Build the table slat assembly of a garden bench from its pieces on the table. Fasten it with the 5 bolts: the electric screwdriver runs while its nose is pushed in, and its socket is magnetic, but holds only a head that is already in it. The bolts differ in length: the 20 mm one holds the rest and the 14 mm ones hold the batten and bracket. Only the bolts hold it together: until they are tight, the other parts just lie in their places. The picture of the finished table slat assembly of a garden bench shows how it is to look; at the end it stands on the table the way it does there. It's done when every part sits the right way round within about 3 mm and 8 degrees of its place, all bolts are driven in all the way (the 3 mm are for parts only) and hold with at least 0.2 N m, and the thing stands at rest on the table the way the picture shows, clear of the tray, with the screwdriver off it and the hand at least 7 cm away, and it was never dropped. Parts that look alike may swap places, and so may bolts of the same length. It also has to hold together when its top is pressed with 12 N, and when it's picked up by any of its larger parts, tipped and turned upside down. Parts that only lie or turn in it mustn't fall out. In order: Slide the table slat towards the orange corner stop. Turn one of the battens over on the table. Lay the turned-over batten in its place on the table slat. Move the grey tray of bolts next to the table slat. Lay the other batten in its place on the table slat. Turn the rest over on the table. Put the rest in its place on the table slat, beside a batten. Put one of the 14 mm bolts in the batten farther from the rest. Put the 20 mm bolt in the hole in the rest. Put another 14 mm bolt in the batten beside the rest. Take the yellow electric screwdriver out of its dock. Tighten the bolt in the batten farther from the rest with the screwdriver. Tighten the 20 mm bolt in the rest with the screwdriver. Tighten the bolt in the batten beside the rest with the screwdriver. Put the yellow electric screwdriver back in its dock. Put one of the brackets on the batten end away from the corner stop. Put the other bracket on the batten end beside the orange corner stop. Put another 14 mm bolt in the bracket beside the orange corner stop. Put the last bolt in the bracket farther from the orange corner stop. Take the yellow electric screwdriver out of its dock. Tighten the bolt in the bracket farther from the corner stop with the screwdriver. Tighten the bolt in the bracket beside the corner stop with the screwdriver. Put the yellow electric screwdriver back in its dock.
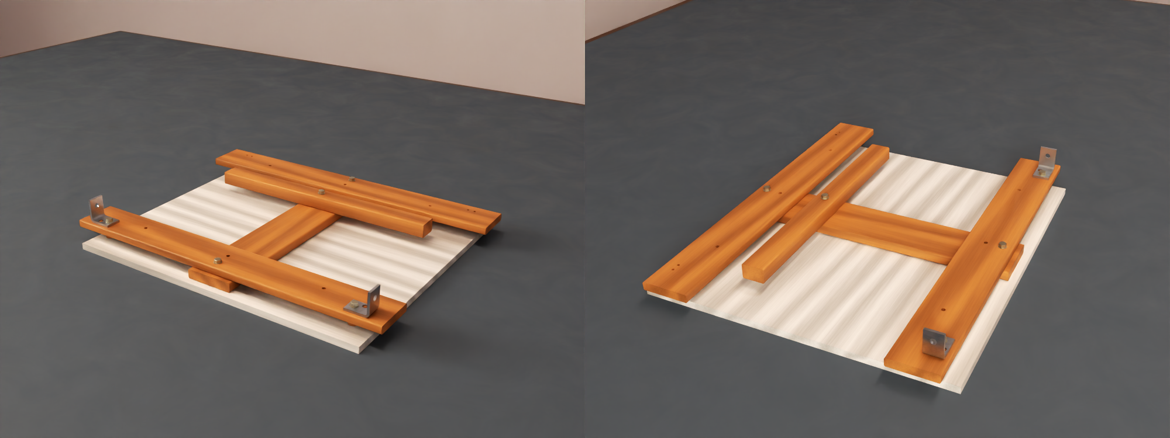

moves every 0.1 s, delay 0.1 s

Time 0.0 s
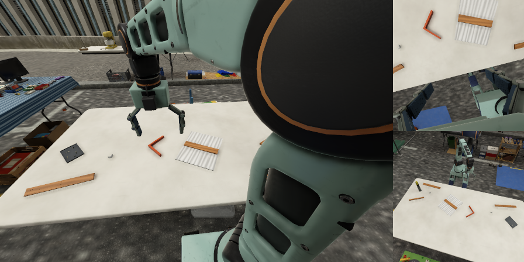C540 R472579343501600500600499509138e525502274

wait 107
R500501500
Re500494500
Re499490501
Re499487501
Re499486501
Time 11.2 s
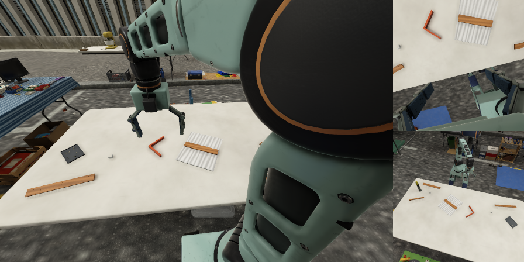C540 R472583343501600500600499509138e525502274

Re498484502
Re498483502
Re497481502
Re497480503
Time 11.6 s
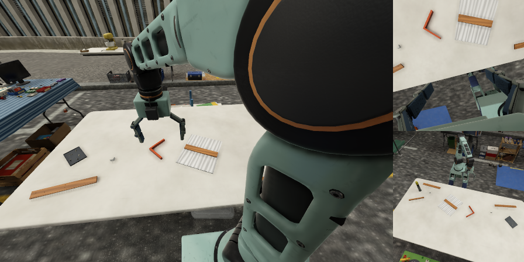C540 R472590343501600500600499509138e524501275

Re497480503
Re496480503
Re496480504
Re496481504
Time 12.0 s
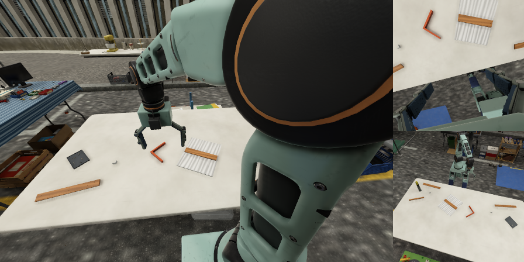C540 R472599343501600500600499510138e522501277

Re496482504
Re496484504
R500499500e496486503
Re497489502
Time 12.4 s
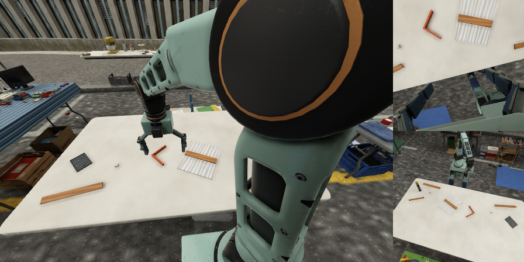C540 R472607343501600500600499510138e520502279

hold
R500499500e499494502
hold
hold
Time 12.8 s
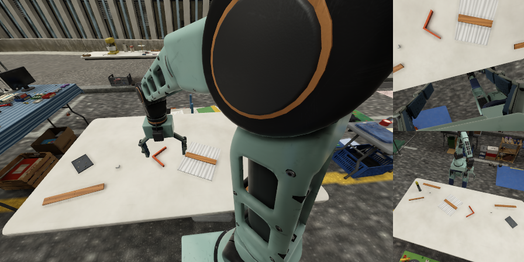C540 R472610343501600500600499510138e520503280

hold
hold
hold
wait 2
R500501501500501500460
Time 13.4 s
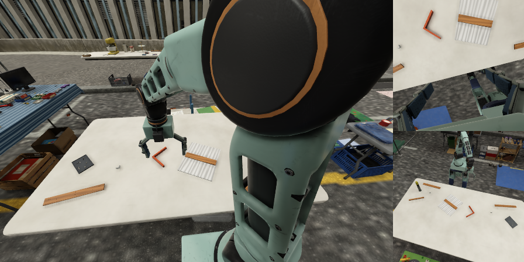C540 R472610343501600500600499510138e520503280

R502504504500503500460
R505509508500507500460
R510516515500514500460
R514523521500520500460
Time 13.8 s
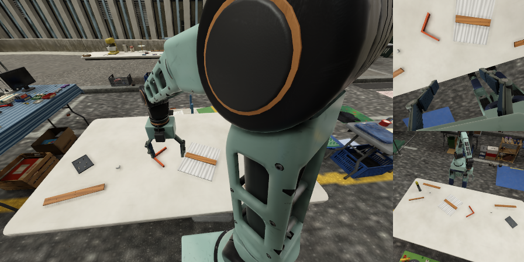C540 R475616348501600500600499493092e518504282

R516530526500524500460
R517534528500526500469
R518534528501527500500
R518533528501527500500
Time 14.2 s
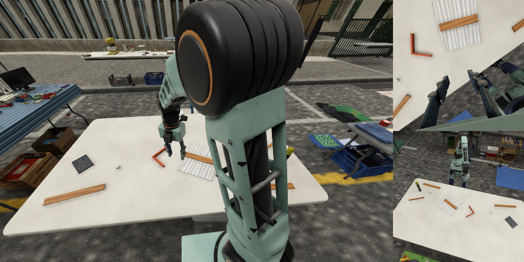C540 R481629358501600499592499460054e511509293

R519534528501528500500
R520535530501528500500
R520534529501528500500
R520534529501528500500
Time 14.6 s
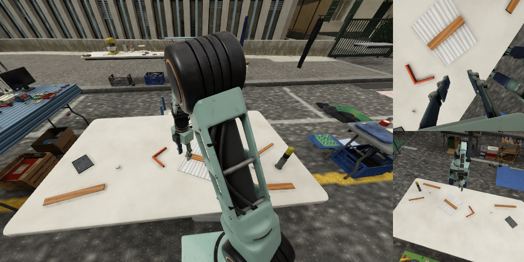C540 R490644371501600499567499426054e505517306

R521534529501528500500
R521534530501528500500
R520535531501528500500
R519536531501527500500
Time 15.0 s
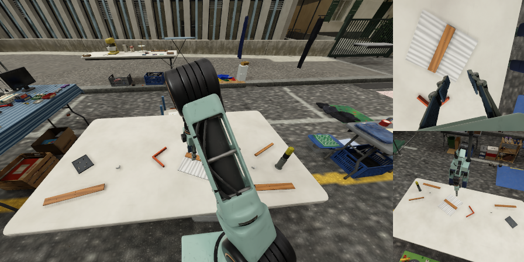C540 R500661386501600498525498403054e501529321

R519535529501527500500
R520534528501527500500
R519533527501526500500
R516532526501524500500
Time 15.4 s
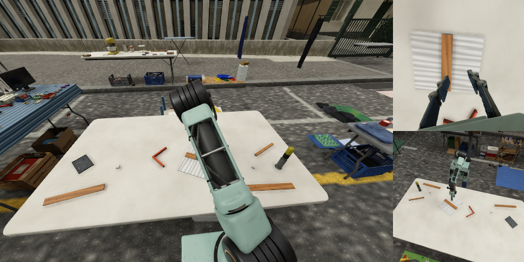C540 R507674397500600498489498401054e501545333

R512528522501519500500
R509522516502514500500
R505514509502508500500
R501507504
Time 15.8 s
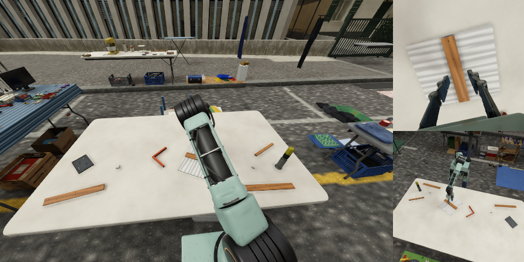C540 R512685404500600499467499406054e501556340

R500503501
hold
hold
hold
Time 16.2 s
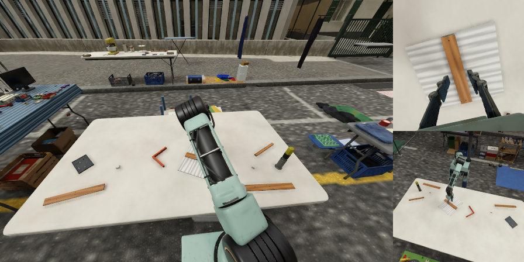C540 R512685405500600500467500406054e502556340

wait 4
R499504500
R499508500
R499513501
R500516503
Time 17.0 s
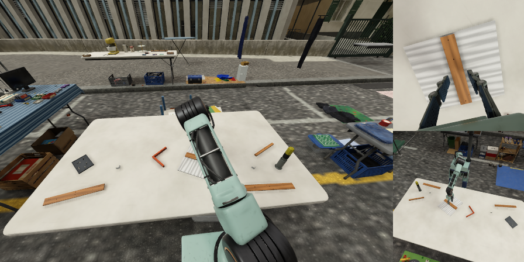C540 R511688404500600500467500406054e501558341

R500515501
R500511499
R500508499
R499505500
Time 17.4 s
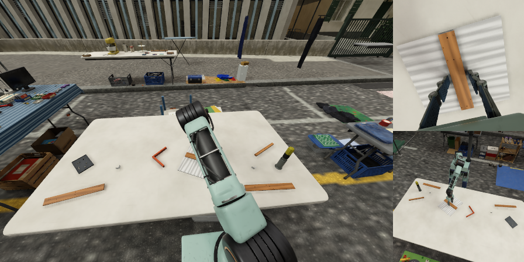C540 R511693405500600500467500406054e502562343

hold
R499500500
hold
R500500500500500501478
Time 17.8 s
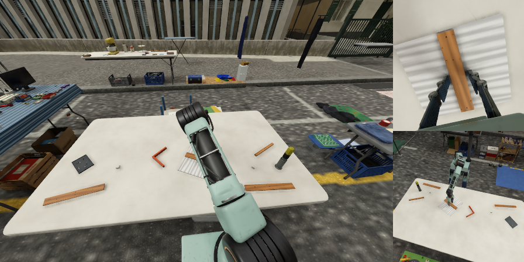C540 R511694405500600500467500406054e501563343

hold
R500500500500500500500
hold
hold
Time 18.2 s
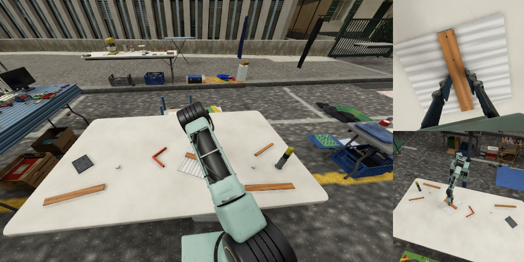C540 R511694405500600500467500406042e502562343

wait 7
R500500500
R500499500500499500500
R500497500500498500500
R497495500500493500500
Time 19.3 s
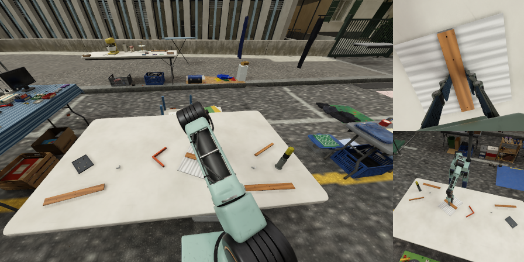C540 R511694405500600500467500405042e502562342

R494495500500489500500
R492496499500484500500
R490497498500480500500
R489497498500479500500
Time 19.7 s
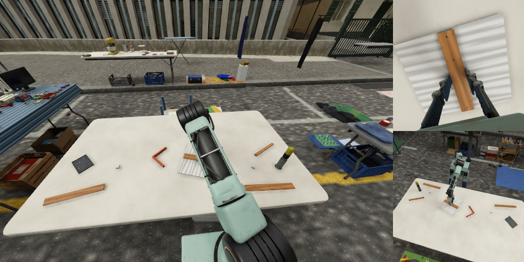C540 R508693404500600500487500401042e502560342

R487497499500478500500
R486498500500477500500
R487498499500477500500
R488499498500477500500
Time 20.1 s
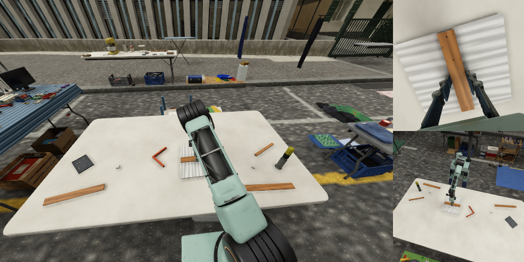C540 R502692403500600499526499404042e502560341

R489499499500477500500
R488500498500477501500e498500500
R489500498500478501500
R488500498500478500500
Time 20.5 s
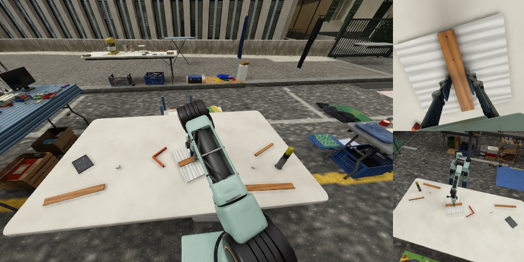C540 R497693403500600500555500416042e501560341

R489499499500481500500
R491500499500485500500
R495501499500490500500
R498502499500495500500
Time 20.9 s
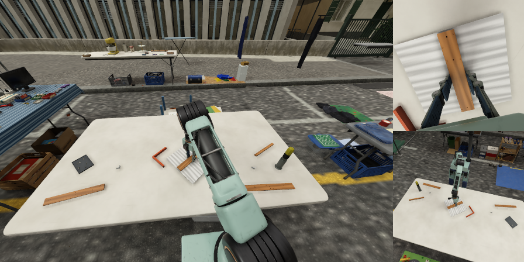C540 R493693402500600500575499434042e501560342

R500502500500498500500
R500501500
R500500500
R500500500
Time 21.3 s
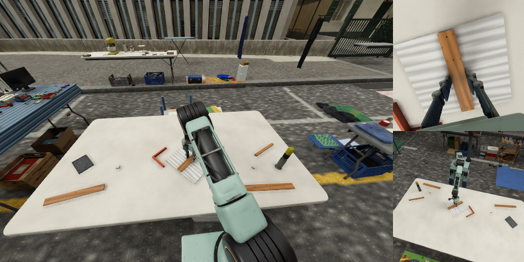C540 R493694402501600499577499436042e501561342

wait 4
R500500500500500500515
R500500500500500500512
hold
hold
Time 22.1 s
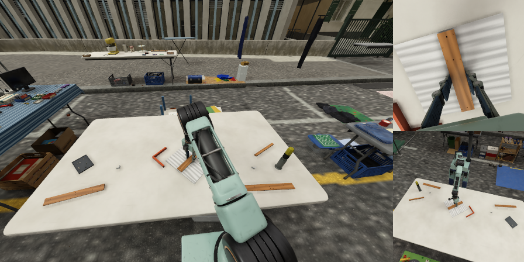C540 R493695402500600500577500436042e501561342

hold
hold
R500499500
R501497499
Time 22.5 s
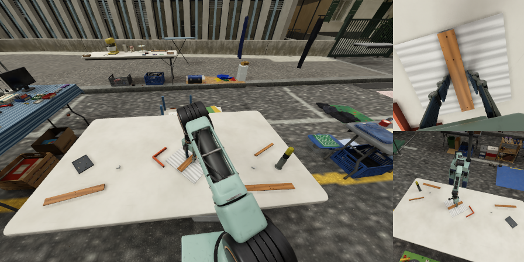C540 R493694402500600500577499436054e501561342

R501493499
R500489500
R500485501
R500483501
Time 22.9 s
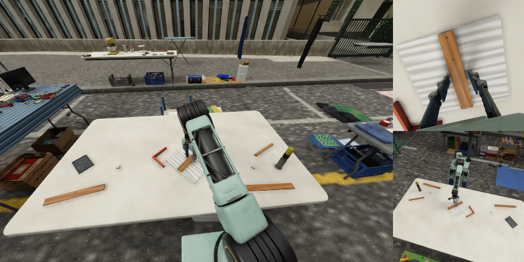C540 R493691402500600500577500436054e502558341

R500485500
R499490500
R499495499
R499497500
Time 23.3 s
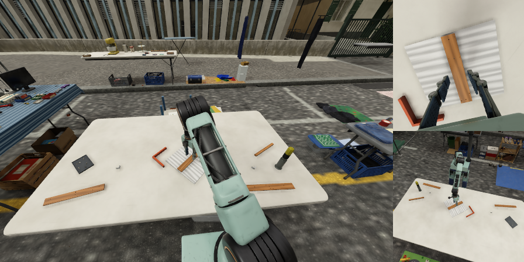C540 R493685402500600500577500436054e502554339

R500499500
hold
hold
hold
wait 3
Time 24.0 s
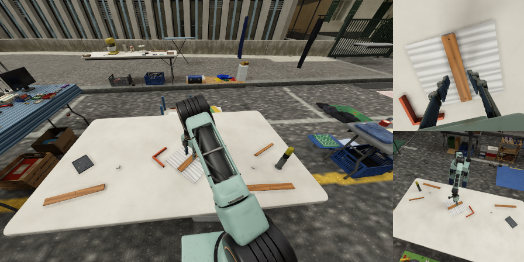C540 R493685402500600499577499436054e502554339

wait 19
R501498499500499500496
R504494498499496500500
R510489495498492501500
R516484490496486501500
R523478486495481502500
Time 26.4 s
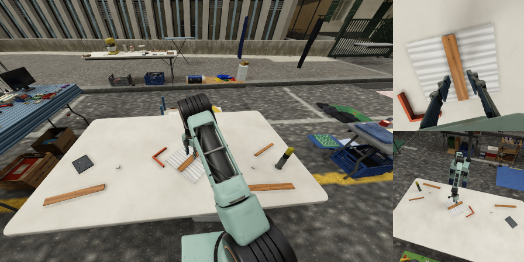C540 R496682400500600497582499443050e506550339

R528475483494477502500
R532476482493475502500
R534480480492474502500
R535487479492475501500
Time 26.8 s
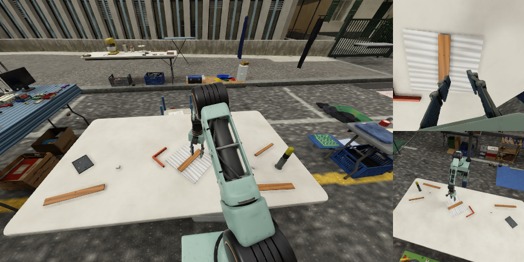C540 R509671393499599489597498476050e518541337

R537495477493475501500
R540499476493474500500
R542500475492473499500
R541499475493474497500
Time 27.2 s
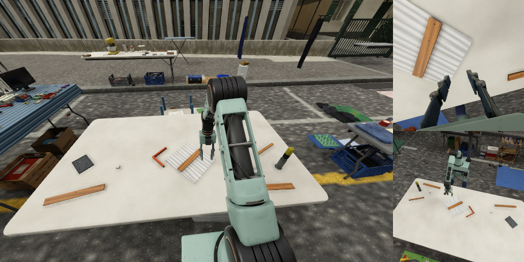C540 R525669383505598479599498516050e526538336

R541499475493474496500
R542499476493474496500
R542500477493474496500
R542499477494474496500
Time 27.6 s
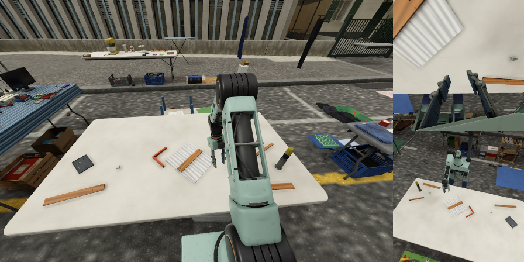C540 R546668370521594474582498558050e530534334

R541498476494474495500
R540499477495474494500
R537504478496474494500
R537512479497474493500
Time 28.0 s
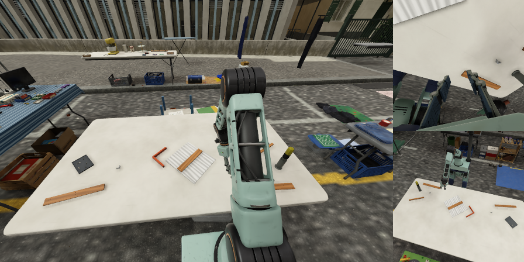C540 R562668362536591478557498582050e531531331

R535521481498474492500
R531528483498473492500
R527531486498475493500
R524531487498477494500
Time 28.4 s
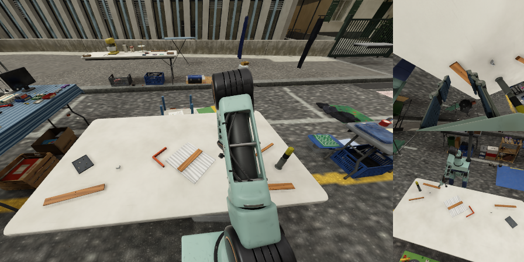C540 R577678353551586492520498598050e519539336

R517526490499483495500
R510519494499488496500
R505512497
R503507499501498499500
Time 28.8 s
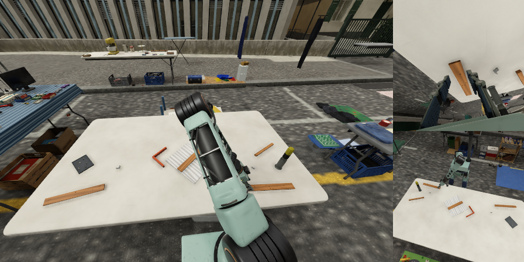C540 R584688349557582502496501600050e497558338

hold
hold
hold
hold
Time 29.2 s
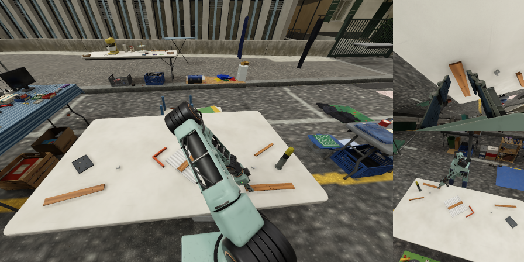C540 R584689349557582503495500600050e494561338

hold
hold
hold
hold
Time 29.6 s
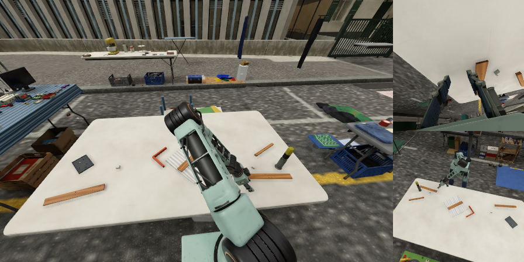C540 R584689349557582503496500600050e494561338

R500502500
R500504500
R500504500500499500500
R500504500
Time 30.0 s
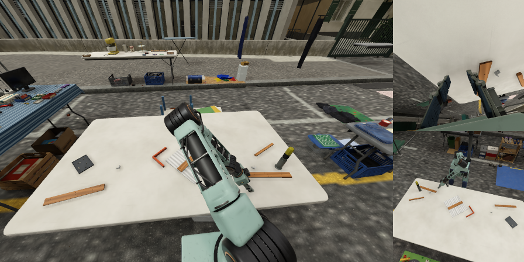C540 R584691349557582503495500600050e493563338

R500505500
R500505501
R500505500
R500505499
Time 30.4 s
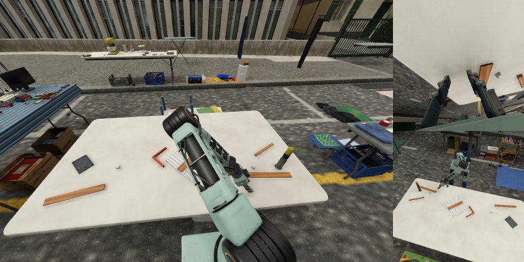C540 R584693349557582503495500600050e491566339

R500504499
R500504500
R500505500
R500505500
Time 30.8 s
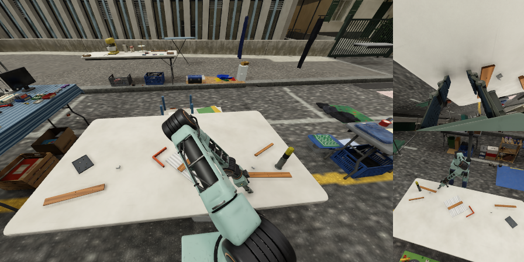C540 R584695349557582503495500600050e490569339

R500504500
R499503501
R500502501
R500500500
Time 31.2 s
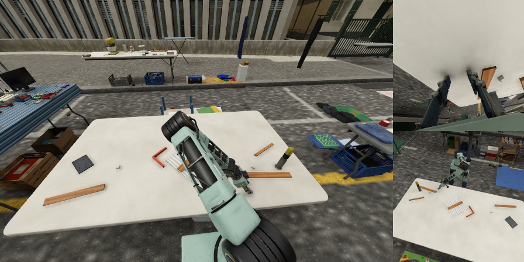C540 R584696349557582503495500600050e490570339

hold
hold
hold
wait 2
R500500500500500500486
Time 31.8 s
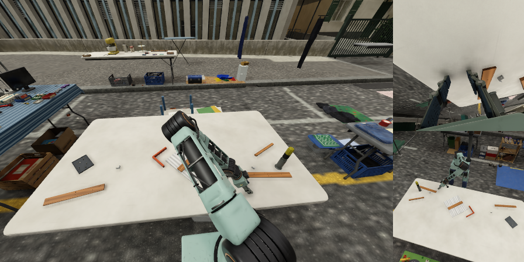C540 R584696349557582503495500600050e490570339

hold
hold
hold
hold
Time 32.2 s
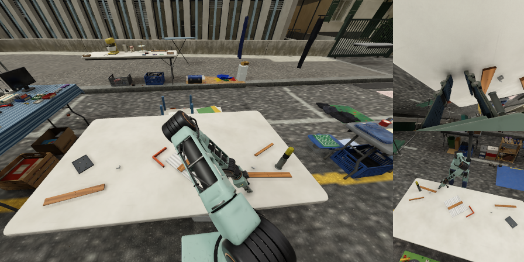C540 R584696349557582503495500600036e490570339

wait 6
R500498501
R500495501
R501490501
R501485500
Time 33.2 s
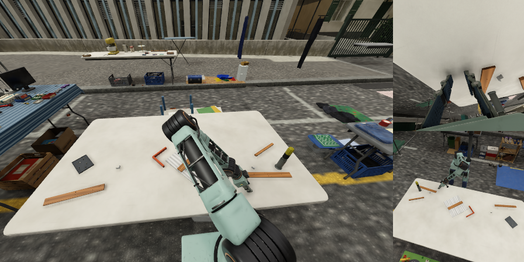C540 R584694349557582503495500600036e491566339

R500478501
R500471501
R502466501
R503461501
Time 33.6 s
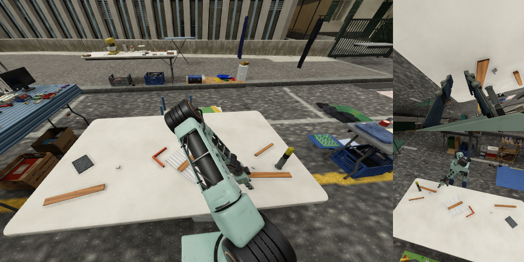C540 R585682350557582504495499600036e498550335

R503458500
R504457498
R503457498
R503459499499500499500
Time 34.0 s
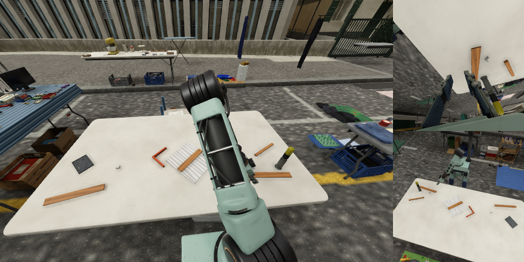C540 R586663350557582504494499600036e514527324

R504460500
R505461500
R505463499
R504464498
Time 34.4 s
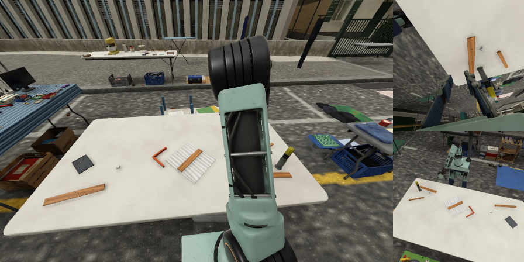C540 R587647350558582504494500600036e525513308

R505465499
R506465500
R506466500
R505467501
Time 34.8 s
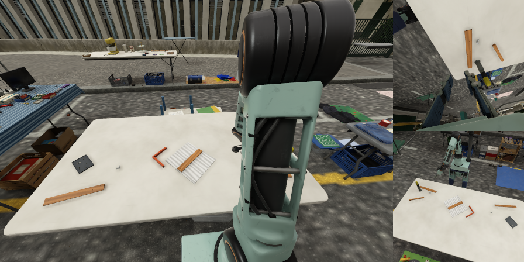C540 R590631349558582504494500600036e531506293

R504469502
R504473502
R503481501
R502489501
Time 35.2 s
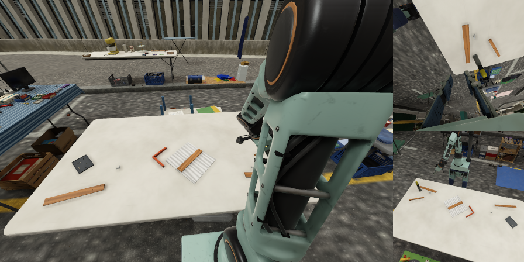C540 R592618350558582503494500600036e534503284

R501496501
R501499501
hold
hold
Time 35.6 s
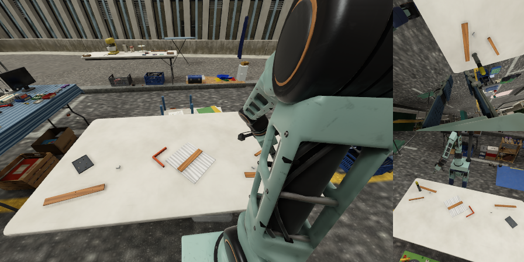C540 R592617350558582503494500600036e534503284

hold
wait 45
R500501500500500500514
R500505502
R500511504
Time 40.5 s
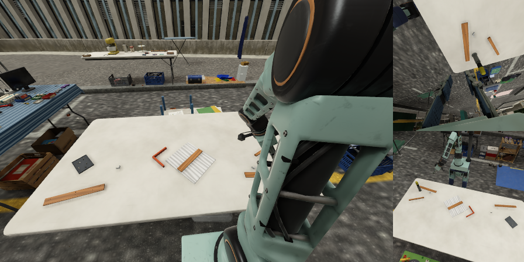C540 R592618350558581503494500600052e534503285

R500520507500501500500
R499529510
R499536512
R499541512
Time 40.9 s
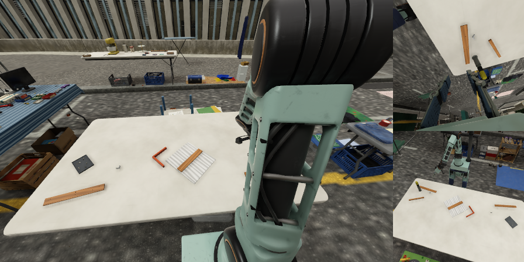C540 R592629354558581502496500600050e531507298

R500544514501501500500
R500545516
R498546517500501501500
R497545515e487534541
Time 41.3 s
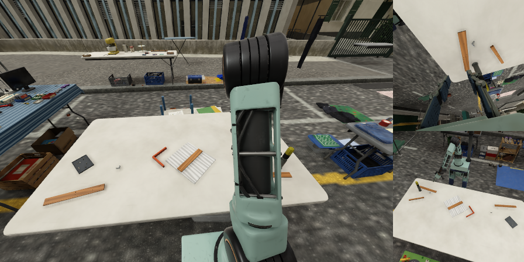C540 R591652361558582501498501600050e526519318

R497544514
R497544513501500500500
R499543514
R500541514501501500500
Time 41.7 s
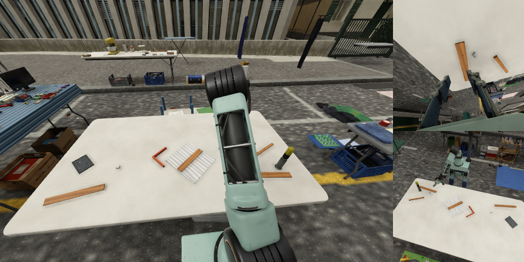C540 R591669367558582500498501600050e521536334

R499540512
R499538510
R500533509
R500526508501500501500
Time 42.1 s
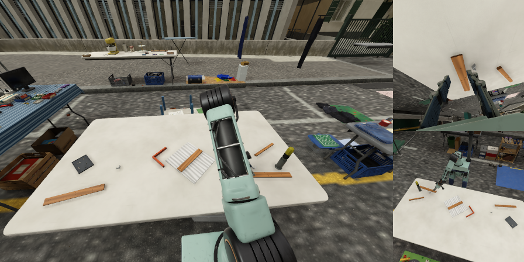C540 R591685371558581500500500600050e520551343

R499515504
R499507501
R499502500
hold
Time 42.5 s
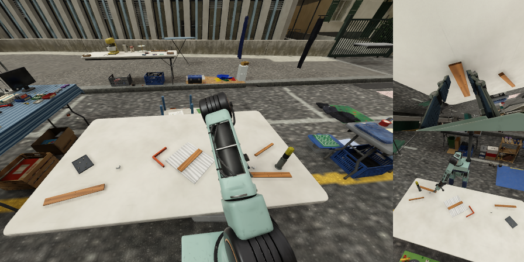C540 R590690372557582500500500600050e519555345

hold
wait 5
R500501500
R501503500
R501504500
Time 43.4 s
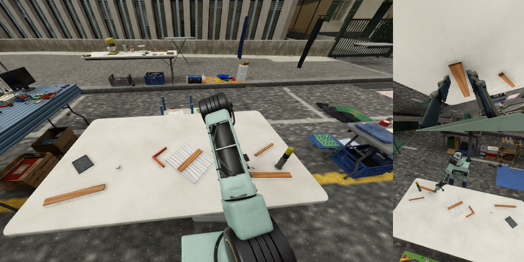C540 R591691372557582501500500600050e519555345

R500504499
R499503499
R499504499
R500505500
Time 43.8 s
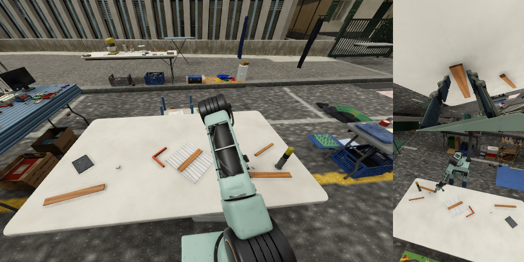C540 R590692372557582500500500600050e519557346

R501505500
R501505500
R500505501
R500504501
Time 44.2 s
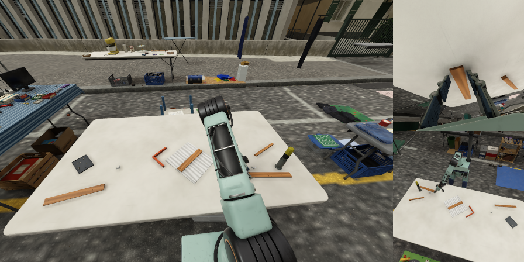C540 R591694372557582500500500600050e519559347

R500504500
R500503500
R500503500
R500503500
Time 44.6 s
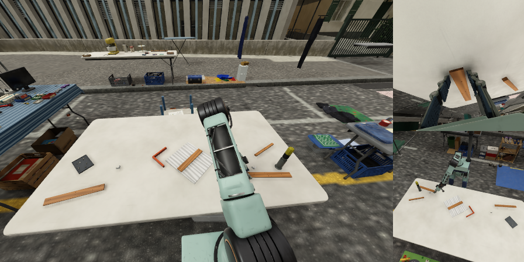C540 R591696372557582501500500600050e518561347

R500500500
hold
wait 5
R500500500500500500486
hold
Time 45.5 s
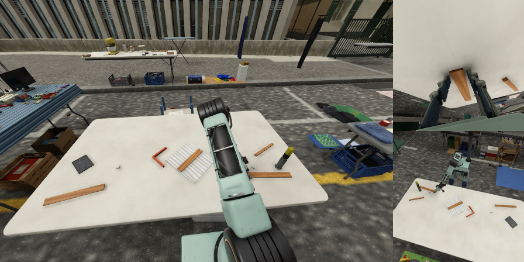C540 R591696372557582500500500600040e518561347

hold
hold
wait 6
R500499500
R500497500
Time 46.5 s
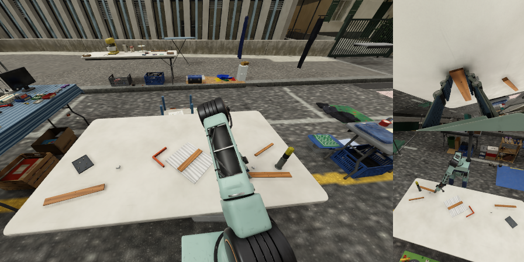C540 R591695372557582500500500600038e518560347

R500494500
R500490500
R500484500
R501477500
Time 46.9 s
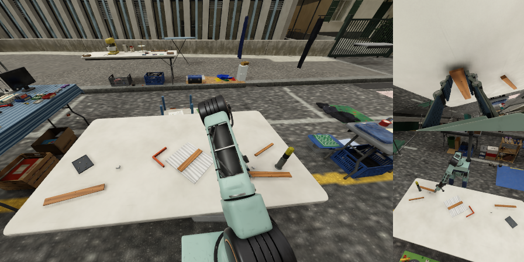C540 R591691372557582501500500600038e519556345

R502470499
R502466499
R502461499
R501458501499500499500
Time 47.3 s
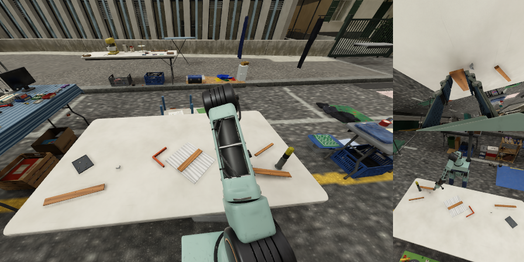C540 R591674372557582501499500600038e523543339

R502456501
R502456501
R503457500500500500500
R504460500
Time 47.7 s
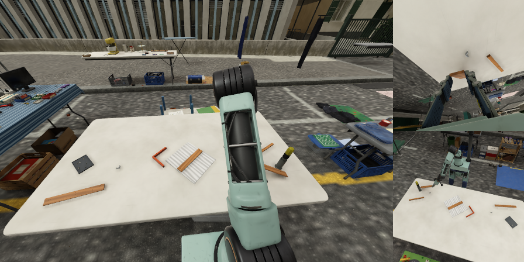C540 R592655372558582501499500600038e527528328

R505461500
R505464501
R505465501
R506465500
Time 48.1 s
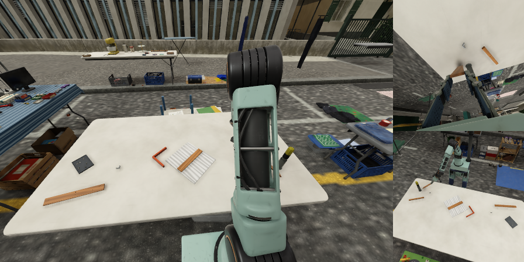C540 R594641372558582501499500600038e531519318

R506464499
R505465500
R505467501
R505471501
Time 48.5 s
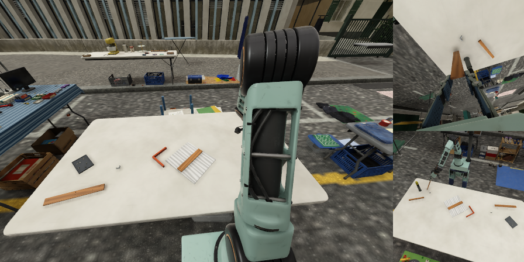C540 R597625372558582501499500600038e534512308

R505476501
R504483500
R502490500
hold
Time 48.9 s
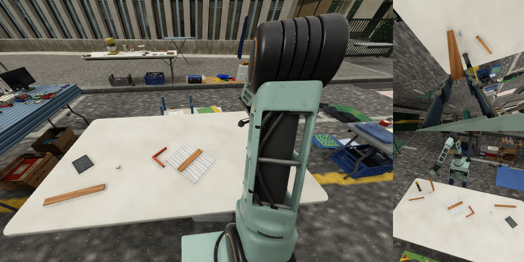C540 R598617372558582501499500600038e535510304

hold
R500500500
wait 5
R500500500500500500490
hold
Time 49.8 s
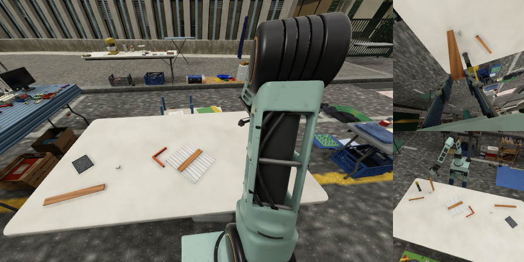C540 R598617372558581500499500600038e535510304

hold
hold
R500499498500500501500
R500499495500500503500
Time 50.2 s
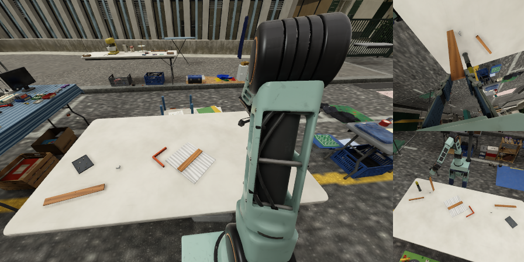C540 R598617372558582500499500600037e535510304

R499500489500500506500
R498501481500500509500
R498501474500500512500
R499501468500500515500
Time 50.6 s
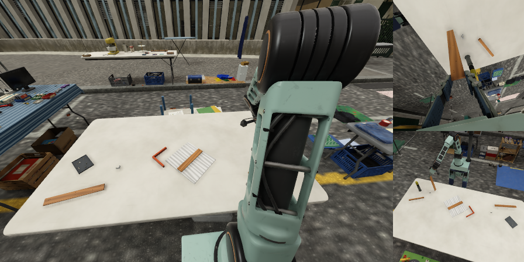C540 R598617366549587501499500600037e539507296

R500503468500500517500
R501505471500501518500
R506509477499501518500
R514514485499500519500
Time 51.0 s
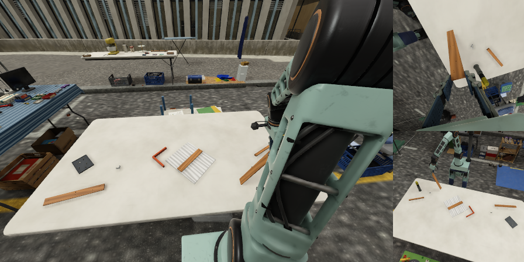C540 R598619353525597501500499600037e544504289

R523520492500500520500
R532523497500500519500
R537521499501500517500
R539517500501500514500
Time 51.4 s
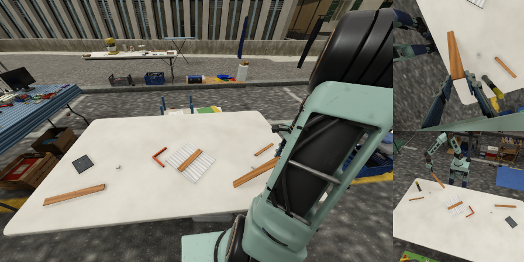C540 R611629349492600500500500600037e561512300

R540516499501500511500
R539517499500500509500
R538519498500500506500
R536521498501500504500
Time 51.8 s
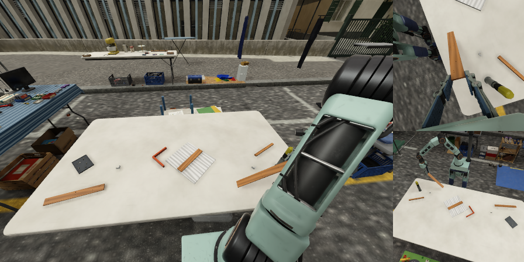C540 R626636349478598500500500600037e580526307

R535524499501500502500e529531511
R533526501
R532529502500500500500
R530531502
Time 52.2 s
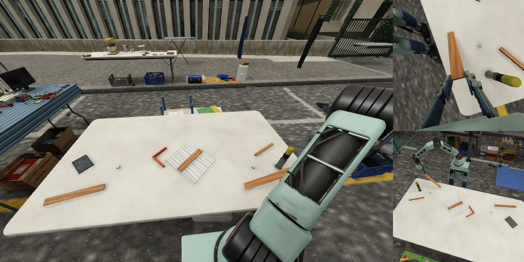C540 R641646349475597500500500600037e593540311

R527535502
R522538502501500498500
R516540501
R510540501
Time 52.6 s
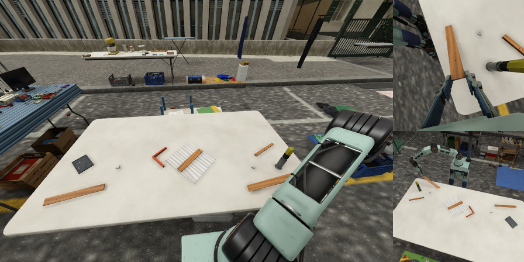C540 R652662349474597500500500600038e602556313

R505540501500501498500
R501541500
R500540500500500498500
R501535501
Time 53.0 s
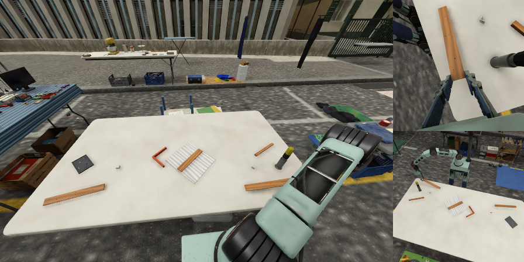C540 R654682349475597500500500600038e606567315

R501530501
R500523500
R500517499
R501513499e499508503
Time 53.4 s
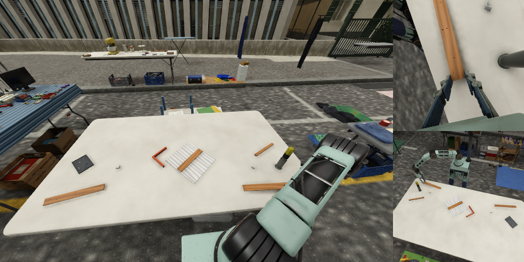C540 R654693349476597500500500600037e607575315

R501509499
R501506500
hold
R501501500500500499500
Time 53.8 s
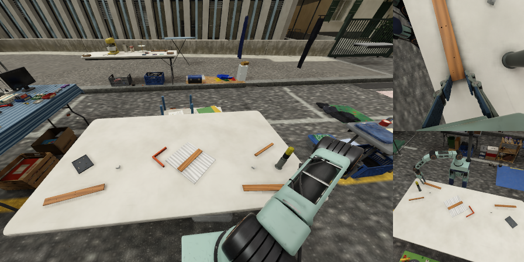C540 R655695349476597500500500600037e607577316

hold
hold
hold
R500500500500500500515
R500500500500500500512
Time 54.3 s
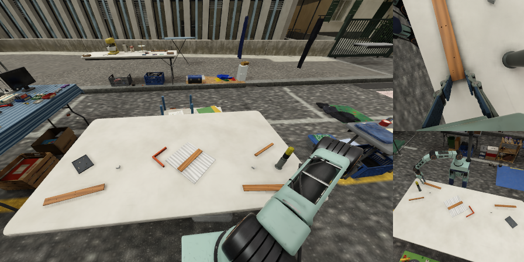C540 R655695349476597500500500600037e607577316

hold
hold
hold
R500498500
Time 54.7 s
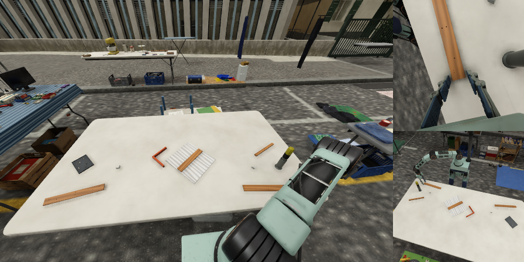C540 R655695349476597500500500600049e607577316

R500495500
R500491500
R500488499
R500489499
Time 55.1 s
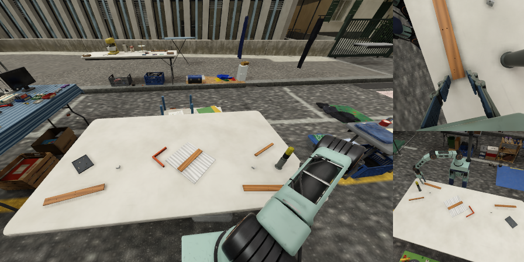C540 R655691349477597500500500600050e607574316

R500491499
R500495500
hold
hold
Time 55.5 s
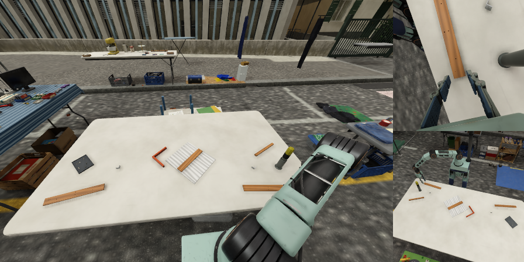C540 R655690349476597500500500600050e607572315

hold
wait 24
R500497500500502500500
R499493500500505500500
R497486500500511499500
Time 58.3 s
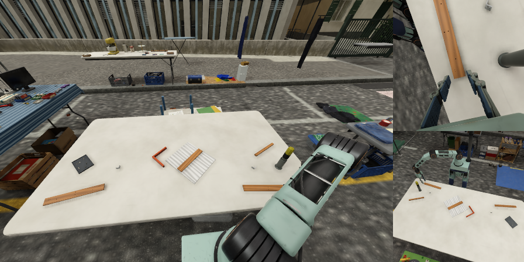C540 R655689349476597501502500600050e606571315

R495479500500517498500
R494472500499522498500
R494468501499525499500
R493466502499526499500
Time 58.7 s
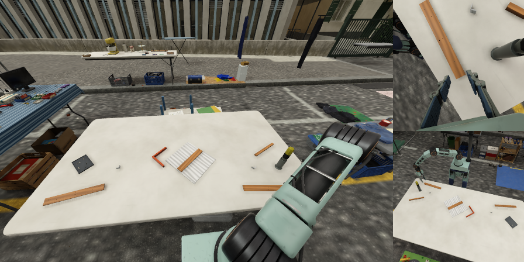C540 R653679349480598507530500595049e601557314

R492466502499527498500
R491465501499527498500e476466502
R491465499498526499500
R492465499498526500500
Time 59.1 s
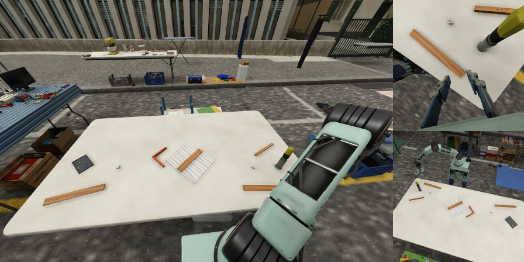C540 R649664349487598513566499576050e591541314

R493465500498527500500
R493465500498527499500
R492464499498527499500
R489468500498526500500
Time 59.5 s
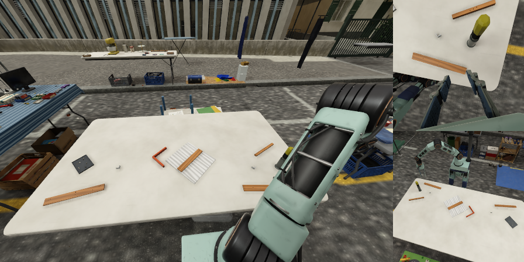C540 R646648349495599514590499543049e579529313

R485473501497526500500
R479482501497527500500
R474490500498526500500
R472500500498526501500e472492506
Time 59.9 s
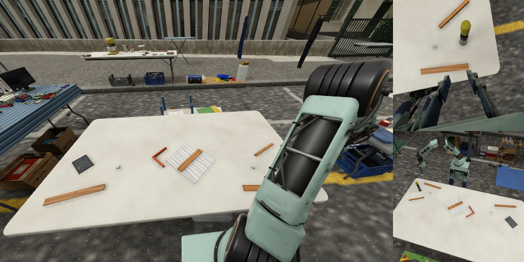C540 R638638349501599512600499503049e567522312

R474508500497526501500
R479517501497526501500
R486523500498526501500
R490529499498526502500
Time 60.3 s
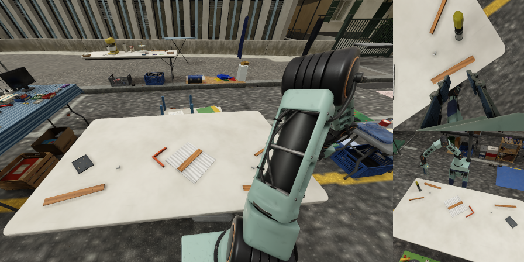C540 R627642349504600508593499464050e559522318

R491532500498526502500
R491534501498527501500
R492534501498526501500
R492535500499526501500
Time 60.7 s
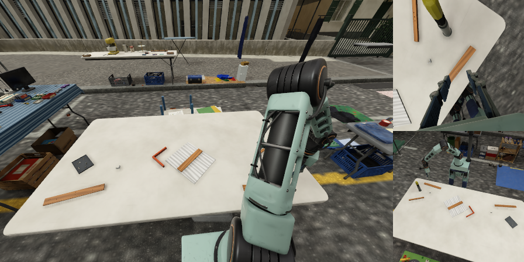C540 R623657349504600503571499430049e558531327

R492535499500526501500e499524521
R491535499499527502500
R491535500499527502500
R492535501500525502500
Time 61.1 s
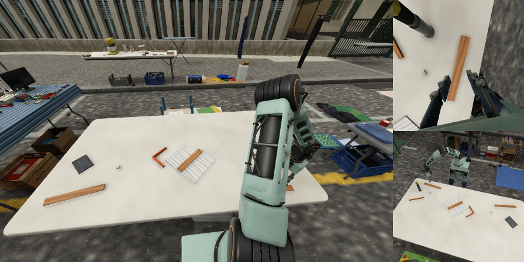C540 R620672349502600500538499407049e557542336

R493534501500524502500
R494530501500520501500
R495525501500514500500
R497517500500508500500
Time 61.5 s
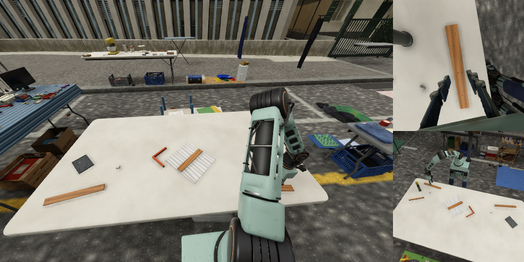C540 R616686350500600499505499400049e559552341

R499510500
R500504500
R500501500500500500500
hold
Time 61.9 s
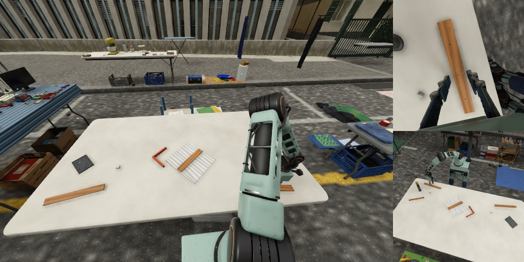C540 R616690350500600499500499400050e560554342

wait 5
R500501500
R500504500
R499507499
R499510499
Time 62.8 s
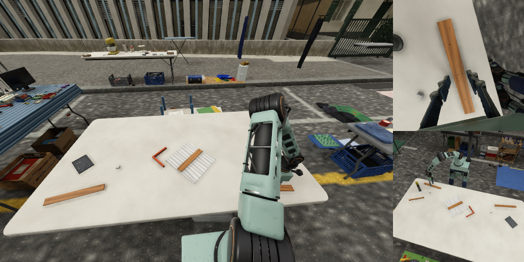C540 R616691350500600499500499400049e560554342

R499511499
R500509499
R500507500
R500505500
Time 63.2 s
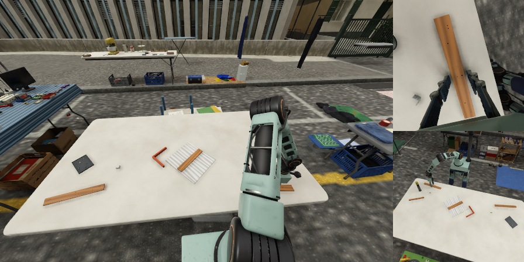C540 R616696349500600499500499400050e562557343

R499503500
hold
hold
hold
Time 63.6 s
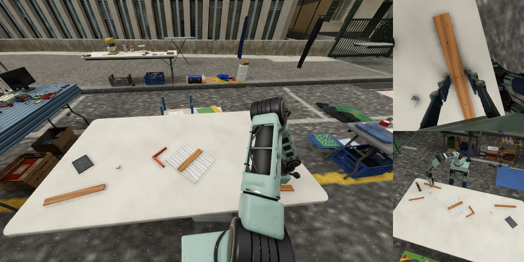C540 R615697349500600499500499400050e562557343

R500500500500500500479
hold
hold
hold
hold
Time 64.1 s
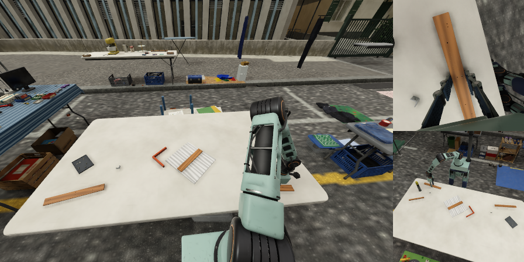C540 R615697349500600499500499400038e562557343

hold
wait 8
R500497501
R500494501
R495489504500496500500
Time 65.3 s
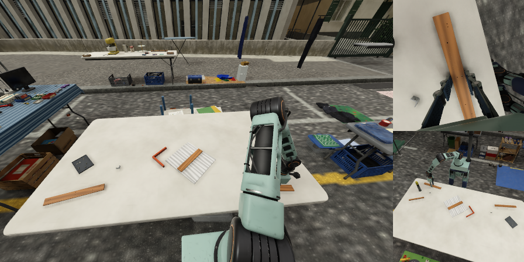C540 R615696350500600499500499400038e562557343

R488485510500491500500
R479485517500485500500e479488501
R470488522500480501500
R464491527500477500500
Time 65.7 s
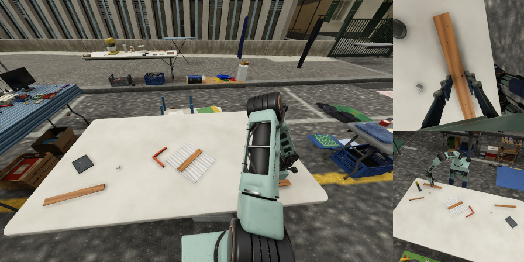C540 R607690356500600499522499402038e554551343

R462495530500475500500
R461497530500474500500
R461498529500474501500
R460498529500474501500
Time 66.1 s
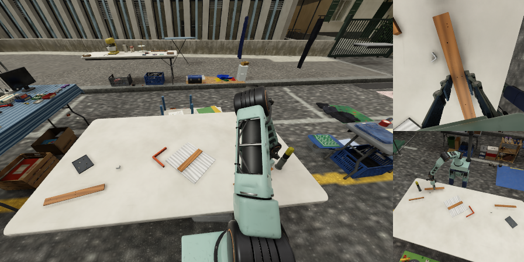C540 R592688368500600499553499415038e543549343

R462499530500473500500e476503502
R462499532500473500500
R461499531501473500500
R462498531501473501500
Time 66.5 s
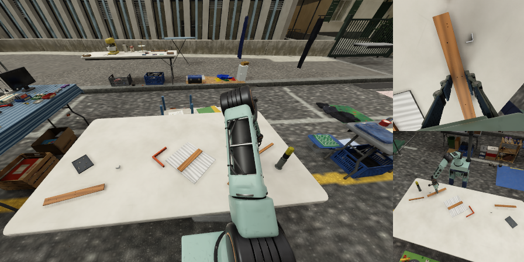C540 R575687381500600499583499444038e533550344

R463497531500474500500
R461498532500473500500
R457499532500472500500
R459499532501473500500
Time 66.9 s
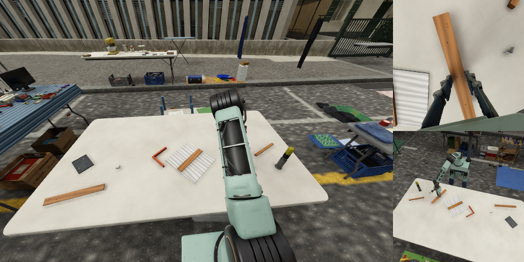C540 R558686395501600499598499482038e525553345

R461499532501474501500e484514504
R461498533501473501500
R461497532501473500500
R461497530501474500500
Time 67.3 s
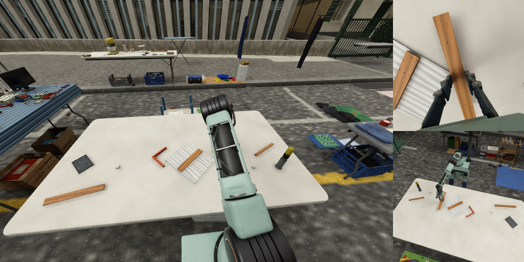C540 R539686411501600499596499528038e519560347

R461499528500474500500
R462500528500474500500
R461500530501474501500
R466500527501478501500
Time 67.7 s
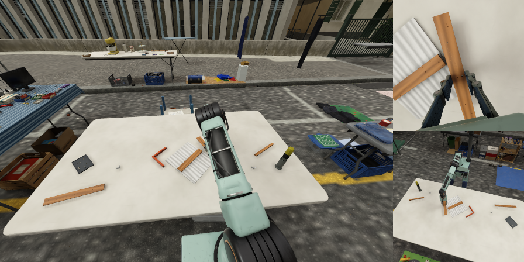C540 R524685422501600499580500560038e515570349

R473502521501483501500
R482504513501489501500
R491504507501495500500
R497502503500498500500
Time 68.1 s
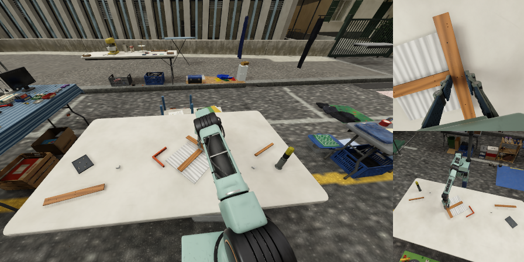C540 R513687430501600500564499577038e515580351

hold
R500501500
hold
hold
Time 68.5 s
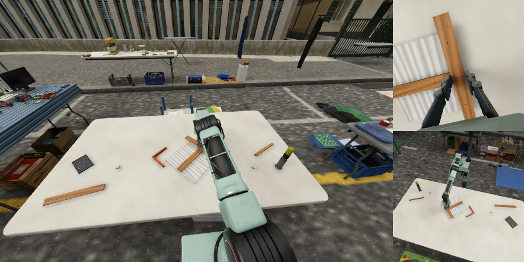C540 R513687430501600500564500577038e515581351

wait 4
R499500498
R498500494
R496501490
R494503485501500500500
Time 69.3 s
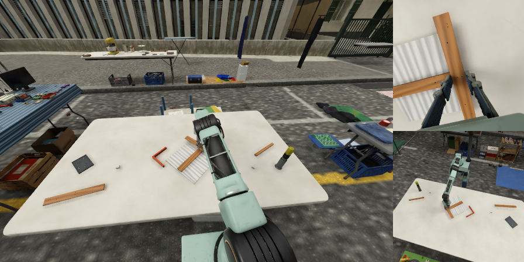C540 R512687428501600500564500577038e514577350

R493505482
R493506482
R496507488
R499509494
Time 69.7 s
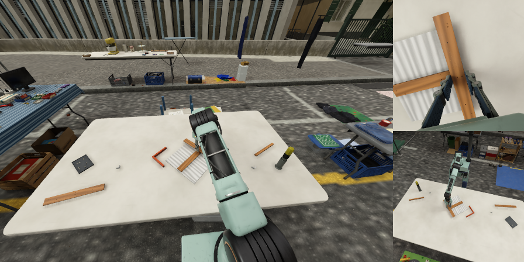C540 R510690421501600501564499577038e510571348

R500507499
R501505500
R500502500
hold
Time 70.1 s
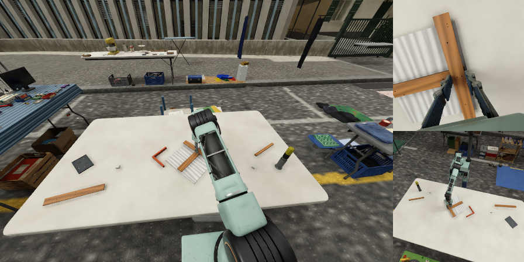C540 R510692421501600500564499577038e510573348

R499500500
R499501499
R500501499
R501501500
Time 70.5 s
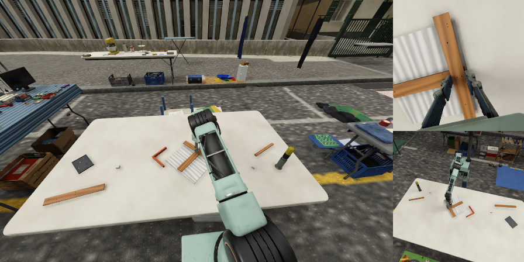C540 R509693420501600501564499577038e510573348

hold
R501501501
R500501501
R499501500
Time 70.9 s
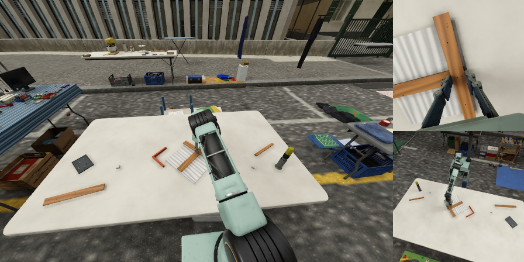C540 R510693421501600500564499577038e510573349

R499501499501500500500
R499501498
hold
R501502499
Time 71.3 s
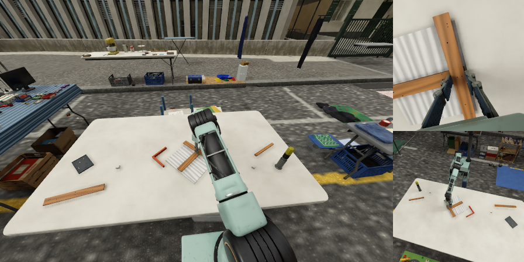C540 R509693421501600501564498577038e510572348

R501502500
R500502501
hold
R500502500
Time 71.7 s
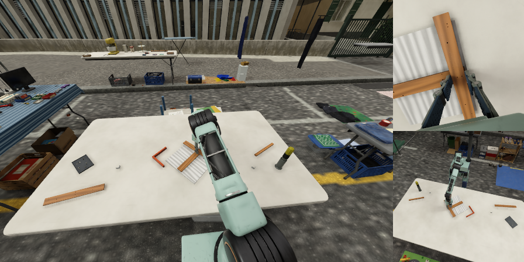C540 R509693421501600501564499577038e510573349

hold
hold
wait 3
R500502499500500500514
R500502499500500500508
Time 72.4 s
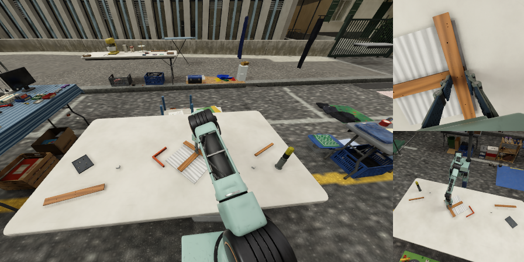C540 R510693421501600501564499577040e510573349

hold
R500502500
hold
R500499500
R500495500
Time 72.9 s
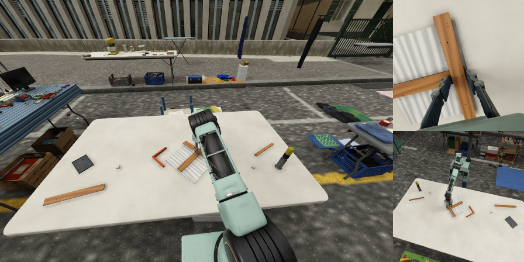C540 R510693420501600501564499577046e510573348

R500487501
R500481502
R500482502
R501487500
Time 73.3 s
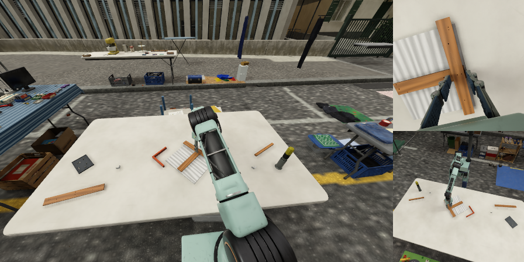C540 R510686421501600501564499577046e510568347

R501493500
hold
hold
hold
hold
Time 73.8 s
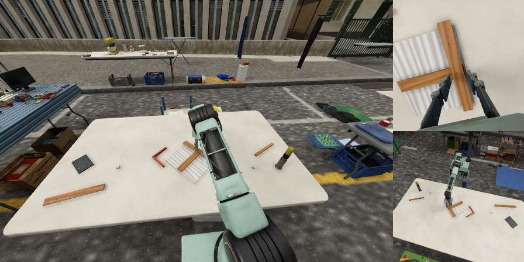C540 R510685421501600501564499577046e510567347

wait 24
B500502500
B500505500
B500507500
B501509500
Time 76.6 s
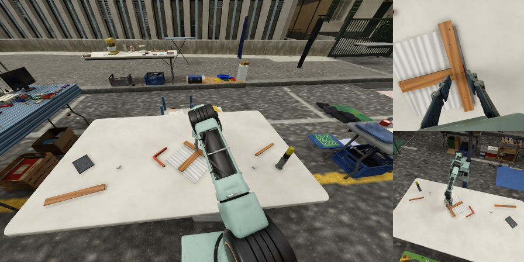C540 R510685421501600501564499577046e510567347

B501511500
B501514500
B500516501
B501518501
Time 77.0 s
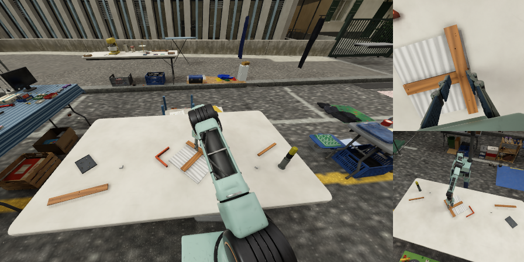C540 R510685421501600501564499577046e510567347

B501520500
B501522500
B501524500
B501526501
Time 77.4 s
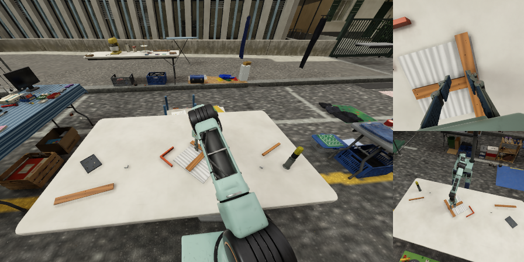C540 R510684421501600501564499577046e512567347

B501528501
B501529500
B502530500
B502532501
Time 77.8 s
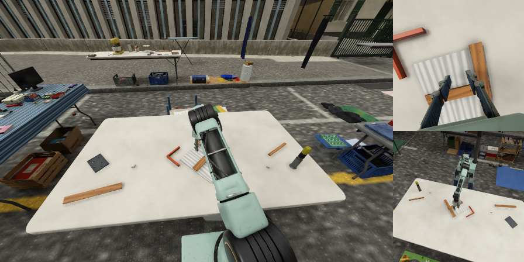C540 R510684421501600501564499577046e510567347

B502534501
B501535500
B501535500
B502537501
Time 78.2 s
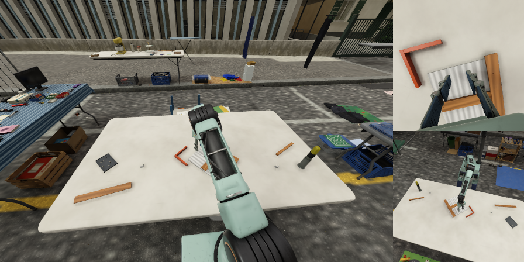C540 R510685421501600501564499577046e510567347

B502538501
B502539501
B502538501
B502539501
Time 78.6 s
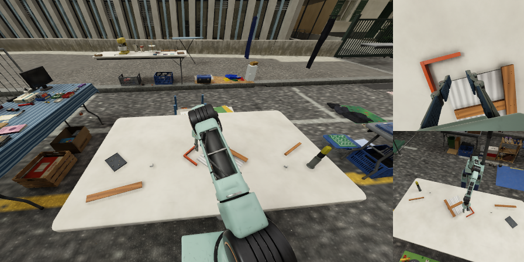C540 R510685421501600501564499577046e512567347

B501540500
B501541500
B502540501
B502539501
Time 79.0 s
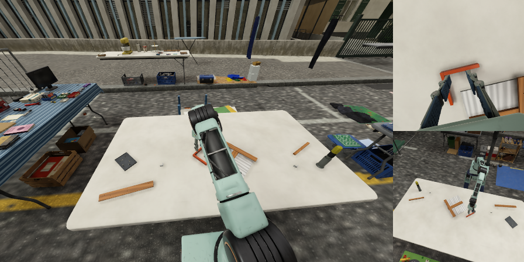C540 R510684421501600501564499577046e510567347

B502540501
B502540500
B502539500
B502538501
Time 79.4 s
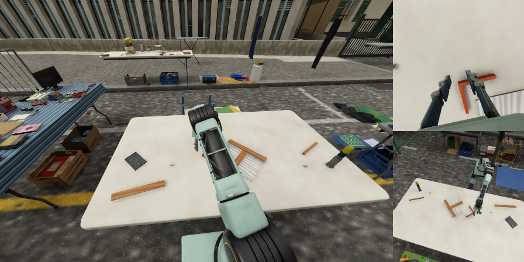C540 R510685421501600501564499577046e510567347

B502537501
B502537501
B501536500
B501535500
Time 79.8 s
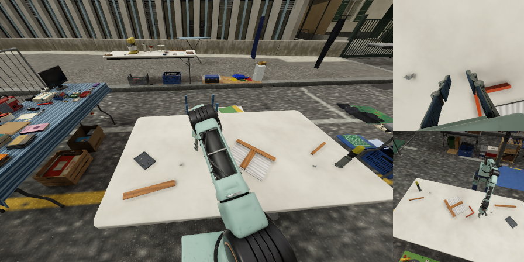C540 R510685421501600501564499577046e510567347

B501533501
B502531501
B502531501
B501530500
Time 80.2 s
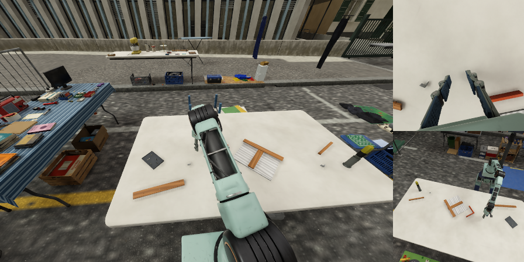C540 R510685421501600501564499577046e512567347

B501527500
B501525500
B501523501
B501522501
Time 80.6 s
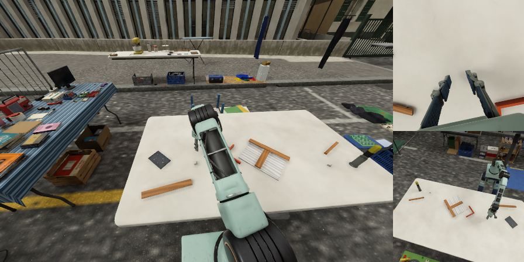C540 R510685421501600501564499577046e510567347

B501520500
B501518500
B501515500
B501513500
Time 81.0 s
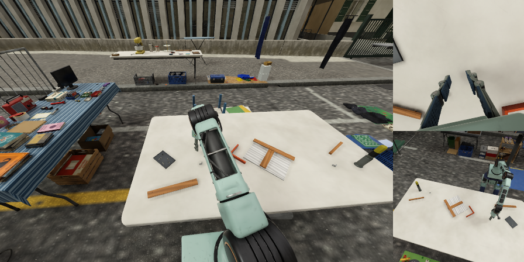C540 R510685421501600501564499577046e511567347

B500511500
B500509500
B500506500
B501503500
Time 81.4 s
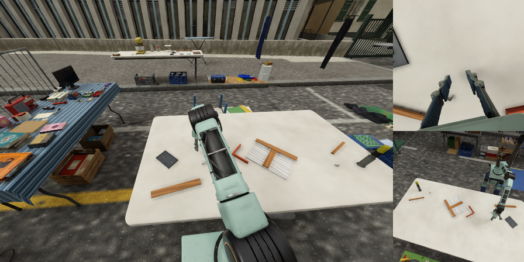C540 R510685421501600501564499577046e510567347

hold
hold
hold
hold
hold
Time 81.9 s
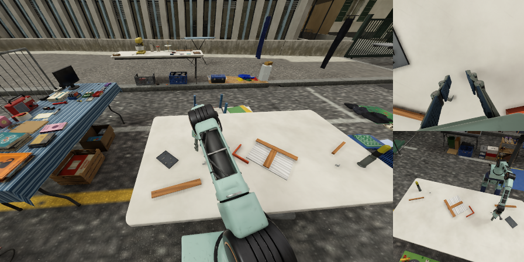C540 R510685421501600501564499577046e510567347

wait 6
R499500500500500500540
R494500498500500500540
R487500495500500500540
R476500492500499500540
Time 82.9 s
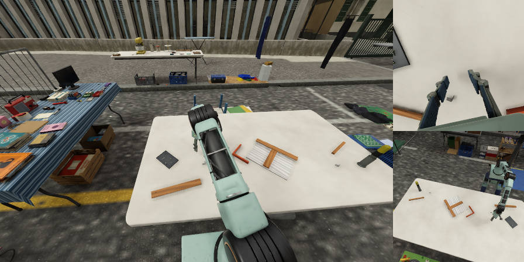C540 R508685420501600501564499577073e509566346

R466500490500499500527
R458500487
R454499485
R450499485500499500500
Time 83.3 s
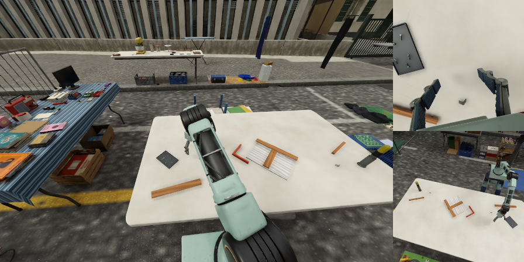C540 R490685414501600501563499578107e500565343

R450501485
R450503483499499500500
R453503482500499500500
R454503484500499500500e476508487
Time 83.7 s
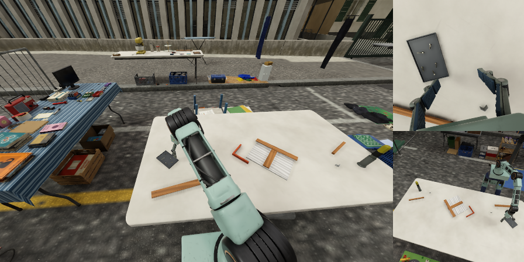C540 R471685408501600501562499578107e489566337

R457503487500499500500
R465504490
R475504492500499501500
R487505495
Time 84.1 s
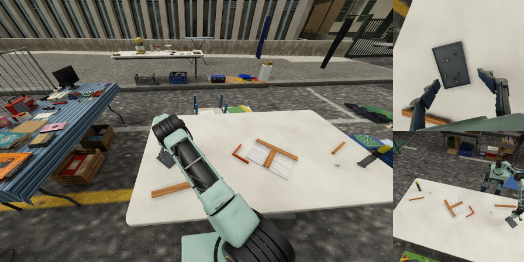C540 R453687403501600501561499579107e481571334

R495504498
R498503499
hold
hold
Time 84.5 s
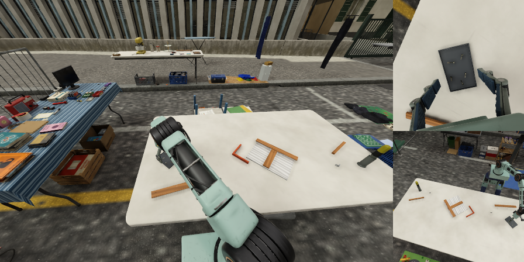C540 R451688402501600501561499579107e481572333

hold
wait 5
R500503502
R499506503500501500500
R498512504500502500500
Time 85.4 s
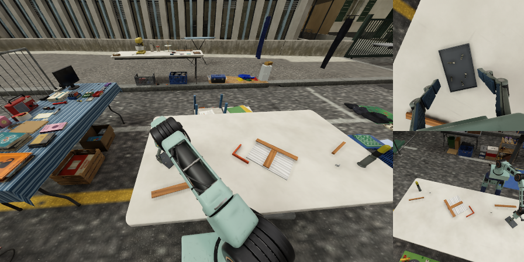C540 R451689403500600501561499579107e481574334

R498516505500502500500
R498517504500502500500
R498514502500502500500
R499509501
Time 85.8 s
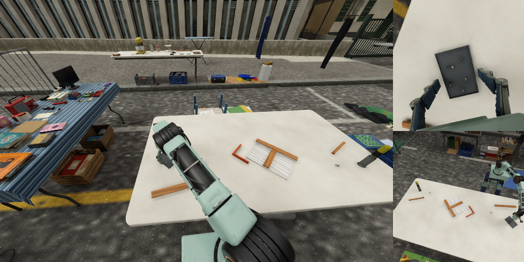C540 R450696404501600500564499577107e481581336

R500506501
hold
hold
hold
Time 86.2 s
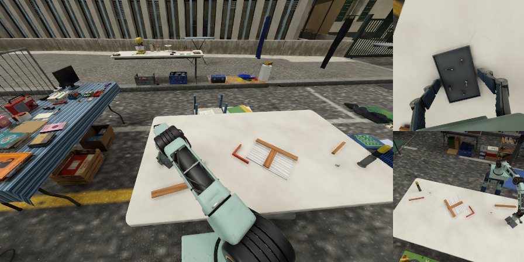C540 R450697404501600501564499577107e481583336

hold
R500500500500500500479
hold
hold
hold
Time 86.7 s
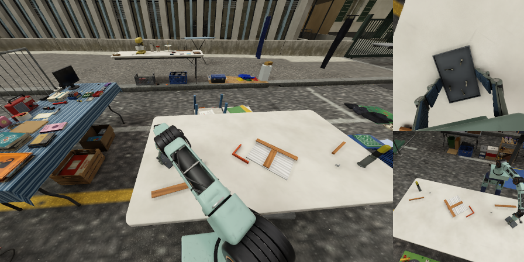C540 R450697404501600501564499577096e481583336

hold
hold
hold
hold
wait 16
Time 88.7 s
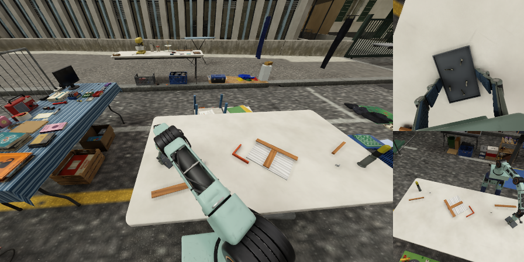C540 R450697404501600501564499577096e481583336

hold
hold
hold
hold
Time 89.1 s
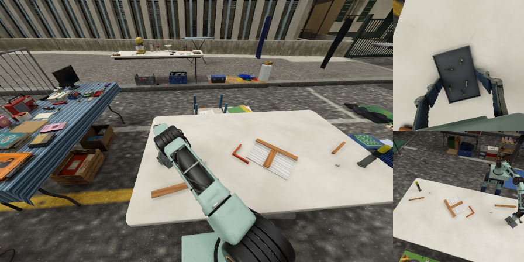C540 R450697404501600501564499577096e481583336

hold
hold
hold
hold
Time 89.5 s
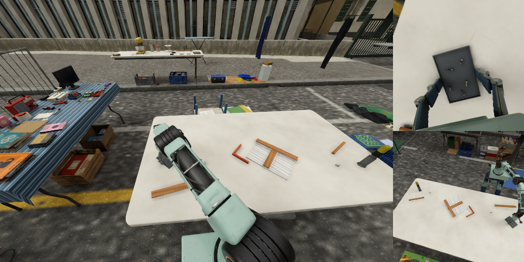C540 R450697404501600501564499577096e481583336

hold
R500497500
R500494500
R505487499
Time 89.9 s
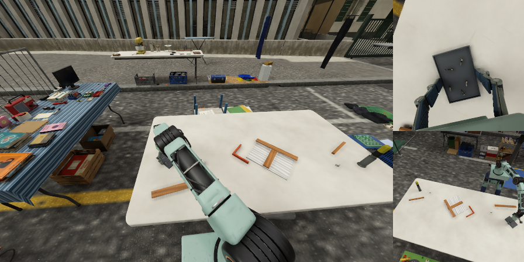C540 R450697404501600500564499577096e481582335

R512480497
R523479495
R534480491e507464496
R543484489
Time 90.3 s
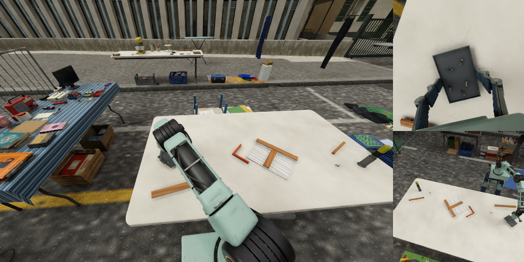C540 R458691402500600501564499577096e484569334

R545489488
R547494487499499499500
R550495486
R551495486
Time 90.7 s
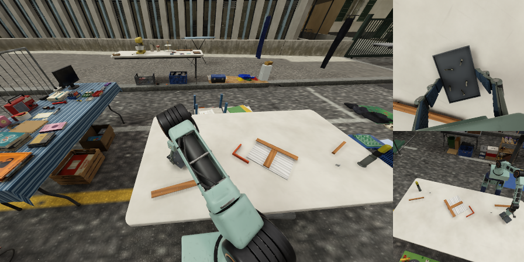C540 R481688396501600501563499578096e492555334

R550496487
R549497488
R549497489
R549497490500499500500e525488506
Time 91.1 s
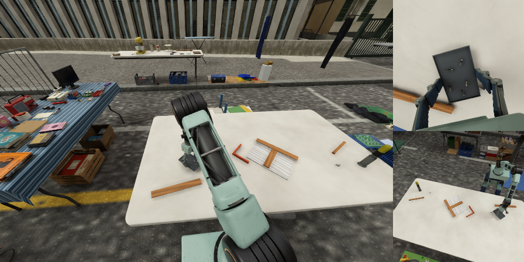C540 R500687391501600501563499578096e504548337

R550498489
R549498488
R549497486499500499500
R550496486
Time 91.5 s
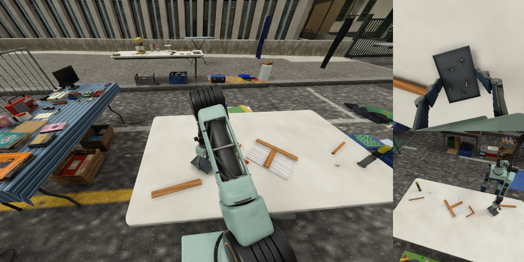C540 R524689385501600500562499579096e517544339

R549496487
R549497486
R548499487
R549499488
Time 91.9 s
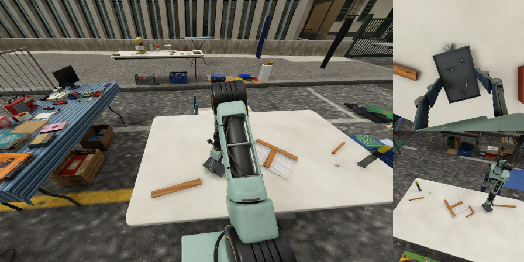C540 R545689380501600500562499579096e532542339

R550498489500499500500
R550498488
R550498488e533501497
R548500489
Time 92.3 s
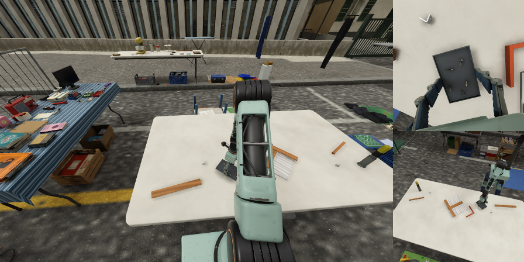C540 R564689375501600500561500579096e548542338

R544504490
R536507491
R526508494
R516507495
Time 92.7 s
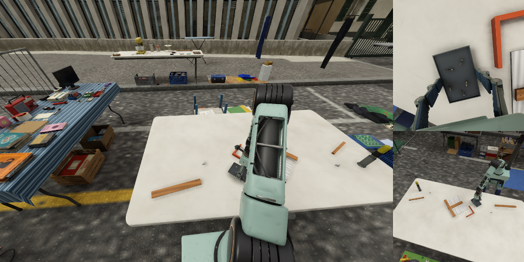C540 R582693371500600500561500579096e559545337

R508504497
R502501499
hold
hold
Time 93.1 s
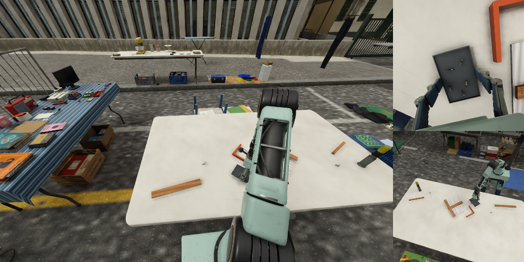C540 R585695370501600500561500579096e561547338

hold
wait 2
R500498500
R501499500
R501500500
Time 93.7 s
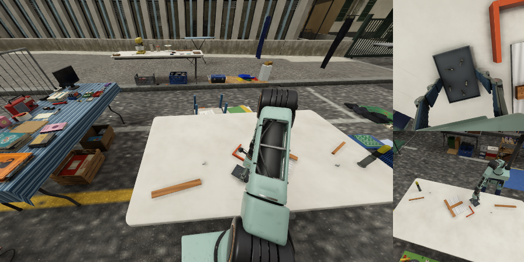C540 R585696370501600500561499579096e561547338

R500502500
R500502499
R500501498
hold
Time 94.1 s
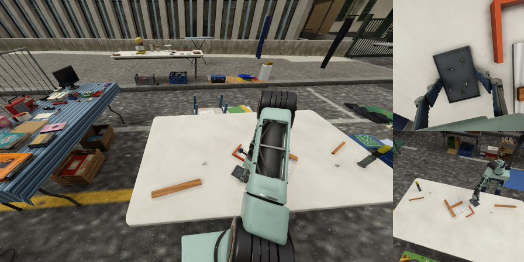C540 R586698370501600500561499579096e562549339

hold
R500497500500499500500
hold
hold
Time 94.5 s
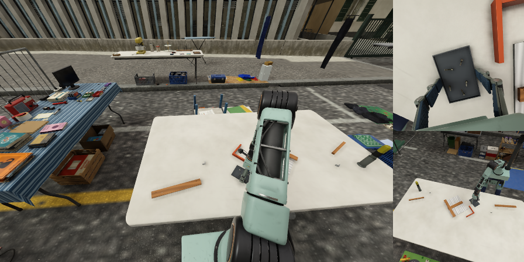C540 R586698370501600500560499580096e562549338

R499500499500500500514
R499500499500500500511
hold
R500500500
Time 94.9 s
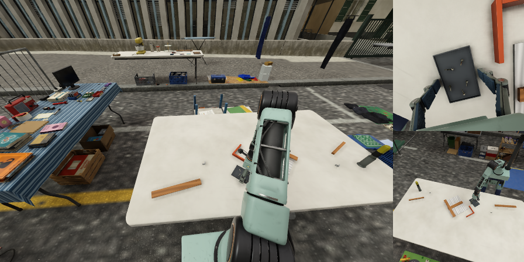C540 R586698370501600501560499580107e562549339

hold
R500497500
R500494500
R500488499
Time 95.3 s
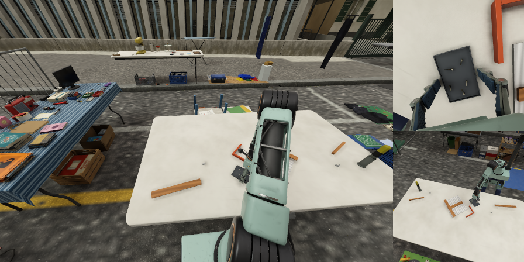C540 R586696370501600500560499580107e562548338

R500483499
R500480500
R500481500e492487493
R500485500
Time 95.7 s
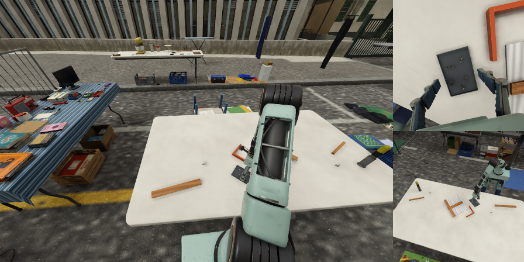C540 R586688370501600500560499580107e560542335

R500490501
R500495501
hold
hold
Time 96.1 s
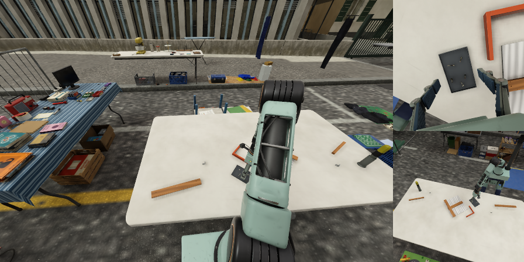C540 R586685370501600500560499580107e559540334

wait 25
R500500500500500500460
R497499499500502500460
R492497498500505501460
R483494497500510501460
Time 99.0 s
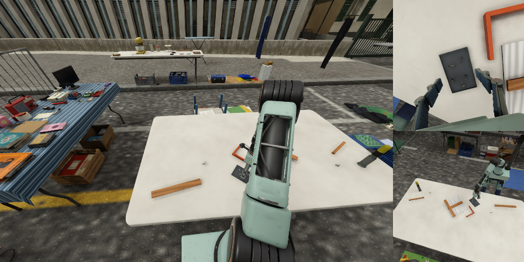C540 R584685370500600500563499577081e558539334

R474491494499515501465
R465490492499520502500
R460492491498524502500
R457495489498526502500
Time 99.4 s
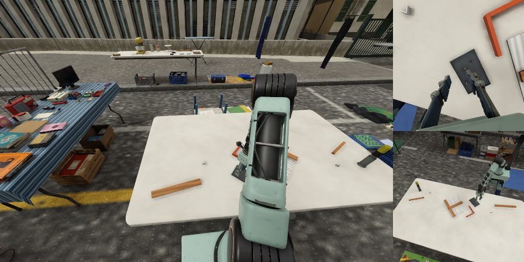C540 R567681366498600499586502552046e548534332

R456497489498526502500
R455499489499526503500e472493497
R456500489499525503500
R453500490499525503500
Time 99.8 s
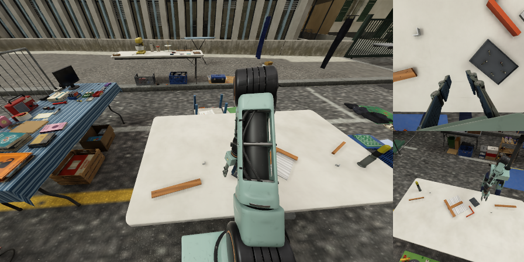C540 R550680362494600499598506519046e536531331

R452499492500525503500
R452498492500526503500
R452498491500526503500
R453499490500525503500
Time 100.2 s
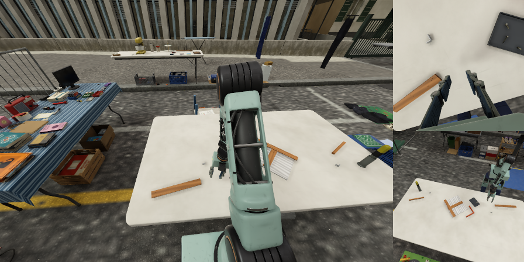C540 R526680358491600503596510475046e525528327

R454500488501525503500
R456500489501525503500
R456500490501526503500
R455501491501526502500
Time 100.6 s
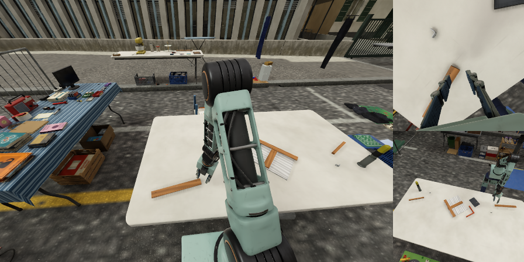C540 R506680353489599509579514440046e518526324

R454501492502525502500
R456503491502524502500e506504507
R462504492501523502500e512509513
R464505495502521502500
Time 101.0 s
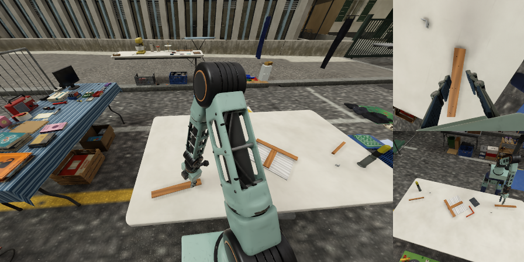C540 R490681350492599514556517419046e517528326

R464509494502521502500
R466512495502519502500e484518511
R474513496501514502500
R484512496501509502500
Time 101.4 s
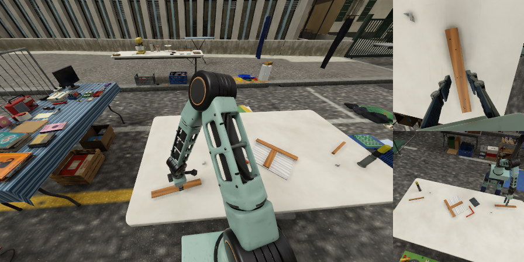C540 R476686348495598519531519407046e512535331

R493509498501505501500
R497505499
R499502500
hold
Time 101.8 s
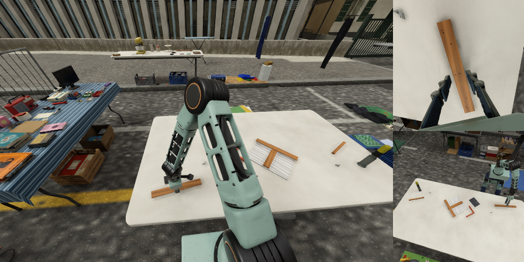C540 R474689347495598520527521406046e511538333

hold
hold
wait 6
R500501500
R500502501
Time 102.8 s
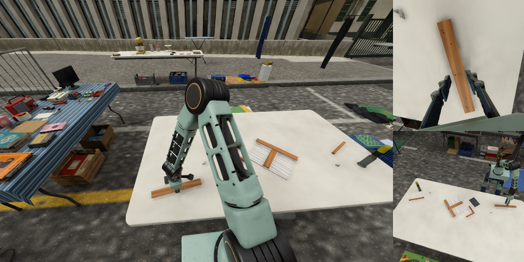C540 R474689347494598520527521406046e511538333

R500504502
R499505502
R499504502
R500504502
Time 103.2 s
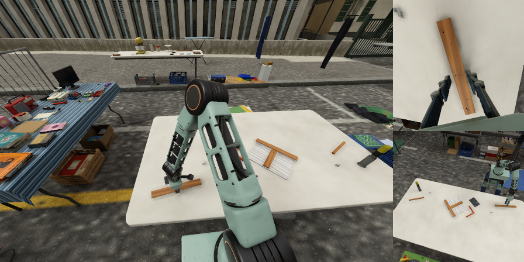C540 R474691348495598520527521406046e511540334

R501504501
R501505501
R500505501
R500505500
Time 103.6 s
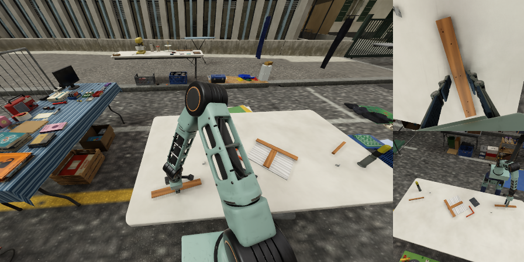C540 R474693348495598520527520406046e511542336

R500505500
R500505500
R499504500
R499503500
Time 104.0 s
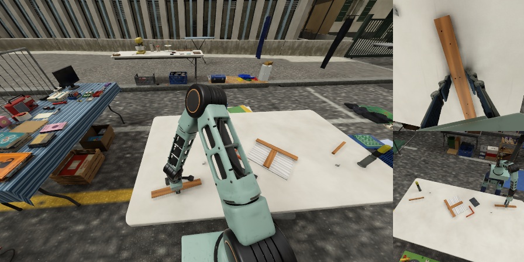C540 R474695348495598520527520406046e510544337

R499502500
R500500500
hold
hold
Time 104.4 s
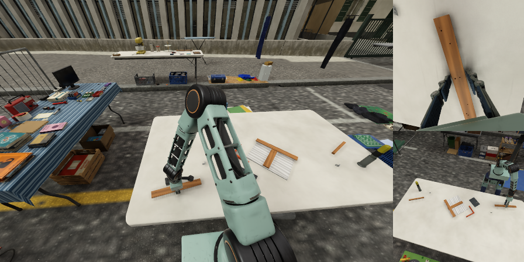C540 R474695349494598520527520406046e510544337

hold
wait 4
R499501500499500500482
hold
hold
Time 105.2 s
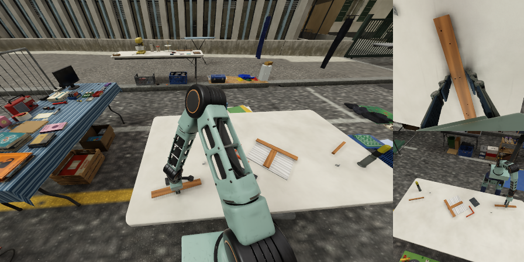C540 R474695348494598519527520406039e510544337

hold
hold
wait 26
R500499500
R501496500
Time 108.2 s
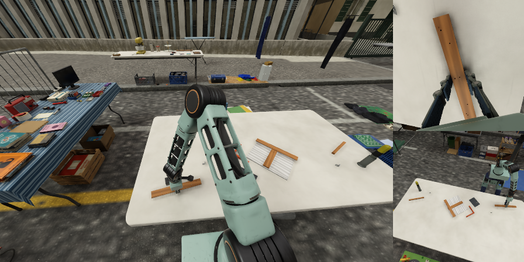C540 R474695349494598519527520406038e510544337

R504492500500498500500
R511489501500495500500
R520488504499491499500
R532489509498487499500
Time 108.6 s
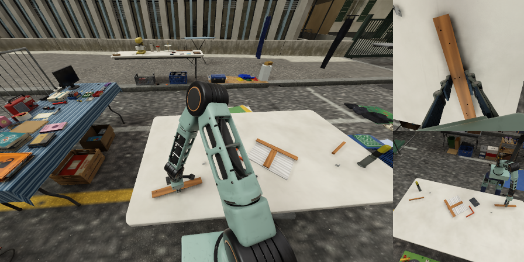C540 R479691349494598518534519408038e513539334

R540492512498483499500
R546496513498481499500
R547498513498480498500
R546499513498480498500
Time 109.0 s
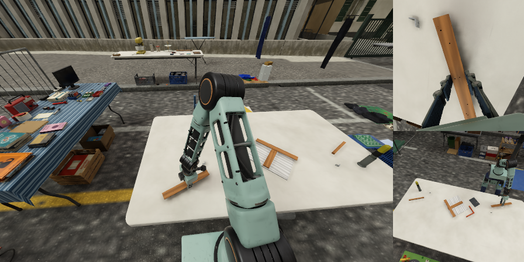C540 R495688354491599514555516418038e523534333

R546499512499480498500
R548500512499481498500
R549500512498481498500
R549500512498480497500
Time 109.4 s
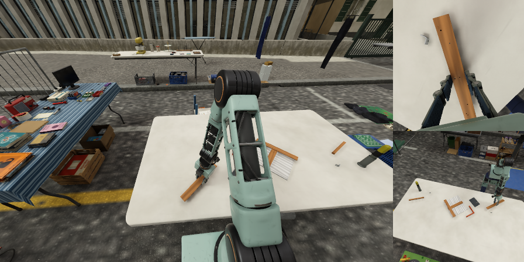C540 R516688359490599508578513439038e531533333

R550499513499480497500
R550499513500481497500
R550499513500480497500
R547499513500480497500
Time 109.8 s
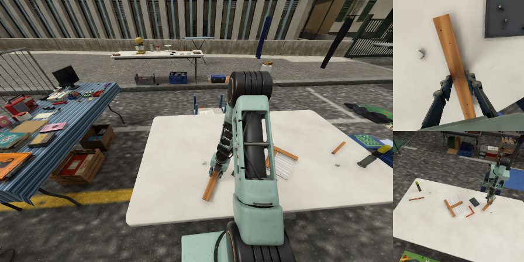C540 R538688364492600504593509465038e541535334

R546498513500481497500
R547498513499481497500
R548499512499480497500
R549499512500480497500e523509502
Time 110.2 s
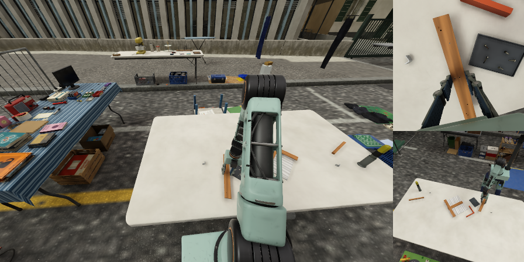C540 R562687370495600500600505499038e550538335

R549498513501480498500
R549499512501480498500
R549499511501480497500
R548497511501480497500
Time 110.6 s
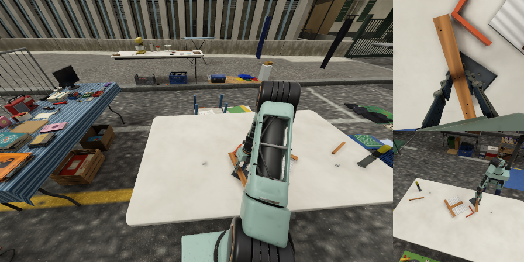C540 R581687375498600500597502526038e562543335

R548496512502480497500e524510496
R548498511502480498500
R548499511502480498500
R547500512501481498500
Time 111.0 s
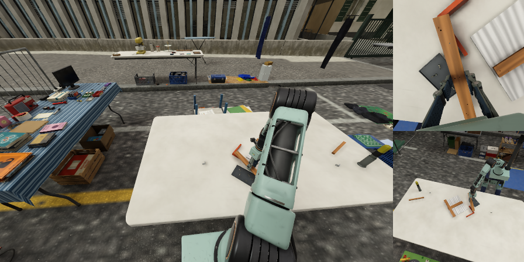C540 R602685380501600501584499554038e574548333

R544500511501483497500
R536501510502485498500
R525502507502489498500
R514502504501494499500
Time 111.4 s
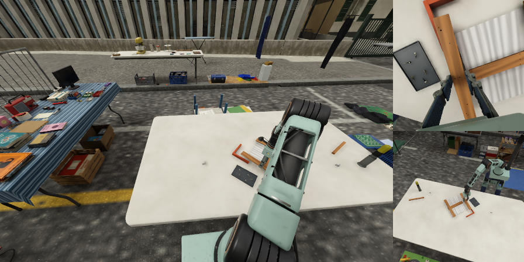C540 R620686384503600503568496573038e583555331

R506502502
hold
R500500500500500499500
hold
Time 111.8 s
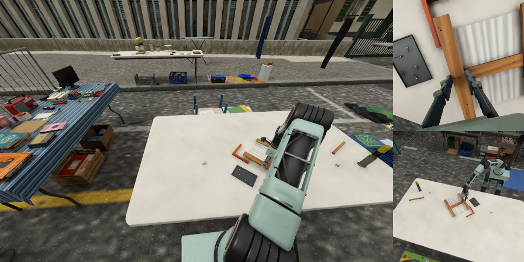C540 R622686385504600504565495576038e584556331

hold
hold
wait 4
R501501501
R504501503500499501500
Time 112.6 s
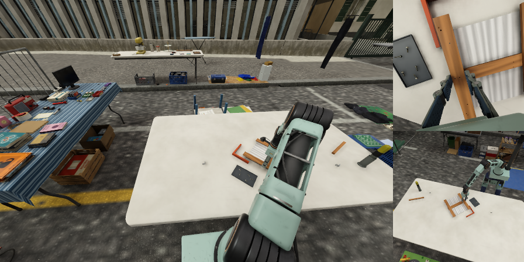C540 R623687385504600504565495576038e584556331

R508502506
R513503510
R515504512
R514505511
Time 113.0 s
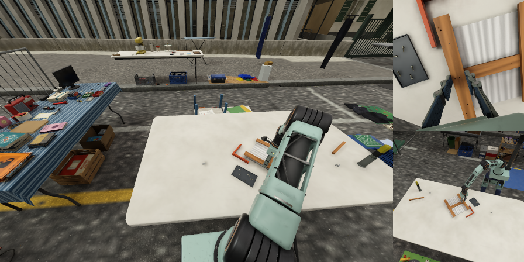C540 R627688388503600503565496576038e587562332

R511507508501501500500
R506508504
R502507500
R500504500
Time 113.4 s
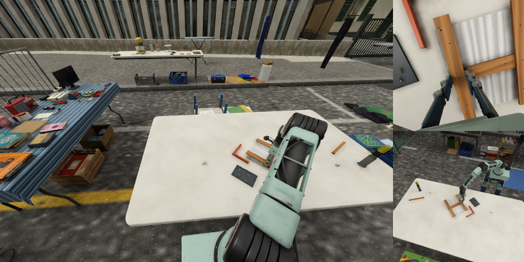C540 R630691391503600504565495576038e588567332

R500502499
R500501500
R499501500
R499501499
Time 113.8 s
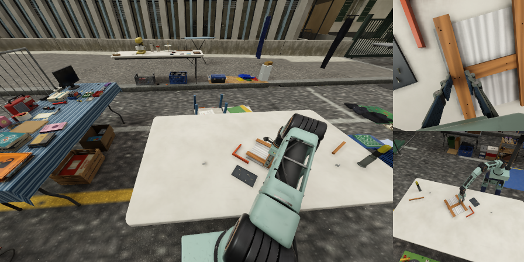C540 R631692391503600504565495576038e588567333

hold
R501501499
R502501500
R502501501
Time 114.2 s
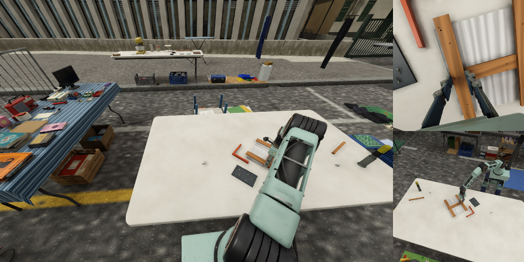C540 R631692391503600504565495576038e589567333

R500502501
hold
R498502499
hold
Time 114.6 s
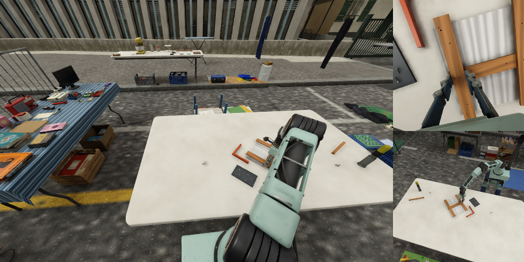C540 R631692391503600504565495576038e588567333

R499502499
R500503499
R501503500
R500503501
hold
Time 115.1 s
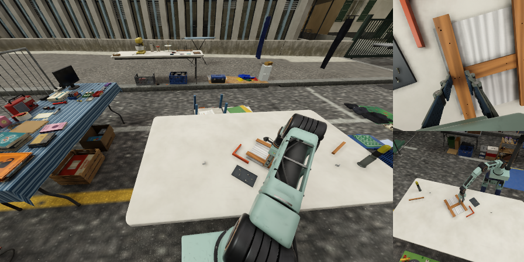C540 R631692391503600504565495576038e589568333

R499503500
R499504499
hold
hold
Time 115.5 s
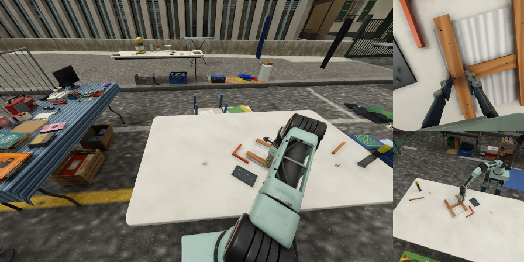C540 R631692391503600505565495576038e589567333

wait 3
R499502499
R499500499
R499500500
hold
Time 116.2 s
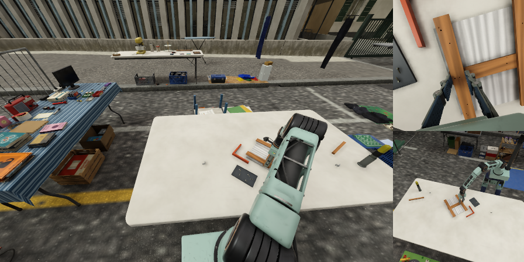C540 R631692391503600504565495576038e588567332

R499501500
R499501498
R500501498
R502501499
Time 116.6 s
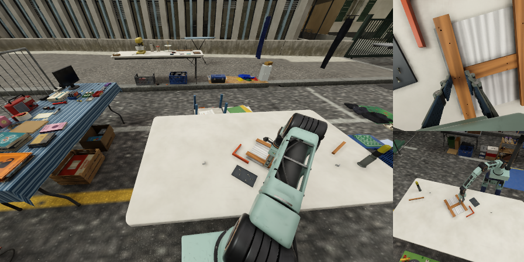C540 R630692390503600504565495576038e588567332

R503501501
R501501503
R498500503
R497500501
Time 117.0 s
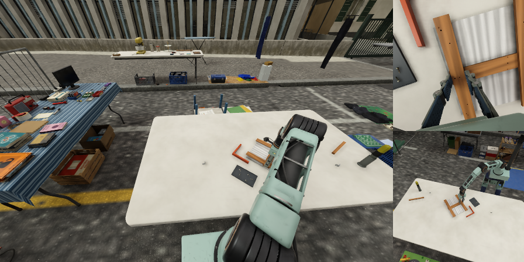C540 R631692391503600504565495576038e588568333

hold
R499500498
R501501498
R502501499
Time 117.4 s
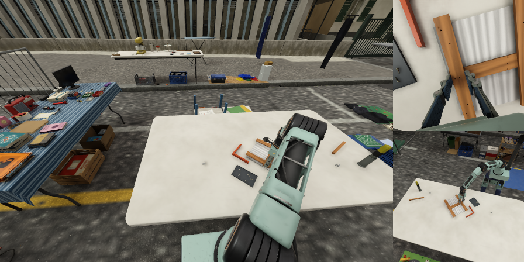C540 R631692390503600505565495576038e589567332

R502501501
R501501502
R499501502
R497501500
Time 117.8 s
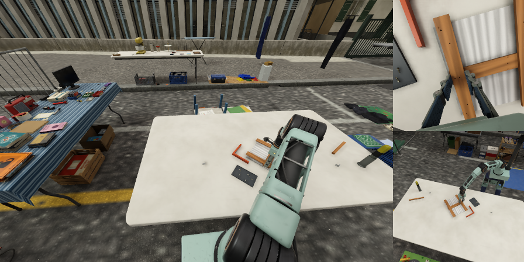C540 R631692391503600504565495575038e589568333

R498501499
R500501498
R501501498
R502502500
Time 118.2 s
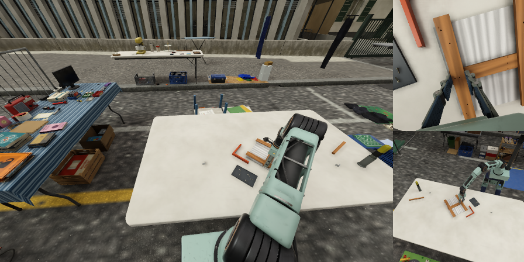C540 R631692390503600504565495576038e589567332

R501502501
R500502502
R499502502
R498502500
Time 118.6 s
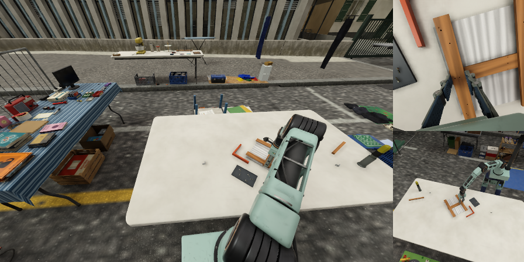C540 R631692391503600504565495575038e588568333

R499502500
R500502500
hold
hold
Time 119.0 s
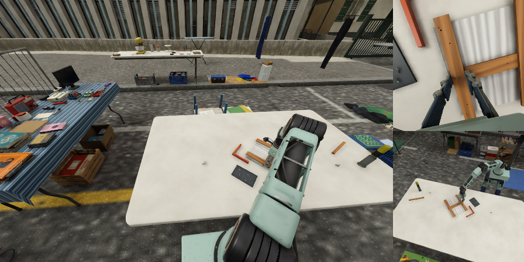C540 R631692391503600504565495576038e589568333

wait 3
R500502500500500500514
R500502500500500500508
R501502501
R501500501
R500499500
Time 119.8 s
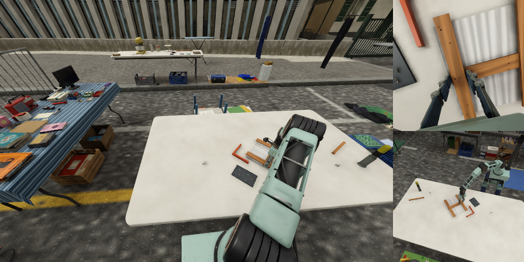C540 R631693390503600504565495576046e589568333

R500495500
R500491500
R500485500
R499482500
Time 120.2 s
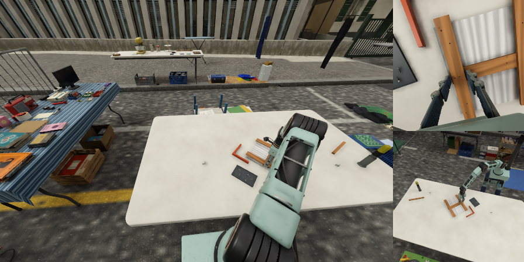C540 R631690390503600504565495576046e588565332

R500483500
R499489500
R500495500
hold
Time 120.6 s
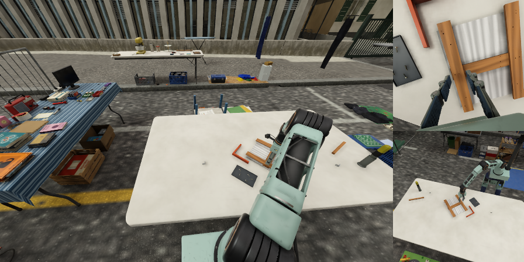C540 R630684390503600504565495576046e587561331

R500500500
hold
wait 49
R500497500
R501493500
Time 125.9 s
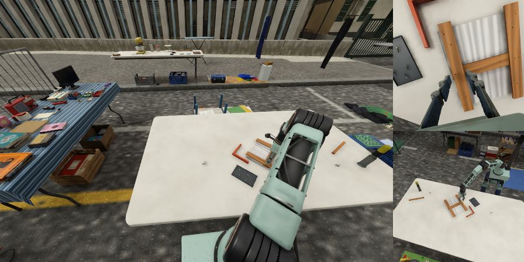C540 R630683390503600504565495576046e587561331

R501484500
R499472500
R498462500
R499456498e490473492
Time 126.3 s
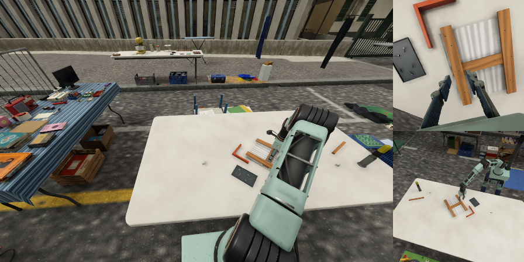C540 R630672390503600504565495576046e586554328

R500457497
R501462500
R502471500
R502483501
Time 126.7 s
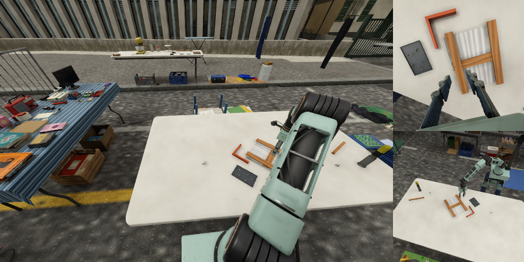C540 R631655390503600504565495576046e582544325

R502491501
hold
hold
hold
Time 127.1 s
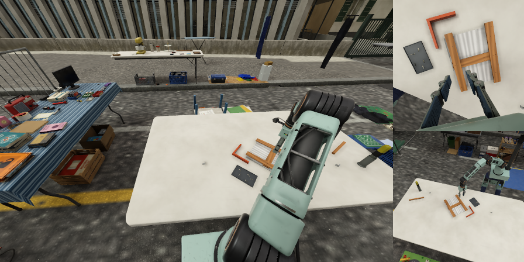C540 R631653390503600504565495576046e582544325

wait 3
B500498500
B500496500
B500495500
B500494500
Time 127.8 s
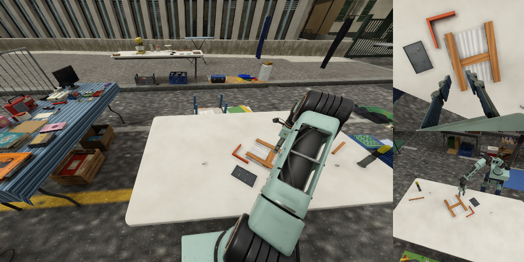C540 R631653390503600504565495576046e582544325

B500492500
B500490500
B500489500
B500488500
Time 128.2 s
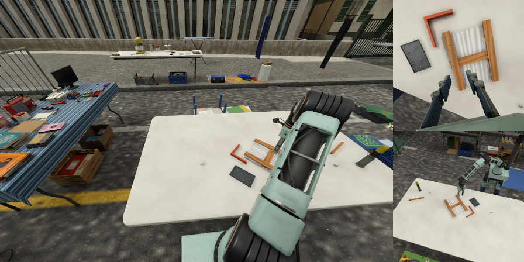C540 R631653390503600504565495576046e583544325

B500486500
B499484500
B499483500
B500482500
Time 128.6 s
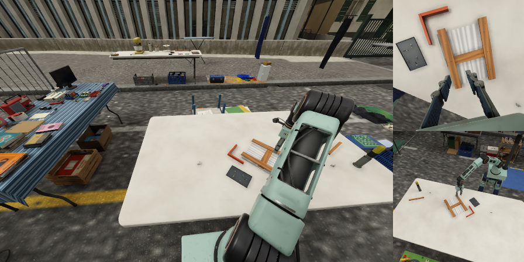C540 R631653390503600504565495576046e583544325

B500481501
B500479501
B500478500
B500477500
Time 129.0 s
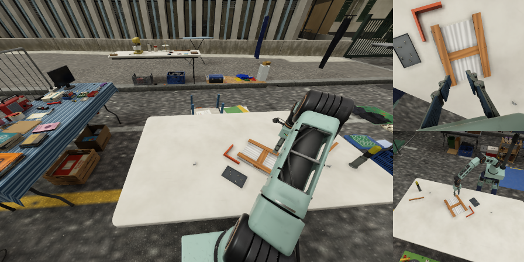C540 R631653390503600504565495576046e582544325

R500500500 B500475500
B499474500
B499473500
B500472500
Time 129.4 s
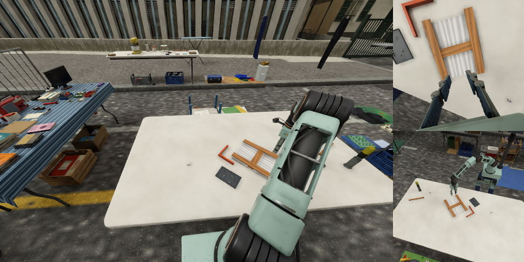C540 R631653390503600504565495576046e584544325

B500470500
B500470501
B499468501
B499468500
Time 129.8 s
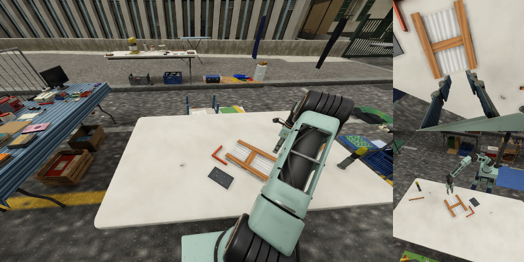C540 R631653390503600504565495576046e584544325

B500467500
B500466500
B500465500
B499464500
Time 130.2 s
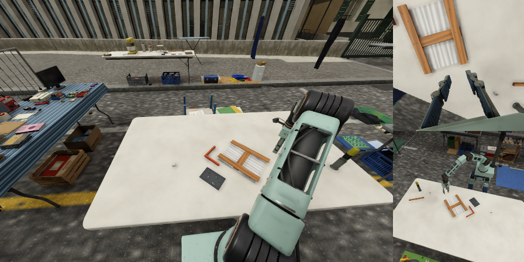C540 R631653390503600504565495576046e584544325

B499464501
B500463501
B500462500
B499461500
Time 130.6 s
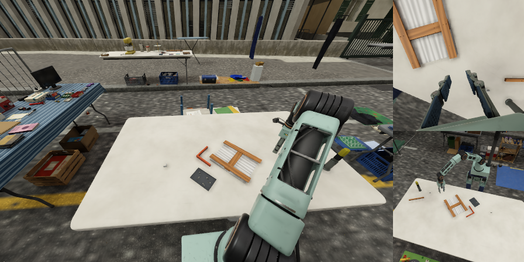C540 R631653390503600504565495576046e584544325

B499461500
B500461500
B500460500
B500460501
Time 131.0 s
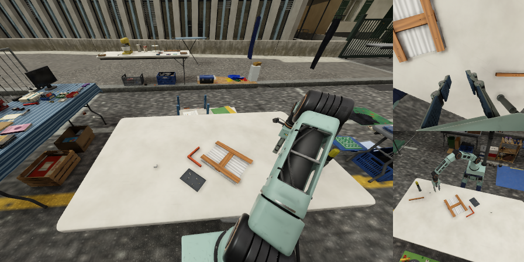C540 R631653390503600504565495576046e584544325

B499459501
B499459500
B499459500
B500459500
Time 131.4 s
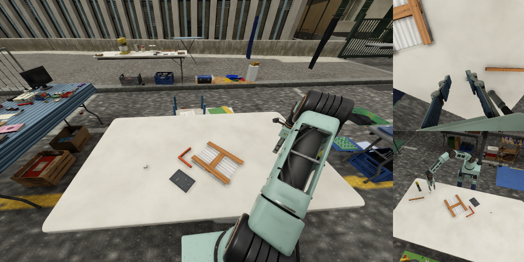C540 R631653390503600504565495576046e585544325

B500460501
B500459501
B499459500
B499460500
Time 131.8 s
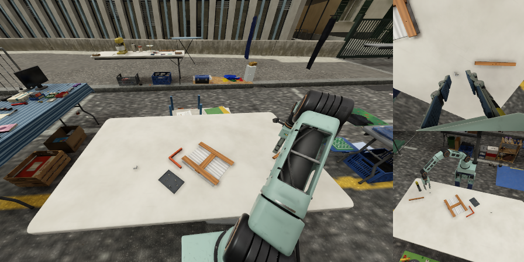C540 R631653390503600504565495576046e584544325

B499459500
B500459500
B500460500
B500461501
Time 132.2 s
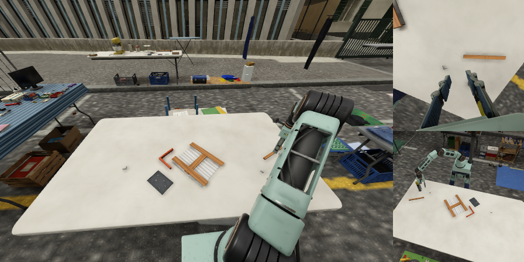C540 R631653390503600504565495576046e582544325

B499461501
B499461500
B500462500
B500462500
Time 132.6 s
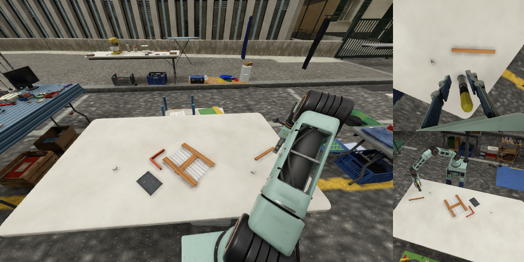C540 R631653390503600504565495576046e584544325

B499463501
B499463501
B500464500
B500465500
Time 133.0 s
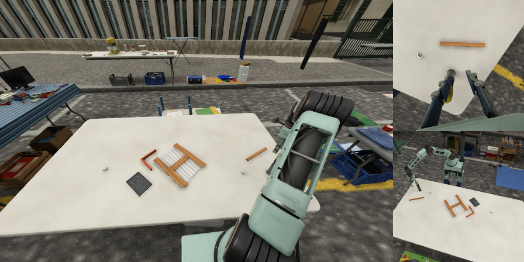C540 R631653390503600504565495576046e584544325

B500466500
B499467500
B499468500
B500468501
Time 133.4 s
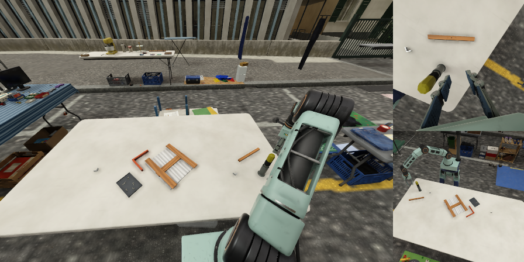C540 R631653390503600504565495576046e582544325

B500469501
B500471500
B499472500
B499473500
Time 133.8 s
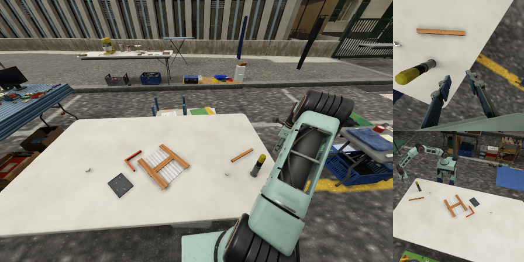C540 R631653390503600504565495576046e582544325

B500474500
B500475500
B500476500
B500477500
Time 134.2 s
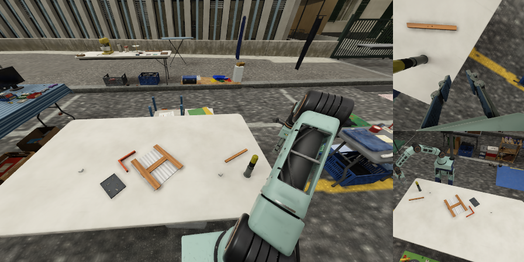C540 R631653390503600504565495576046e583544325

B500478500
B499480500
B499482501
B500484501
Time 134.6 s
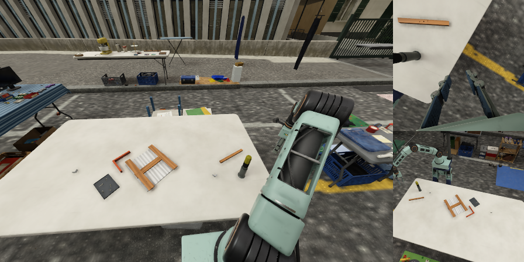C540 R631653390503600504565495576046e583544325

B500485500
B500486500
B500487500
B500489500
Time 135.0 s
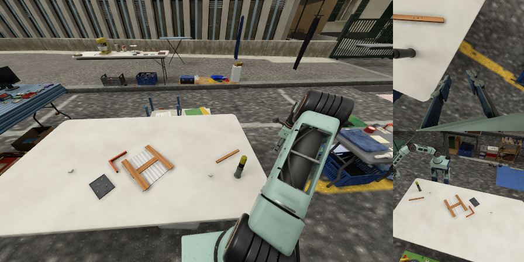C540 R631653390503600504565495576046e583544325

B500490500
B500492500
B500493500
B500495500
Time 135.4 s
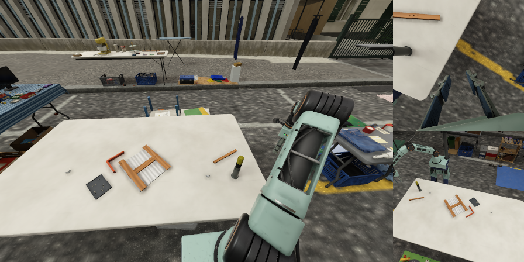C540 R631653390503600504565495576046e582544325

B500497500
B500498500
hold
hold
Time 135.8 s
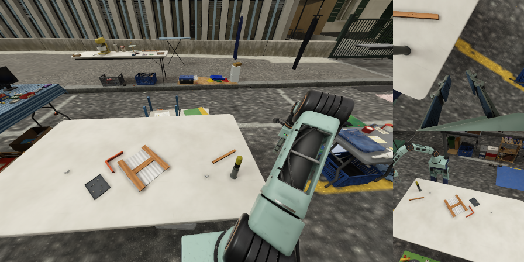C540 R631653390503600504565495576046e582544325

hold
hold
hold
hold
hold
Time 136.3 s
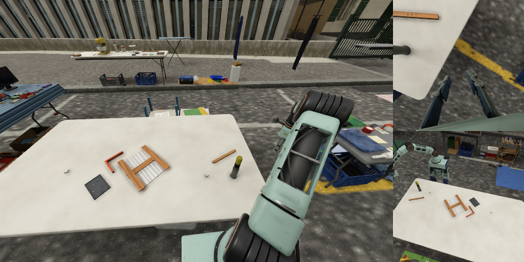C540 R631653390503600504565495576046e582544325

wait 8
R499500500500500500483
R494502500500498499500
R488504501499496498500
R478507502498492496500
R469509503497488495500
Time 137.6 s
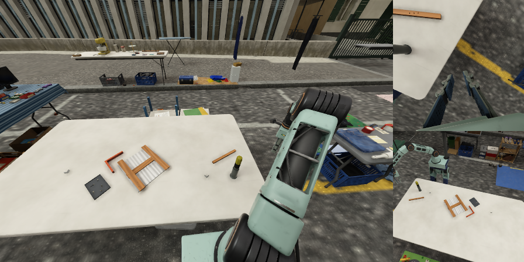C540 R624656391507600502558494581029e578542326

R461510504497486494500
R455511504496484493500
R451511504496483492500
R450511504496483492500
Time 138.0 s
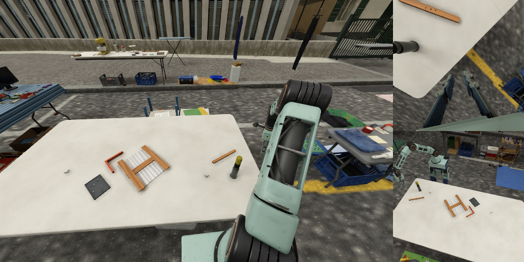C540 R607660392516599500539494592029e566537330

R451509503496483492500
R450507503496483492500
R450507503497483492500
R450508504498483492500
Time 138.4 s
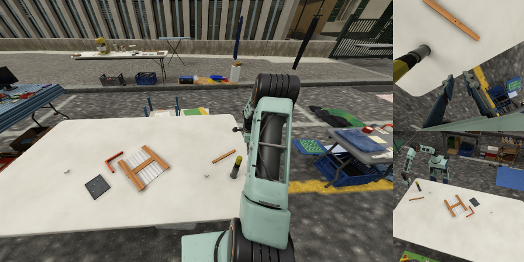C540 R582664394529596502509495599029e548535333

R451508504499483492500
R452508503500483492500
R453510503501483491500
R455513504501483491500
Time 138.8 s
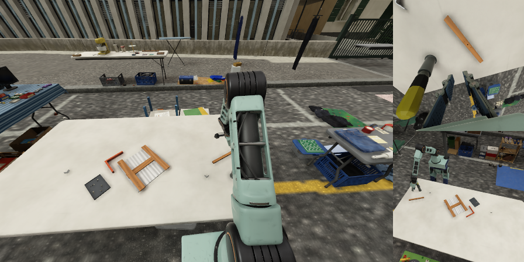C540 R564667396539592510486496599029e528535334

R458519504501483491500
R461525504501483492500
R463530503502483492500
R467532502502484492500
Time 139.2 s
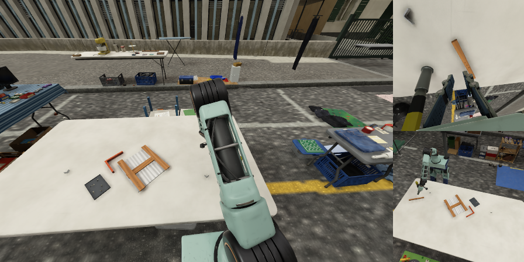C540 R546678398546586522461497592029e506544335

R473530501501487493500
R480525501501491495500
R489517501501495498500
R496509501
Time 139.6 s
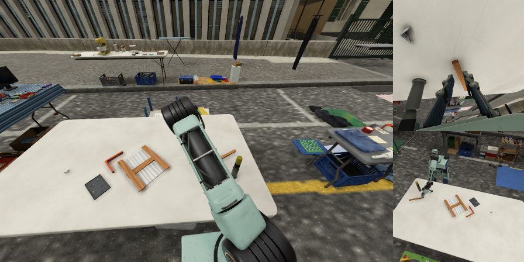C540 R537688398549582530448500585029e491555334

R500503501500499500500
R500501500
hold
hold
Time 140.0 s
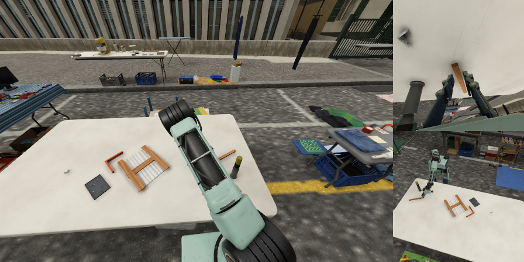C540 R537689398549582530447500585029e490556334

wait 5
R501502500
R501505499
R501508499
R500510500
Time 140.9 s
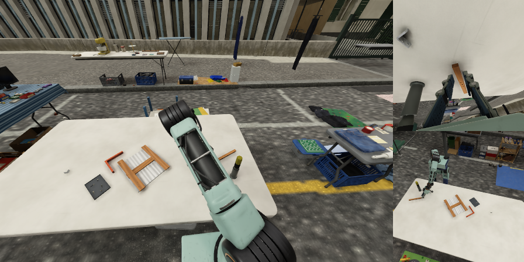C540 R537691398549582530447500585029e490558335

R501509500500501500500
R501506500e494507499
hold
hold
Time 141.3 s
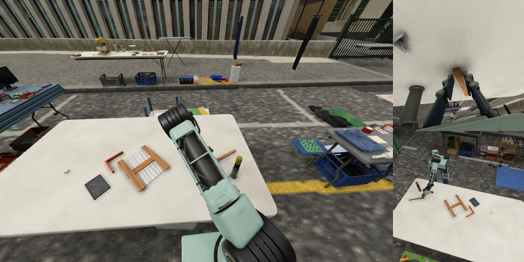C540 R538694398549582530448500585029e488561335

hold
R500501499500500500489
hold
R500500500
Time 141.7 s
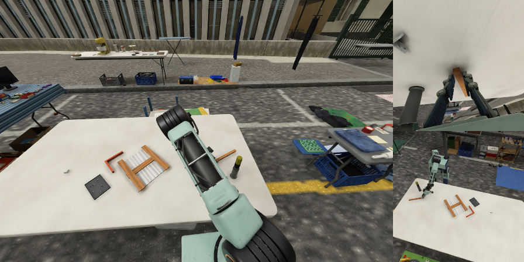C540 R538694398549582530448500585018e488561335

hold
hold
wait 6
R500498500
R501494499
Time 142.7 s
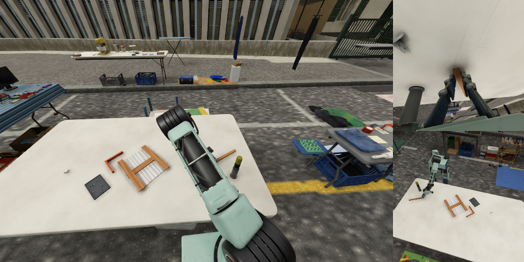C540 R538694398549582530448500585018e488561335

R501488499
R500482500
R500474501
R501468501
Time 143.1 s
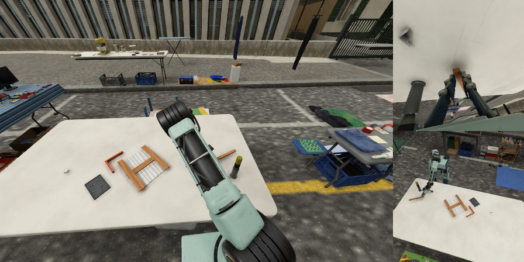C540 R538686398549582530448500585019e490554333

R503461501
R504457501500500500500
R505455502
R505456503
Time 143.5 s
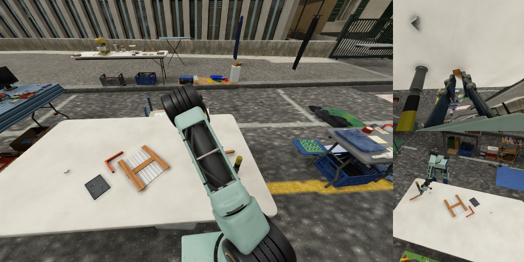C540 R539665399548582531447499585019e498538327

R505459502
R505462501
R505463501
R506464501
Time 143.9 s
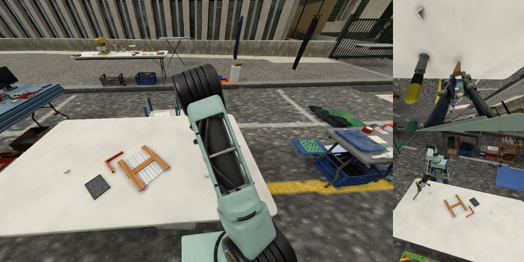C540 R541650399548582531447499585018e506527320

R505466502
R503470502
R502479502
R501488502
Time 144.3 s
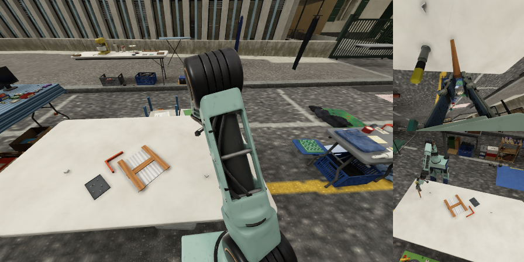C540 R543637400549582530448500585018e512520315

R500495502
hold
R500500500
hold
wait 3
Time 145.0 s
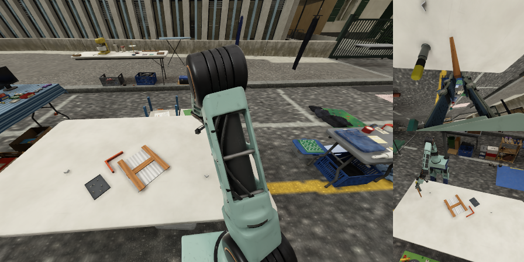C540 R543636400549582530448500585018e512520314

hold
R500500500500500500491
hold
hold
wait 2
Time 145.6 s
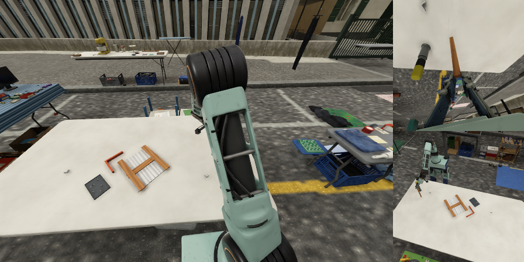C540 R543636400549582530448500585017e512520314

R500500502500502502500
R500501504499505504500
R501502507497509508500
R502502510496513511500
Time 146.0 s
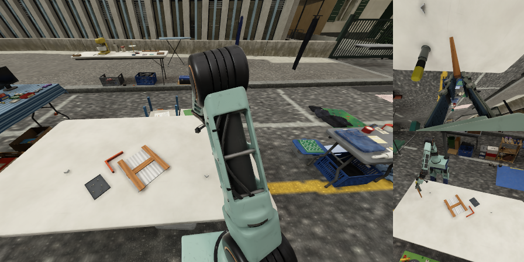C540 R543636402546585525454498589017e515521317

R503503512495516514500
R503504514495517516500
R505507513495516517500
R508510511495514518500
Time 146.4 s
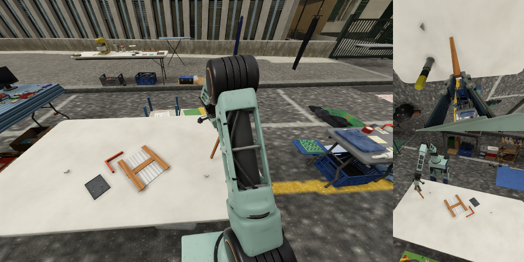C540 R544638407532594510475498597017e526527326

R515514509496510521500
R521517507497505522500
R528518505498502521500
R533519504498501520500
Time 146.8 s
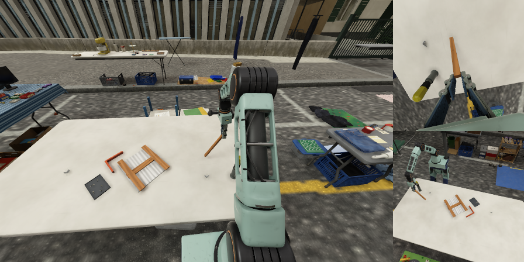C540 R553646410499600500488500599017e545534333

R536519504498500517500
R538520505499500514500
R536521504500500509500
R534522503500500505500
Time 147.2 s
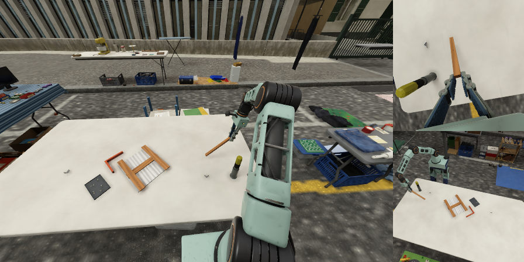C540 R569654412478597498489500599017e564548337

R532523502500500503500
R529525502
R526529502
R523533503
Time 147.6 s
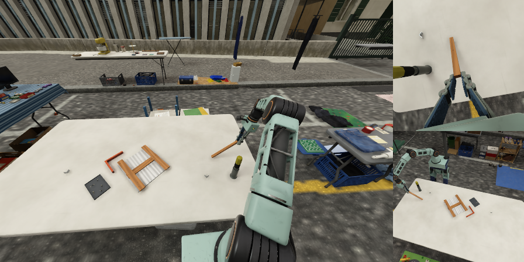C540 R582665413474597497489500599017e573561340

R517537502501501498500
R511540500
R505539500
R502538499
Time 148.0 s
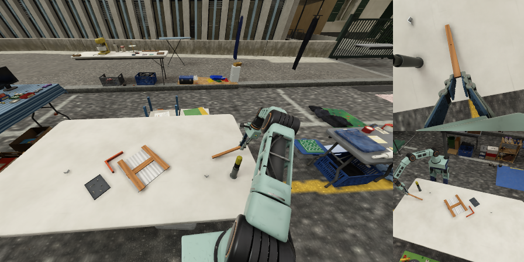C540 R587682413475597498489499599018e576574342

R500532501
R499526502
R499518502
R500512501500500499500
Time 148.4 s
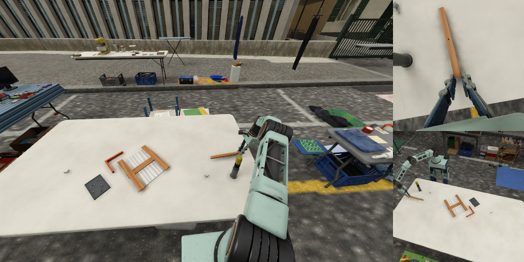C540 R587693414475597498489499599017e576583344

R500507500
hold
R499501500
hold
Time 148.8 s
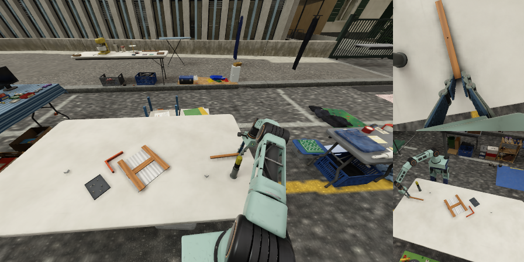C540 R587695414476597498489499599017e576585344

hold
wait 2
R500500500500500500515
R500500500500500500511
hold
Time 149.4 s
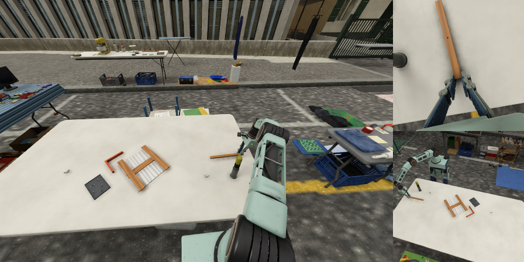C540 R587695414476597498489499599022e575585344

hold
R501498500
R501496500
R501493500
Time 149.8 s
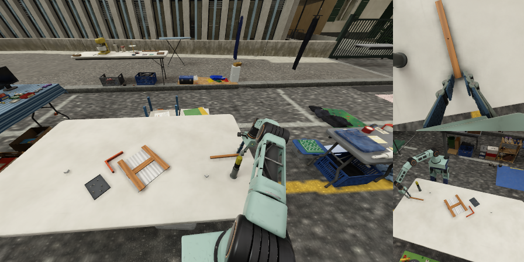C540 R587695414476597498489499599029e576584344

R500489499
R499488499
R499490500
R500494501
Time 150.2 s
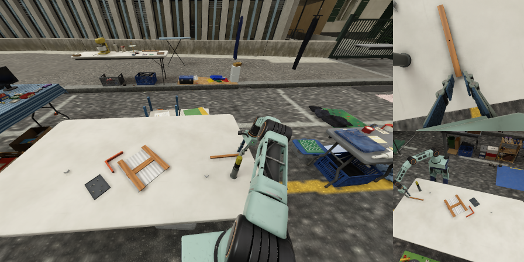C540 R587690414476597498489499599029e576580344

R500497501
hold
hold
hold
hold
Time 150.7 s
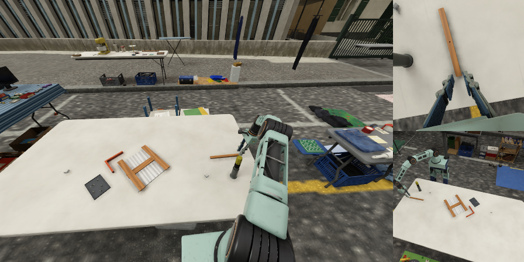C540 R587689414476597498489499599029e575580343

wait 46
R500499500
R499495500500503500500
R498490500500508499500
R497483500500513499500
R496477500499518499500
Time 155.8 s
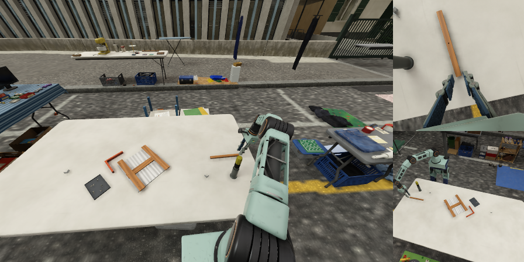C540 R587686414477597500498499600029e575573342

R496472499499523498500e488463495
R494468499499526498500
R494464499499527498500
R495465498499526498500
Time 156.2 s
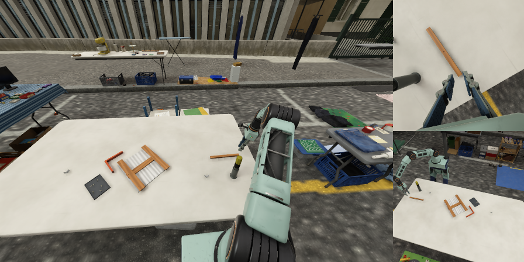C540 R585673414481598507533499594029e569556339

R494466499499527498500
R493467500498527499500
R494467500498527499500
R495468499498526499500
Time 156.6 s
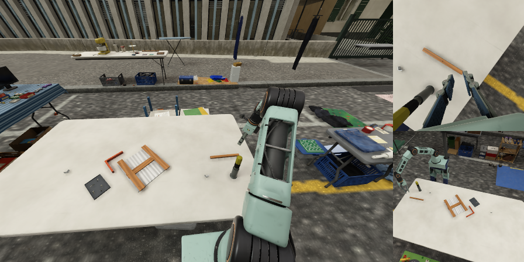C540 R582656413488598513572499570029e560542335

R494468500498526499500
R493469501497526499500
R492471500497526499500
R489475498498526499500
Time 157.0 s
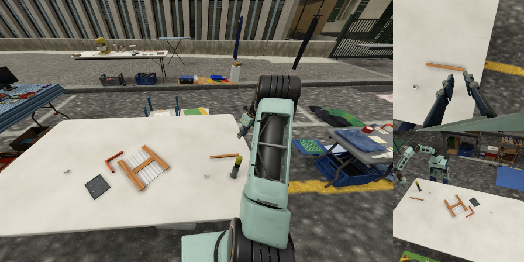C540 R578642413495599513593500536029e551534332

R484482497498526499500
R479491497497526500500
R477502497497526500500
R478511497498527500500
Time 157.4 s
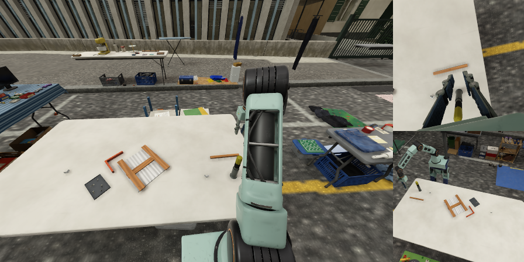C540 R571638412500599511600500502029e540531331

R484521497498527501500
R489528499498527501500e482515514
R493532500497526501500
R493534501498527501500
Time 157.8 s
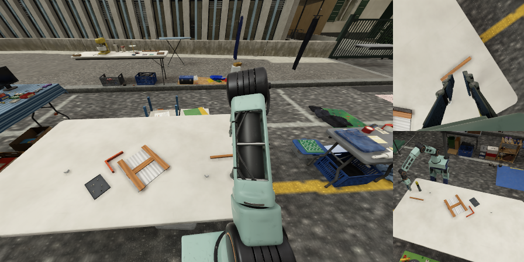C540 R564648411503600507592500462029e532537336

R495534501498527501500
R496533500499527501500
R494533499499526501500
R493532498499526501500
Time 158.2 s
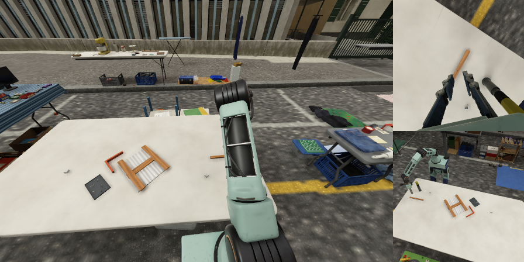C540 R562662411504600503569500428029e529547342

R492532498499527502500
R492531499499527502500
R493531499500525502500
R493531499500522501500
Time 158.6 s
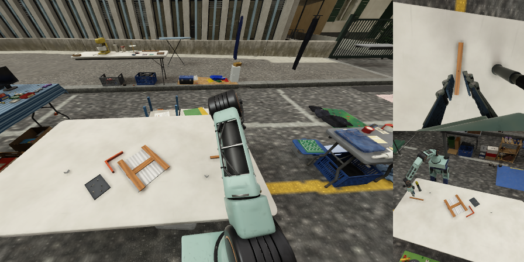C540 R559676411502600500536499407029e526557347

R495529499500518501500
R498523499500512501500
R500515499500507501500
R500508501
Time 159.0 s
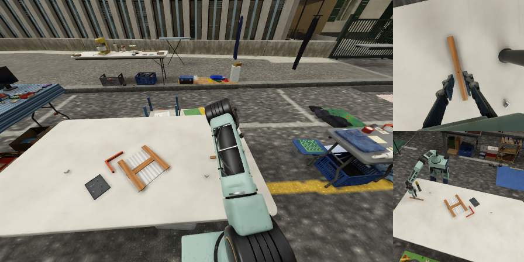C540 R557688410500600499512499401029e526564349

hold
hold
hold
R500500500
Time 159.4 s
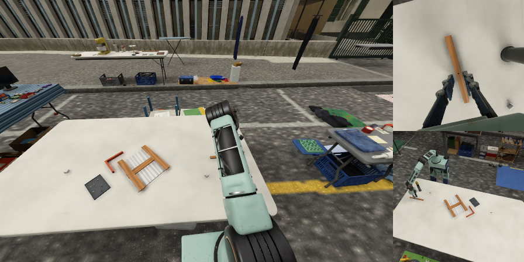C540 R557689411500600499512499401029e526564350

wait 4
R501502500
R501505500
R501508500
R502510499
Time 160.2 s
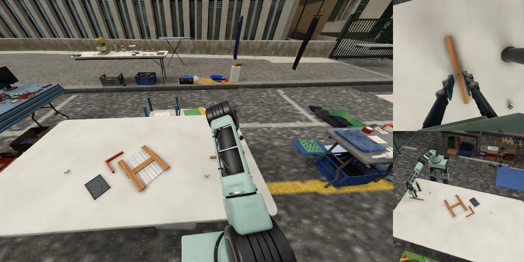C540 R557690411500600499512499401029e526566350

R502511499
R501509499
R501505500
R501503500
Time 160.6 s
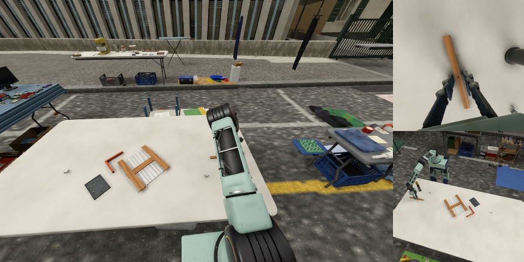C540 R558695410500600499512499401029e527568351

hold
hold
R500500500
R500500500500500499481
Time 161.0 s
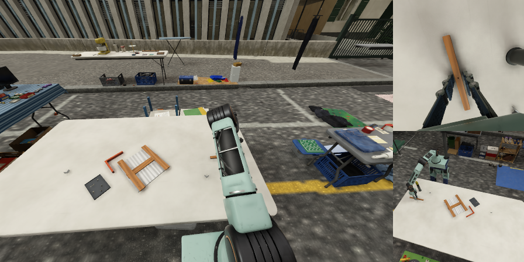C540 R558695410500600499512500401028e527569351

hold
hold
hold
hold
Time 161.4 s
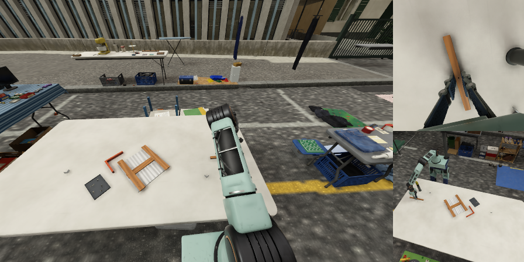C540 R558695410501600499512499401018e527569351

hold
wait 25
R500499500
R500495500
R500489500
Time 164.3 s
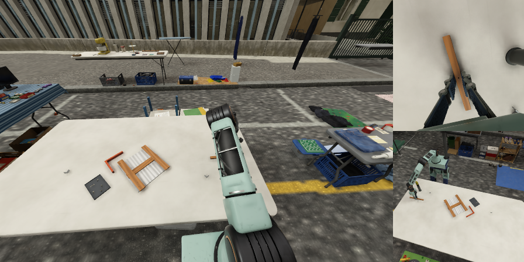C540 R558694410501600499512499401018e526568350

R499483500
R499480499
R500479499e495488496
R500482500
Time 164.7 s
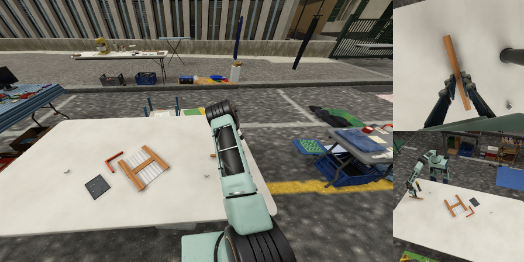C540 R558685410501600500512500401018e525562349

R500488501
R500494501
hold
R500500500
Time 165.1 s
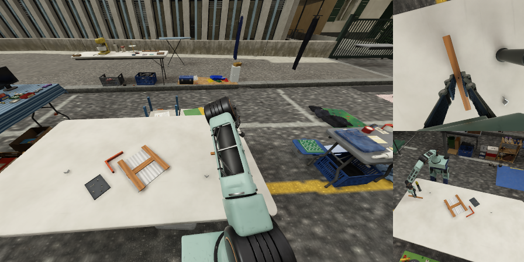C540 R558683410501600499512499401018e524561348

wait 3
B500501500
B500503500
B500506500
B500509500
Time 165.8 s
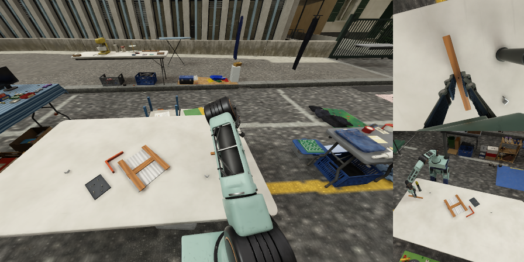C540 R558683410500600499512499401018e524561348

B500513500
B500515500
B501518500
B501520500
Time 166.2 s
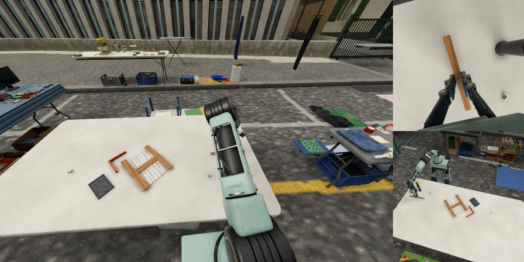C540 R558683410500600499512499401018e525561348

B500523501
B500525501
B500528500
B501530500
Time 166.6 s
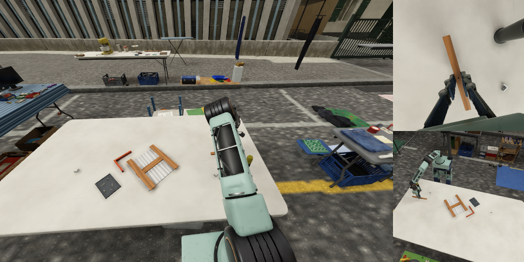C540 R558683410501600499512499401018e526561348

B501531500
B500533500
B500535500
B500536501
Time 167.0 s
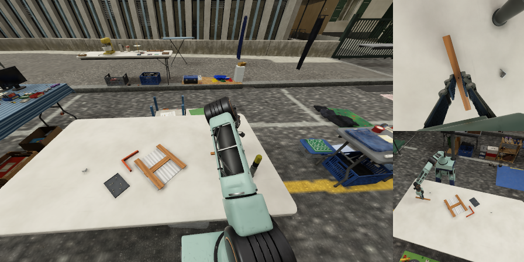C540 R558683410501600499512499401018e524561348

B501537501
B501538500
B501539500
B500539501
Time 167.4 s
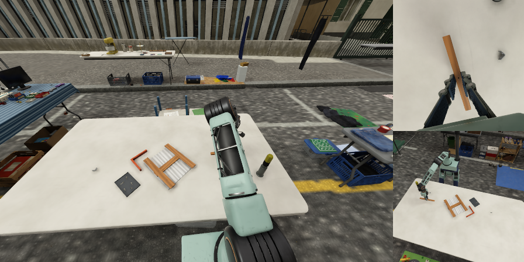C540 R558683410501600499512499401018e527561348

B500539501
B501539500
B501539500
B501539500
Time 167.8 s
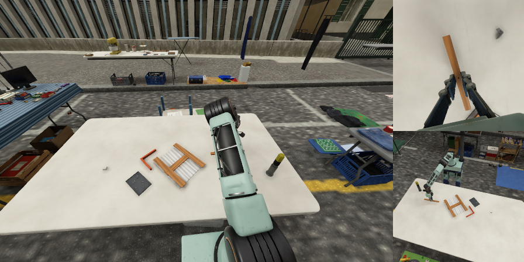C540 R558683410501600499512499401018e524561348

B500538501
B500537501
B501536500
B501535500
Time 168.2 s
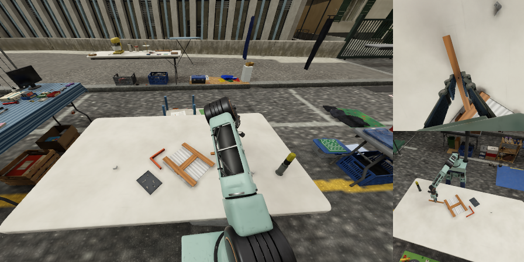C540 R558683410501600499512499401018e526561348

B500533500
B500531500
B501530500
B501527501
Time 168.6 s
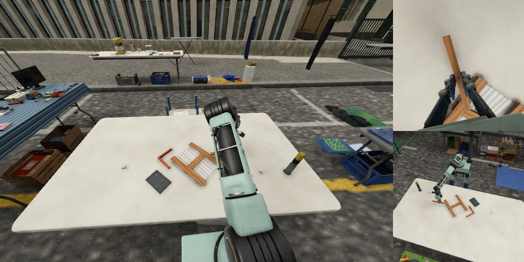C540 R558683410501600499512499401018e525561348

B500525501
B500522500
B500520500
B500517500
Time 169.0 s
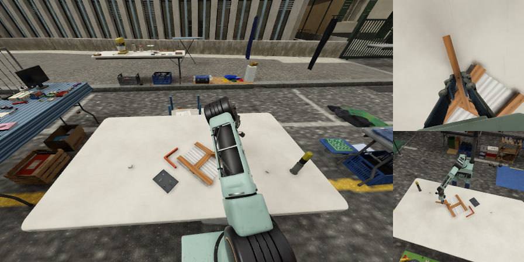C540 R558683410501600499512499401018e524561348

B500515500
B501512500
B501509500
B500506500
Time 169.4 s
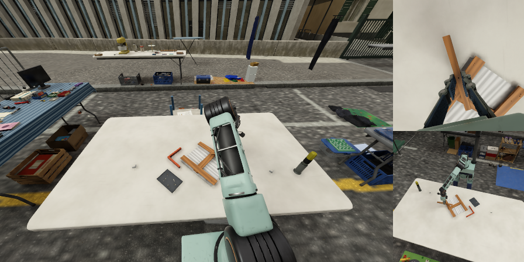C540 R558683410501600499512499401018e525561348

hold
hold
hold
hold
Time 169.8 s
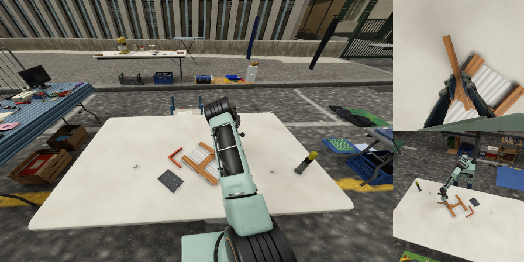C540 R558683410501600499512499401018e524561348

hold
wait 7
R499500500500498500500
R498499501500494500500
R496498501500489500500
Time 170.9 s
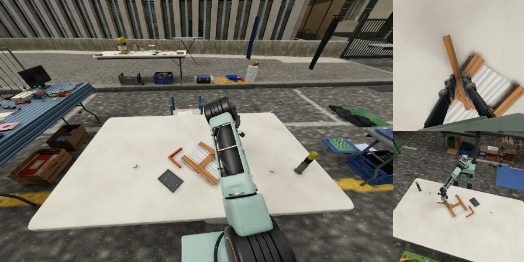C540 R558683410501600499514499401018e525560348

R494497502500484500500
R493497502500479500500
R491496502500476500500
R490496501500475500500
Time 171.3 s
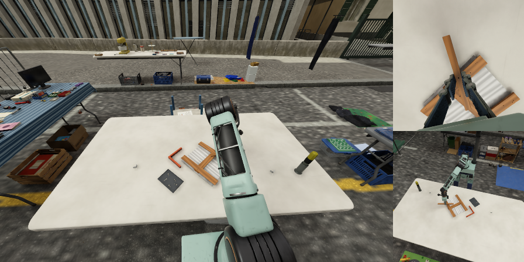C540 R554682411501600500544499410018e525559347

R490496501500474500500
R491497502500474500500
R491497503500475500500
R490498503500475500500
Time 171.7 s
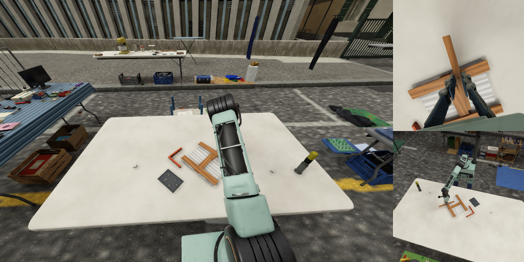C540 R550680412501600500575499434018e526556347

R490499502500474500500
R491500501500474500500
R491500501500475500500
R491500501500474500500
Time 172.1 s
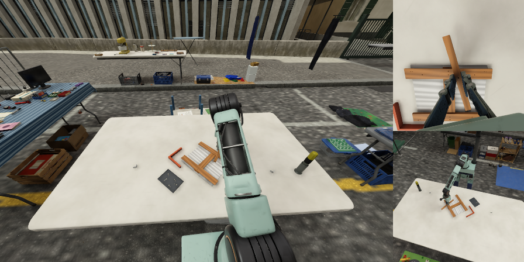C540 R547680412501600500593499464018e527555346

R490499502500474500500
R489500503500475501500
R489500503500475500500
R490502503500475500500
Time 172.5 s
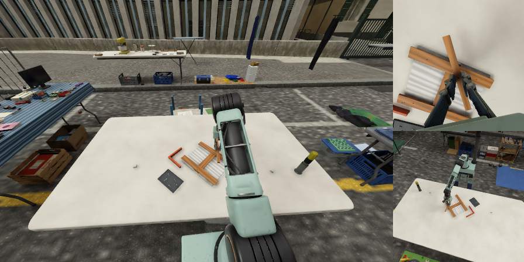C540 R542680413501600501600499502018e529555346

R489502503500474500500e499503501
R490503502500474500500
R489504502500474500500
R491504502500475500500
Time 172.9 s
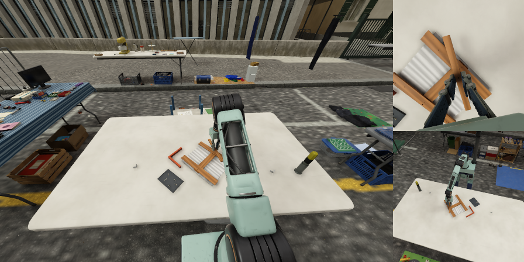C540 R538681414501600501591499541018e529556347

R491505501500476501500
R493505501500480501500
R495506502500484500500
R496505501500489500500
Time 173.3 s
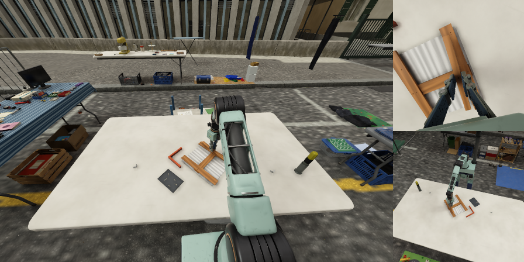C540 R534683415500600501570500571018e531558348

R499504501501495500500
R500502500
R500501500500500500500
hold
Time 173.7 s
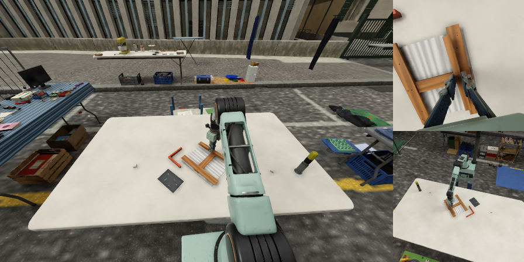C540 R534685416500600501567499574018e531558348

hold
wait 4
R500500499
R499500497
R498501494
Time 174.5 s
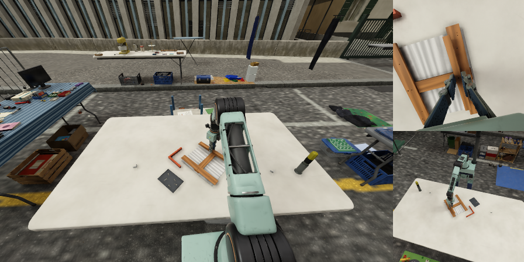C540 R534685415500600501567499574018e531558348

R497503489
R495505486
R495508486499500500500
R497509489
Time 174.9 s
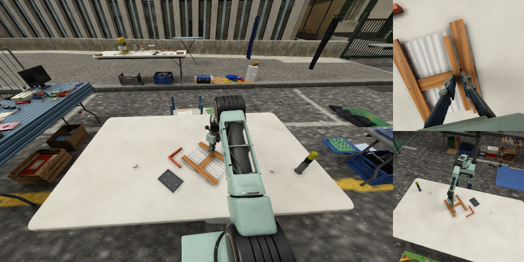C540 R532686411500600501567499574018e530556347

R499509493
R500508497
R501505500
R501503501500501500500
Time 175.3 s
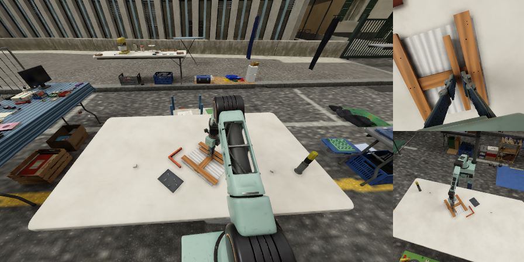C540 R532690408500600500567500574018e530557347

hold
R499500500
hold
R499500499
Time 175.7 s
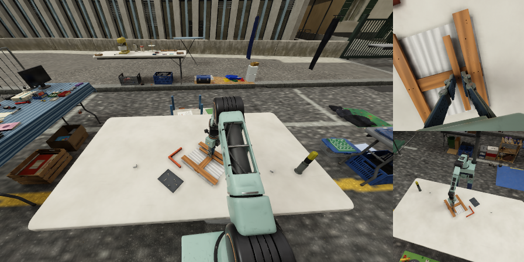C540 R532691408500600500568500573018e530557347

R501501499
hold
R501500501
R500500502
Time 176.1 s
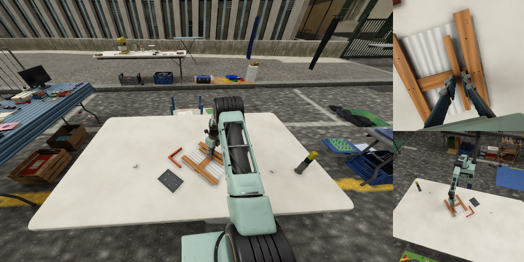C540 R532691408500600500568500574018e530557347

hold
R498501500
R499501498
hold
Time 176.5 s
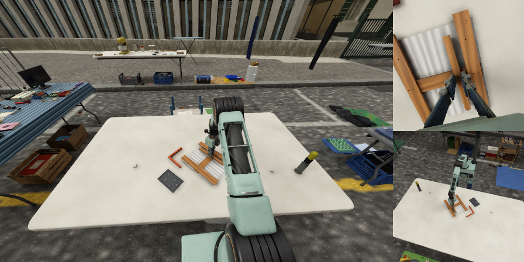C540 R532691408500600501568500573018e529558347

R501501498
R502502499
R501502501
R499502501
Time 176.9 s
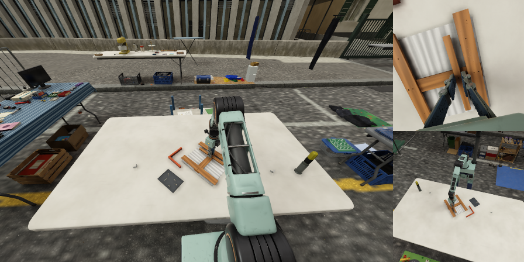C540 R532691408500600501568500574018e530558348

R499501500
R500500499
R500500499
hold
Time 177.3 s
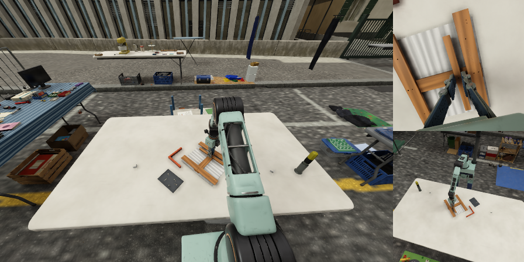C540 R532691408500600501568499573018e530558347

hold
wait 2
R500500499500500500515
R500500499500500500507
hold
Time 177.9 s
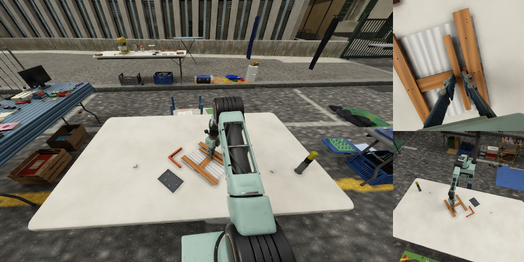C540 R532691408500600501568499574034e530558347

hold
hold
hold
R500498501
R500494501
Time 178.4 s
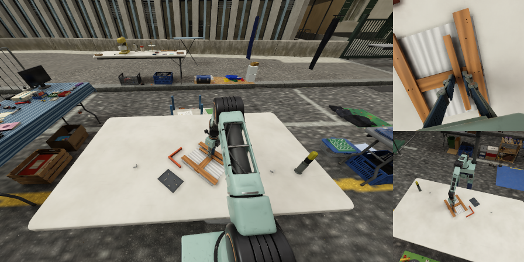C540 R532691408500600501568500573025e530558347

R500489501
R499483500
R499482500
R500486500
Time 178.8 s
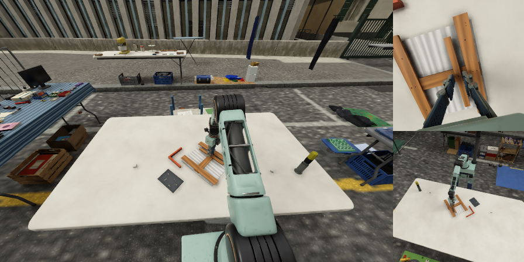C540 R532685408500600501568499573025e530553346

R500492499
hold
hold
hold
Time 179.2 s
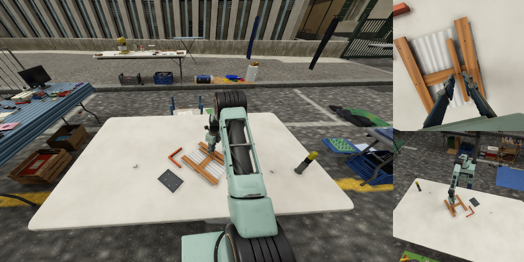C540 R532682408500600501568499573025e530551345

hold
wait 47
R498500499500500500485
R494500496
R486501491500501500500
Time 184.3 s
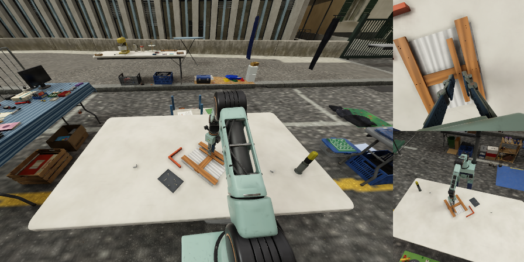C540 R530683407500600501568499573011e529551344

R478502486500502500500
R469503482500503500500
R463502478500503500500
R460501476499503500500
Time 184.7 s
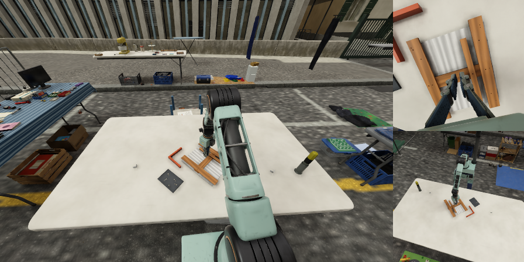C540 R516684398500600501571499571010e521547342

R459501475499504500500
R458502475500504500500e468493487
R457503474500503500500
R458503475500503500500
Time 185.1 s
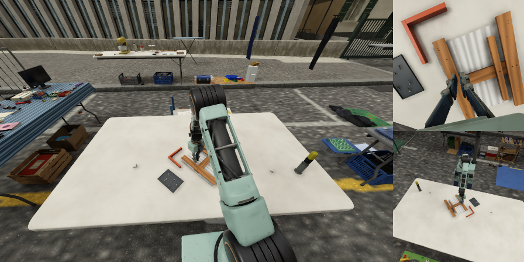C540 R497684387500600501575499567010e508544336

R459503475499503500500
R460503474499503500500
R461502475500504500500
R461502475500504500500
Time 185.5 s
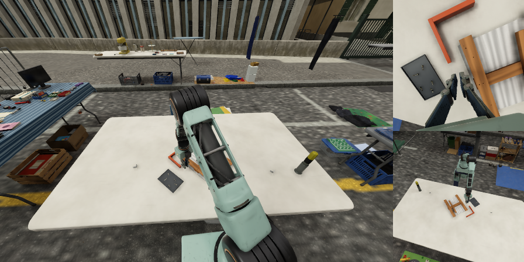C540 R482686378501600501578499563010e496543330

R462503477500503500500
R467506479499502500500
R476507482499502500500
R485506487
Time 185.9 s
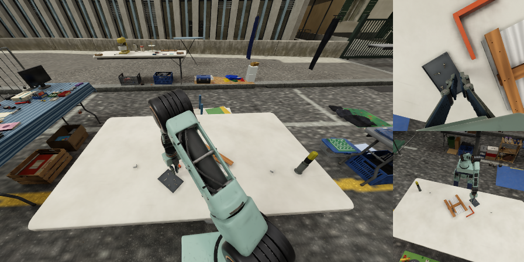C540 R468688369501600500580499560010e487544324

R493505493
R498504497
hold
hold
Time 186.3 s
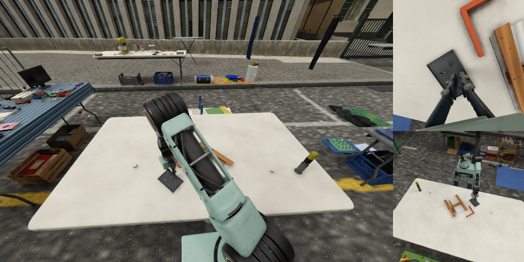C540 R466689367501600500580499560010e485545324

hold
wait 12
R500501500500501500500
R500502500
R501503499
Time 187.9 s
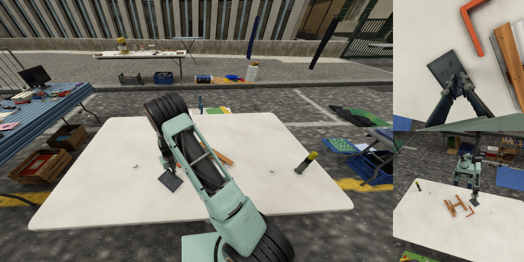C540 R466690367501600500581499559010e485546324

R501504498
R501505498500501500500
R502506498
R503506497
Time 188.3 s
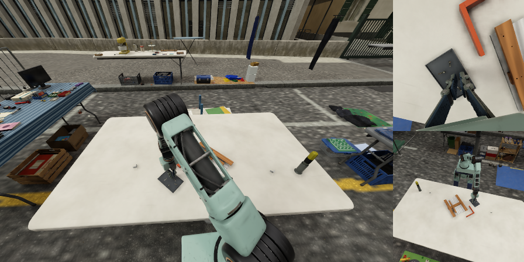C540 R466692366501600500581499558010e485547325

R503504497
R502503499
R501503500501501500500
R500504500
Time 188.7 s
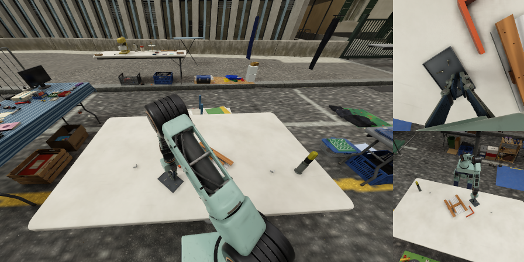C540 R467694365501600500582499558010e485547325

R499505499500500500500
R500505500
R500505501
R500505500
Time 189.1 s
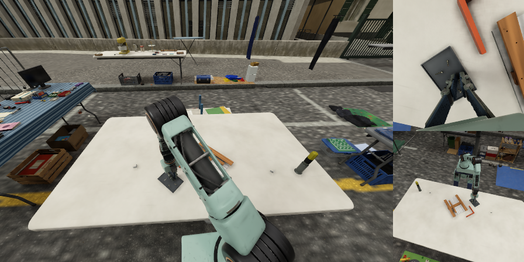C540 R467696365501600500582499558010e485549326

R500504500
R500500500
hold
hold
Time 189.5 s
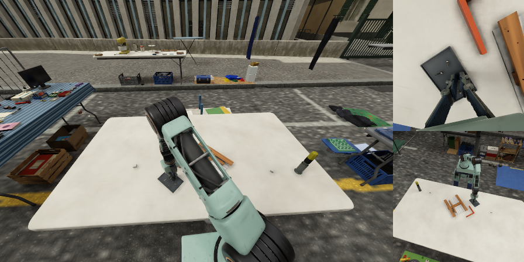C540 R467696365501600500582499558010e485549326

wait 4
R500500500500500500495
R500500500500500500495
R500500500500500500495
hold
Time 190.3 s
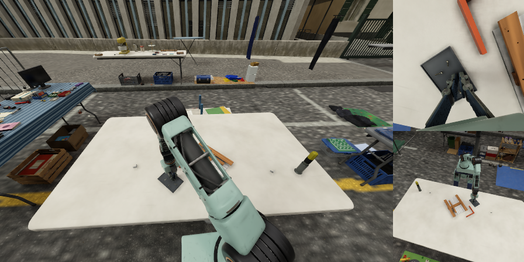C540 R467696365501600500582499558006e485549326

hold
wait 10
R500498500
R500494500
R502489500501501501500
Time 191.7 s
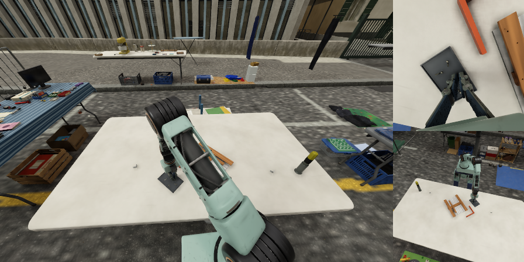C540 R467695365501600501582499558006e485548325

R503485501503503501500
R507483503507506503500
R512485504510509504500
R519489505514512506500
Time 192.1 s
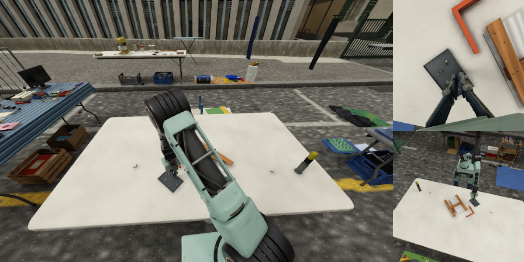C540 R471687367496599513588497548006e488540322

R522492506516515507500
R523493507517516507500
R524493508518515506500
R525494508518516505500
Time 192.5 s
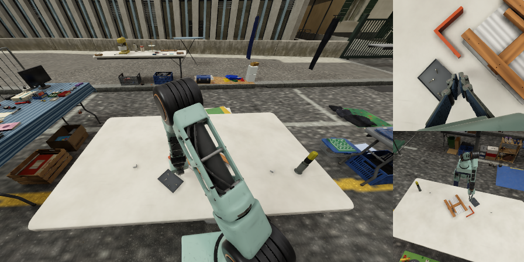C540 R480685369492593537596497528006e495535322

R525496508519516504500
R524497508519515503500
R525497509520516501500
R525496509520516499500
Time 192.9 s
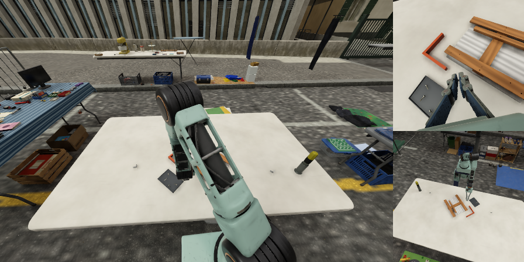C540 R492683373502576565600497500006e491540325

R524496508520516498500
R523497507519515498500
R521498507518514499500
R517500506515512499500
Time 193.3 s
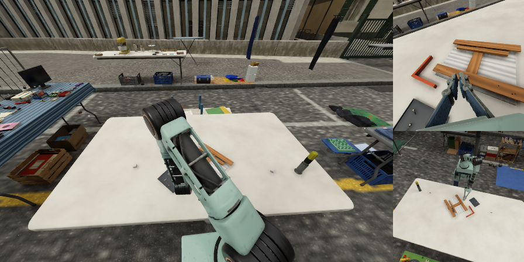C540 R501682376517558580598498480006e481554326

R512503503510509499500
R506504501506505499500
R503505500
R500504500
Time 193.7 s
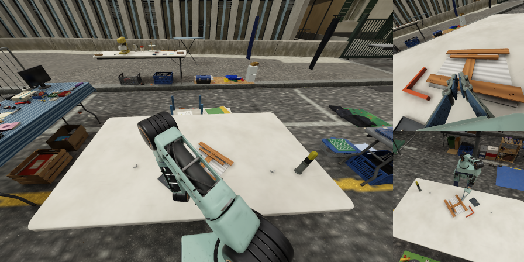C540 R505683377525549584596499472006e477562326

hold
hold
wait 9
R500501501
R501503501
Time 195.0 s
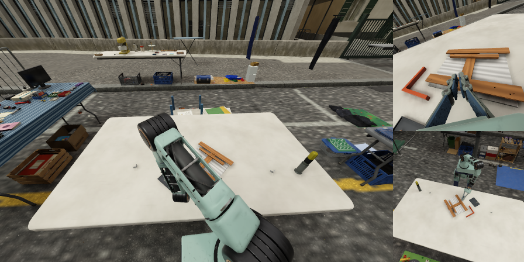C540 R504684377525549584596499472006e476562326

R501506502
R501509503500500499500
R501509502
R501508501
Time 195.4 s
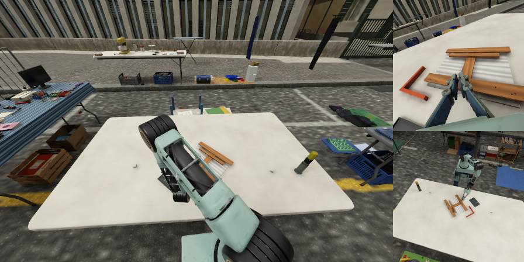C540 R505687378525549584596498472006e476566327

R500505501500499500500
R500503501
R500502501
hold
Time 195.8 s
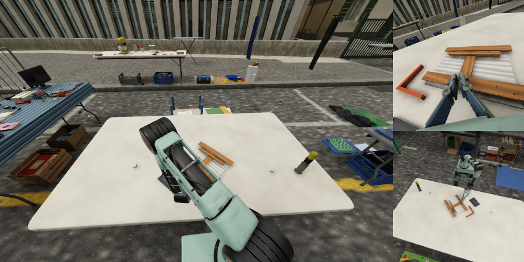C540 R505689378525549584596498473006e476568328

R500501500
hold
R500500500501500500500
hold
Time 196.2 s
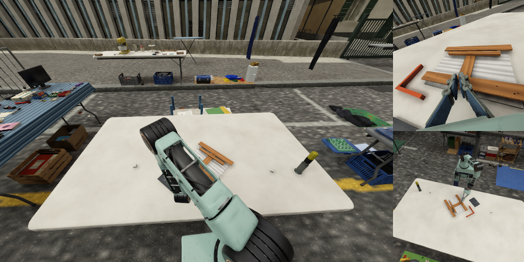C540 R505689378525548584596498473006e476568328

R500501500502500499500
R501501500503500499500
R501501499504500499500
R501501499504500499500
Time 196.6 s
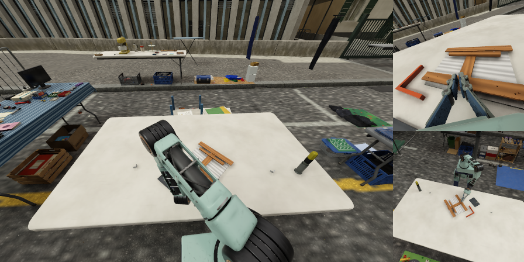C540 R505689378525545586596498473006e474572327

R501501498505500498500
R500502498505500498500
R500502499504501499500
R500502499504501499500
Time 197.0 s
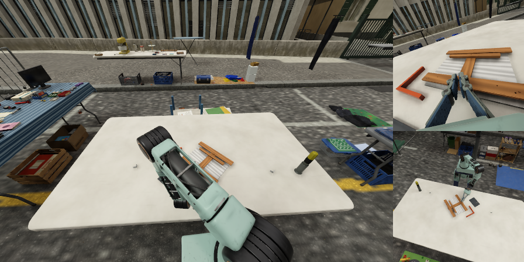C540 R505690378526538589596498473006e471577326

R500501499503500499500
R500501499502500499500
R500501499
hold
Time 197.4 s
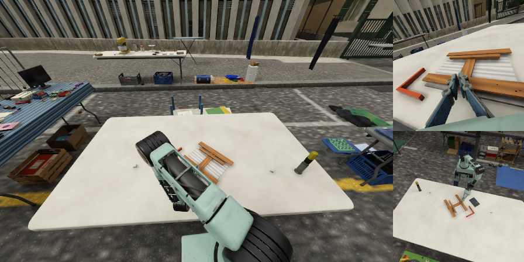C540 R505690377527534590596498472006e470580325

hold
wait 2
R500501499500500500505
hold
hold
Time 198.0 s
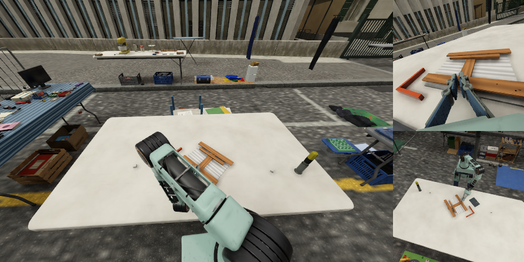C540 R505690377527534590596498472011e470581325

hold
R500499500
R500497499
R499495498
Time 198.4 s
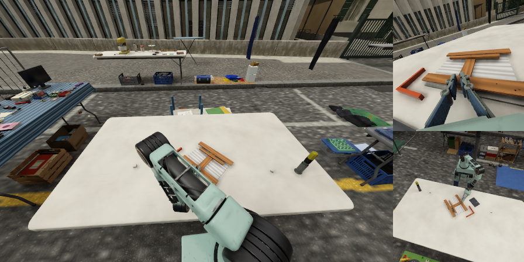C540 R505690377527534590596498472011e470580325

R498492495
R498490493
R498489492
R497490492
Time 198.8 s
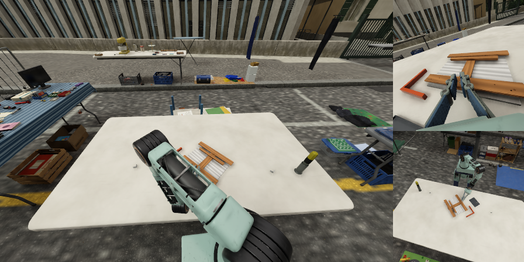C540 R504686374527534590596498472011e469576324

R497492494
R499496497
hold
hold
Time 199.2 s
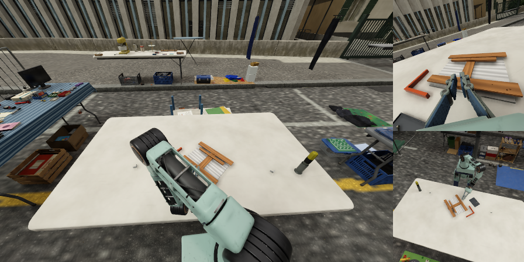C540 R504684372527534590596498472011e469574323

hold
hold
hold
hold
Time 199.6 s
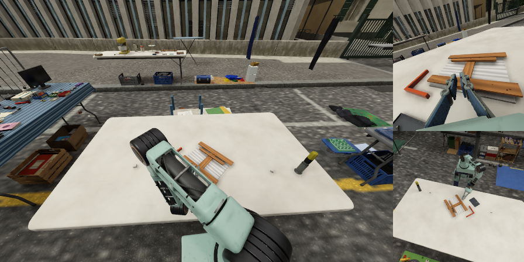C540 R504684372527534590596498472011e469574323

hold
hold
hold
hold
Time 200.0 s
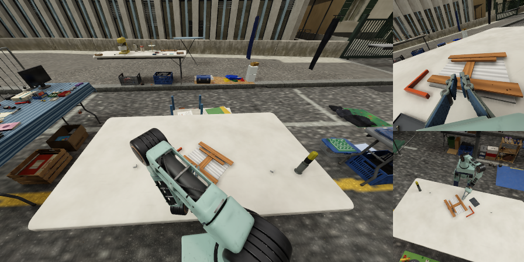C540 R504684372527534590596498472011e469574323

hold
hold
hold
hold
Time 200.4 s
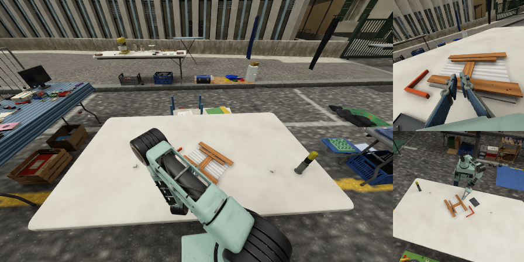C540 R504684372527534590596498472011e469574323

hold
hold
hold
hold
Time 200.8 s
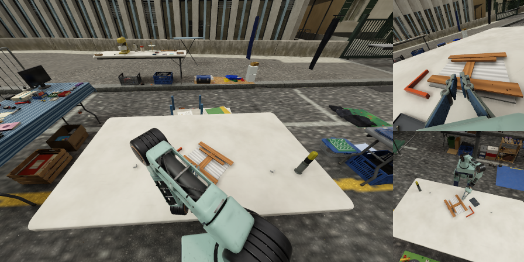C540 R504684372527534590596498472011e469574323

hold
hold
hold
hold
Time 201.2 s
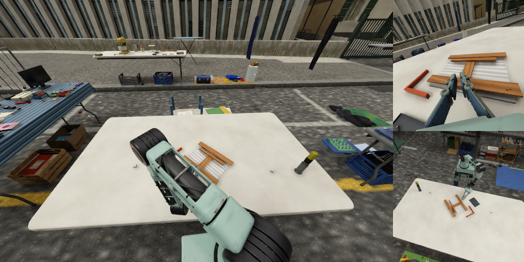C540 R504684372527534590596498472011e469574323

hold
hold
hold
hold
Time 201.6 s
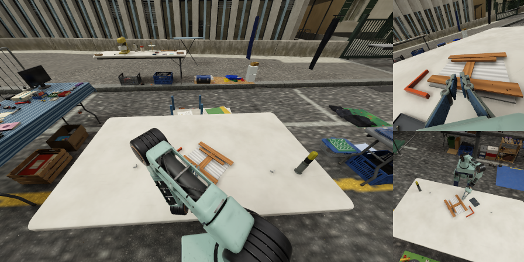C540 R504684372527534590596498472011e469574323

hold
hold
R499500500499499500500
R498499499498497500500
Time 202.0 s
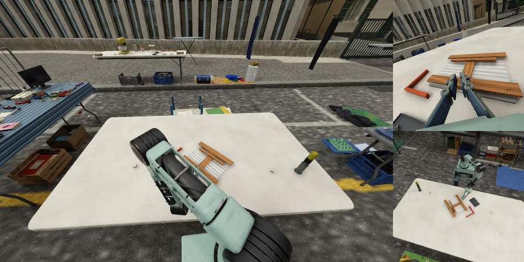C540 R503684372527534590596498472011e469574323

R496499499496495500500
R491501499492490500500
R487503499488486501500e512478505
R484502499485482501500
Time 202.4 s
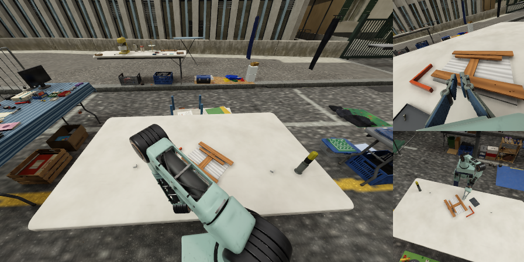C540 R499684372511547588599496490011e471568323

R482502498483480501500
R480501498482479500500
R480501498481481500500
R482501499479486499500
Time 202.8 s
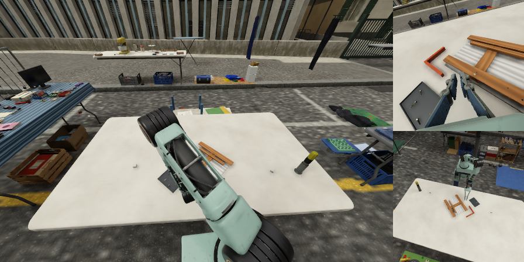C540 R491685371488569571598498519011e482552326

R483502499477490497500
R483502498476494496500
R482501496474498494500
R483500496475501494500
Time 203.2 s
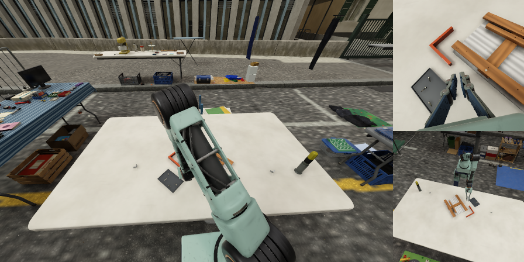C540 R483686370490591541596499527011e493537323

R483501497477505495500
R484502497481511497500
R482501497485517499500
R483501497490522501500
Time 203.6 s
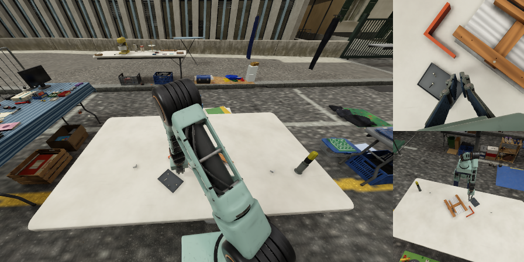C540 R477686369497598519599501511011e491537321

R483501498494525502500
R482501498495526502500
R482501497495526501500
R482501498495527501500
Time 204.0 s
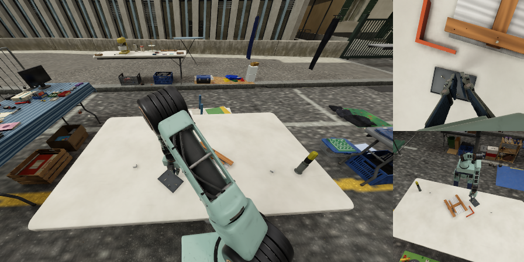C540 R469686368501599510596502472011e483541318

R481501499496527502500
R481501499496526502500
R483502499495524501500
R486504499496520501500
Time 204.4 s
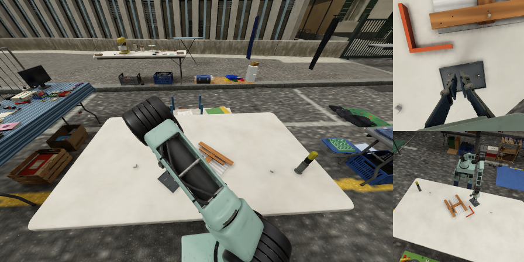C540 R461686368501600503578501437011e476546315

R490506499497515501500
R495506499499509501500
R498505499500504501500
R500503499
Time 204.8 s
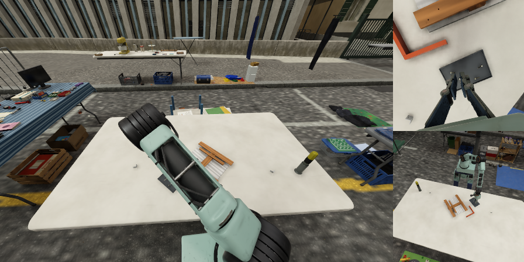C540 R458689367500600500567500426011e474549316

R501501501500500500500
hold
R500500500
hold
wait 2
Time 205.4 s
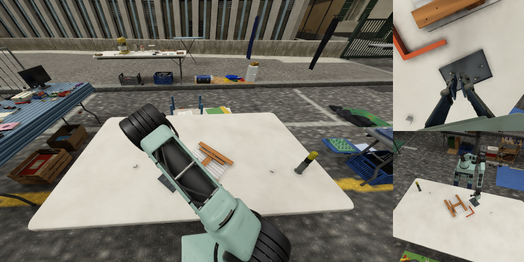C540 R458689367500600500567500426011e474549316

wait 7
R499500500
R498501499
R498503498
R498503498
R498503498
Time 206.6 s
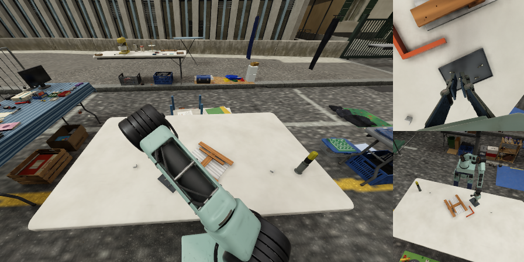C540 R457690367500600500567500426011e473550316

R498504498
R497505497
R497505497
R498504498
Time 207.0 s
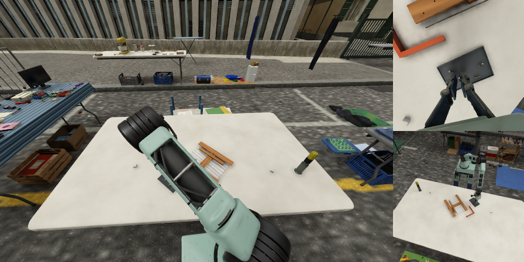C540 R456692365500600500567500426011e472551316

R499504499500501500500
R500504499
R500505500
R500505500
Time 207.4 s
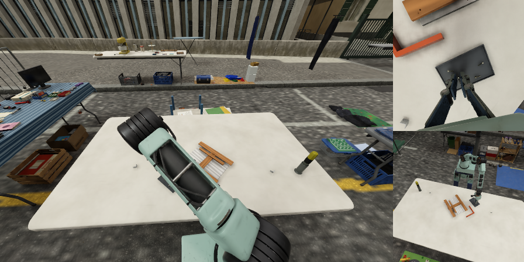C540 R456694365500600500566500425011e472553316

R500505500
R500505500
R500505500
R500504500
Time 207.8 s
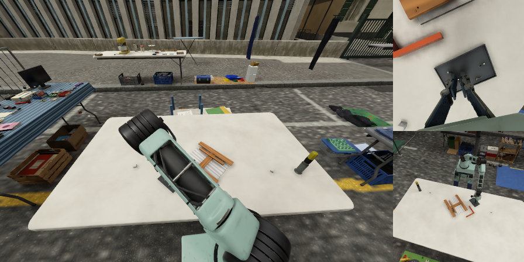C540 R456696365500600500566500425011e472554317

R500500500
hold
hold
hold
hold
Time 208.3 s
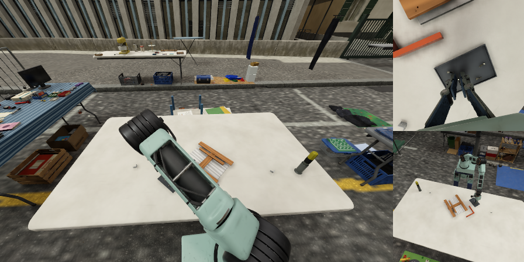C540 R456696365500600500566500425011e472554317

hold
hold
R500500500500500500494
R500500500500500500494
R500500500500500500490
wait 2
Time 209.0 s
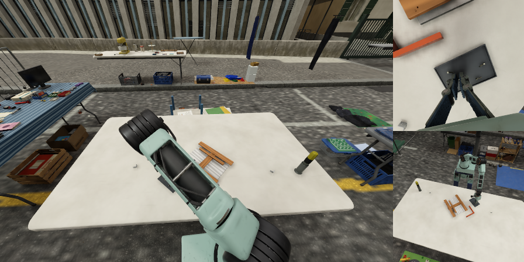C540 R456696365500600500566500425006e472554317

hold
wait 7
R499498500
R499495500
R502490501501498499500
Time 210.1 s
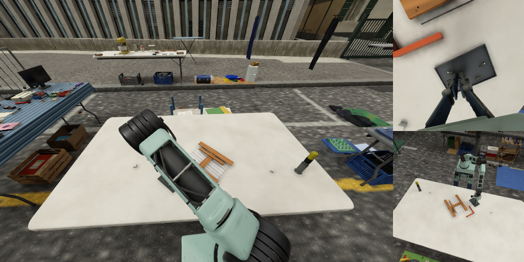C540 R455695365500600500566500425006e472553316

R507486503502496498500
R515483507505493497500
R525485513508488495500
R533489517511484494500
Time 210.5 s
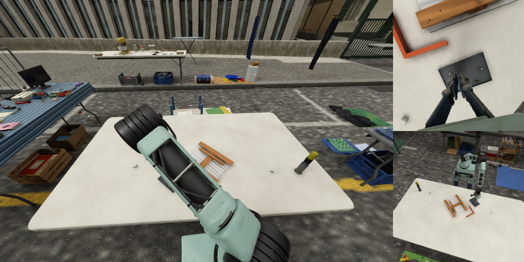C540 R464688369505599510577502436006e473547313

R538493519513481493500
R541495522515479492500
R542496524515479491500
R542496524515480491500
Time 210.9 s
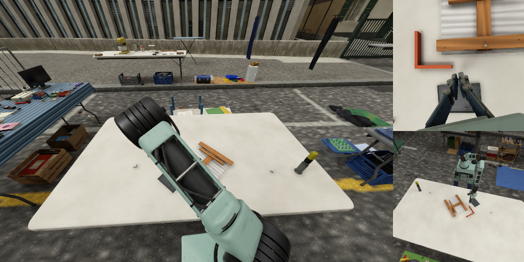C540 R480686378509595531592504460006e476543313

R543496524515479492500
R543495524516479495500
R542495523516479497500
R541495524517479500500
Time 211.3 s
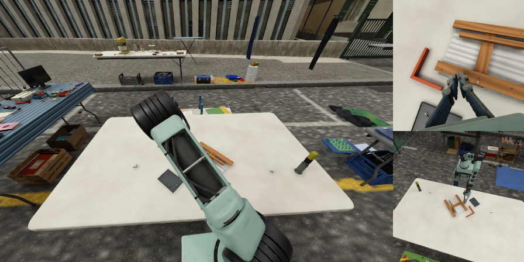C540 R499684388504584554600501491006e485543321

R539494524517479502500e539513538
R538494523517479504500
R538494523517478504500
R539494521516479504500
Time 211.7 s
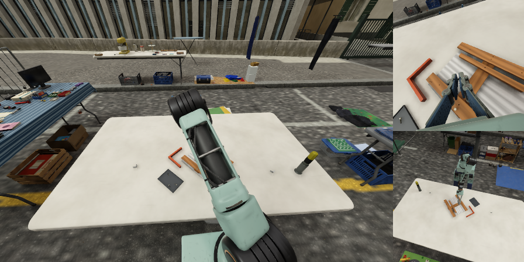C540 R516681398480567571597503524006e504551338

R539494519516480504500e546535531
R534496517514483503500
R526500514511487502500
R517503510507492502500
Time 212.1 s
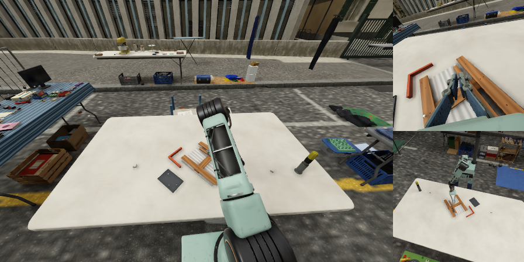C540 R530680405458551575587500549006e521564349

R508504504503496501500
R503503501501499500500
hold
hold
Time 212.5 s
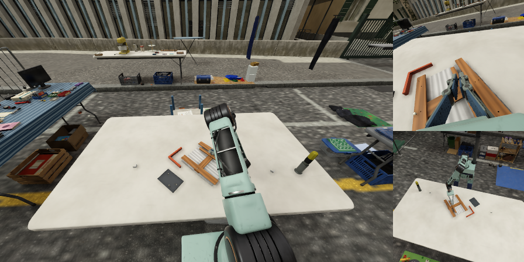C540 R532681406455549575586499552006e525568350

hold
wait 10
R500502501
R501505501501499499500
R501508501
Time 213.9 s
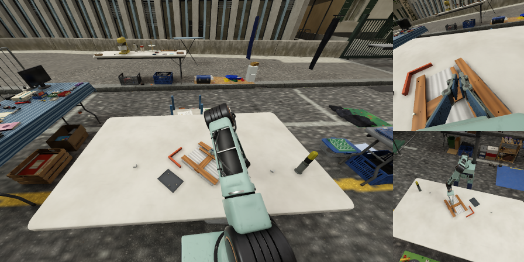C540 R532682407455549575585498552006e525569351

R501510501501499499500
R500510502501499499500
R499508502
R500505501500500499500
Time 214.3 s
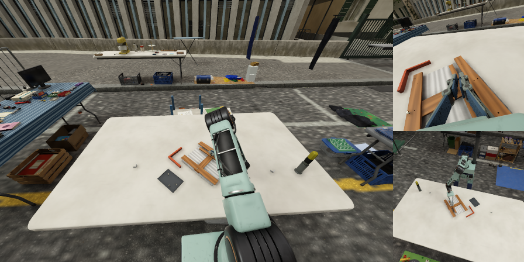C540 R532686407454548575584497553006e526573352

R501502500
hold
R500501499
R500501500
R500501501
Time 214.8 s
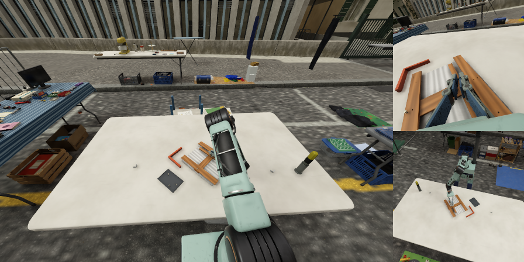C540 R533687407455548575584496553006e526574352

R500502501
R500502501501500500500
R500501500502500501500
R500501500503500502500
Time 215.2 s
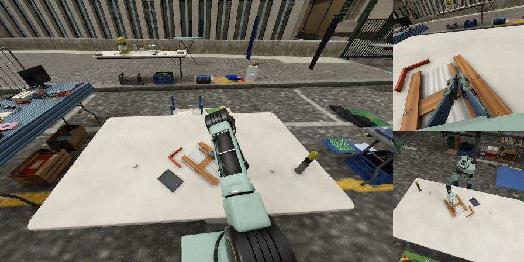C540 R533687408455548575584496553006e526575352

R500501500505500503500
R500501499506500504500
R501501499506500504500
R501502499506500504500e507518503
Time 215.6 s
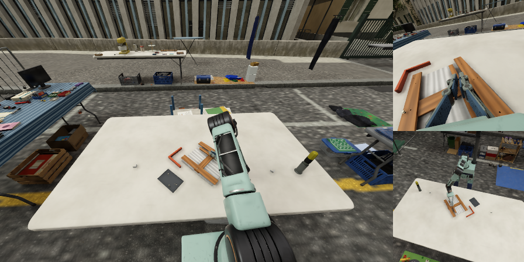C540 R533687407452538579585496553006e530580353

R502502498506500504500
R502502498506500503500
R502502498505500502500
R501503498502500501500
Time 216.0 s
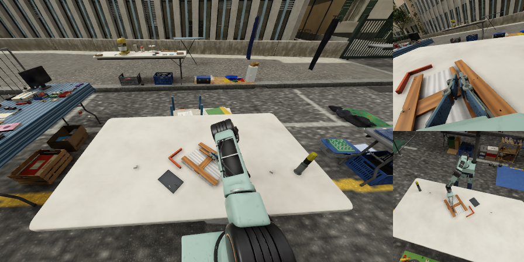C540 R533690406450529582585496553006e533589354

R501502499501500501500
hold
hold
hold
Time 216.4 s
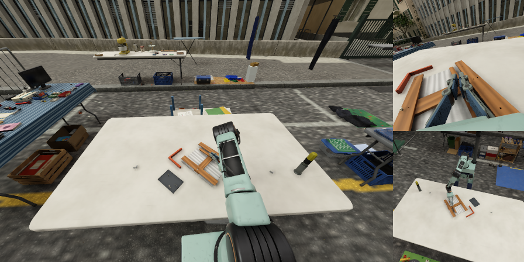C540 R534691406450527582585496553006e534591354

hold
R500500500500500500515
R500500500500500500505
hold
hold
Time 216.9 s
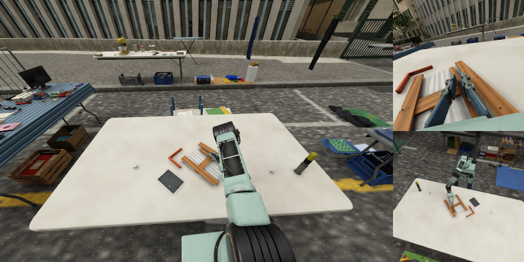C540 R534691406450527582585496553011e534591354

R500499499
R501498499
R503496498
R504492495
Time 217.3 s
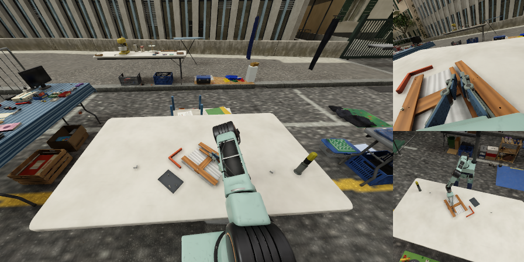C540 R534690406450527582585496553011e534590354

R504489493
R503488492
R503489493
R503492496500500500500
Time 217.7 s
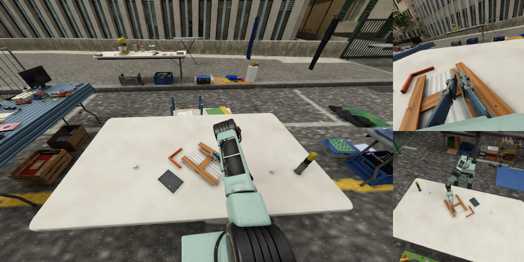C540 R536685402450528582585496553011e535586354

R502495498
R501498499
hold
hold
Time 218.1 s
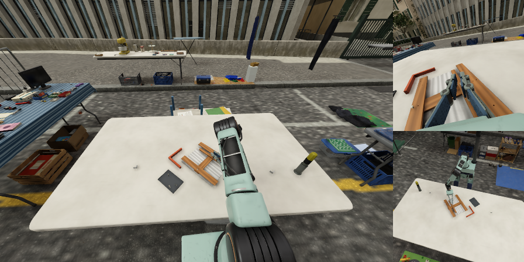C540 R536684402450528582585496553011e535585354

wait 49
R499500500499501500500
R495501499498503499500
R488502497495506499500
R480503494491510498500
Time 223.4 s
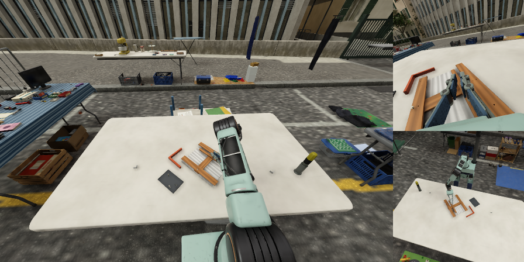C540 R534684401454531583587497549011e532582353

R472503493488514497500
R465504491485517497500e456459486
R462504489482519496500
R462503488482520496500
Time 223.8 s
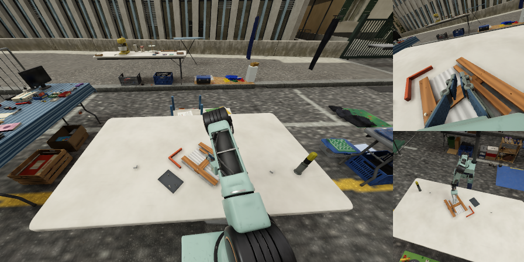C540 R522685398473548584595501530011e515564348

R462502487481519496500
R461502486479516496500
R459502485478512497500
R459502486476507498500
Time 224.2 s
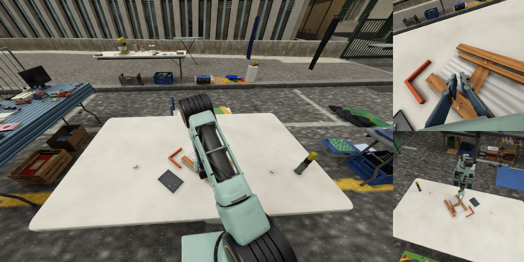C540 R505686392497572570600500504011e499547334

R459501487474503499500
R458501488473500499500
R458502488474498499500
R459503488478493499500
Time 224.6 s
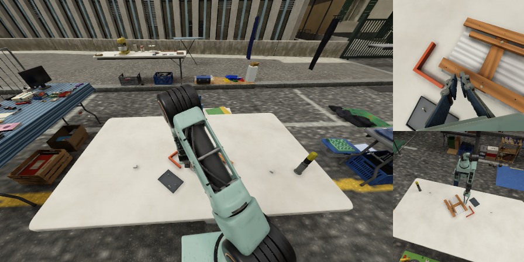C540 R487687386501592538600499500011e489542324

R462503488482488498500
R462503488485482497500
R461504488488478497500
R462504489491477498500
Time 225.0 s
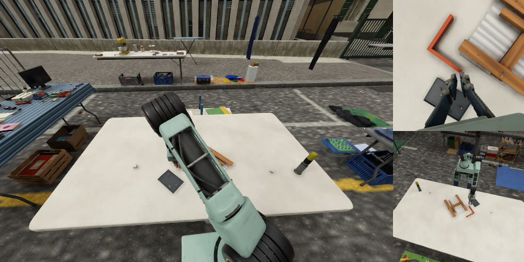C540 R469688381500599513597497522011e483548324

R465503490492479499500
R472505491494483499500
R480506493496487499500
R489506496498492500500
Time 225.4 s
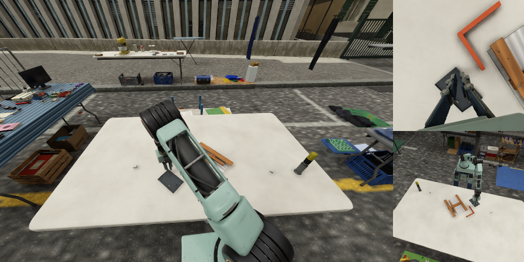C540 R456690377501600502587498550011e480553325

R496504499499497500500
R499502500
hold
hold
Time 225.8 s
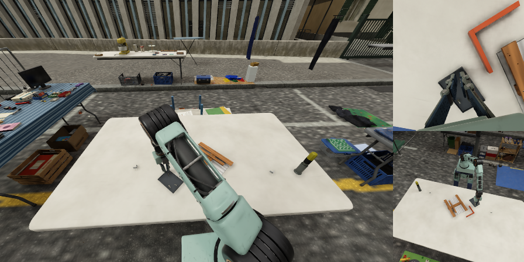C540 R454691376501600500584499554011e480555325

hold
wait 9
R501502498500502500500
R503504496500505500500
R505506494500508500500
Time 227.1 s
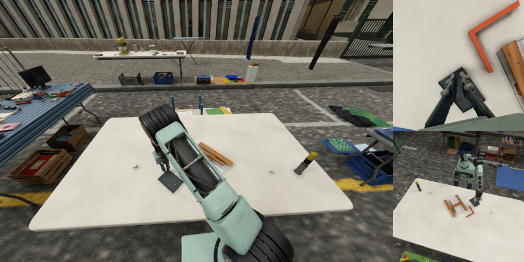C540 R454692376501600500586499552011e479555325

R506507493500511500500
R505507493500510500500
R504505494500508500500
R503503497
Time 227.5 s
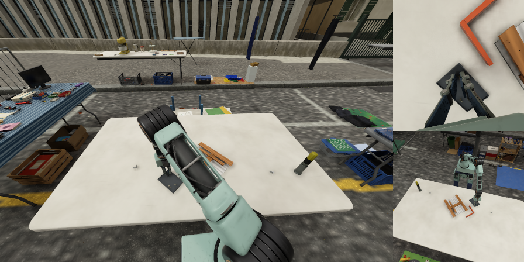C540 R456695373501600500592499539011e479555324

hold
R500500500
hold
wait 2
R500502500
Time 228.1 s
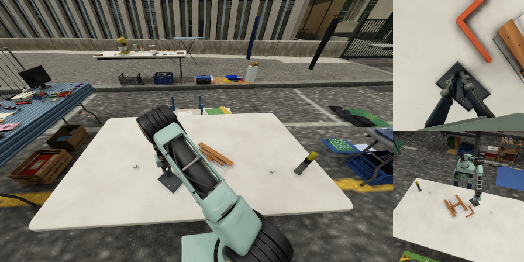C540 R457695372501600500593499537011e479555324

R501503499
R501504499
R500505500500501500500
R499505501
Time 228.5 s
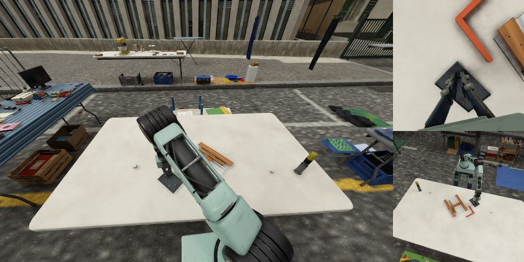C540 R457697372501600500593499537011e478556325

R500505500
R500504500
R500500500
hold
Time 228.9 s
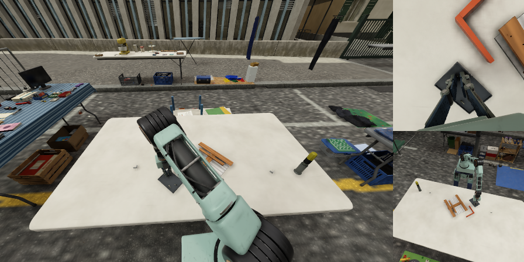C540 R457697372501600500593499536011e478557325

hold
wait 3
R500500500500500500494
R500500500500500500489
hold
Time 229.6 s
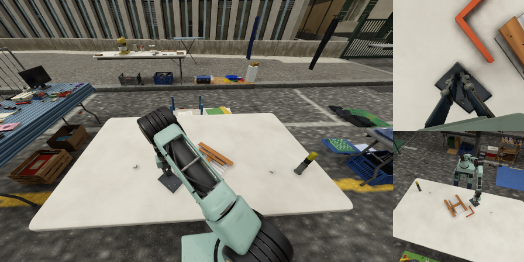C540 R457697372501600500593499536007e478557325

hold
hold
hold
hold
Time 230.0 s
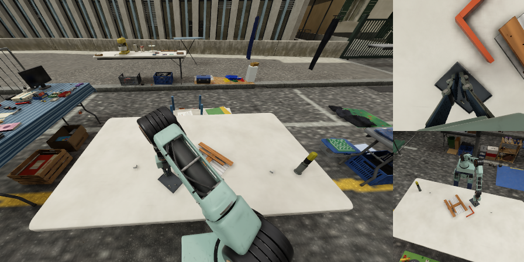C540 R457697372501600500593499536006e478557325

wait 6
R500498500
R501495500
R501493499
R501492499
R500492498
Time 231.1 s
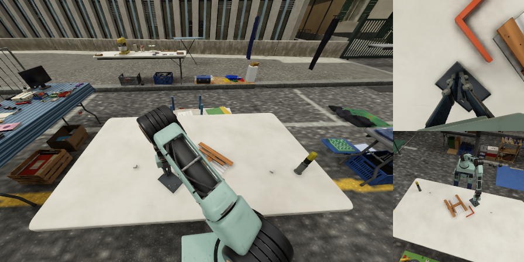C540 R457695372501600500593499536006e479554324

R500494497
R500499495
R500504495
R500505497
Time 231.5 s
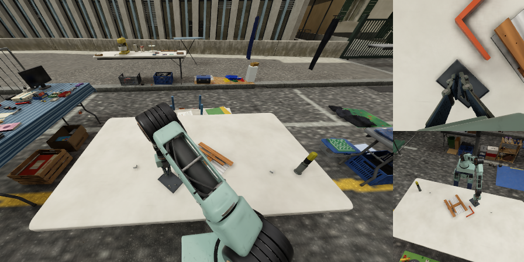C540 R457694370501600500593499536006e479553323

R500505499
R500505500
R500505500
R500504499500499501500
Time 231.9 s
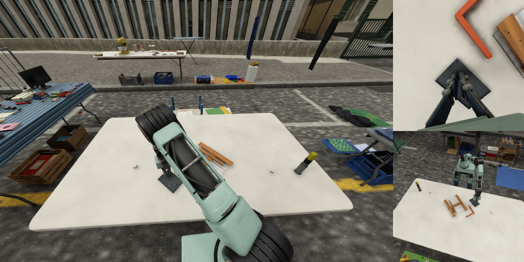C540 R457696370501600500593499536006e478554324

R500503499
hold
hold
hold
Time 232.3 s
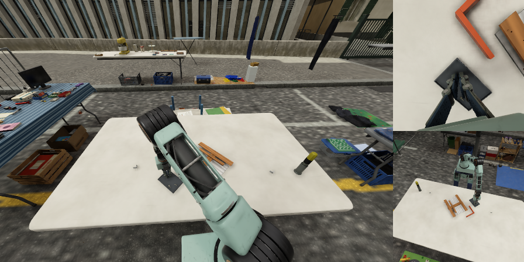C540 R457697370500600500593500537006e479555325

hold
hold
R500500500500500500514
R500500500500500500506
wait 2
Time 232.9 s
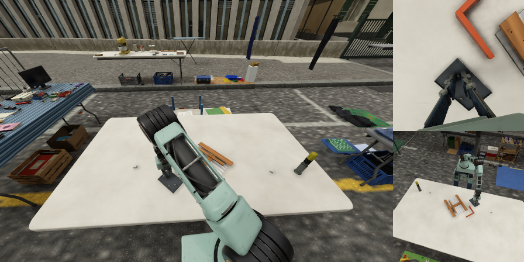C540 R457697370500600500593500537011e479555325

hold
hold
R500500501
R499500502
R499500503
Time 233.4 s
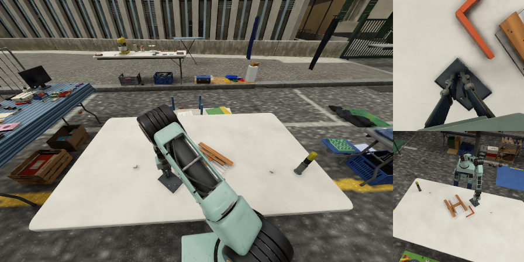C540 R457697370500600500593500537012e479555325

R498500505
R498500506
R498500506
R499500504
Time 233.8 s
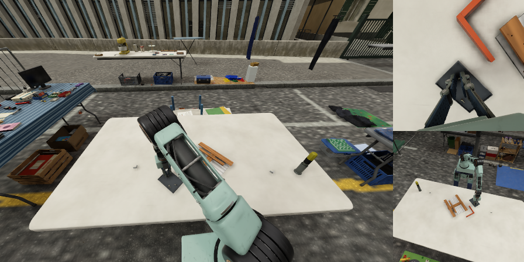C540 R456697372500600500593500537012e479556325

R500501501
R500502500
hold
hold
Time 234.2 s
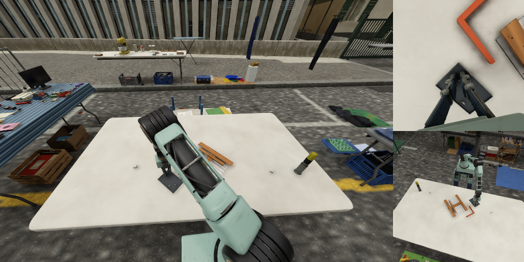C540 R456697373500600500593500537012e479557326

R500500500500500500494
R500500500500500500488
hold
hold
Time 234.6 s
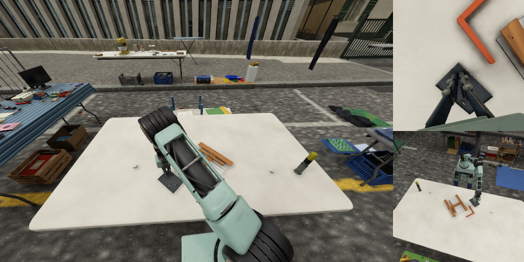C540 R456697373500600500593500537006e479557326

hold
hold
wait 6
R500497500
R500493501
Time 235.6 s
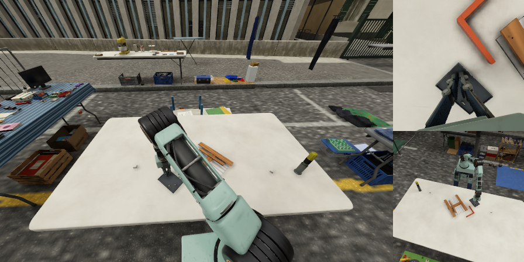C540 R456697373500600500593500537006e479556325

R502487502501501500500
R506483503503501500500
R514478507506502501500
R523476511508503501500
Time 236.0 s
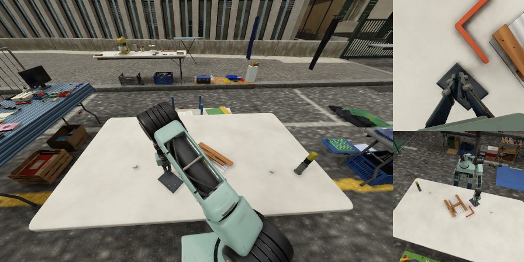C540 R460688375499600507594498535006e481549323

R530477515511504502500
R534479519513505502500
R537486520514505502500
R540493520515505502500
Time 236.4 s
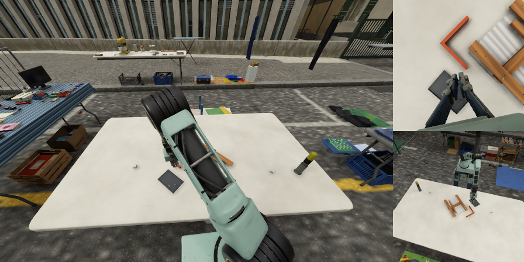C540 R473681382497597524596496528006e489538321

R542498521515505502500
R544499522515506502500
R546500523515506502500
R545500523515505503500
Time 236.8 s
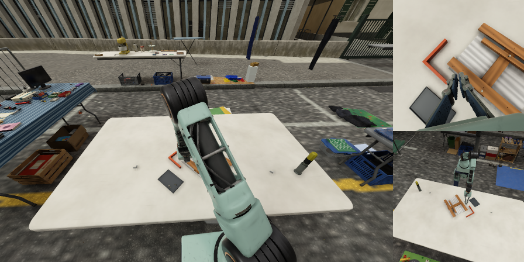C540 R492680392497589546598494519006e500536327

R544500524515505503500
R544499524516505502500
R544499523516505502500
R545499522515505503500
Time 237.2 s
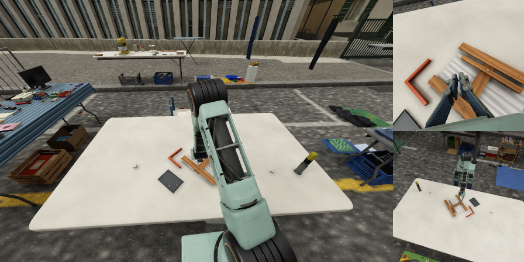C540 R512680402498576565599494510006e514541336

R544500522515505503500
R543500521515506502500
R542502519515505502500
R539503518514505502500
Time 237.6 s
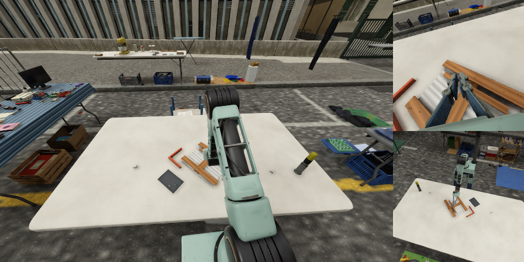C540 R531680411501560580600497502006e525551344

R531506514511504502500
R521508510508503501500
R513508506505502501500
R506506502
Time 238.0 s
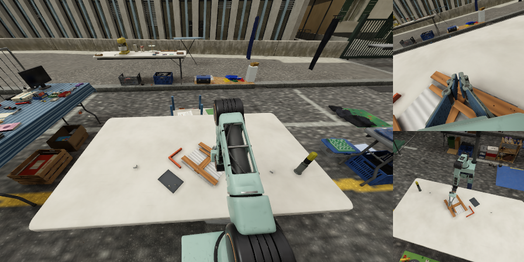C540 R541683416503549587600499497006e531561349

R501503501
R500501500
hold
hold
hold
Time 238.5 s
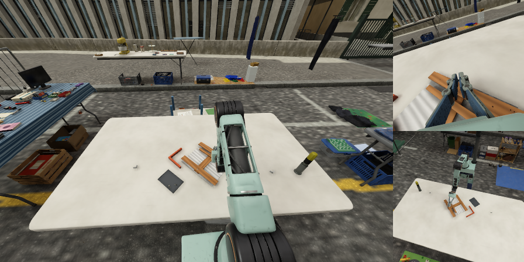C540 R541684416503549587600499496006e532562349

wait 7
R500501500
R500502501
R500504501
R500508502
R500511502
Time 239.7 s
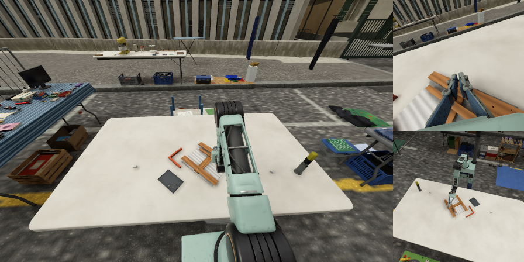C540 R541686417503549587600499496006e532564350

R501512503
R501509502501500501500
R501505501
R500503500500500500500
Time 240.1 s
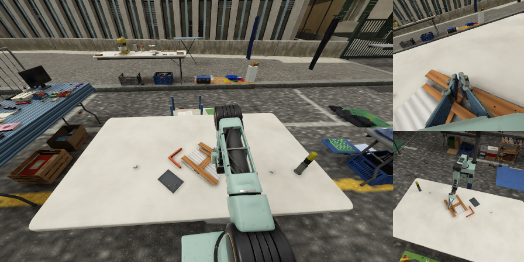C540 R541690417503548588600500496006e532569351

R500502500
R500502500
R500502501
R500502501
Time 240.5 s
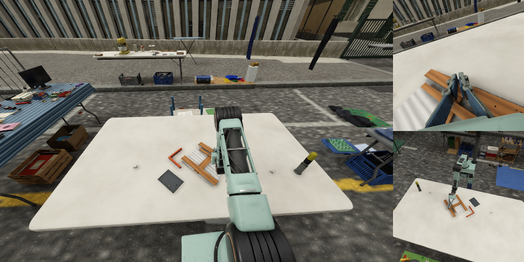C540 R541691418503548588600500496006e532569351

hold
R500501500501500500500
R500501500502500500500
R501501500503500500500
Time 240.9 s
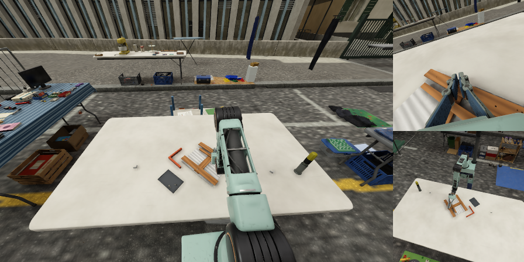C540 R541691418503547588600500496006e532570352

R501501500503500500500
R501501500504500500500
R500501499505501500500
R500502499505501500500
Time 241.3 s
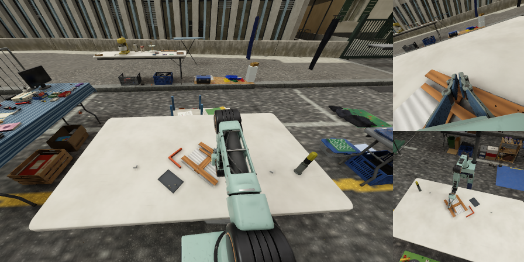C540 R542691417503542591600500497006e532575352

R500502499504500499500
R501503498504500499500
R501503499503500500500
R501503499502500500500
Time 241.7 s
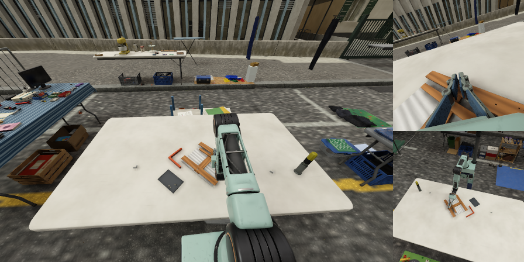C540 R542692417504535594600500496006e532580353

R500501500
hold
hold
hold
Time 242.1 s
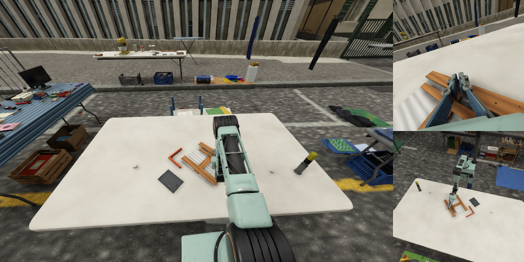C540 R542692417504534594600500496006e532580353

hold
R500501500500500500515
R500501500500500500505
hold
hold
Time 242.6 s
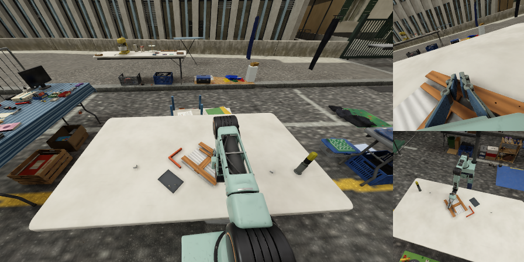C540 R542692417504534594600500496011e532581353

R500499500
R500497499
R500494496
R500491493
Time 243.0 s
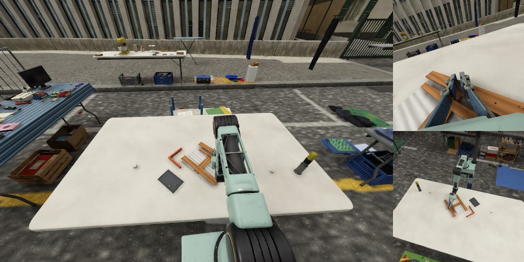C540 R542691416504534594600500496011e532579353

R499490492
R498489492
R498490493
R499493495
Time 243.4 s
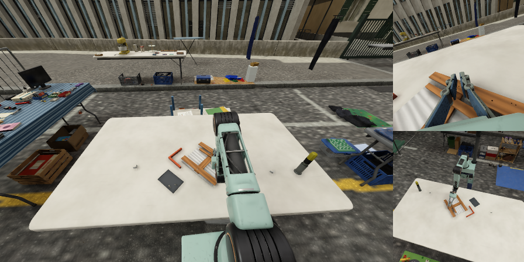C540 R541686412504534594600500496011e532575352

R500497497
hold
R501499500
hold
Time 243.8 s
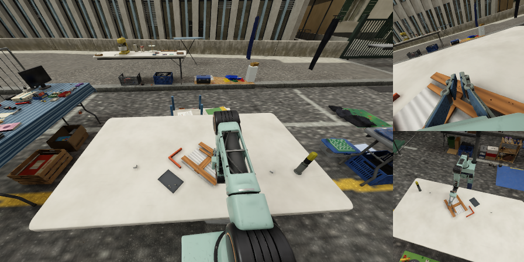C540 R541686411504534594600500496011e532574352

hold
hold
hold
hold
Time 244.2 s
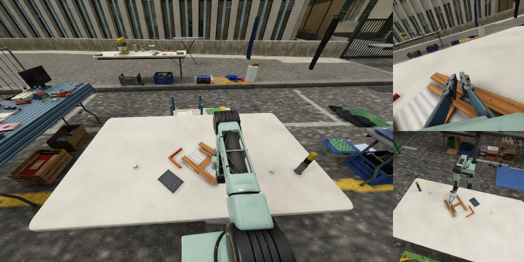C540 R541685412504534594600500496011e532574352

hold
hold
hold
hold
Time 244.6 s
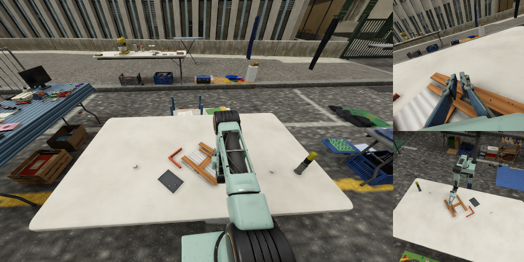C540 R541685412504534594600500496011e532574352

hold
hold
hold
hold
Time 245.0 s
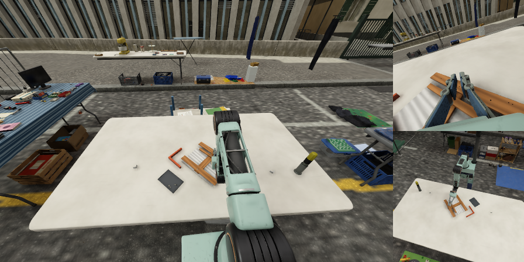C540 R541685412504534594600500496011e532574352

hold
hold
hold
hold
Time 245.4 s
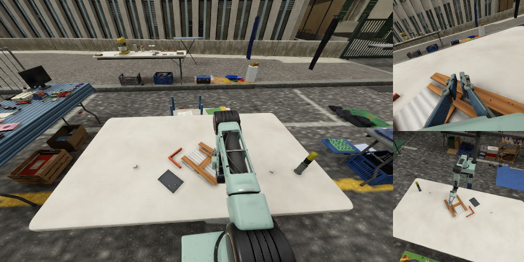C540 R541685412504534594600500496011e532574352

hold
hold
hold
hold
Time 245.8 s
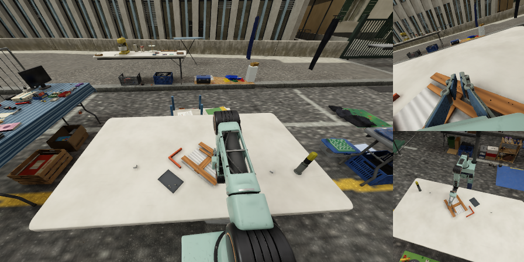C540 R541685412504534594600500496011e532574352

hold
hold
hold
hold
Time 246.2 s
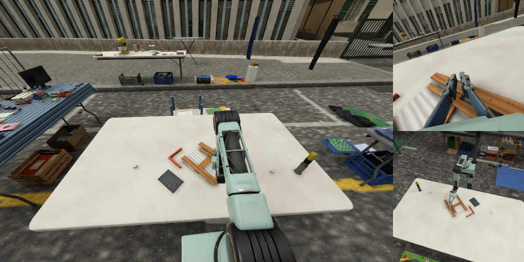C540 R541685412504534594600500496011e532574352

hold
R500498500499500500540
R502493499499501500540
R506486498498502501540
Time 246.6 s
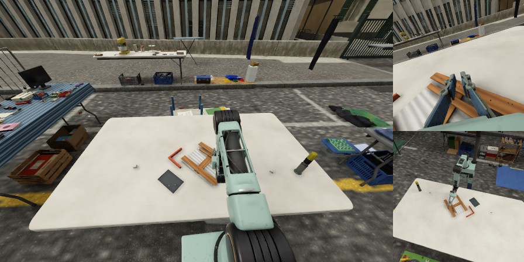C540 R542683411505535594600500495038e532572352

R509476498496503501535
R512466499495505501500
R515457498493506502500
R516455497493506502500
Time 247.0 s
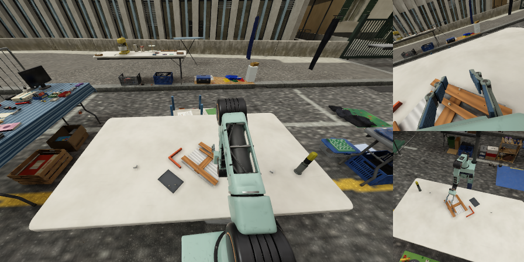C540 R548667410510543590599502488066e534553345

R517454498493507502500
R517455497493507501500
R519452496492507501500
R520454494492506502500
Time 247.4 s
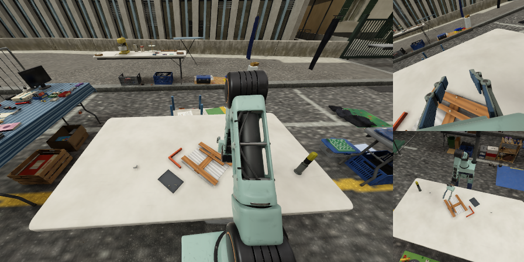C540 R555647409518553583597502477066e535528329

R524461493493506502500
R529472492493507502500
R536484492493507502500
R542492491493506501500
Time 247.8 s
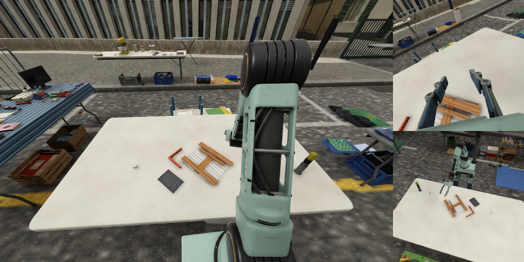C540 R569636405524562575595502468066e538516314

R546498489493506501500
R548501489492507502500
R548502490493507502500
R550502490493507502500
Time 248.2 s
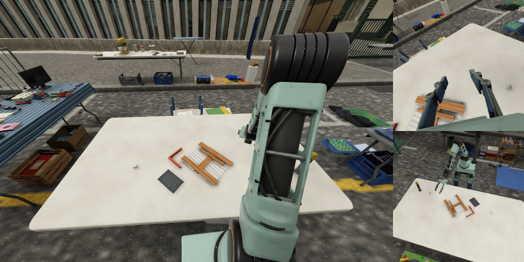C540 R588636401528570566591501460066e547514310

R549502489493507503500
R550500488494507504500
R548500487494506504500
R549500488494506504500
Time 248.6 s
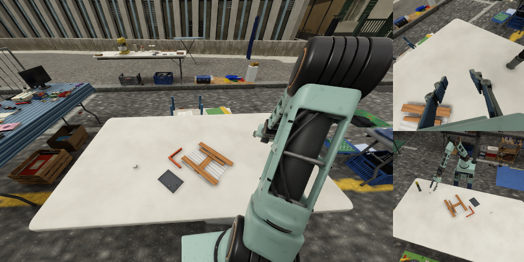C540 R612637394530579554586501450066e560516307

R547500490494506504500
R548499491494507504500
R548499491494507505500
R548499490494506505500
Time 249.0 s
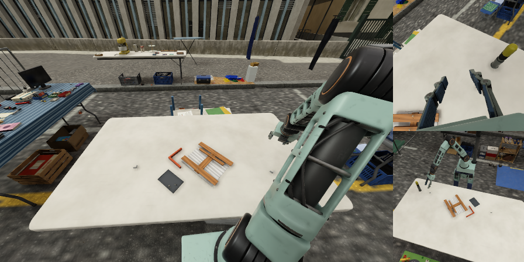C540 R630637391530585544581502442066e575520303

R550499489495506504500
R550500490495507504500
R548502491494507504500
R546504491494507504500
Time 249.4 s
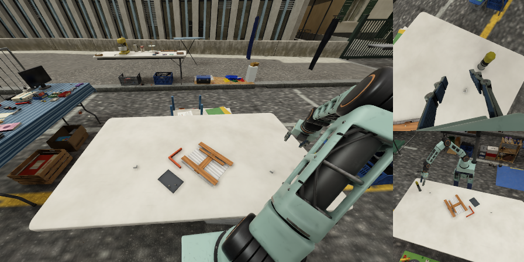C540 R654637386527591532574502433066e586528304

R546507490494507504500
R544510490495506504500
R542515491495506503500
R538517492496505502500
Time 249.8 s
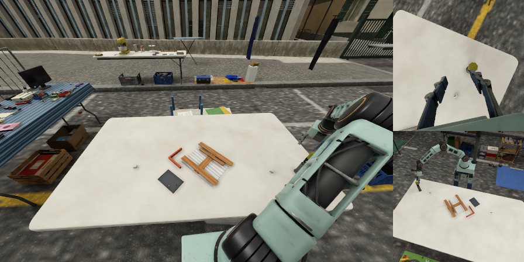C540 R673642381523595522568500426066e597543308

R529516496497504502500
R521513497498503501500
R510508499
R504504500
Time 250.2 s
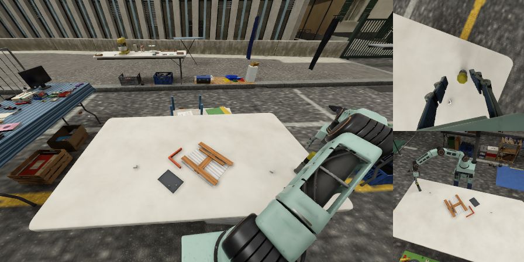C540 R680647380522596519565500424066e603555311

hold
hold
hold
hold
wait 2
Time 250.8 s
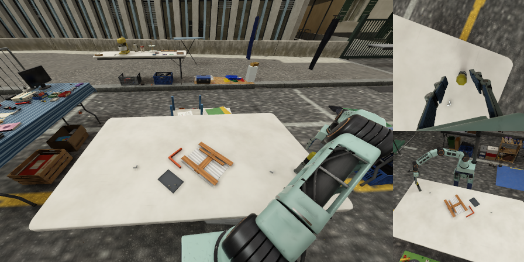C540 R681647380523596519565500424066e603555311

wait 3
R500501500
R499504499
R498508498
R498514497
R498519496
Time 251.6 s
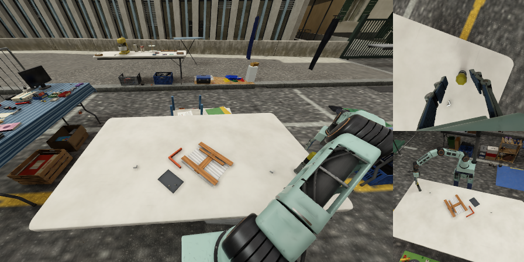C540 R680651380523596519565499424066e603555311

R497522495
R498522496
R499521498
R500520499
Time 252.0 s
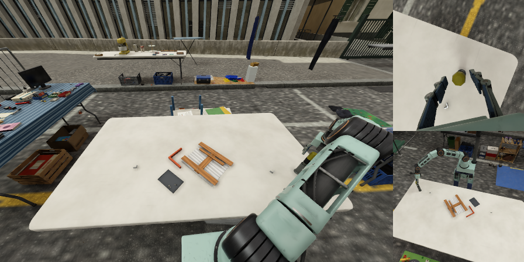C540 R679660378523596519565500424066e604558311

R501518501
R501517501
R501513500
R501507500
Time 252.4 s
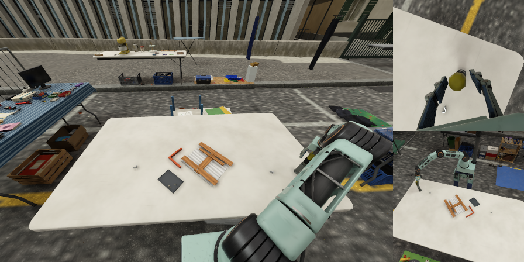C540 R680667378523596519565500424066e605562312

hold
R500501500
R500500500500500500460
R500500500500500500460
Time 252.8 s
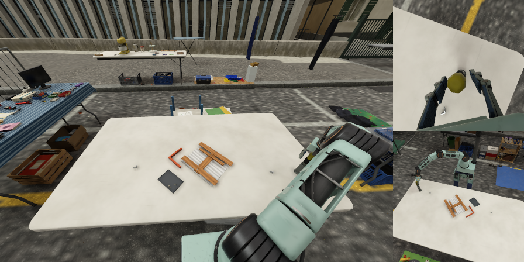C540 R680668378523596519565500424066e605562312

R500500500500500500460
R500500500500500500460
R500500500500500500461
hold
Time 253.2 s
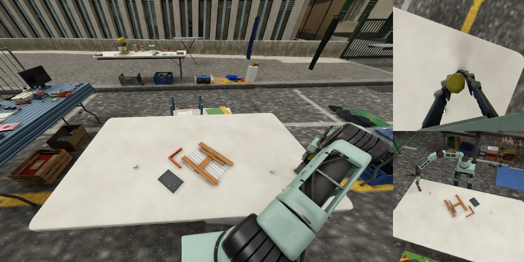C540 R680668378523596519565500424035e605563312

hold
hold
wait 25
R499498501
R499494501
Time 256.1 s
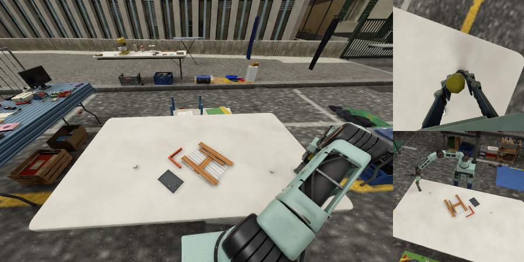C540 R680668378523596519565499424034e605562312

R498486500
R498476500500500500500
R500468499
R501464499
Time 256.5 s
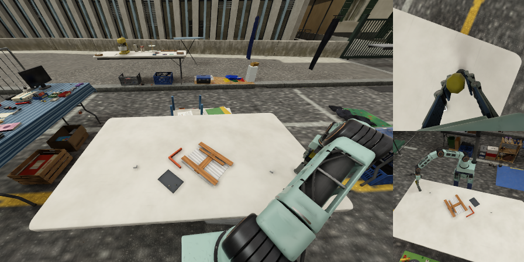C540 R679658378523596518565499424034e604557311

R499464499
R496466499
R488472500
R478481501e489476494
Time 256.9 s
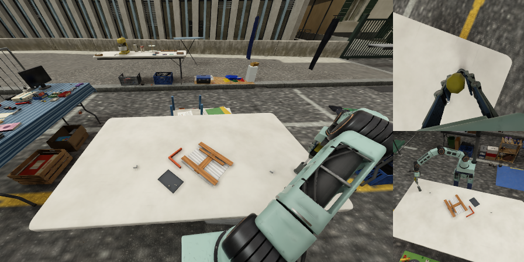C540 R677646378523596519565499424034e600548309

R467490502
R457496502500499500500
R451500502
R449502501
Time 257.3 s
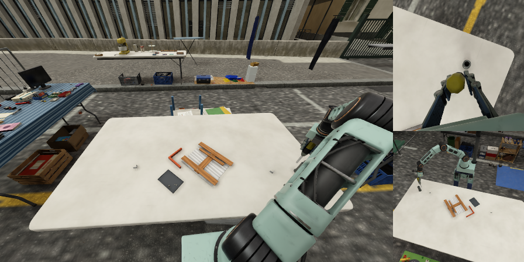C540 R657644379523595519566499425034e591536308

R450502501
R448503502
R446503502
R445503501500499500500
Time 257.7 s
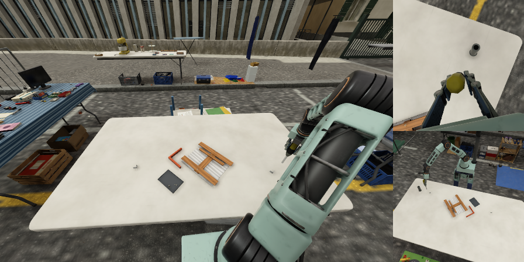C540 R637645380523595519566499425034e579526309

R446503500
R448503501
R450503501
R449504501
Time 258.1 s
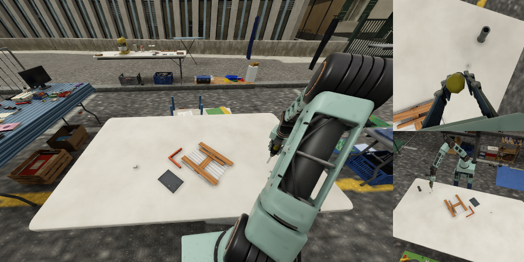C540 R611647380523595520567499425034e565520311

R448503500
R450504501500499500500
R451503501
R450502501e475495501
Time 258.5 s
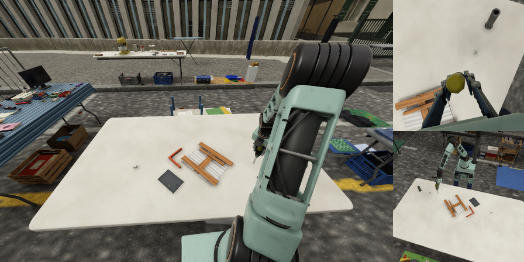C540 R592649381523595520567499426034e552517312

R449501500
R449502501500499500500
R447502501
R446502499
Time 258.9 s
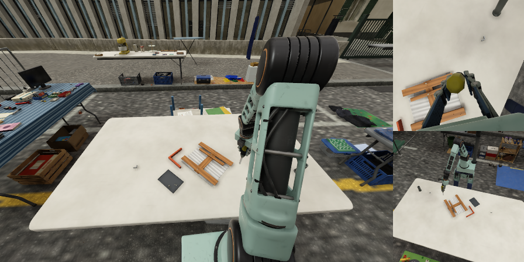C540 R569650381523595521568499427034e539515313

R448501498
R449502499500499501500
R449504500
R450506499499499500500
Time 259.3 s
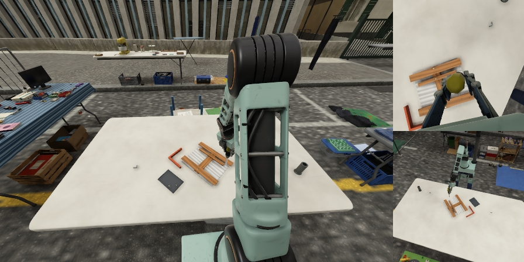C540 R546652381523595521568500427034e526515313

R450505500
R449503501
R448502499
R450502498501499500500
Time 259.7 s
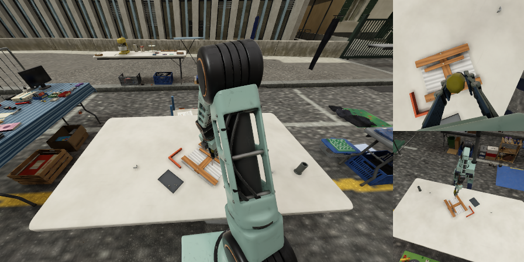C540 R521654381523595520569499427034e514518312

R457503498
R467506500
R479507502
R489506501
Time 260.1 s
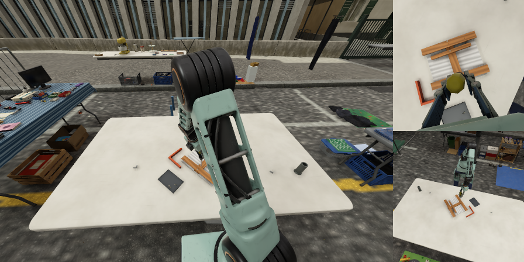C540 R508657381523595521569499428034e505521312

R497503500
R500501500
hold
hold
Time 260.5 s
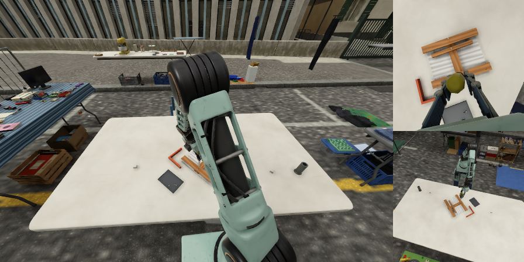C540 R508658381523595521569499428034e505522313

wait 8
R499499499
R498501498
R497503497
R495505496500500501500
R494505495
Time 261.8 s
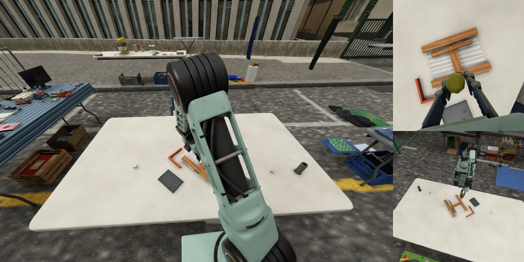C540 R507659380523595521569499428034e504522313

R494505495
R496504497500500501500
R498503499
R499502500
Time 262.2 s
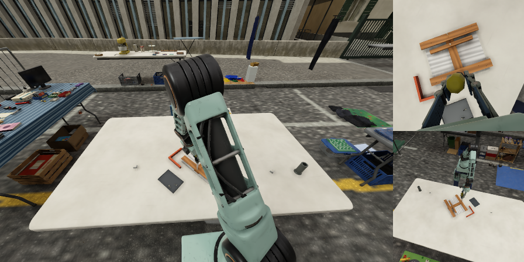C540 R505662379521595521569500428034e502523314

R500502500
R500502500
R500502500e502501502
hold
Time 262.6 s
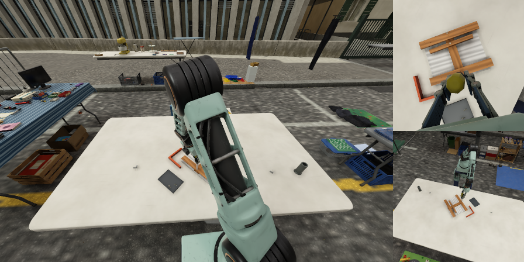C540 R505662379521595521569501428034e502524315

hold
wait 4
R500502500
R500503500
hold
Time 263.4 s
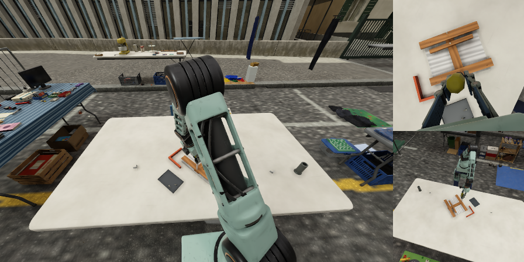C540 R505662379521595521569500428034e503524315

hold
R500503500
hold
hold
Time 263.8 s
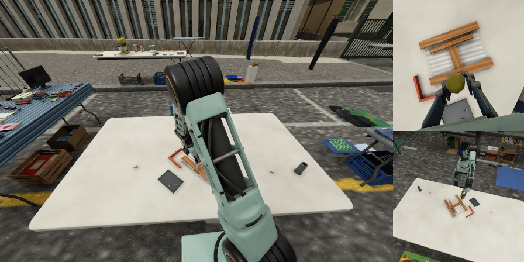C540 R505663379521595521569500428034e503524315

R499503499
hold
R499503500
hold
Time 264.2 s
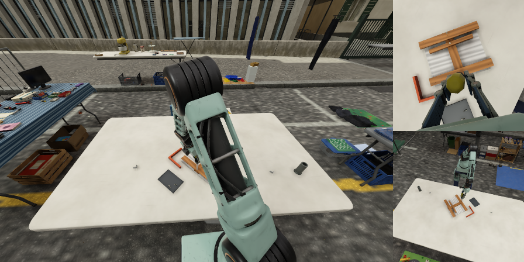C540 R505663379522595521569500428034e502524315

R500503500
hold
R499503500
R499503500
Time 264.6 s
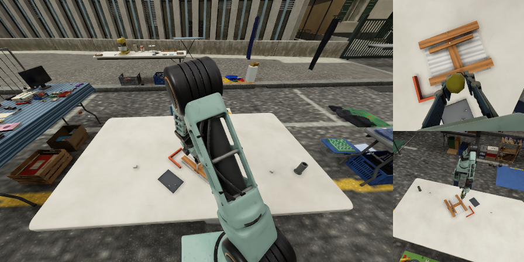C540 R505663379521595521569500428034e502524315

hold
hold
hold
R499503500
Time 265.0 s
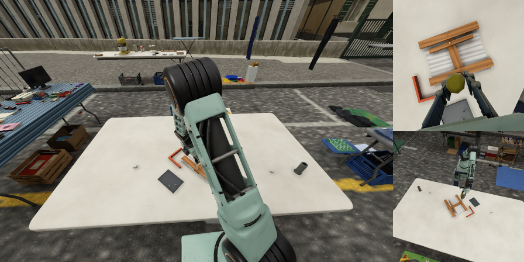C540 R505663379522595521569500428034e502524315

hold
hold
hold
R500503500
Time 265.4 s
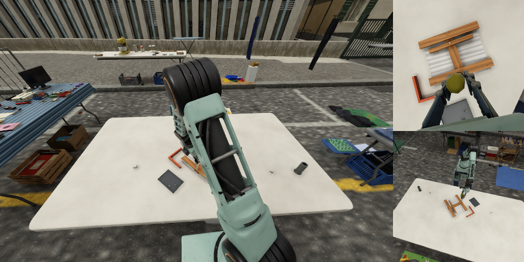C540 R505664379522595521569500428034e502525315

hold
hold
R499503500
hold
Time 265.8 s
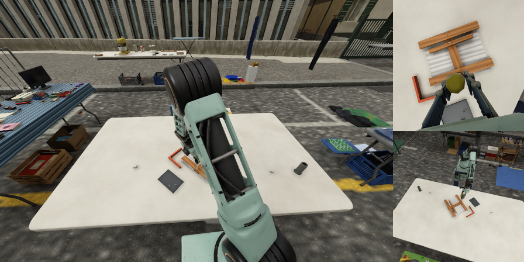C540 R505664379522595521569500428034e502525316

hold
hold
R500503500
hold
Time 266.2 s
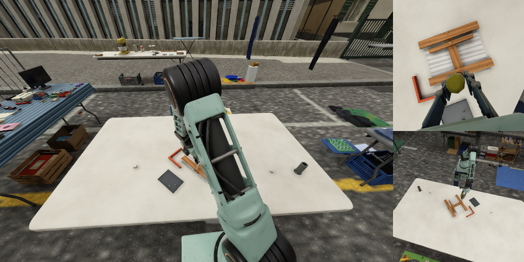C540 R505664379522595521569500428034e502525316

R499504500
hold
R499503500
hold
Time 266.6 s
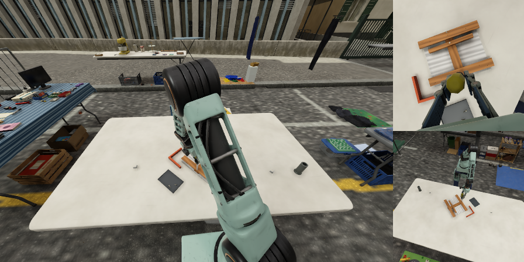C540 R505664379522595521569500428034e501525316

hold
hold
hold
hold
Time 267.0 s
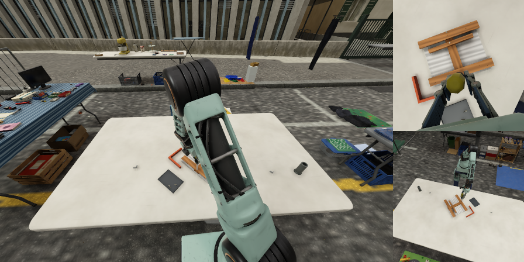C540 R505664379522595521569500428034e502525316

R500504500
hold
hold
R499502500
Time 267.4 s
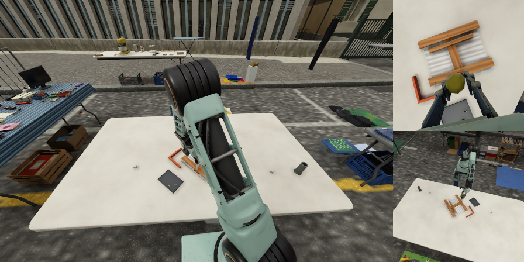C540 R505664379521595521569500428034e502525316

R499503500
hold
hold
hold
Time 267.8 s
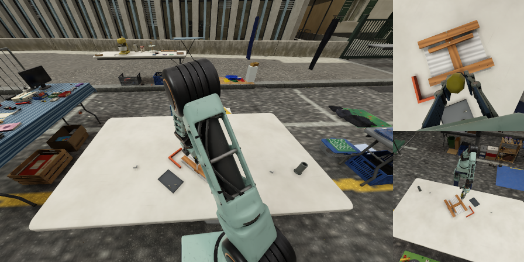C540 R505664379522595521569500428034e501525316

hold
hold
hold
R500504500
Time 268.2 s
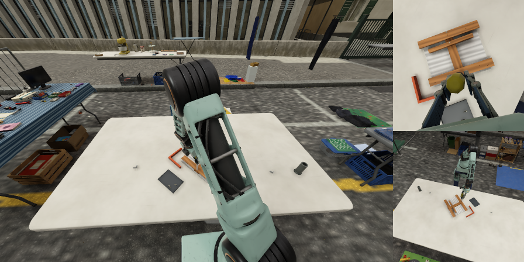C540 R505664379522595521569500428034e501525316

hold
R499503500
hold
hold
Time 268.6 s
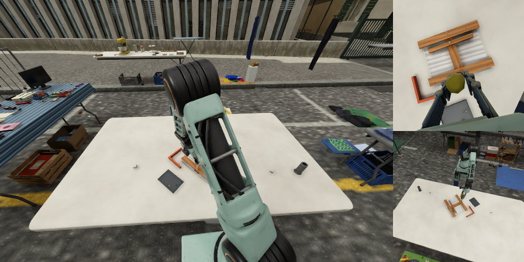C540 R505665379522595521569500428034e501525316

hold
R500503500
hold
R500504500
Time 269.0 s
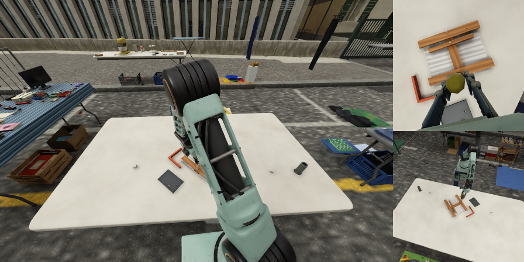C540 R505665379521595521569500428034e501525316

hold
R499503500
hold
hold
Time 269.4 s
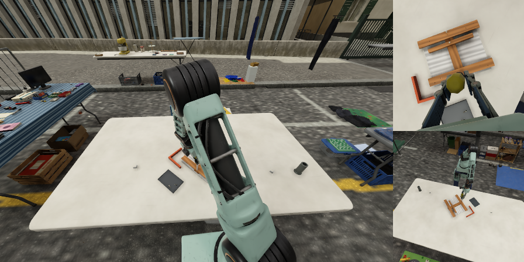C540 R505665379522595521569500428034e501525316

hold
hold
hold
hold
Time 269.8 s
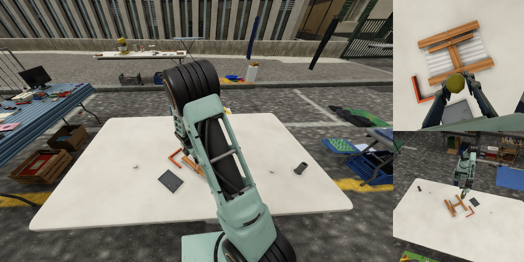C540 R505665379522595521569500428034e501525316

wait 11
Re462511484
hold
R499501500
R500500501499499500500
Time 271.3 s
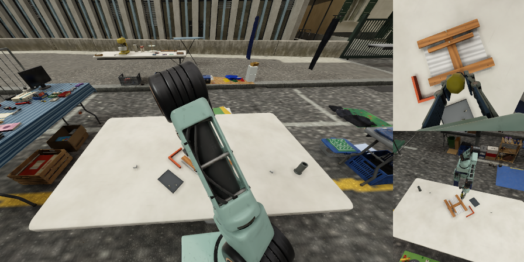C540 R505664379521595521569500428034e492527312

R504501504496500504500
R507500507493500506500
R508502510492500507500
R509503511491500508500
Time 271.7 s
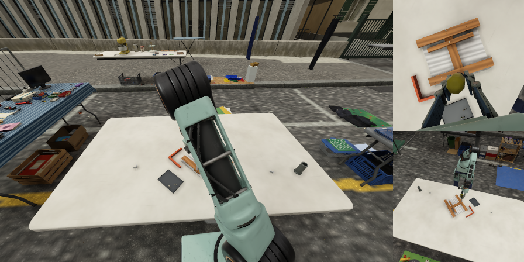C540 R507664381515598513570499428034e503527319

R510504511491500509500
R510505510492500508500
R508504508494500506500
R505503506496500504500
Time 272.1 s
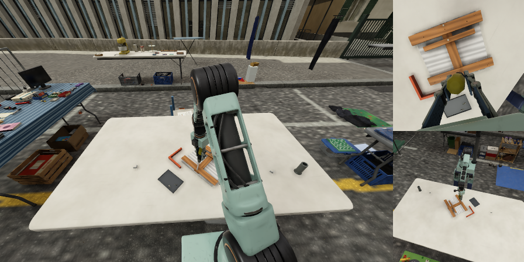C540 R511665386501600498570498428034e517530328

R502499503498500502500
R500495501
R499489499
R499487499
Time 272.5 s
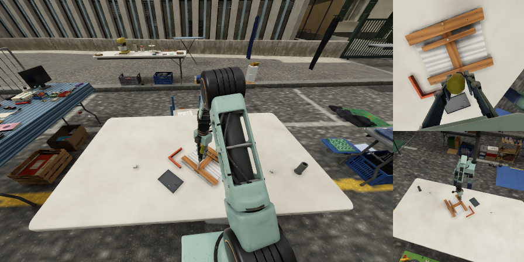C540 R512664387498600495570498428034e519530328

R501489500
R501493500
hold
hold
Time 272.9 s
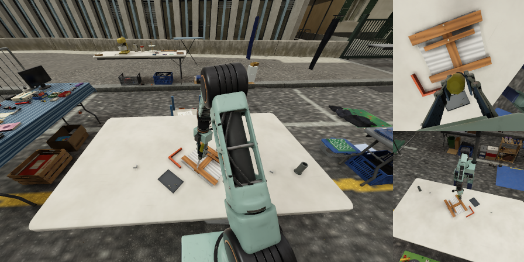C540 R512660387498600496570498428034e519529327

hold
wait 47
R501498501
R503496503501497499500
R506494507503492498500
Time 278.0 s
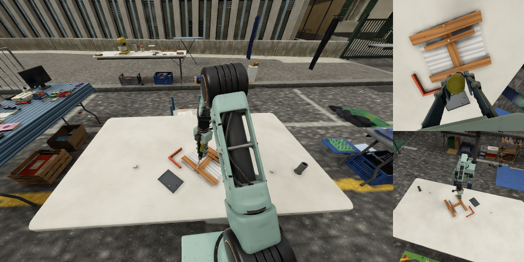C540 R513659388500600497572498431034e519529327

R509491511505487498500
R513489515507482497500
R517489519508479496500
R519491522509477496500
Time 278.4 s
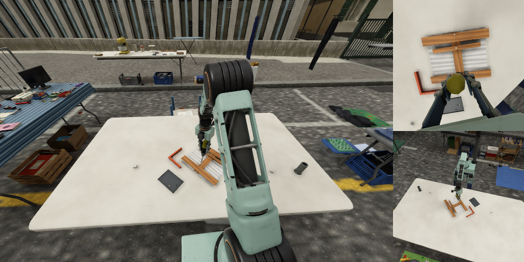C540 R518656394504600506587500450034e521526325

R519495523510476497500
R520497523510477497500
R520497524510477498500
R518498522509479499500
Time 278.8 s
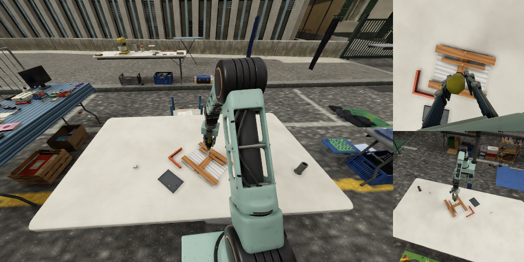C540 R528655405502597524599501488034e529525326

R515500516507484499500
R510501510505489500500
R504502504503494500500
R502502501
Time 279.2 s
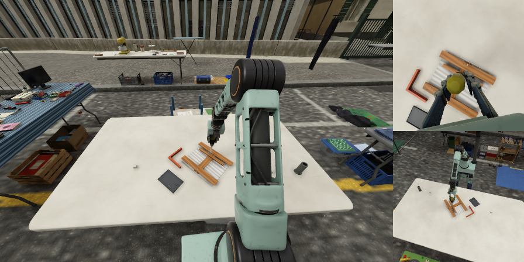C540 R532656409499595530600501502034e537526327

hold
R500499500500500500500
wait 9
R500499499
R500501498
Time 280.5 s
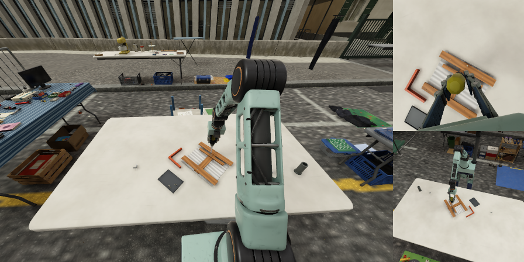C540 R532656409499595530600501502034e537526327

R500503497
R500506495499500500500
R501507495
R501505497499500500500
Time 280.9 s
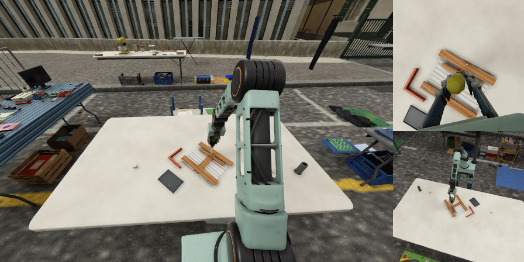C540 R532659408499596529600501502034e537527328

R501503498
R500502500
R500502500
R500501500
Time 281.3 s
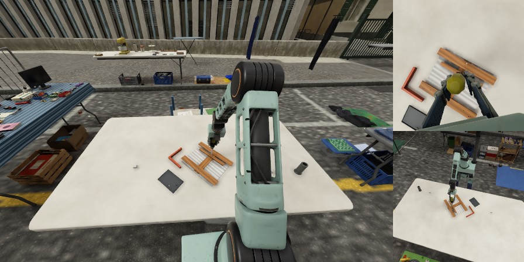C540 R532660408499596529600501502034e537528328

R500502500
hold
R500502500
hold
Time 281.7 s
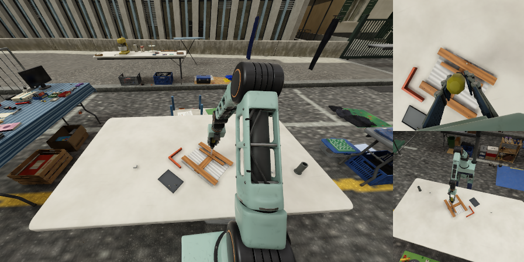C540 R532660408499596529600501502034e537528329

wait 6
R500503500
R500504500
hold
hold
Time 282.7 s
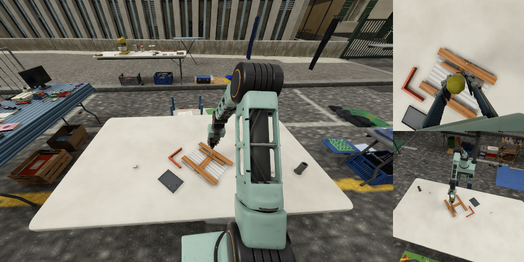C540 R532660408499596529600501502034e537528329

R500504500
hold
hold
hold
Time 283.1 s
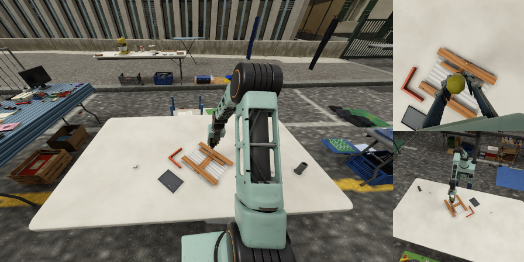C540 R532661408499596529600501502034e537529329

R500503500
hold
R500503500
R500503500
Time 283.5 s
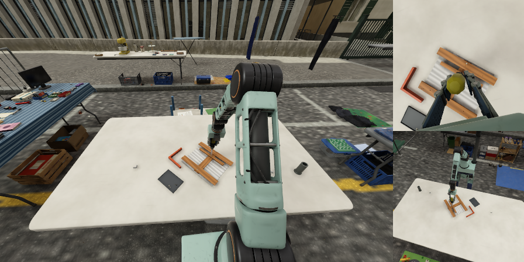C540 R532661408499596528600501502034e537529329

R500504500
hold
hold
R501503500
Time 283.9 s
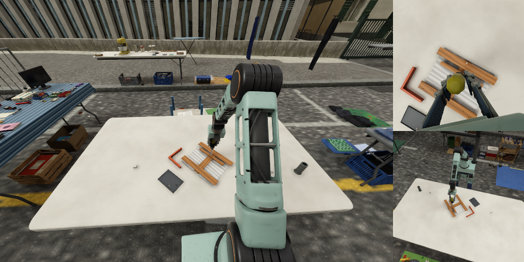C540 R532661408499596528600501502034e537529330

hold
hold
hold
hold
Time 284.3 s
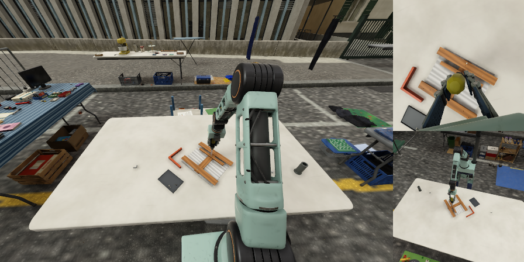C540 R532661407498596528600501502034e538529329

hold
hold
R501504501
hold
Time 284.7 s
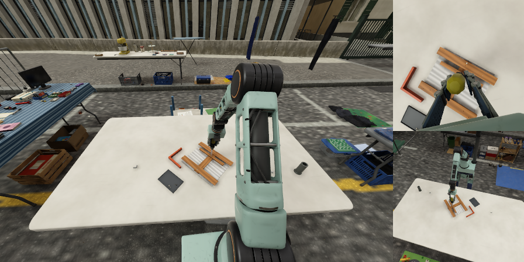C540 R532662408498596528600501502034e538529330

hold
hold
R500504500
hold
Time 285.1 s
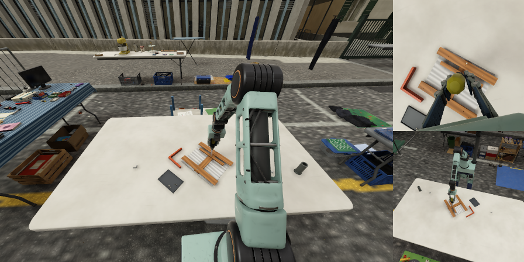C540 R532662408498596528600501502034e538529330

hold
hold
hold
R501504500
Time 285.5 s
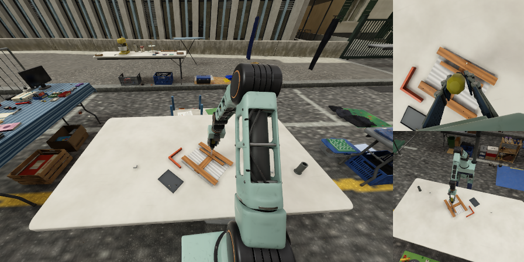C540 R532662408498596528600501502034e537529330

hold
hold
hold
hold
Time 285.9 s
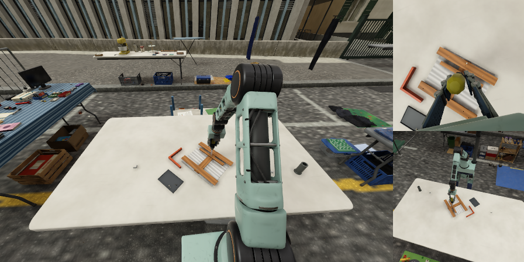C540 R532662408498596528600501502034e538529330

R501504501
hold
R501504500
hold
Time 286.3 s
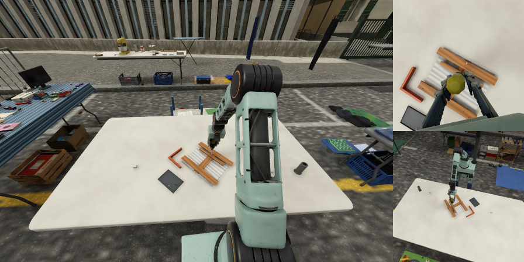C540 R532662408498596528600501502034e538529330

R500504500
hold
hold
hold
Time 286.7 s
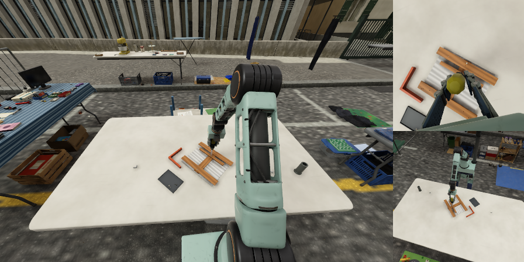C540 R532662408498596528600501502034e537529330

R501504500
hold
hold
hold
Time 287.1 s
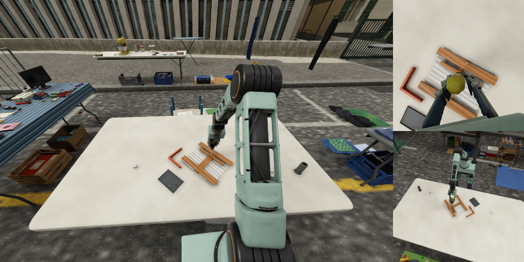C540 R532662408498596528600501502034e538529330

hold
hold
R501504500
hold
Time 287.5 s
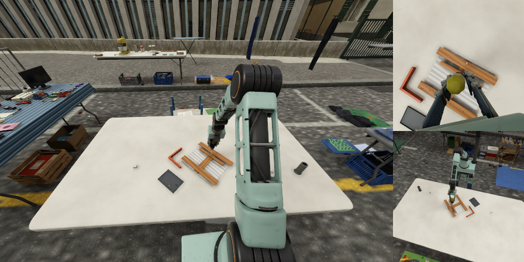C540 R532663408498596528600501502034e538529330

hold
R500504500
hold
hold
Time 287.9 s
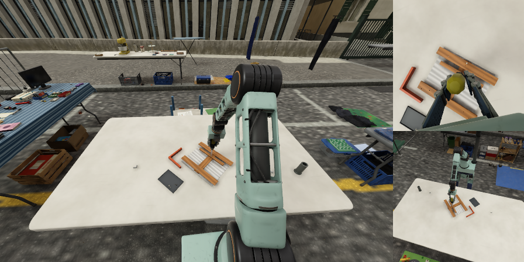C540 R532663408498596528600501502034e537530330

R501504500
hold
hold
hold
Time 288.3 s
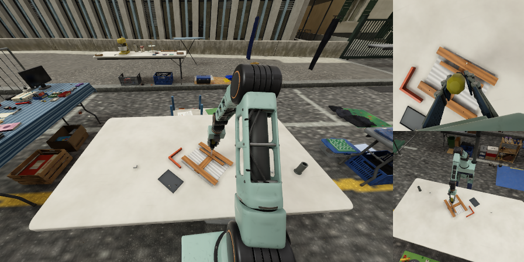C540 R532663408498596528600501502034e538530330

R501504500
hold
hold
R500504500
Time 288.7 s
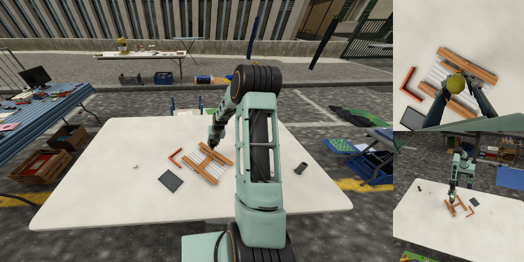C540 R532663408498596528600501502034e538530330

hold
R501505500
hold
R501504500
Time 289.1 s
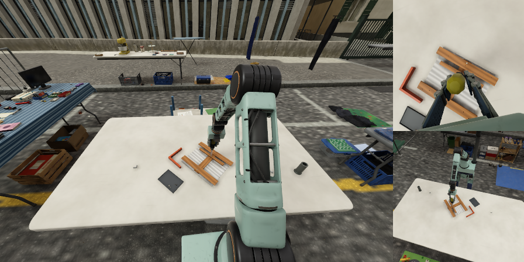C540 R532663408498596529600501503034e538530330

hold
hold
hold
hold
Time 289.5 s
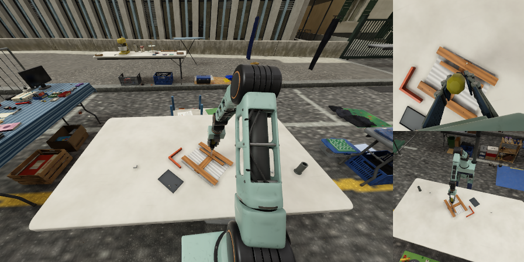C540 R532663408498596529600501503034e538530330

hold
hold
hold
hold
R501505500
hold
R501504500
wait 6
Re492502503
hold
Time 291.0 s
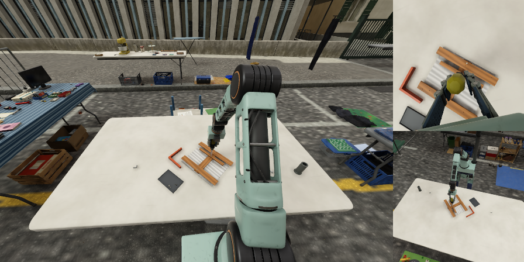C540 R532663408498596529600501503034e537530331

R501503500499500499500
R502502501498500500500
R504501504496500503500
R507501507494500505500
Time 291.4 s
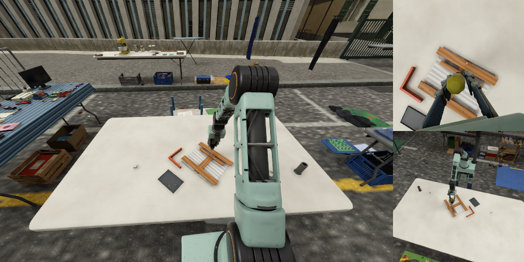C540 R533663409496597525600503503034e539531331

R510502509492500507500
R511503510492500508500
R512504510491501508500
R511504509491501507500
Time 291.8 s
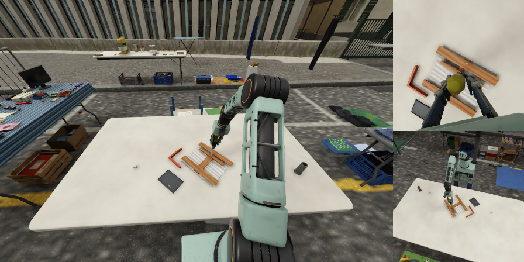C540 R538663413482598510598518501034e550540337

R509504507493500506500
R507503505495500504500
R504500503498500502500
R501495501
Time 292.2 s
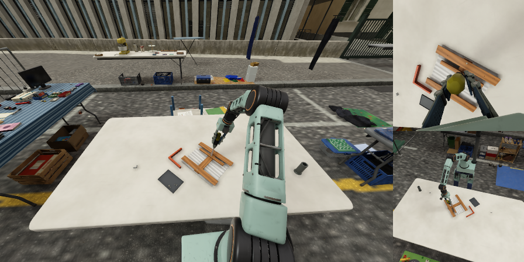C540 R540664415475597503597525499034e555548340

R500490500500500499500
R500485499
R500486500
R500492500
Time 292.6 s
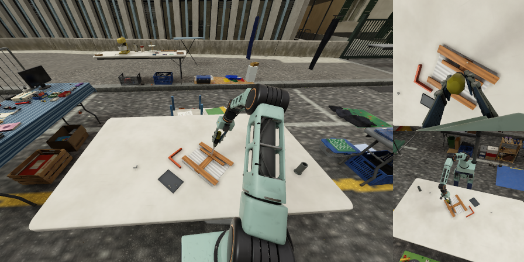C540 R540659416476597503597524499034e554545339

hold
hold
hold
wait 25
R500498501501500499500
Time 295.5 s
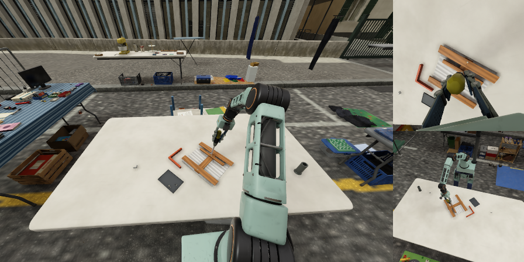C540 R540659415476597503597524499034e554545339

R501497502503501497500
R501495503506502494500
R501493505509502491500
R502493506511502489500
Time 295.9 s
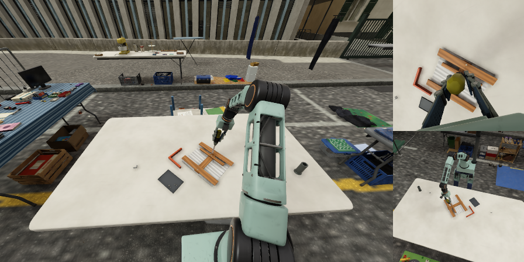C540 R540658417485598512599516499034e550540336

R504494506512502489500
R504497506510502490500
R502500505507502493500
R501502503504501496500
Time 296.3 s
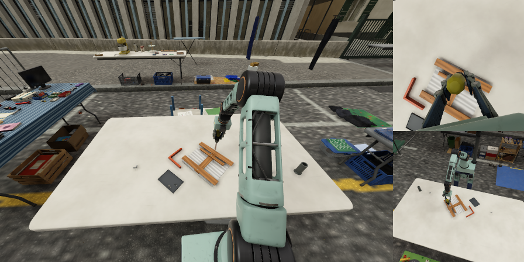C540 R542657420499596527600502497034e542534333

R501502501
hold
hold
hold
hold
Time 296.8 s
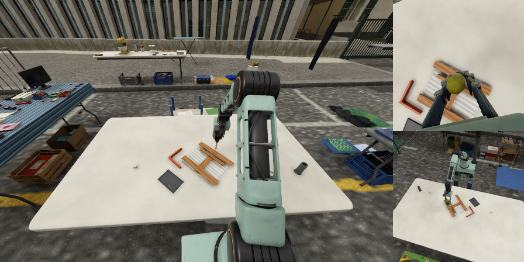C540 R542658420500596528600501497034e540534333

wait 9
R500500499
R500502498
R501505496
R502506494
R501506495499501500500
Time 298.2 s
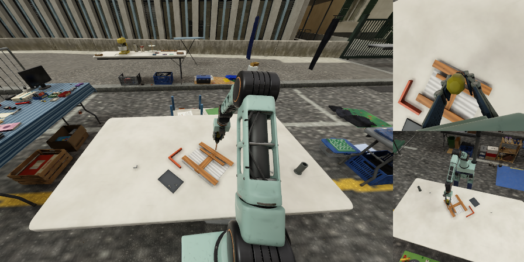C540 R542660419500596528600501497034e541534334

R500504497
R500503498
R500502499
R500501499
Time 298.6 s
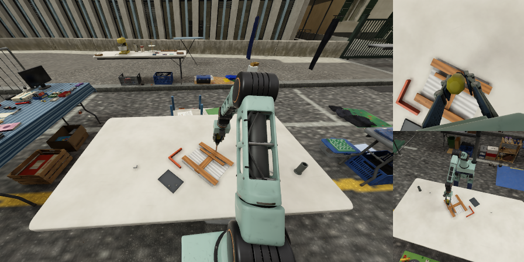C540 R542662418500596527600501496034e540535334

R500501500
hold
R500502500
hold
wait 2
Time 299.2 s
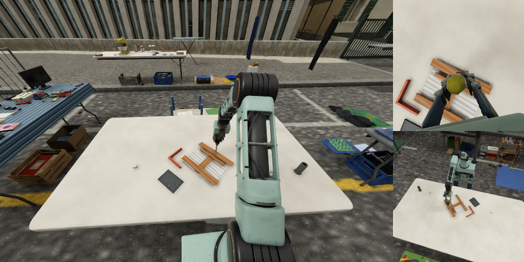C540 R542662418500596527600501496034e541535335

hold
hold
R501502499
R501503499
R500504500
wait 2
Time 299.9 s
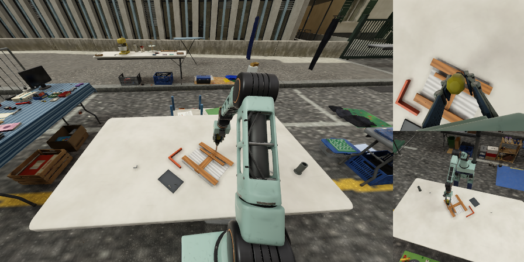C540 R542663418500596528600501496034e541535335

R500504499
hold
R500504499
R500503499
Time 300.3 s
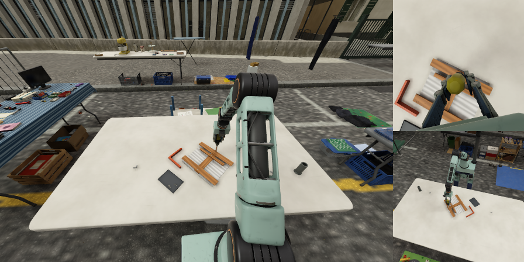C540 R542663418500596528600501496034e541536335

R500504499
hold
R500504499
hold
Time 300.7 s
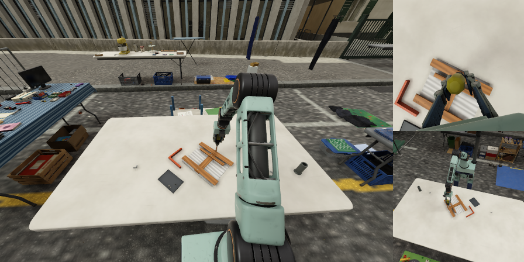C540 R542663418500596528600501496034e541536335

R500504499
R500505499
hold
hold
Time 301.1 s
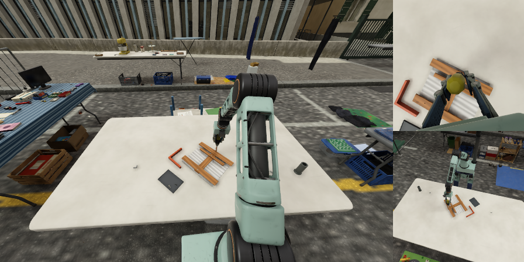C540 R542664418500596528600501496034e541536335

hold
hold
hold
hold
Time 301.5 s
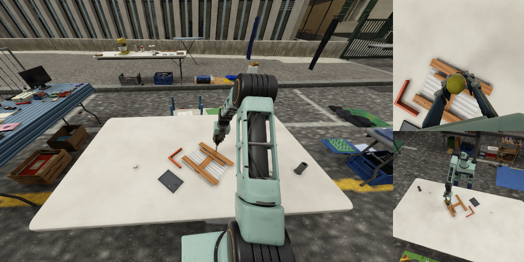C540 R542664418500596528600501496034e541536335

hold
hold
R500504499
hold
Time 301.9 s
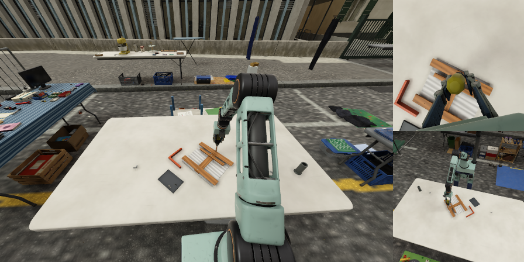C540 R542664418500596528600501496034e541536335

R500505499
hold
hold
hold
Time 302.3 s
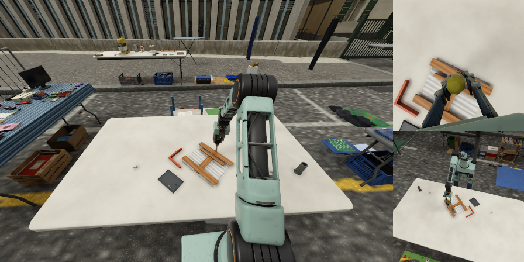C540 R542664418500596528600501496034e541536335

hold
R500505499
hold
hold
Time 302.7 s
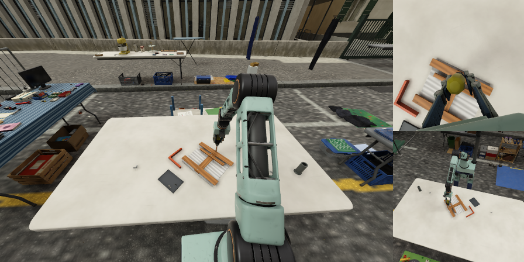C540 R542664418500596528600501496034e541536336

hold
R500505499
hold
hold
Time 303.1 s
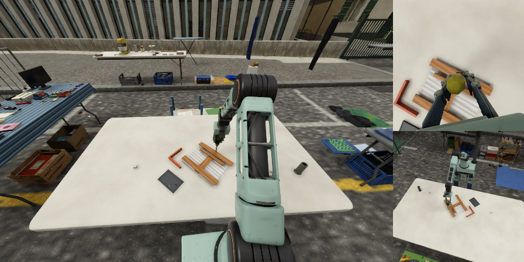C540 R542664418500596528600501496034e541536336

hold
R500505499
hold
hold
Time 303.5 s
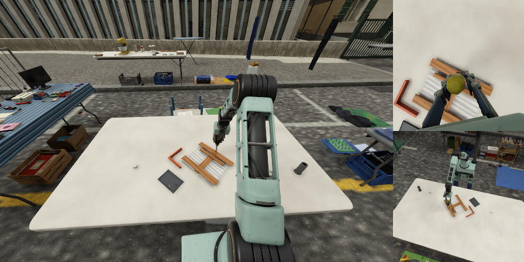C540 R542664418500596528600501496034e541536336

R500505499
hold
hold
R500505499
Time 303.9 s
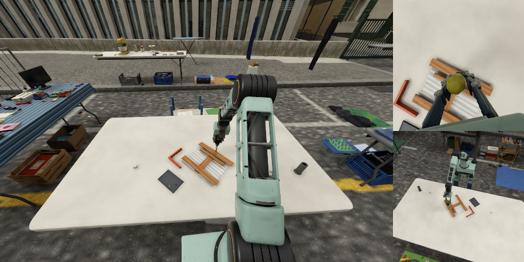C540 R542665418500596528600501496034e541536336

hold
R500505499
hold
hold
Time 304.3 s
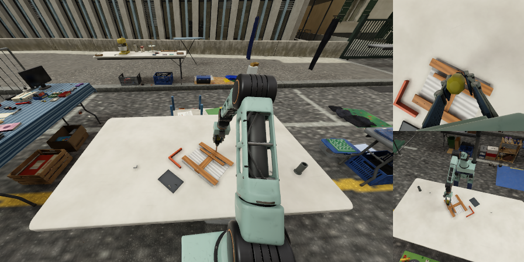C540 R542665418500596528600501496034e541537336

R500505499
hold
hold
R500505499
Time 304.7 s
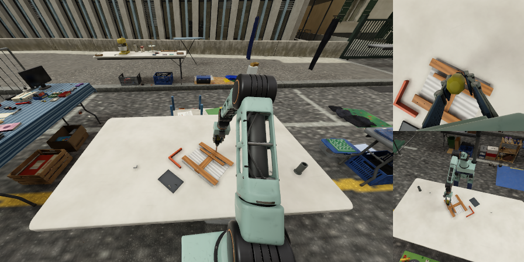C540 R542665418500596528600501496034e541537336

hold
hold
hold
R500505499
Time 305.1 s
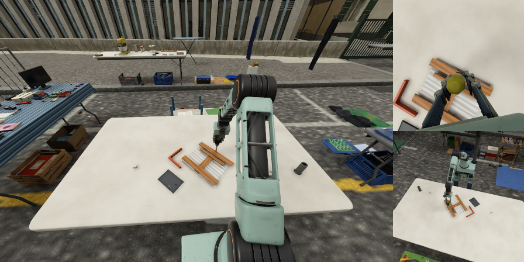C540 R542665418500596528600501496034e541537336

hold
hold
hold
hold
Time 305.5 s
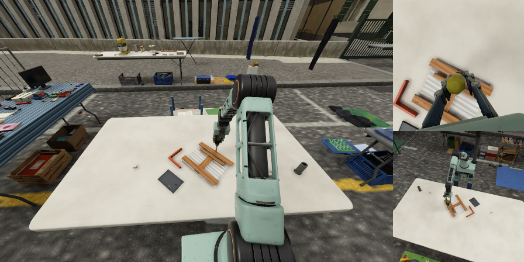C540 R542665418500596528600501496034e541537336

hold
R500505499
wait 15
R500504499
R501503499
R504502501498500503500
R508501503496500506500
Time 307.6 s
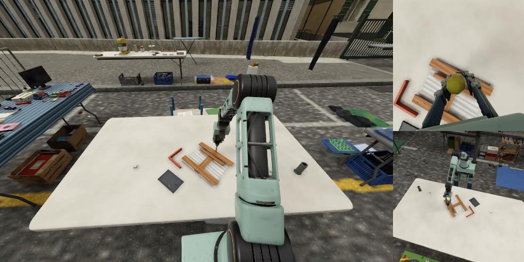C540 R543665418500596528600501496034e543537336

R511502505494500509500
R512504506494500510500e527519507
R513505505494500510500
R513505505494500510500
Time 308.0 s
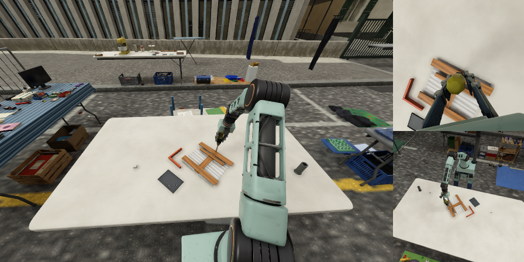C540 R548664421483597518598518496034e556545338

R512505505494500510500
R509505504495500508500
R505502502498501504500
R501498500499500501500
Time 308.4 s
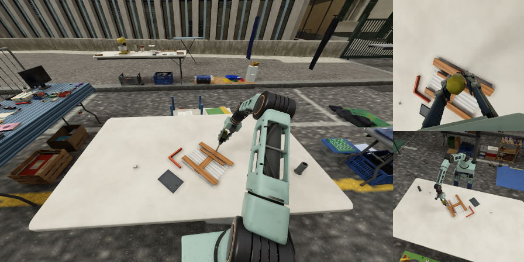C540 R552665423471595512595530494034e563554341

R499494499
R499488498
R499486498
R500489498
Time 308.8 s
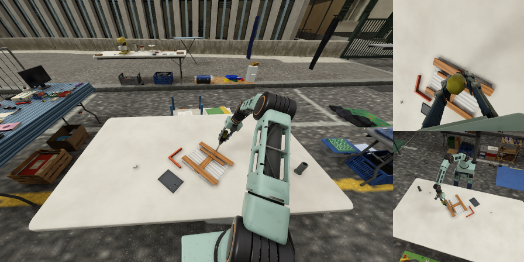C540 R552662423472595512595529494034e563551340

R500494499
hold
hold
hold
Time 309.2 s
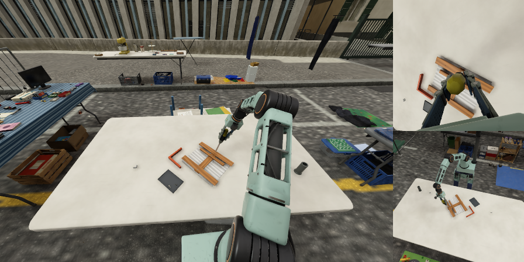C540 R552661423471595511595530494034e563551339

hold
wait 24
R503498499500501500500
R507497497500502500500
R516496495501503499500
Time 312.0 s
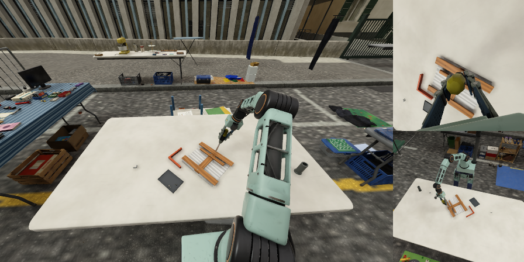C540 R553661422471595511595530493034e563550339

R526494492501505498500
R537492489501506497500
R545493486500507497500
R549492484500509497500
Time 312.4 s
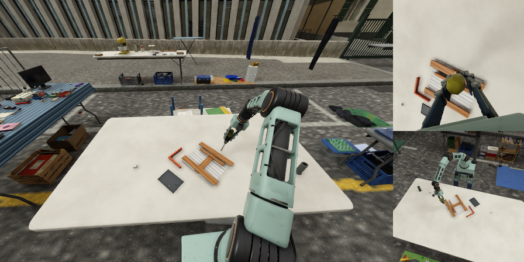C540 R565659418476596515595526486034e568545334

R548490483501509497500
R546488483501508496500
R546490483501508496500
R547491484501509496500
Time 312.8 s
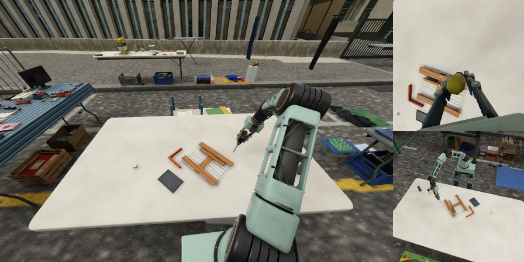C540 R587655411483597519594522474034e574540328

R546491484501509497500
R547490485500509496500
R548491486500508496500
R548491486501508496500
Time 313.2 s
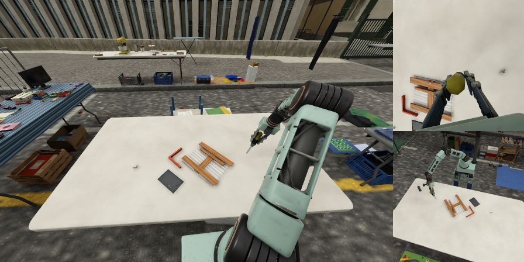C540 R607651405491597522591517462034e578538323

R547491484501509496500
R546491483500509496500
R545491483500509496500
R547491483500509496500
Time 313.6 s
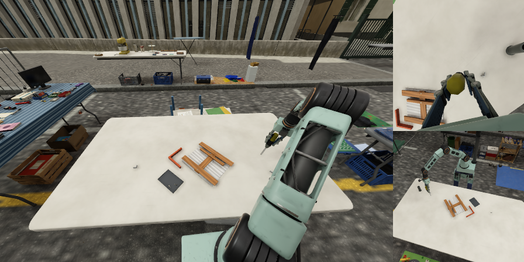C540 R630647396500597523585512448034e583538319

R546489484500508496500
R548490484499509496500
R546492485499509496500
R547492485500509496500
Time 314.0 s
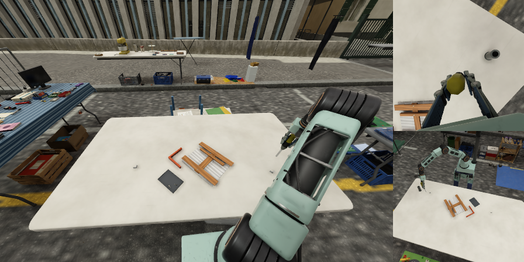C540 R648644390507597522579508439034e588541318

R547492486500508496500
R548491487500508495500
R546492487500509496500
R541494487500508496500
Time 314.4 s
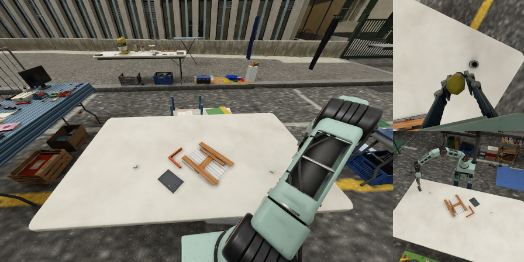C540 R671640383516597519569503428034e594549317

R534497490500506497500
R523500493500504497500
R512502497
R504501499
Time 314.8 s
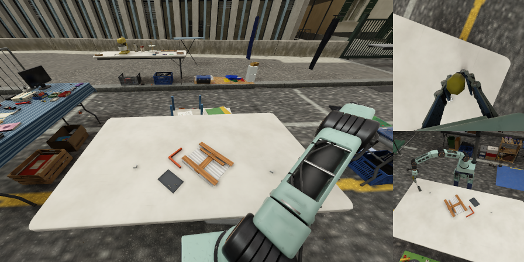C540 R682641380521596518565500424034e598555317

hold
hold
hold
hold
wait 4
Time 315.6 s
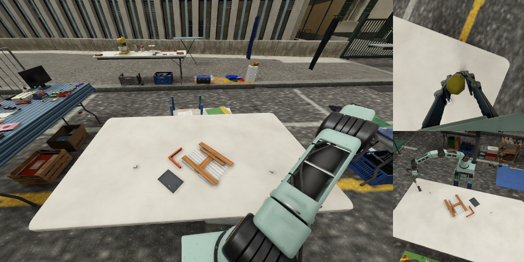C540 R682641380521596518565500424034e599556317

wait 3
R499499499
R498501497
R496503495
R495507494500501501500
R495512494
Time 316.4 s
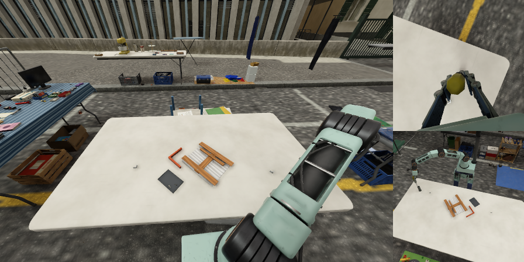C540 R681642379521596518565500424034e598553316

R497520495
R498525497
R498527499
R498526500
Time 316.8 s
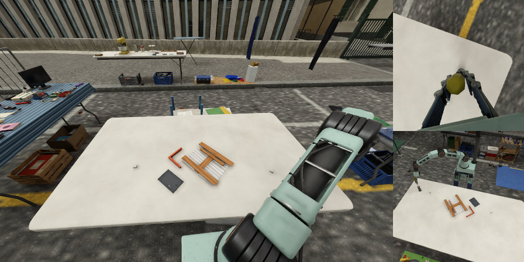C540 R680652377520596518564501423034e599556317

R498525500
R499521500
R499515500
R500508500
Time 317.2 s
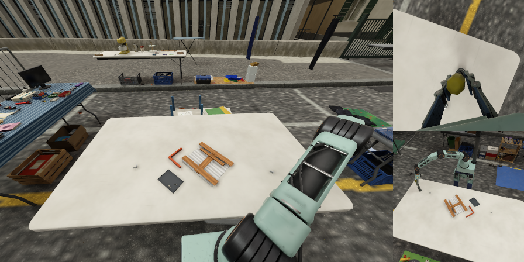C540 R679663377520596518564501423034e600561318

hold
R500500499
hold
hold
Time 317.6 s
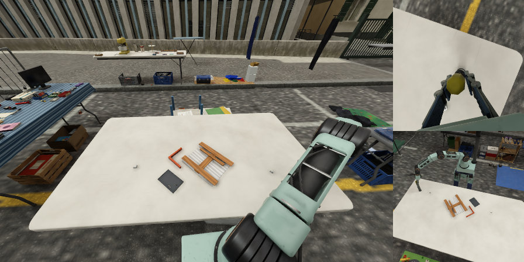C540 R679665377520596518564501423034e600561318

hold
R500499500
R501500500
R501502500
R501503499
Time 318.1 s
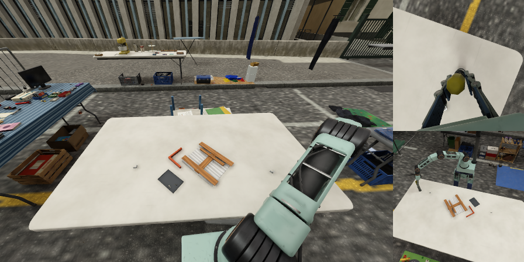C540 R680666377520596518564501423034e601562318

R500503500
R500503501
R500503500
R500502500
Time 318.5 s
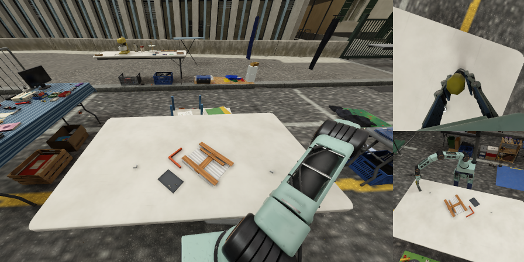C540 R680667377520596518564501423034e601563318

hold
R499500499
hold
hold
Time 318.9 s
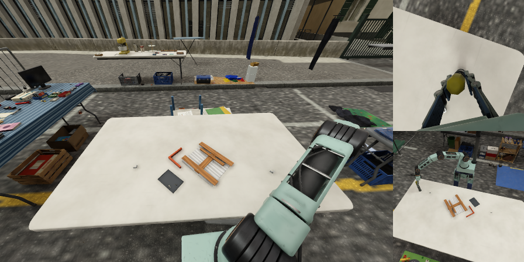C540 R680667377521596518564501423034e601563318

hold
R499501500500500500527
hold
hold
hold
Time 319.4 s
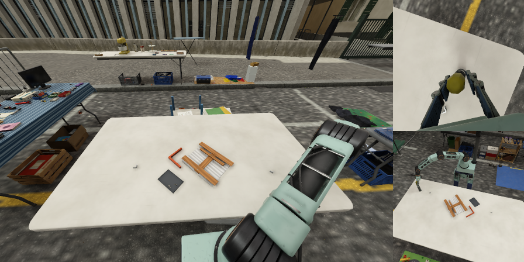C540 R680668378521596518564501423059e601563318

hold
hold
R500499499
R500495499
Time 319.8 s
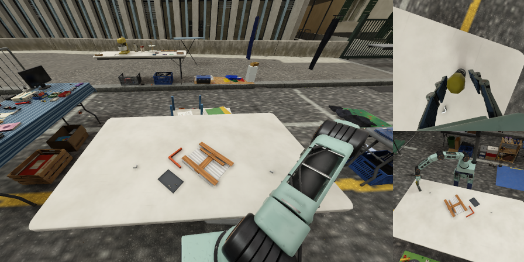C540 R680668377520596518564501423062e601563318

R499488499
R497478498
R496469496
R495464494
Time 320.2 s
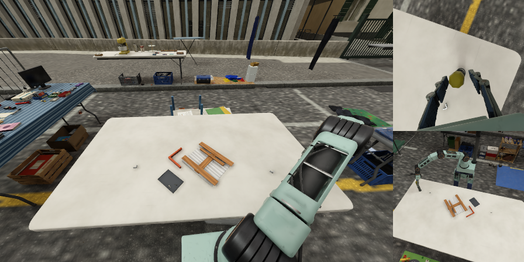C540 R679659376521596518564501423062e599556317

R495463493
R496464494
R496468496
R497478499
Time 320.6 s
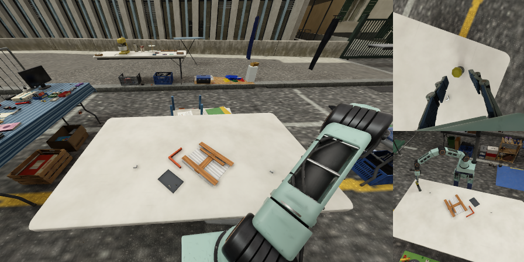C540 R677642374521596518564501423062e595546314

R498487500
R499495500
hold
hold
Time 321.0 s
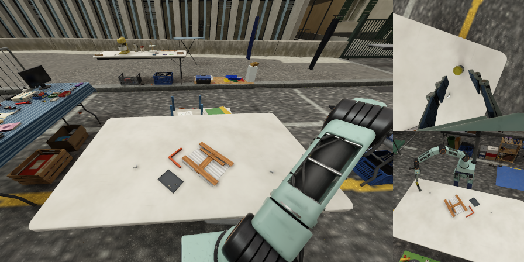C540 R676640374521596518564501423062e594544313

hold
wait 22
R497499501500499500460
R492499502499497501460
R483498503498493501460
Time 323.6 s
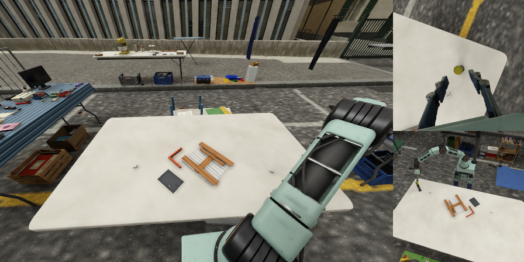C540 R674639374519596518567501426043e594544313

R473498504498489501460
R464497506497485501500
R458498507496483502500
R456504508495482502500
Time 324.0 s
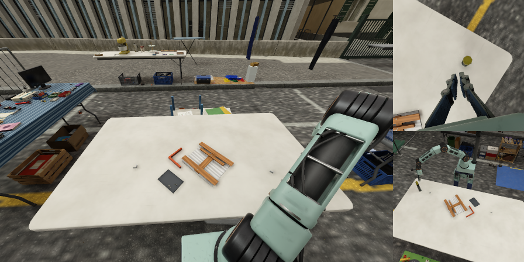C540 R660639377514597518580499440010e588537313

R459512507495481502500
R466522504495480502500
R475531502496481503500
R481540501497483502500
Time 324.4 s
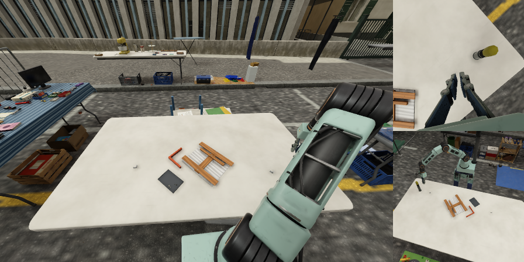C540 R645647379507599514594498466011e587537314

R484546500500485501500
R485548500505488500500
R485547500510492499500
R486544501514496498500
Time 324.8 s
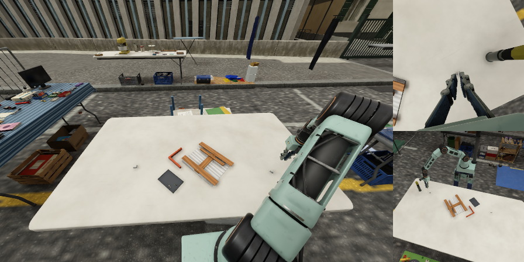C540 R638668379504598521599499484011e592543314

R488538501515499498500
R491530500513500498500
R496519502510500498500
R498510502
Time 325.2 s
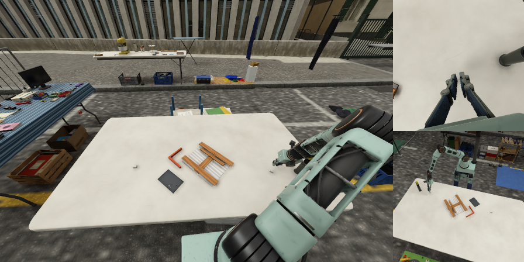C540 R634682380507592539599499485011e602548307

R499503500502500500500
R500500500
hold
hold
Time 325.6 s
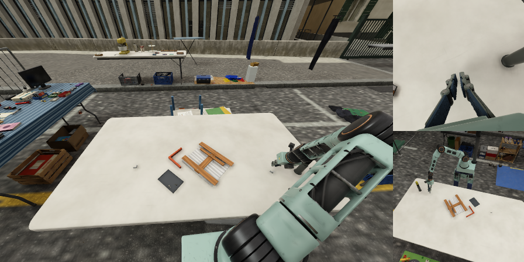C540 R634683380507591540599499485011e603549305

hold
R500500500
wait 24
R499497501497498500500
R498493501494496500500
R496487502489492499500
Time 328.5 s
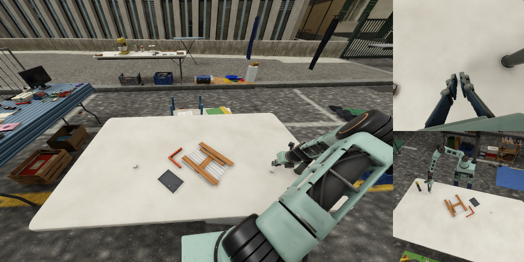C540 R634681380505594535599498490011e601548308

R495483502484488499500
R494479504481485498500
R493480504478484498500
R491486504478484498500
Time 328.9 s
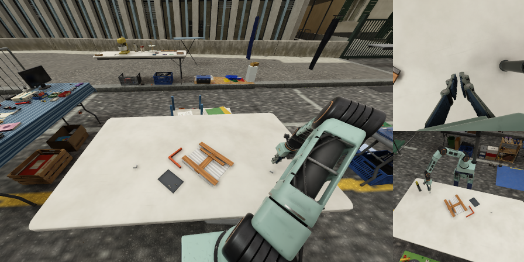C540 R631672382503600508599496513011e589546320

R489493505478484497500
R490503505478485495500
R491512505480485494500
R494519504480484492500
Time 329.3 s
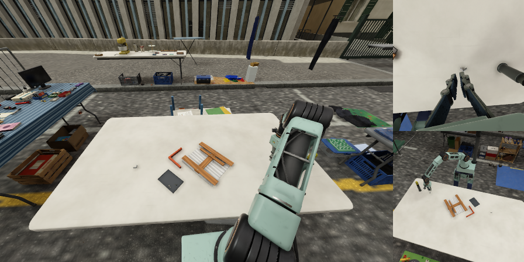C540 R627673383509598481594498534011e581558334

R497522502481484489500
R497524502481483488500
R496524503482484488500
R497524502483485489500
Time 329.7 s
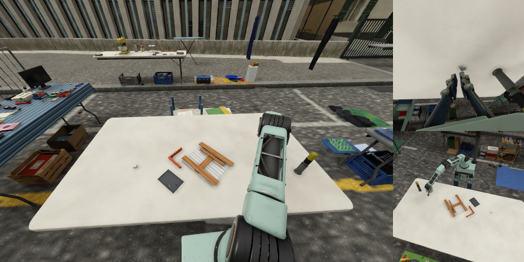C540 R626683384532586459582496557011e569578346

R498523502484485490500
R499520502487488492500
R499518502491492494500
R501512501496496496500
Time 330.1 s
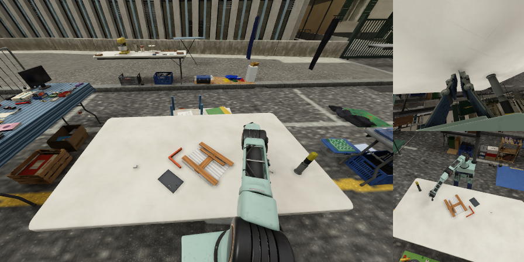C540 R626691385549572451571500571011e562599349

R500507500
R500503500
hold
hold
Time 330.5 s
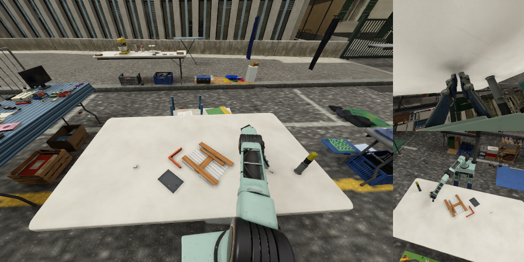C540 R626693385551571451570500571011e561602349

hold
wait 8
R501500499
R502501498
R503501497500499500500
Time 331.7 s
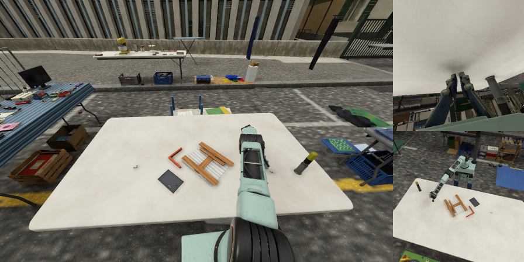C540 R626693385551571451570499571011e562601349

R503501495
R503501496
R504501496
R505501496
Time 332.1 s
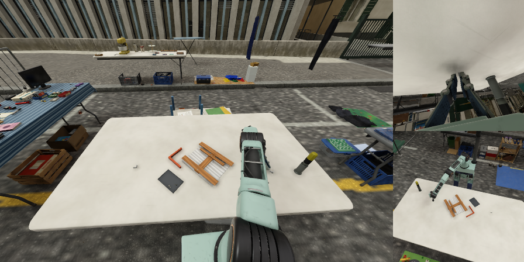C540 R627694383551571451569500572011e562599349

R504501496500499500500
R504501496
R503500496
R503500496
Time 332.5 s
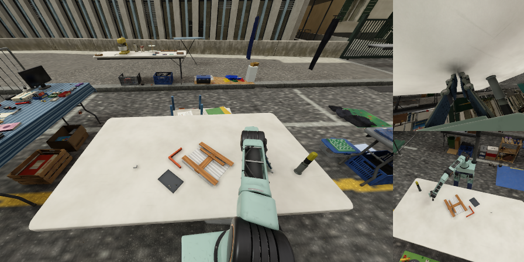C540 R629694381552571452569500573011e562596349

R503500496500499500500
R504502497
R503503498
R503503498
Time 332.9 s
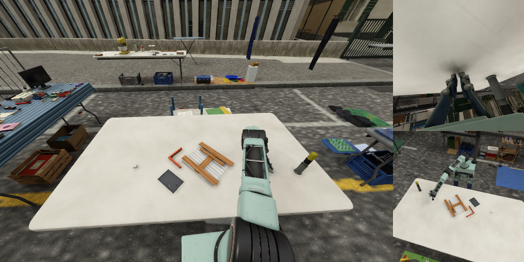C540 R631695380552571452568500573011e563595349

R502503497
R502504497
R502504499
R501503500
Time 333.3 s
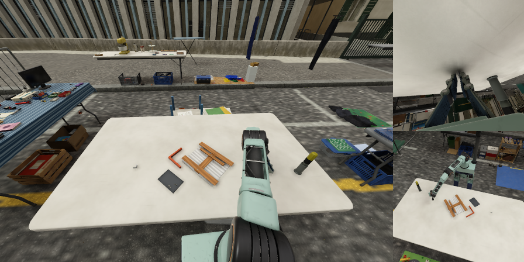C540 R632696379552571452568500573011e564596349

R501504500
R500504500
R500500500
hold
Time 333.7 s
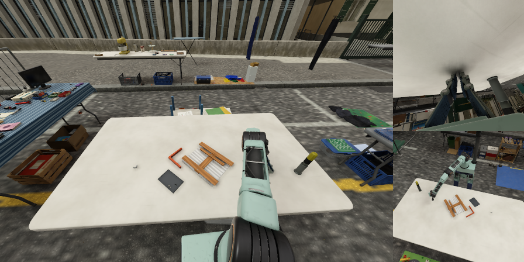C540 R632697379552571452568500573011e564597349

hold
hold
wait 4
R501499500
R501498500
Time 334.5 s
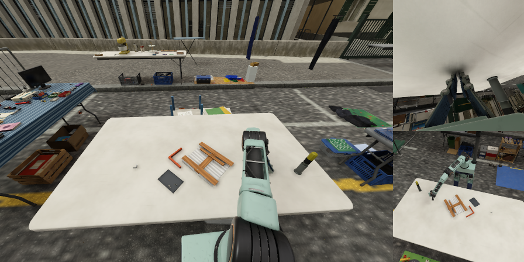C540 R632697379552571452568500573011e564597349

hold
hold
R499500500500500500489
hold
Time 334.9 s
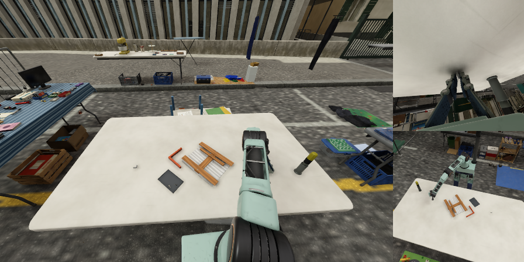C540 R632696379552571452568500573005e564596349

R500500500
hold
hold
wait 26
R500498500
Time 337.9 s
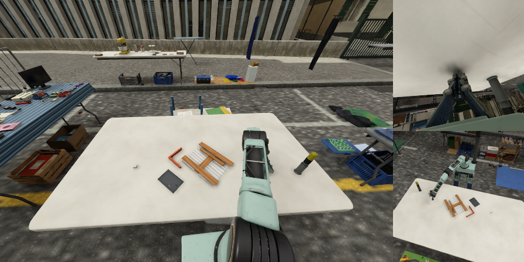C540 R632696379552571452568500573001e564596349

R499495500
R497488500501498501500
R493479500502496504500
R488470498504492508500
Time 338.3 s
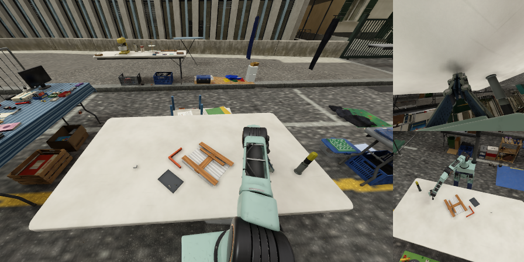C540 R630690379551574456564500577001e562586349

R483465495506488512500
R477462493507484515500
R470462494508483517500
R465466494508482518500
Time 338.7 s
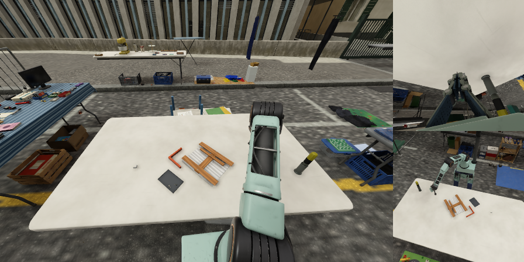C540 R621676377544586475546502589001e561552341

R462475491507482518500
R459485490506482518500
R455491491505482519500
R452495490502482520500
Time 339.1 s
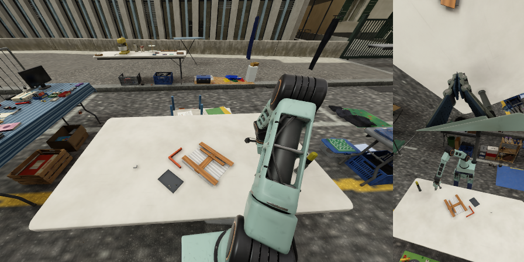C540 R600667373521598496516501599001e566532325

R450498488500481521500
R450499488499481521500
R448500488499482521500
R448500488498481521500
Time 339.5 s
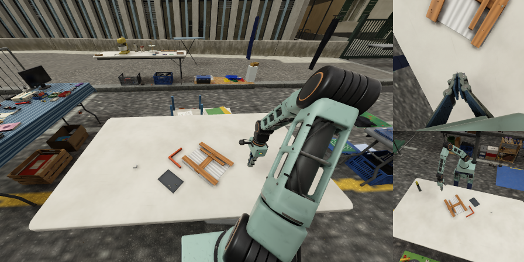C540 R580666369496600498490502600001e576529315

R450500489497481521500
R451501489495482521500
R452503490493482520500
R453508490491481519500
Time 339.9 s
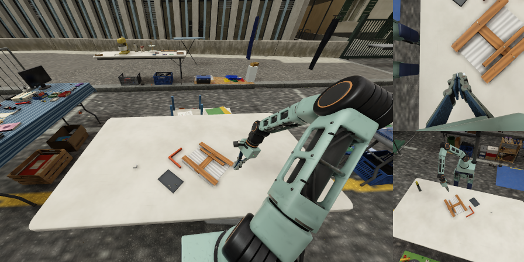C540 R556667364467593483459502591001e586536314

R457516490490482518500
R459524490489482517500
R463530491490482516500
R468531492492484514500
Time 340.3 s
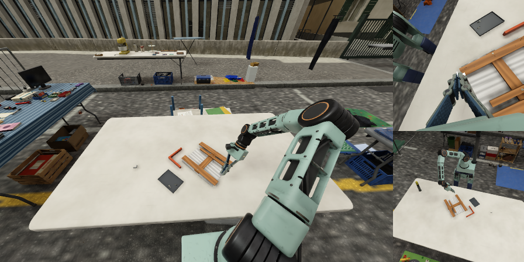C540 R539678359454578459435502576001e590558327

R475528493494488511500
R484520495496492507500
R492513497498496503500
R498506499500499501500
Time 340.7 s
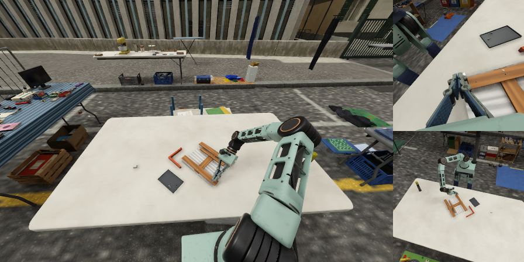C540 R533686358452571449427499569001e588573334

R499502500
R500500500500500500500
R500500500
hold
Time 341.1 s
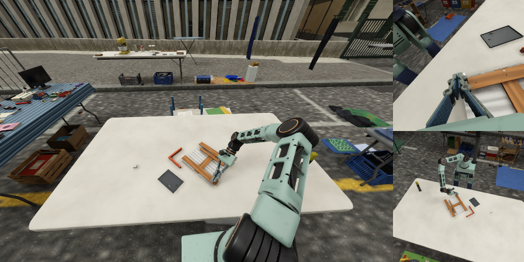C540 R533686358451571450427499569001e588574335

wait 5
R501501500
R502502501
R503505502
R504507504
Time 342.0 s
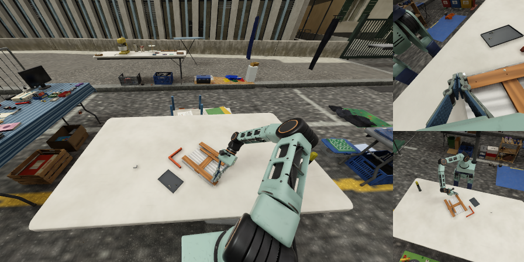C540 R534688358451571449427499569001e588575335

R504508504
R503508502
R502507501
hold
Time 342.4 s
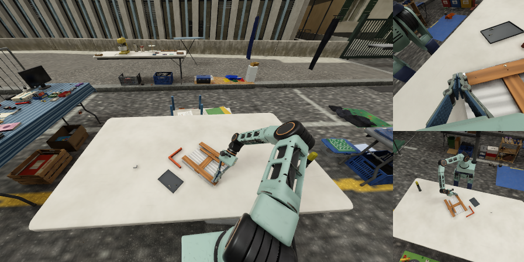C540 R535691359451571449427499569001e588578336

R500502500
R500501499
hold
R502500499
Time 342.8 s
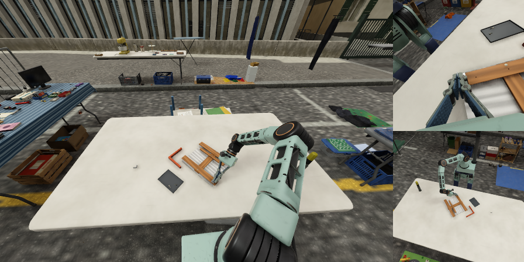C540 R535691359451571450427499569001e588578336

hold
R501501501
hold
R498502501
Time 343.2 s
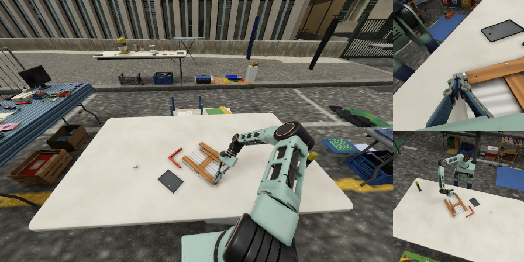C540 R536691359451571449427499569001e588579336

R498502500
R500501498
R501501498
R502501499
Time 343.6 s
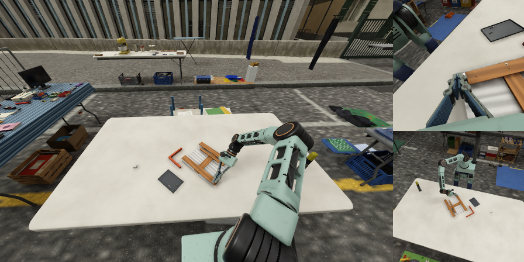C540 R535692359451571450427499569001e588579336

hold
R501501501
R500501501
R499501500
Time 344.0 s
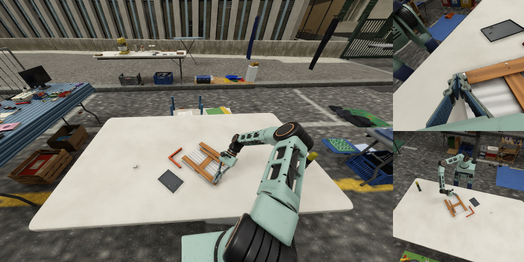C540 R536692359451571449427499568001e588579336

R499501499
hold
hold
R500501500
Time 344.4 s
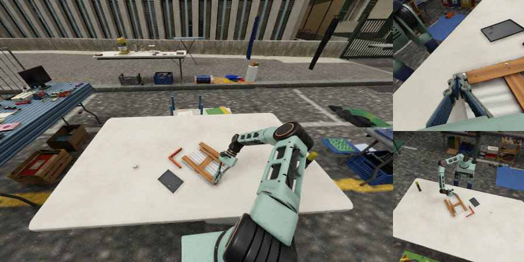C540 R535692359451571449427499569001e588579336

hold
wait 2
R500501500500500500514
R500501500500500500503
R500500499
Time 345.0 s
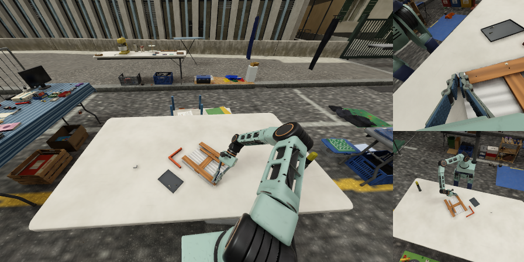C540 R535692359451571449427499569008e588579336

R500498500
R501496502
R503493503
R504491504
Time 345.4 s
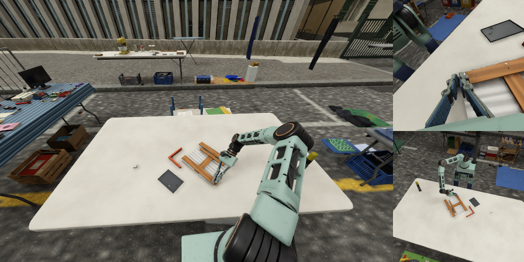C540 R536690360451571449427499569008e588578336

R504488504
R503487504
R501488502
R500490500
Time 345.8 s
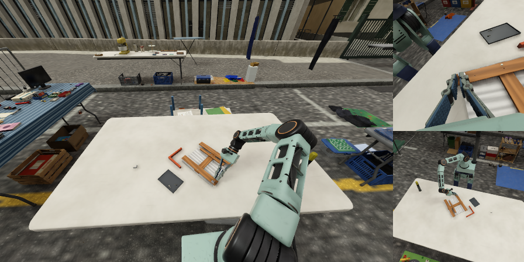C540 R537685361451571450427499569008e588575335

R499494499
hold
hold
hold
hold
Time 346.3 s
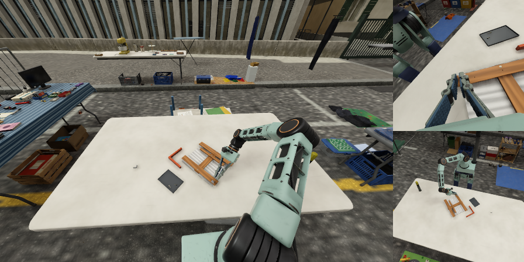C540 R537684361451571449427499569008e588574334

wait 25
R500498500
R501494500
R501491500
R501489500
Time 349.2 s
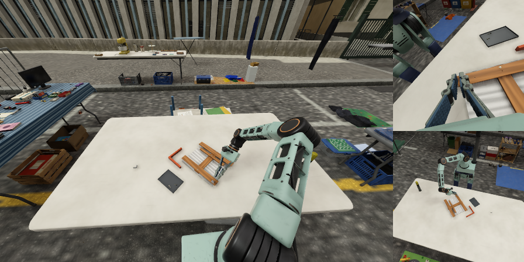C540 R537681361451571449427499569008e588572334

R501488501
R500490501
R500494500
hold
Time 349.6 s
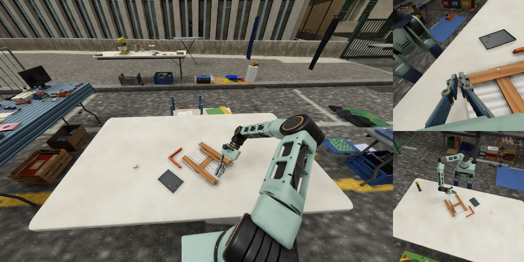C540 R538677361451571450427499569008e589569333

hold
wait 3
B500502500
B500505500
B500509500
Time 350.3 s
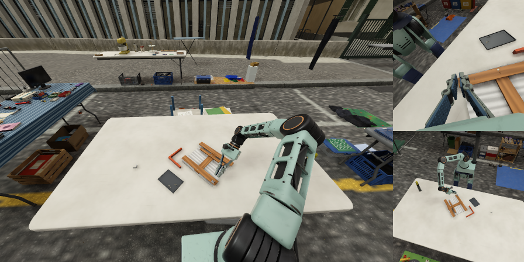C540 R537677361451571449427499569008e588569333

B501513500
B501517500
R499500500 B501520500
B501523500
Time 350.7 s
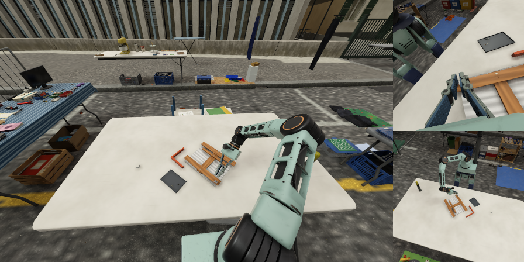C540 R538677361451571449427499569008e587569333

B501527500
B501530500
B501532500
B502534500
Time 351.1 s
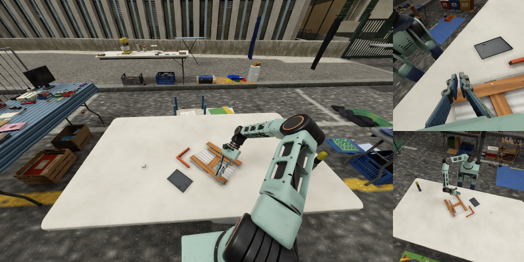C540 R537677361451571449427499569008e588569333

B502536500
B502536500
B501537500
B501538500
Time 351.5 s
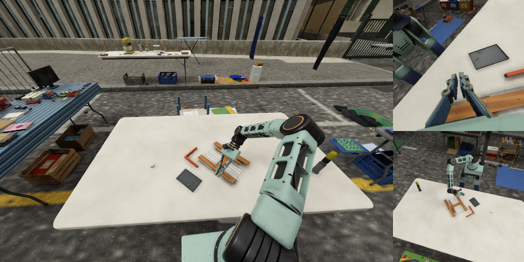C540 R537677361451571449427499569008e586569333

B502538500
B502538500
B502536500
B501535500
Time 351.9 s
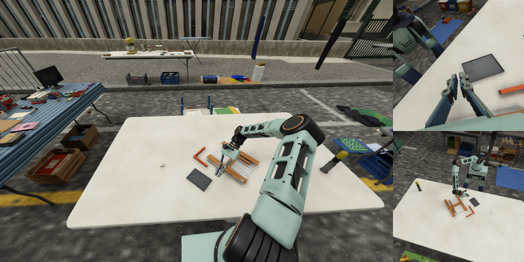C540 R537677361451571449427499569008e587569333

B501533500
B501531500
B502529500
B501526500
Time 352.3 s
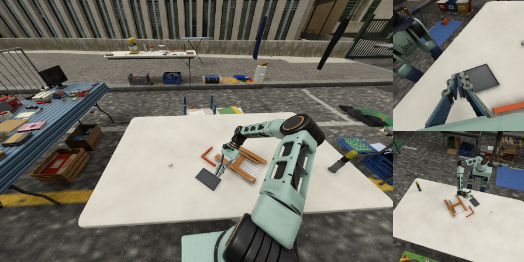C540 R537677361451571449427499569008e589569333

B501522500
B501519500
B501515500
B500512500
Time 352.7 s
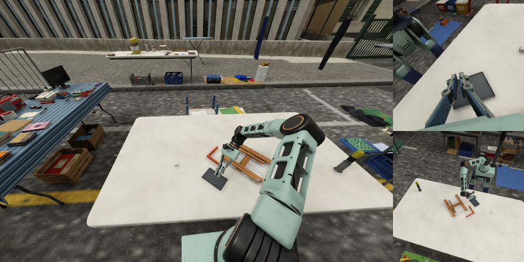C540 R537677361451571449427499569008e588569333

B500508500
hold
hold
hold
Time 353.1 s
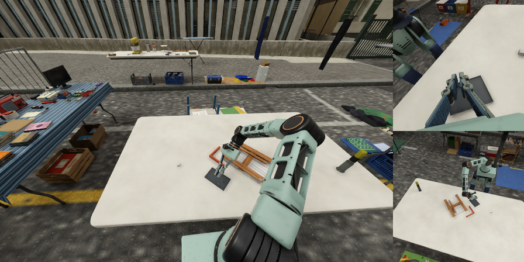C540 R537677361451571449427499569008e588569333

hold
hold
hold
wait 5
R500500500500500500503
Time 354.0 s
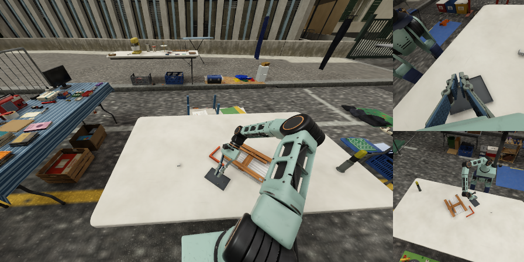C540 R537677361451571449427499569008e589569333

R496500502500502499500
R490501504501504499500
R481501508502507498500
R473502513502510497500
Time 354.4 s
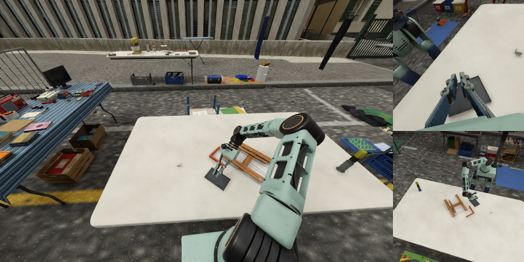C540 R533678363450573453432499573011e588568333

R463503516503513495500
R457503517504516494500
R456502518504518494500
R458503520504518495500
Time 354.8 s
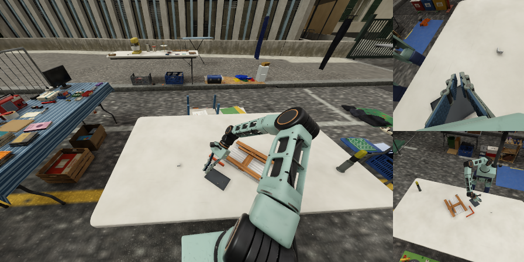C540 R516679370447579468450501586011e581563336

R459503521504517494500
R458502521503517494500
R457503520503517494500
R458506520502517494500
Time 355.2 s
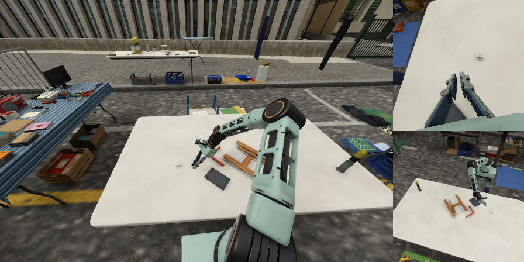C540 R497680379449585485473500596011e569557340

R457506521502518493500
R458504521502518493500
R461502519501516494500
R466501516501513495500
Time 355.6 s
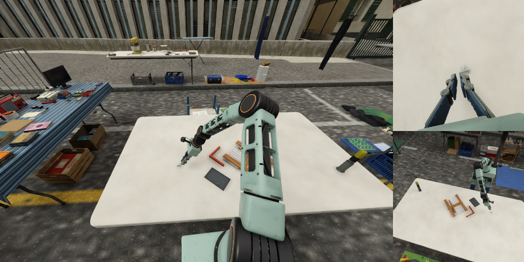C540 R479682388455589499499501600011e548554345

R474500513501510496500
R484500507501506497500
R492500504501503499500
hold
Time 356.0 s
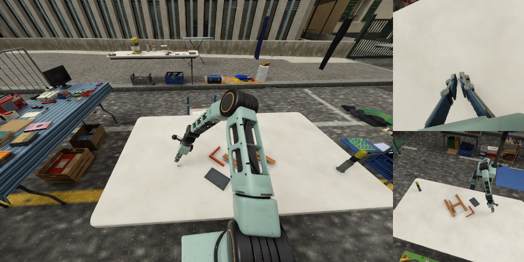C540 R471682392459591504509499600011e537552345

hold
hold
hold
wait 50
R500499500500502499500
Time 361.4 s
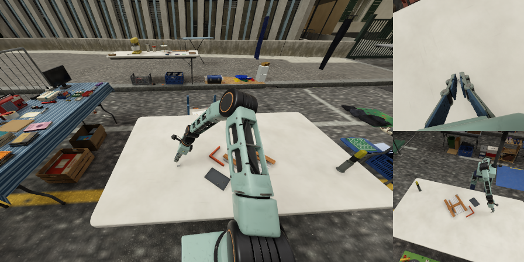C540 R471682392459591504509499600011e537552345

R500497500500504498500
R500494501499509497500
R502490503498514496500
R502486503497519494500
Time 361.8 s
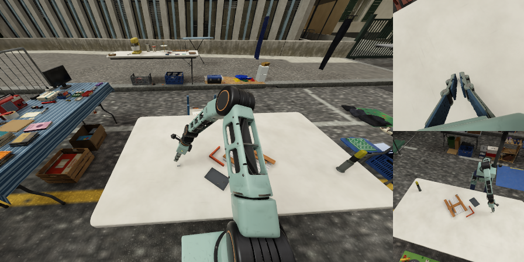C540 R471680392464593508522500597011e531547342

R502482503496522493500
R501481505496524493500
R503485507497525492500
R503491509497525492500
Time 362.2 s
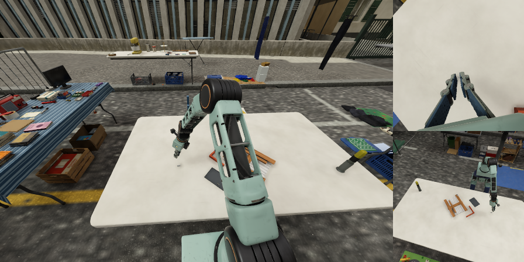C540 R472672395480597514559501581011e515538334

R503500508496524493500
R504509507495524494500
R503515505494524495500
R501518503493524496500
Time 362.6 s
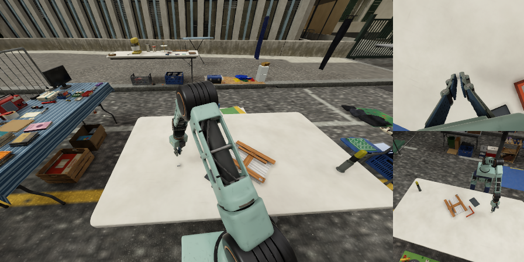C540 R473675397491599511582501558011e502543332

R500520501493525496500
R500521500493524496500
R501522500493523497500
R501520502495519498500
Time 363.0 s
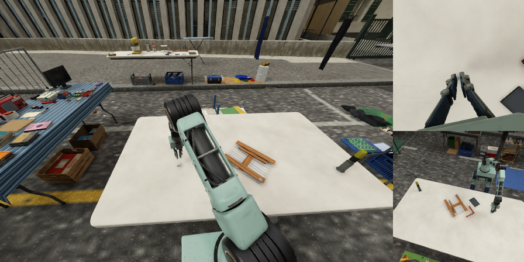C540 R473684397499600502597501524011e493554335

R501518503497514498500
R500514502498508499500
R500509501499504499500
R501504501
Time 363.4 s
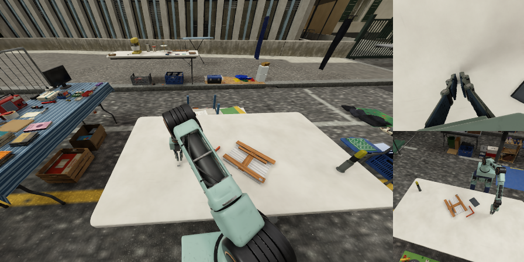C540 R474690398501600498600499510011e491561337

R500502500
hold
hold
hold
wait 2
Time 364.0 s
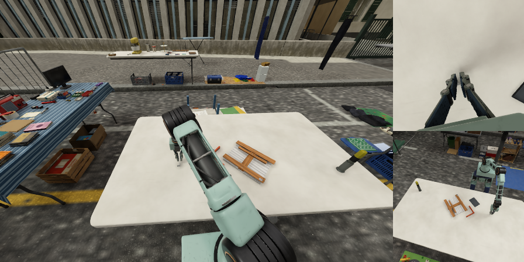C540 R474690398501600498600499510011e491562337

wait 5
R500501499
R500503497
R500504496
R501504497
R501504497
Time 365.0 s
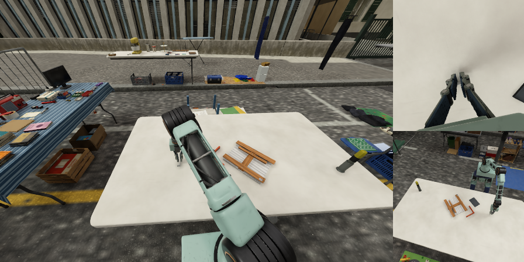C540 R474692397501600498600499510011e491562337

R501504496500501500500
R501504495
R501503495
R501503496e497500498
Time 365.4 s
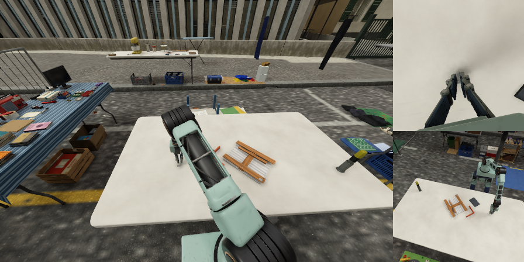C540 R474694395501600498600499509011e491562337

R500504496
R501505497
R501505499
R500506500
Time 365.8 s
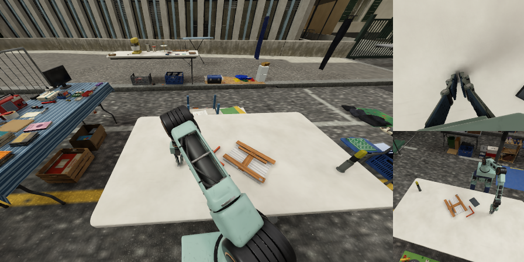C540 R475695394501600498600499509011e490562336

R499506500
R500504500
R500503500
R500504500
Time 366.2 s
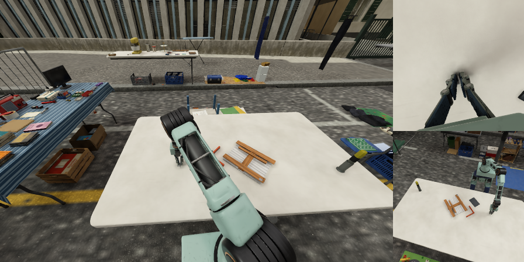C540 R474697394501600498600499509011e489564337

R500504500
R500500500
hold
hold
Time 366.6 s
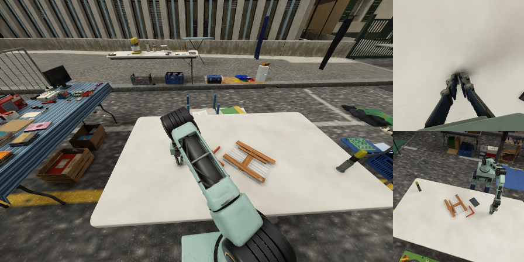C540 R474698394501600498600499509011e490564337

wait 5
R501499500500501501500
hold
hold
hold
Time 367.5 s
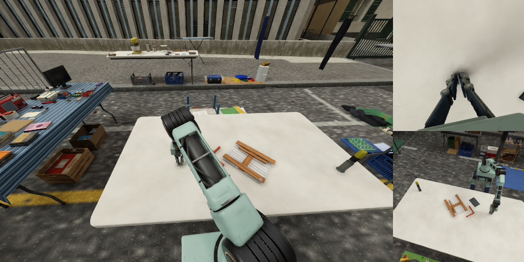C540 R474697394500600498600500508011e490563337

R500500500500500500489
hold
hold
hold
hold
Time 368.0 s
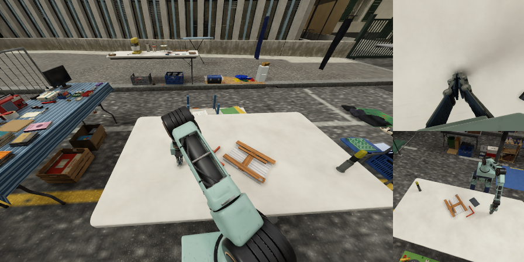C540 R474697394500600498600500508001e490563337

hold
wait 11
R500499500
R499496499
R499492498
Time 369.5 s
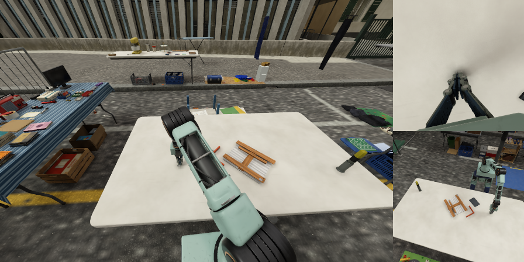C540 R474697394500600498600500508001e490563337

R497486495500504499500
R495480490500508499500
R491479481500514500500
R489480473499520500500
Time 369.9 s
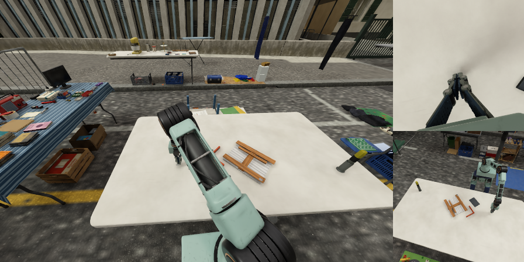C540 R472689389500600499600500496001e488555332

R486483467499524500500
R483487464499527500500
R483492462500527499500
R482496461500527499500
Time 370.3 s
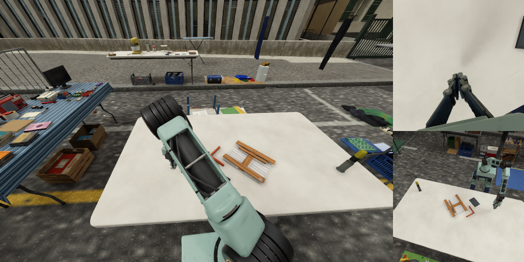C540 R465683374499600499591500458001e481546320

R483497460499528500500
R484498460499527500500
R483499460500527500500
R483500463500527500500
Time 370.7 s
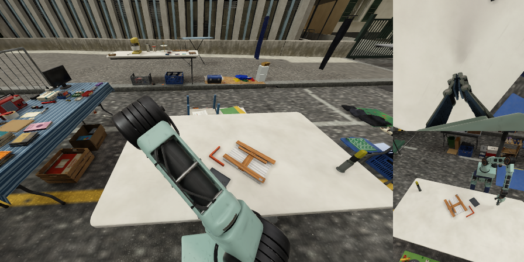C540 R456682355499600499562500422001e473541308

R483502463499527500500
R484504462499526500500
R484508462500526500500
R483511463500527500500
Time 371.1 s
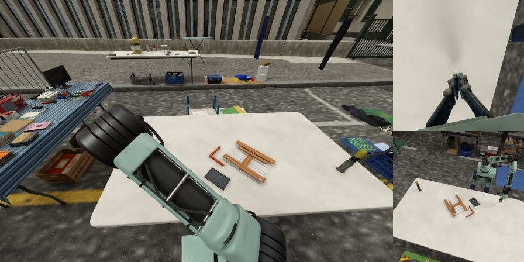C540 R450684340498600500531500405001e467540295

R484515466499526500500
R485518469500524500500e482514475
R488519475500519500500
R491518481500514500500
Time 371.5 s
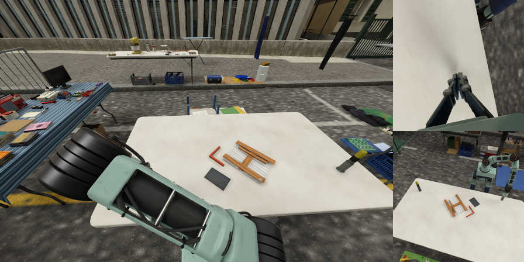C540 R444692327498600500496500400001e459546285

R495513489499508500500
R498508496500503500500
hold
R500501501
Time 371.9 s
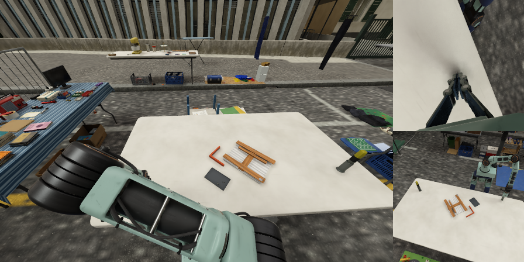C540 R442696324499600500488500401001e457549283

hold
R500500500
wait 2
R500501500
R500503500
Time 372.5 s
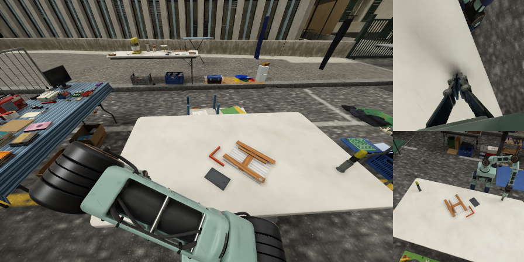C540 R442696324499600500488500401001e457549284

R501504500
R501503500
R501503500
R500503500
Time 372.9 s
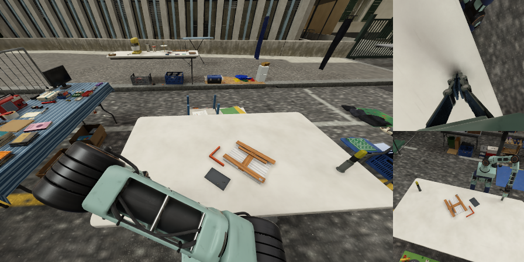C540 R443698324499600500488500401001e457550284

hold
R500500500
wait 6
R500500500500501500514
R500500500500501500506
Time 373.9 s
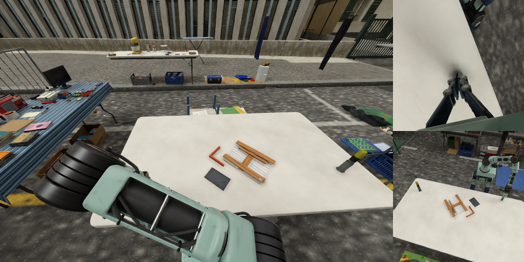C540 R443698324499600500488500401001e457550284

hold
hold
hold
hold
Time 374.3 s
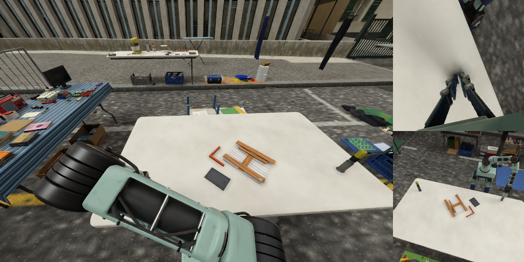C540 R443698324499600500488500401012e457550284

hold
R501498500
R502494500
R504488499
R504484499
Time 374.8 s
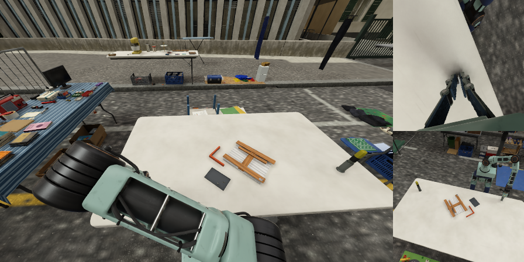C540 R444695324498600500488500401012e458547284

R505484499
R504486500
R503491499
R501495500
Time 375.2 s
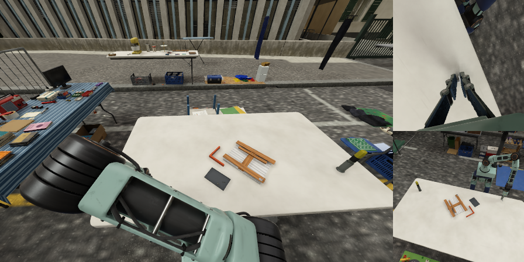C540 R445689324498600500488500401012e461543282

hold
hold
hold
hold
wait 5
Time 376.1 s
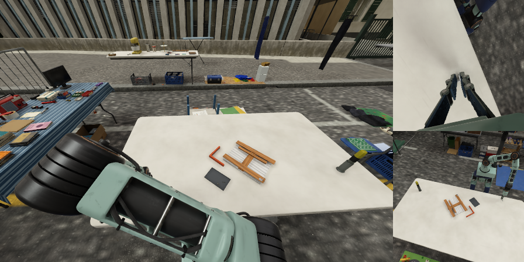C540 R445688324499600500488500401012e461542281

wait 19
R500500500500499500503
R500500500500496499500
R501500500501492498500
R501500500502487497496
R501500500502482495500
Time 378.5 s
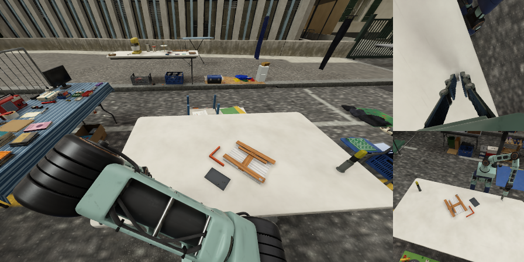C540 R446688324501600502499502400013e460543280

R501500500502477494500
R501500500503475493500
R501499500503474493500
R501499500503474493500
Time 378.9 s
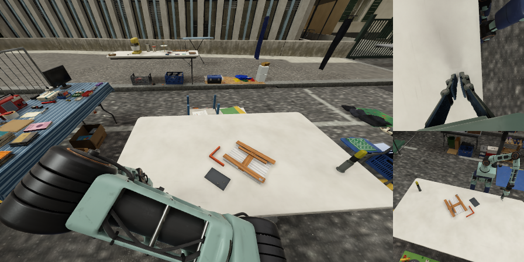C540 R446688324510599507536503407011e458545274

R502499500503474493500
R502499500503475493500
R501499500503475494500
R501500501502474495500
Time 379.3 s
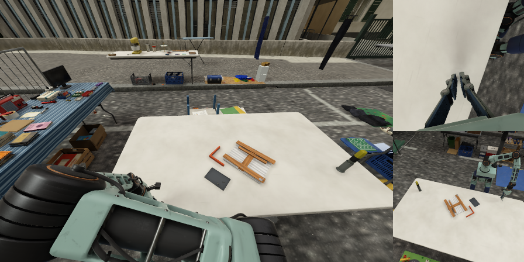C540 R447688324515598516569502428011e457546269

R501500500502473496500
R501499500502474498500
R501499499501474499500
R500499500500474499500
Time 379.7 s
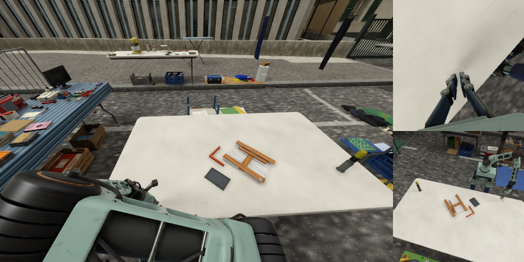C540 R447688324511597523590500457011e459543269

R500500500500474500500
R501500499500473500500
R502499500500474500500
R501499500500474500500
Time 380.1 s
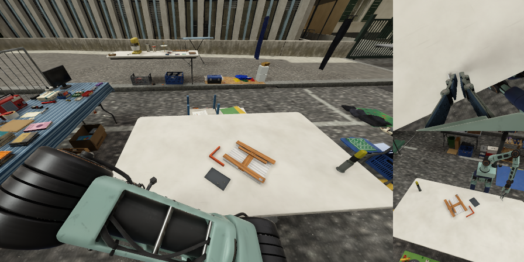C540 R448688323502596526600499496011e462538275

R500500500499474500500
R500500500499473500500
R501499500500473500500
R501499499500473500500
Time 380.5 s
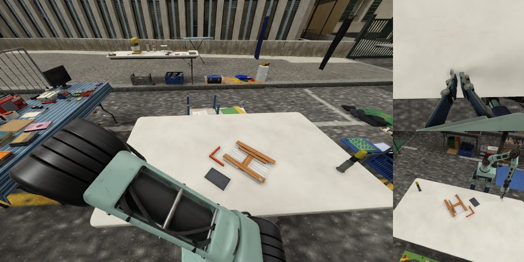C540 R448687323491597525593499536011e467535285

R501499499500474500500
R500500501499474500500
R501500500499474500500
R501500500500474500500
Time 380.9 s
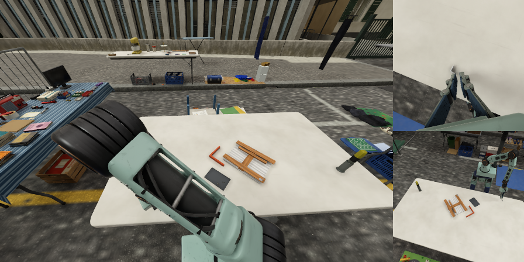C540 R449687323482597518568499573011e472534295

R500499499500474500500
R500499499499474501500
R501499500500475502500
R502499500501477504500
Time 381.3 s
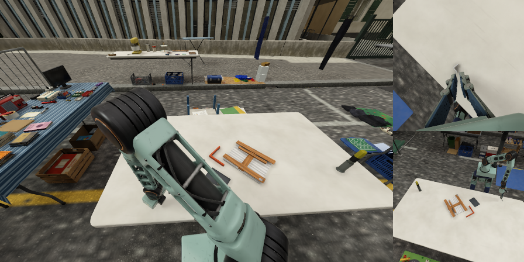C540 R449687323475596510534499594011e479533304

R501499499502482508500
R500500500502487514500
R499500500503493520500
R500500500503498524500
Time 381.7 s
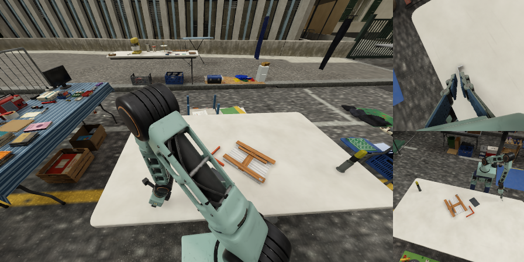C540 R449687323458591507515500599011e481537312

R500500501504500526500
R500500502504500526500e500549540
R500500501503500526500
R500501500503500523500
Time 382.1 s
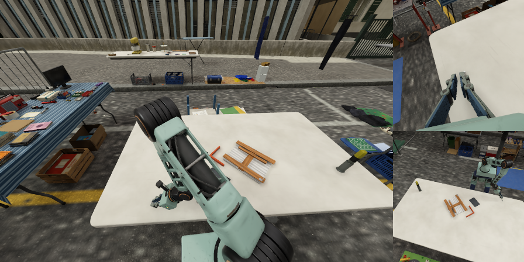C540 R449687323424565511514500599011e482556328

R501504500502501517500
R500505499501500512500
R499506500501500507500
R500506500
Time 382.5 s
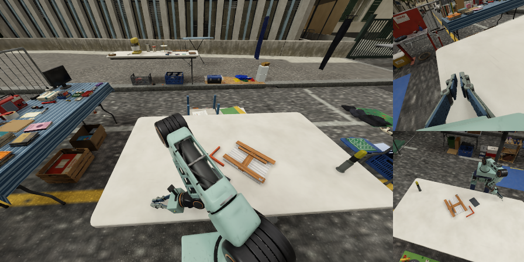C540 R449688323414550512514500599011e485572337

R500503500
hold
hold
hold
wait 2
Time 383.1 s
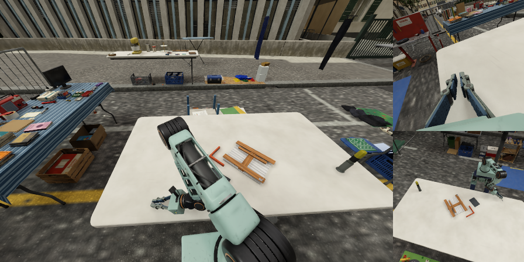C540 R449689323414549513514500599011e485573337

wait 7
R500502500
R501504500500501500500
R501505500500502500500
R500506501500502500500
R499506500500502500500e496508499
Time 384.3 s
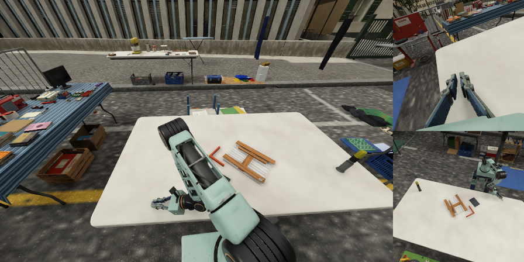C540 R449691323414549515516500599011e485576338

R499506500500502500500
R499506500500502500500
R500506501500503500500
R500505501
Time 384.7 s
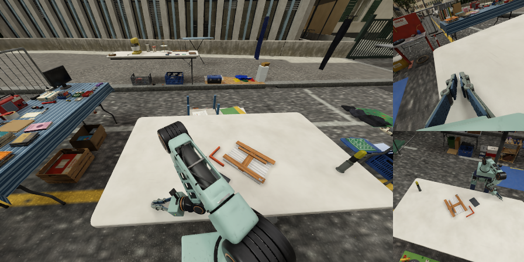C540 R448694323414549517519500598011e484580338

R499505500500502500500
R499505500500502500500
R499505500500502500500
R497504500
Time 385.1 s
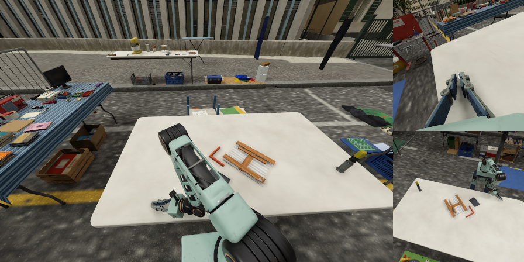C540 R448696323415549520522500597011e484582338

R496503500
R495502501
R496501501
R497502501
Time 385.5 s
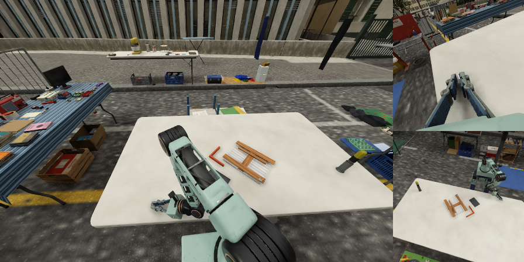C540 R446698323415548520523500597011e484583338

R497503500
R498504499
R500504499
R501503500
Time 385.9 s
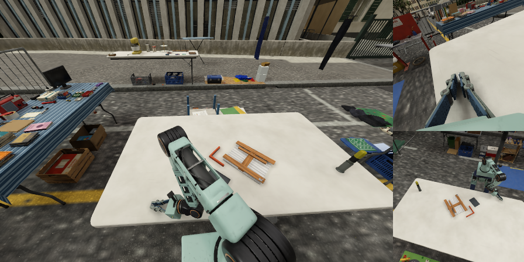C540 R445699323415548520523500597011e483584337

R500500500
hold
hold
hold
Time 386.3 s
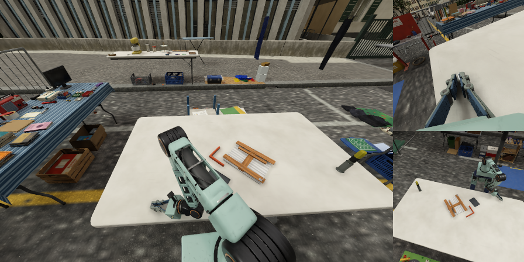C540 R445699323415548520523500597011e483584337

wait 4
R500499500500501500500
hold
hold
R500499500500500500489
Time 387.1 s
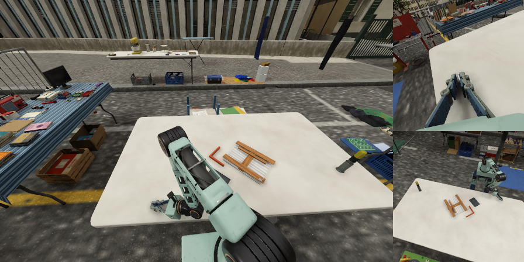C540 R445699323415548521524500597011e483584337

hold
R500500500
hold
hold
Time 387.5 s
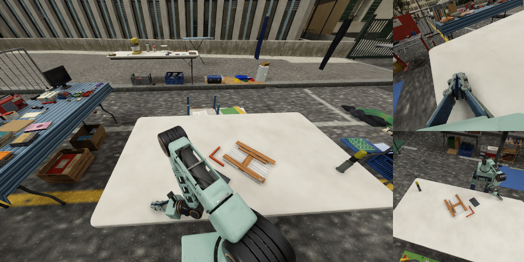C540 R445698323415548521524500597001e483584337

hold
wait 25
R500499500
R500495501
R499491501
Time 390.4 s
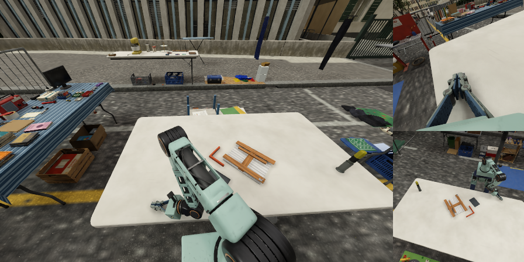C540 R445698324415549521524500597001e483583337

R499489500
R499488500
R499490500
R499493500
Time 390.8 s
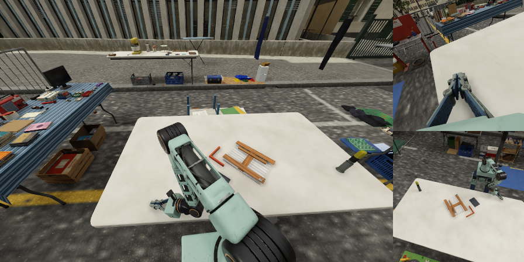C540 R445693324415549521524500597001e484577337

hold
R500499500
hold
hold
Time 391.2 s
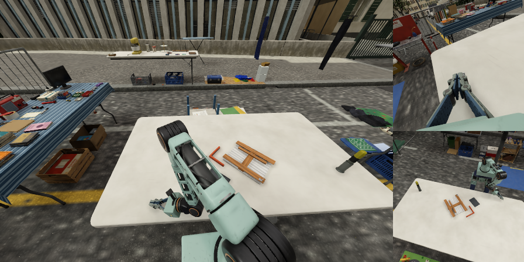C540 R445692324415549521524500597001e484577337

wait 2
B500497500
B500492500
B499488500
B499485500
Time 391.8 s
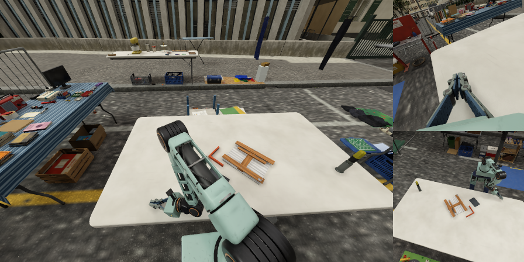C540 R445692324415549521524500597001e483577337

B499481500
B500477500
B499474500
B499472500
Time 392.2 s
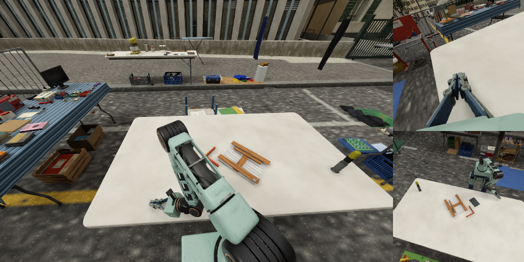C540 R445692323415549521524500597001e482577337

B499469500
B499467500
B498465499
B498463499
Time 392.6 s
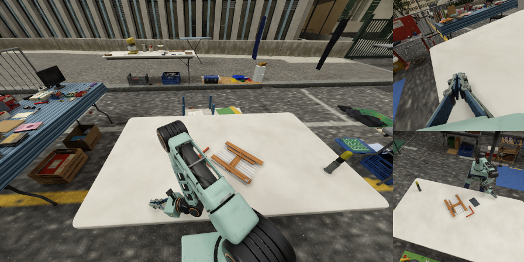C540 R445692324415549521524500597001e484577337

B499463500
B499462500
B499462500
B498462500
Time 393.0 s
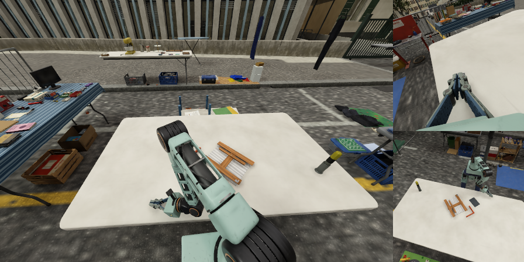C540 R445692324415549521524500597001e484577337

B498463500
B499465500
B499466500
B499468500
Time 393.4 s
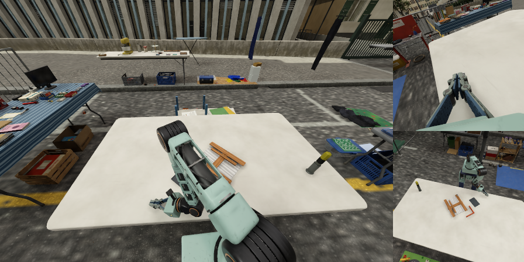C540 R445692323415548521524500597001e482577337

B499470500
B499473500
B499476500
B499479500
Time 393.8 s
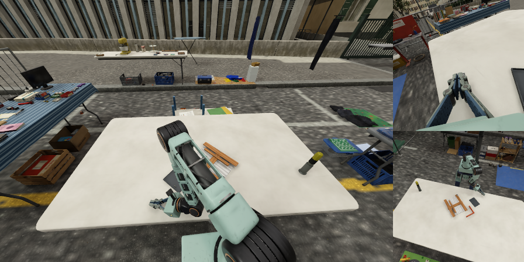C540 R445692324415548521524500597001e483577337

B499483500
B500487500
B500491500
B500495500
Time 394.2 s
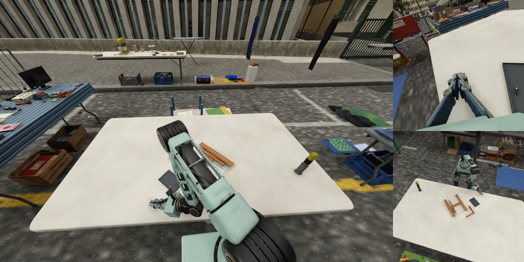C540 R445692324415548521524500597001e484577337

hold
hold
hold
hold
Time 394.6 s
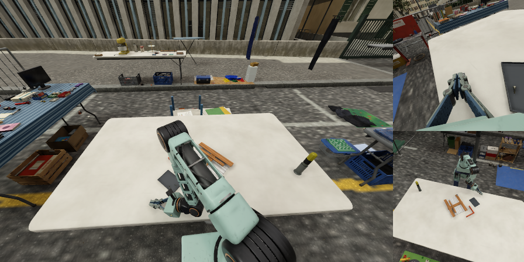C540 R445692324415548521524500597001e484577337

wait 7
R500500501500501500500
R502500504499503498500
R504499509497506496500
R508499517495511493500
R511499523493515489500
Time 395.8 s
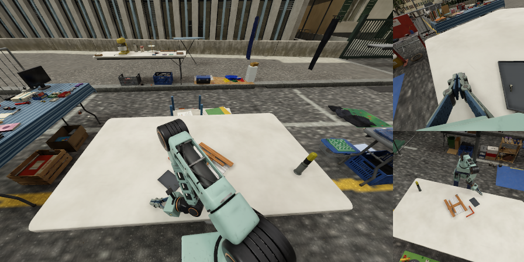C540 R447692328420554527533502594001e485572337

R513497527492518487500
R515495529491521486500
R516495530491522486500
R516495531491521485500
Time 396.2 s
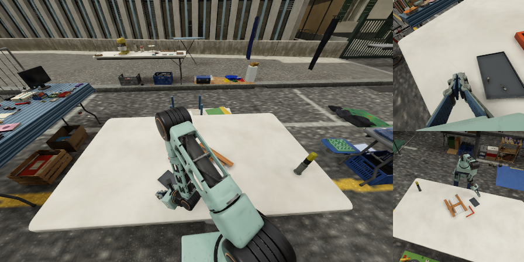C540 R452690339440570538557504582001e488553331

R516496532490521486500
R516497532489522487500
R516498532487522489500
R515498531486521491500
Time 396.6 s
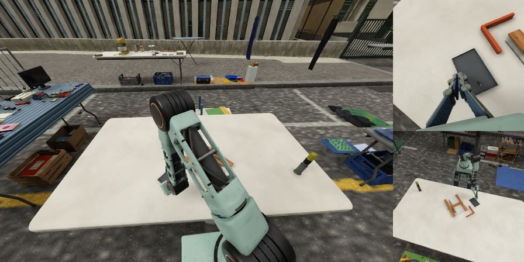C540 R459689352468586540581502559001e490540323

R515496533485521493500
R514496532484521495500
R514496532484521495500
R514497530484521495500
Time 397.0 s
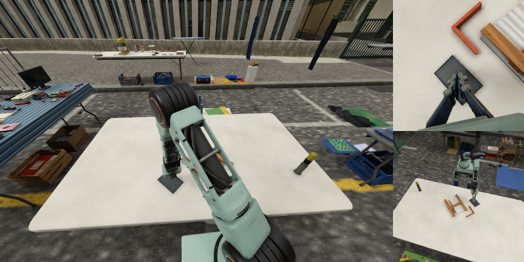C540 R467687368490597523597504525001e490538322

R514496530484522495500
R515496531484522497500
R515497530485521500500
R515497530485520502500
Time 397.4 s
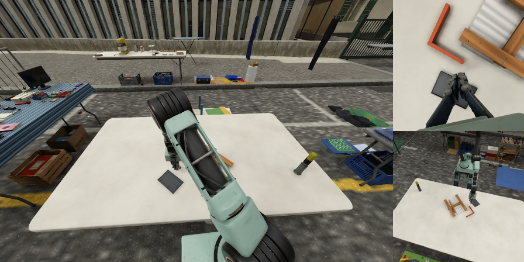C540 R472685380498600503600502495001e489547328

R514496530484520504500
R514496531484521506500
R514497531485522507500
R513497530485521507500
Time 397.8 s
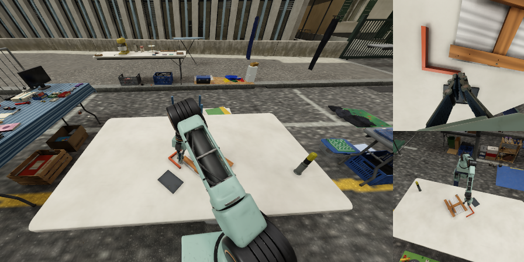C540 R478684394489598481593503464001e500562342

R512498529486521507500
R510500526487519507500
R508503521490515506500
R506505514494510504500
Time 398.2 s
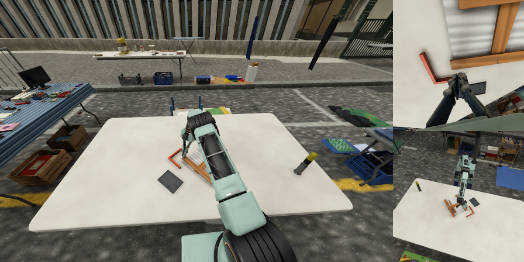C540 R483683406473590467578501438001e514584351

R503505507497505502500
R500504503499502501500
hold
hold
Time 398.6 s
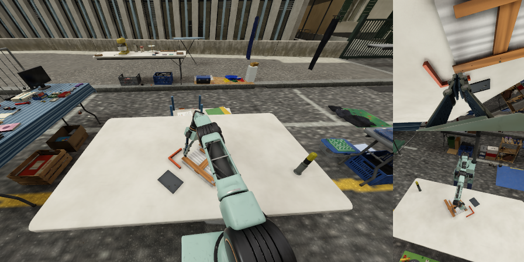C540 R484685408468588465574500432001e517590352

R500500500500500500500
R500500500
hold
hold
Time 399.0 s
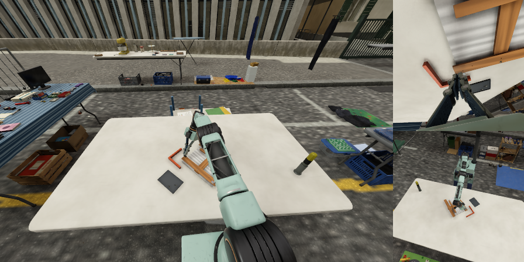C540 R484685408468588465574500432001e517591352

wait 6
R500501499
R499504498
R497507496
R496510494499500500500
R496511495
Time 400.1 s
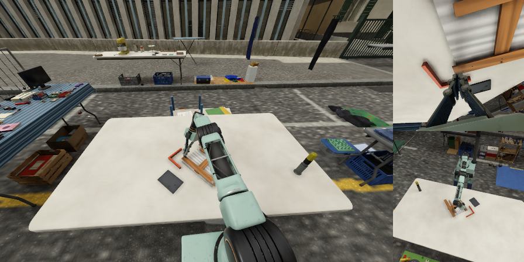C540 R483687407468588465574500432001e516591352

R497510497
R498507499
R499504500
R500502500
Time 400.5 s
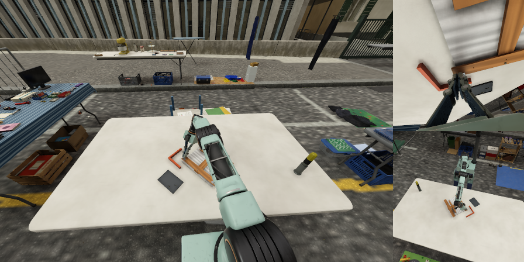C540 R482691406468588464574499432001e516593352

R501501500
hold
R499500500
R498500499
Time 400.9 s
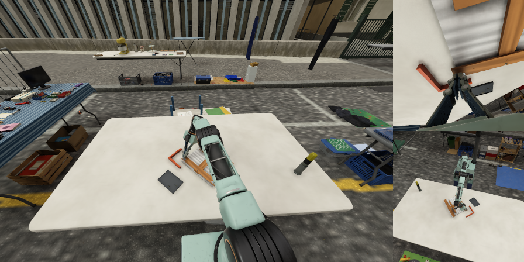C540 R482691406468588464573499432001e516593352

hold
R499501498
R500501499
R501502500
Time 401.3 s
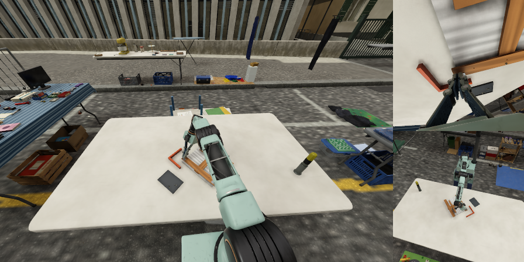C540 R482691406468588465574500432001e515592352

hold
R500502501
R499502500
hold
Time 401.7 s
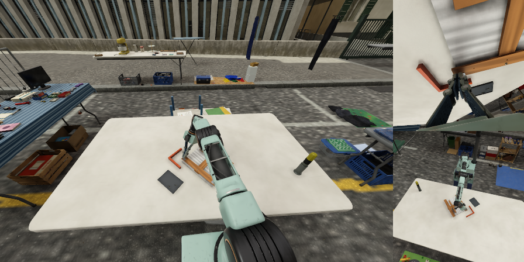C540 R482691406468587464574499432001e516594352

R499503499
R500503498
R501503499
hold
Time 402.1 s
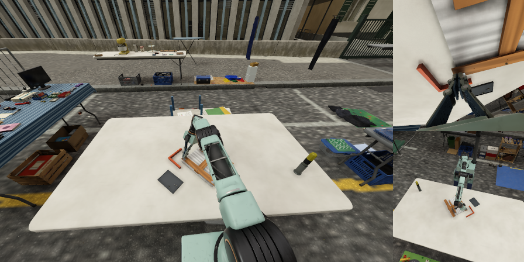C540 R482691406467588465573500432001e516593352

hold
R500503499
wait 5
R500502499
R500499499
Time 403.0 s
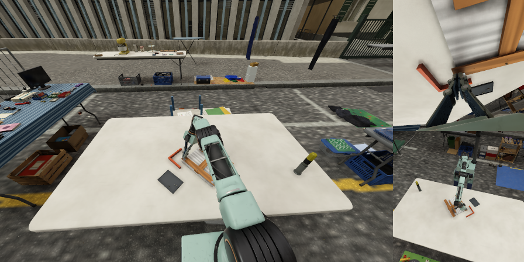C540 R482691406467588464573500432001e516593352

hold
R500499500
R499500501
R498500502
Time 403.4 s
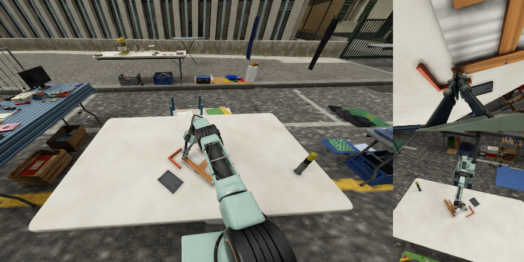C540 R482691406468588464574499432001e516593352

R498500500
R500500498
R502501498
R504501499
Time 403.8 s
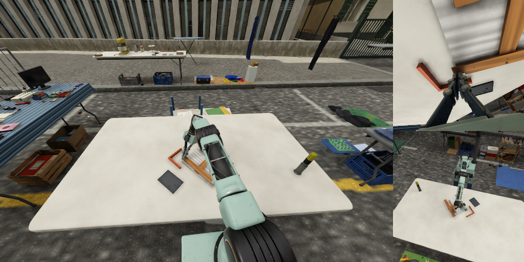C540 R482691406467588464574500432001e515592352

R503501501
R501501503
R498501502
R497501500
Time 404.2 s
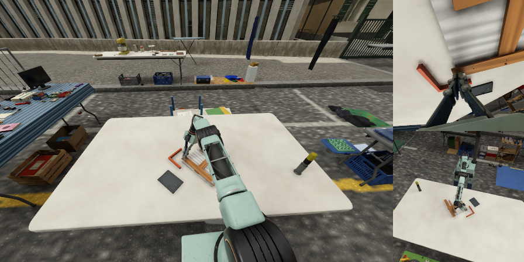C540 R482691406468588464574499432001e516594352

R497500498
R499500497
R500501497
R502501499
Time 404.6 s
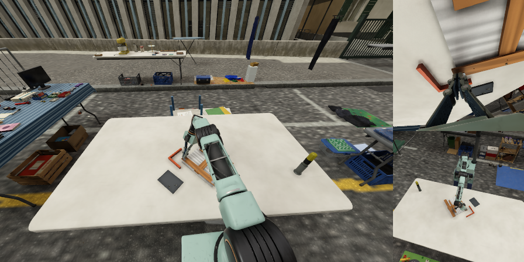C540 R482691406468588465574500432001e515592352

R502502501
R501502502
R499501501
R498502500
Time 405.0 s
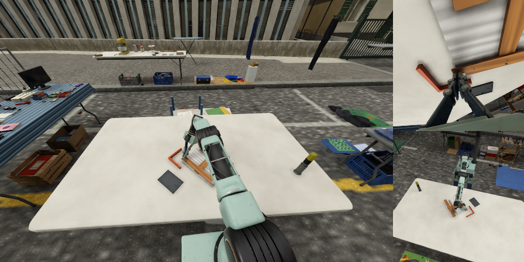C540 R482691406468587464573499432001e516594352

R498502499
R500502498
R501502499
R502502501
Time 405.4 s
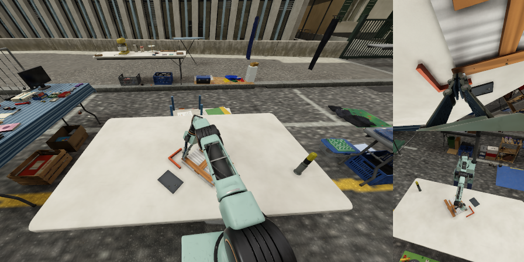C540 R482691406467588464573500432001e516593352

R501503502
R500503502
R499503502
R499503500
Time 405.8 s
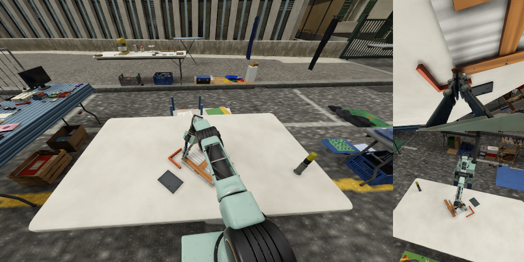C540 R482691406468587464574499432001e516595352

hold
hold
hold
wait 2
R500503500500500500514
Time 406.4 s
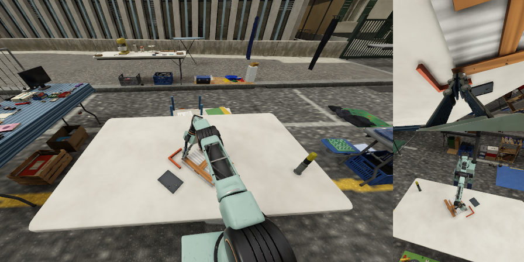C540 R482691406468588464574499432002e516594352

R500503500500500500503
hold
hold
hold
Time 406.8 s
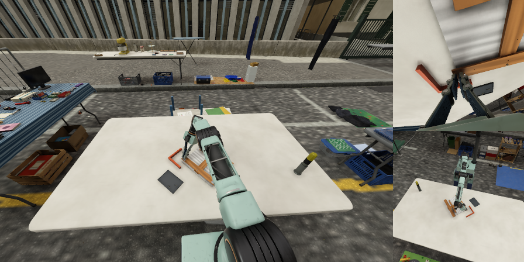C540 R482692406468587464574499432008e516595352

R500499501
R500496501
R501493502
R502490502
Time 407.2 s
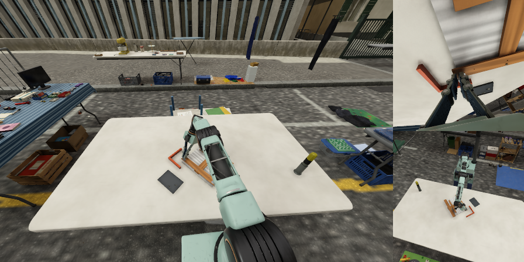C540 R482690406468587464574499432008e516594352

R504488503
R505487504
R506488506
R507489508
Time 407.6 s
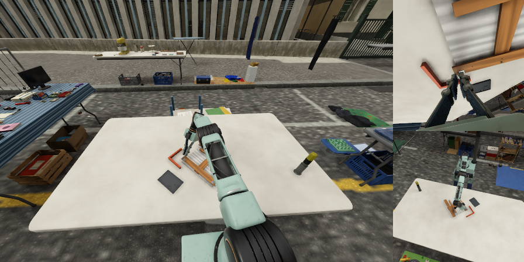C540 R484685408468588464574499432008e517592352

R507492507
R505495505
R503497503
hold
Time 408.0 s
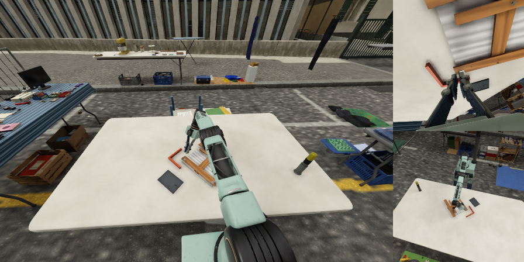C540 R487682411468588464574499432008e520595353

hold
hold
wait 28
R499500499501501500505
R497501495501503499500
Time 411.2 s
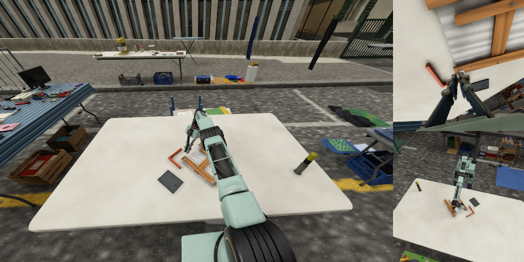C540 R487683411468588464573499432008e519593352

R496501489501507497500
R497502482502511496500
R497501477503513495500
R496502471504517493500
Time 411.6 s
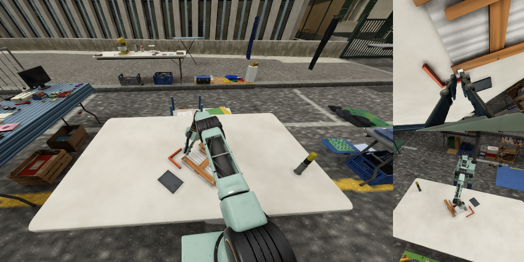C540 R485683405467590471564499423013e514572349

R494505466504521492500
R493505460504523491503
R492505458504524490500e471460471
R492504458503524490496
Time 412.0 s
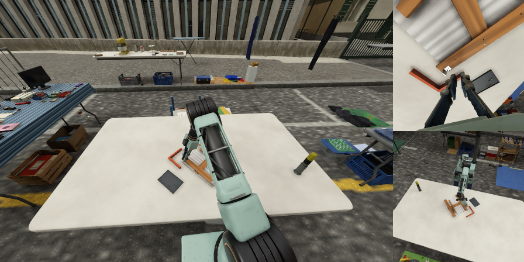C540 R482685390471595487537499407016e504551339

R493504457501524489500
R493504456500524489500
R492504456499525489500
R493505459499524489500
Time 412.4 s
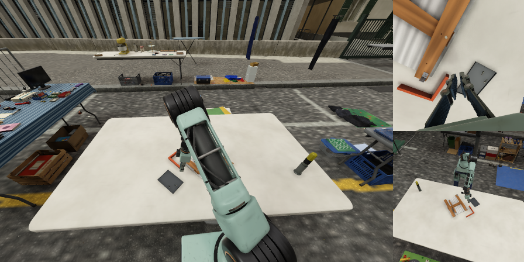C540 R478687371483599498500498400011e490542325

R494506461499523490500
R495507465498520491500
R496506473498515493500
R497506483499510495500
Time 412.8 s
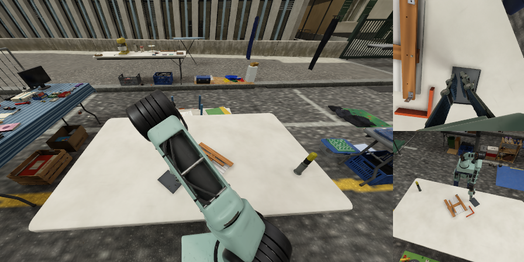C540 R476689355498600500465499406011e476542312

R498506492
R500504498500502499500
R500502500
hold
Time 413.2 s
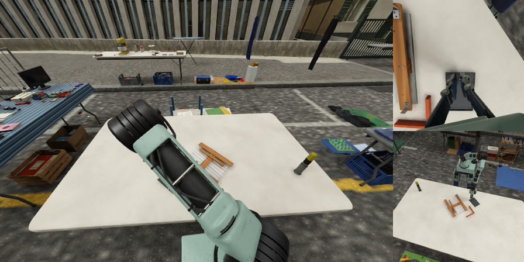C540 R476691352500600500460500408011e473544310

hold
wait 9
R497502501
R495504503
R492506504
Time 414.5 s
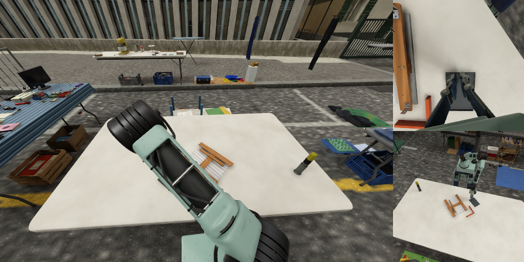C540 R474692353500600500460500408011e472545310

R491508504499501500500
R492507504
R494505503
R497503501
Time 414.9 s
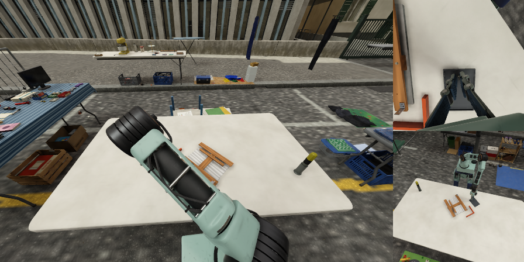C540 R471695355500600499460499409011e470549310

hold
hold
hold
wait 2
R499502500
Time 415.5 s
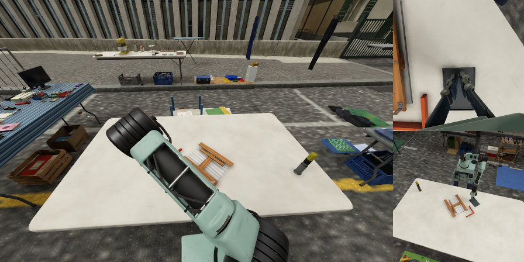C540 R471695355500600499460499409011e470549311

R499504500
R500505500
R500505500
R500505500
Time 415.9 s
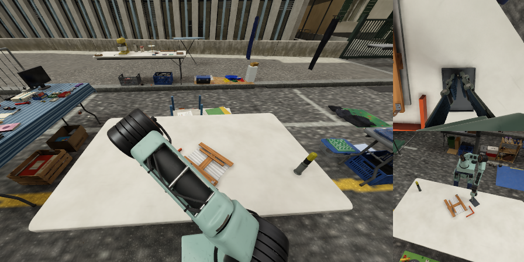C540 R470697355500600499460499408011e469551311

R501505500
R501504500
R500500500
hold
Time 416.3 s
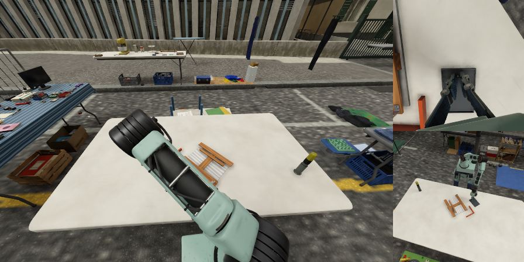C540 R470698355500600499460499409011e470551312

hold
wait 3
R501500500500500500495
R501500500500500500495
R500500501500500500490
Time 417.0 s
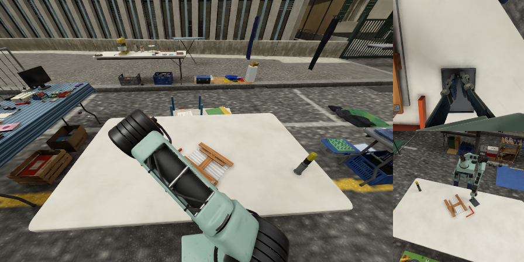C540 R471698355500600499460499409007e470551312

hold
R500500500
hold
hold
hold
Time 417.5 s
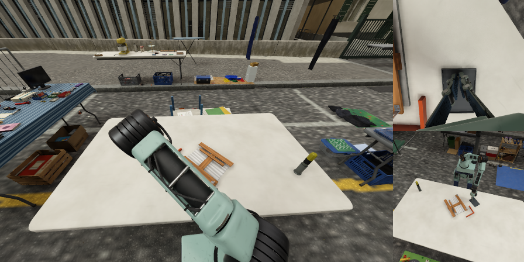C540 R471698355500600499460499408006e470551312

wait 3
R500497500
R501494500
R501493500
R499493501
R496493502500501500500
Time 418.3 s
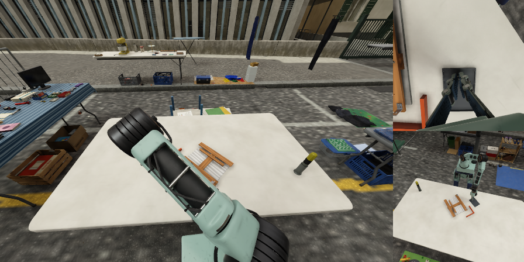C540 R471695355500600499460499409006e470549311

R494495503
R493501503501500500500
R495505502
R497506500
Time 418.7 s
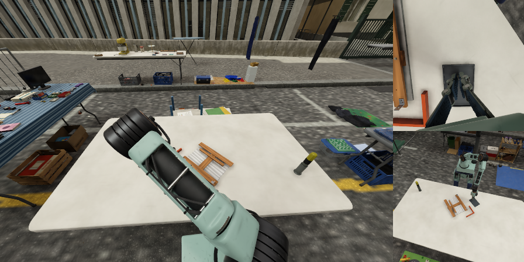C540 R468694356500600500459500409006e469550309

R499505500
R501505500
R501504500
R500503500
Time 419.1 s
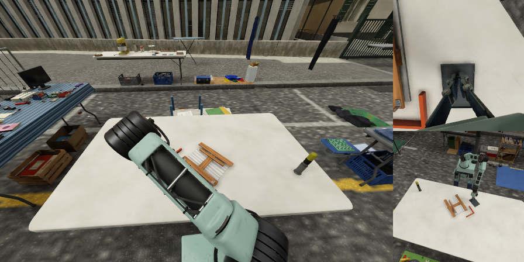C540 R468697356500600500459500409006e469551310

R500503500
R500502500
hold
hold
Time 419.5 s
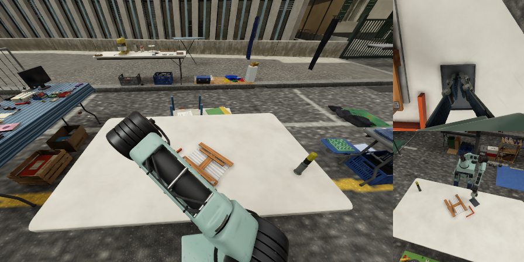C540 R468698356500600500459500409006e469552311

hold
hold
R500500500500500500514
R500500500500500500506
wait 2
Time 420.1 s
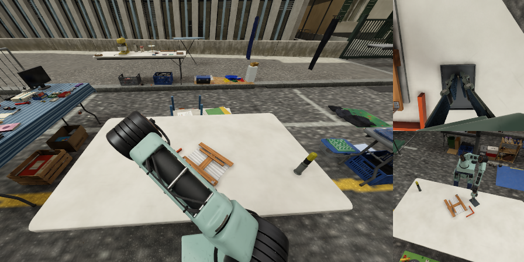C540 R468698356500600500459500409012e469552311

hold
R502500499
R504499498
R505499498
R505500498
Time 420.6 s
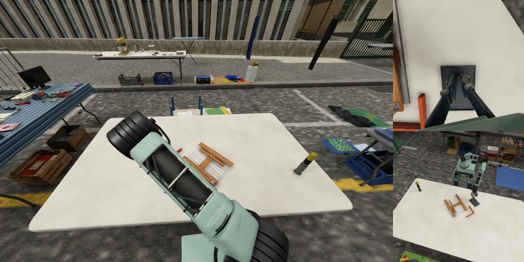C540 R469697355500600500459500409012e469551311

R504501498
R503501498
hold
R501501499
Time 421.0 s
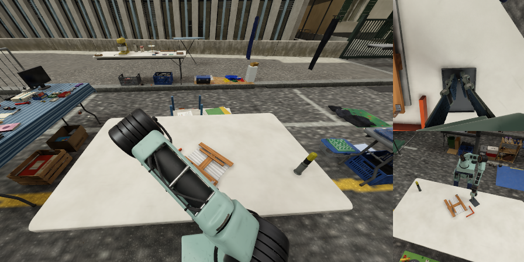C540 R471698355500600500459500409012e470550312

R500501500
R500501500500500500488
hold
hold
hold
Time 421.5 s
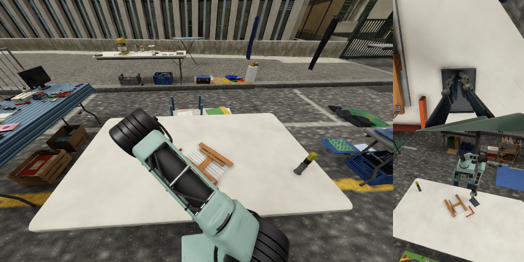C540 R471698355500600500459500409006e470550312

hold
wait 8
R500500500
R500497500
R501493500
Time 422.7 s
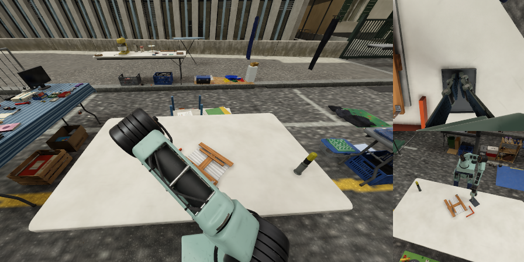C540 R471698355500600500459500409006e470550312

R501488501500497500500
R500485503500494499500
R501486506500489497500
R503488509500483496500
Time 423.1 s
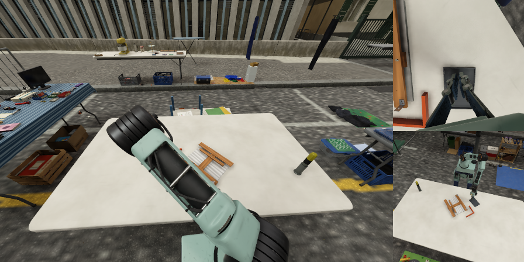C540 R471692356501600500468501405006e470547309

R504492511501478496500
R504495512501475495500
R504497511501474495500
R503496511501473495500
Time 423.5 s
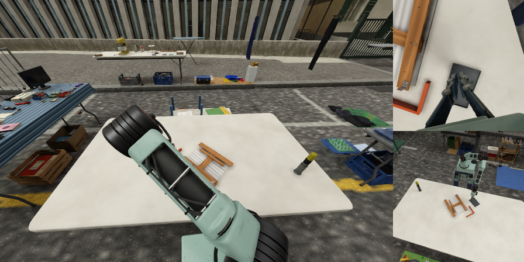C540 R473689361508600503504503400006e470547308

R503496512501473495500
R504497512501473495500
R504497513501473495500
R504496513501473495500
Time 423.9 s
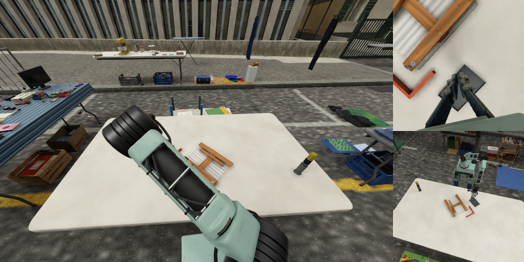C540 R475688365513599508539502408006e471546309

R504496512501474496500
R504496512501474497500
R504497512501473498500
R504497512501472499500
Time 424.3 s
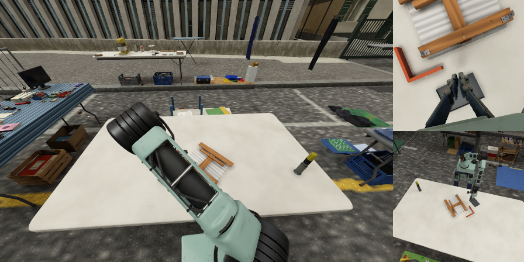C540 R477686371513598516576500435006e474544312

R504497512500473500500
R505498512500473500500
R505498513500473500500
R504497513500473500500
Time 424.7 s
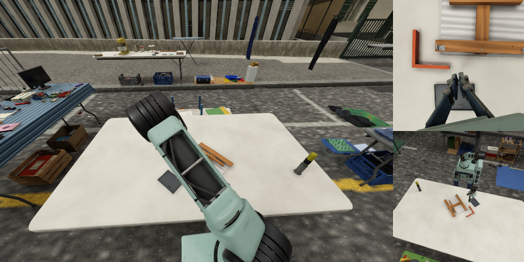C540 R479685376506598520596499472006e484540319

R503497512500473500500
R503497512500473501500
R504498512501474501500
R505498512503476501500
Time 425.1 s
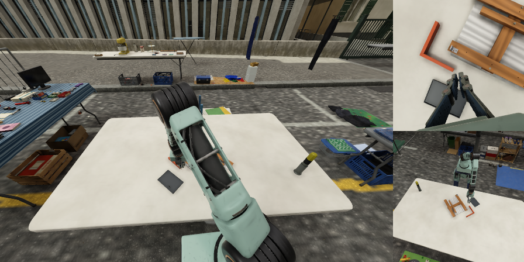C540 R480684381499598521600500508006e497538327

R504497511508482502500
R503497510513488504500
R502497512518493506500
R503497514522497508500
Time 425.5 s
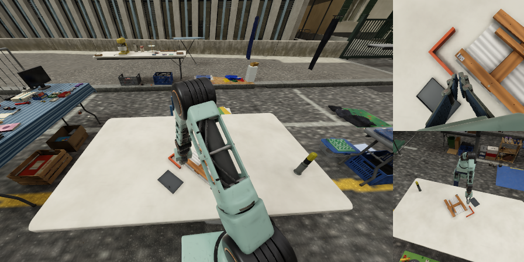C540 R482683386488593534595500532006e503537329

R504497513524498509500
R504496513523497509500
R503496513521493509500
R503496513519488509500
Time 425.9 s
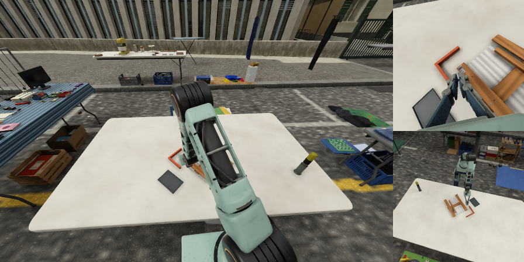C540 R483681392475574562593500537006e502544333

R503497512516484509500
R503498511514481509500
R502501509511483507500
R502504507508488505500
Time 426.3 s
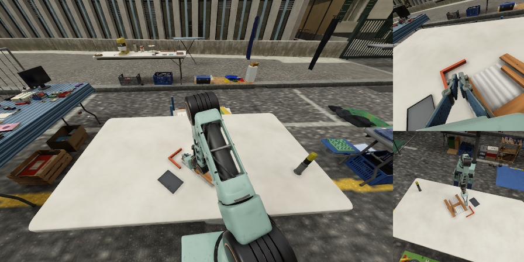C540 R484680397451555568581500559006e512556344

R501505504504493503500
R501505502
R501503501501499500500
hold
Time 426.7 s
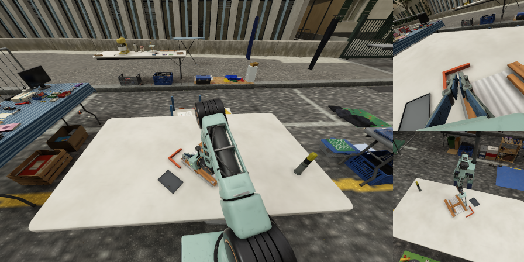C540 R485682398442549566575500566006e515561346

R500500500500500500500
hold
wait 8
R500501500
R500503500502500501500
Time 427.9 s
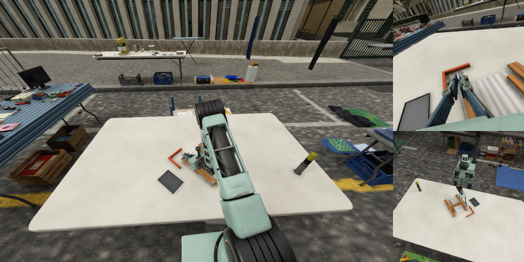C540 R485682398442548566575500566006e515561347

R500506501504499502500
R500510501506499503500
R500513501507499504500
R500513501508499504500
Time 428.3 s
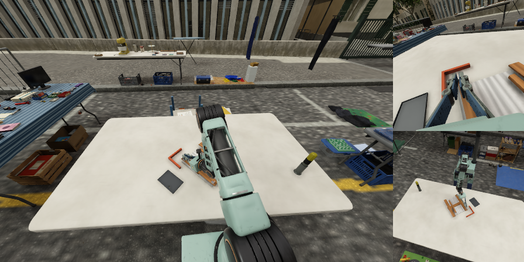C540 R485687399439539569574497567006e517570350

R500511500507500503500
R499509499505500502500
R499507499503500501500
hold
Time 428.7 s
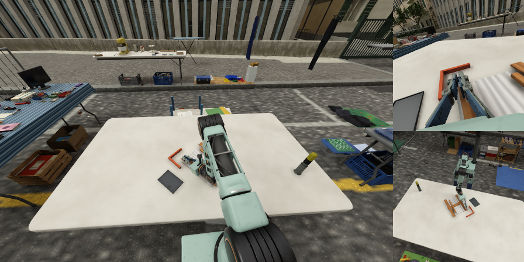C540 R484691398438533571574495567006e518580351

R500501500
R500501500
hold
R500501500
R500501501
hold
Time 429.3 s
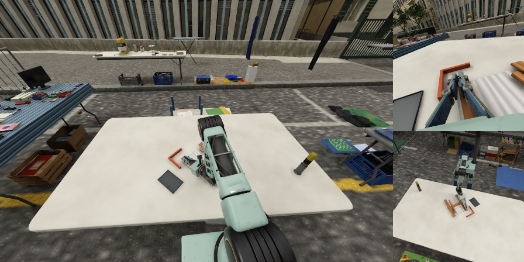C540 R484691399438533571574495567006e518580352

R499501501
hold
hold
R500502500
hold
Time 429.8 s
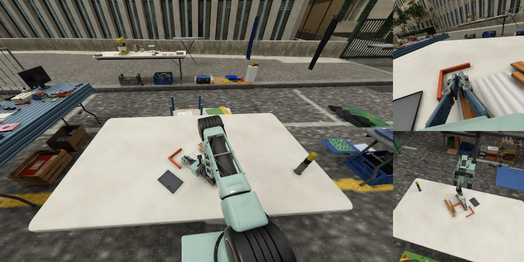C540 R484692399438533571574495567006e518581352

R499502499
R499501500
R500501500
hold
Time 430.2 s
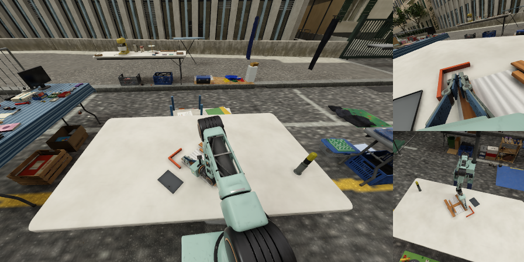C540 R484692399438533571574495567006e518581352

hold
R500500500
hold
hold
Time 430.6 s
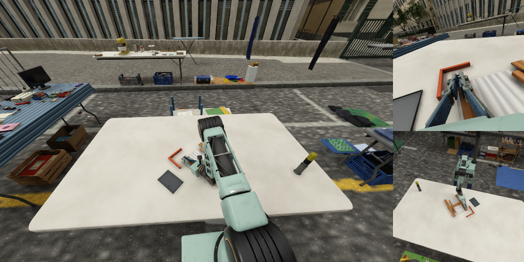C540 R484692399438533571574495567006e518581352

R500500500500500500514
R500500500500500500505
hold
R501498499
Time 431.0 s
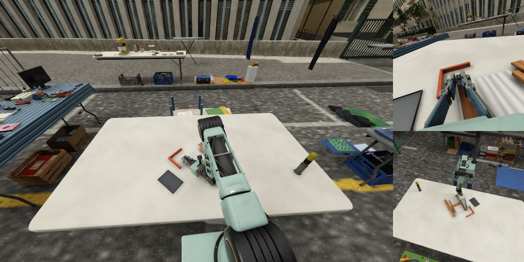C540 R484692399438533571574495567011e518581352

R502496498
R504493497
R505490495
R505488494
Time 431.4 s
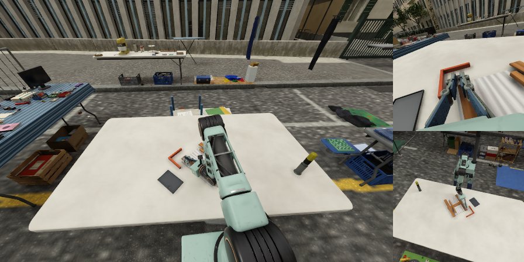C540 R486688397438533571574495567011e518578351

R505489493e499491499
R505492495
R503495498
hold
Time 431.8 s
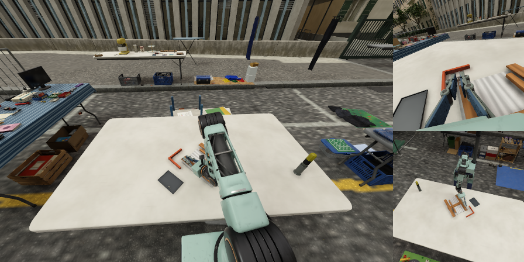C540 R488686395438533571574495567011e518576351

hold
R500500499
hold
hold
hold
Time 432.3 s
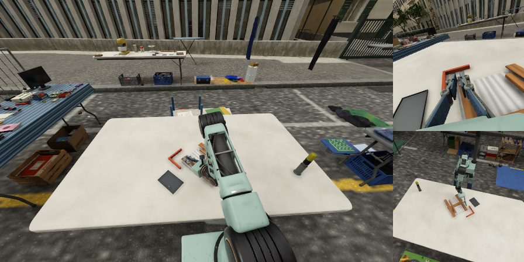C540 R488686395438533571574495567011e518576351

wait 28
R500500500500500500503
R498501498498500499503
R495501495495500496495
R490501489491500492500
R487501484487499489500
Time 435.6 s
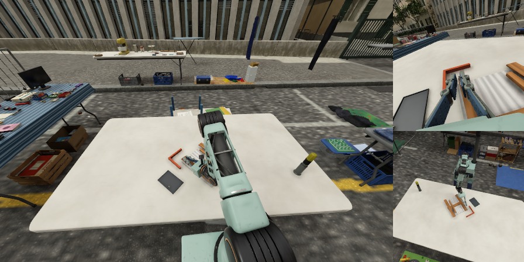C540 R485687392440542569574495567007e515570349

R484501480483499486500
R483501477481500483500
R481501475480500482500
R481501474479500482500
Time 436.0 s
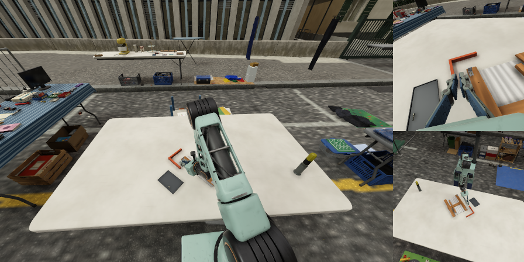C540 R479687384451567555572496569008e504550338

R481502474479500483500
R480502474480499483500
R481502475483495483500
R482501475485492483500
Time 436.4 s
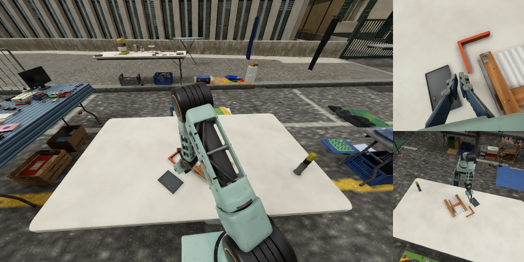C540 R471688373470590531571499571008e501539330

R482501475487487485500
R481502474490483486500
R482504475491481487500e504514509
R482506476492481488500
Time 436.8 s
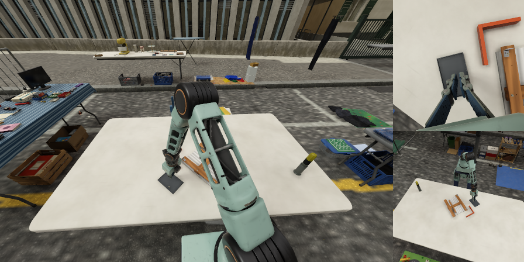C540 R461688360490599509551497586008e503541332

R487507482494484491500
R490508488495488494500
R494508493497493497500
R498506497499497499500
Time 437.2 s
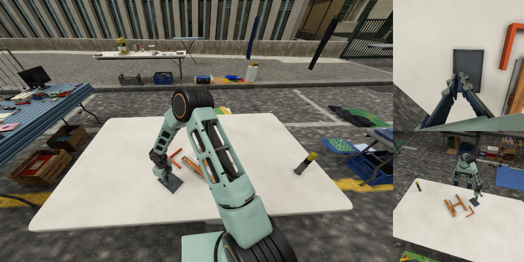C540 R457690355499600501534500594008e501547335

hold
hold
R500500500
hold
hold
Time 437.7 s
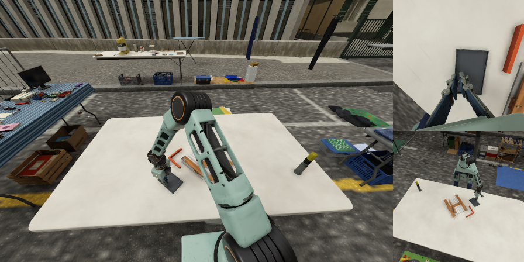C540 R457691354500600500533500594008e500547335

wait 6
R502501500
R505502499
R509503498
R512505497500499499500
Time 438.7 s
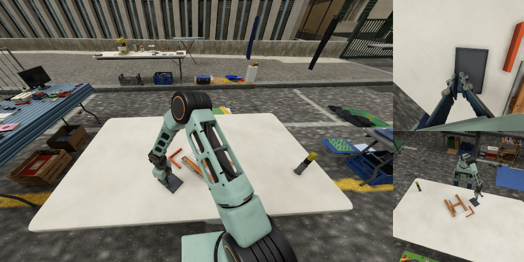C540 R459692354500600501533500594008e501547335

R514506495
R514505494500499500500
R511504496
R508503498
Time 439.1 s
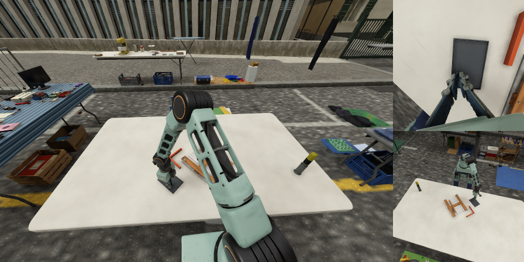C540 R465694352500600501532499595008e501546335

R504502499
R502501499
hold
hold
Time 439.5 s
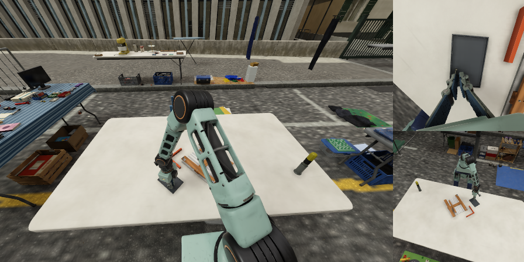C540 R466695351500600501532499595008e502546335

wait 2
R500502500
R500504500
R500505500
R500504500
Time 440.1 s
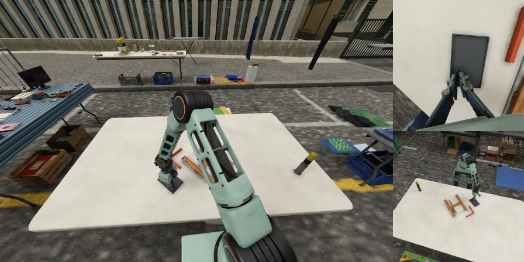C540 R466696351500600500532499595008e501547335

R500504500
R500505500
R500500500
hold
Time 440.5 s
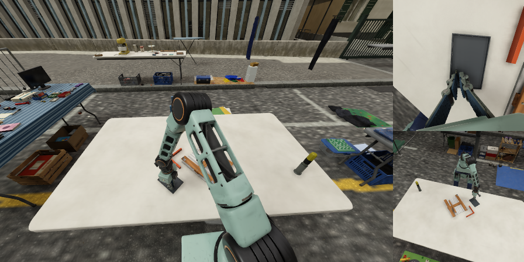C540 R466697351500600501532499595008e500548335

hold
hold
hold
hold
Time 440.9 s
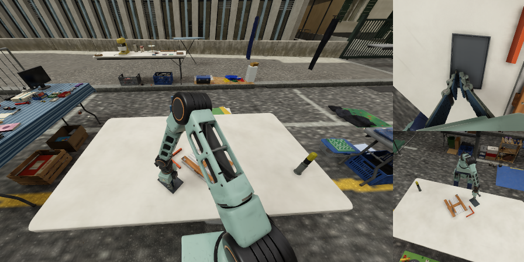C540 R466697351500600500532499595008e501548335

hold
R500500500500500500492
hold
hold
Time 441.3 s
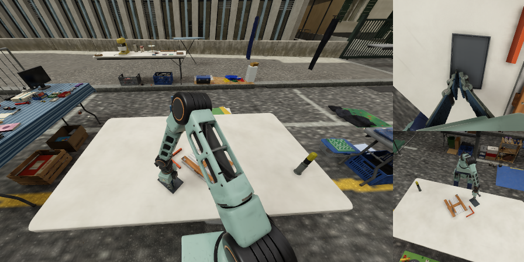C540 R466697351500600500532499595000e501548335

hold
hold
hold
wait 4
R501500500500500500514
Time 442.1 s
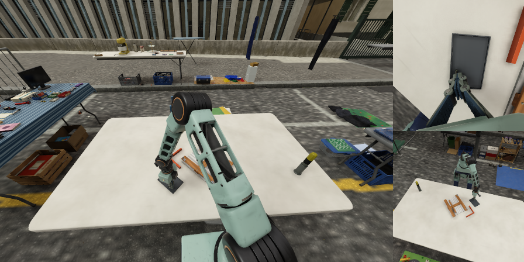C540 R466697351500600501532499595000e501548335

R501500500500500500510
R500500500
hold
R500499500
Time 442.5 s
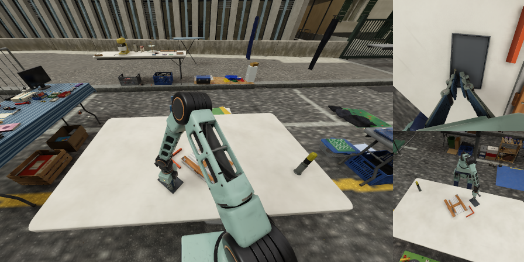C540 R466697351500600501532499595010e501548335

R500495500
R500490500
R500485500
R500485500
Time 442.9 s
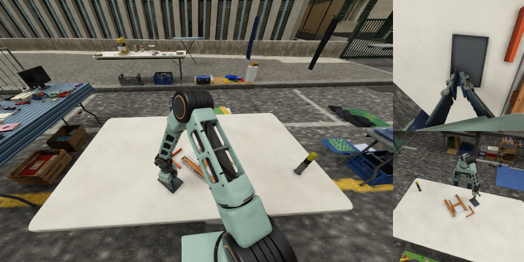C540 R466693351500600501532499595010e502545334

R500489499
R500495499
R500498500
hold
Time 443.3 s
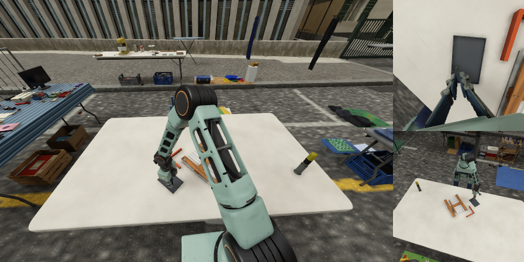C540 R466690351500600501532499595010e504542333

hold
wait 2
R499500503500502500500
R497499506500506500500
R493498512500512500500
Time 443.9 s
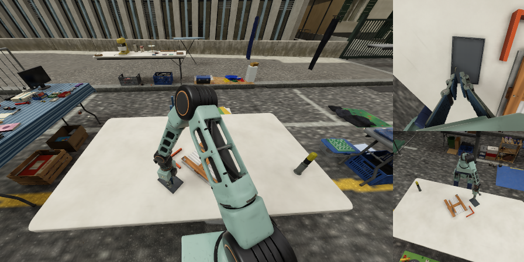C540 R465689352500600501535499594010e504543333

R489497518500517500500
R487496524500522500500
R487495528500525500500
R487495526500524500500
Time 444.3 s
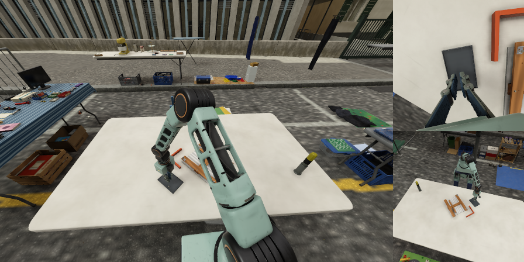C540 R459687364501600500566500575010e502546335

R488496521500522500500
R491497516500517500500
R495499511501511500500
R498500506501505500500
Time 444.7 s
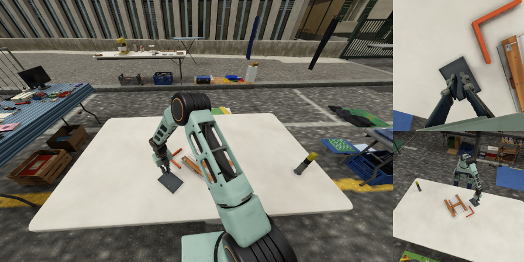C540 R456687369501600500581499559010e500549335

hold
hold
hold
hold
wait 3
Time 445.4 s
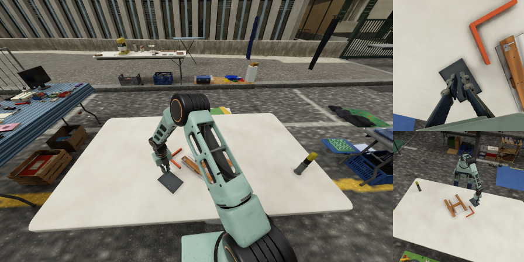C540 R456686370501600500581499558010e499549335

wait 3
R500500500500500500512
R500500499500503500500
R501500497500506500500
R501500494500511500500
R503500492500517500500
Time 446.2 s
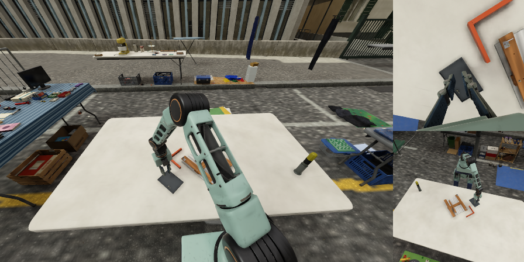C540 R456686368501600500587499550022e498548334

R504501490500521500500
R504502489500525500500
R504502488500527500500
R504502487500527500500
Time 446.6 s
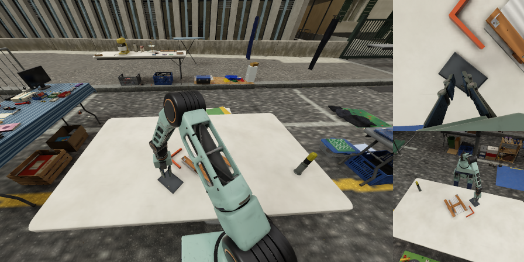C540 R458687364501600500599499516022e495545330

R505502487500526500500
R505502488500526500500
R505502489500526500500
R505501488500527500500
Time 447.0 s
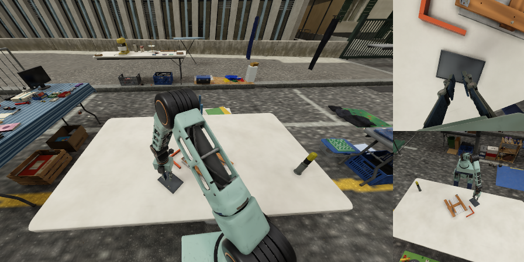C540 R460688358500600500597500475022e491542326

R504501488500526500500
R503503488500524500500
R503505489499520500500
R502505492500515500500
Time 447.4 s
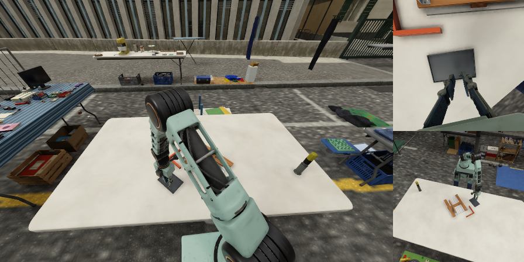C540 R461690353500600500580500440022e487541322

R502505495500510499500
R501505498
R500503500500501500500
hold
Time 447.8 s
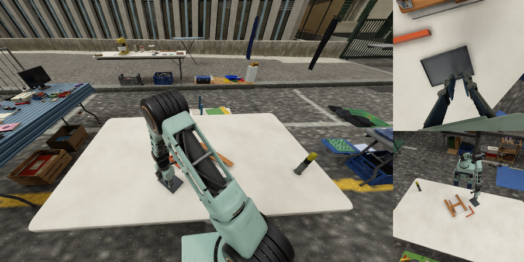C540 R461691352501600500576499435022e485542321

hold
hold
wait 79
R500502500
R500503500
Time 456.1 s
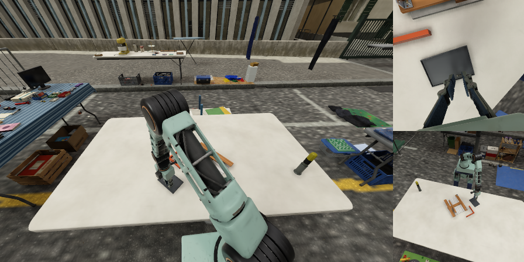C540 R461692352500600500576500435022e485542322

R500504499
R500505499
R500506499
R500506499500499500500
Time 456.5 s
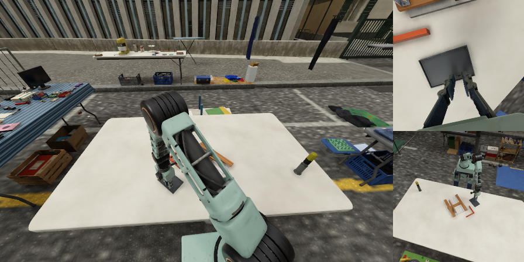C540 R461693352500600500576500435022e485544322

R500506500
R500505500
R501505501
R501505501
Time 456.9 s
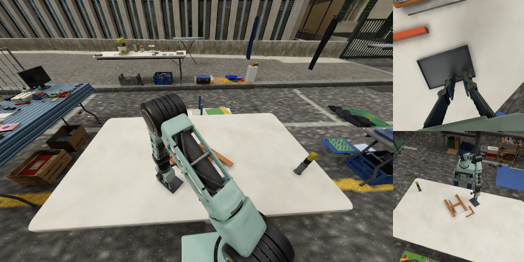C540 R461696352500600500577500436022e484546323

R501505500
R500505499
R500504499
R500500500
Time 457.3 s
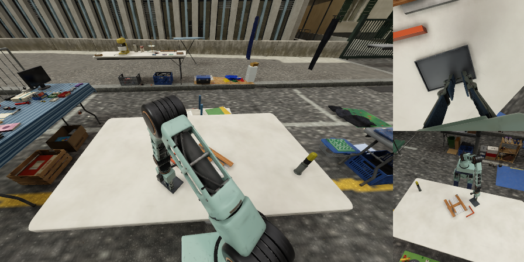C540 R461697352500600500577500436022e484547324

hold
hold
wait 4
R500500500500500500490
R500500500500500500492
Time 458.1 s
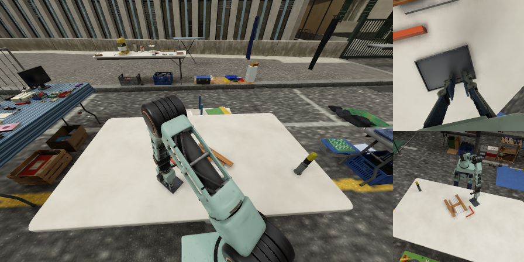C540 R462697352500600500577500436021e484547324

hold
hold
hold
hold
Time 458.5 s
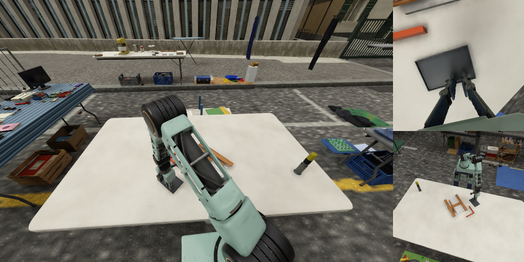C540 R462697352500600500577500436016e484547324

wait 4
R500500500
R500498500
R500495500
R500493500
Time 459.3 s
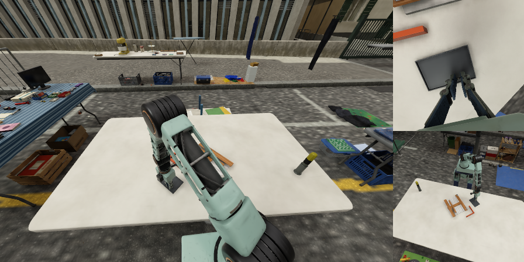C540 R462696352500600500577500436014e484546323

R500500500
hold
hold
hold
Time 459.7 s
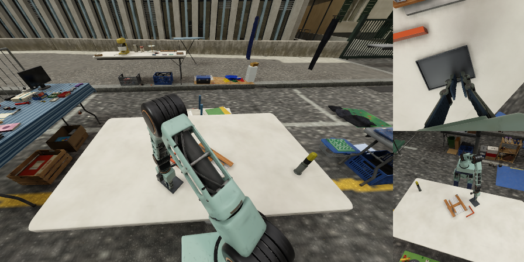C540 R462696352500600500577500436014e484546323

hold
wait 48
R500500500500500500512
hold
hold
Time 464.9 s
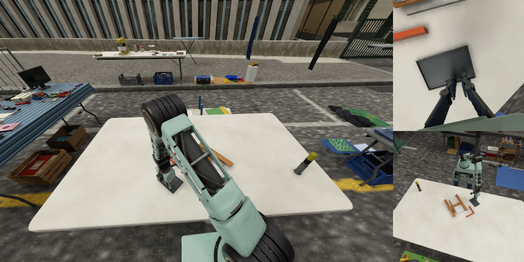C540 R462696352500600500577500436026e484546323

hold
hold
R500498500
R500496500
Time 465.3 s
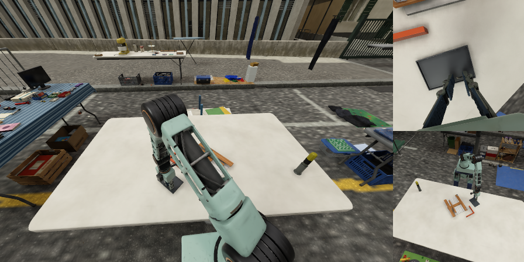C540 R462696352500600500577500436026e484545323

R500492500
R500489500
R499490500
R499493500
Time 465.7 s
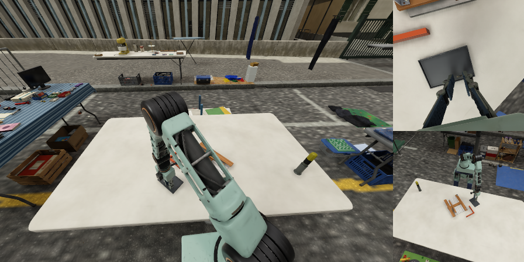C540 R461692352500600500577500436026e485542322

R500496500
hold
hold
hold
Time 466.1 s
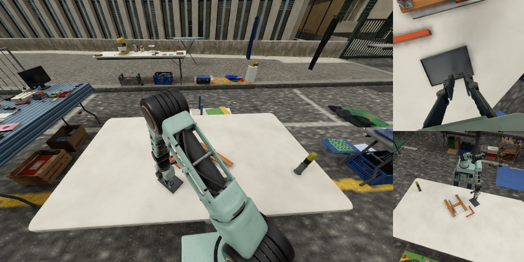C540 R462691352500600500577500436026e486542321

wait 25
R500500501500499500500
R499499501500496500500
R499499501500490500500
R499499501500484500500
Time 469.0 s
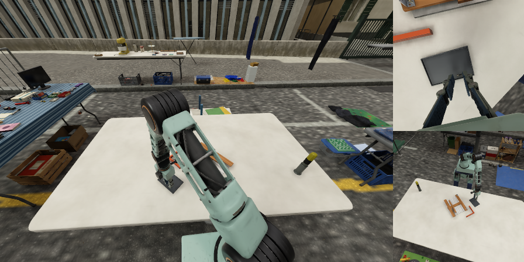C540 R461690352500600500583500444026e486542322

R500499501500479500500
R499498502500475500500
R498498502500473500500
R498499502500472500500
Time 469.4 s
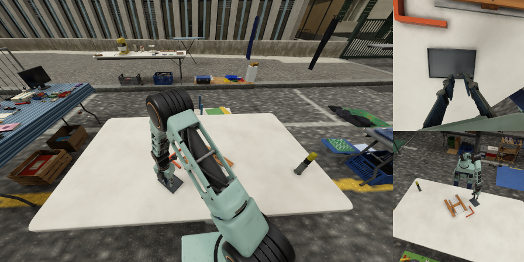C540 R461690353500600500597500474026e489541324

R498499501500472500500
R499498502500473500500
R499498502500473500500
R499498502500472500500
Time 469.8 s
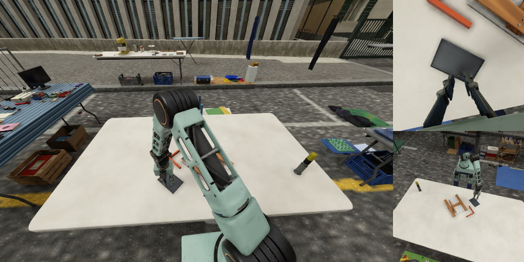C540 R460689354500600501598499521026e492542326

R498499501500472500500
R498499502500473500500
R498499502500474500500
R498499502500474500500
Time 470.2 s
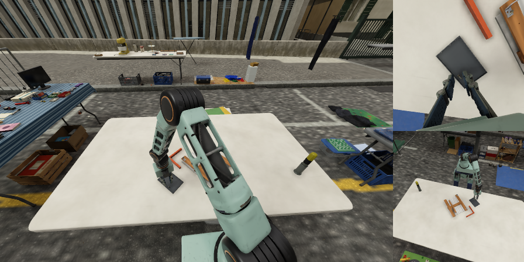C540 R460689354500600501583499555026e496542329

R498500501500476500500
R499503500500481500500
R499505501500487500500
R499505501500493500500
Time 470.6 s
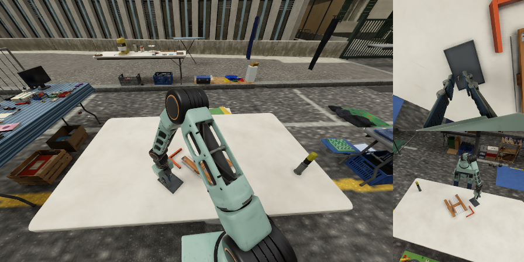C540 R459690355500600501562499578026e498544331

R500503501
hold
R500500500500500500500
hold
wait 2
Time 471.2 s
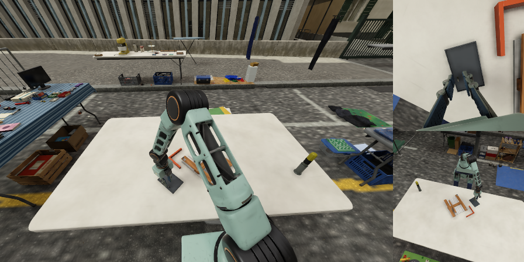C540 R459690355500600501562499579026e498545332

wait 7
R501502500
R502503499
R502504498
R502504498
R503505497
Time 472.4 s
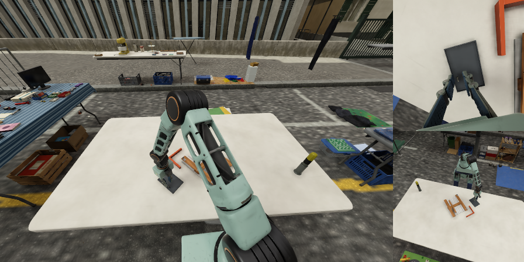C540 R460692354500600501562499579026e497545332

R503505497
R502505498
R502504499
R501505499
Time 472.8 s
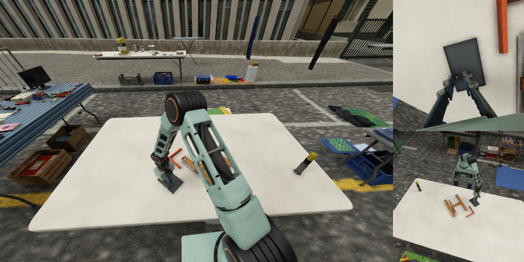C540 R461694353500600501562499579026e497546332

R501505499
R501505500500499500500
R501504500
R500504500
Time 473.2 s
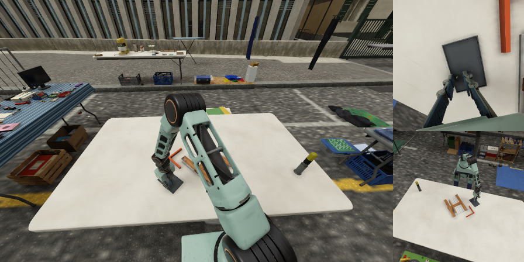C540 R462696353500600501561499579026e496548333

R500504500
R500500500
hold
hold
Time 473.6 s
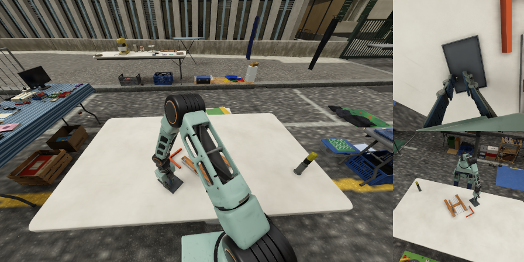C540 R462696353500600501561499579026e496548333

hold
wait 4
R501500501
R502500503
R504500505
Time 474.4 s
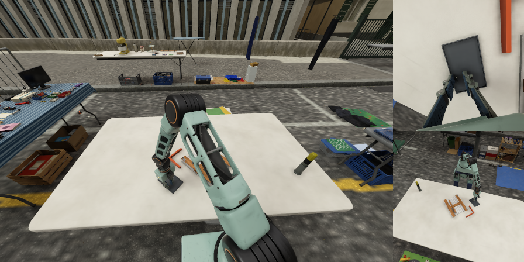C540 R462696354500600501561499579026e496548333

R504500506
R504500506
R504500506
R504501505
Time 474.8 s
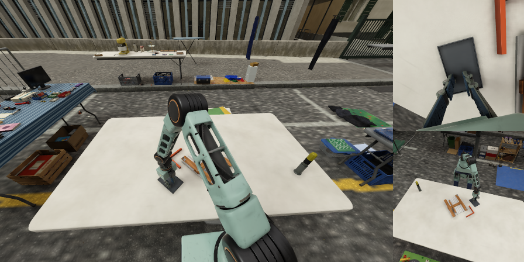C540 R464696356500600501561499579026e498548334

R503500504
R501497502
R498493501
R495489503
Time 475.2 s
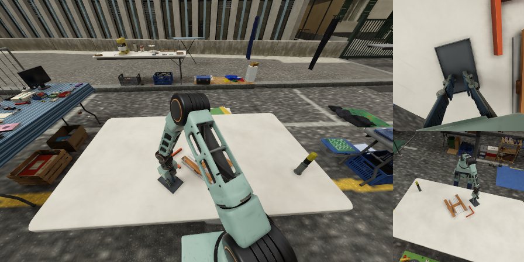C540 R464695357500600501561499579026e500548335

R494487505
R495488506
R497492505
R499496503
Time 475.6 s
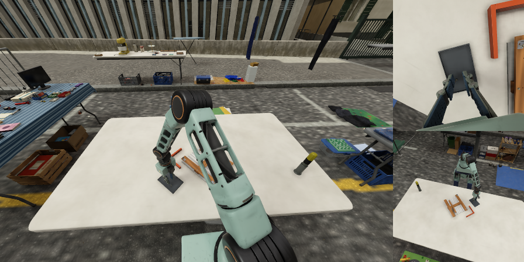C540 R462690360500600501561499579026e501545334

hold
hold
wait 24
R500500500500501500485
R500496500500502500500
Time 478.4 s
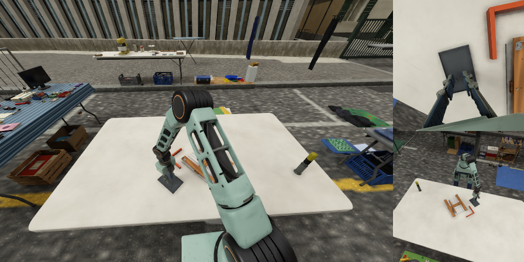C540 R462690360500600501562499579026e501545334

R500491499500505500500
R500483498500510500500
R499475498500514500500
R500471499499519500500
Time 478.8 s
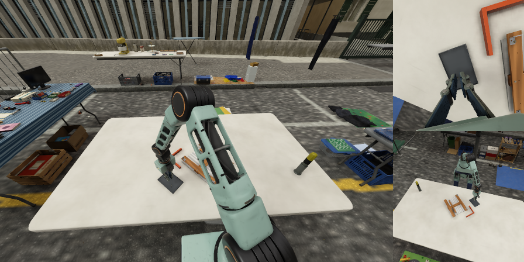C540 R462681359500600501574499567011e502540330

R502474499499522500500
R502487499500523500500
R502501498500523499500
R501517498499522499500
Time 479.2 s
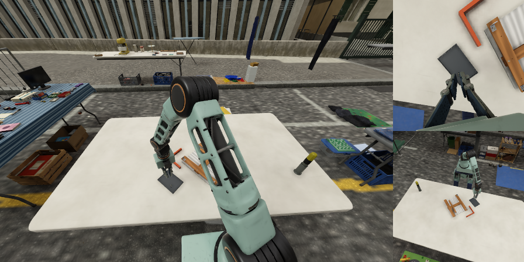C540 R463677359501600500593499537011e501535326

R500528500499521500500
R500530500500518500500
R500526499501514500500
R500517499501508500500
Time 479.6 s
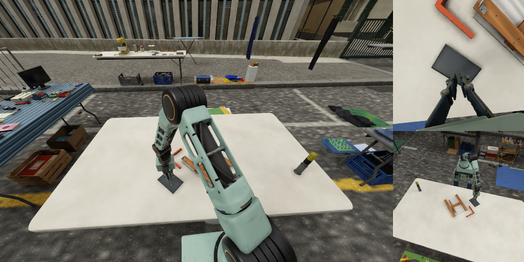C540 R463689358501600500599499513011e495542329

R501511499
R501505500500501500500
hold
hold
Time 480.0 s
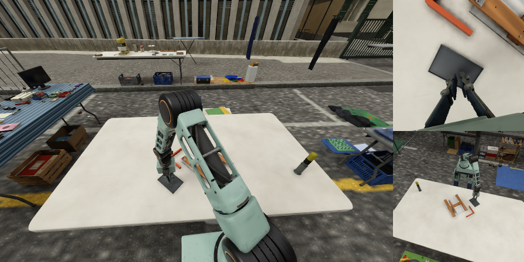C540 R463691358501600500599499511011e493544329

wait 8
R501502499
R502504499
R502505499
R501504498
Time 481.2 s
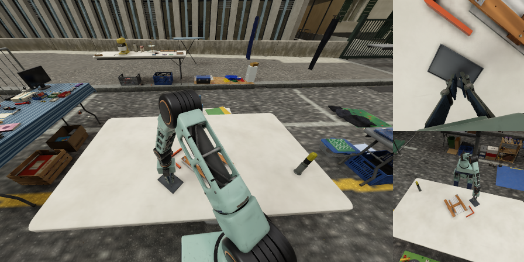C540 R463693358501600500599499511011e493545329

R501504498
R501504498
R501504498
R501504498
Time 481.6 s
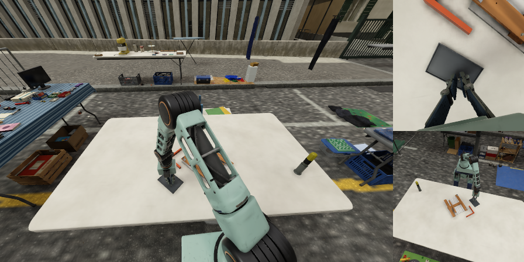C540 R464694357501600500599499511011e493546330

R500505499
R500505499
R500505500
R500504500
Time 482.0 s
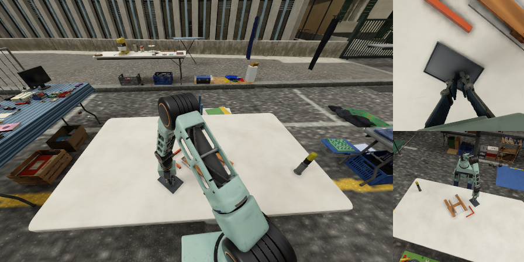C540 R464696356501600500599499511011e492548330

R499504500
R499504500
R500504500
R500500500
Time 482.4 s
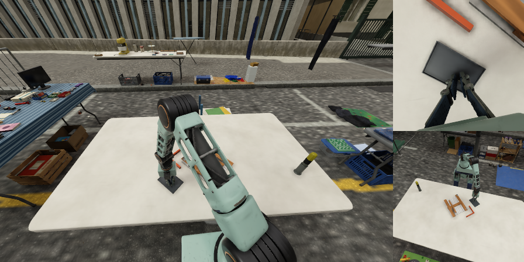C540 R464698357501600500599499511011e491549331

hold
hold
hold
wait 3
R500500500500500501495
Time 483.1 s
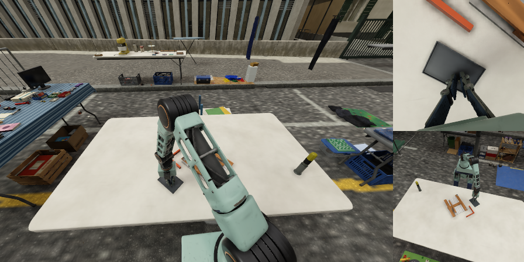C540 R464698357501600500599499511011e491548331

R500500500500500501495
hold
hold
hold
hold
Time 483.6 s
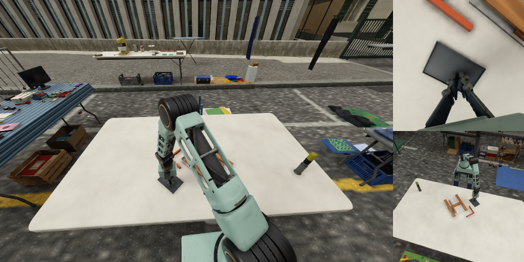C540 R464698357500600500599500511006e492548331

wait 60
R501497500
R501493500
R502484500501502499500
R503475501503505499500
R506466501505510499500
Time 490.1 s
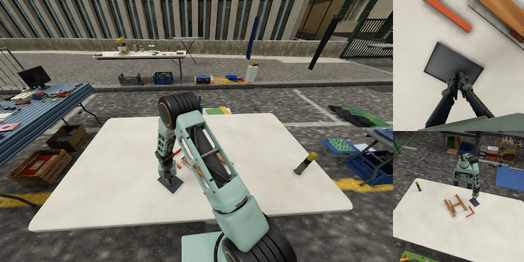C540 R464693357501600501600499509006e493543327

R511459501508515498500
R514455501510520497500
R515453502511523497500
R515452502511524496500
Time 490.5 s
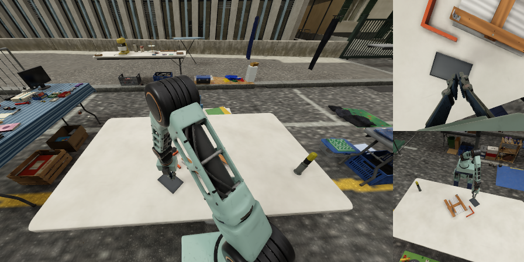C540 R470672357506599515598497479006e490527309

R516451500512524496500
R515450499512524495500
R514449500511524494500
R518453502510524492500
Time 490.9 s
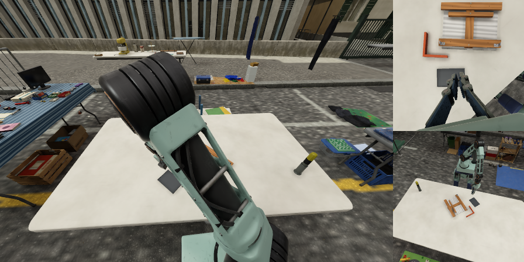C540 R476653357517595526587499450006e489517288

R523460503509524490500e497495476
R532472503508524489500
R540485503508524489500
R547495504508525488500
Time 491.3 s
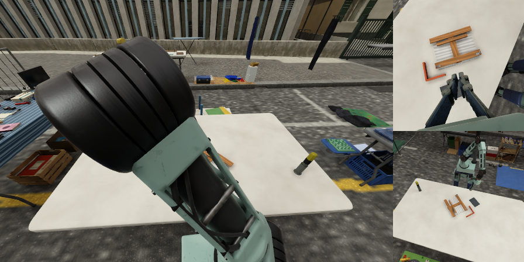C540 R487638358538588528563497422006e487516280

R550502504507524488500
R547511503506524488500
R539521501505523488500
R529532501503523487500
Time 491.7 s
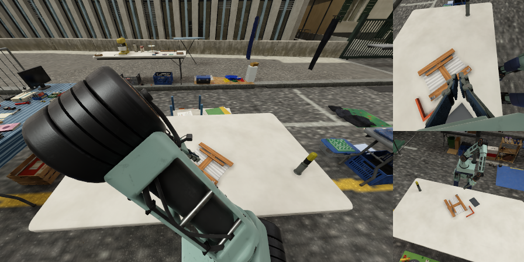C540 R508640360561577518530498405006e474527286

R521540500501523488500
R519545499500523488500
R518546497499523488500
R518545498499523488500
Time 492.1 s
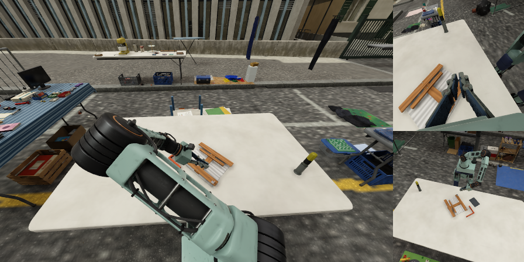C540 R519661359578562490490497401006e462555304

R518544500499522489500
R515539502500518491500
R512534501500514493500
R507524501500508497500
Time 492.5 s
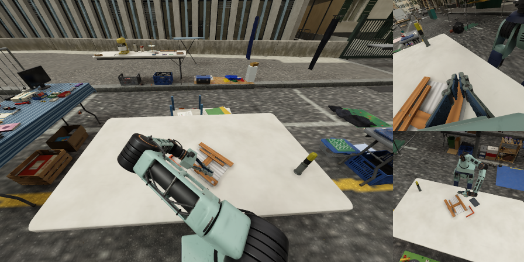C540 R525677359581550468463499407006e465582320

R504514500500503499500
R502506500501501500500
hold
hold
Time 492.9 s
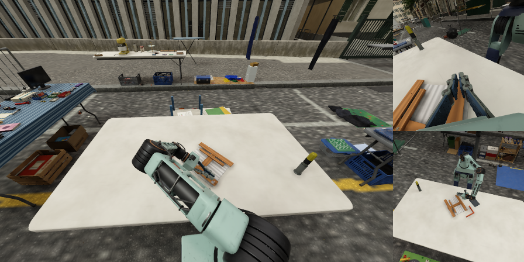C540 R527682359580548463458500409006e467586322

hold
hold
hold
hold
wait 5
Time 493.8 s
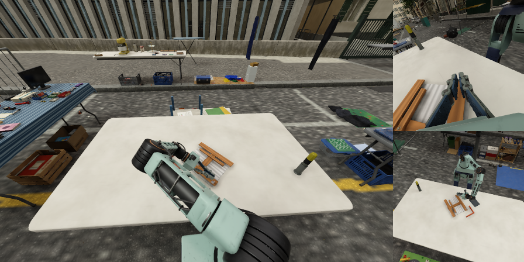C540 R527682360580548464458500409006e466586322

hold
R500502500499500499500
R500504500498500498500
R501508500497500496500
R501511499496499494500
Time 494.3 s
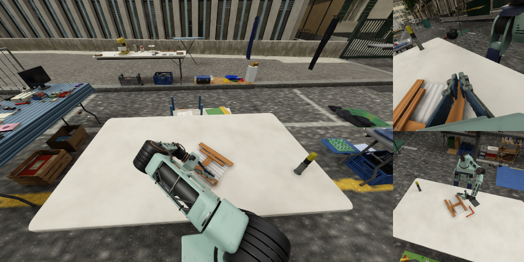C540 R527684360582543462459499409006e467590323

R500513499496499493500
R499513499496500493500
R500512500497500495500
R501509500498500497500
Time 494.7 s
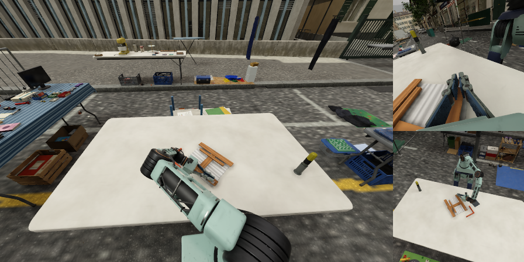C540 R527690359585534461459498409006e469602324

R501505500499500498500
R500502500
R500502500
hold
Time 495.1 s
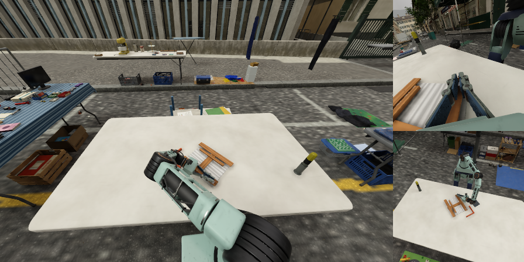C540 R527691359586532460459498409006e470605325

hold
R501501500
R501501499
hold
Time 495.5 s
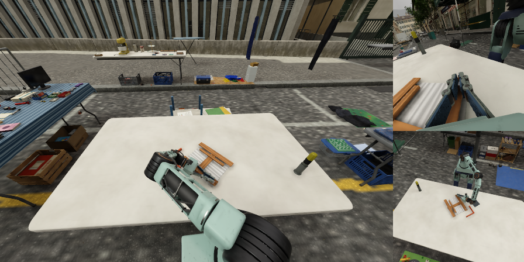C540 R527691359586532460459498409006e470605325

hold
R501500499
hold
R502501499
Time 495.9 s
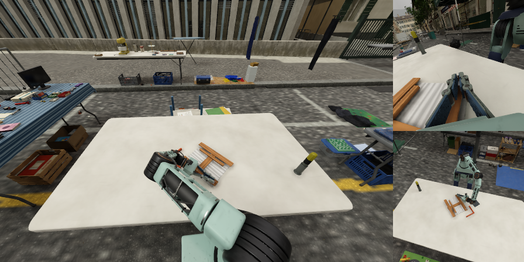C540 R527691359586533460459498409006e470605325

hold
hold
R501501500
hold
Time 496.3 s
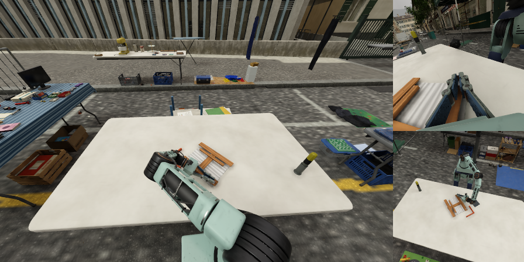C540 R527691359586533460459498409006e470605325

hold
hold
hold
hold
hold
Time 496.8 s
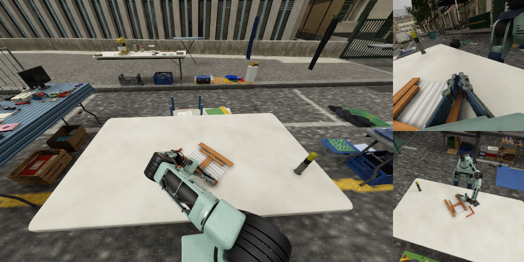C540 R527691359586533460459498409006e470605325

R500500500500500500505
hold
hold
hold
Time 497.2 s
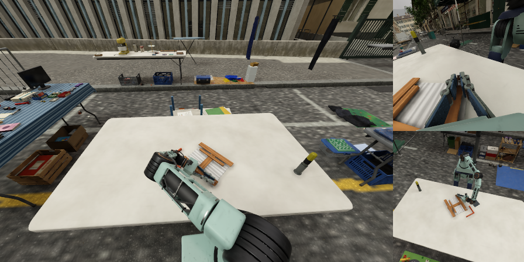C540 R527691359586533460459498409011e470605325

hold
R499499501
R497497502
R495493503
R494489504
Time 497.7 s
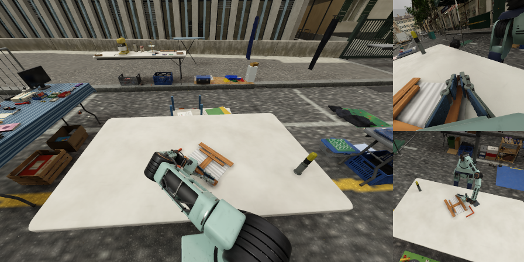C540 R526690359586533460459498409011e470605325

R492488504
R492489503
R494492503
R497495502
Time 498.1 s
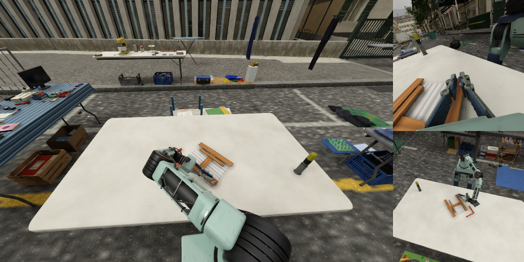C540 R523685361586533460459498409012e469602325

hold
hold
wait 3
R499500500
hold
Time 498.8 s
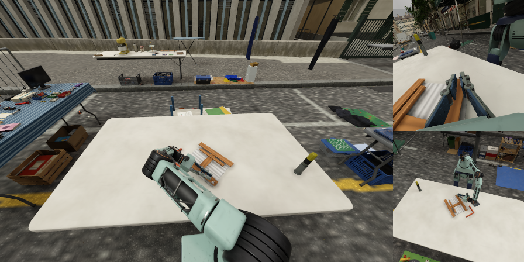C540 R522685361586533460459498409011e469602325

hold
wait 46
R501500500500500500540
R502496500500500501540
R504489501501499503540
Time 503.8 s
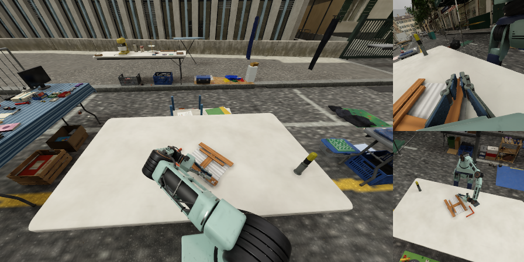C540 R523685361586533460459498409018e469601325

R506479501503499506540
R510470501504500509500
R513461501505500511500
R516455502506500512500
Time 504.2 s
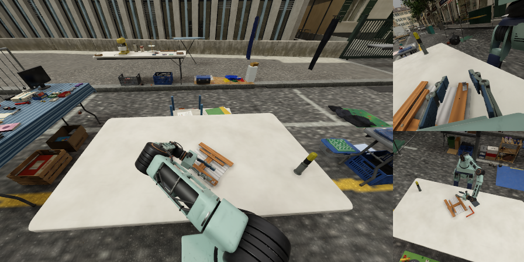C540 R527672362581546463460498408066e467580322

R517452503506500513500
R517453503506500513500
R515454502506500513500
R514454502506500513500
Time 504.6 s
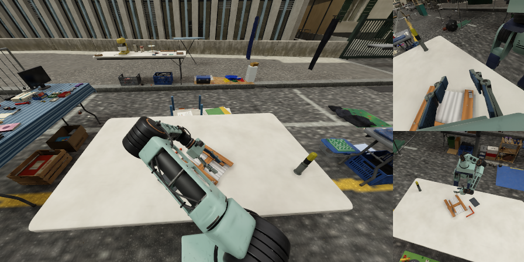C540 R534651363570565469461498408066e473551316

R519460502505501512500
R525467503505501512500
R533478505506500513500
R540488505506500513500
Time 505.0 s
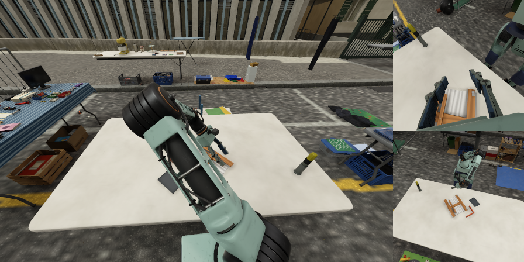C540 R543637364557578474461499408066e488530311

R545494506506500512500
R547498507506500512500
R547500506505499512500
R547502505505498512500
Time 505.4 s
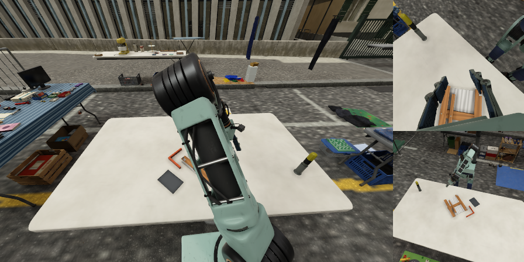C540 R563635367541590482461499408066e506521314

R547503505505496509500
R548502505504493506500
R549501507502489504500
R552500509501487502500
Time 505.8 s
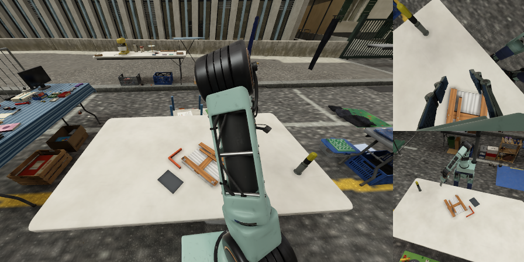C540 R586636369530595490471499404066e523519317

R552501508501486500500
R550500506501485500500
R549500505500485500500
R550501505500485500500
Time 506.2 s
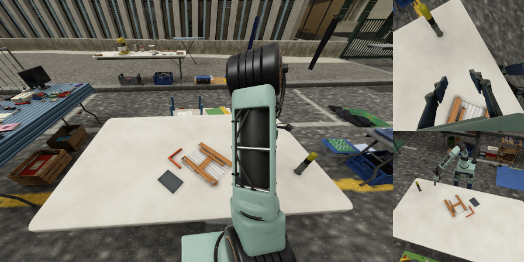C540 R606636372530595496490499401066e538521321

R550501506501485500500
R552499505501485500500
R550498505501486499500
R548499505501486499500
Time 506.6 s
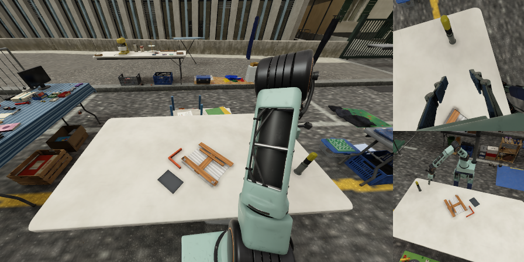C540 R631637374530595503515499401066e554524322

R548498506500485500500
R549498505500485500500
R549500506501485500500
R548502506501485500500
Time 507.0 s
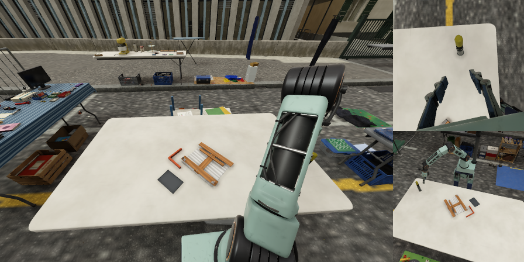C540 R650636376528596509534498406066e571531321

R548505506501485500500
R547509507501486500500
R544513507501487499500
R540518507501488499500
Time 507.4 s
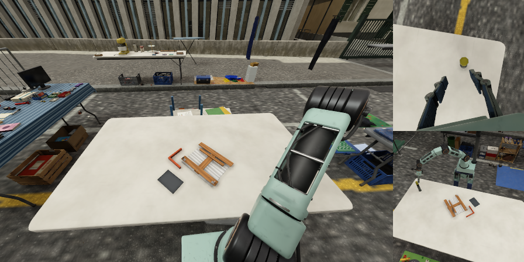C540 R671639379525596515554499416066e589545319

R531518505501490499500
R523517503501493500500
R512512503501496500500
R505508503
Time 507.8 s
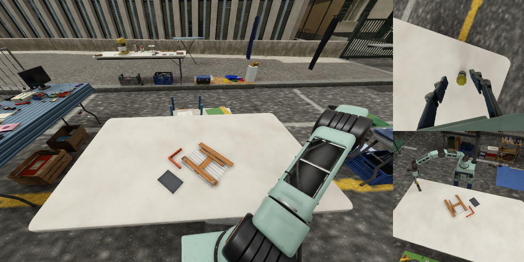C540 R683646380522596518564500423066e599558318

hold
hold
hold
hold
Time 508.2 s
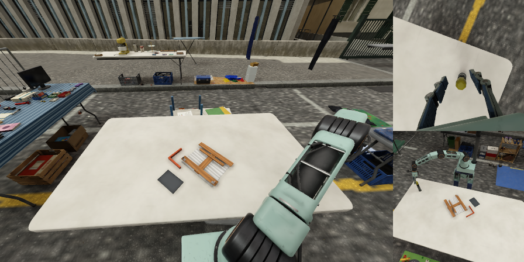C540 R684647381522596519565500424066e599559319

hold
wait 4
R500502499
R498505498
R496510496
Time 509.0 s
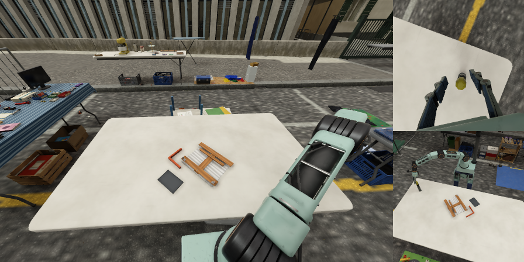C540 R683649380522596519565500424066e599558319

R493515494
R492519493
R491521494
R493522497
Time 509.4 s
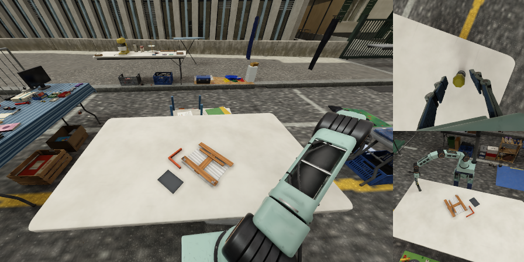C540 R680656378522596519565500424066e598556318

R496522499
R500520500
R501519500
R501516500
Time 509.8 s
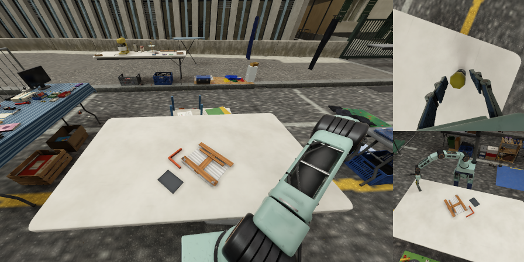C540 R679665377522596519565500424066e599560319

R501510500500500499500
R500505500
hold
hold
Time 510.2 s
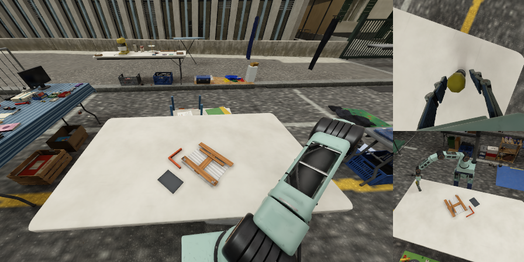C540 R679668377523595519565499424066e599562320

R500500500500500500460
R500500500500500500460
R500500500500500500460
R500500500500500500460
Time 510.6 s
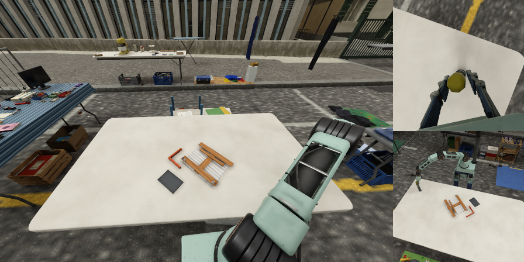C540 R679668377523595519565499424035e599562320

R500500501500500500465
hold
hold
hold
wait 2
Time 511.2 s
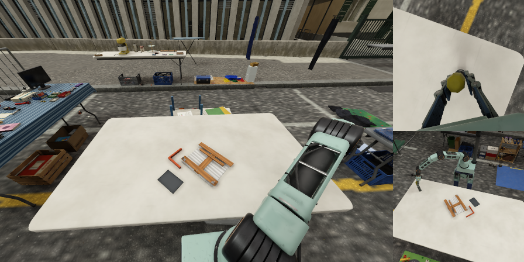C540 R679668377523596518565499424034e599562320

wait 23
R500497501
R500493501
R500485501
R500477500
R500470498
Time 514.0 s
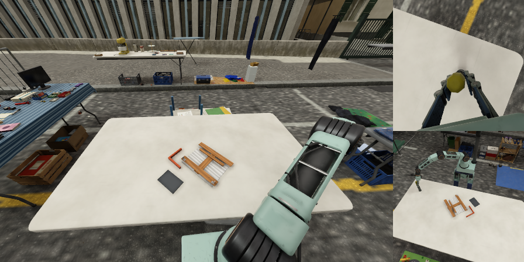C540 R679663378523595519565499424034e598559319

R500464499
R498464499500499500500
R495467499500498500500
R486473498500494500500
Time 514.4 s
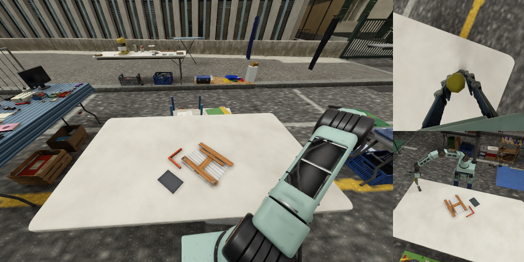C540 R679650377523595519566499425034e595550317

R476479498500489500500
R465487497500485500500
R456494496499481501500
R451498495499478501500
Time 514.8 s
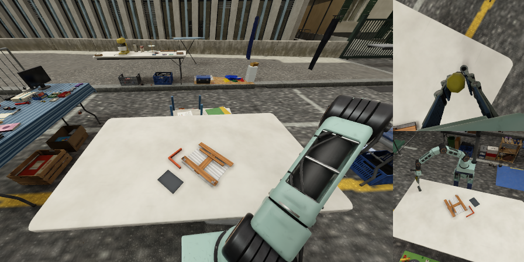C540 R667643376520595523578499438034e589537312

R450499494500477501500
R451500493500477501500
R452500493500477501500
R451500493500477501500
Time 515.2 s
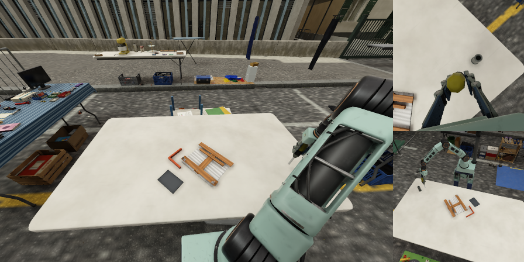C540 R643643373509595529596499472034e584527303

R450499494499476501500
R449498494499476500500
R448498493500477500500
R448499493500477501500
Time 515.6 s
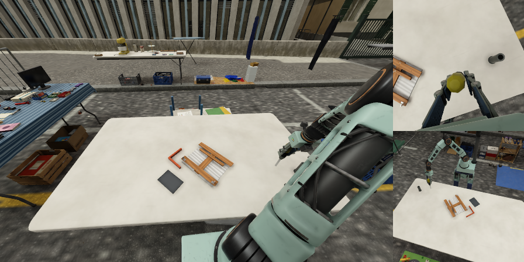C540 R620643371500595530600498508034e580520296

R449499493500477501500
R449499494500476501500
R449499493499477501500
R448499492499477501500
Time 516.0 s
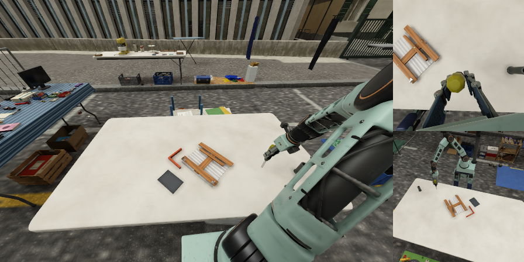C540 R601643368490595528592498538034e576516293

R449499493500476501500
R449499492500476501500
R448499492500477501500
R448499492500477501500
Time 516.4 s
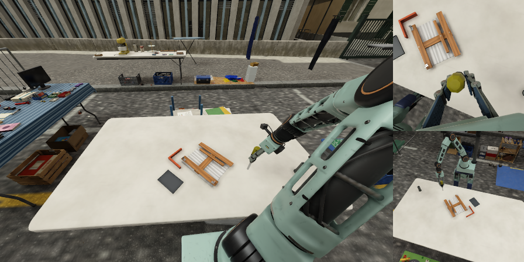C540 R579643365481596522573499568034e572513291

R449498492500477500500
R451498492500477500500
R451499490500477501500
R453503490500477501500
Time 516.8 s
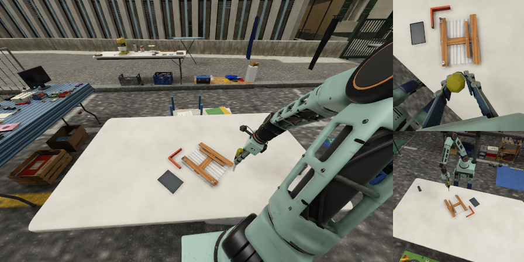C540 R556642362475596514545499589034e567511292

R454508491500477501500
R457515493500478501500
R460522494500478500500
R467523495500482500500
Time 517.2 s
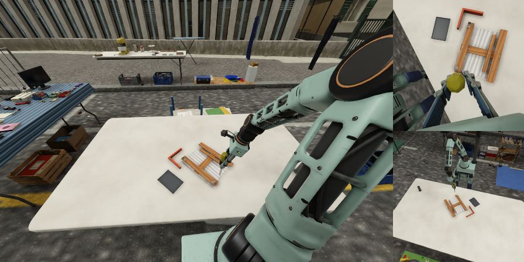C540 R537648358471595504512499599034e567515301

R474521497500487501500
R484516499500492501500
R493510500500496500500
R497504500
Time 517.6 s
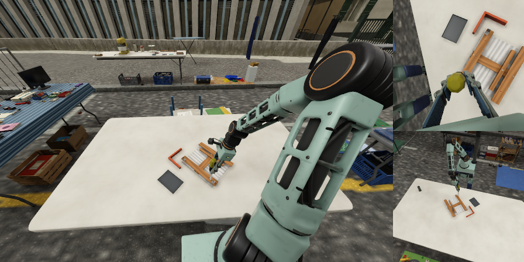C540 R527657357470595498494500600034e567520309

hold
hold
hold
hold
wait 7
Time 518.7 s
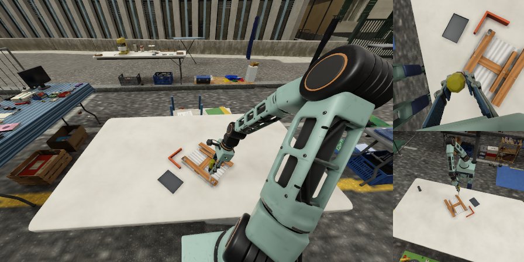C540 R527657357470595499494499600034e567520310

R501500500
R503501500501500501500
R506501500501500503500
R509502498502500504500
R511503497502500505500
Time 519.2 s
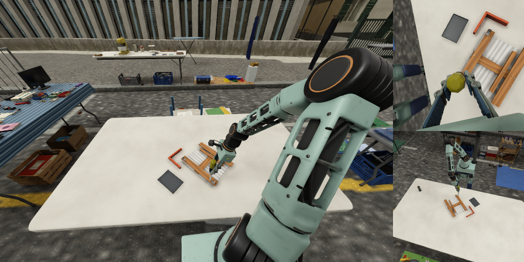C540 R530659357466594501494497600034e571521309

R512503496502500506500
R512503497502500506500
R512504497502500505500
R511504497503500505500
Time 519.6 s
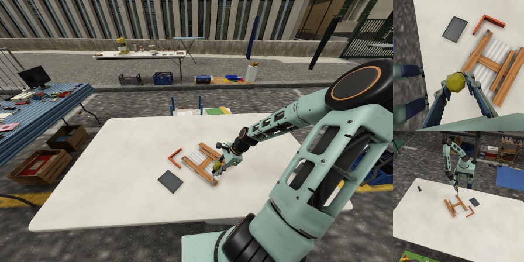C540 R534660356459591503494494600034e582526305

R510504498503500504500
R508503498502500504500
R504502499
R501503499
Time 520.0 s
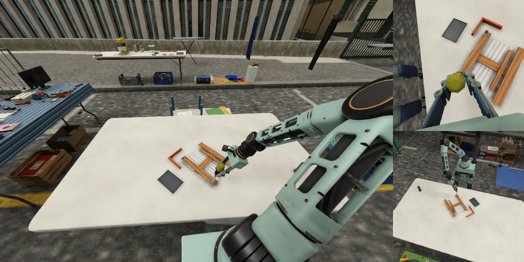C540 R537662355454589506495490599034e589530302

R500503500
R500502500
R500502500
hold
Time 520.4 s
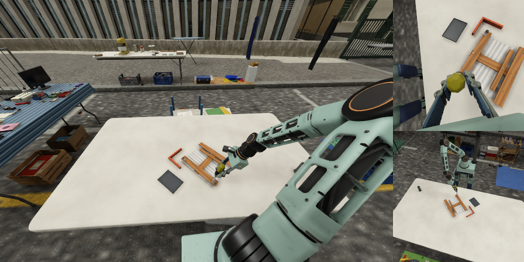C540 R537663355454589506494491599034e589530303

R499502501
hold
hold
hold
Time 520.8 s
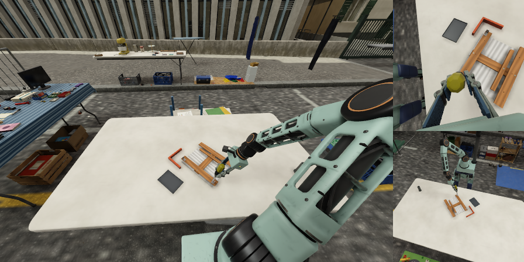C540 R537663355454589506494491599034e589531303

hold
hold
R500502500
hold
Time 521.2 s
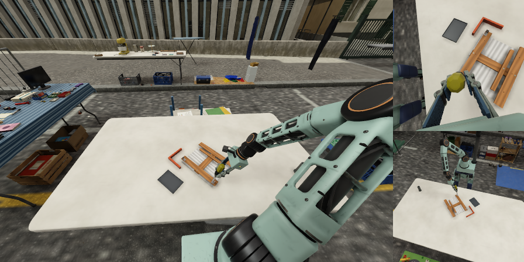C540 R537663355454589506494491599034e590531303

hold
R500502501
R500503501
hold
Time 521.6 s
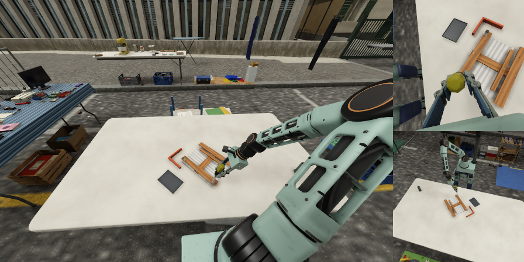C540 R537664355454589506494491599034e590531303

R500502500
hold
hold
R499503499
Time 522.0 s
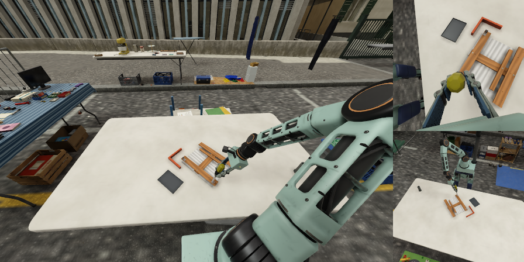C540 R537664356454589507495489599034e590531303

hold
hold
hold
hold
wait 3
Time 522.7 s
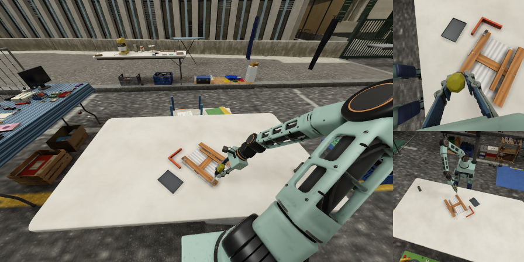C540 R537664356454589507495489599034e590531303

hold
Re509508499
hold
R499501498
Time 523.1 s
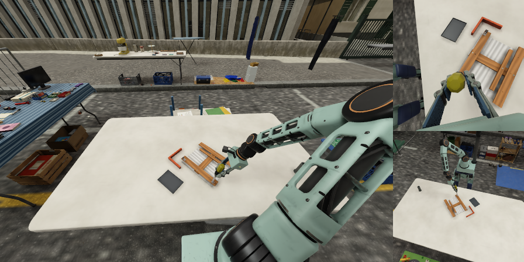C540 R537664356455589507495489599034e592532302

R498500498
R497499498
R497499499498499499500
R497500499498499497500
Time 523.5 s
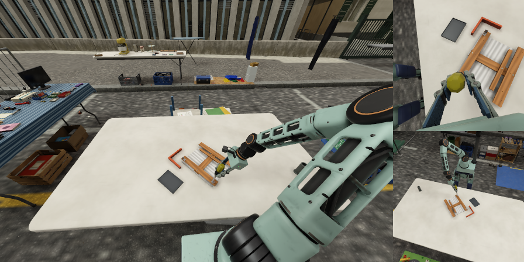C540 R537663356455589507495489599034e591531302

R496500500497500497500
R496500500497500497500
R496501500497500497500
R495501501498500497500
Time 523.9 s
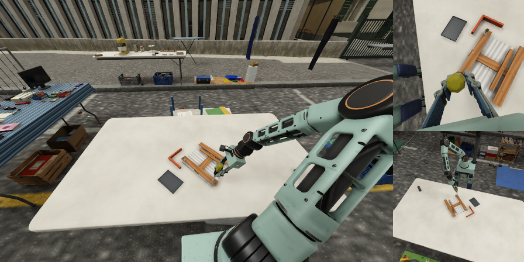C540 R535663356459591505494492600034e586529305

R495501501498500497500
R496500501497500497500
R496500502497499497500
R496501501498499497500
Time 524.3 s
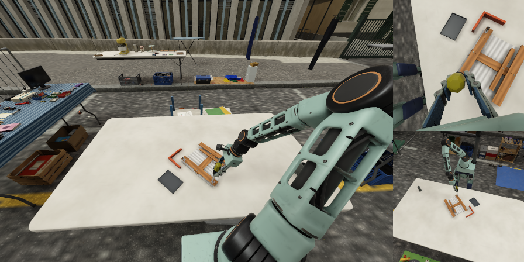C540 R534662357463593503494494600034e580527308

R495501501498500497500
R495501500498500497500
R495501501498500498500
R496501500498500498500
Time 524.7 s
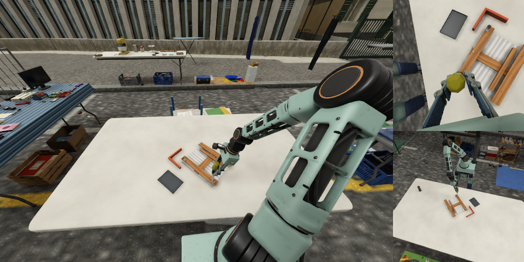C540 R532662358468595501493496600034e575525310

R496501500498500498500
R496501500498500498500
R497501500498500499500
hold
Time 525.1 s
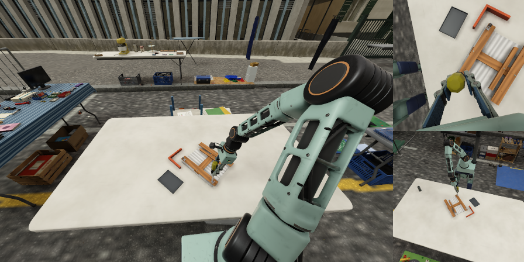C540 R531662358472596500493498600034e571524312

hold
hold
hold
hold
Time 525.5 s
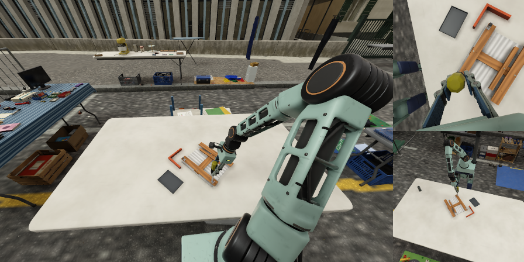C540 R530662358472596500493498600034e571524312

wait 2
R499502499
hold
R499503499
hold
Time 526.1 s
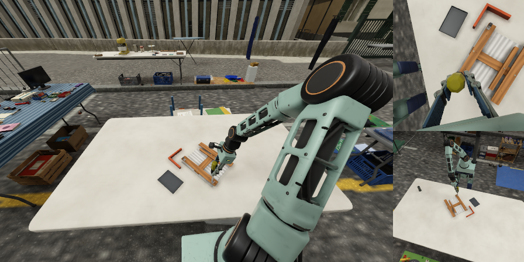C540 R530663358472596500493498600034e571524312

hold
hold
hold
R499503499
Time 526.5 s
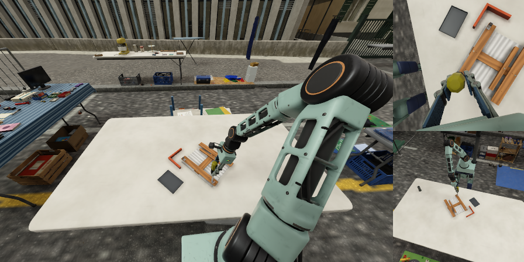C540 R530663358472596500493498600034e571524312

hold
hold
hold
hold
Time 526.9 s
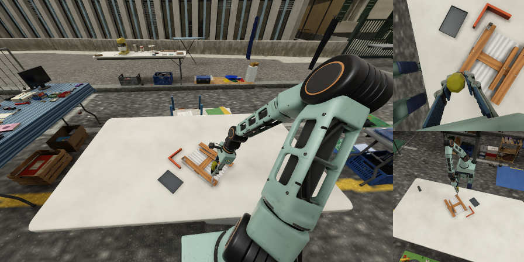C540 R530663358472596500493498600034e571524313

hold
R499503499
hold
hold
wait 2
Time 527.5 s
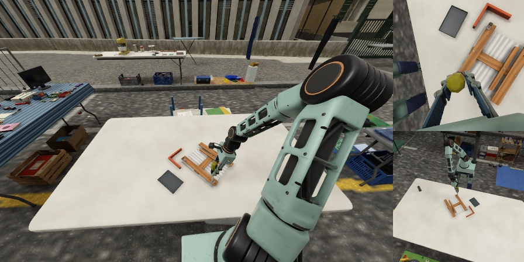C540 R530663358472596500493498600034e571524313

hold
hold
hold
hold
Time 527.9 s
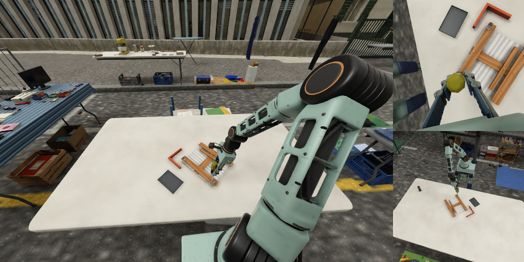C540 R530663358472596500493498600034e571524313

hold
hold
R499503499
hold
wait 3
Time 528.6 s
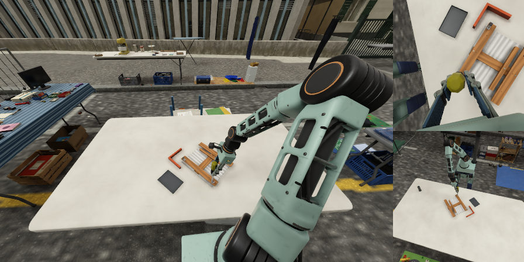C540 R530663359472596500493498600034e571524313

R499503498
hold
hold
hold
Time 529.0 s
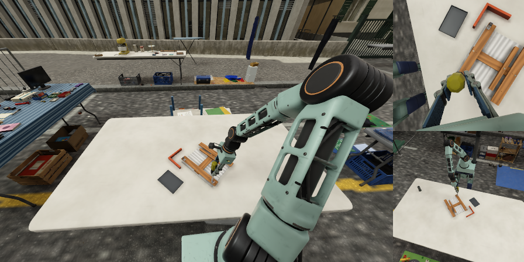C540 R530663358472596500493498600034e571524313

hold
hold
hold
hold
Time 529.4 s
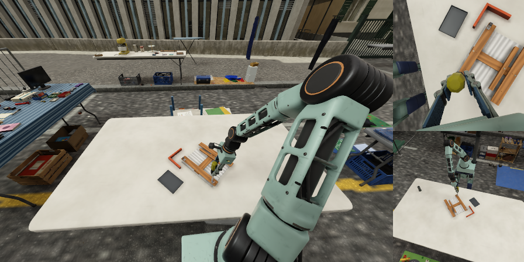C540 R530663358472596500493498600034e571524313

R499504499
R499503499
hold
R499503498
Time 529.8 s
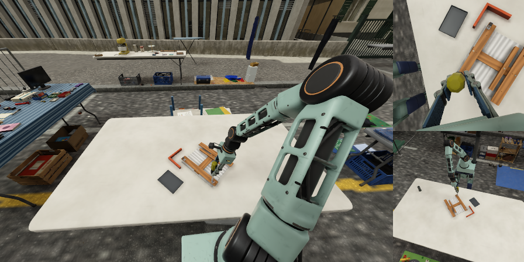C540 R530663359472596500493498600034e571524313

hold
hold
hold
hold
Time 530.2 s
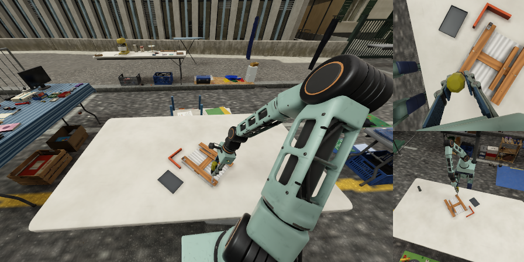C540 R530663358472596500493498600034e571524313

hold
hold
hold
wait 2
Re510508502
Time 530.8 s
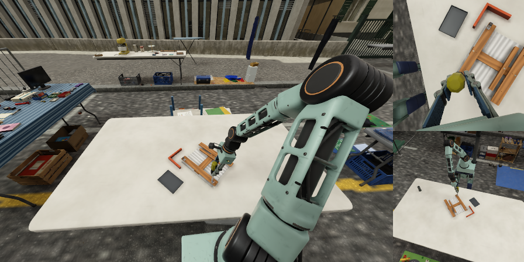C540 R530663358472596500493498600034e571524313

hold
hold
hold
hold
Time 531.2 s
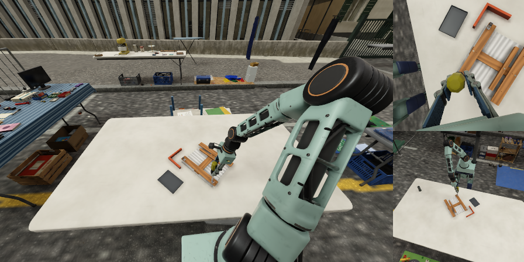C540 R530663358472596500493498600034e573525312

hold
hold
hold
hold
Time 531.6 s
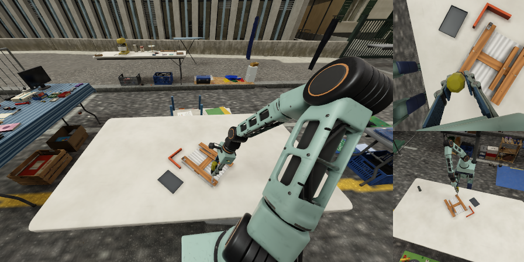C540 R530663358472596500493498600034e573525312

hold
hold
hold
hold
hold
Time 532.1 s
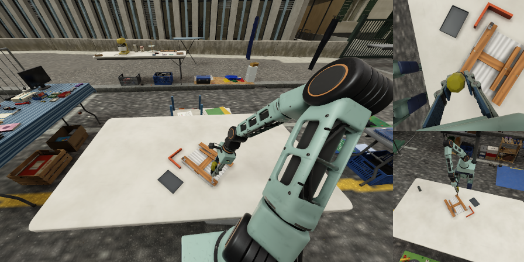C540 R530663358472596499493499600034e573525313

hold
hold
R500503500
hold
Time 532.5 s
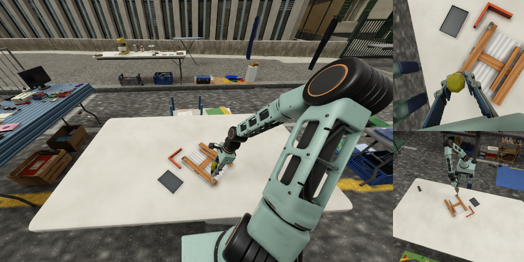C540 R530663358472596499493499600034e573525313

hold
hold
R499503501
hold
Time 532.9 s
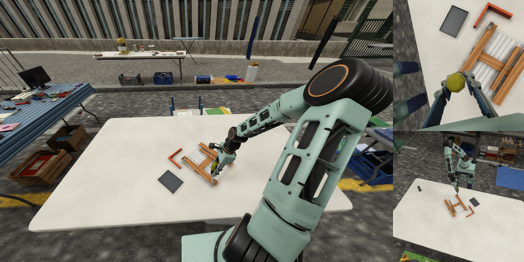C540 R530664358472596499493499600034e573526313

hold
hold
hold
hold
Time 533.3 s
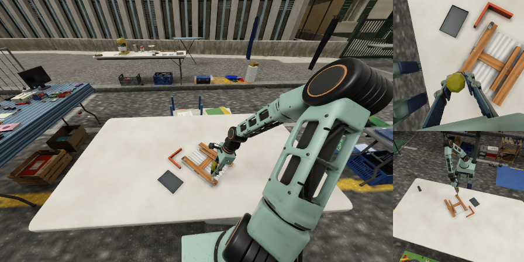C540 R530664358472596499493499600034e573526313

hold
hold
hold
hold
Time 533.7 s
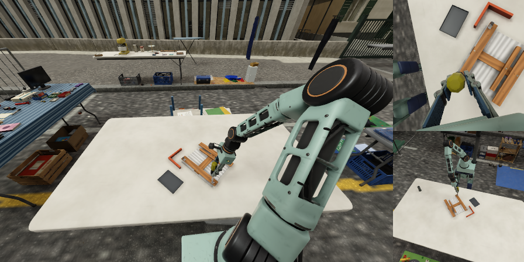C540 R530664358472596499493499600034e573526313

hold
hold
hold
R500503500
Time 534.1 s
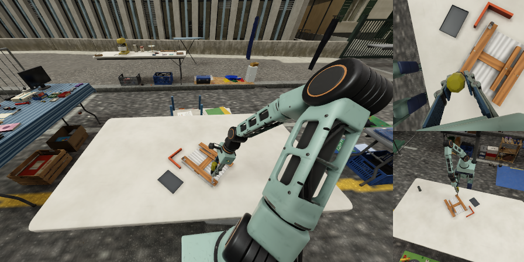C540 R530664358472596499493499600034e573526313

hold
hold
hold
hold
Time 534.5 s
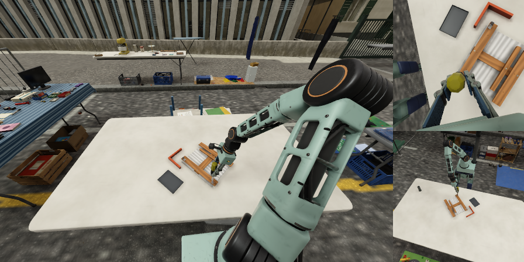C540 R530664358472596499493499600034e573526313

hold
hold
R499503501
hold
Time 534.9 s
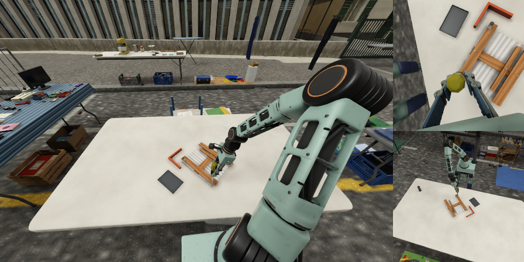C540 R530664358472596499493499600034e573526313

hold
R500502500
hold
hold
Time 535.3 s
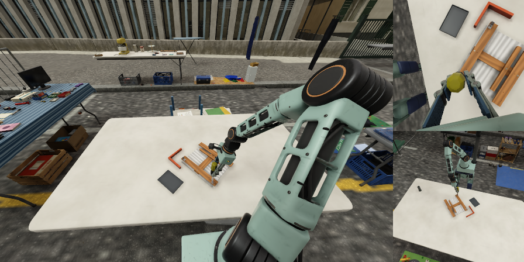C540 R530664358472596499493499600034e573526313

R499503501
hold
hold
hold
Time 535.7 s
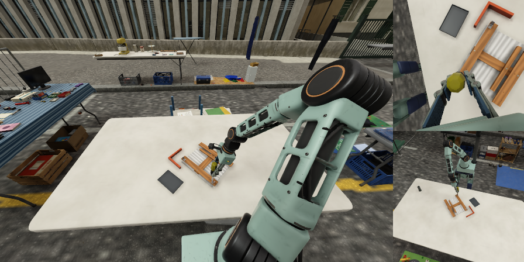C540 R530664358472596499493499600034e573526314

hold
R500503500
hold
hold
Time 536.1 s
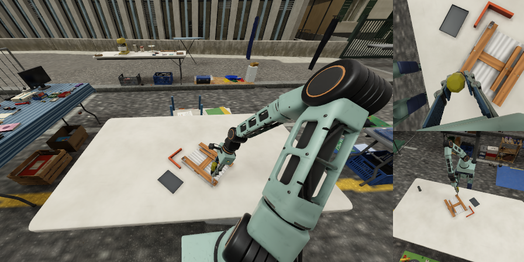C540 R530665358472596499493499600034e573526314

hold
hold
hold
hold
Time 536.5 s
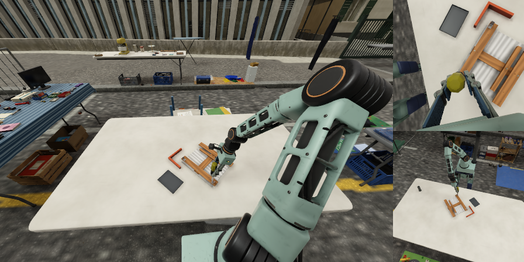C540 R530665358472596499493499600034e573526314

R499503501
hold
hold
R500503500
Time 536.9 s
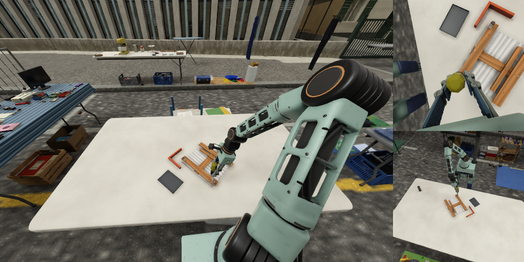C540 R530665358472596499493499600034e573526314

hold
hold
hold
hold
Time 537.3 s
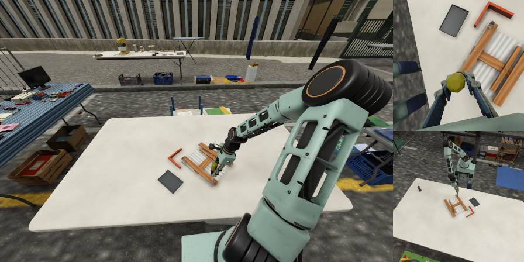C540 R530665358472596499493499600034e574526314

hold
hold
hold
Re507505501
hold
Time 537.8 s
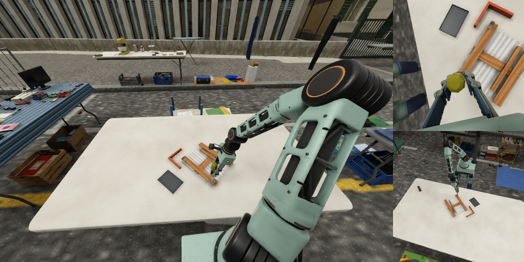C540 R530665358472596499493499600034e574527314

R499501501500500500500
R498500501499500499500
R496499503497500497500
R493498505495500495500
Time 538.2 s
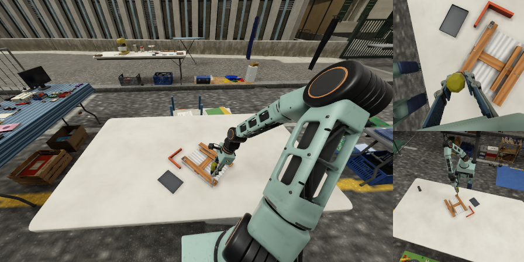C540 R529664359474597497493502600034e572526315

R491499507493500493500
R489500509491500491500
R489501510491501490500
R489502510492501491500
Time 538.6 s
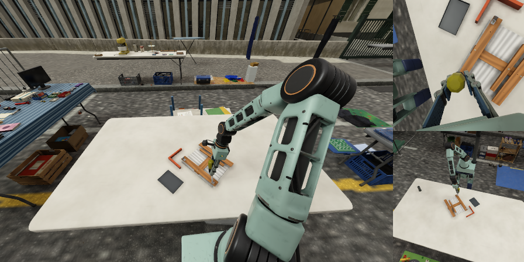C540 R526664362485598486494513599034e561528324

R490501509493500492500
R492500507495500494500
R496497504498500497500
R498493502500500499500
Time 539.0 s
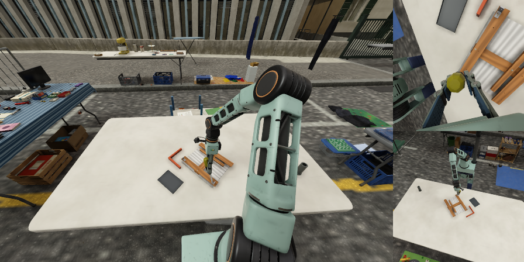C540 R522665365497597475496524597034e553533330

R499489502
R500487501
R500489501
R501492500
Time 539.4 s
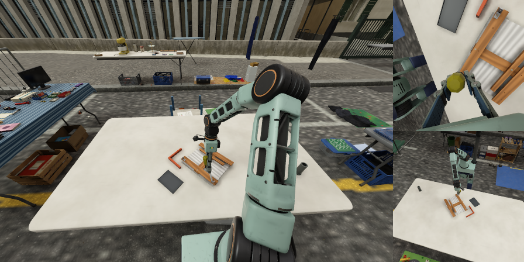C540 R522661366497597476496524597034e553530328

hold
R501498500
hold
hold
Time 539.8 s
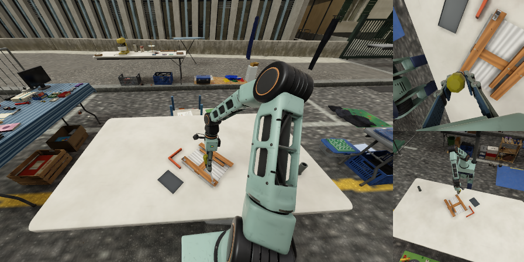C540 R522660366497597476496524597034e553530328

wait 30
R498499501500503500500
R495499504501506501500
R491498508502511501500
R488497512502516502500
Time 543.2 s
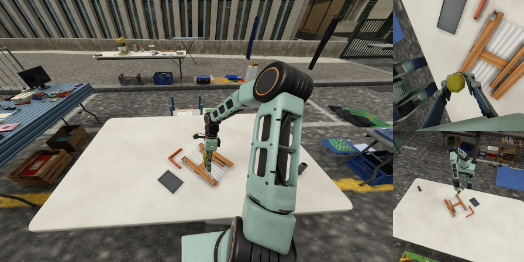C540 R521660367495597477502523597034e553530328

R484497515503520502500
R482497517504523502500
R480496517505525502500
R481497516505526502500
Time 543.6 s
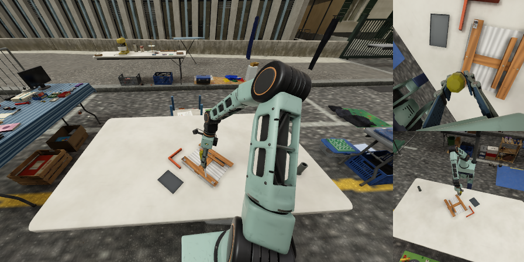C540 R512659374485598487537518591034e550529327

R482497516505526502500
R482496517505525501500
R482496517505525500500
R480496517505525500500
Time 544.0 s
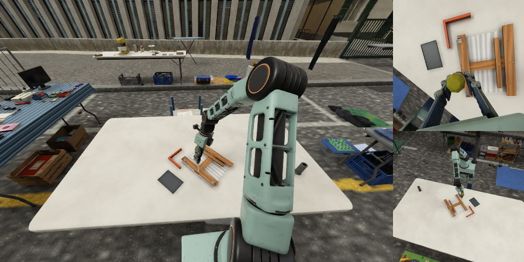C540 R504658381481598501569513571034e544526326

R481495518505525499500
R481495518505525499500
R481495518506525499500
R482495518505525498500
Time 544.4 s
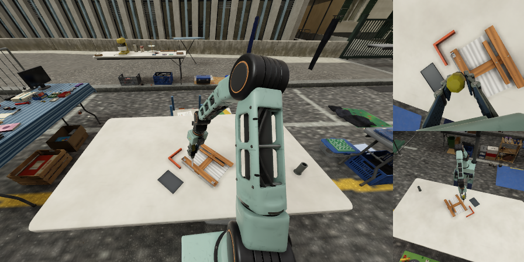C540 R497657388484598513589508545034e531524324

R481496519504525497500
R481497519504525497500
R482498517505524497500
R483498515505523497500
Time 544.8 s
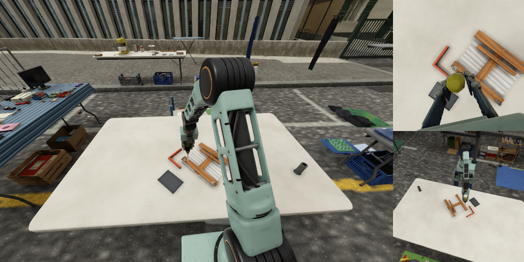C540 R489656396495597523600503509034e512526322

R487501512503518497500
R492504508502513498500
R496505504502507499500
R498503501501503500500
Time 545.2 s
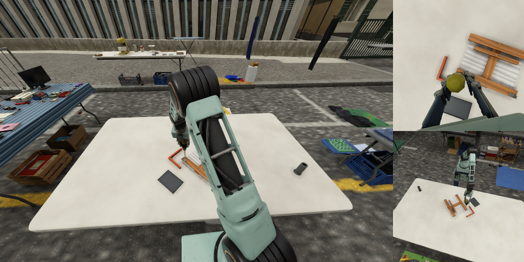C540 R483657401505596528599499484034e500530320

R499501500
hold
hold
hold
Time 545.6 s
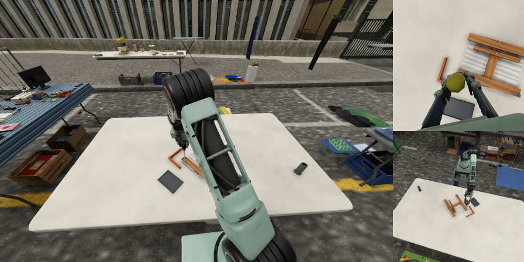C540 R483658401505596528599500483034e500531321

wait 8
R499500500500500499500
R499501501498500499500
R497502503496500498500
R496504506493500496500
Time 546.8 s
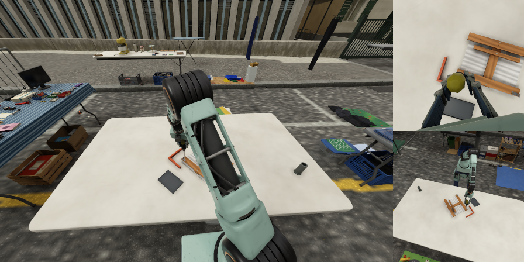C540 R482658402507597525599497483034e499532322

R494506507492500496500
R493506506493500496500
R494505504494500496500
R496504503496499497500
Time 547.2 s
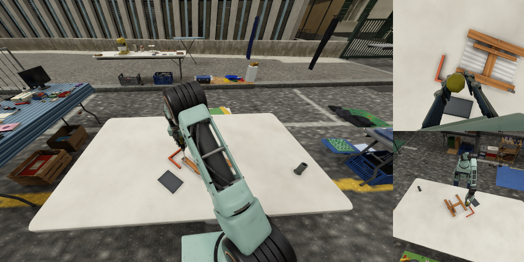C540 R480661405514598513598489484034e496542329

R498503502498499499500
R499502501
R500501499
R500501499
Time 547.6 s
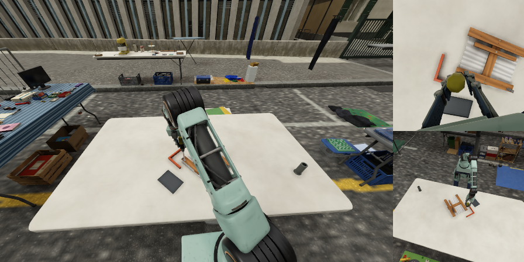C540 R479663405514598511598487485034e496544330

R501501499
R501502499
hold
R501503499
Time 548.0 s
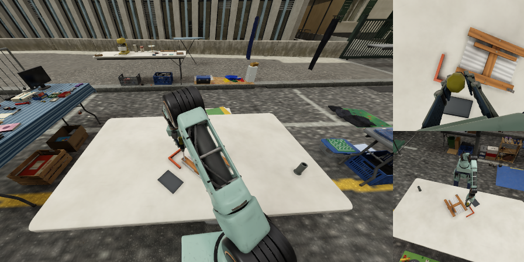C540 R479663405514598512598488485034e496544330

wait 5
R501503499
R501504499
hold
R501504499
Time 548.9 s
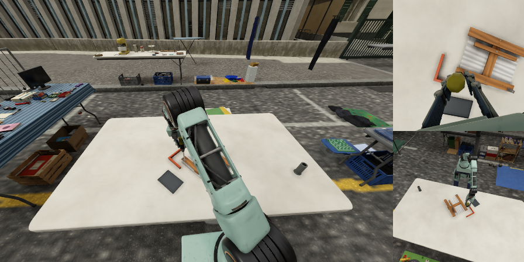C540 R479663405514598512598488485034e496544330

hold
R501504499
hold
R501505499
hold
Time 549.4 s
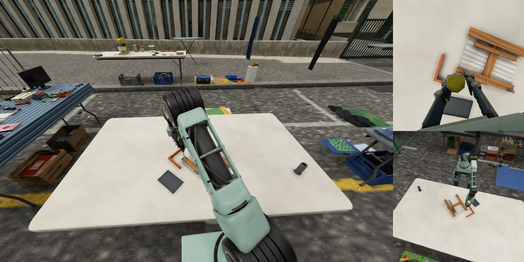C540 R479663405514598512598488485034e496544330

hold
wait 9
R501503498500501500500
R501500498500502500500
R502497497501505500500
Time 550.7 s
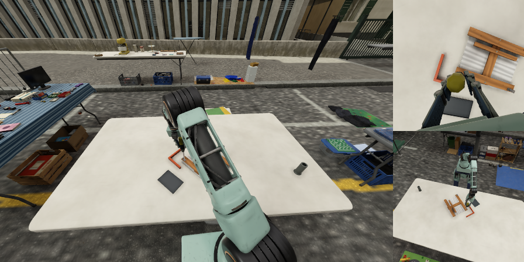C540 R479663405514598512598488482034e495543330

R503493496503509500500
R503489496505513501500
R505486495507518502500
R507488493508521502500
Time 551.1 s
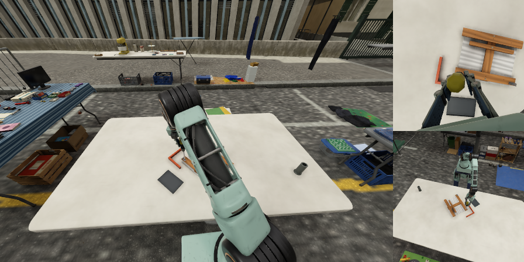C540 R481659403515598516593491464034e494539325

R507490494508522501500
R506494495506519501500
R504498496505514501500
R503501497503508500500
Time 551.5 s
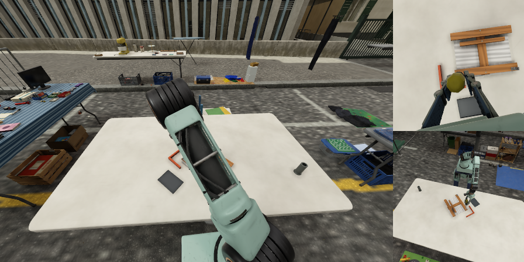C540 R483657401518596521579498439034e490536319

R501503498502504500500
R500503499
hold
hold
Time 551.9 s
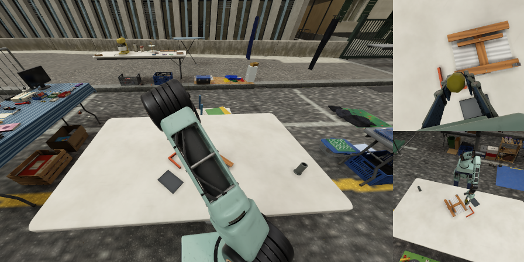C540 R484658400519596522577499436034e488536318

hold
hold
hold
hold
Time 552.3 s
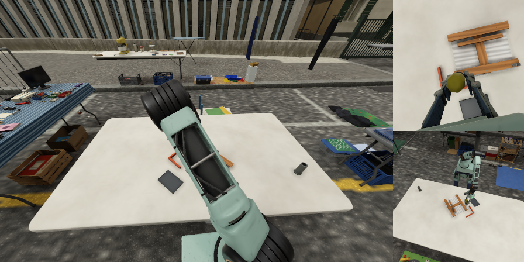C540 R484658400519596522577499436034e488536318

hold
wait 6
R499501499
R498503498
R497506497
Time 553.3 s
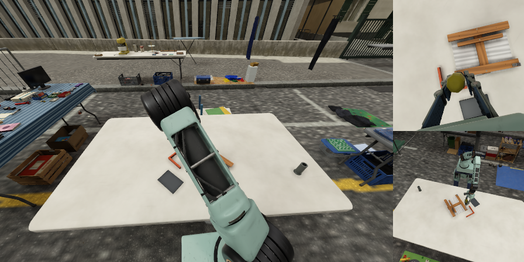C540 R483659400519596522577499436034e488537318

R497507497
R497505497
R498503499
R500502500
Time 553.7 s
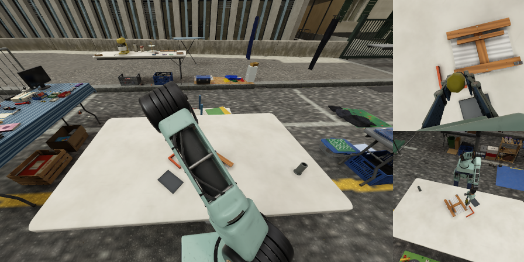C540 R482662399519596522577499436034e487538319

R500502500
hold
R500502499
hold
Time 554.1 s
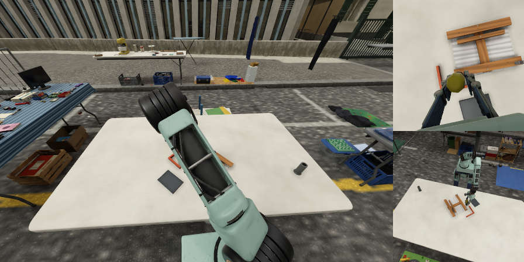C540 R482662399519596522577500436034e486538319

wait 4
R500502500
R500503500
hold
R501503500
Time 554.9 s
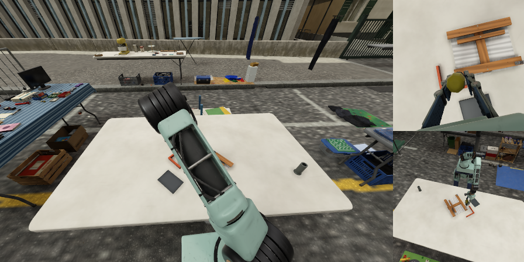C540 R482662399519596522577499436034e486538319

R501504500
hold
hold
R500503499
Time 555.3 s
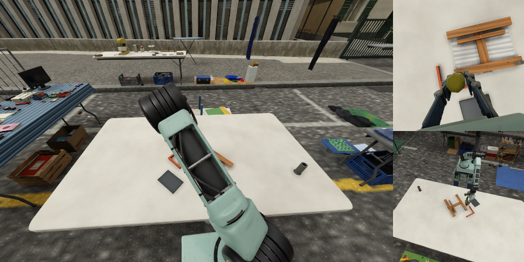C540 R482663399519596522577500436034e487539319

R500503500
hold
R500504500
hold
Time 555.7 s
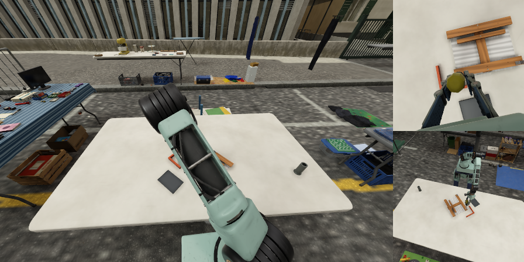C540 R482663399519596522577499436034e486539319

hold
R501504500
hold
hold
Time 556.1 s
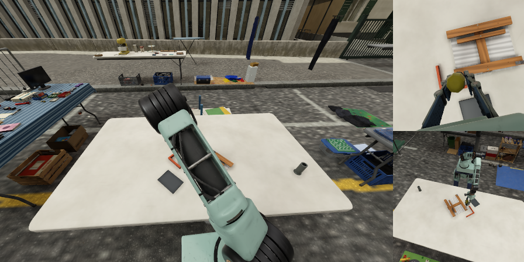C540 R482663399519596522577500436034e486539320

hold
hold
hold
hold
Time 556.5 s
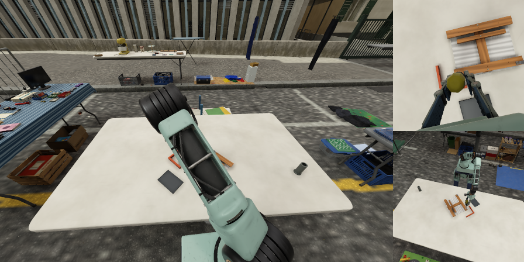C540 R482663399519596522577500436034e486539320

hold
hold
hold
R501504500
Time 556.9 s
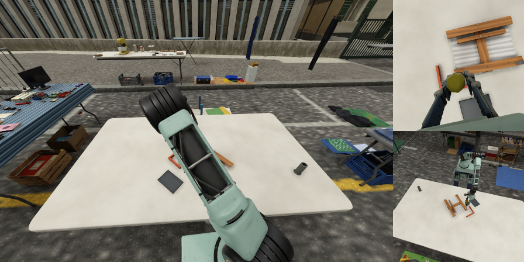C540 R482664399519596522577500436034e486539320

hold
hold
R500504500
hold
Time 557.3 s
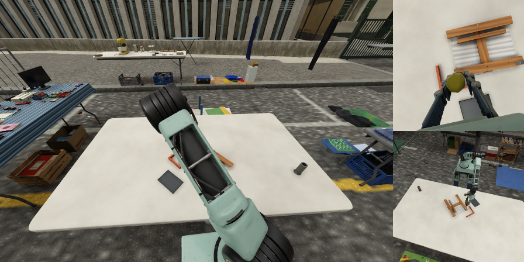C540 R482664399518596522577500436034e486539320

hold
hold
hold
R501504499
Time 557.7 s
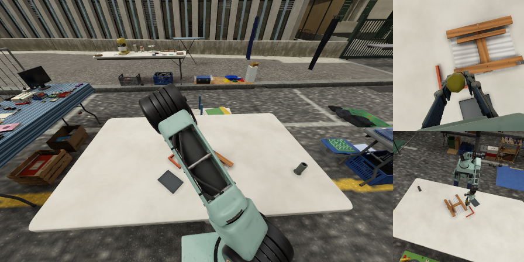C540 R482664399519596522577499436034e486539320

hold
hold
hold
R500504500
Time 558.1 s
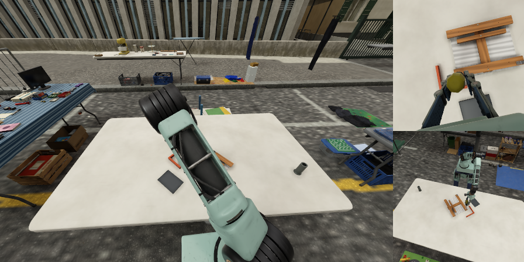C540 R482664399519596522577500436034e486539320

hold
hold
R501504500
hold
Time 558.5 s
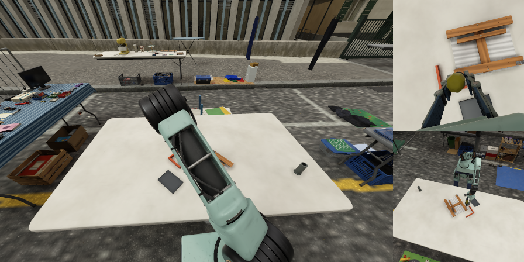C540 R482664399519596522577500436034e486539320

hold
hold
R500504500
hold
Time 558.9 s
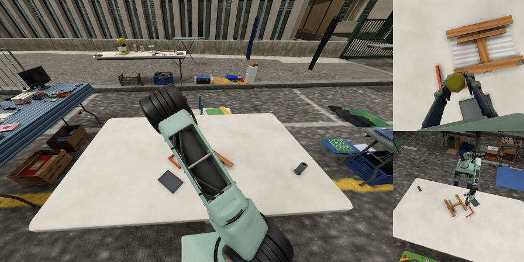C540 R482664399519596522577500436034e486539320

hold
hold
hold
hold
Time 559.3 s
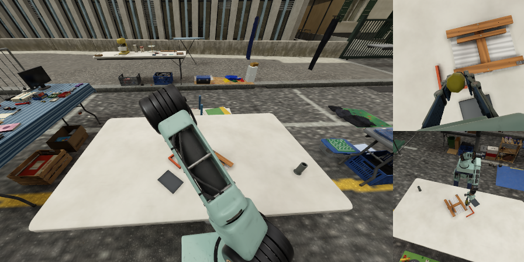C540 R482664399519596522577500436034e486540320

hold
hold
hold
hold
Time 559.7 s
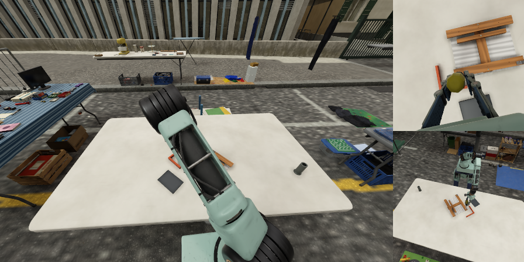C540 R482664399519596522577500436034e486540320

R501504500
hold
hold
hold
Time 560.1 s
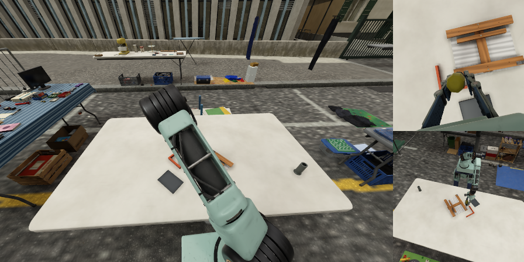C540 R482665399518596522577500436034e486540320

R500504499
hold
hold
R501504500
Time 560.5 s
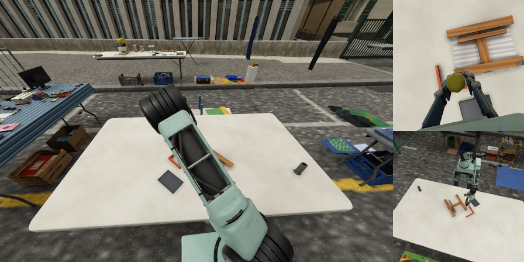C540 R482665399519596522577500436034e486540320

hold
hold
hold
R500505500
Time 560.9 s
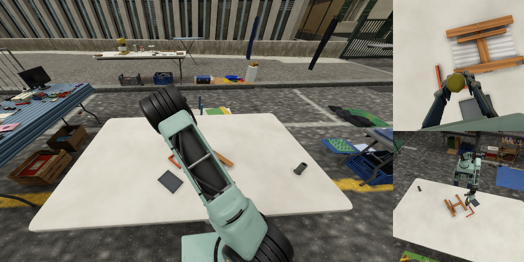C540 R482665399519596522577500436034e486540320

hold
R501504500
hold
hold
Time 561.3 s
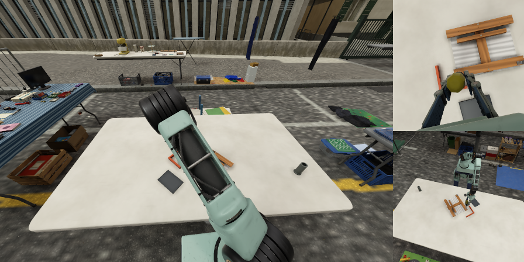C540 R482665400519596522577500436034e486540320

hold
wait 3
Re492506497
hold
R501503499
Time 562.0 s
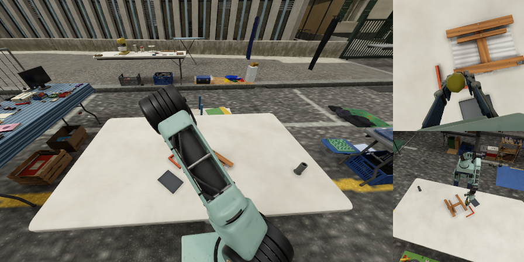C540 R482664400518596522577500436034e485540319

R503501499500500501500
R507501499500500505500
R511501499500501508500
R514502498501501511500
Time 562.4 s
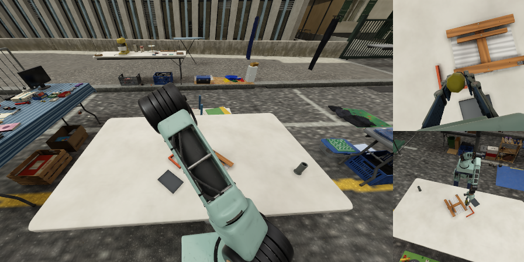C540 R485664399511597523577506436034e491536320

R516503498501500512500
R516503498500500512500
R516504498500501511500
R513504497500501508500
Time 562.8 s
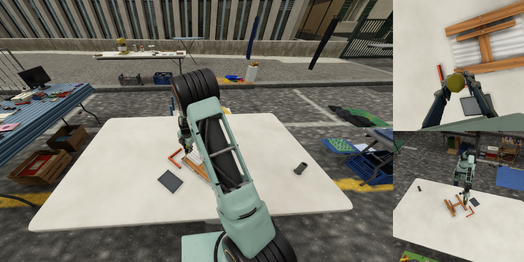C540 R491664398493597525575521437034e511530326

R509502498500500505500
R505499499500500502500
R502494500
R499489500
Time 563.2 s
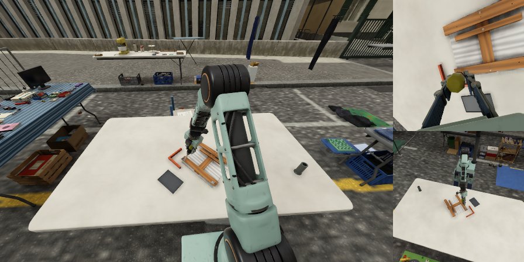C540 R494664397485596526572528437034e519528327

R497486501
R499489501
R500493501
hold
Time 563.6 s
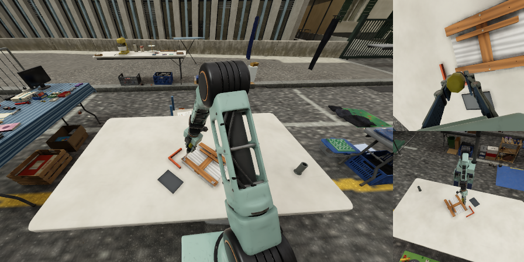C540 R493660398486596526572528437034e518526325

R500498500
hold
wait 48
R502499500
R508498499
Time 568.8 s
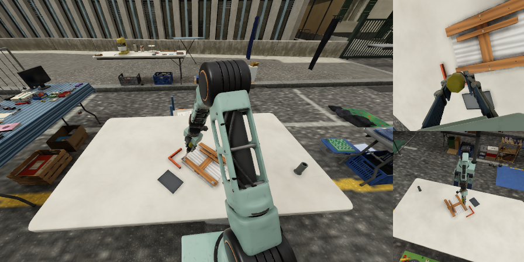C540 R494660398486596526572528437034e518526324

R517498498499500499500
R530496497499501498500
R540495496
R546494496500501498500
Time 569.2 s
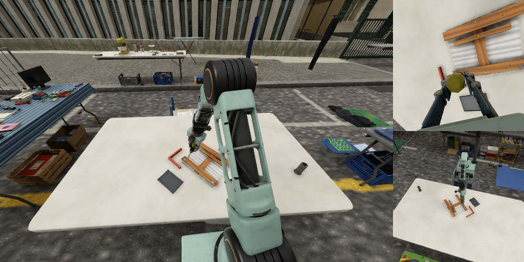C540 R503659397488596525572526436034e525524323

R551494495499502497500
R552494494499502497500
R554493493499501497500
R553493494500501497500
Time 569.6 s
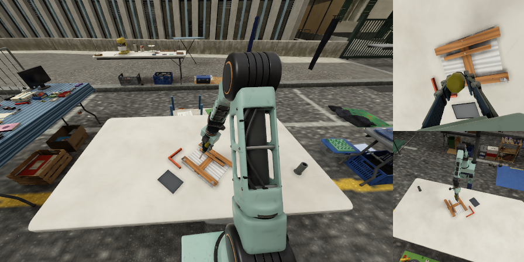C540 R528657394492597524572522434034e535521321

R551493496500502497500
R550492497499502497500
R550491497499501497500
R550492497500501497500
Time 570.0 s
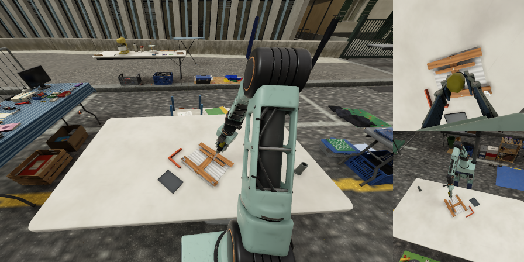C540 R548654393496597524571519433034e544520319

R551493496500502497500
R550494495499502497500
R551495493499501497500
R551493493500501497500
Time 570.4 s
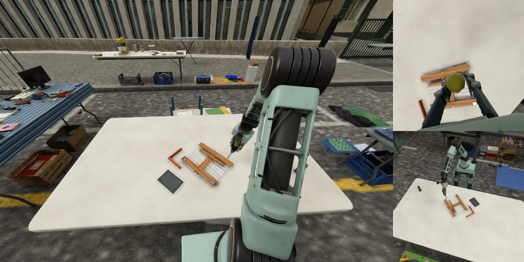C540 R570651391500597522571516431034e552520317

R552491493500502497500
R550492494500502496500
R548494494
R549495494500501497500
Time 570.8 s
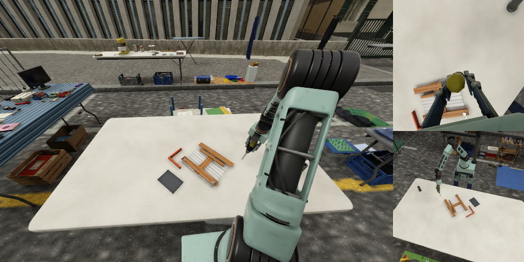C540 R592649388505597522570512429034e560521315

R552494495500502497500
R551493496499502497500
R551492496499502496500
R552492495500501496500
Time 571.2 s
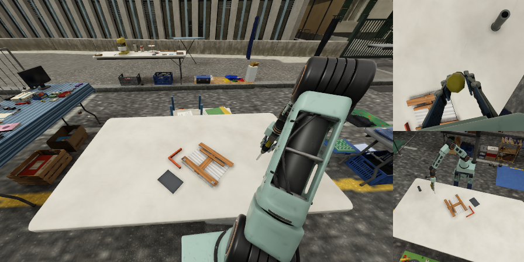C540 R618646385510597520568508427034e568525315

R552493495500501497500
R552494495500502497500
R553493496500502496500
R553492496500501496500
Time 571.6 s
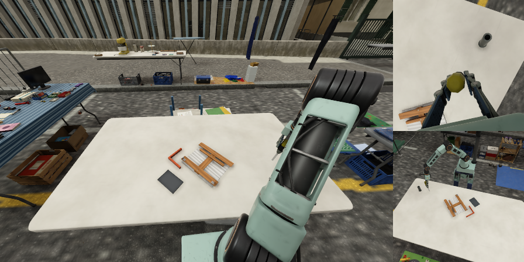C540 R638644383514597520567505426034e577531316

R552492495500501497500
R552493494500502497500
R552494494500502496500
R550495494500501496500
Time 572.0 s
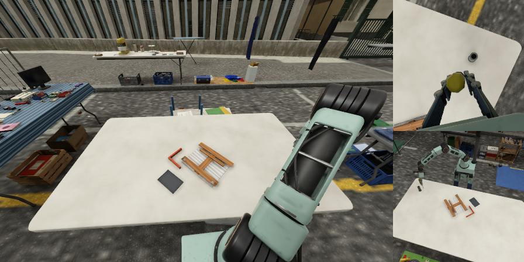C540 R661641381518597518566502425034e588540316

R545496495500501497500
R535499497501501497500
R525501499
R513502500
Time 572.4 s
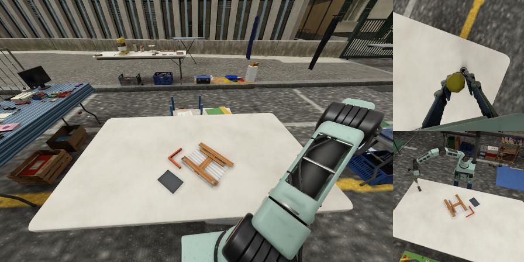C540 R679641379522596518565499424034e596551316

R505501499
R501500500
hold
hold
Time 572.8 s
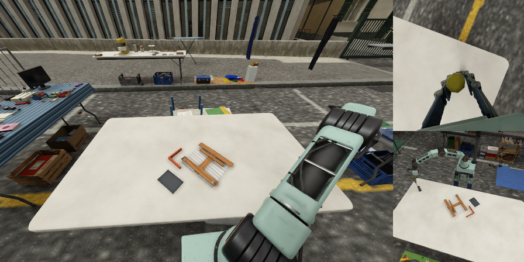C540 R681641379522596518565499424034e597552316

hold
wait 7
R499499499
R498501498
R497503497
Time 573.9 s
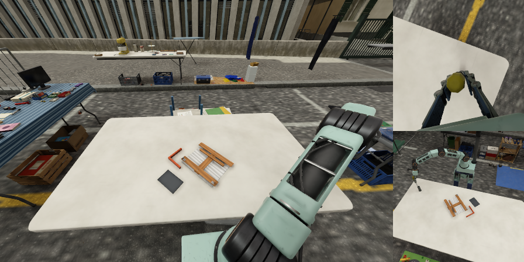C540 R681642379522596518565499424034e597552316

R495507496
R494513495
R497518497
R499522498
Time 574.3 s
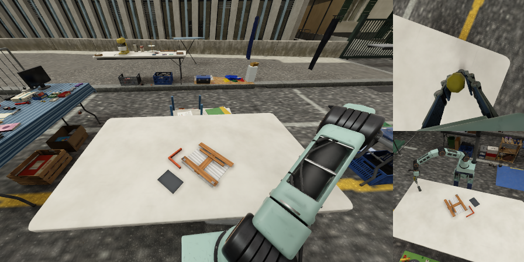C540 R679648377523596518565499424034e597551316

R500526499
R499527499
R498525499
R498522499
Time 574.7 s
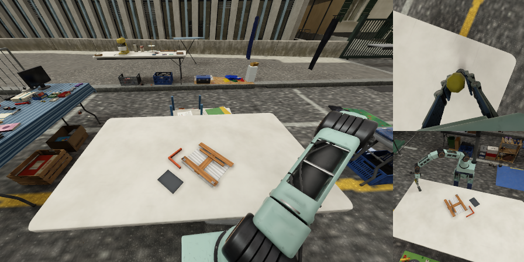C540 R679661377523596518565499424034e598556318

R499516500
R500510500
R500503500
hold
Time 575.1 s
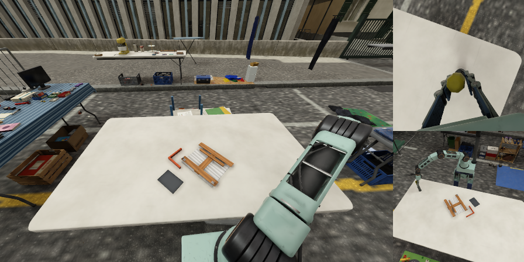C540 R679665377522596518565499424034e599559318

hold
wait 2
R500499500
R501500501
R502502501
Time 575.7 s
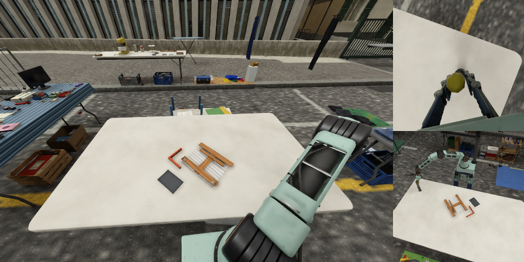C540 R679665377522596518565499424034e599559318

R501503500
R501502500500500499500
R500502500
R500503500
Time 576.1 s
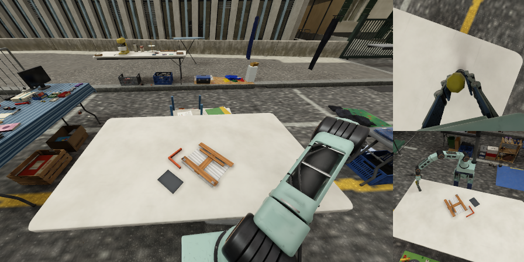C540 R679667377523596518565499424034e600561319

R500504500
R500502500
hold
hold
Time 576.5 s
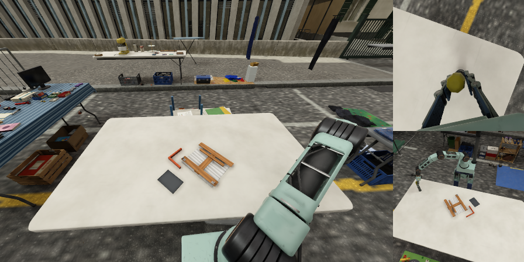C540 R679668377523596518565499424034e600561319

hold
hold
R500501500500500500527
hold
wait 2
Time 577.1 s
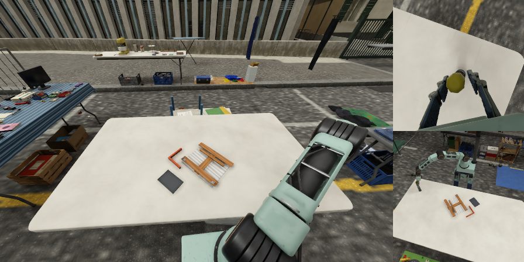C540 R679668377523596518565499424062e600562319

hold
R499496499
R498490499
R497481498
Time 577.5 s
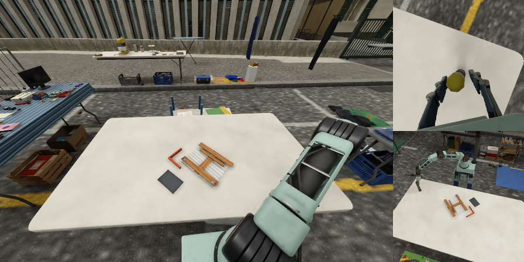C540 R679665377523596518565499424062e599560319

R496474497
R496467497
R495464497
R495463498
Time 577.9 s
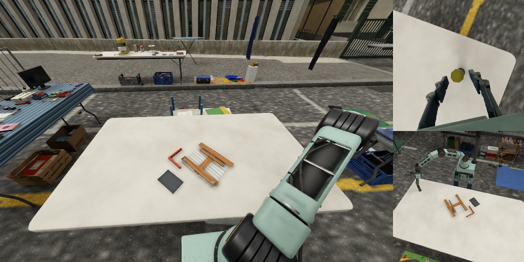C540 R677653376523595519565499424062e596550316

R496465497
R497473497
R498482497
R499492498
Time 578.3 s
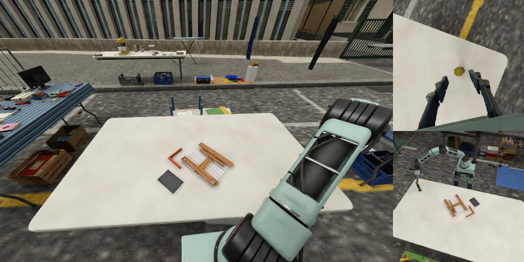C540 R676641375523595518565499424062e593543314

R500498499
hold
hold
hold
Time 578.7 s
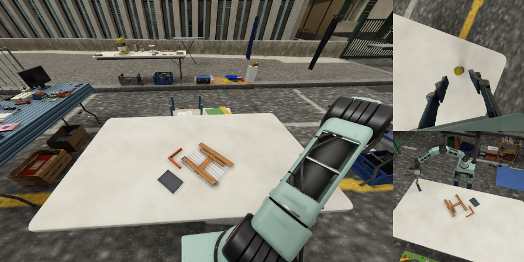C540 R676640375523596518565499424062e593543314

hold
hold
hold
hold
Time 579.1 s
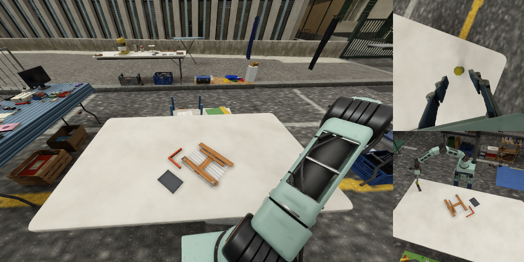C540 R676640375523596518565499424062e593543314

done
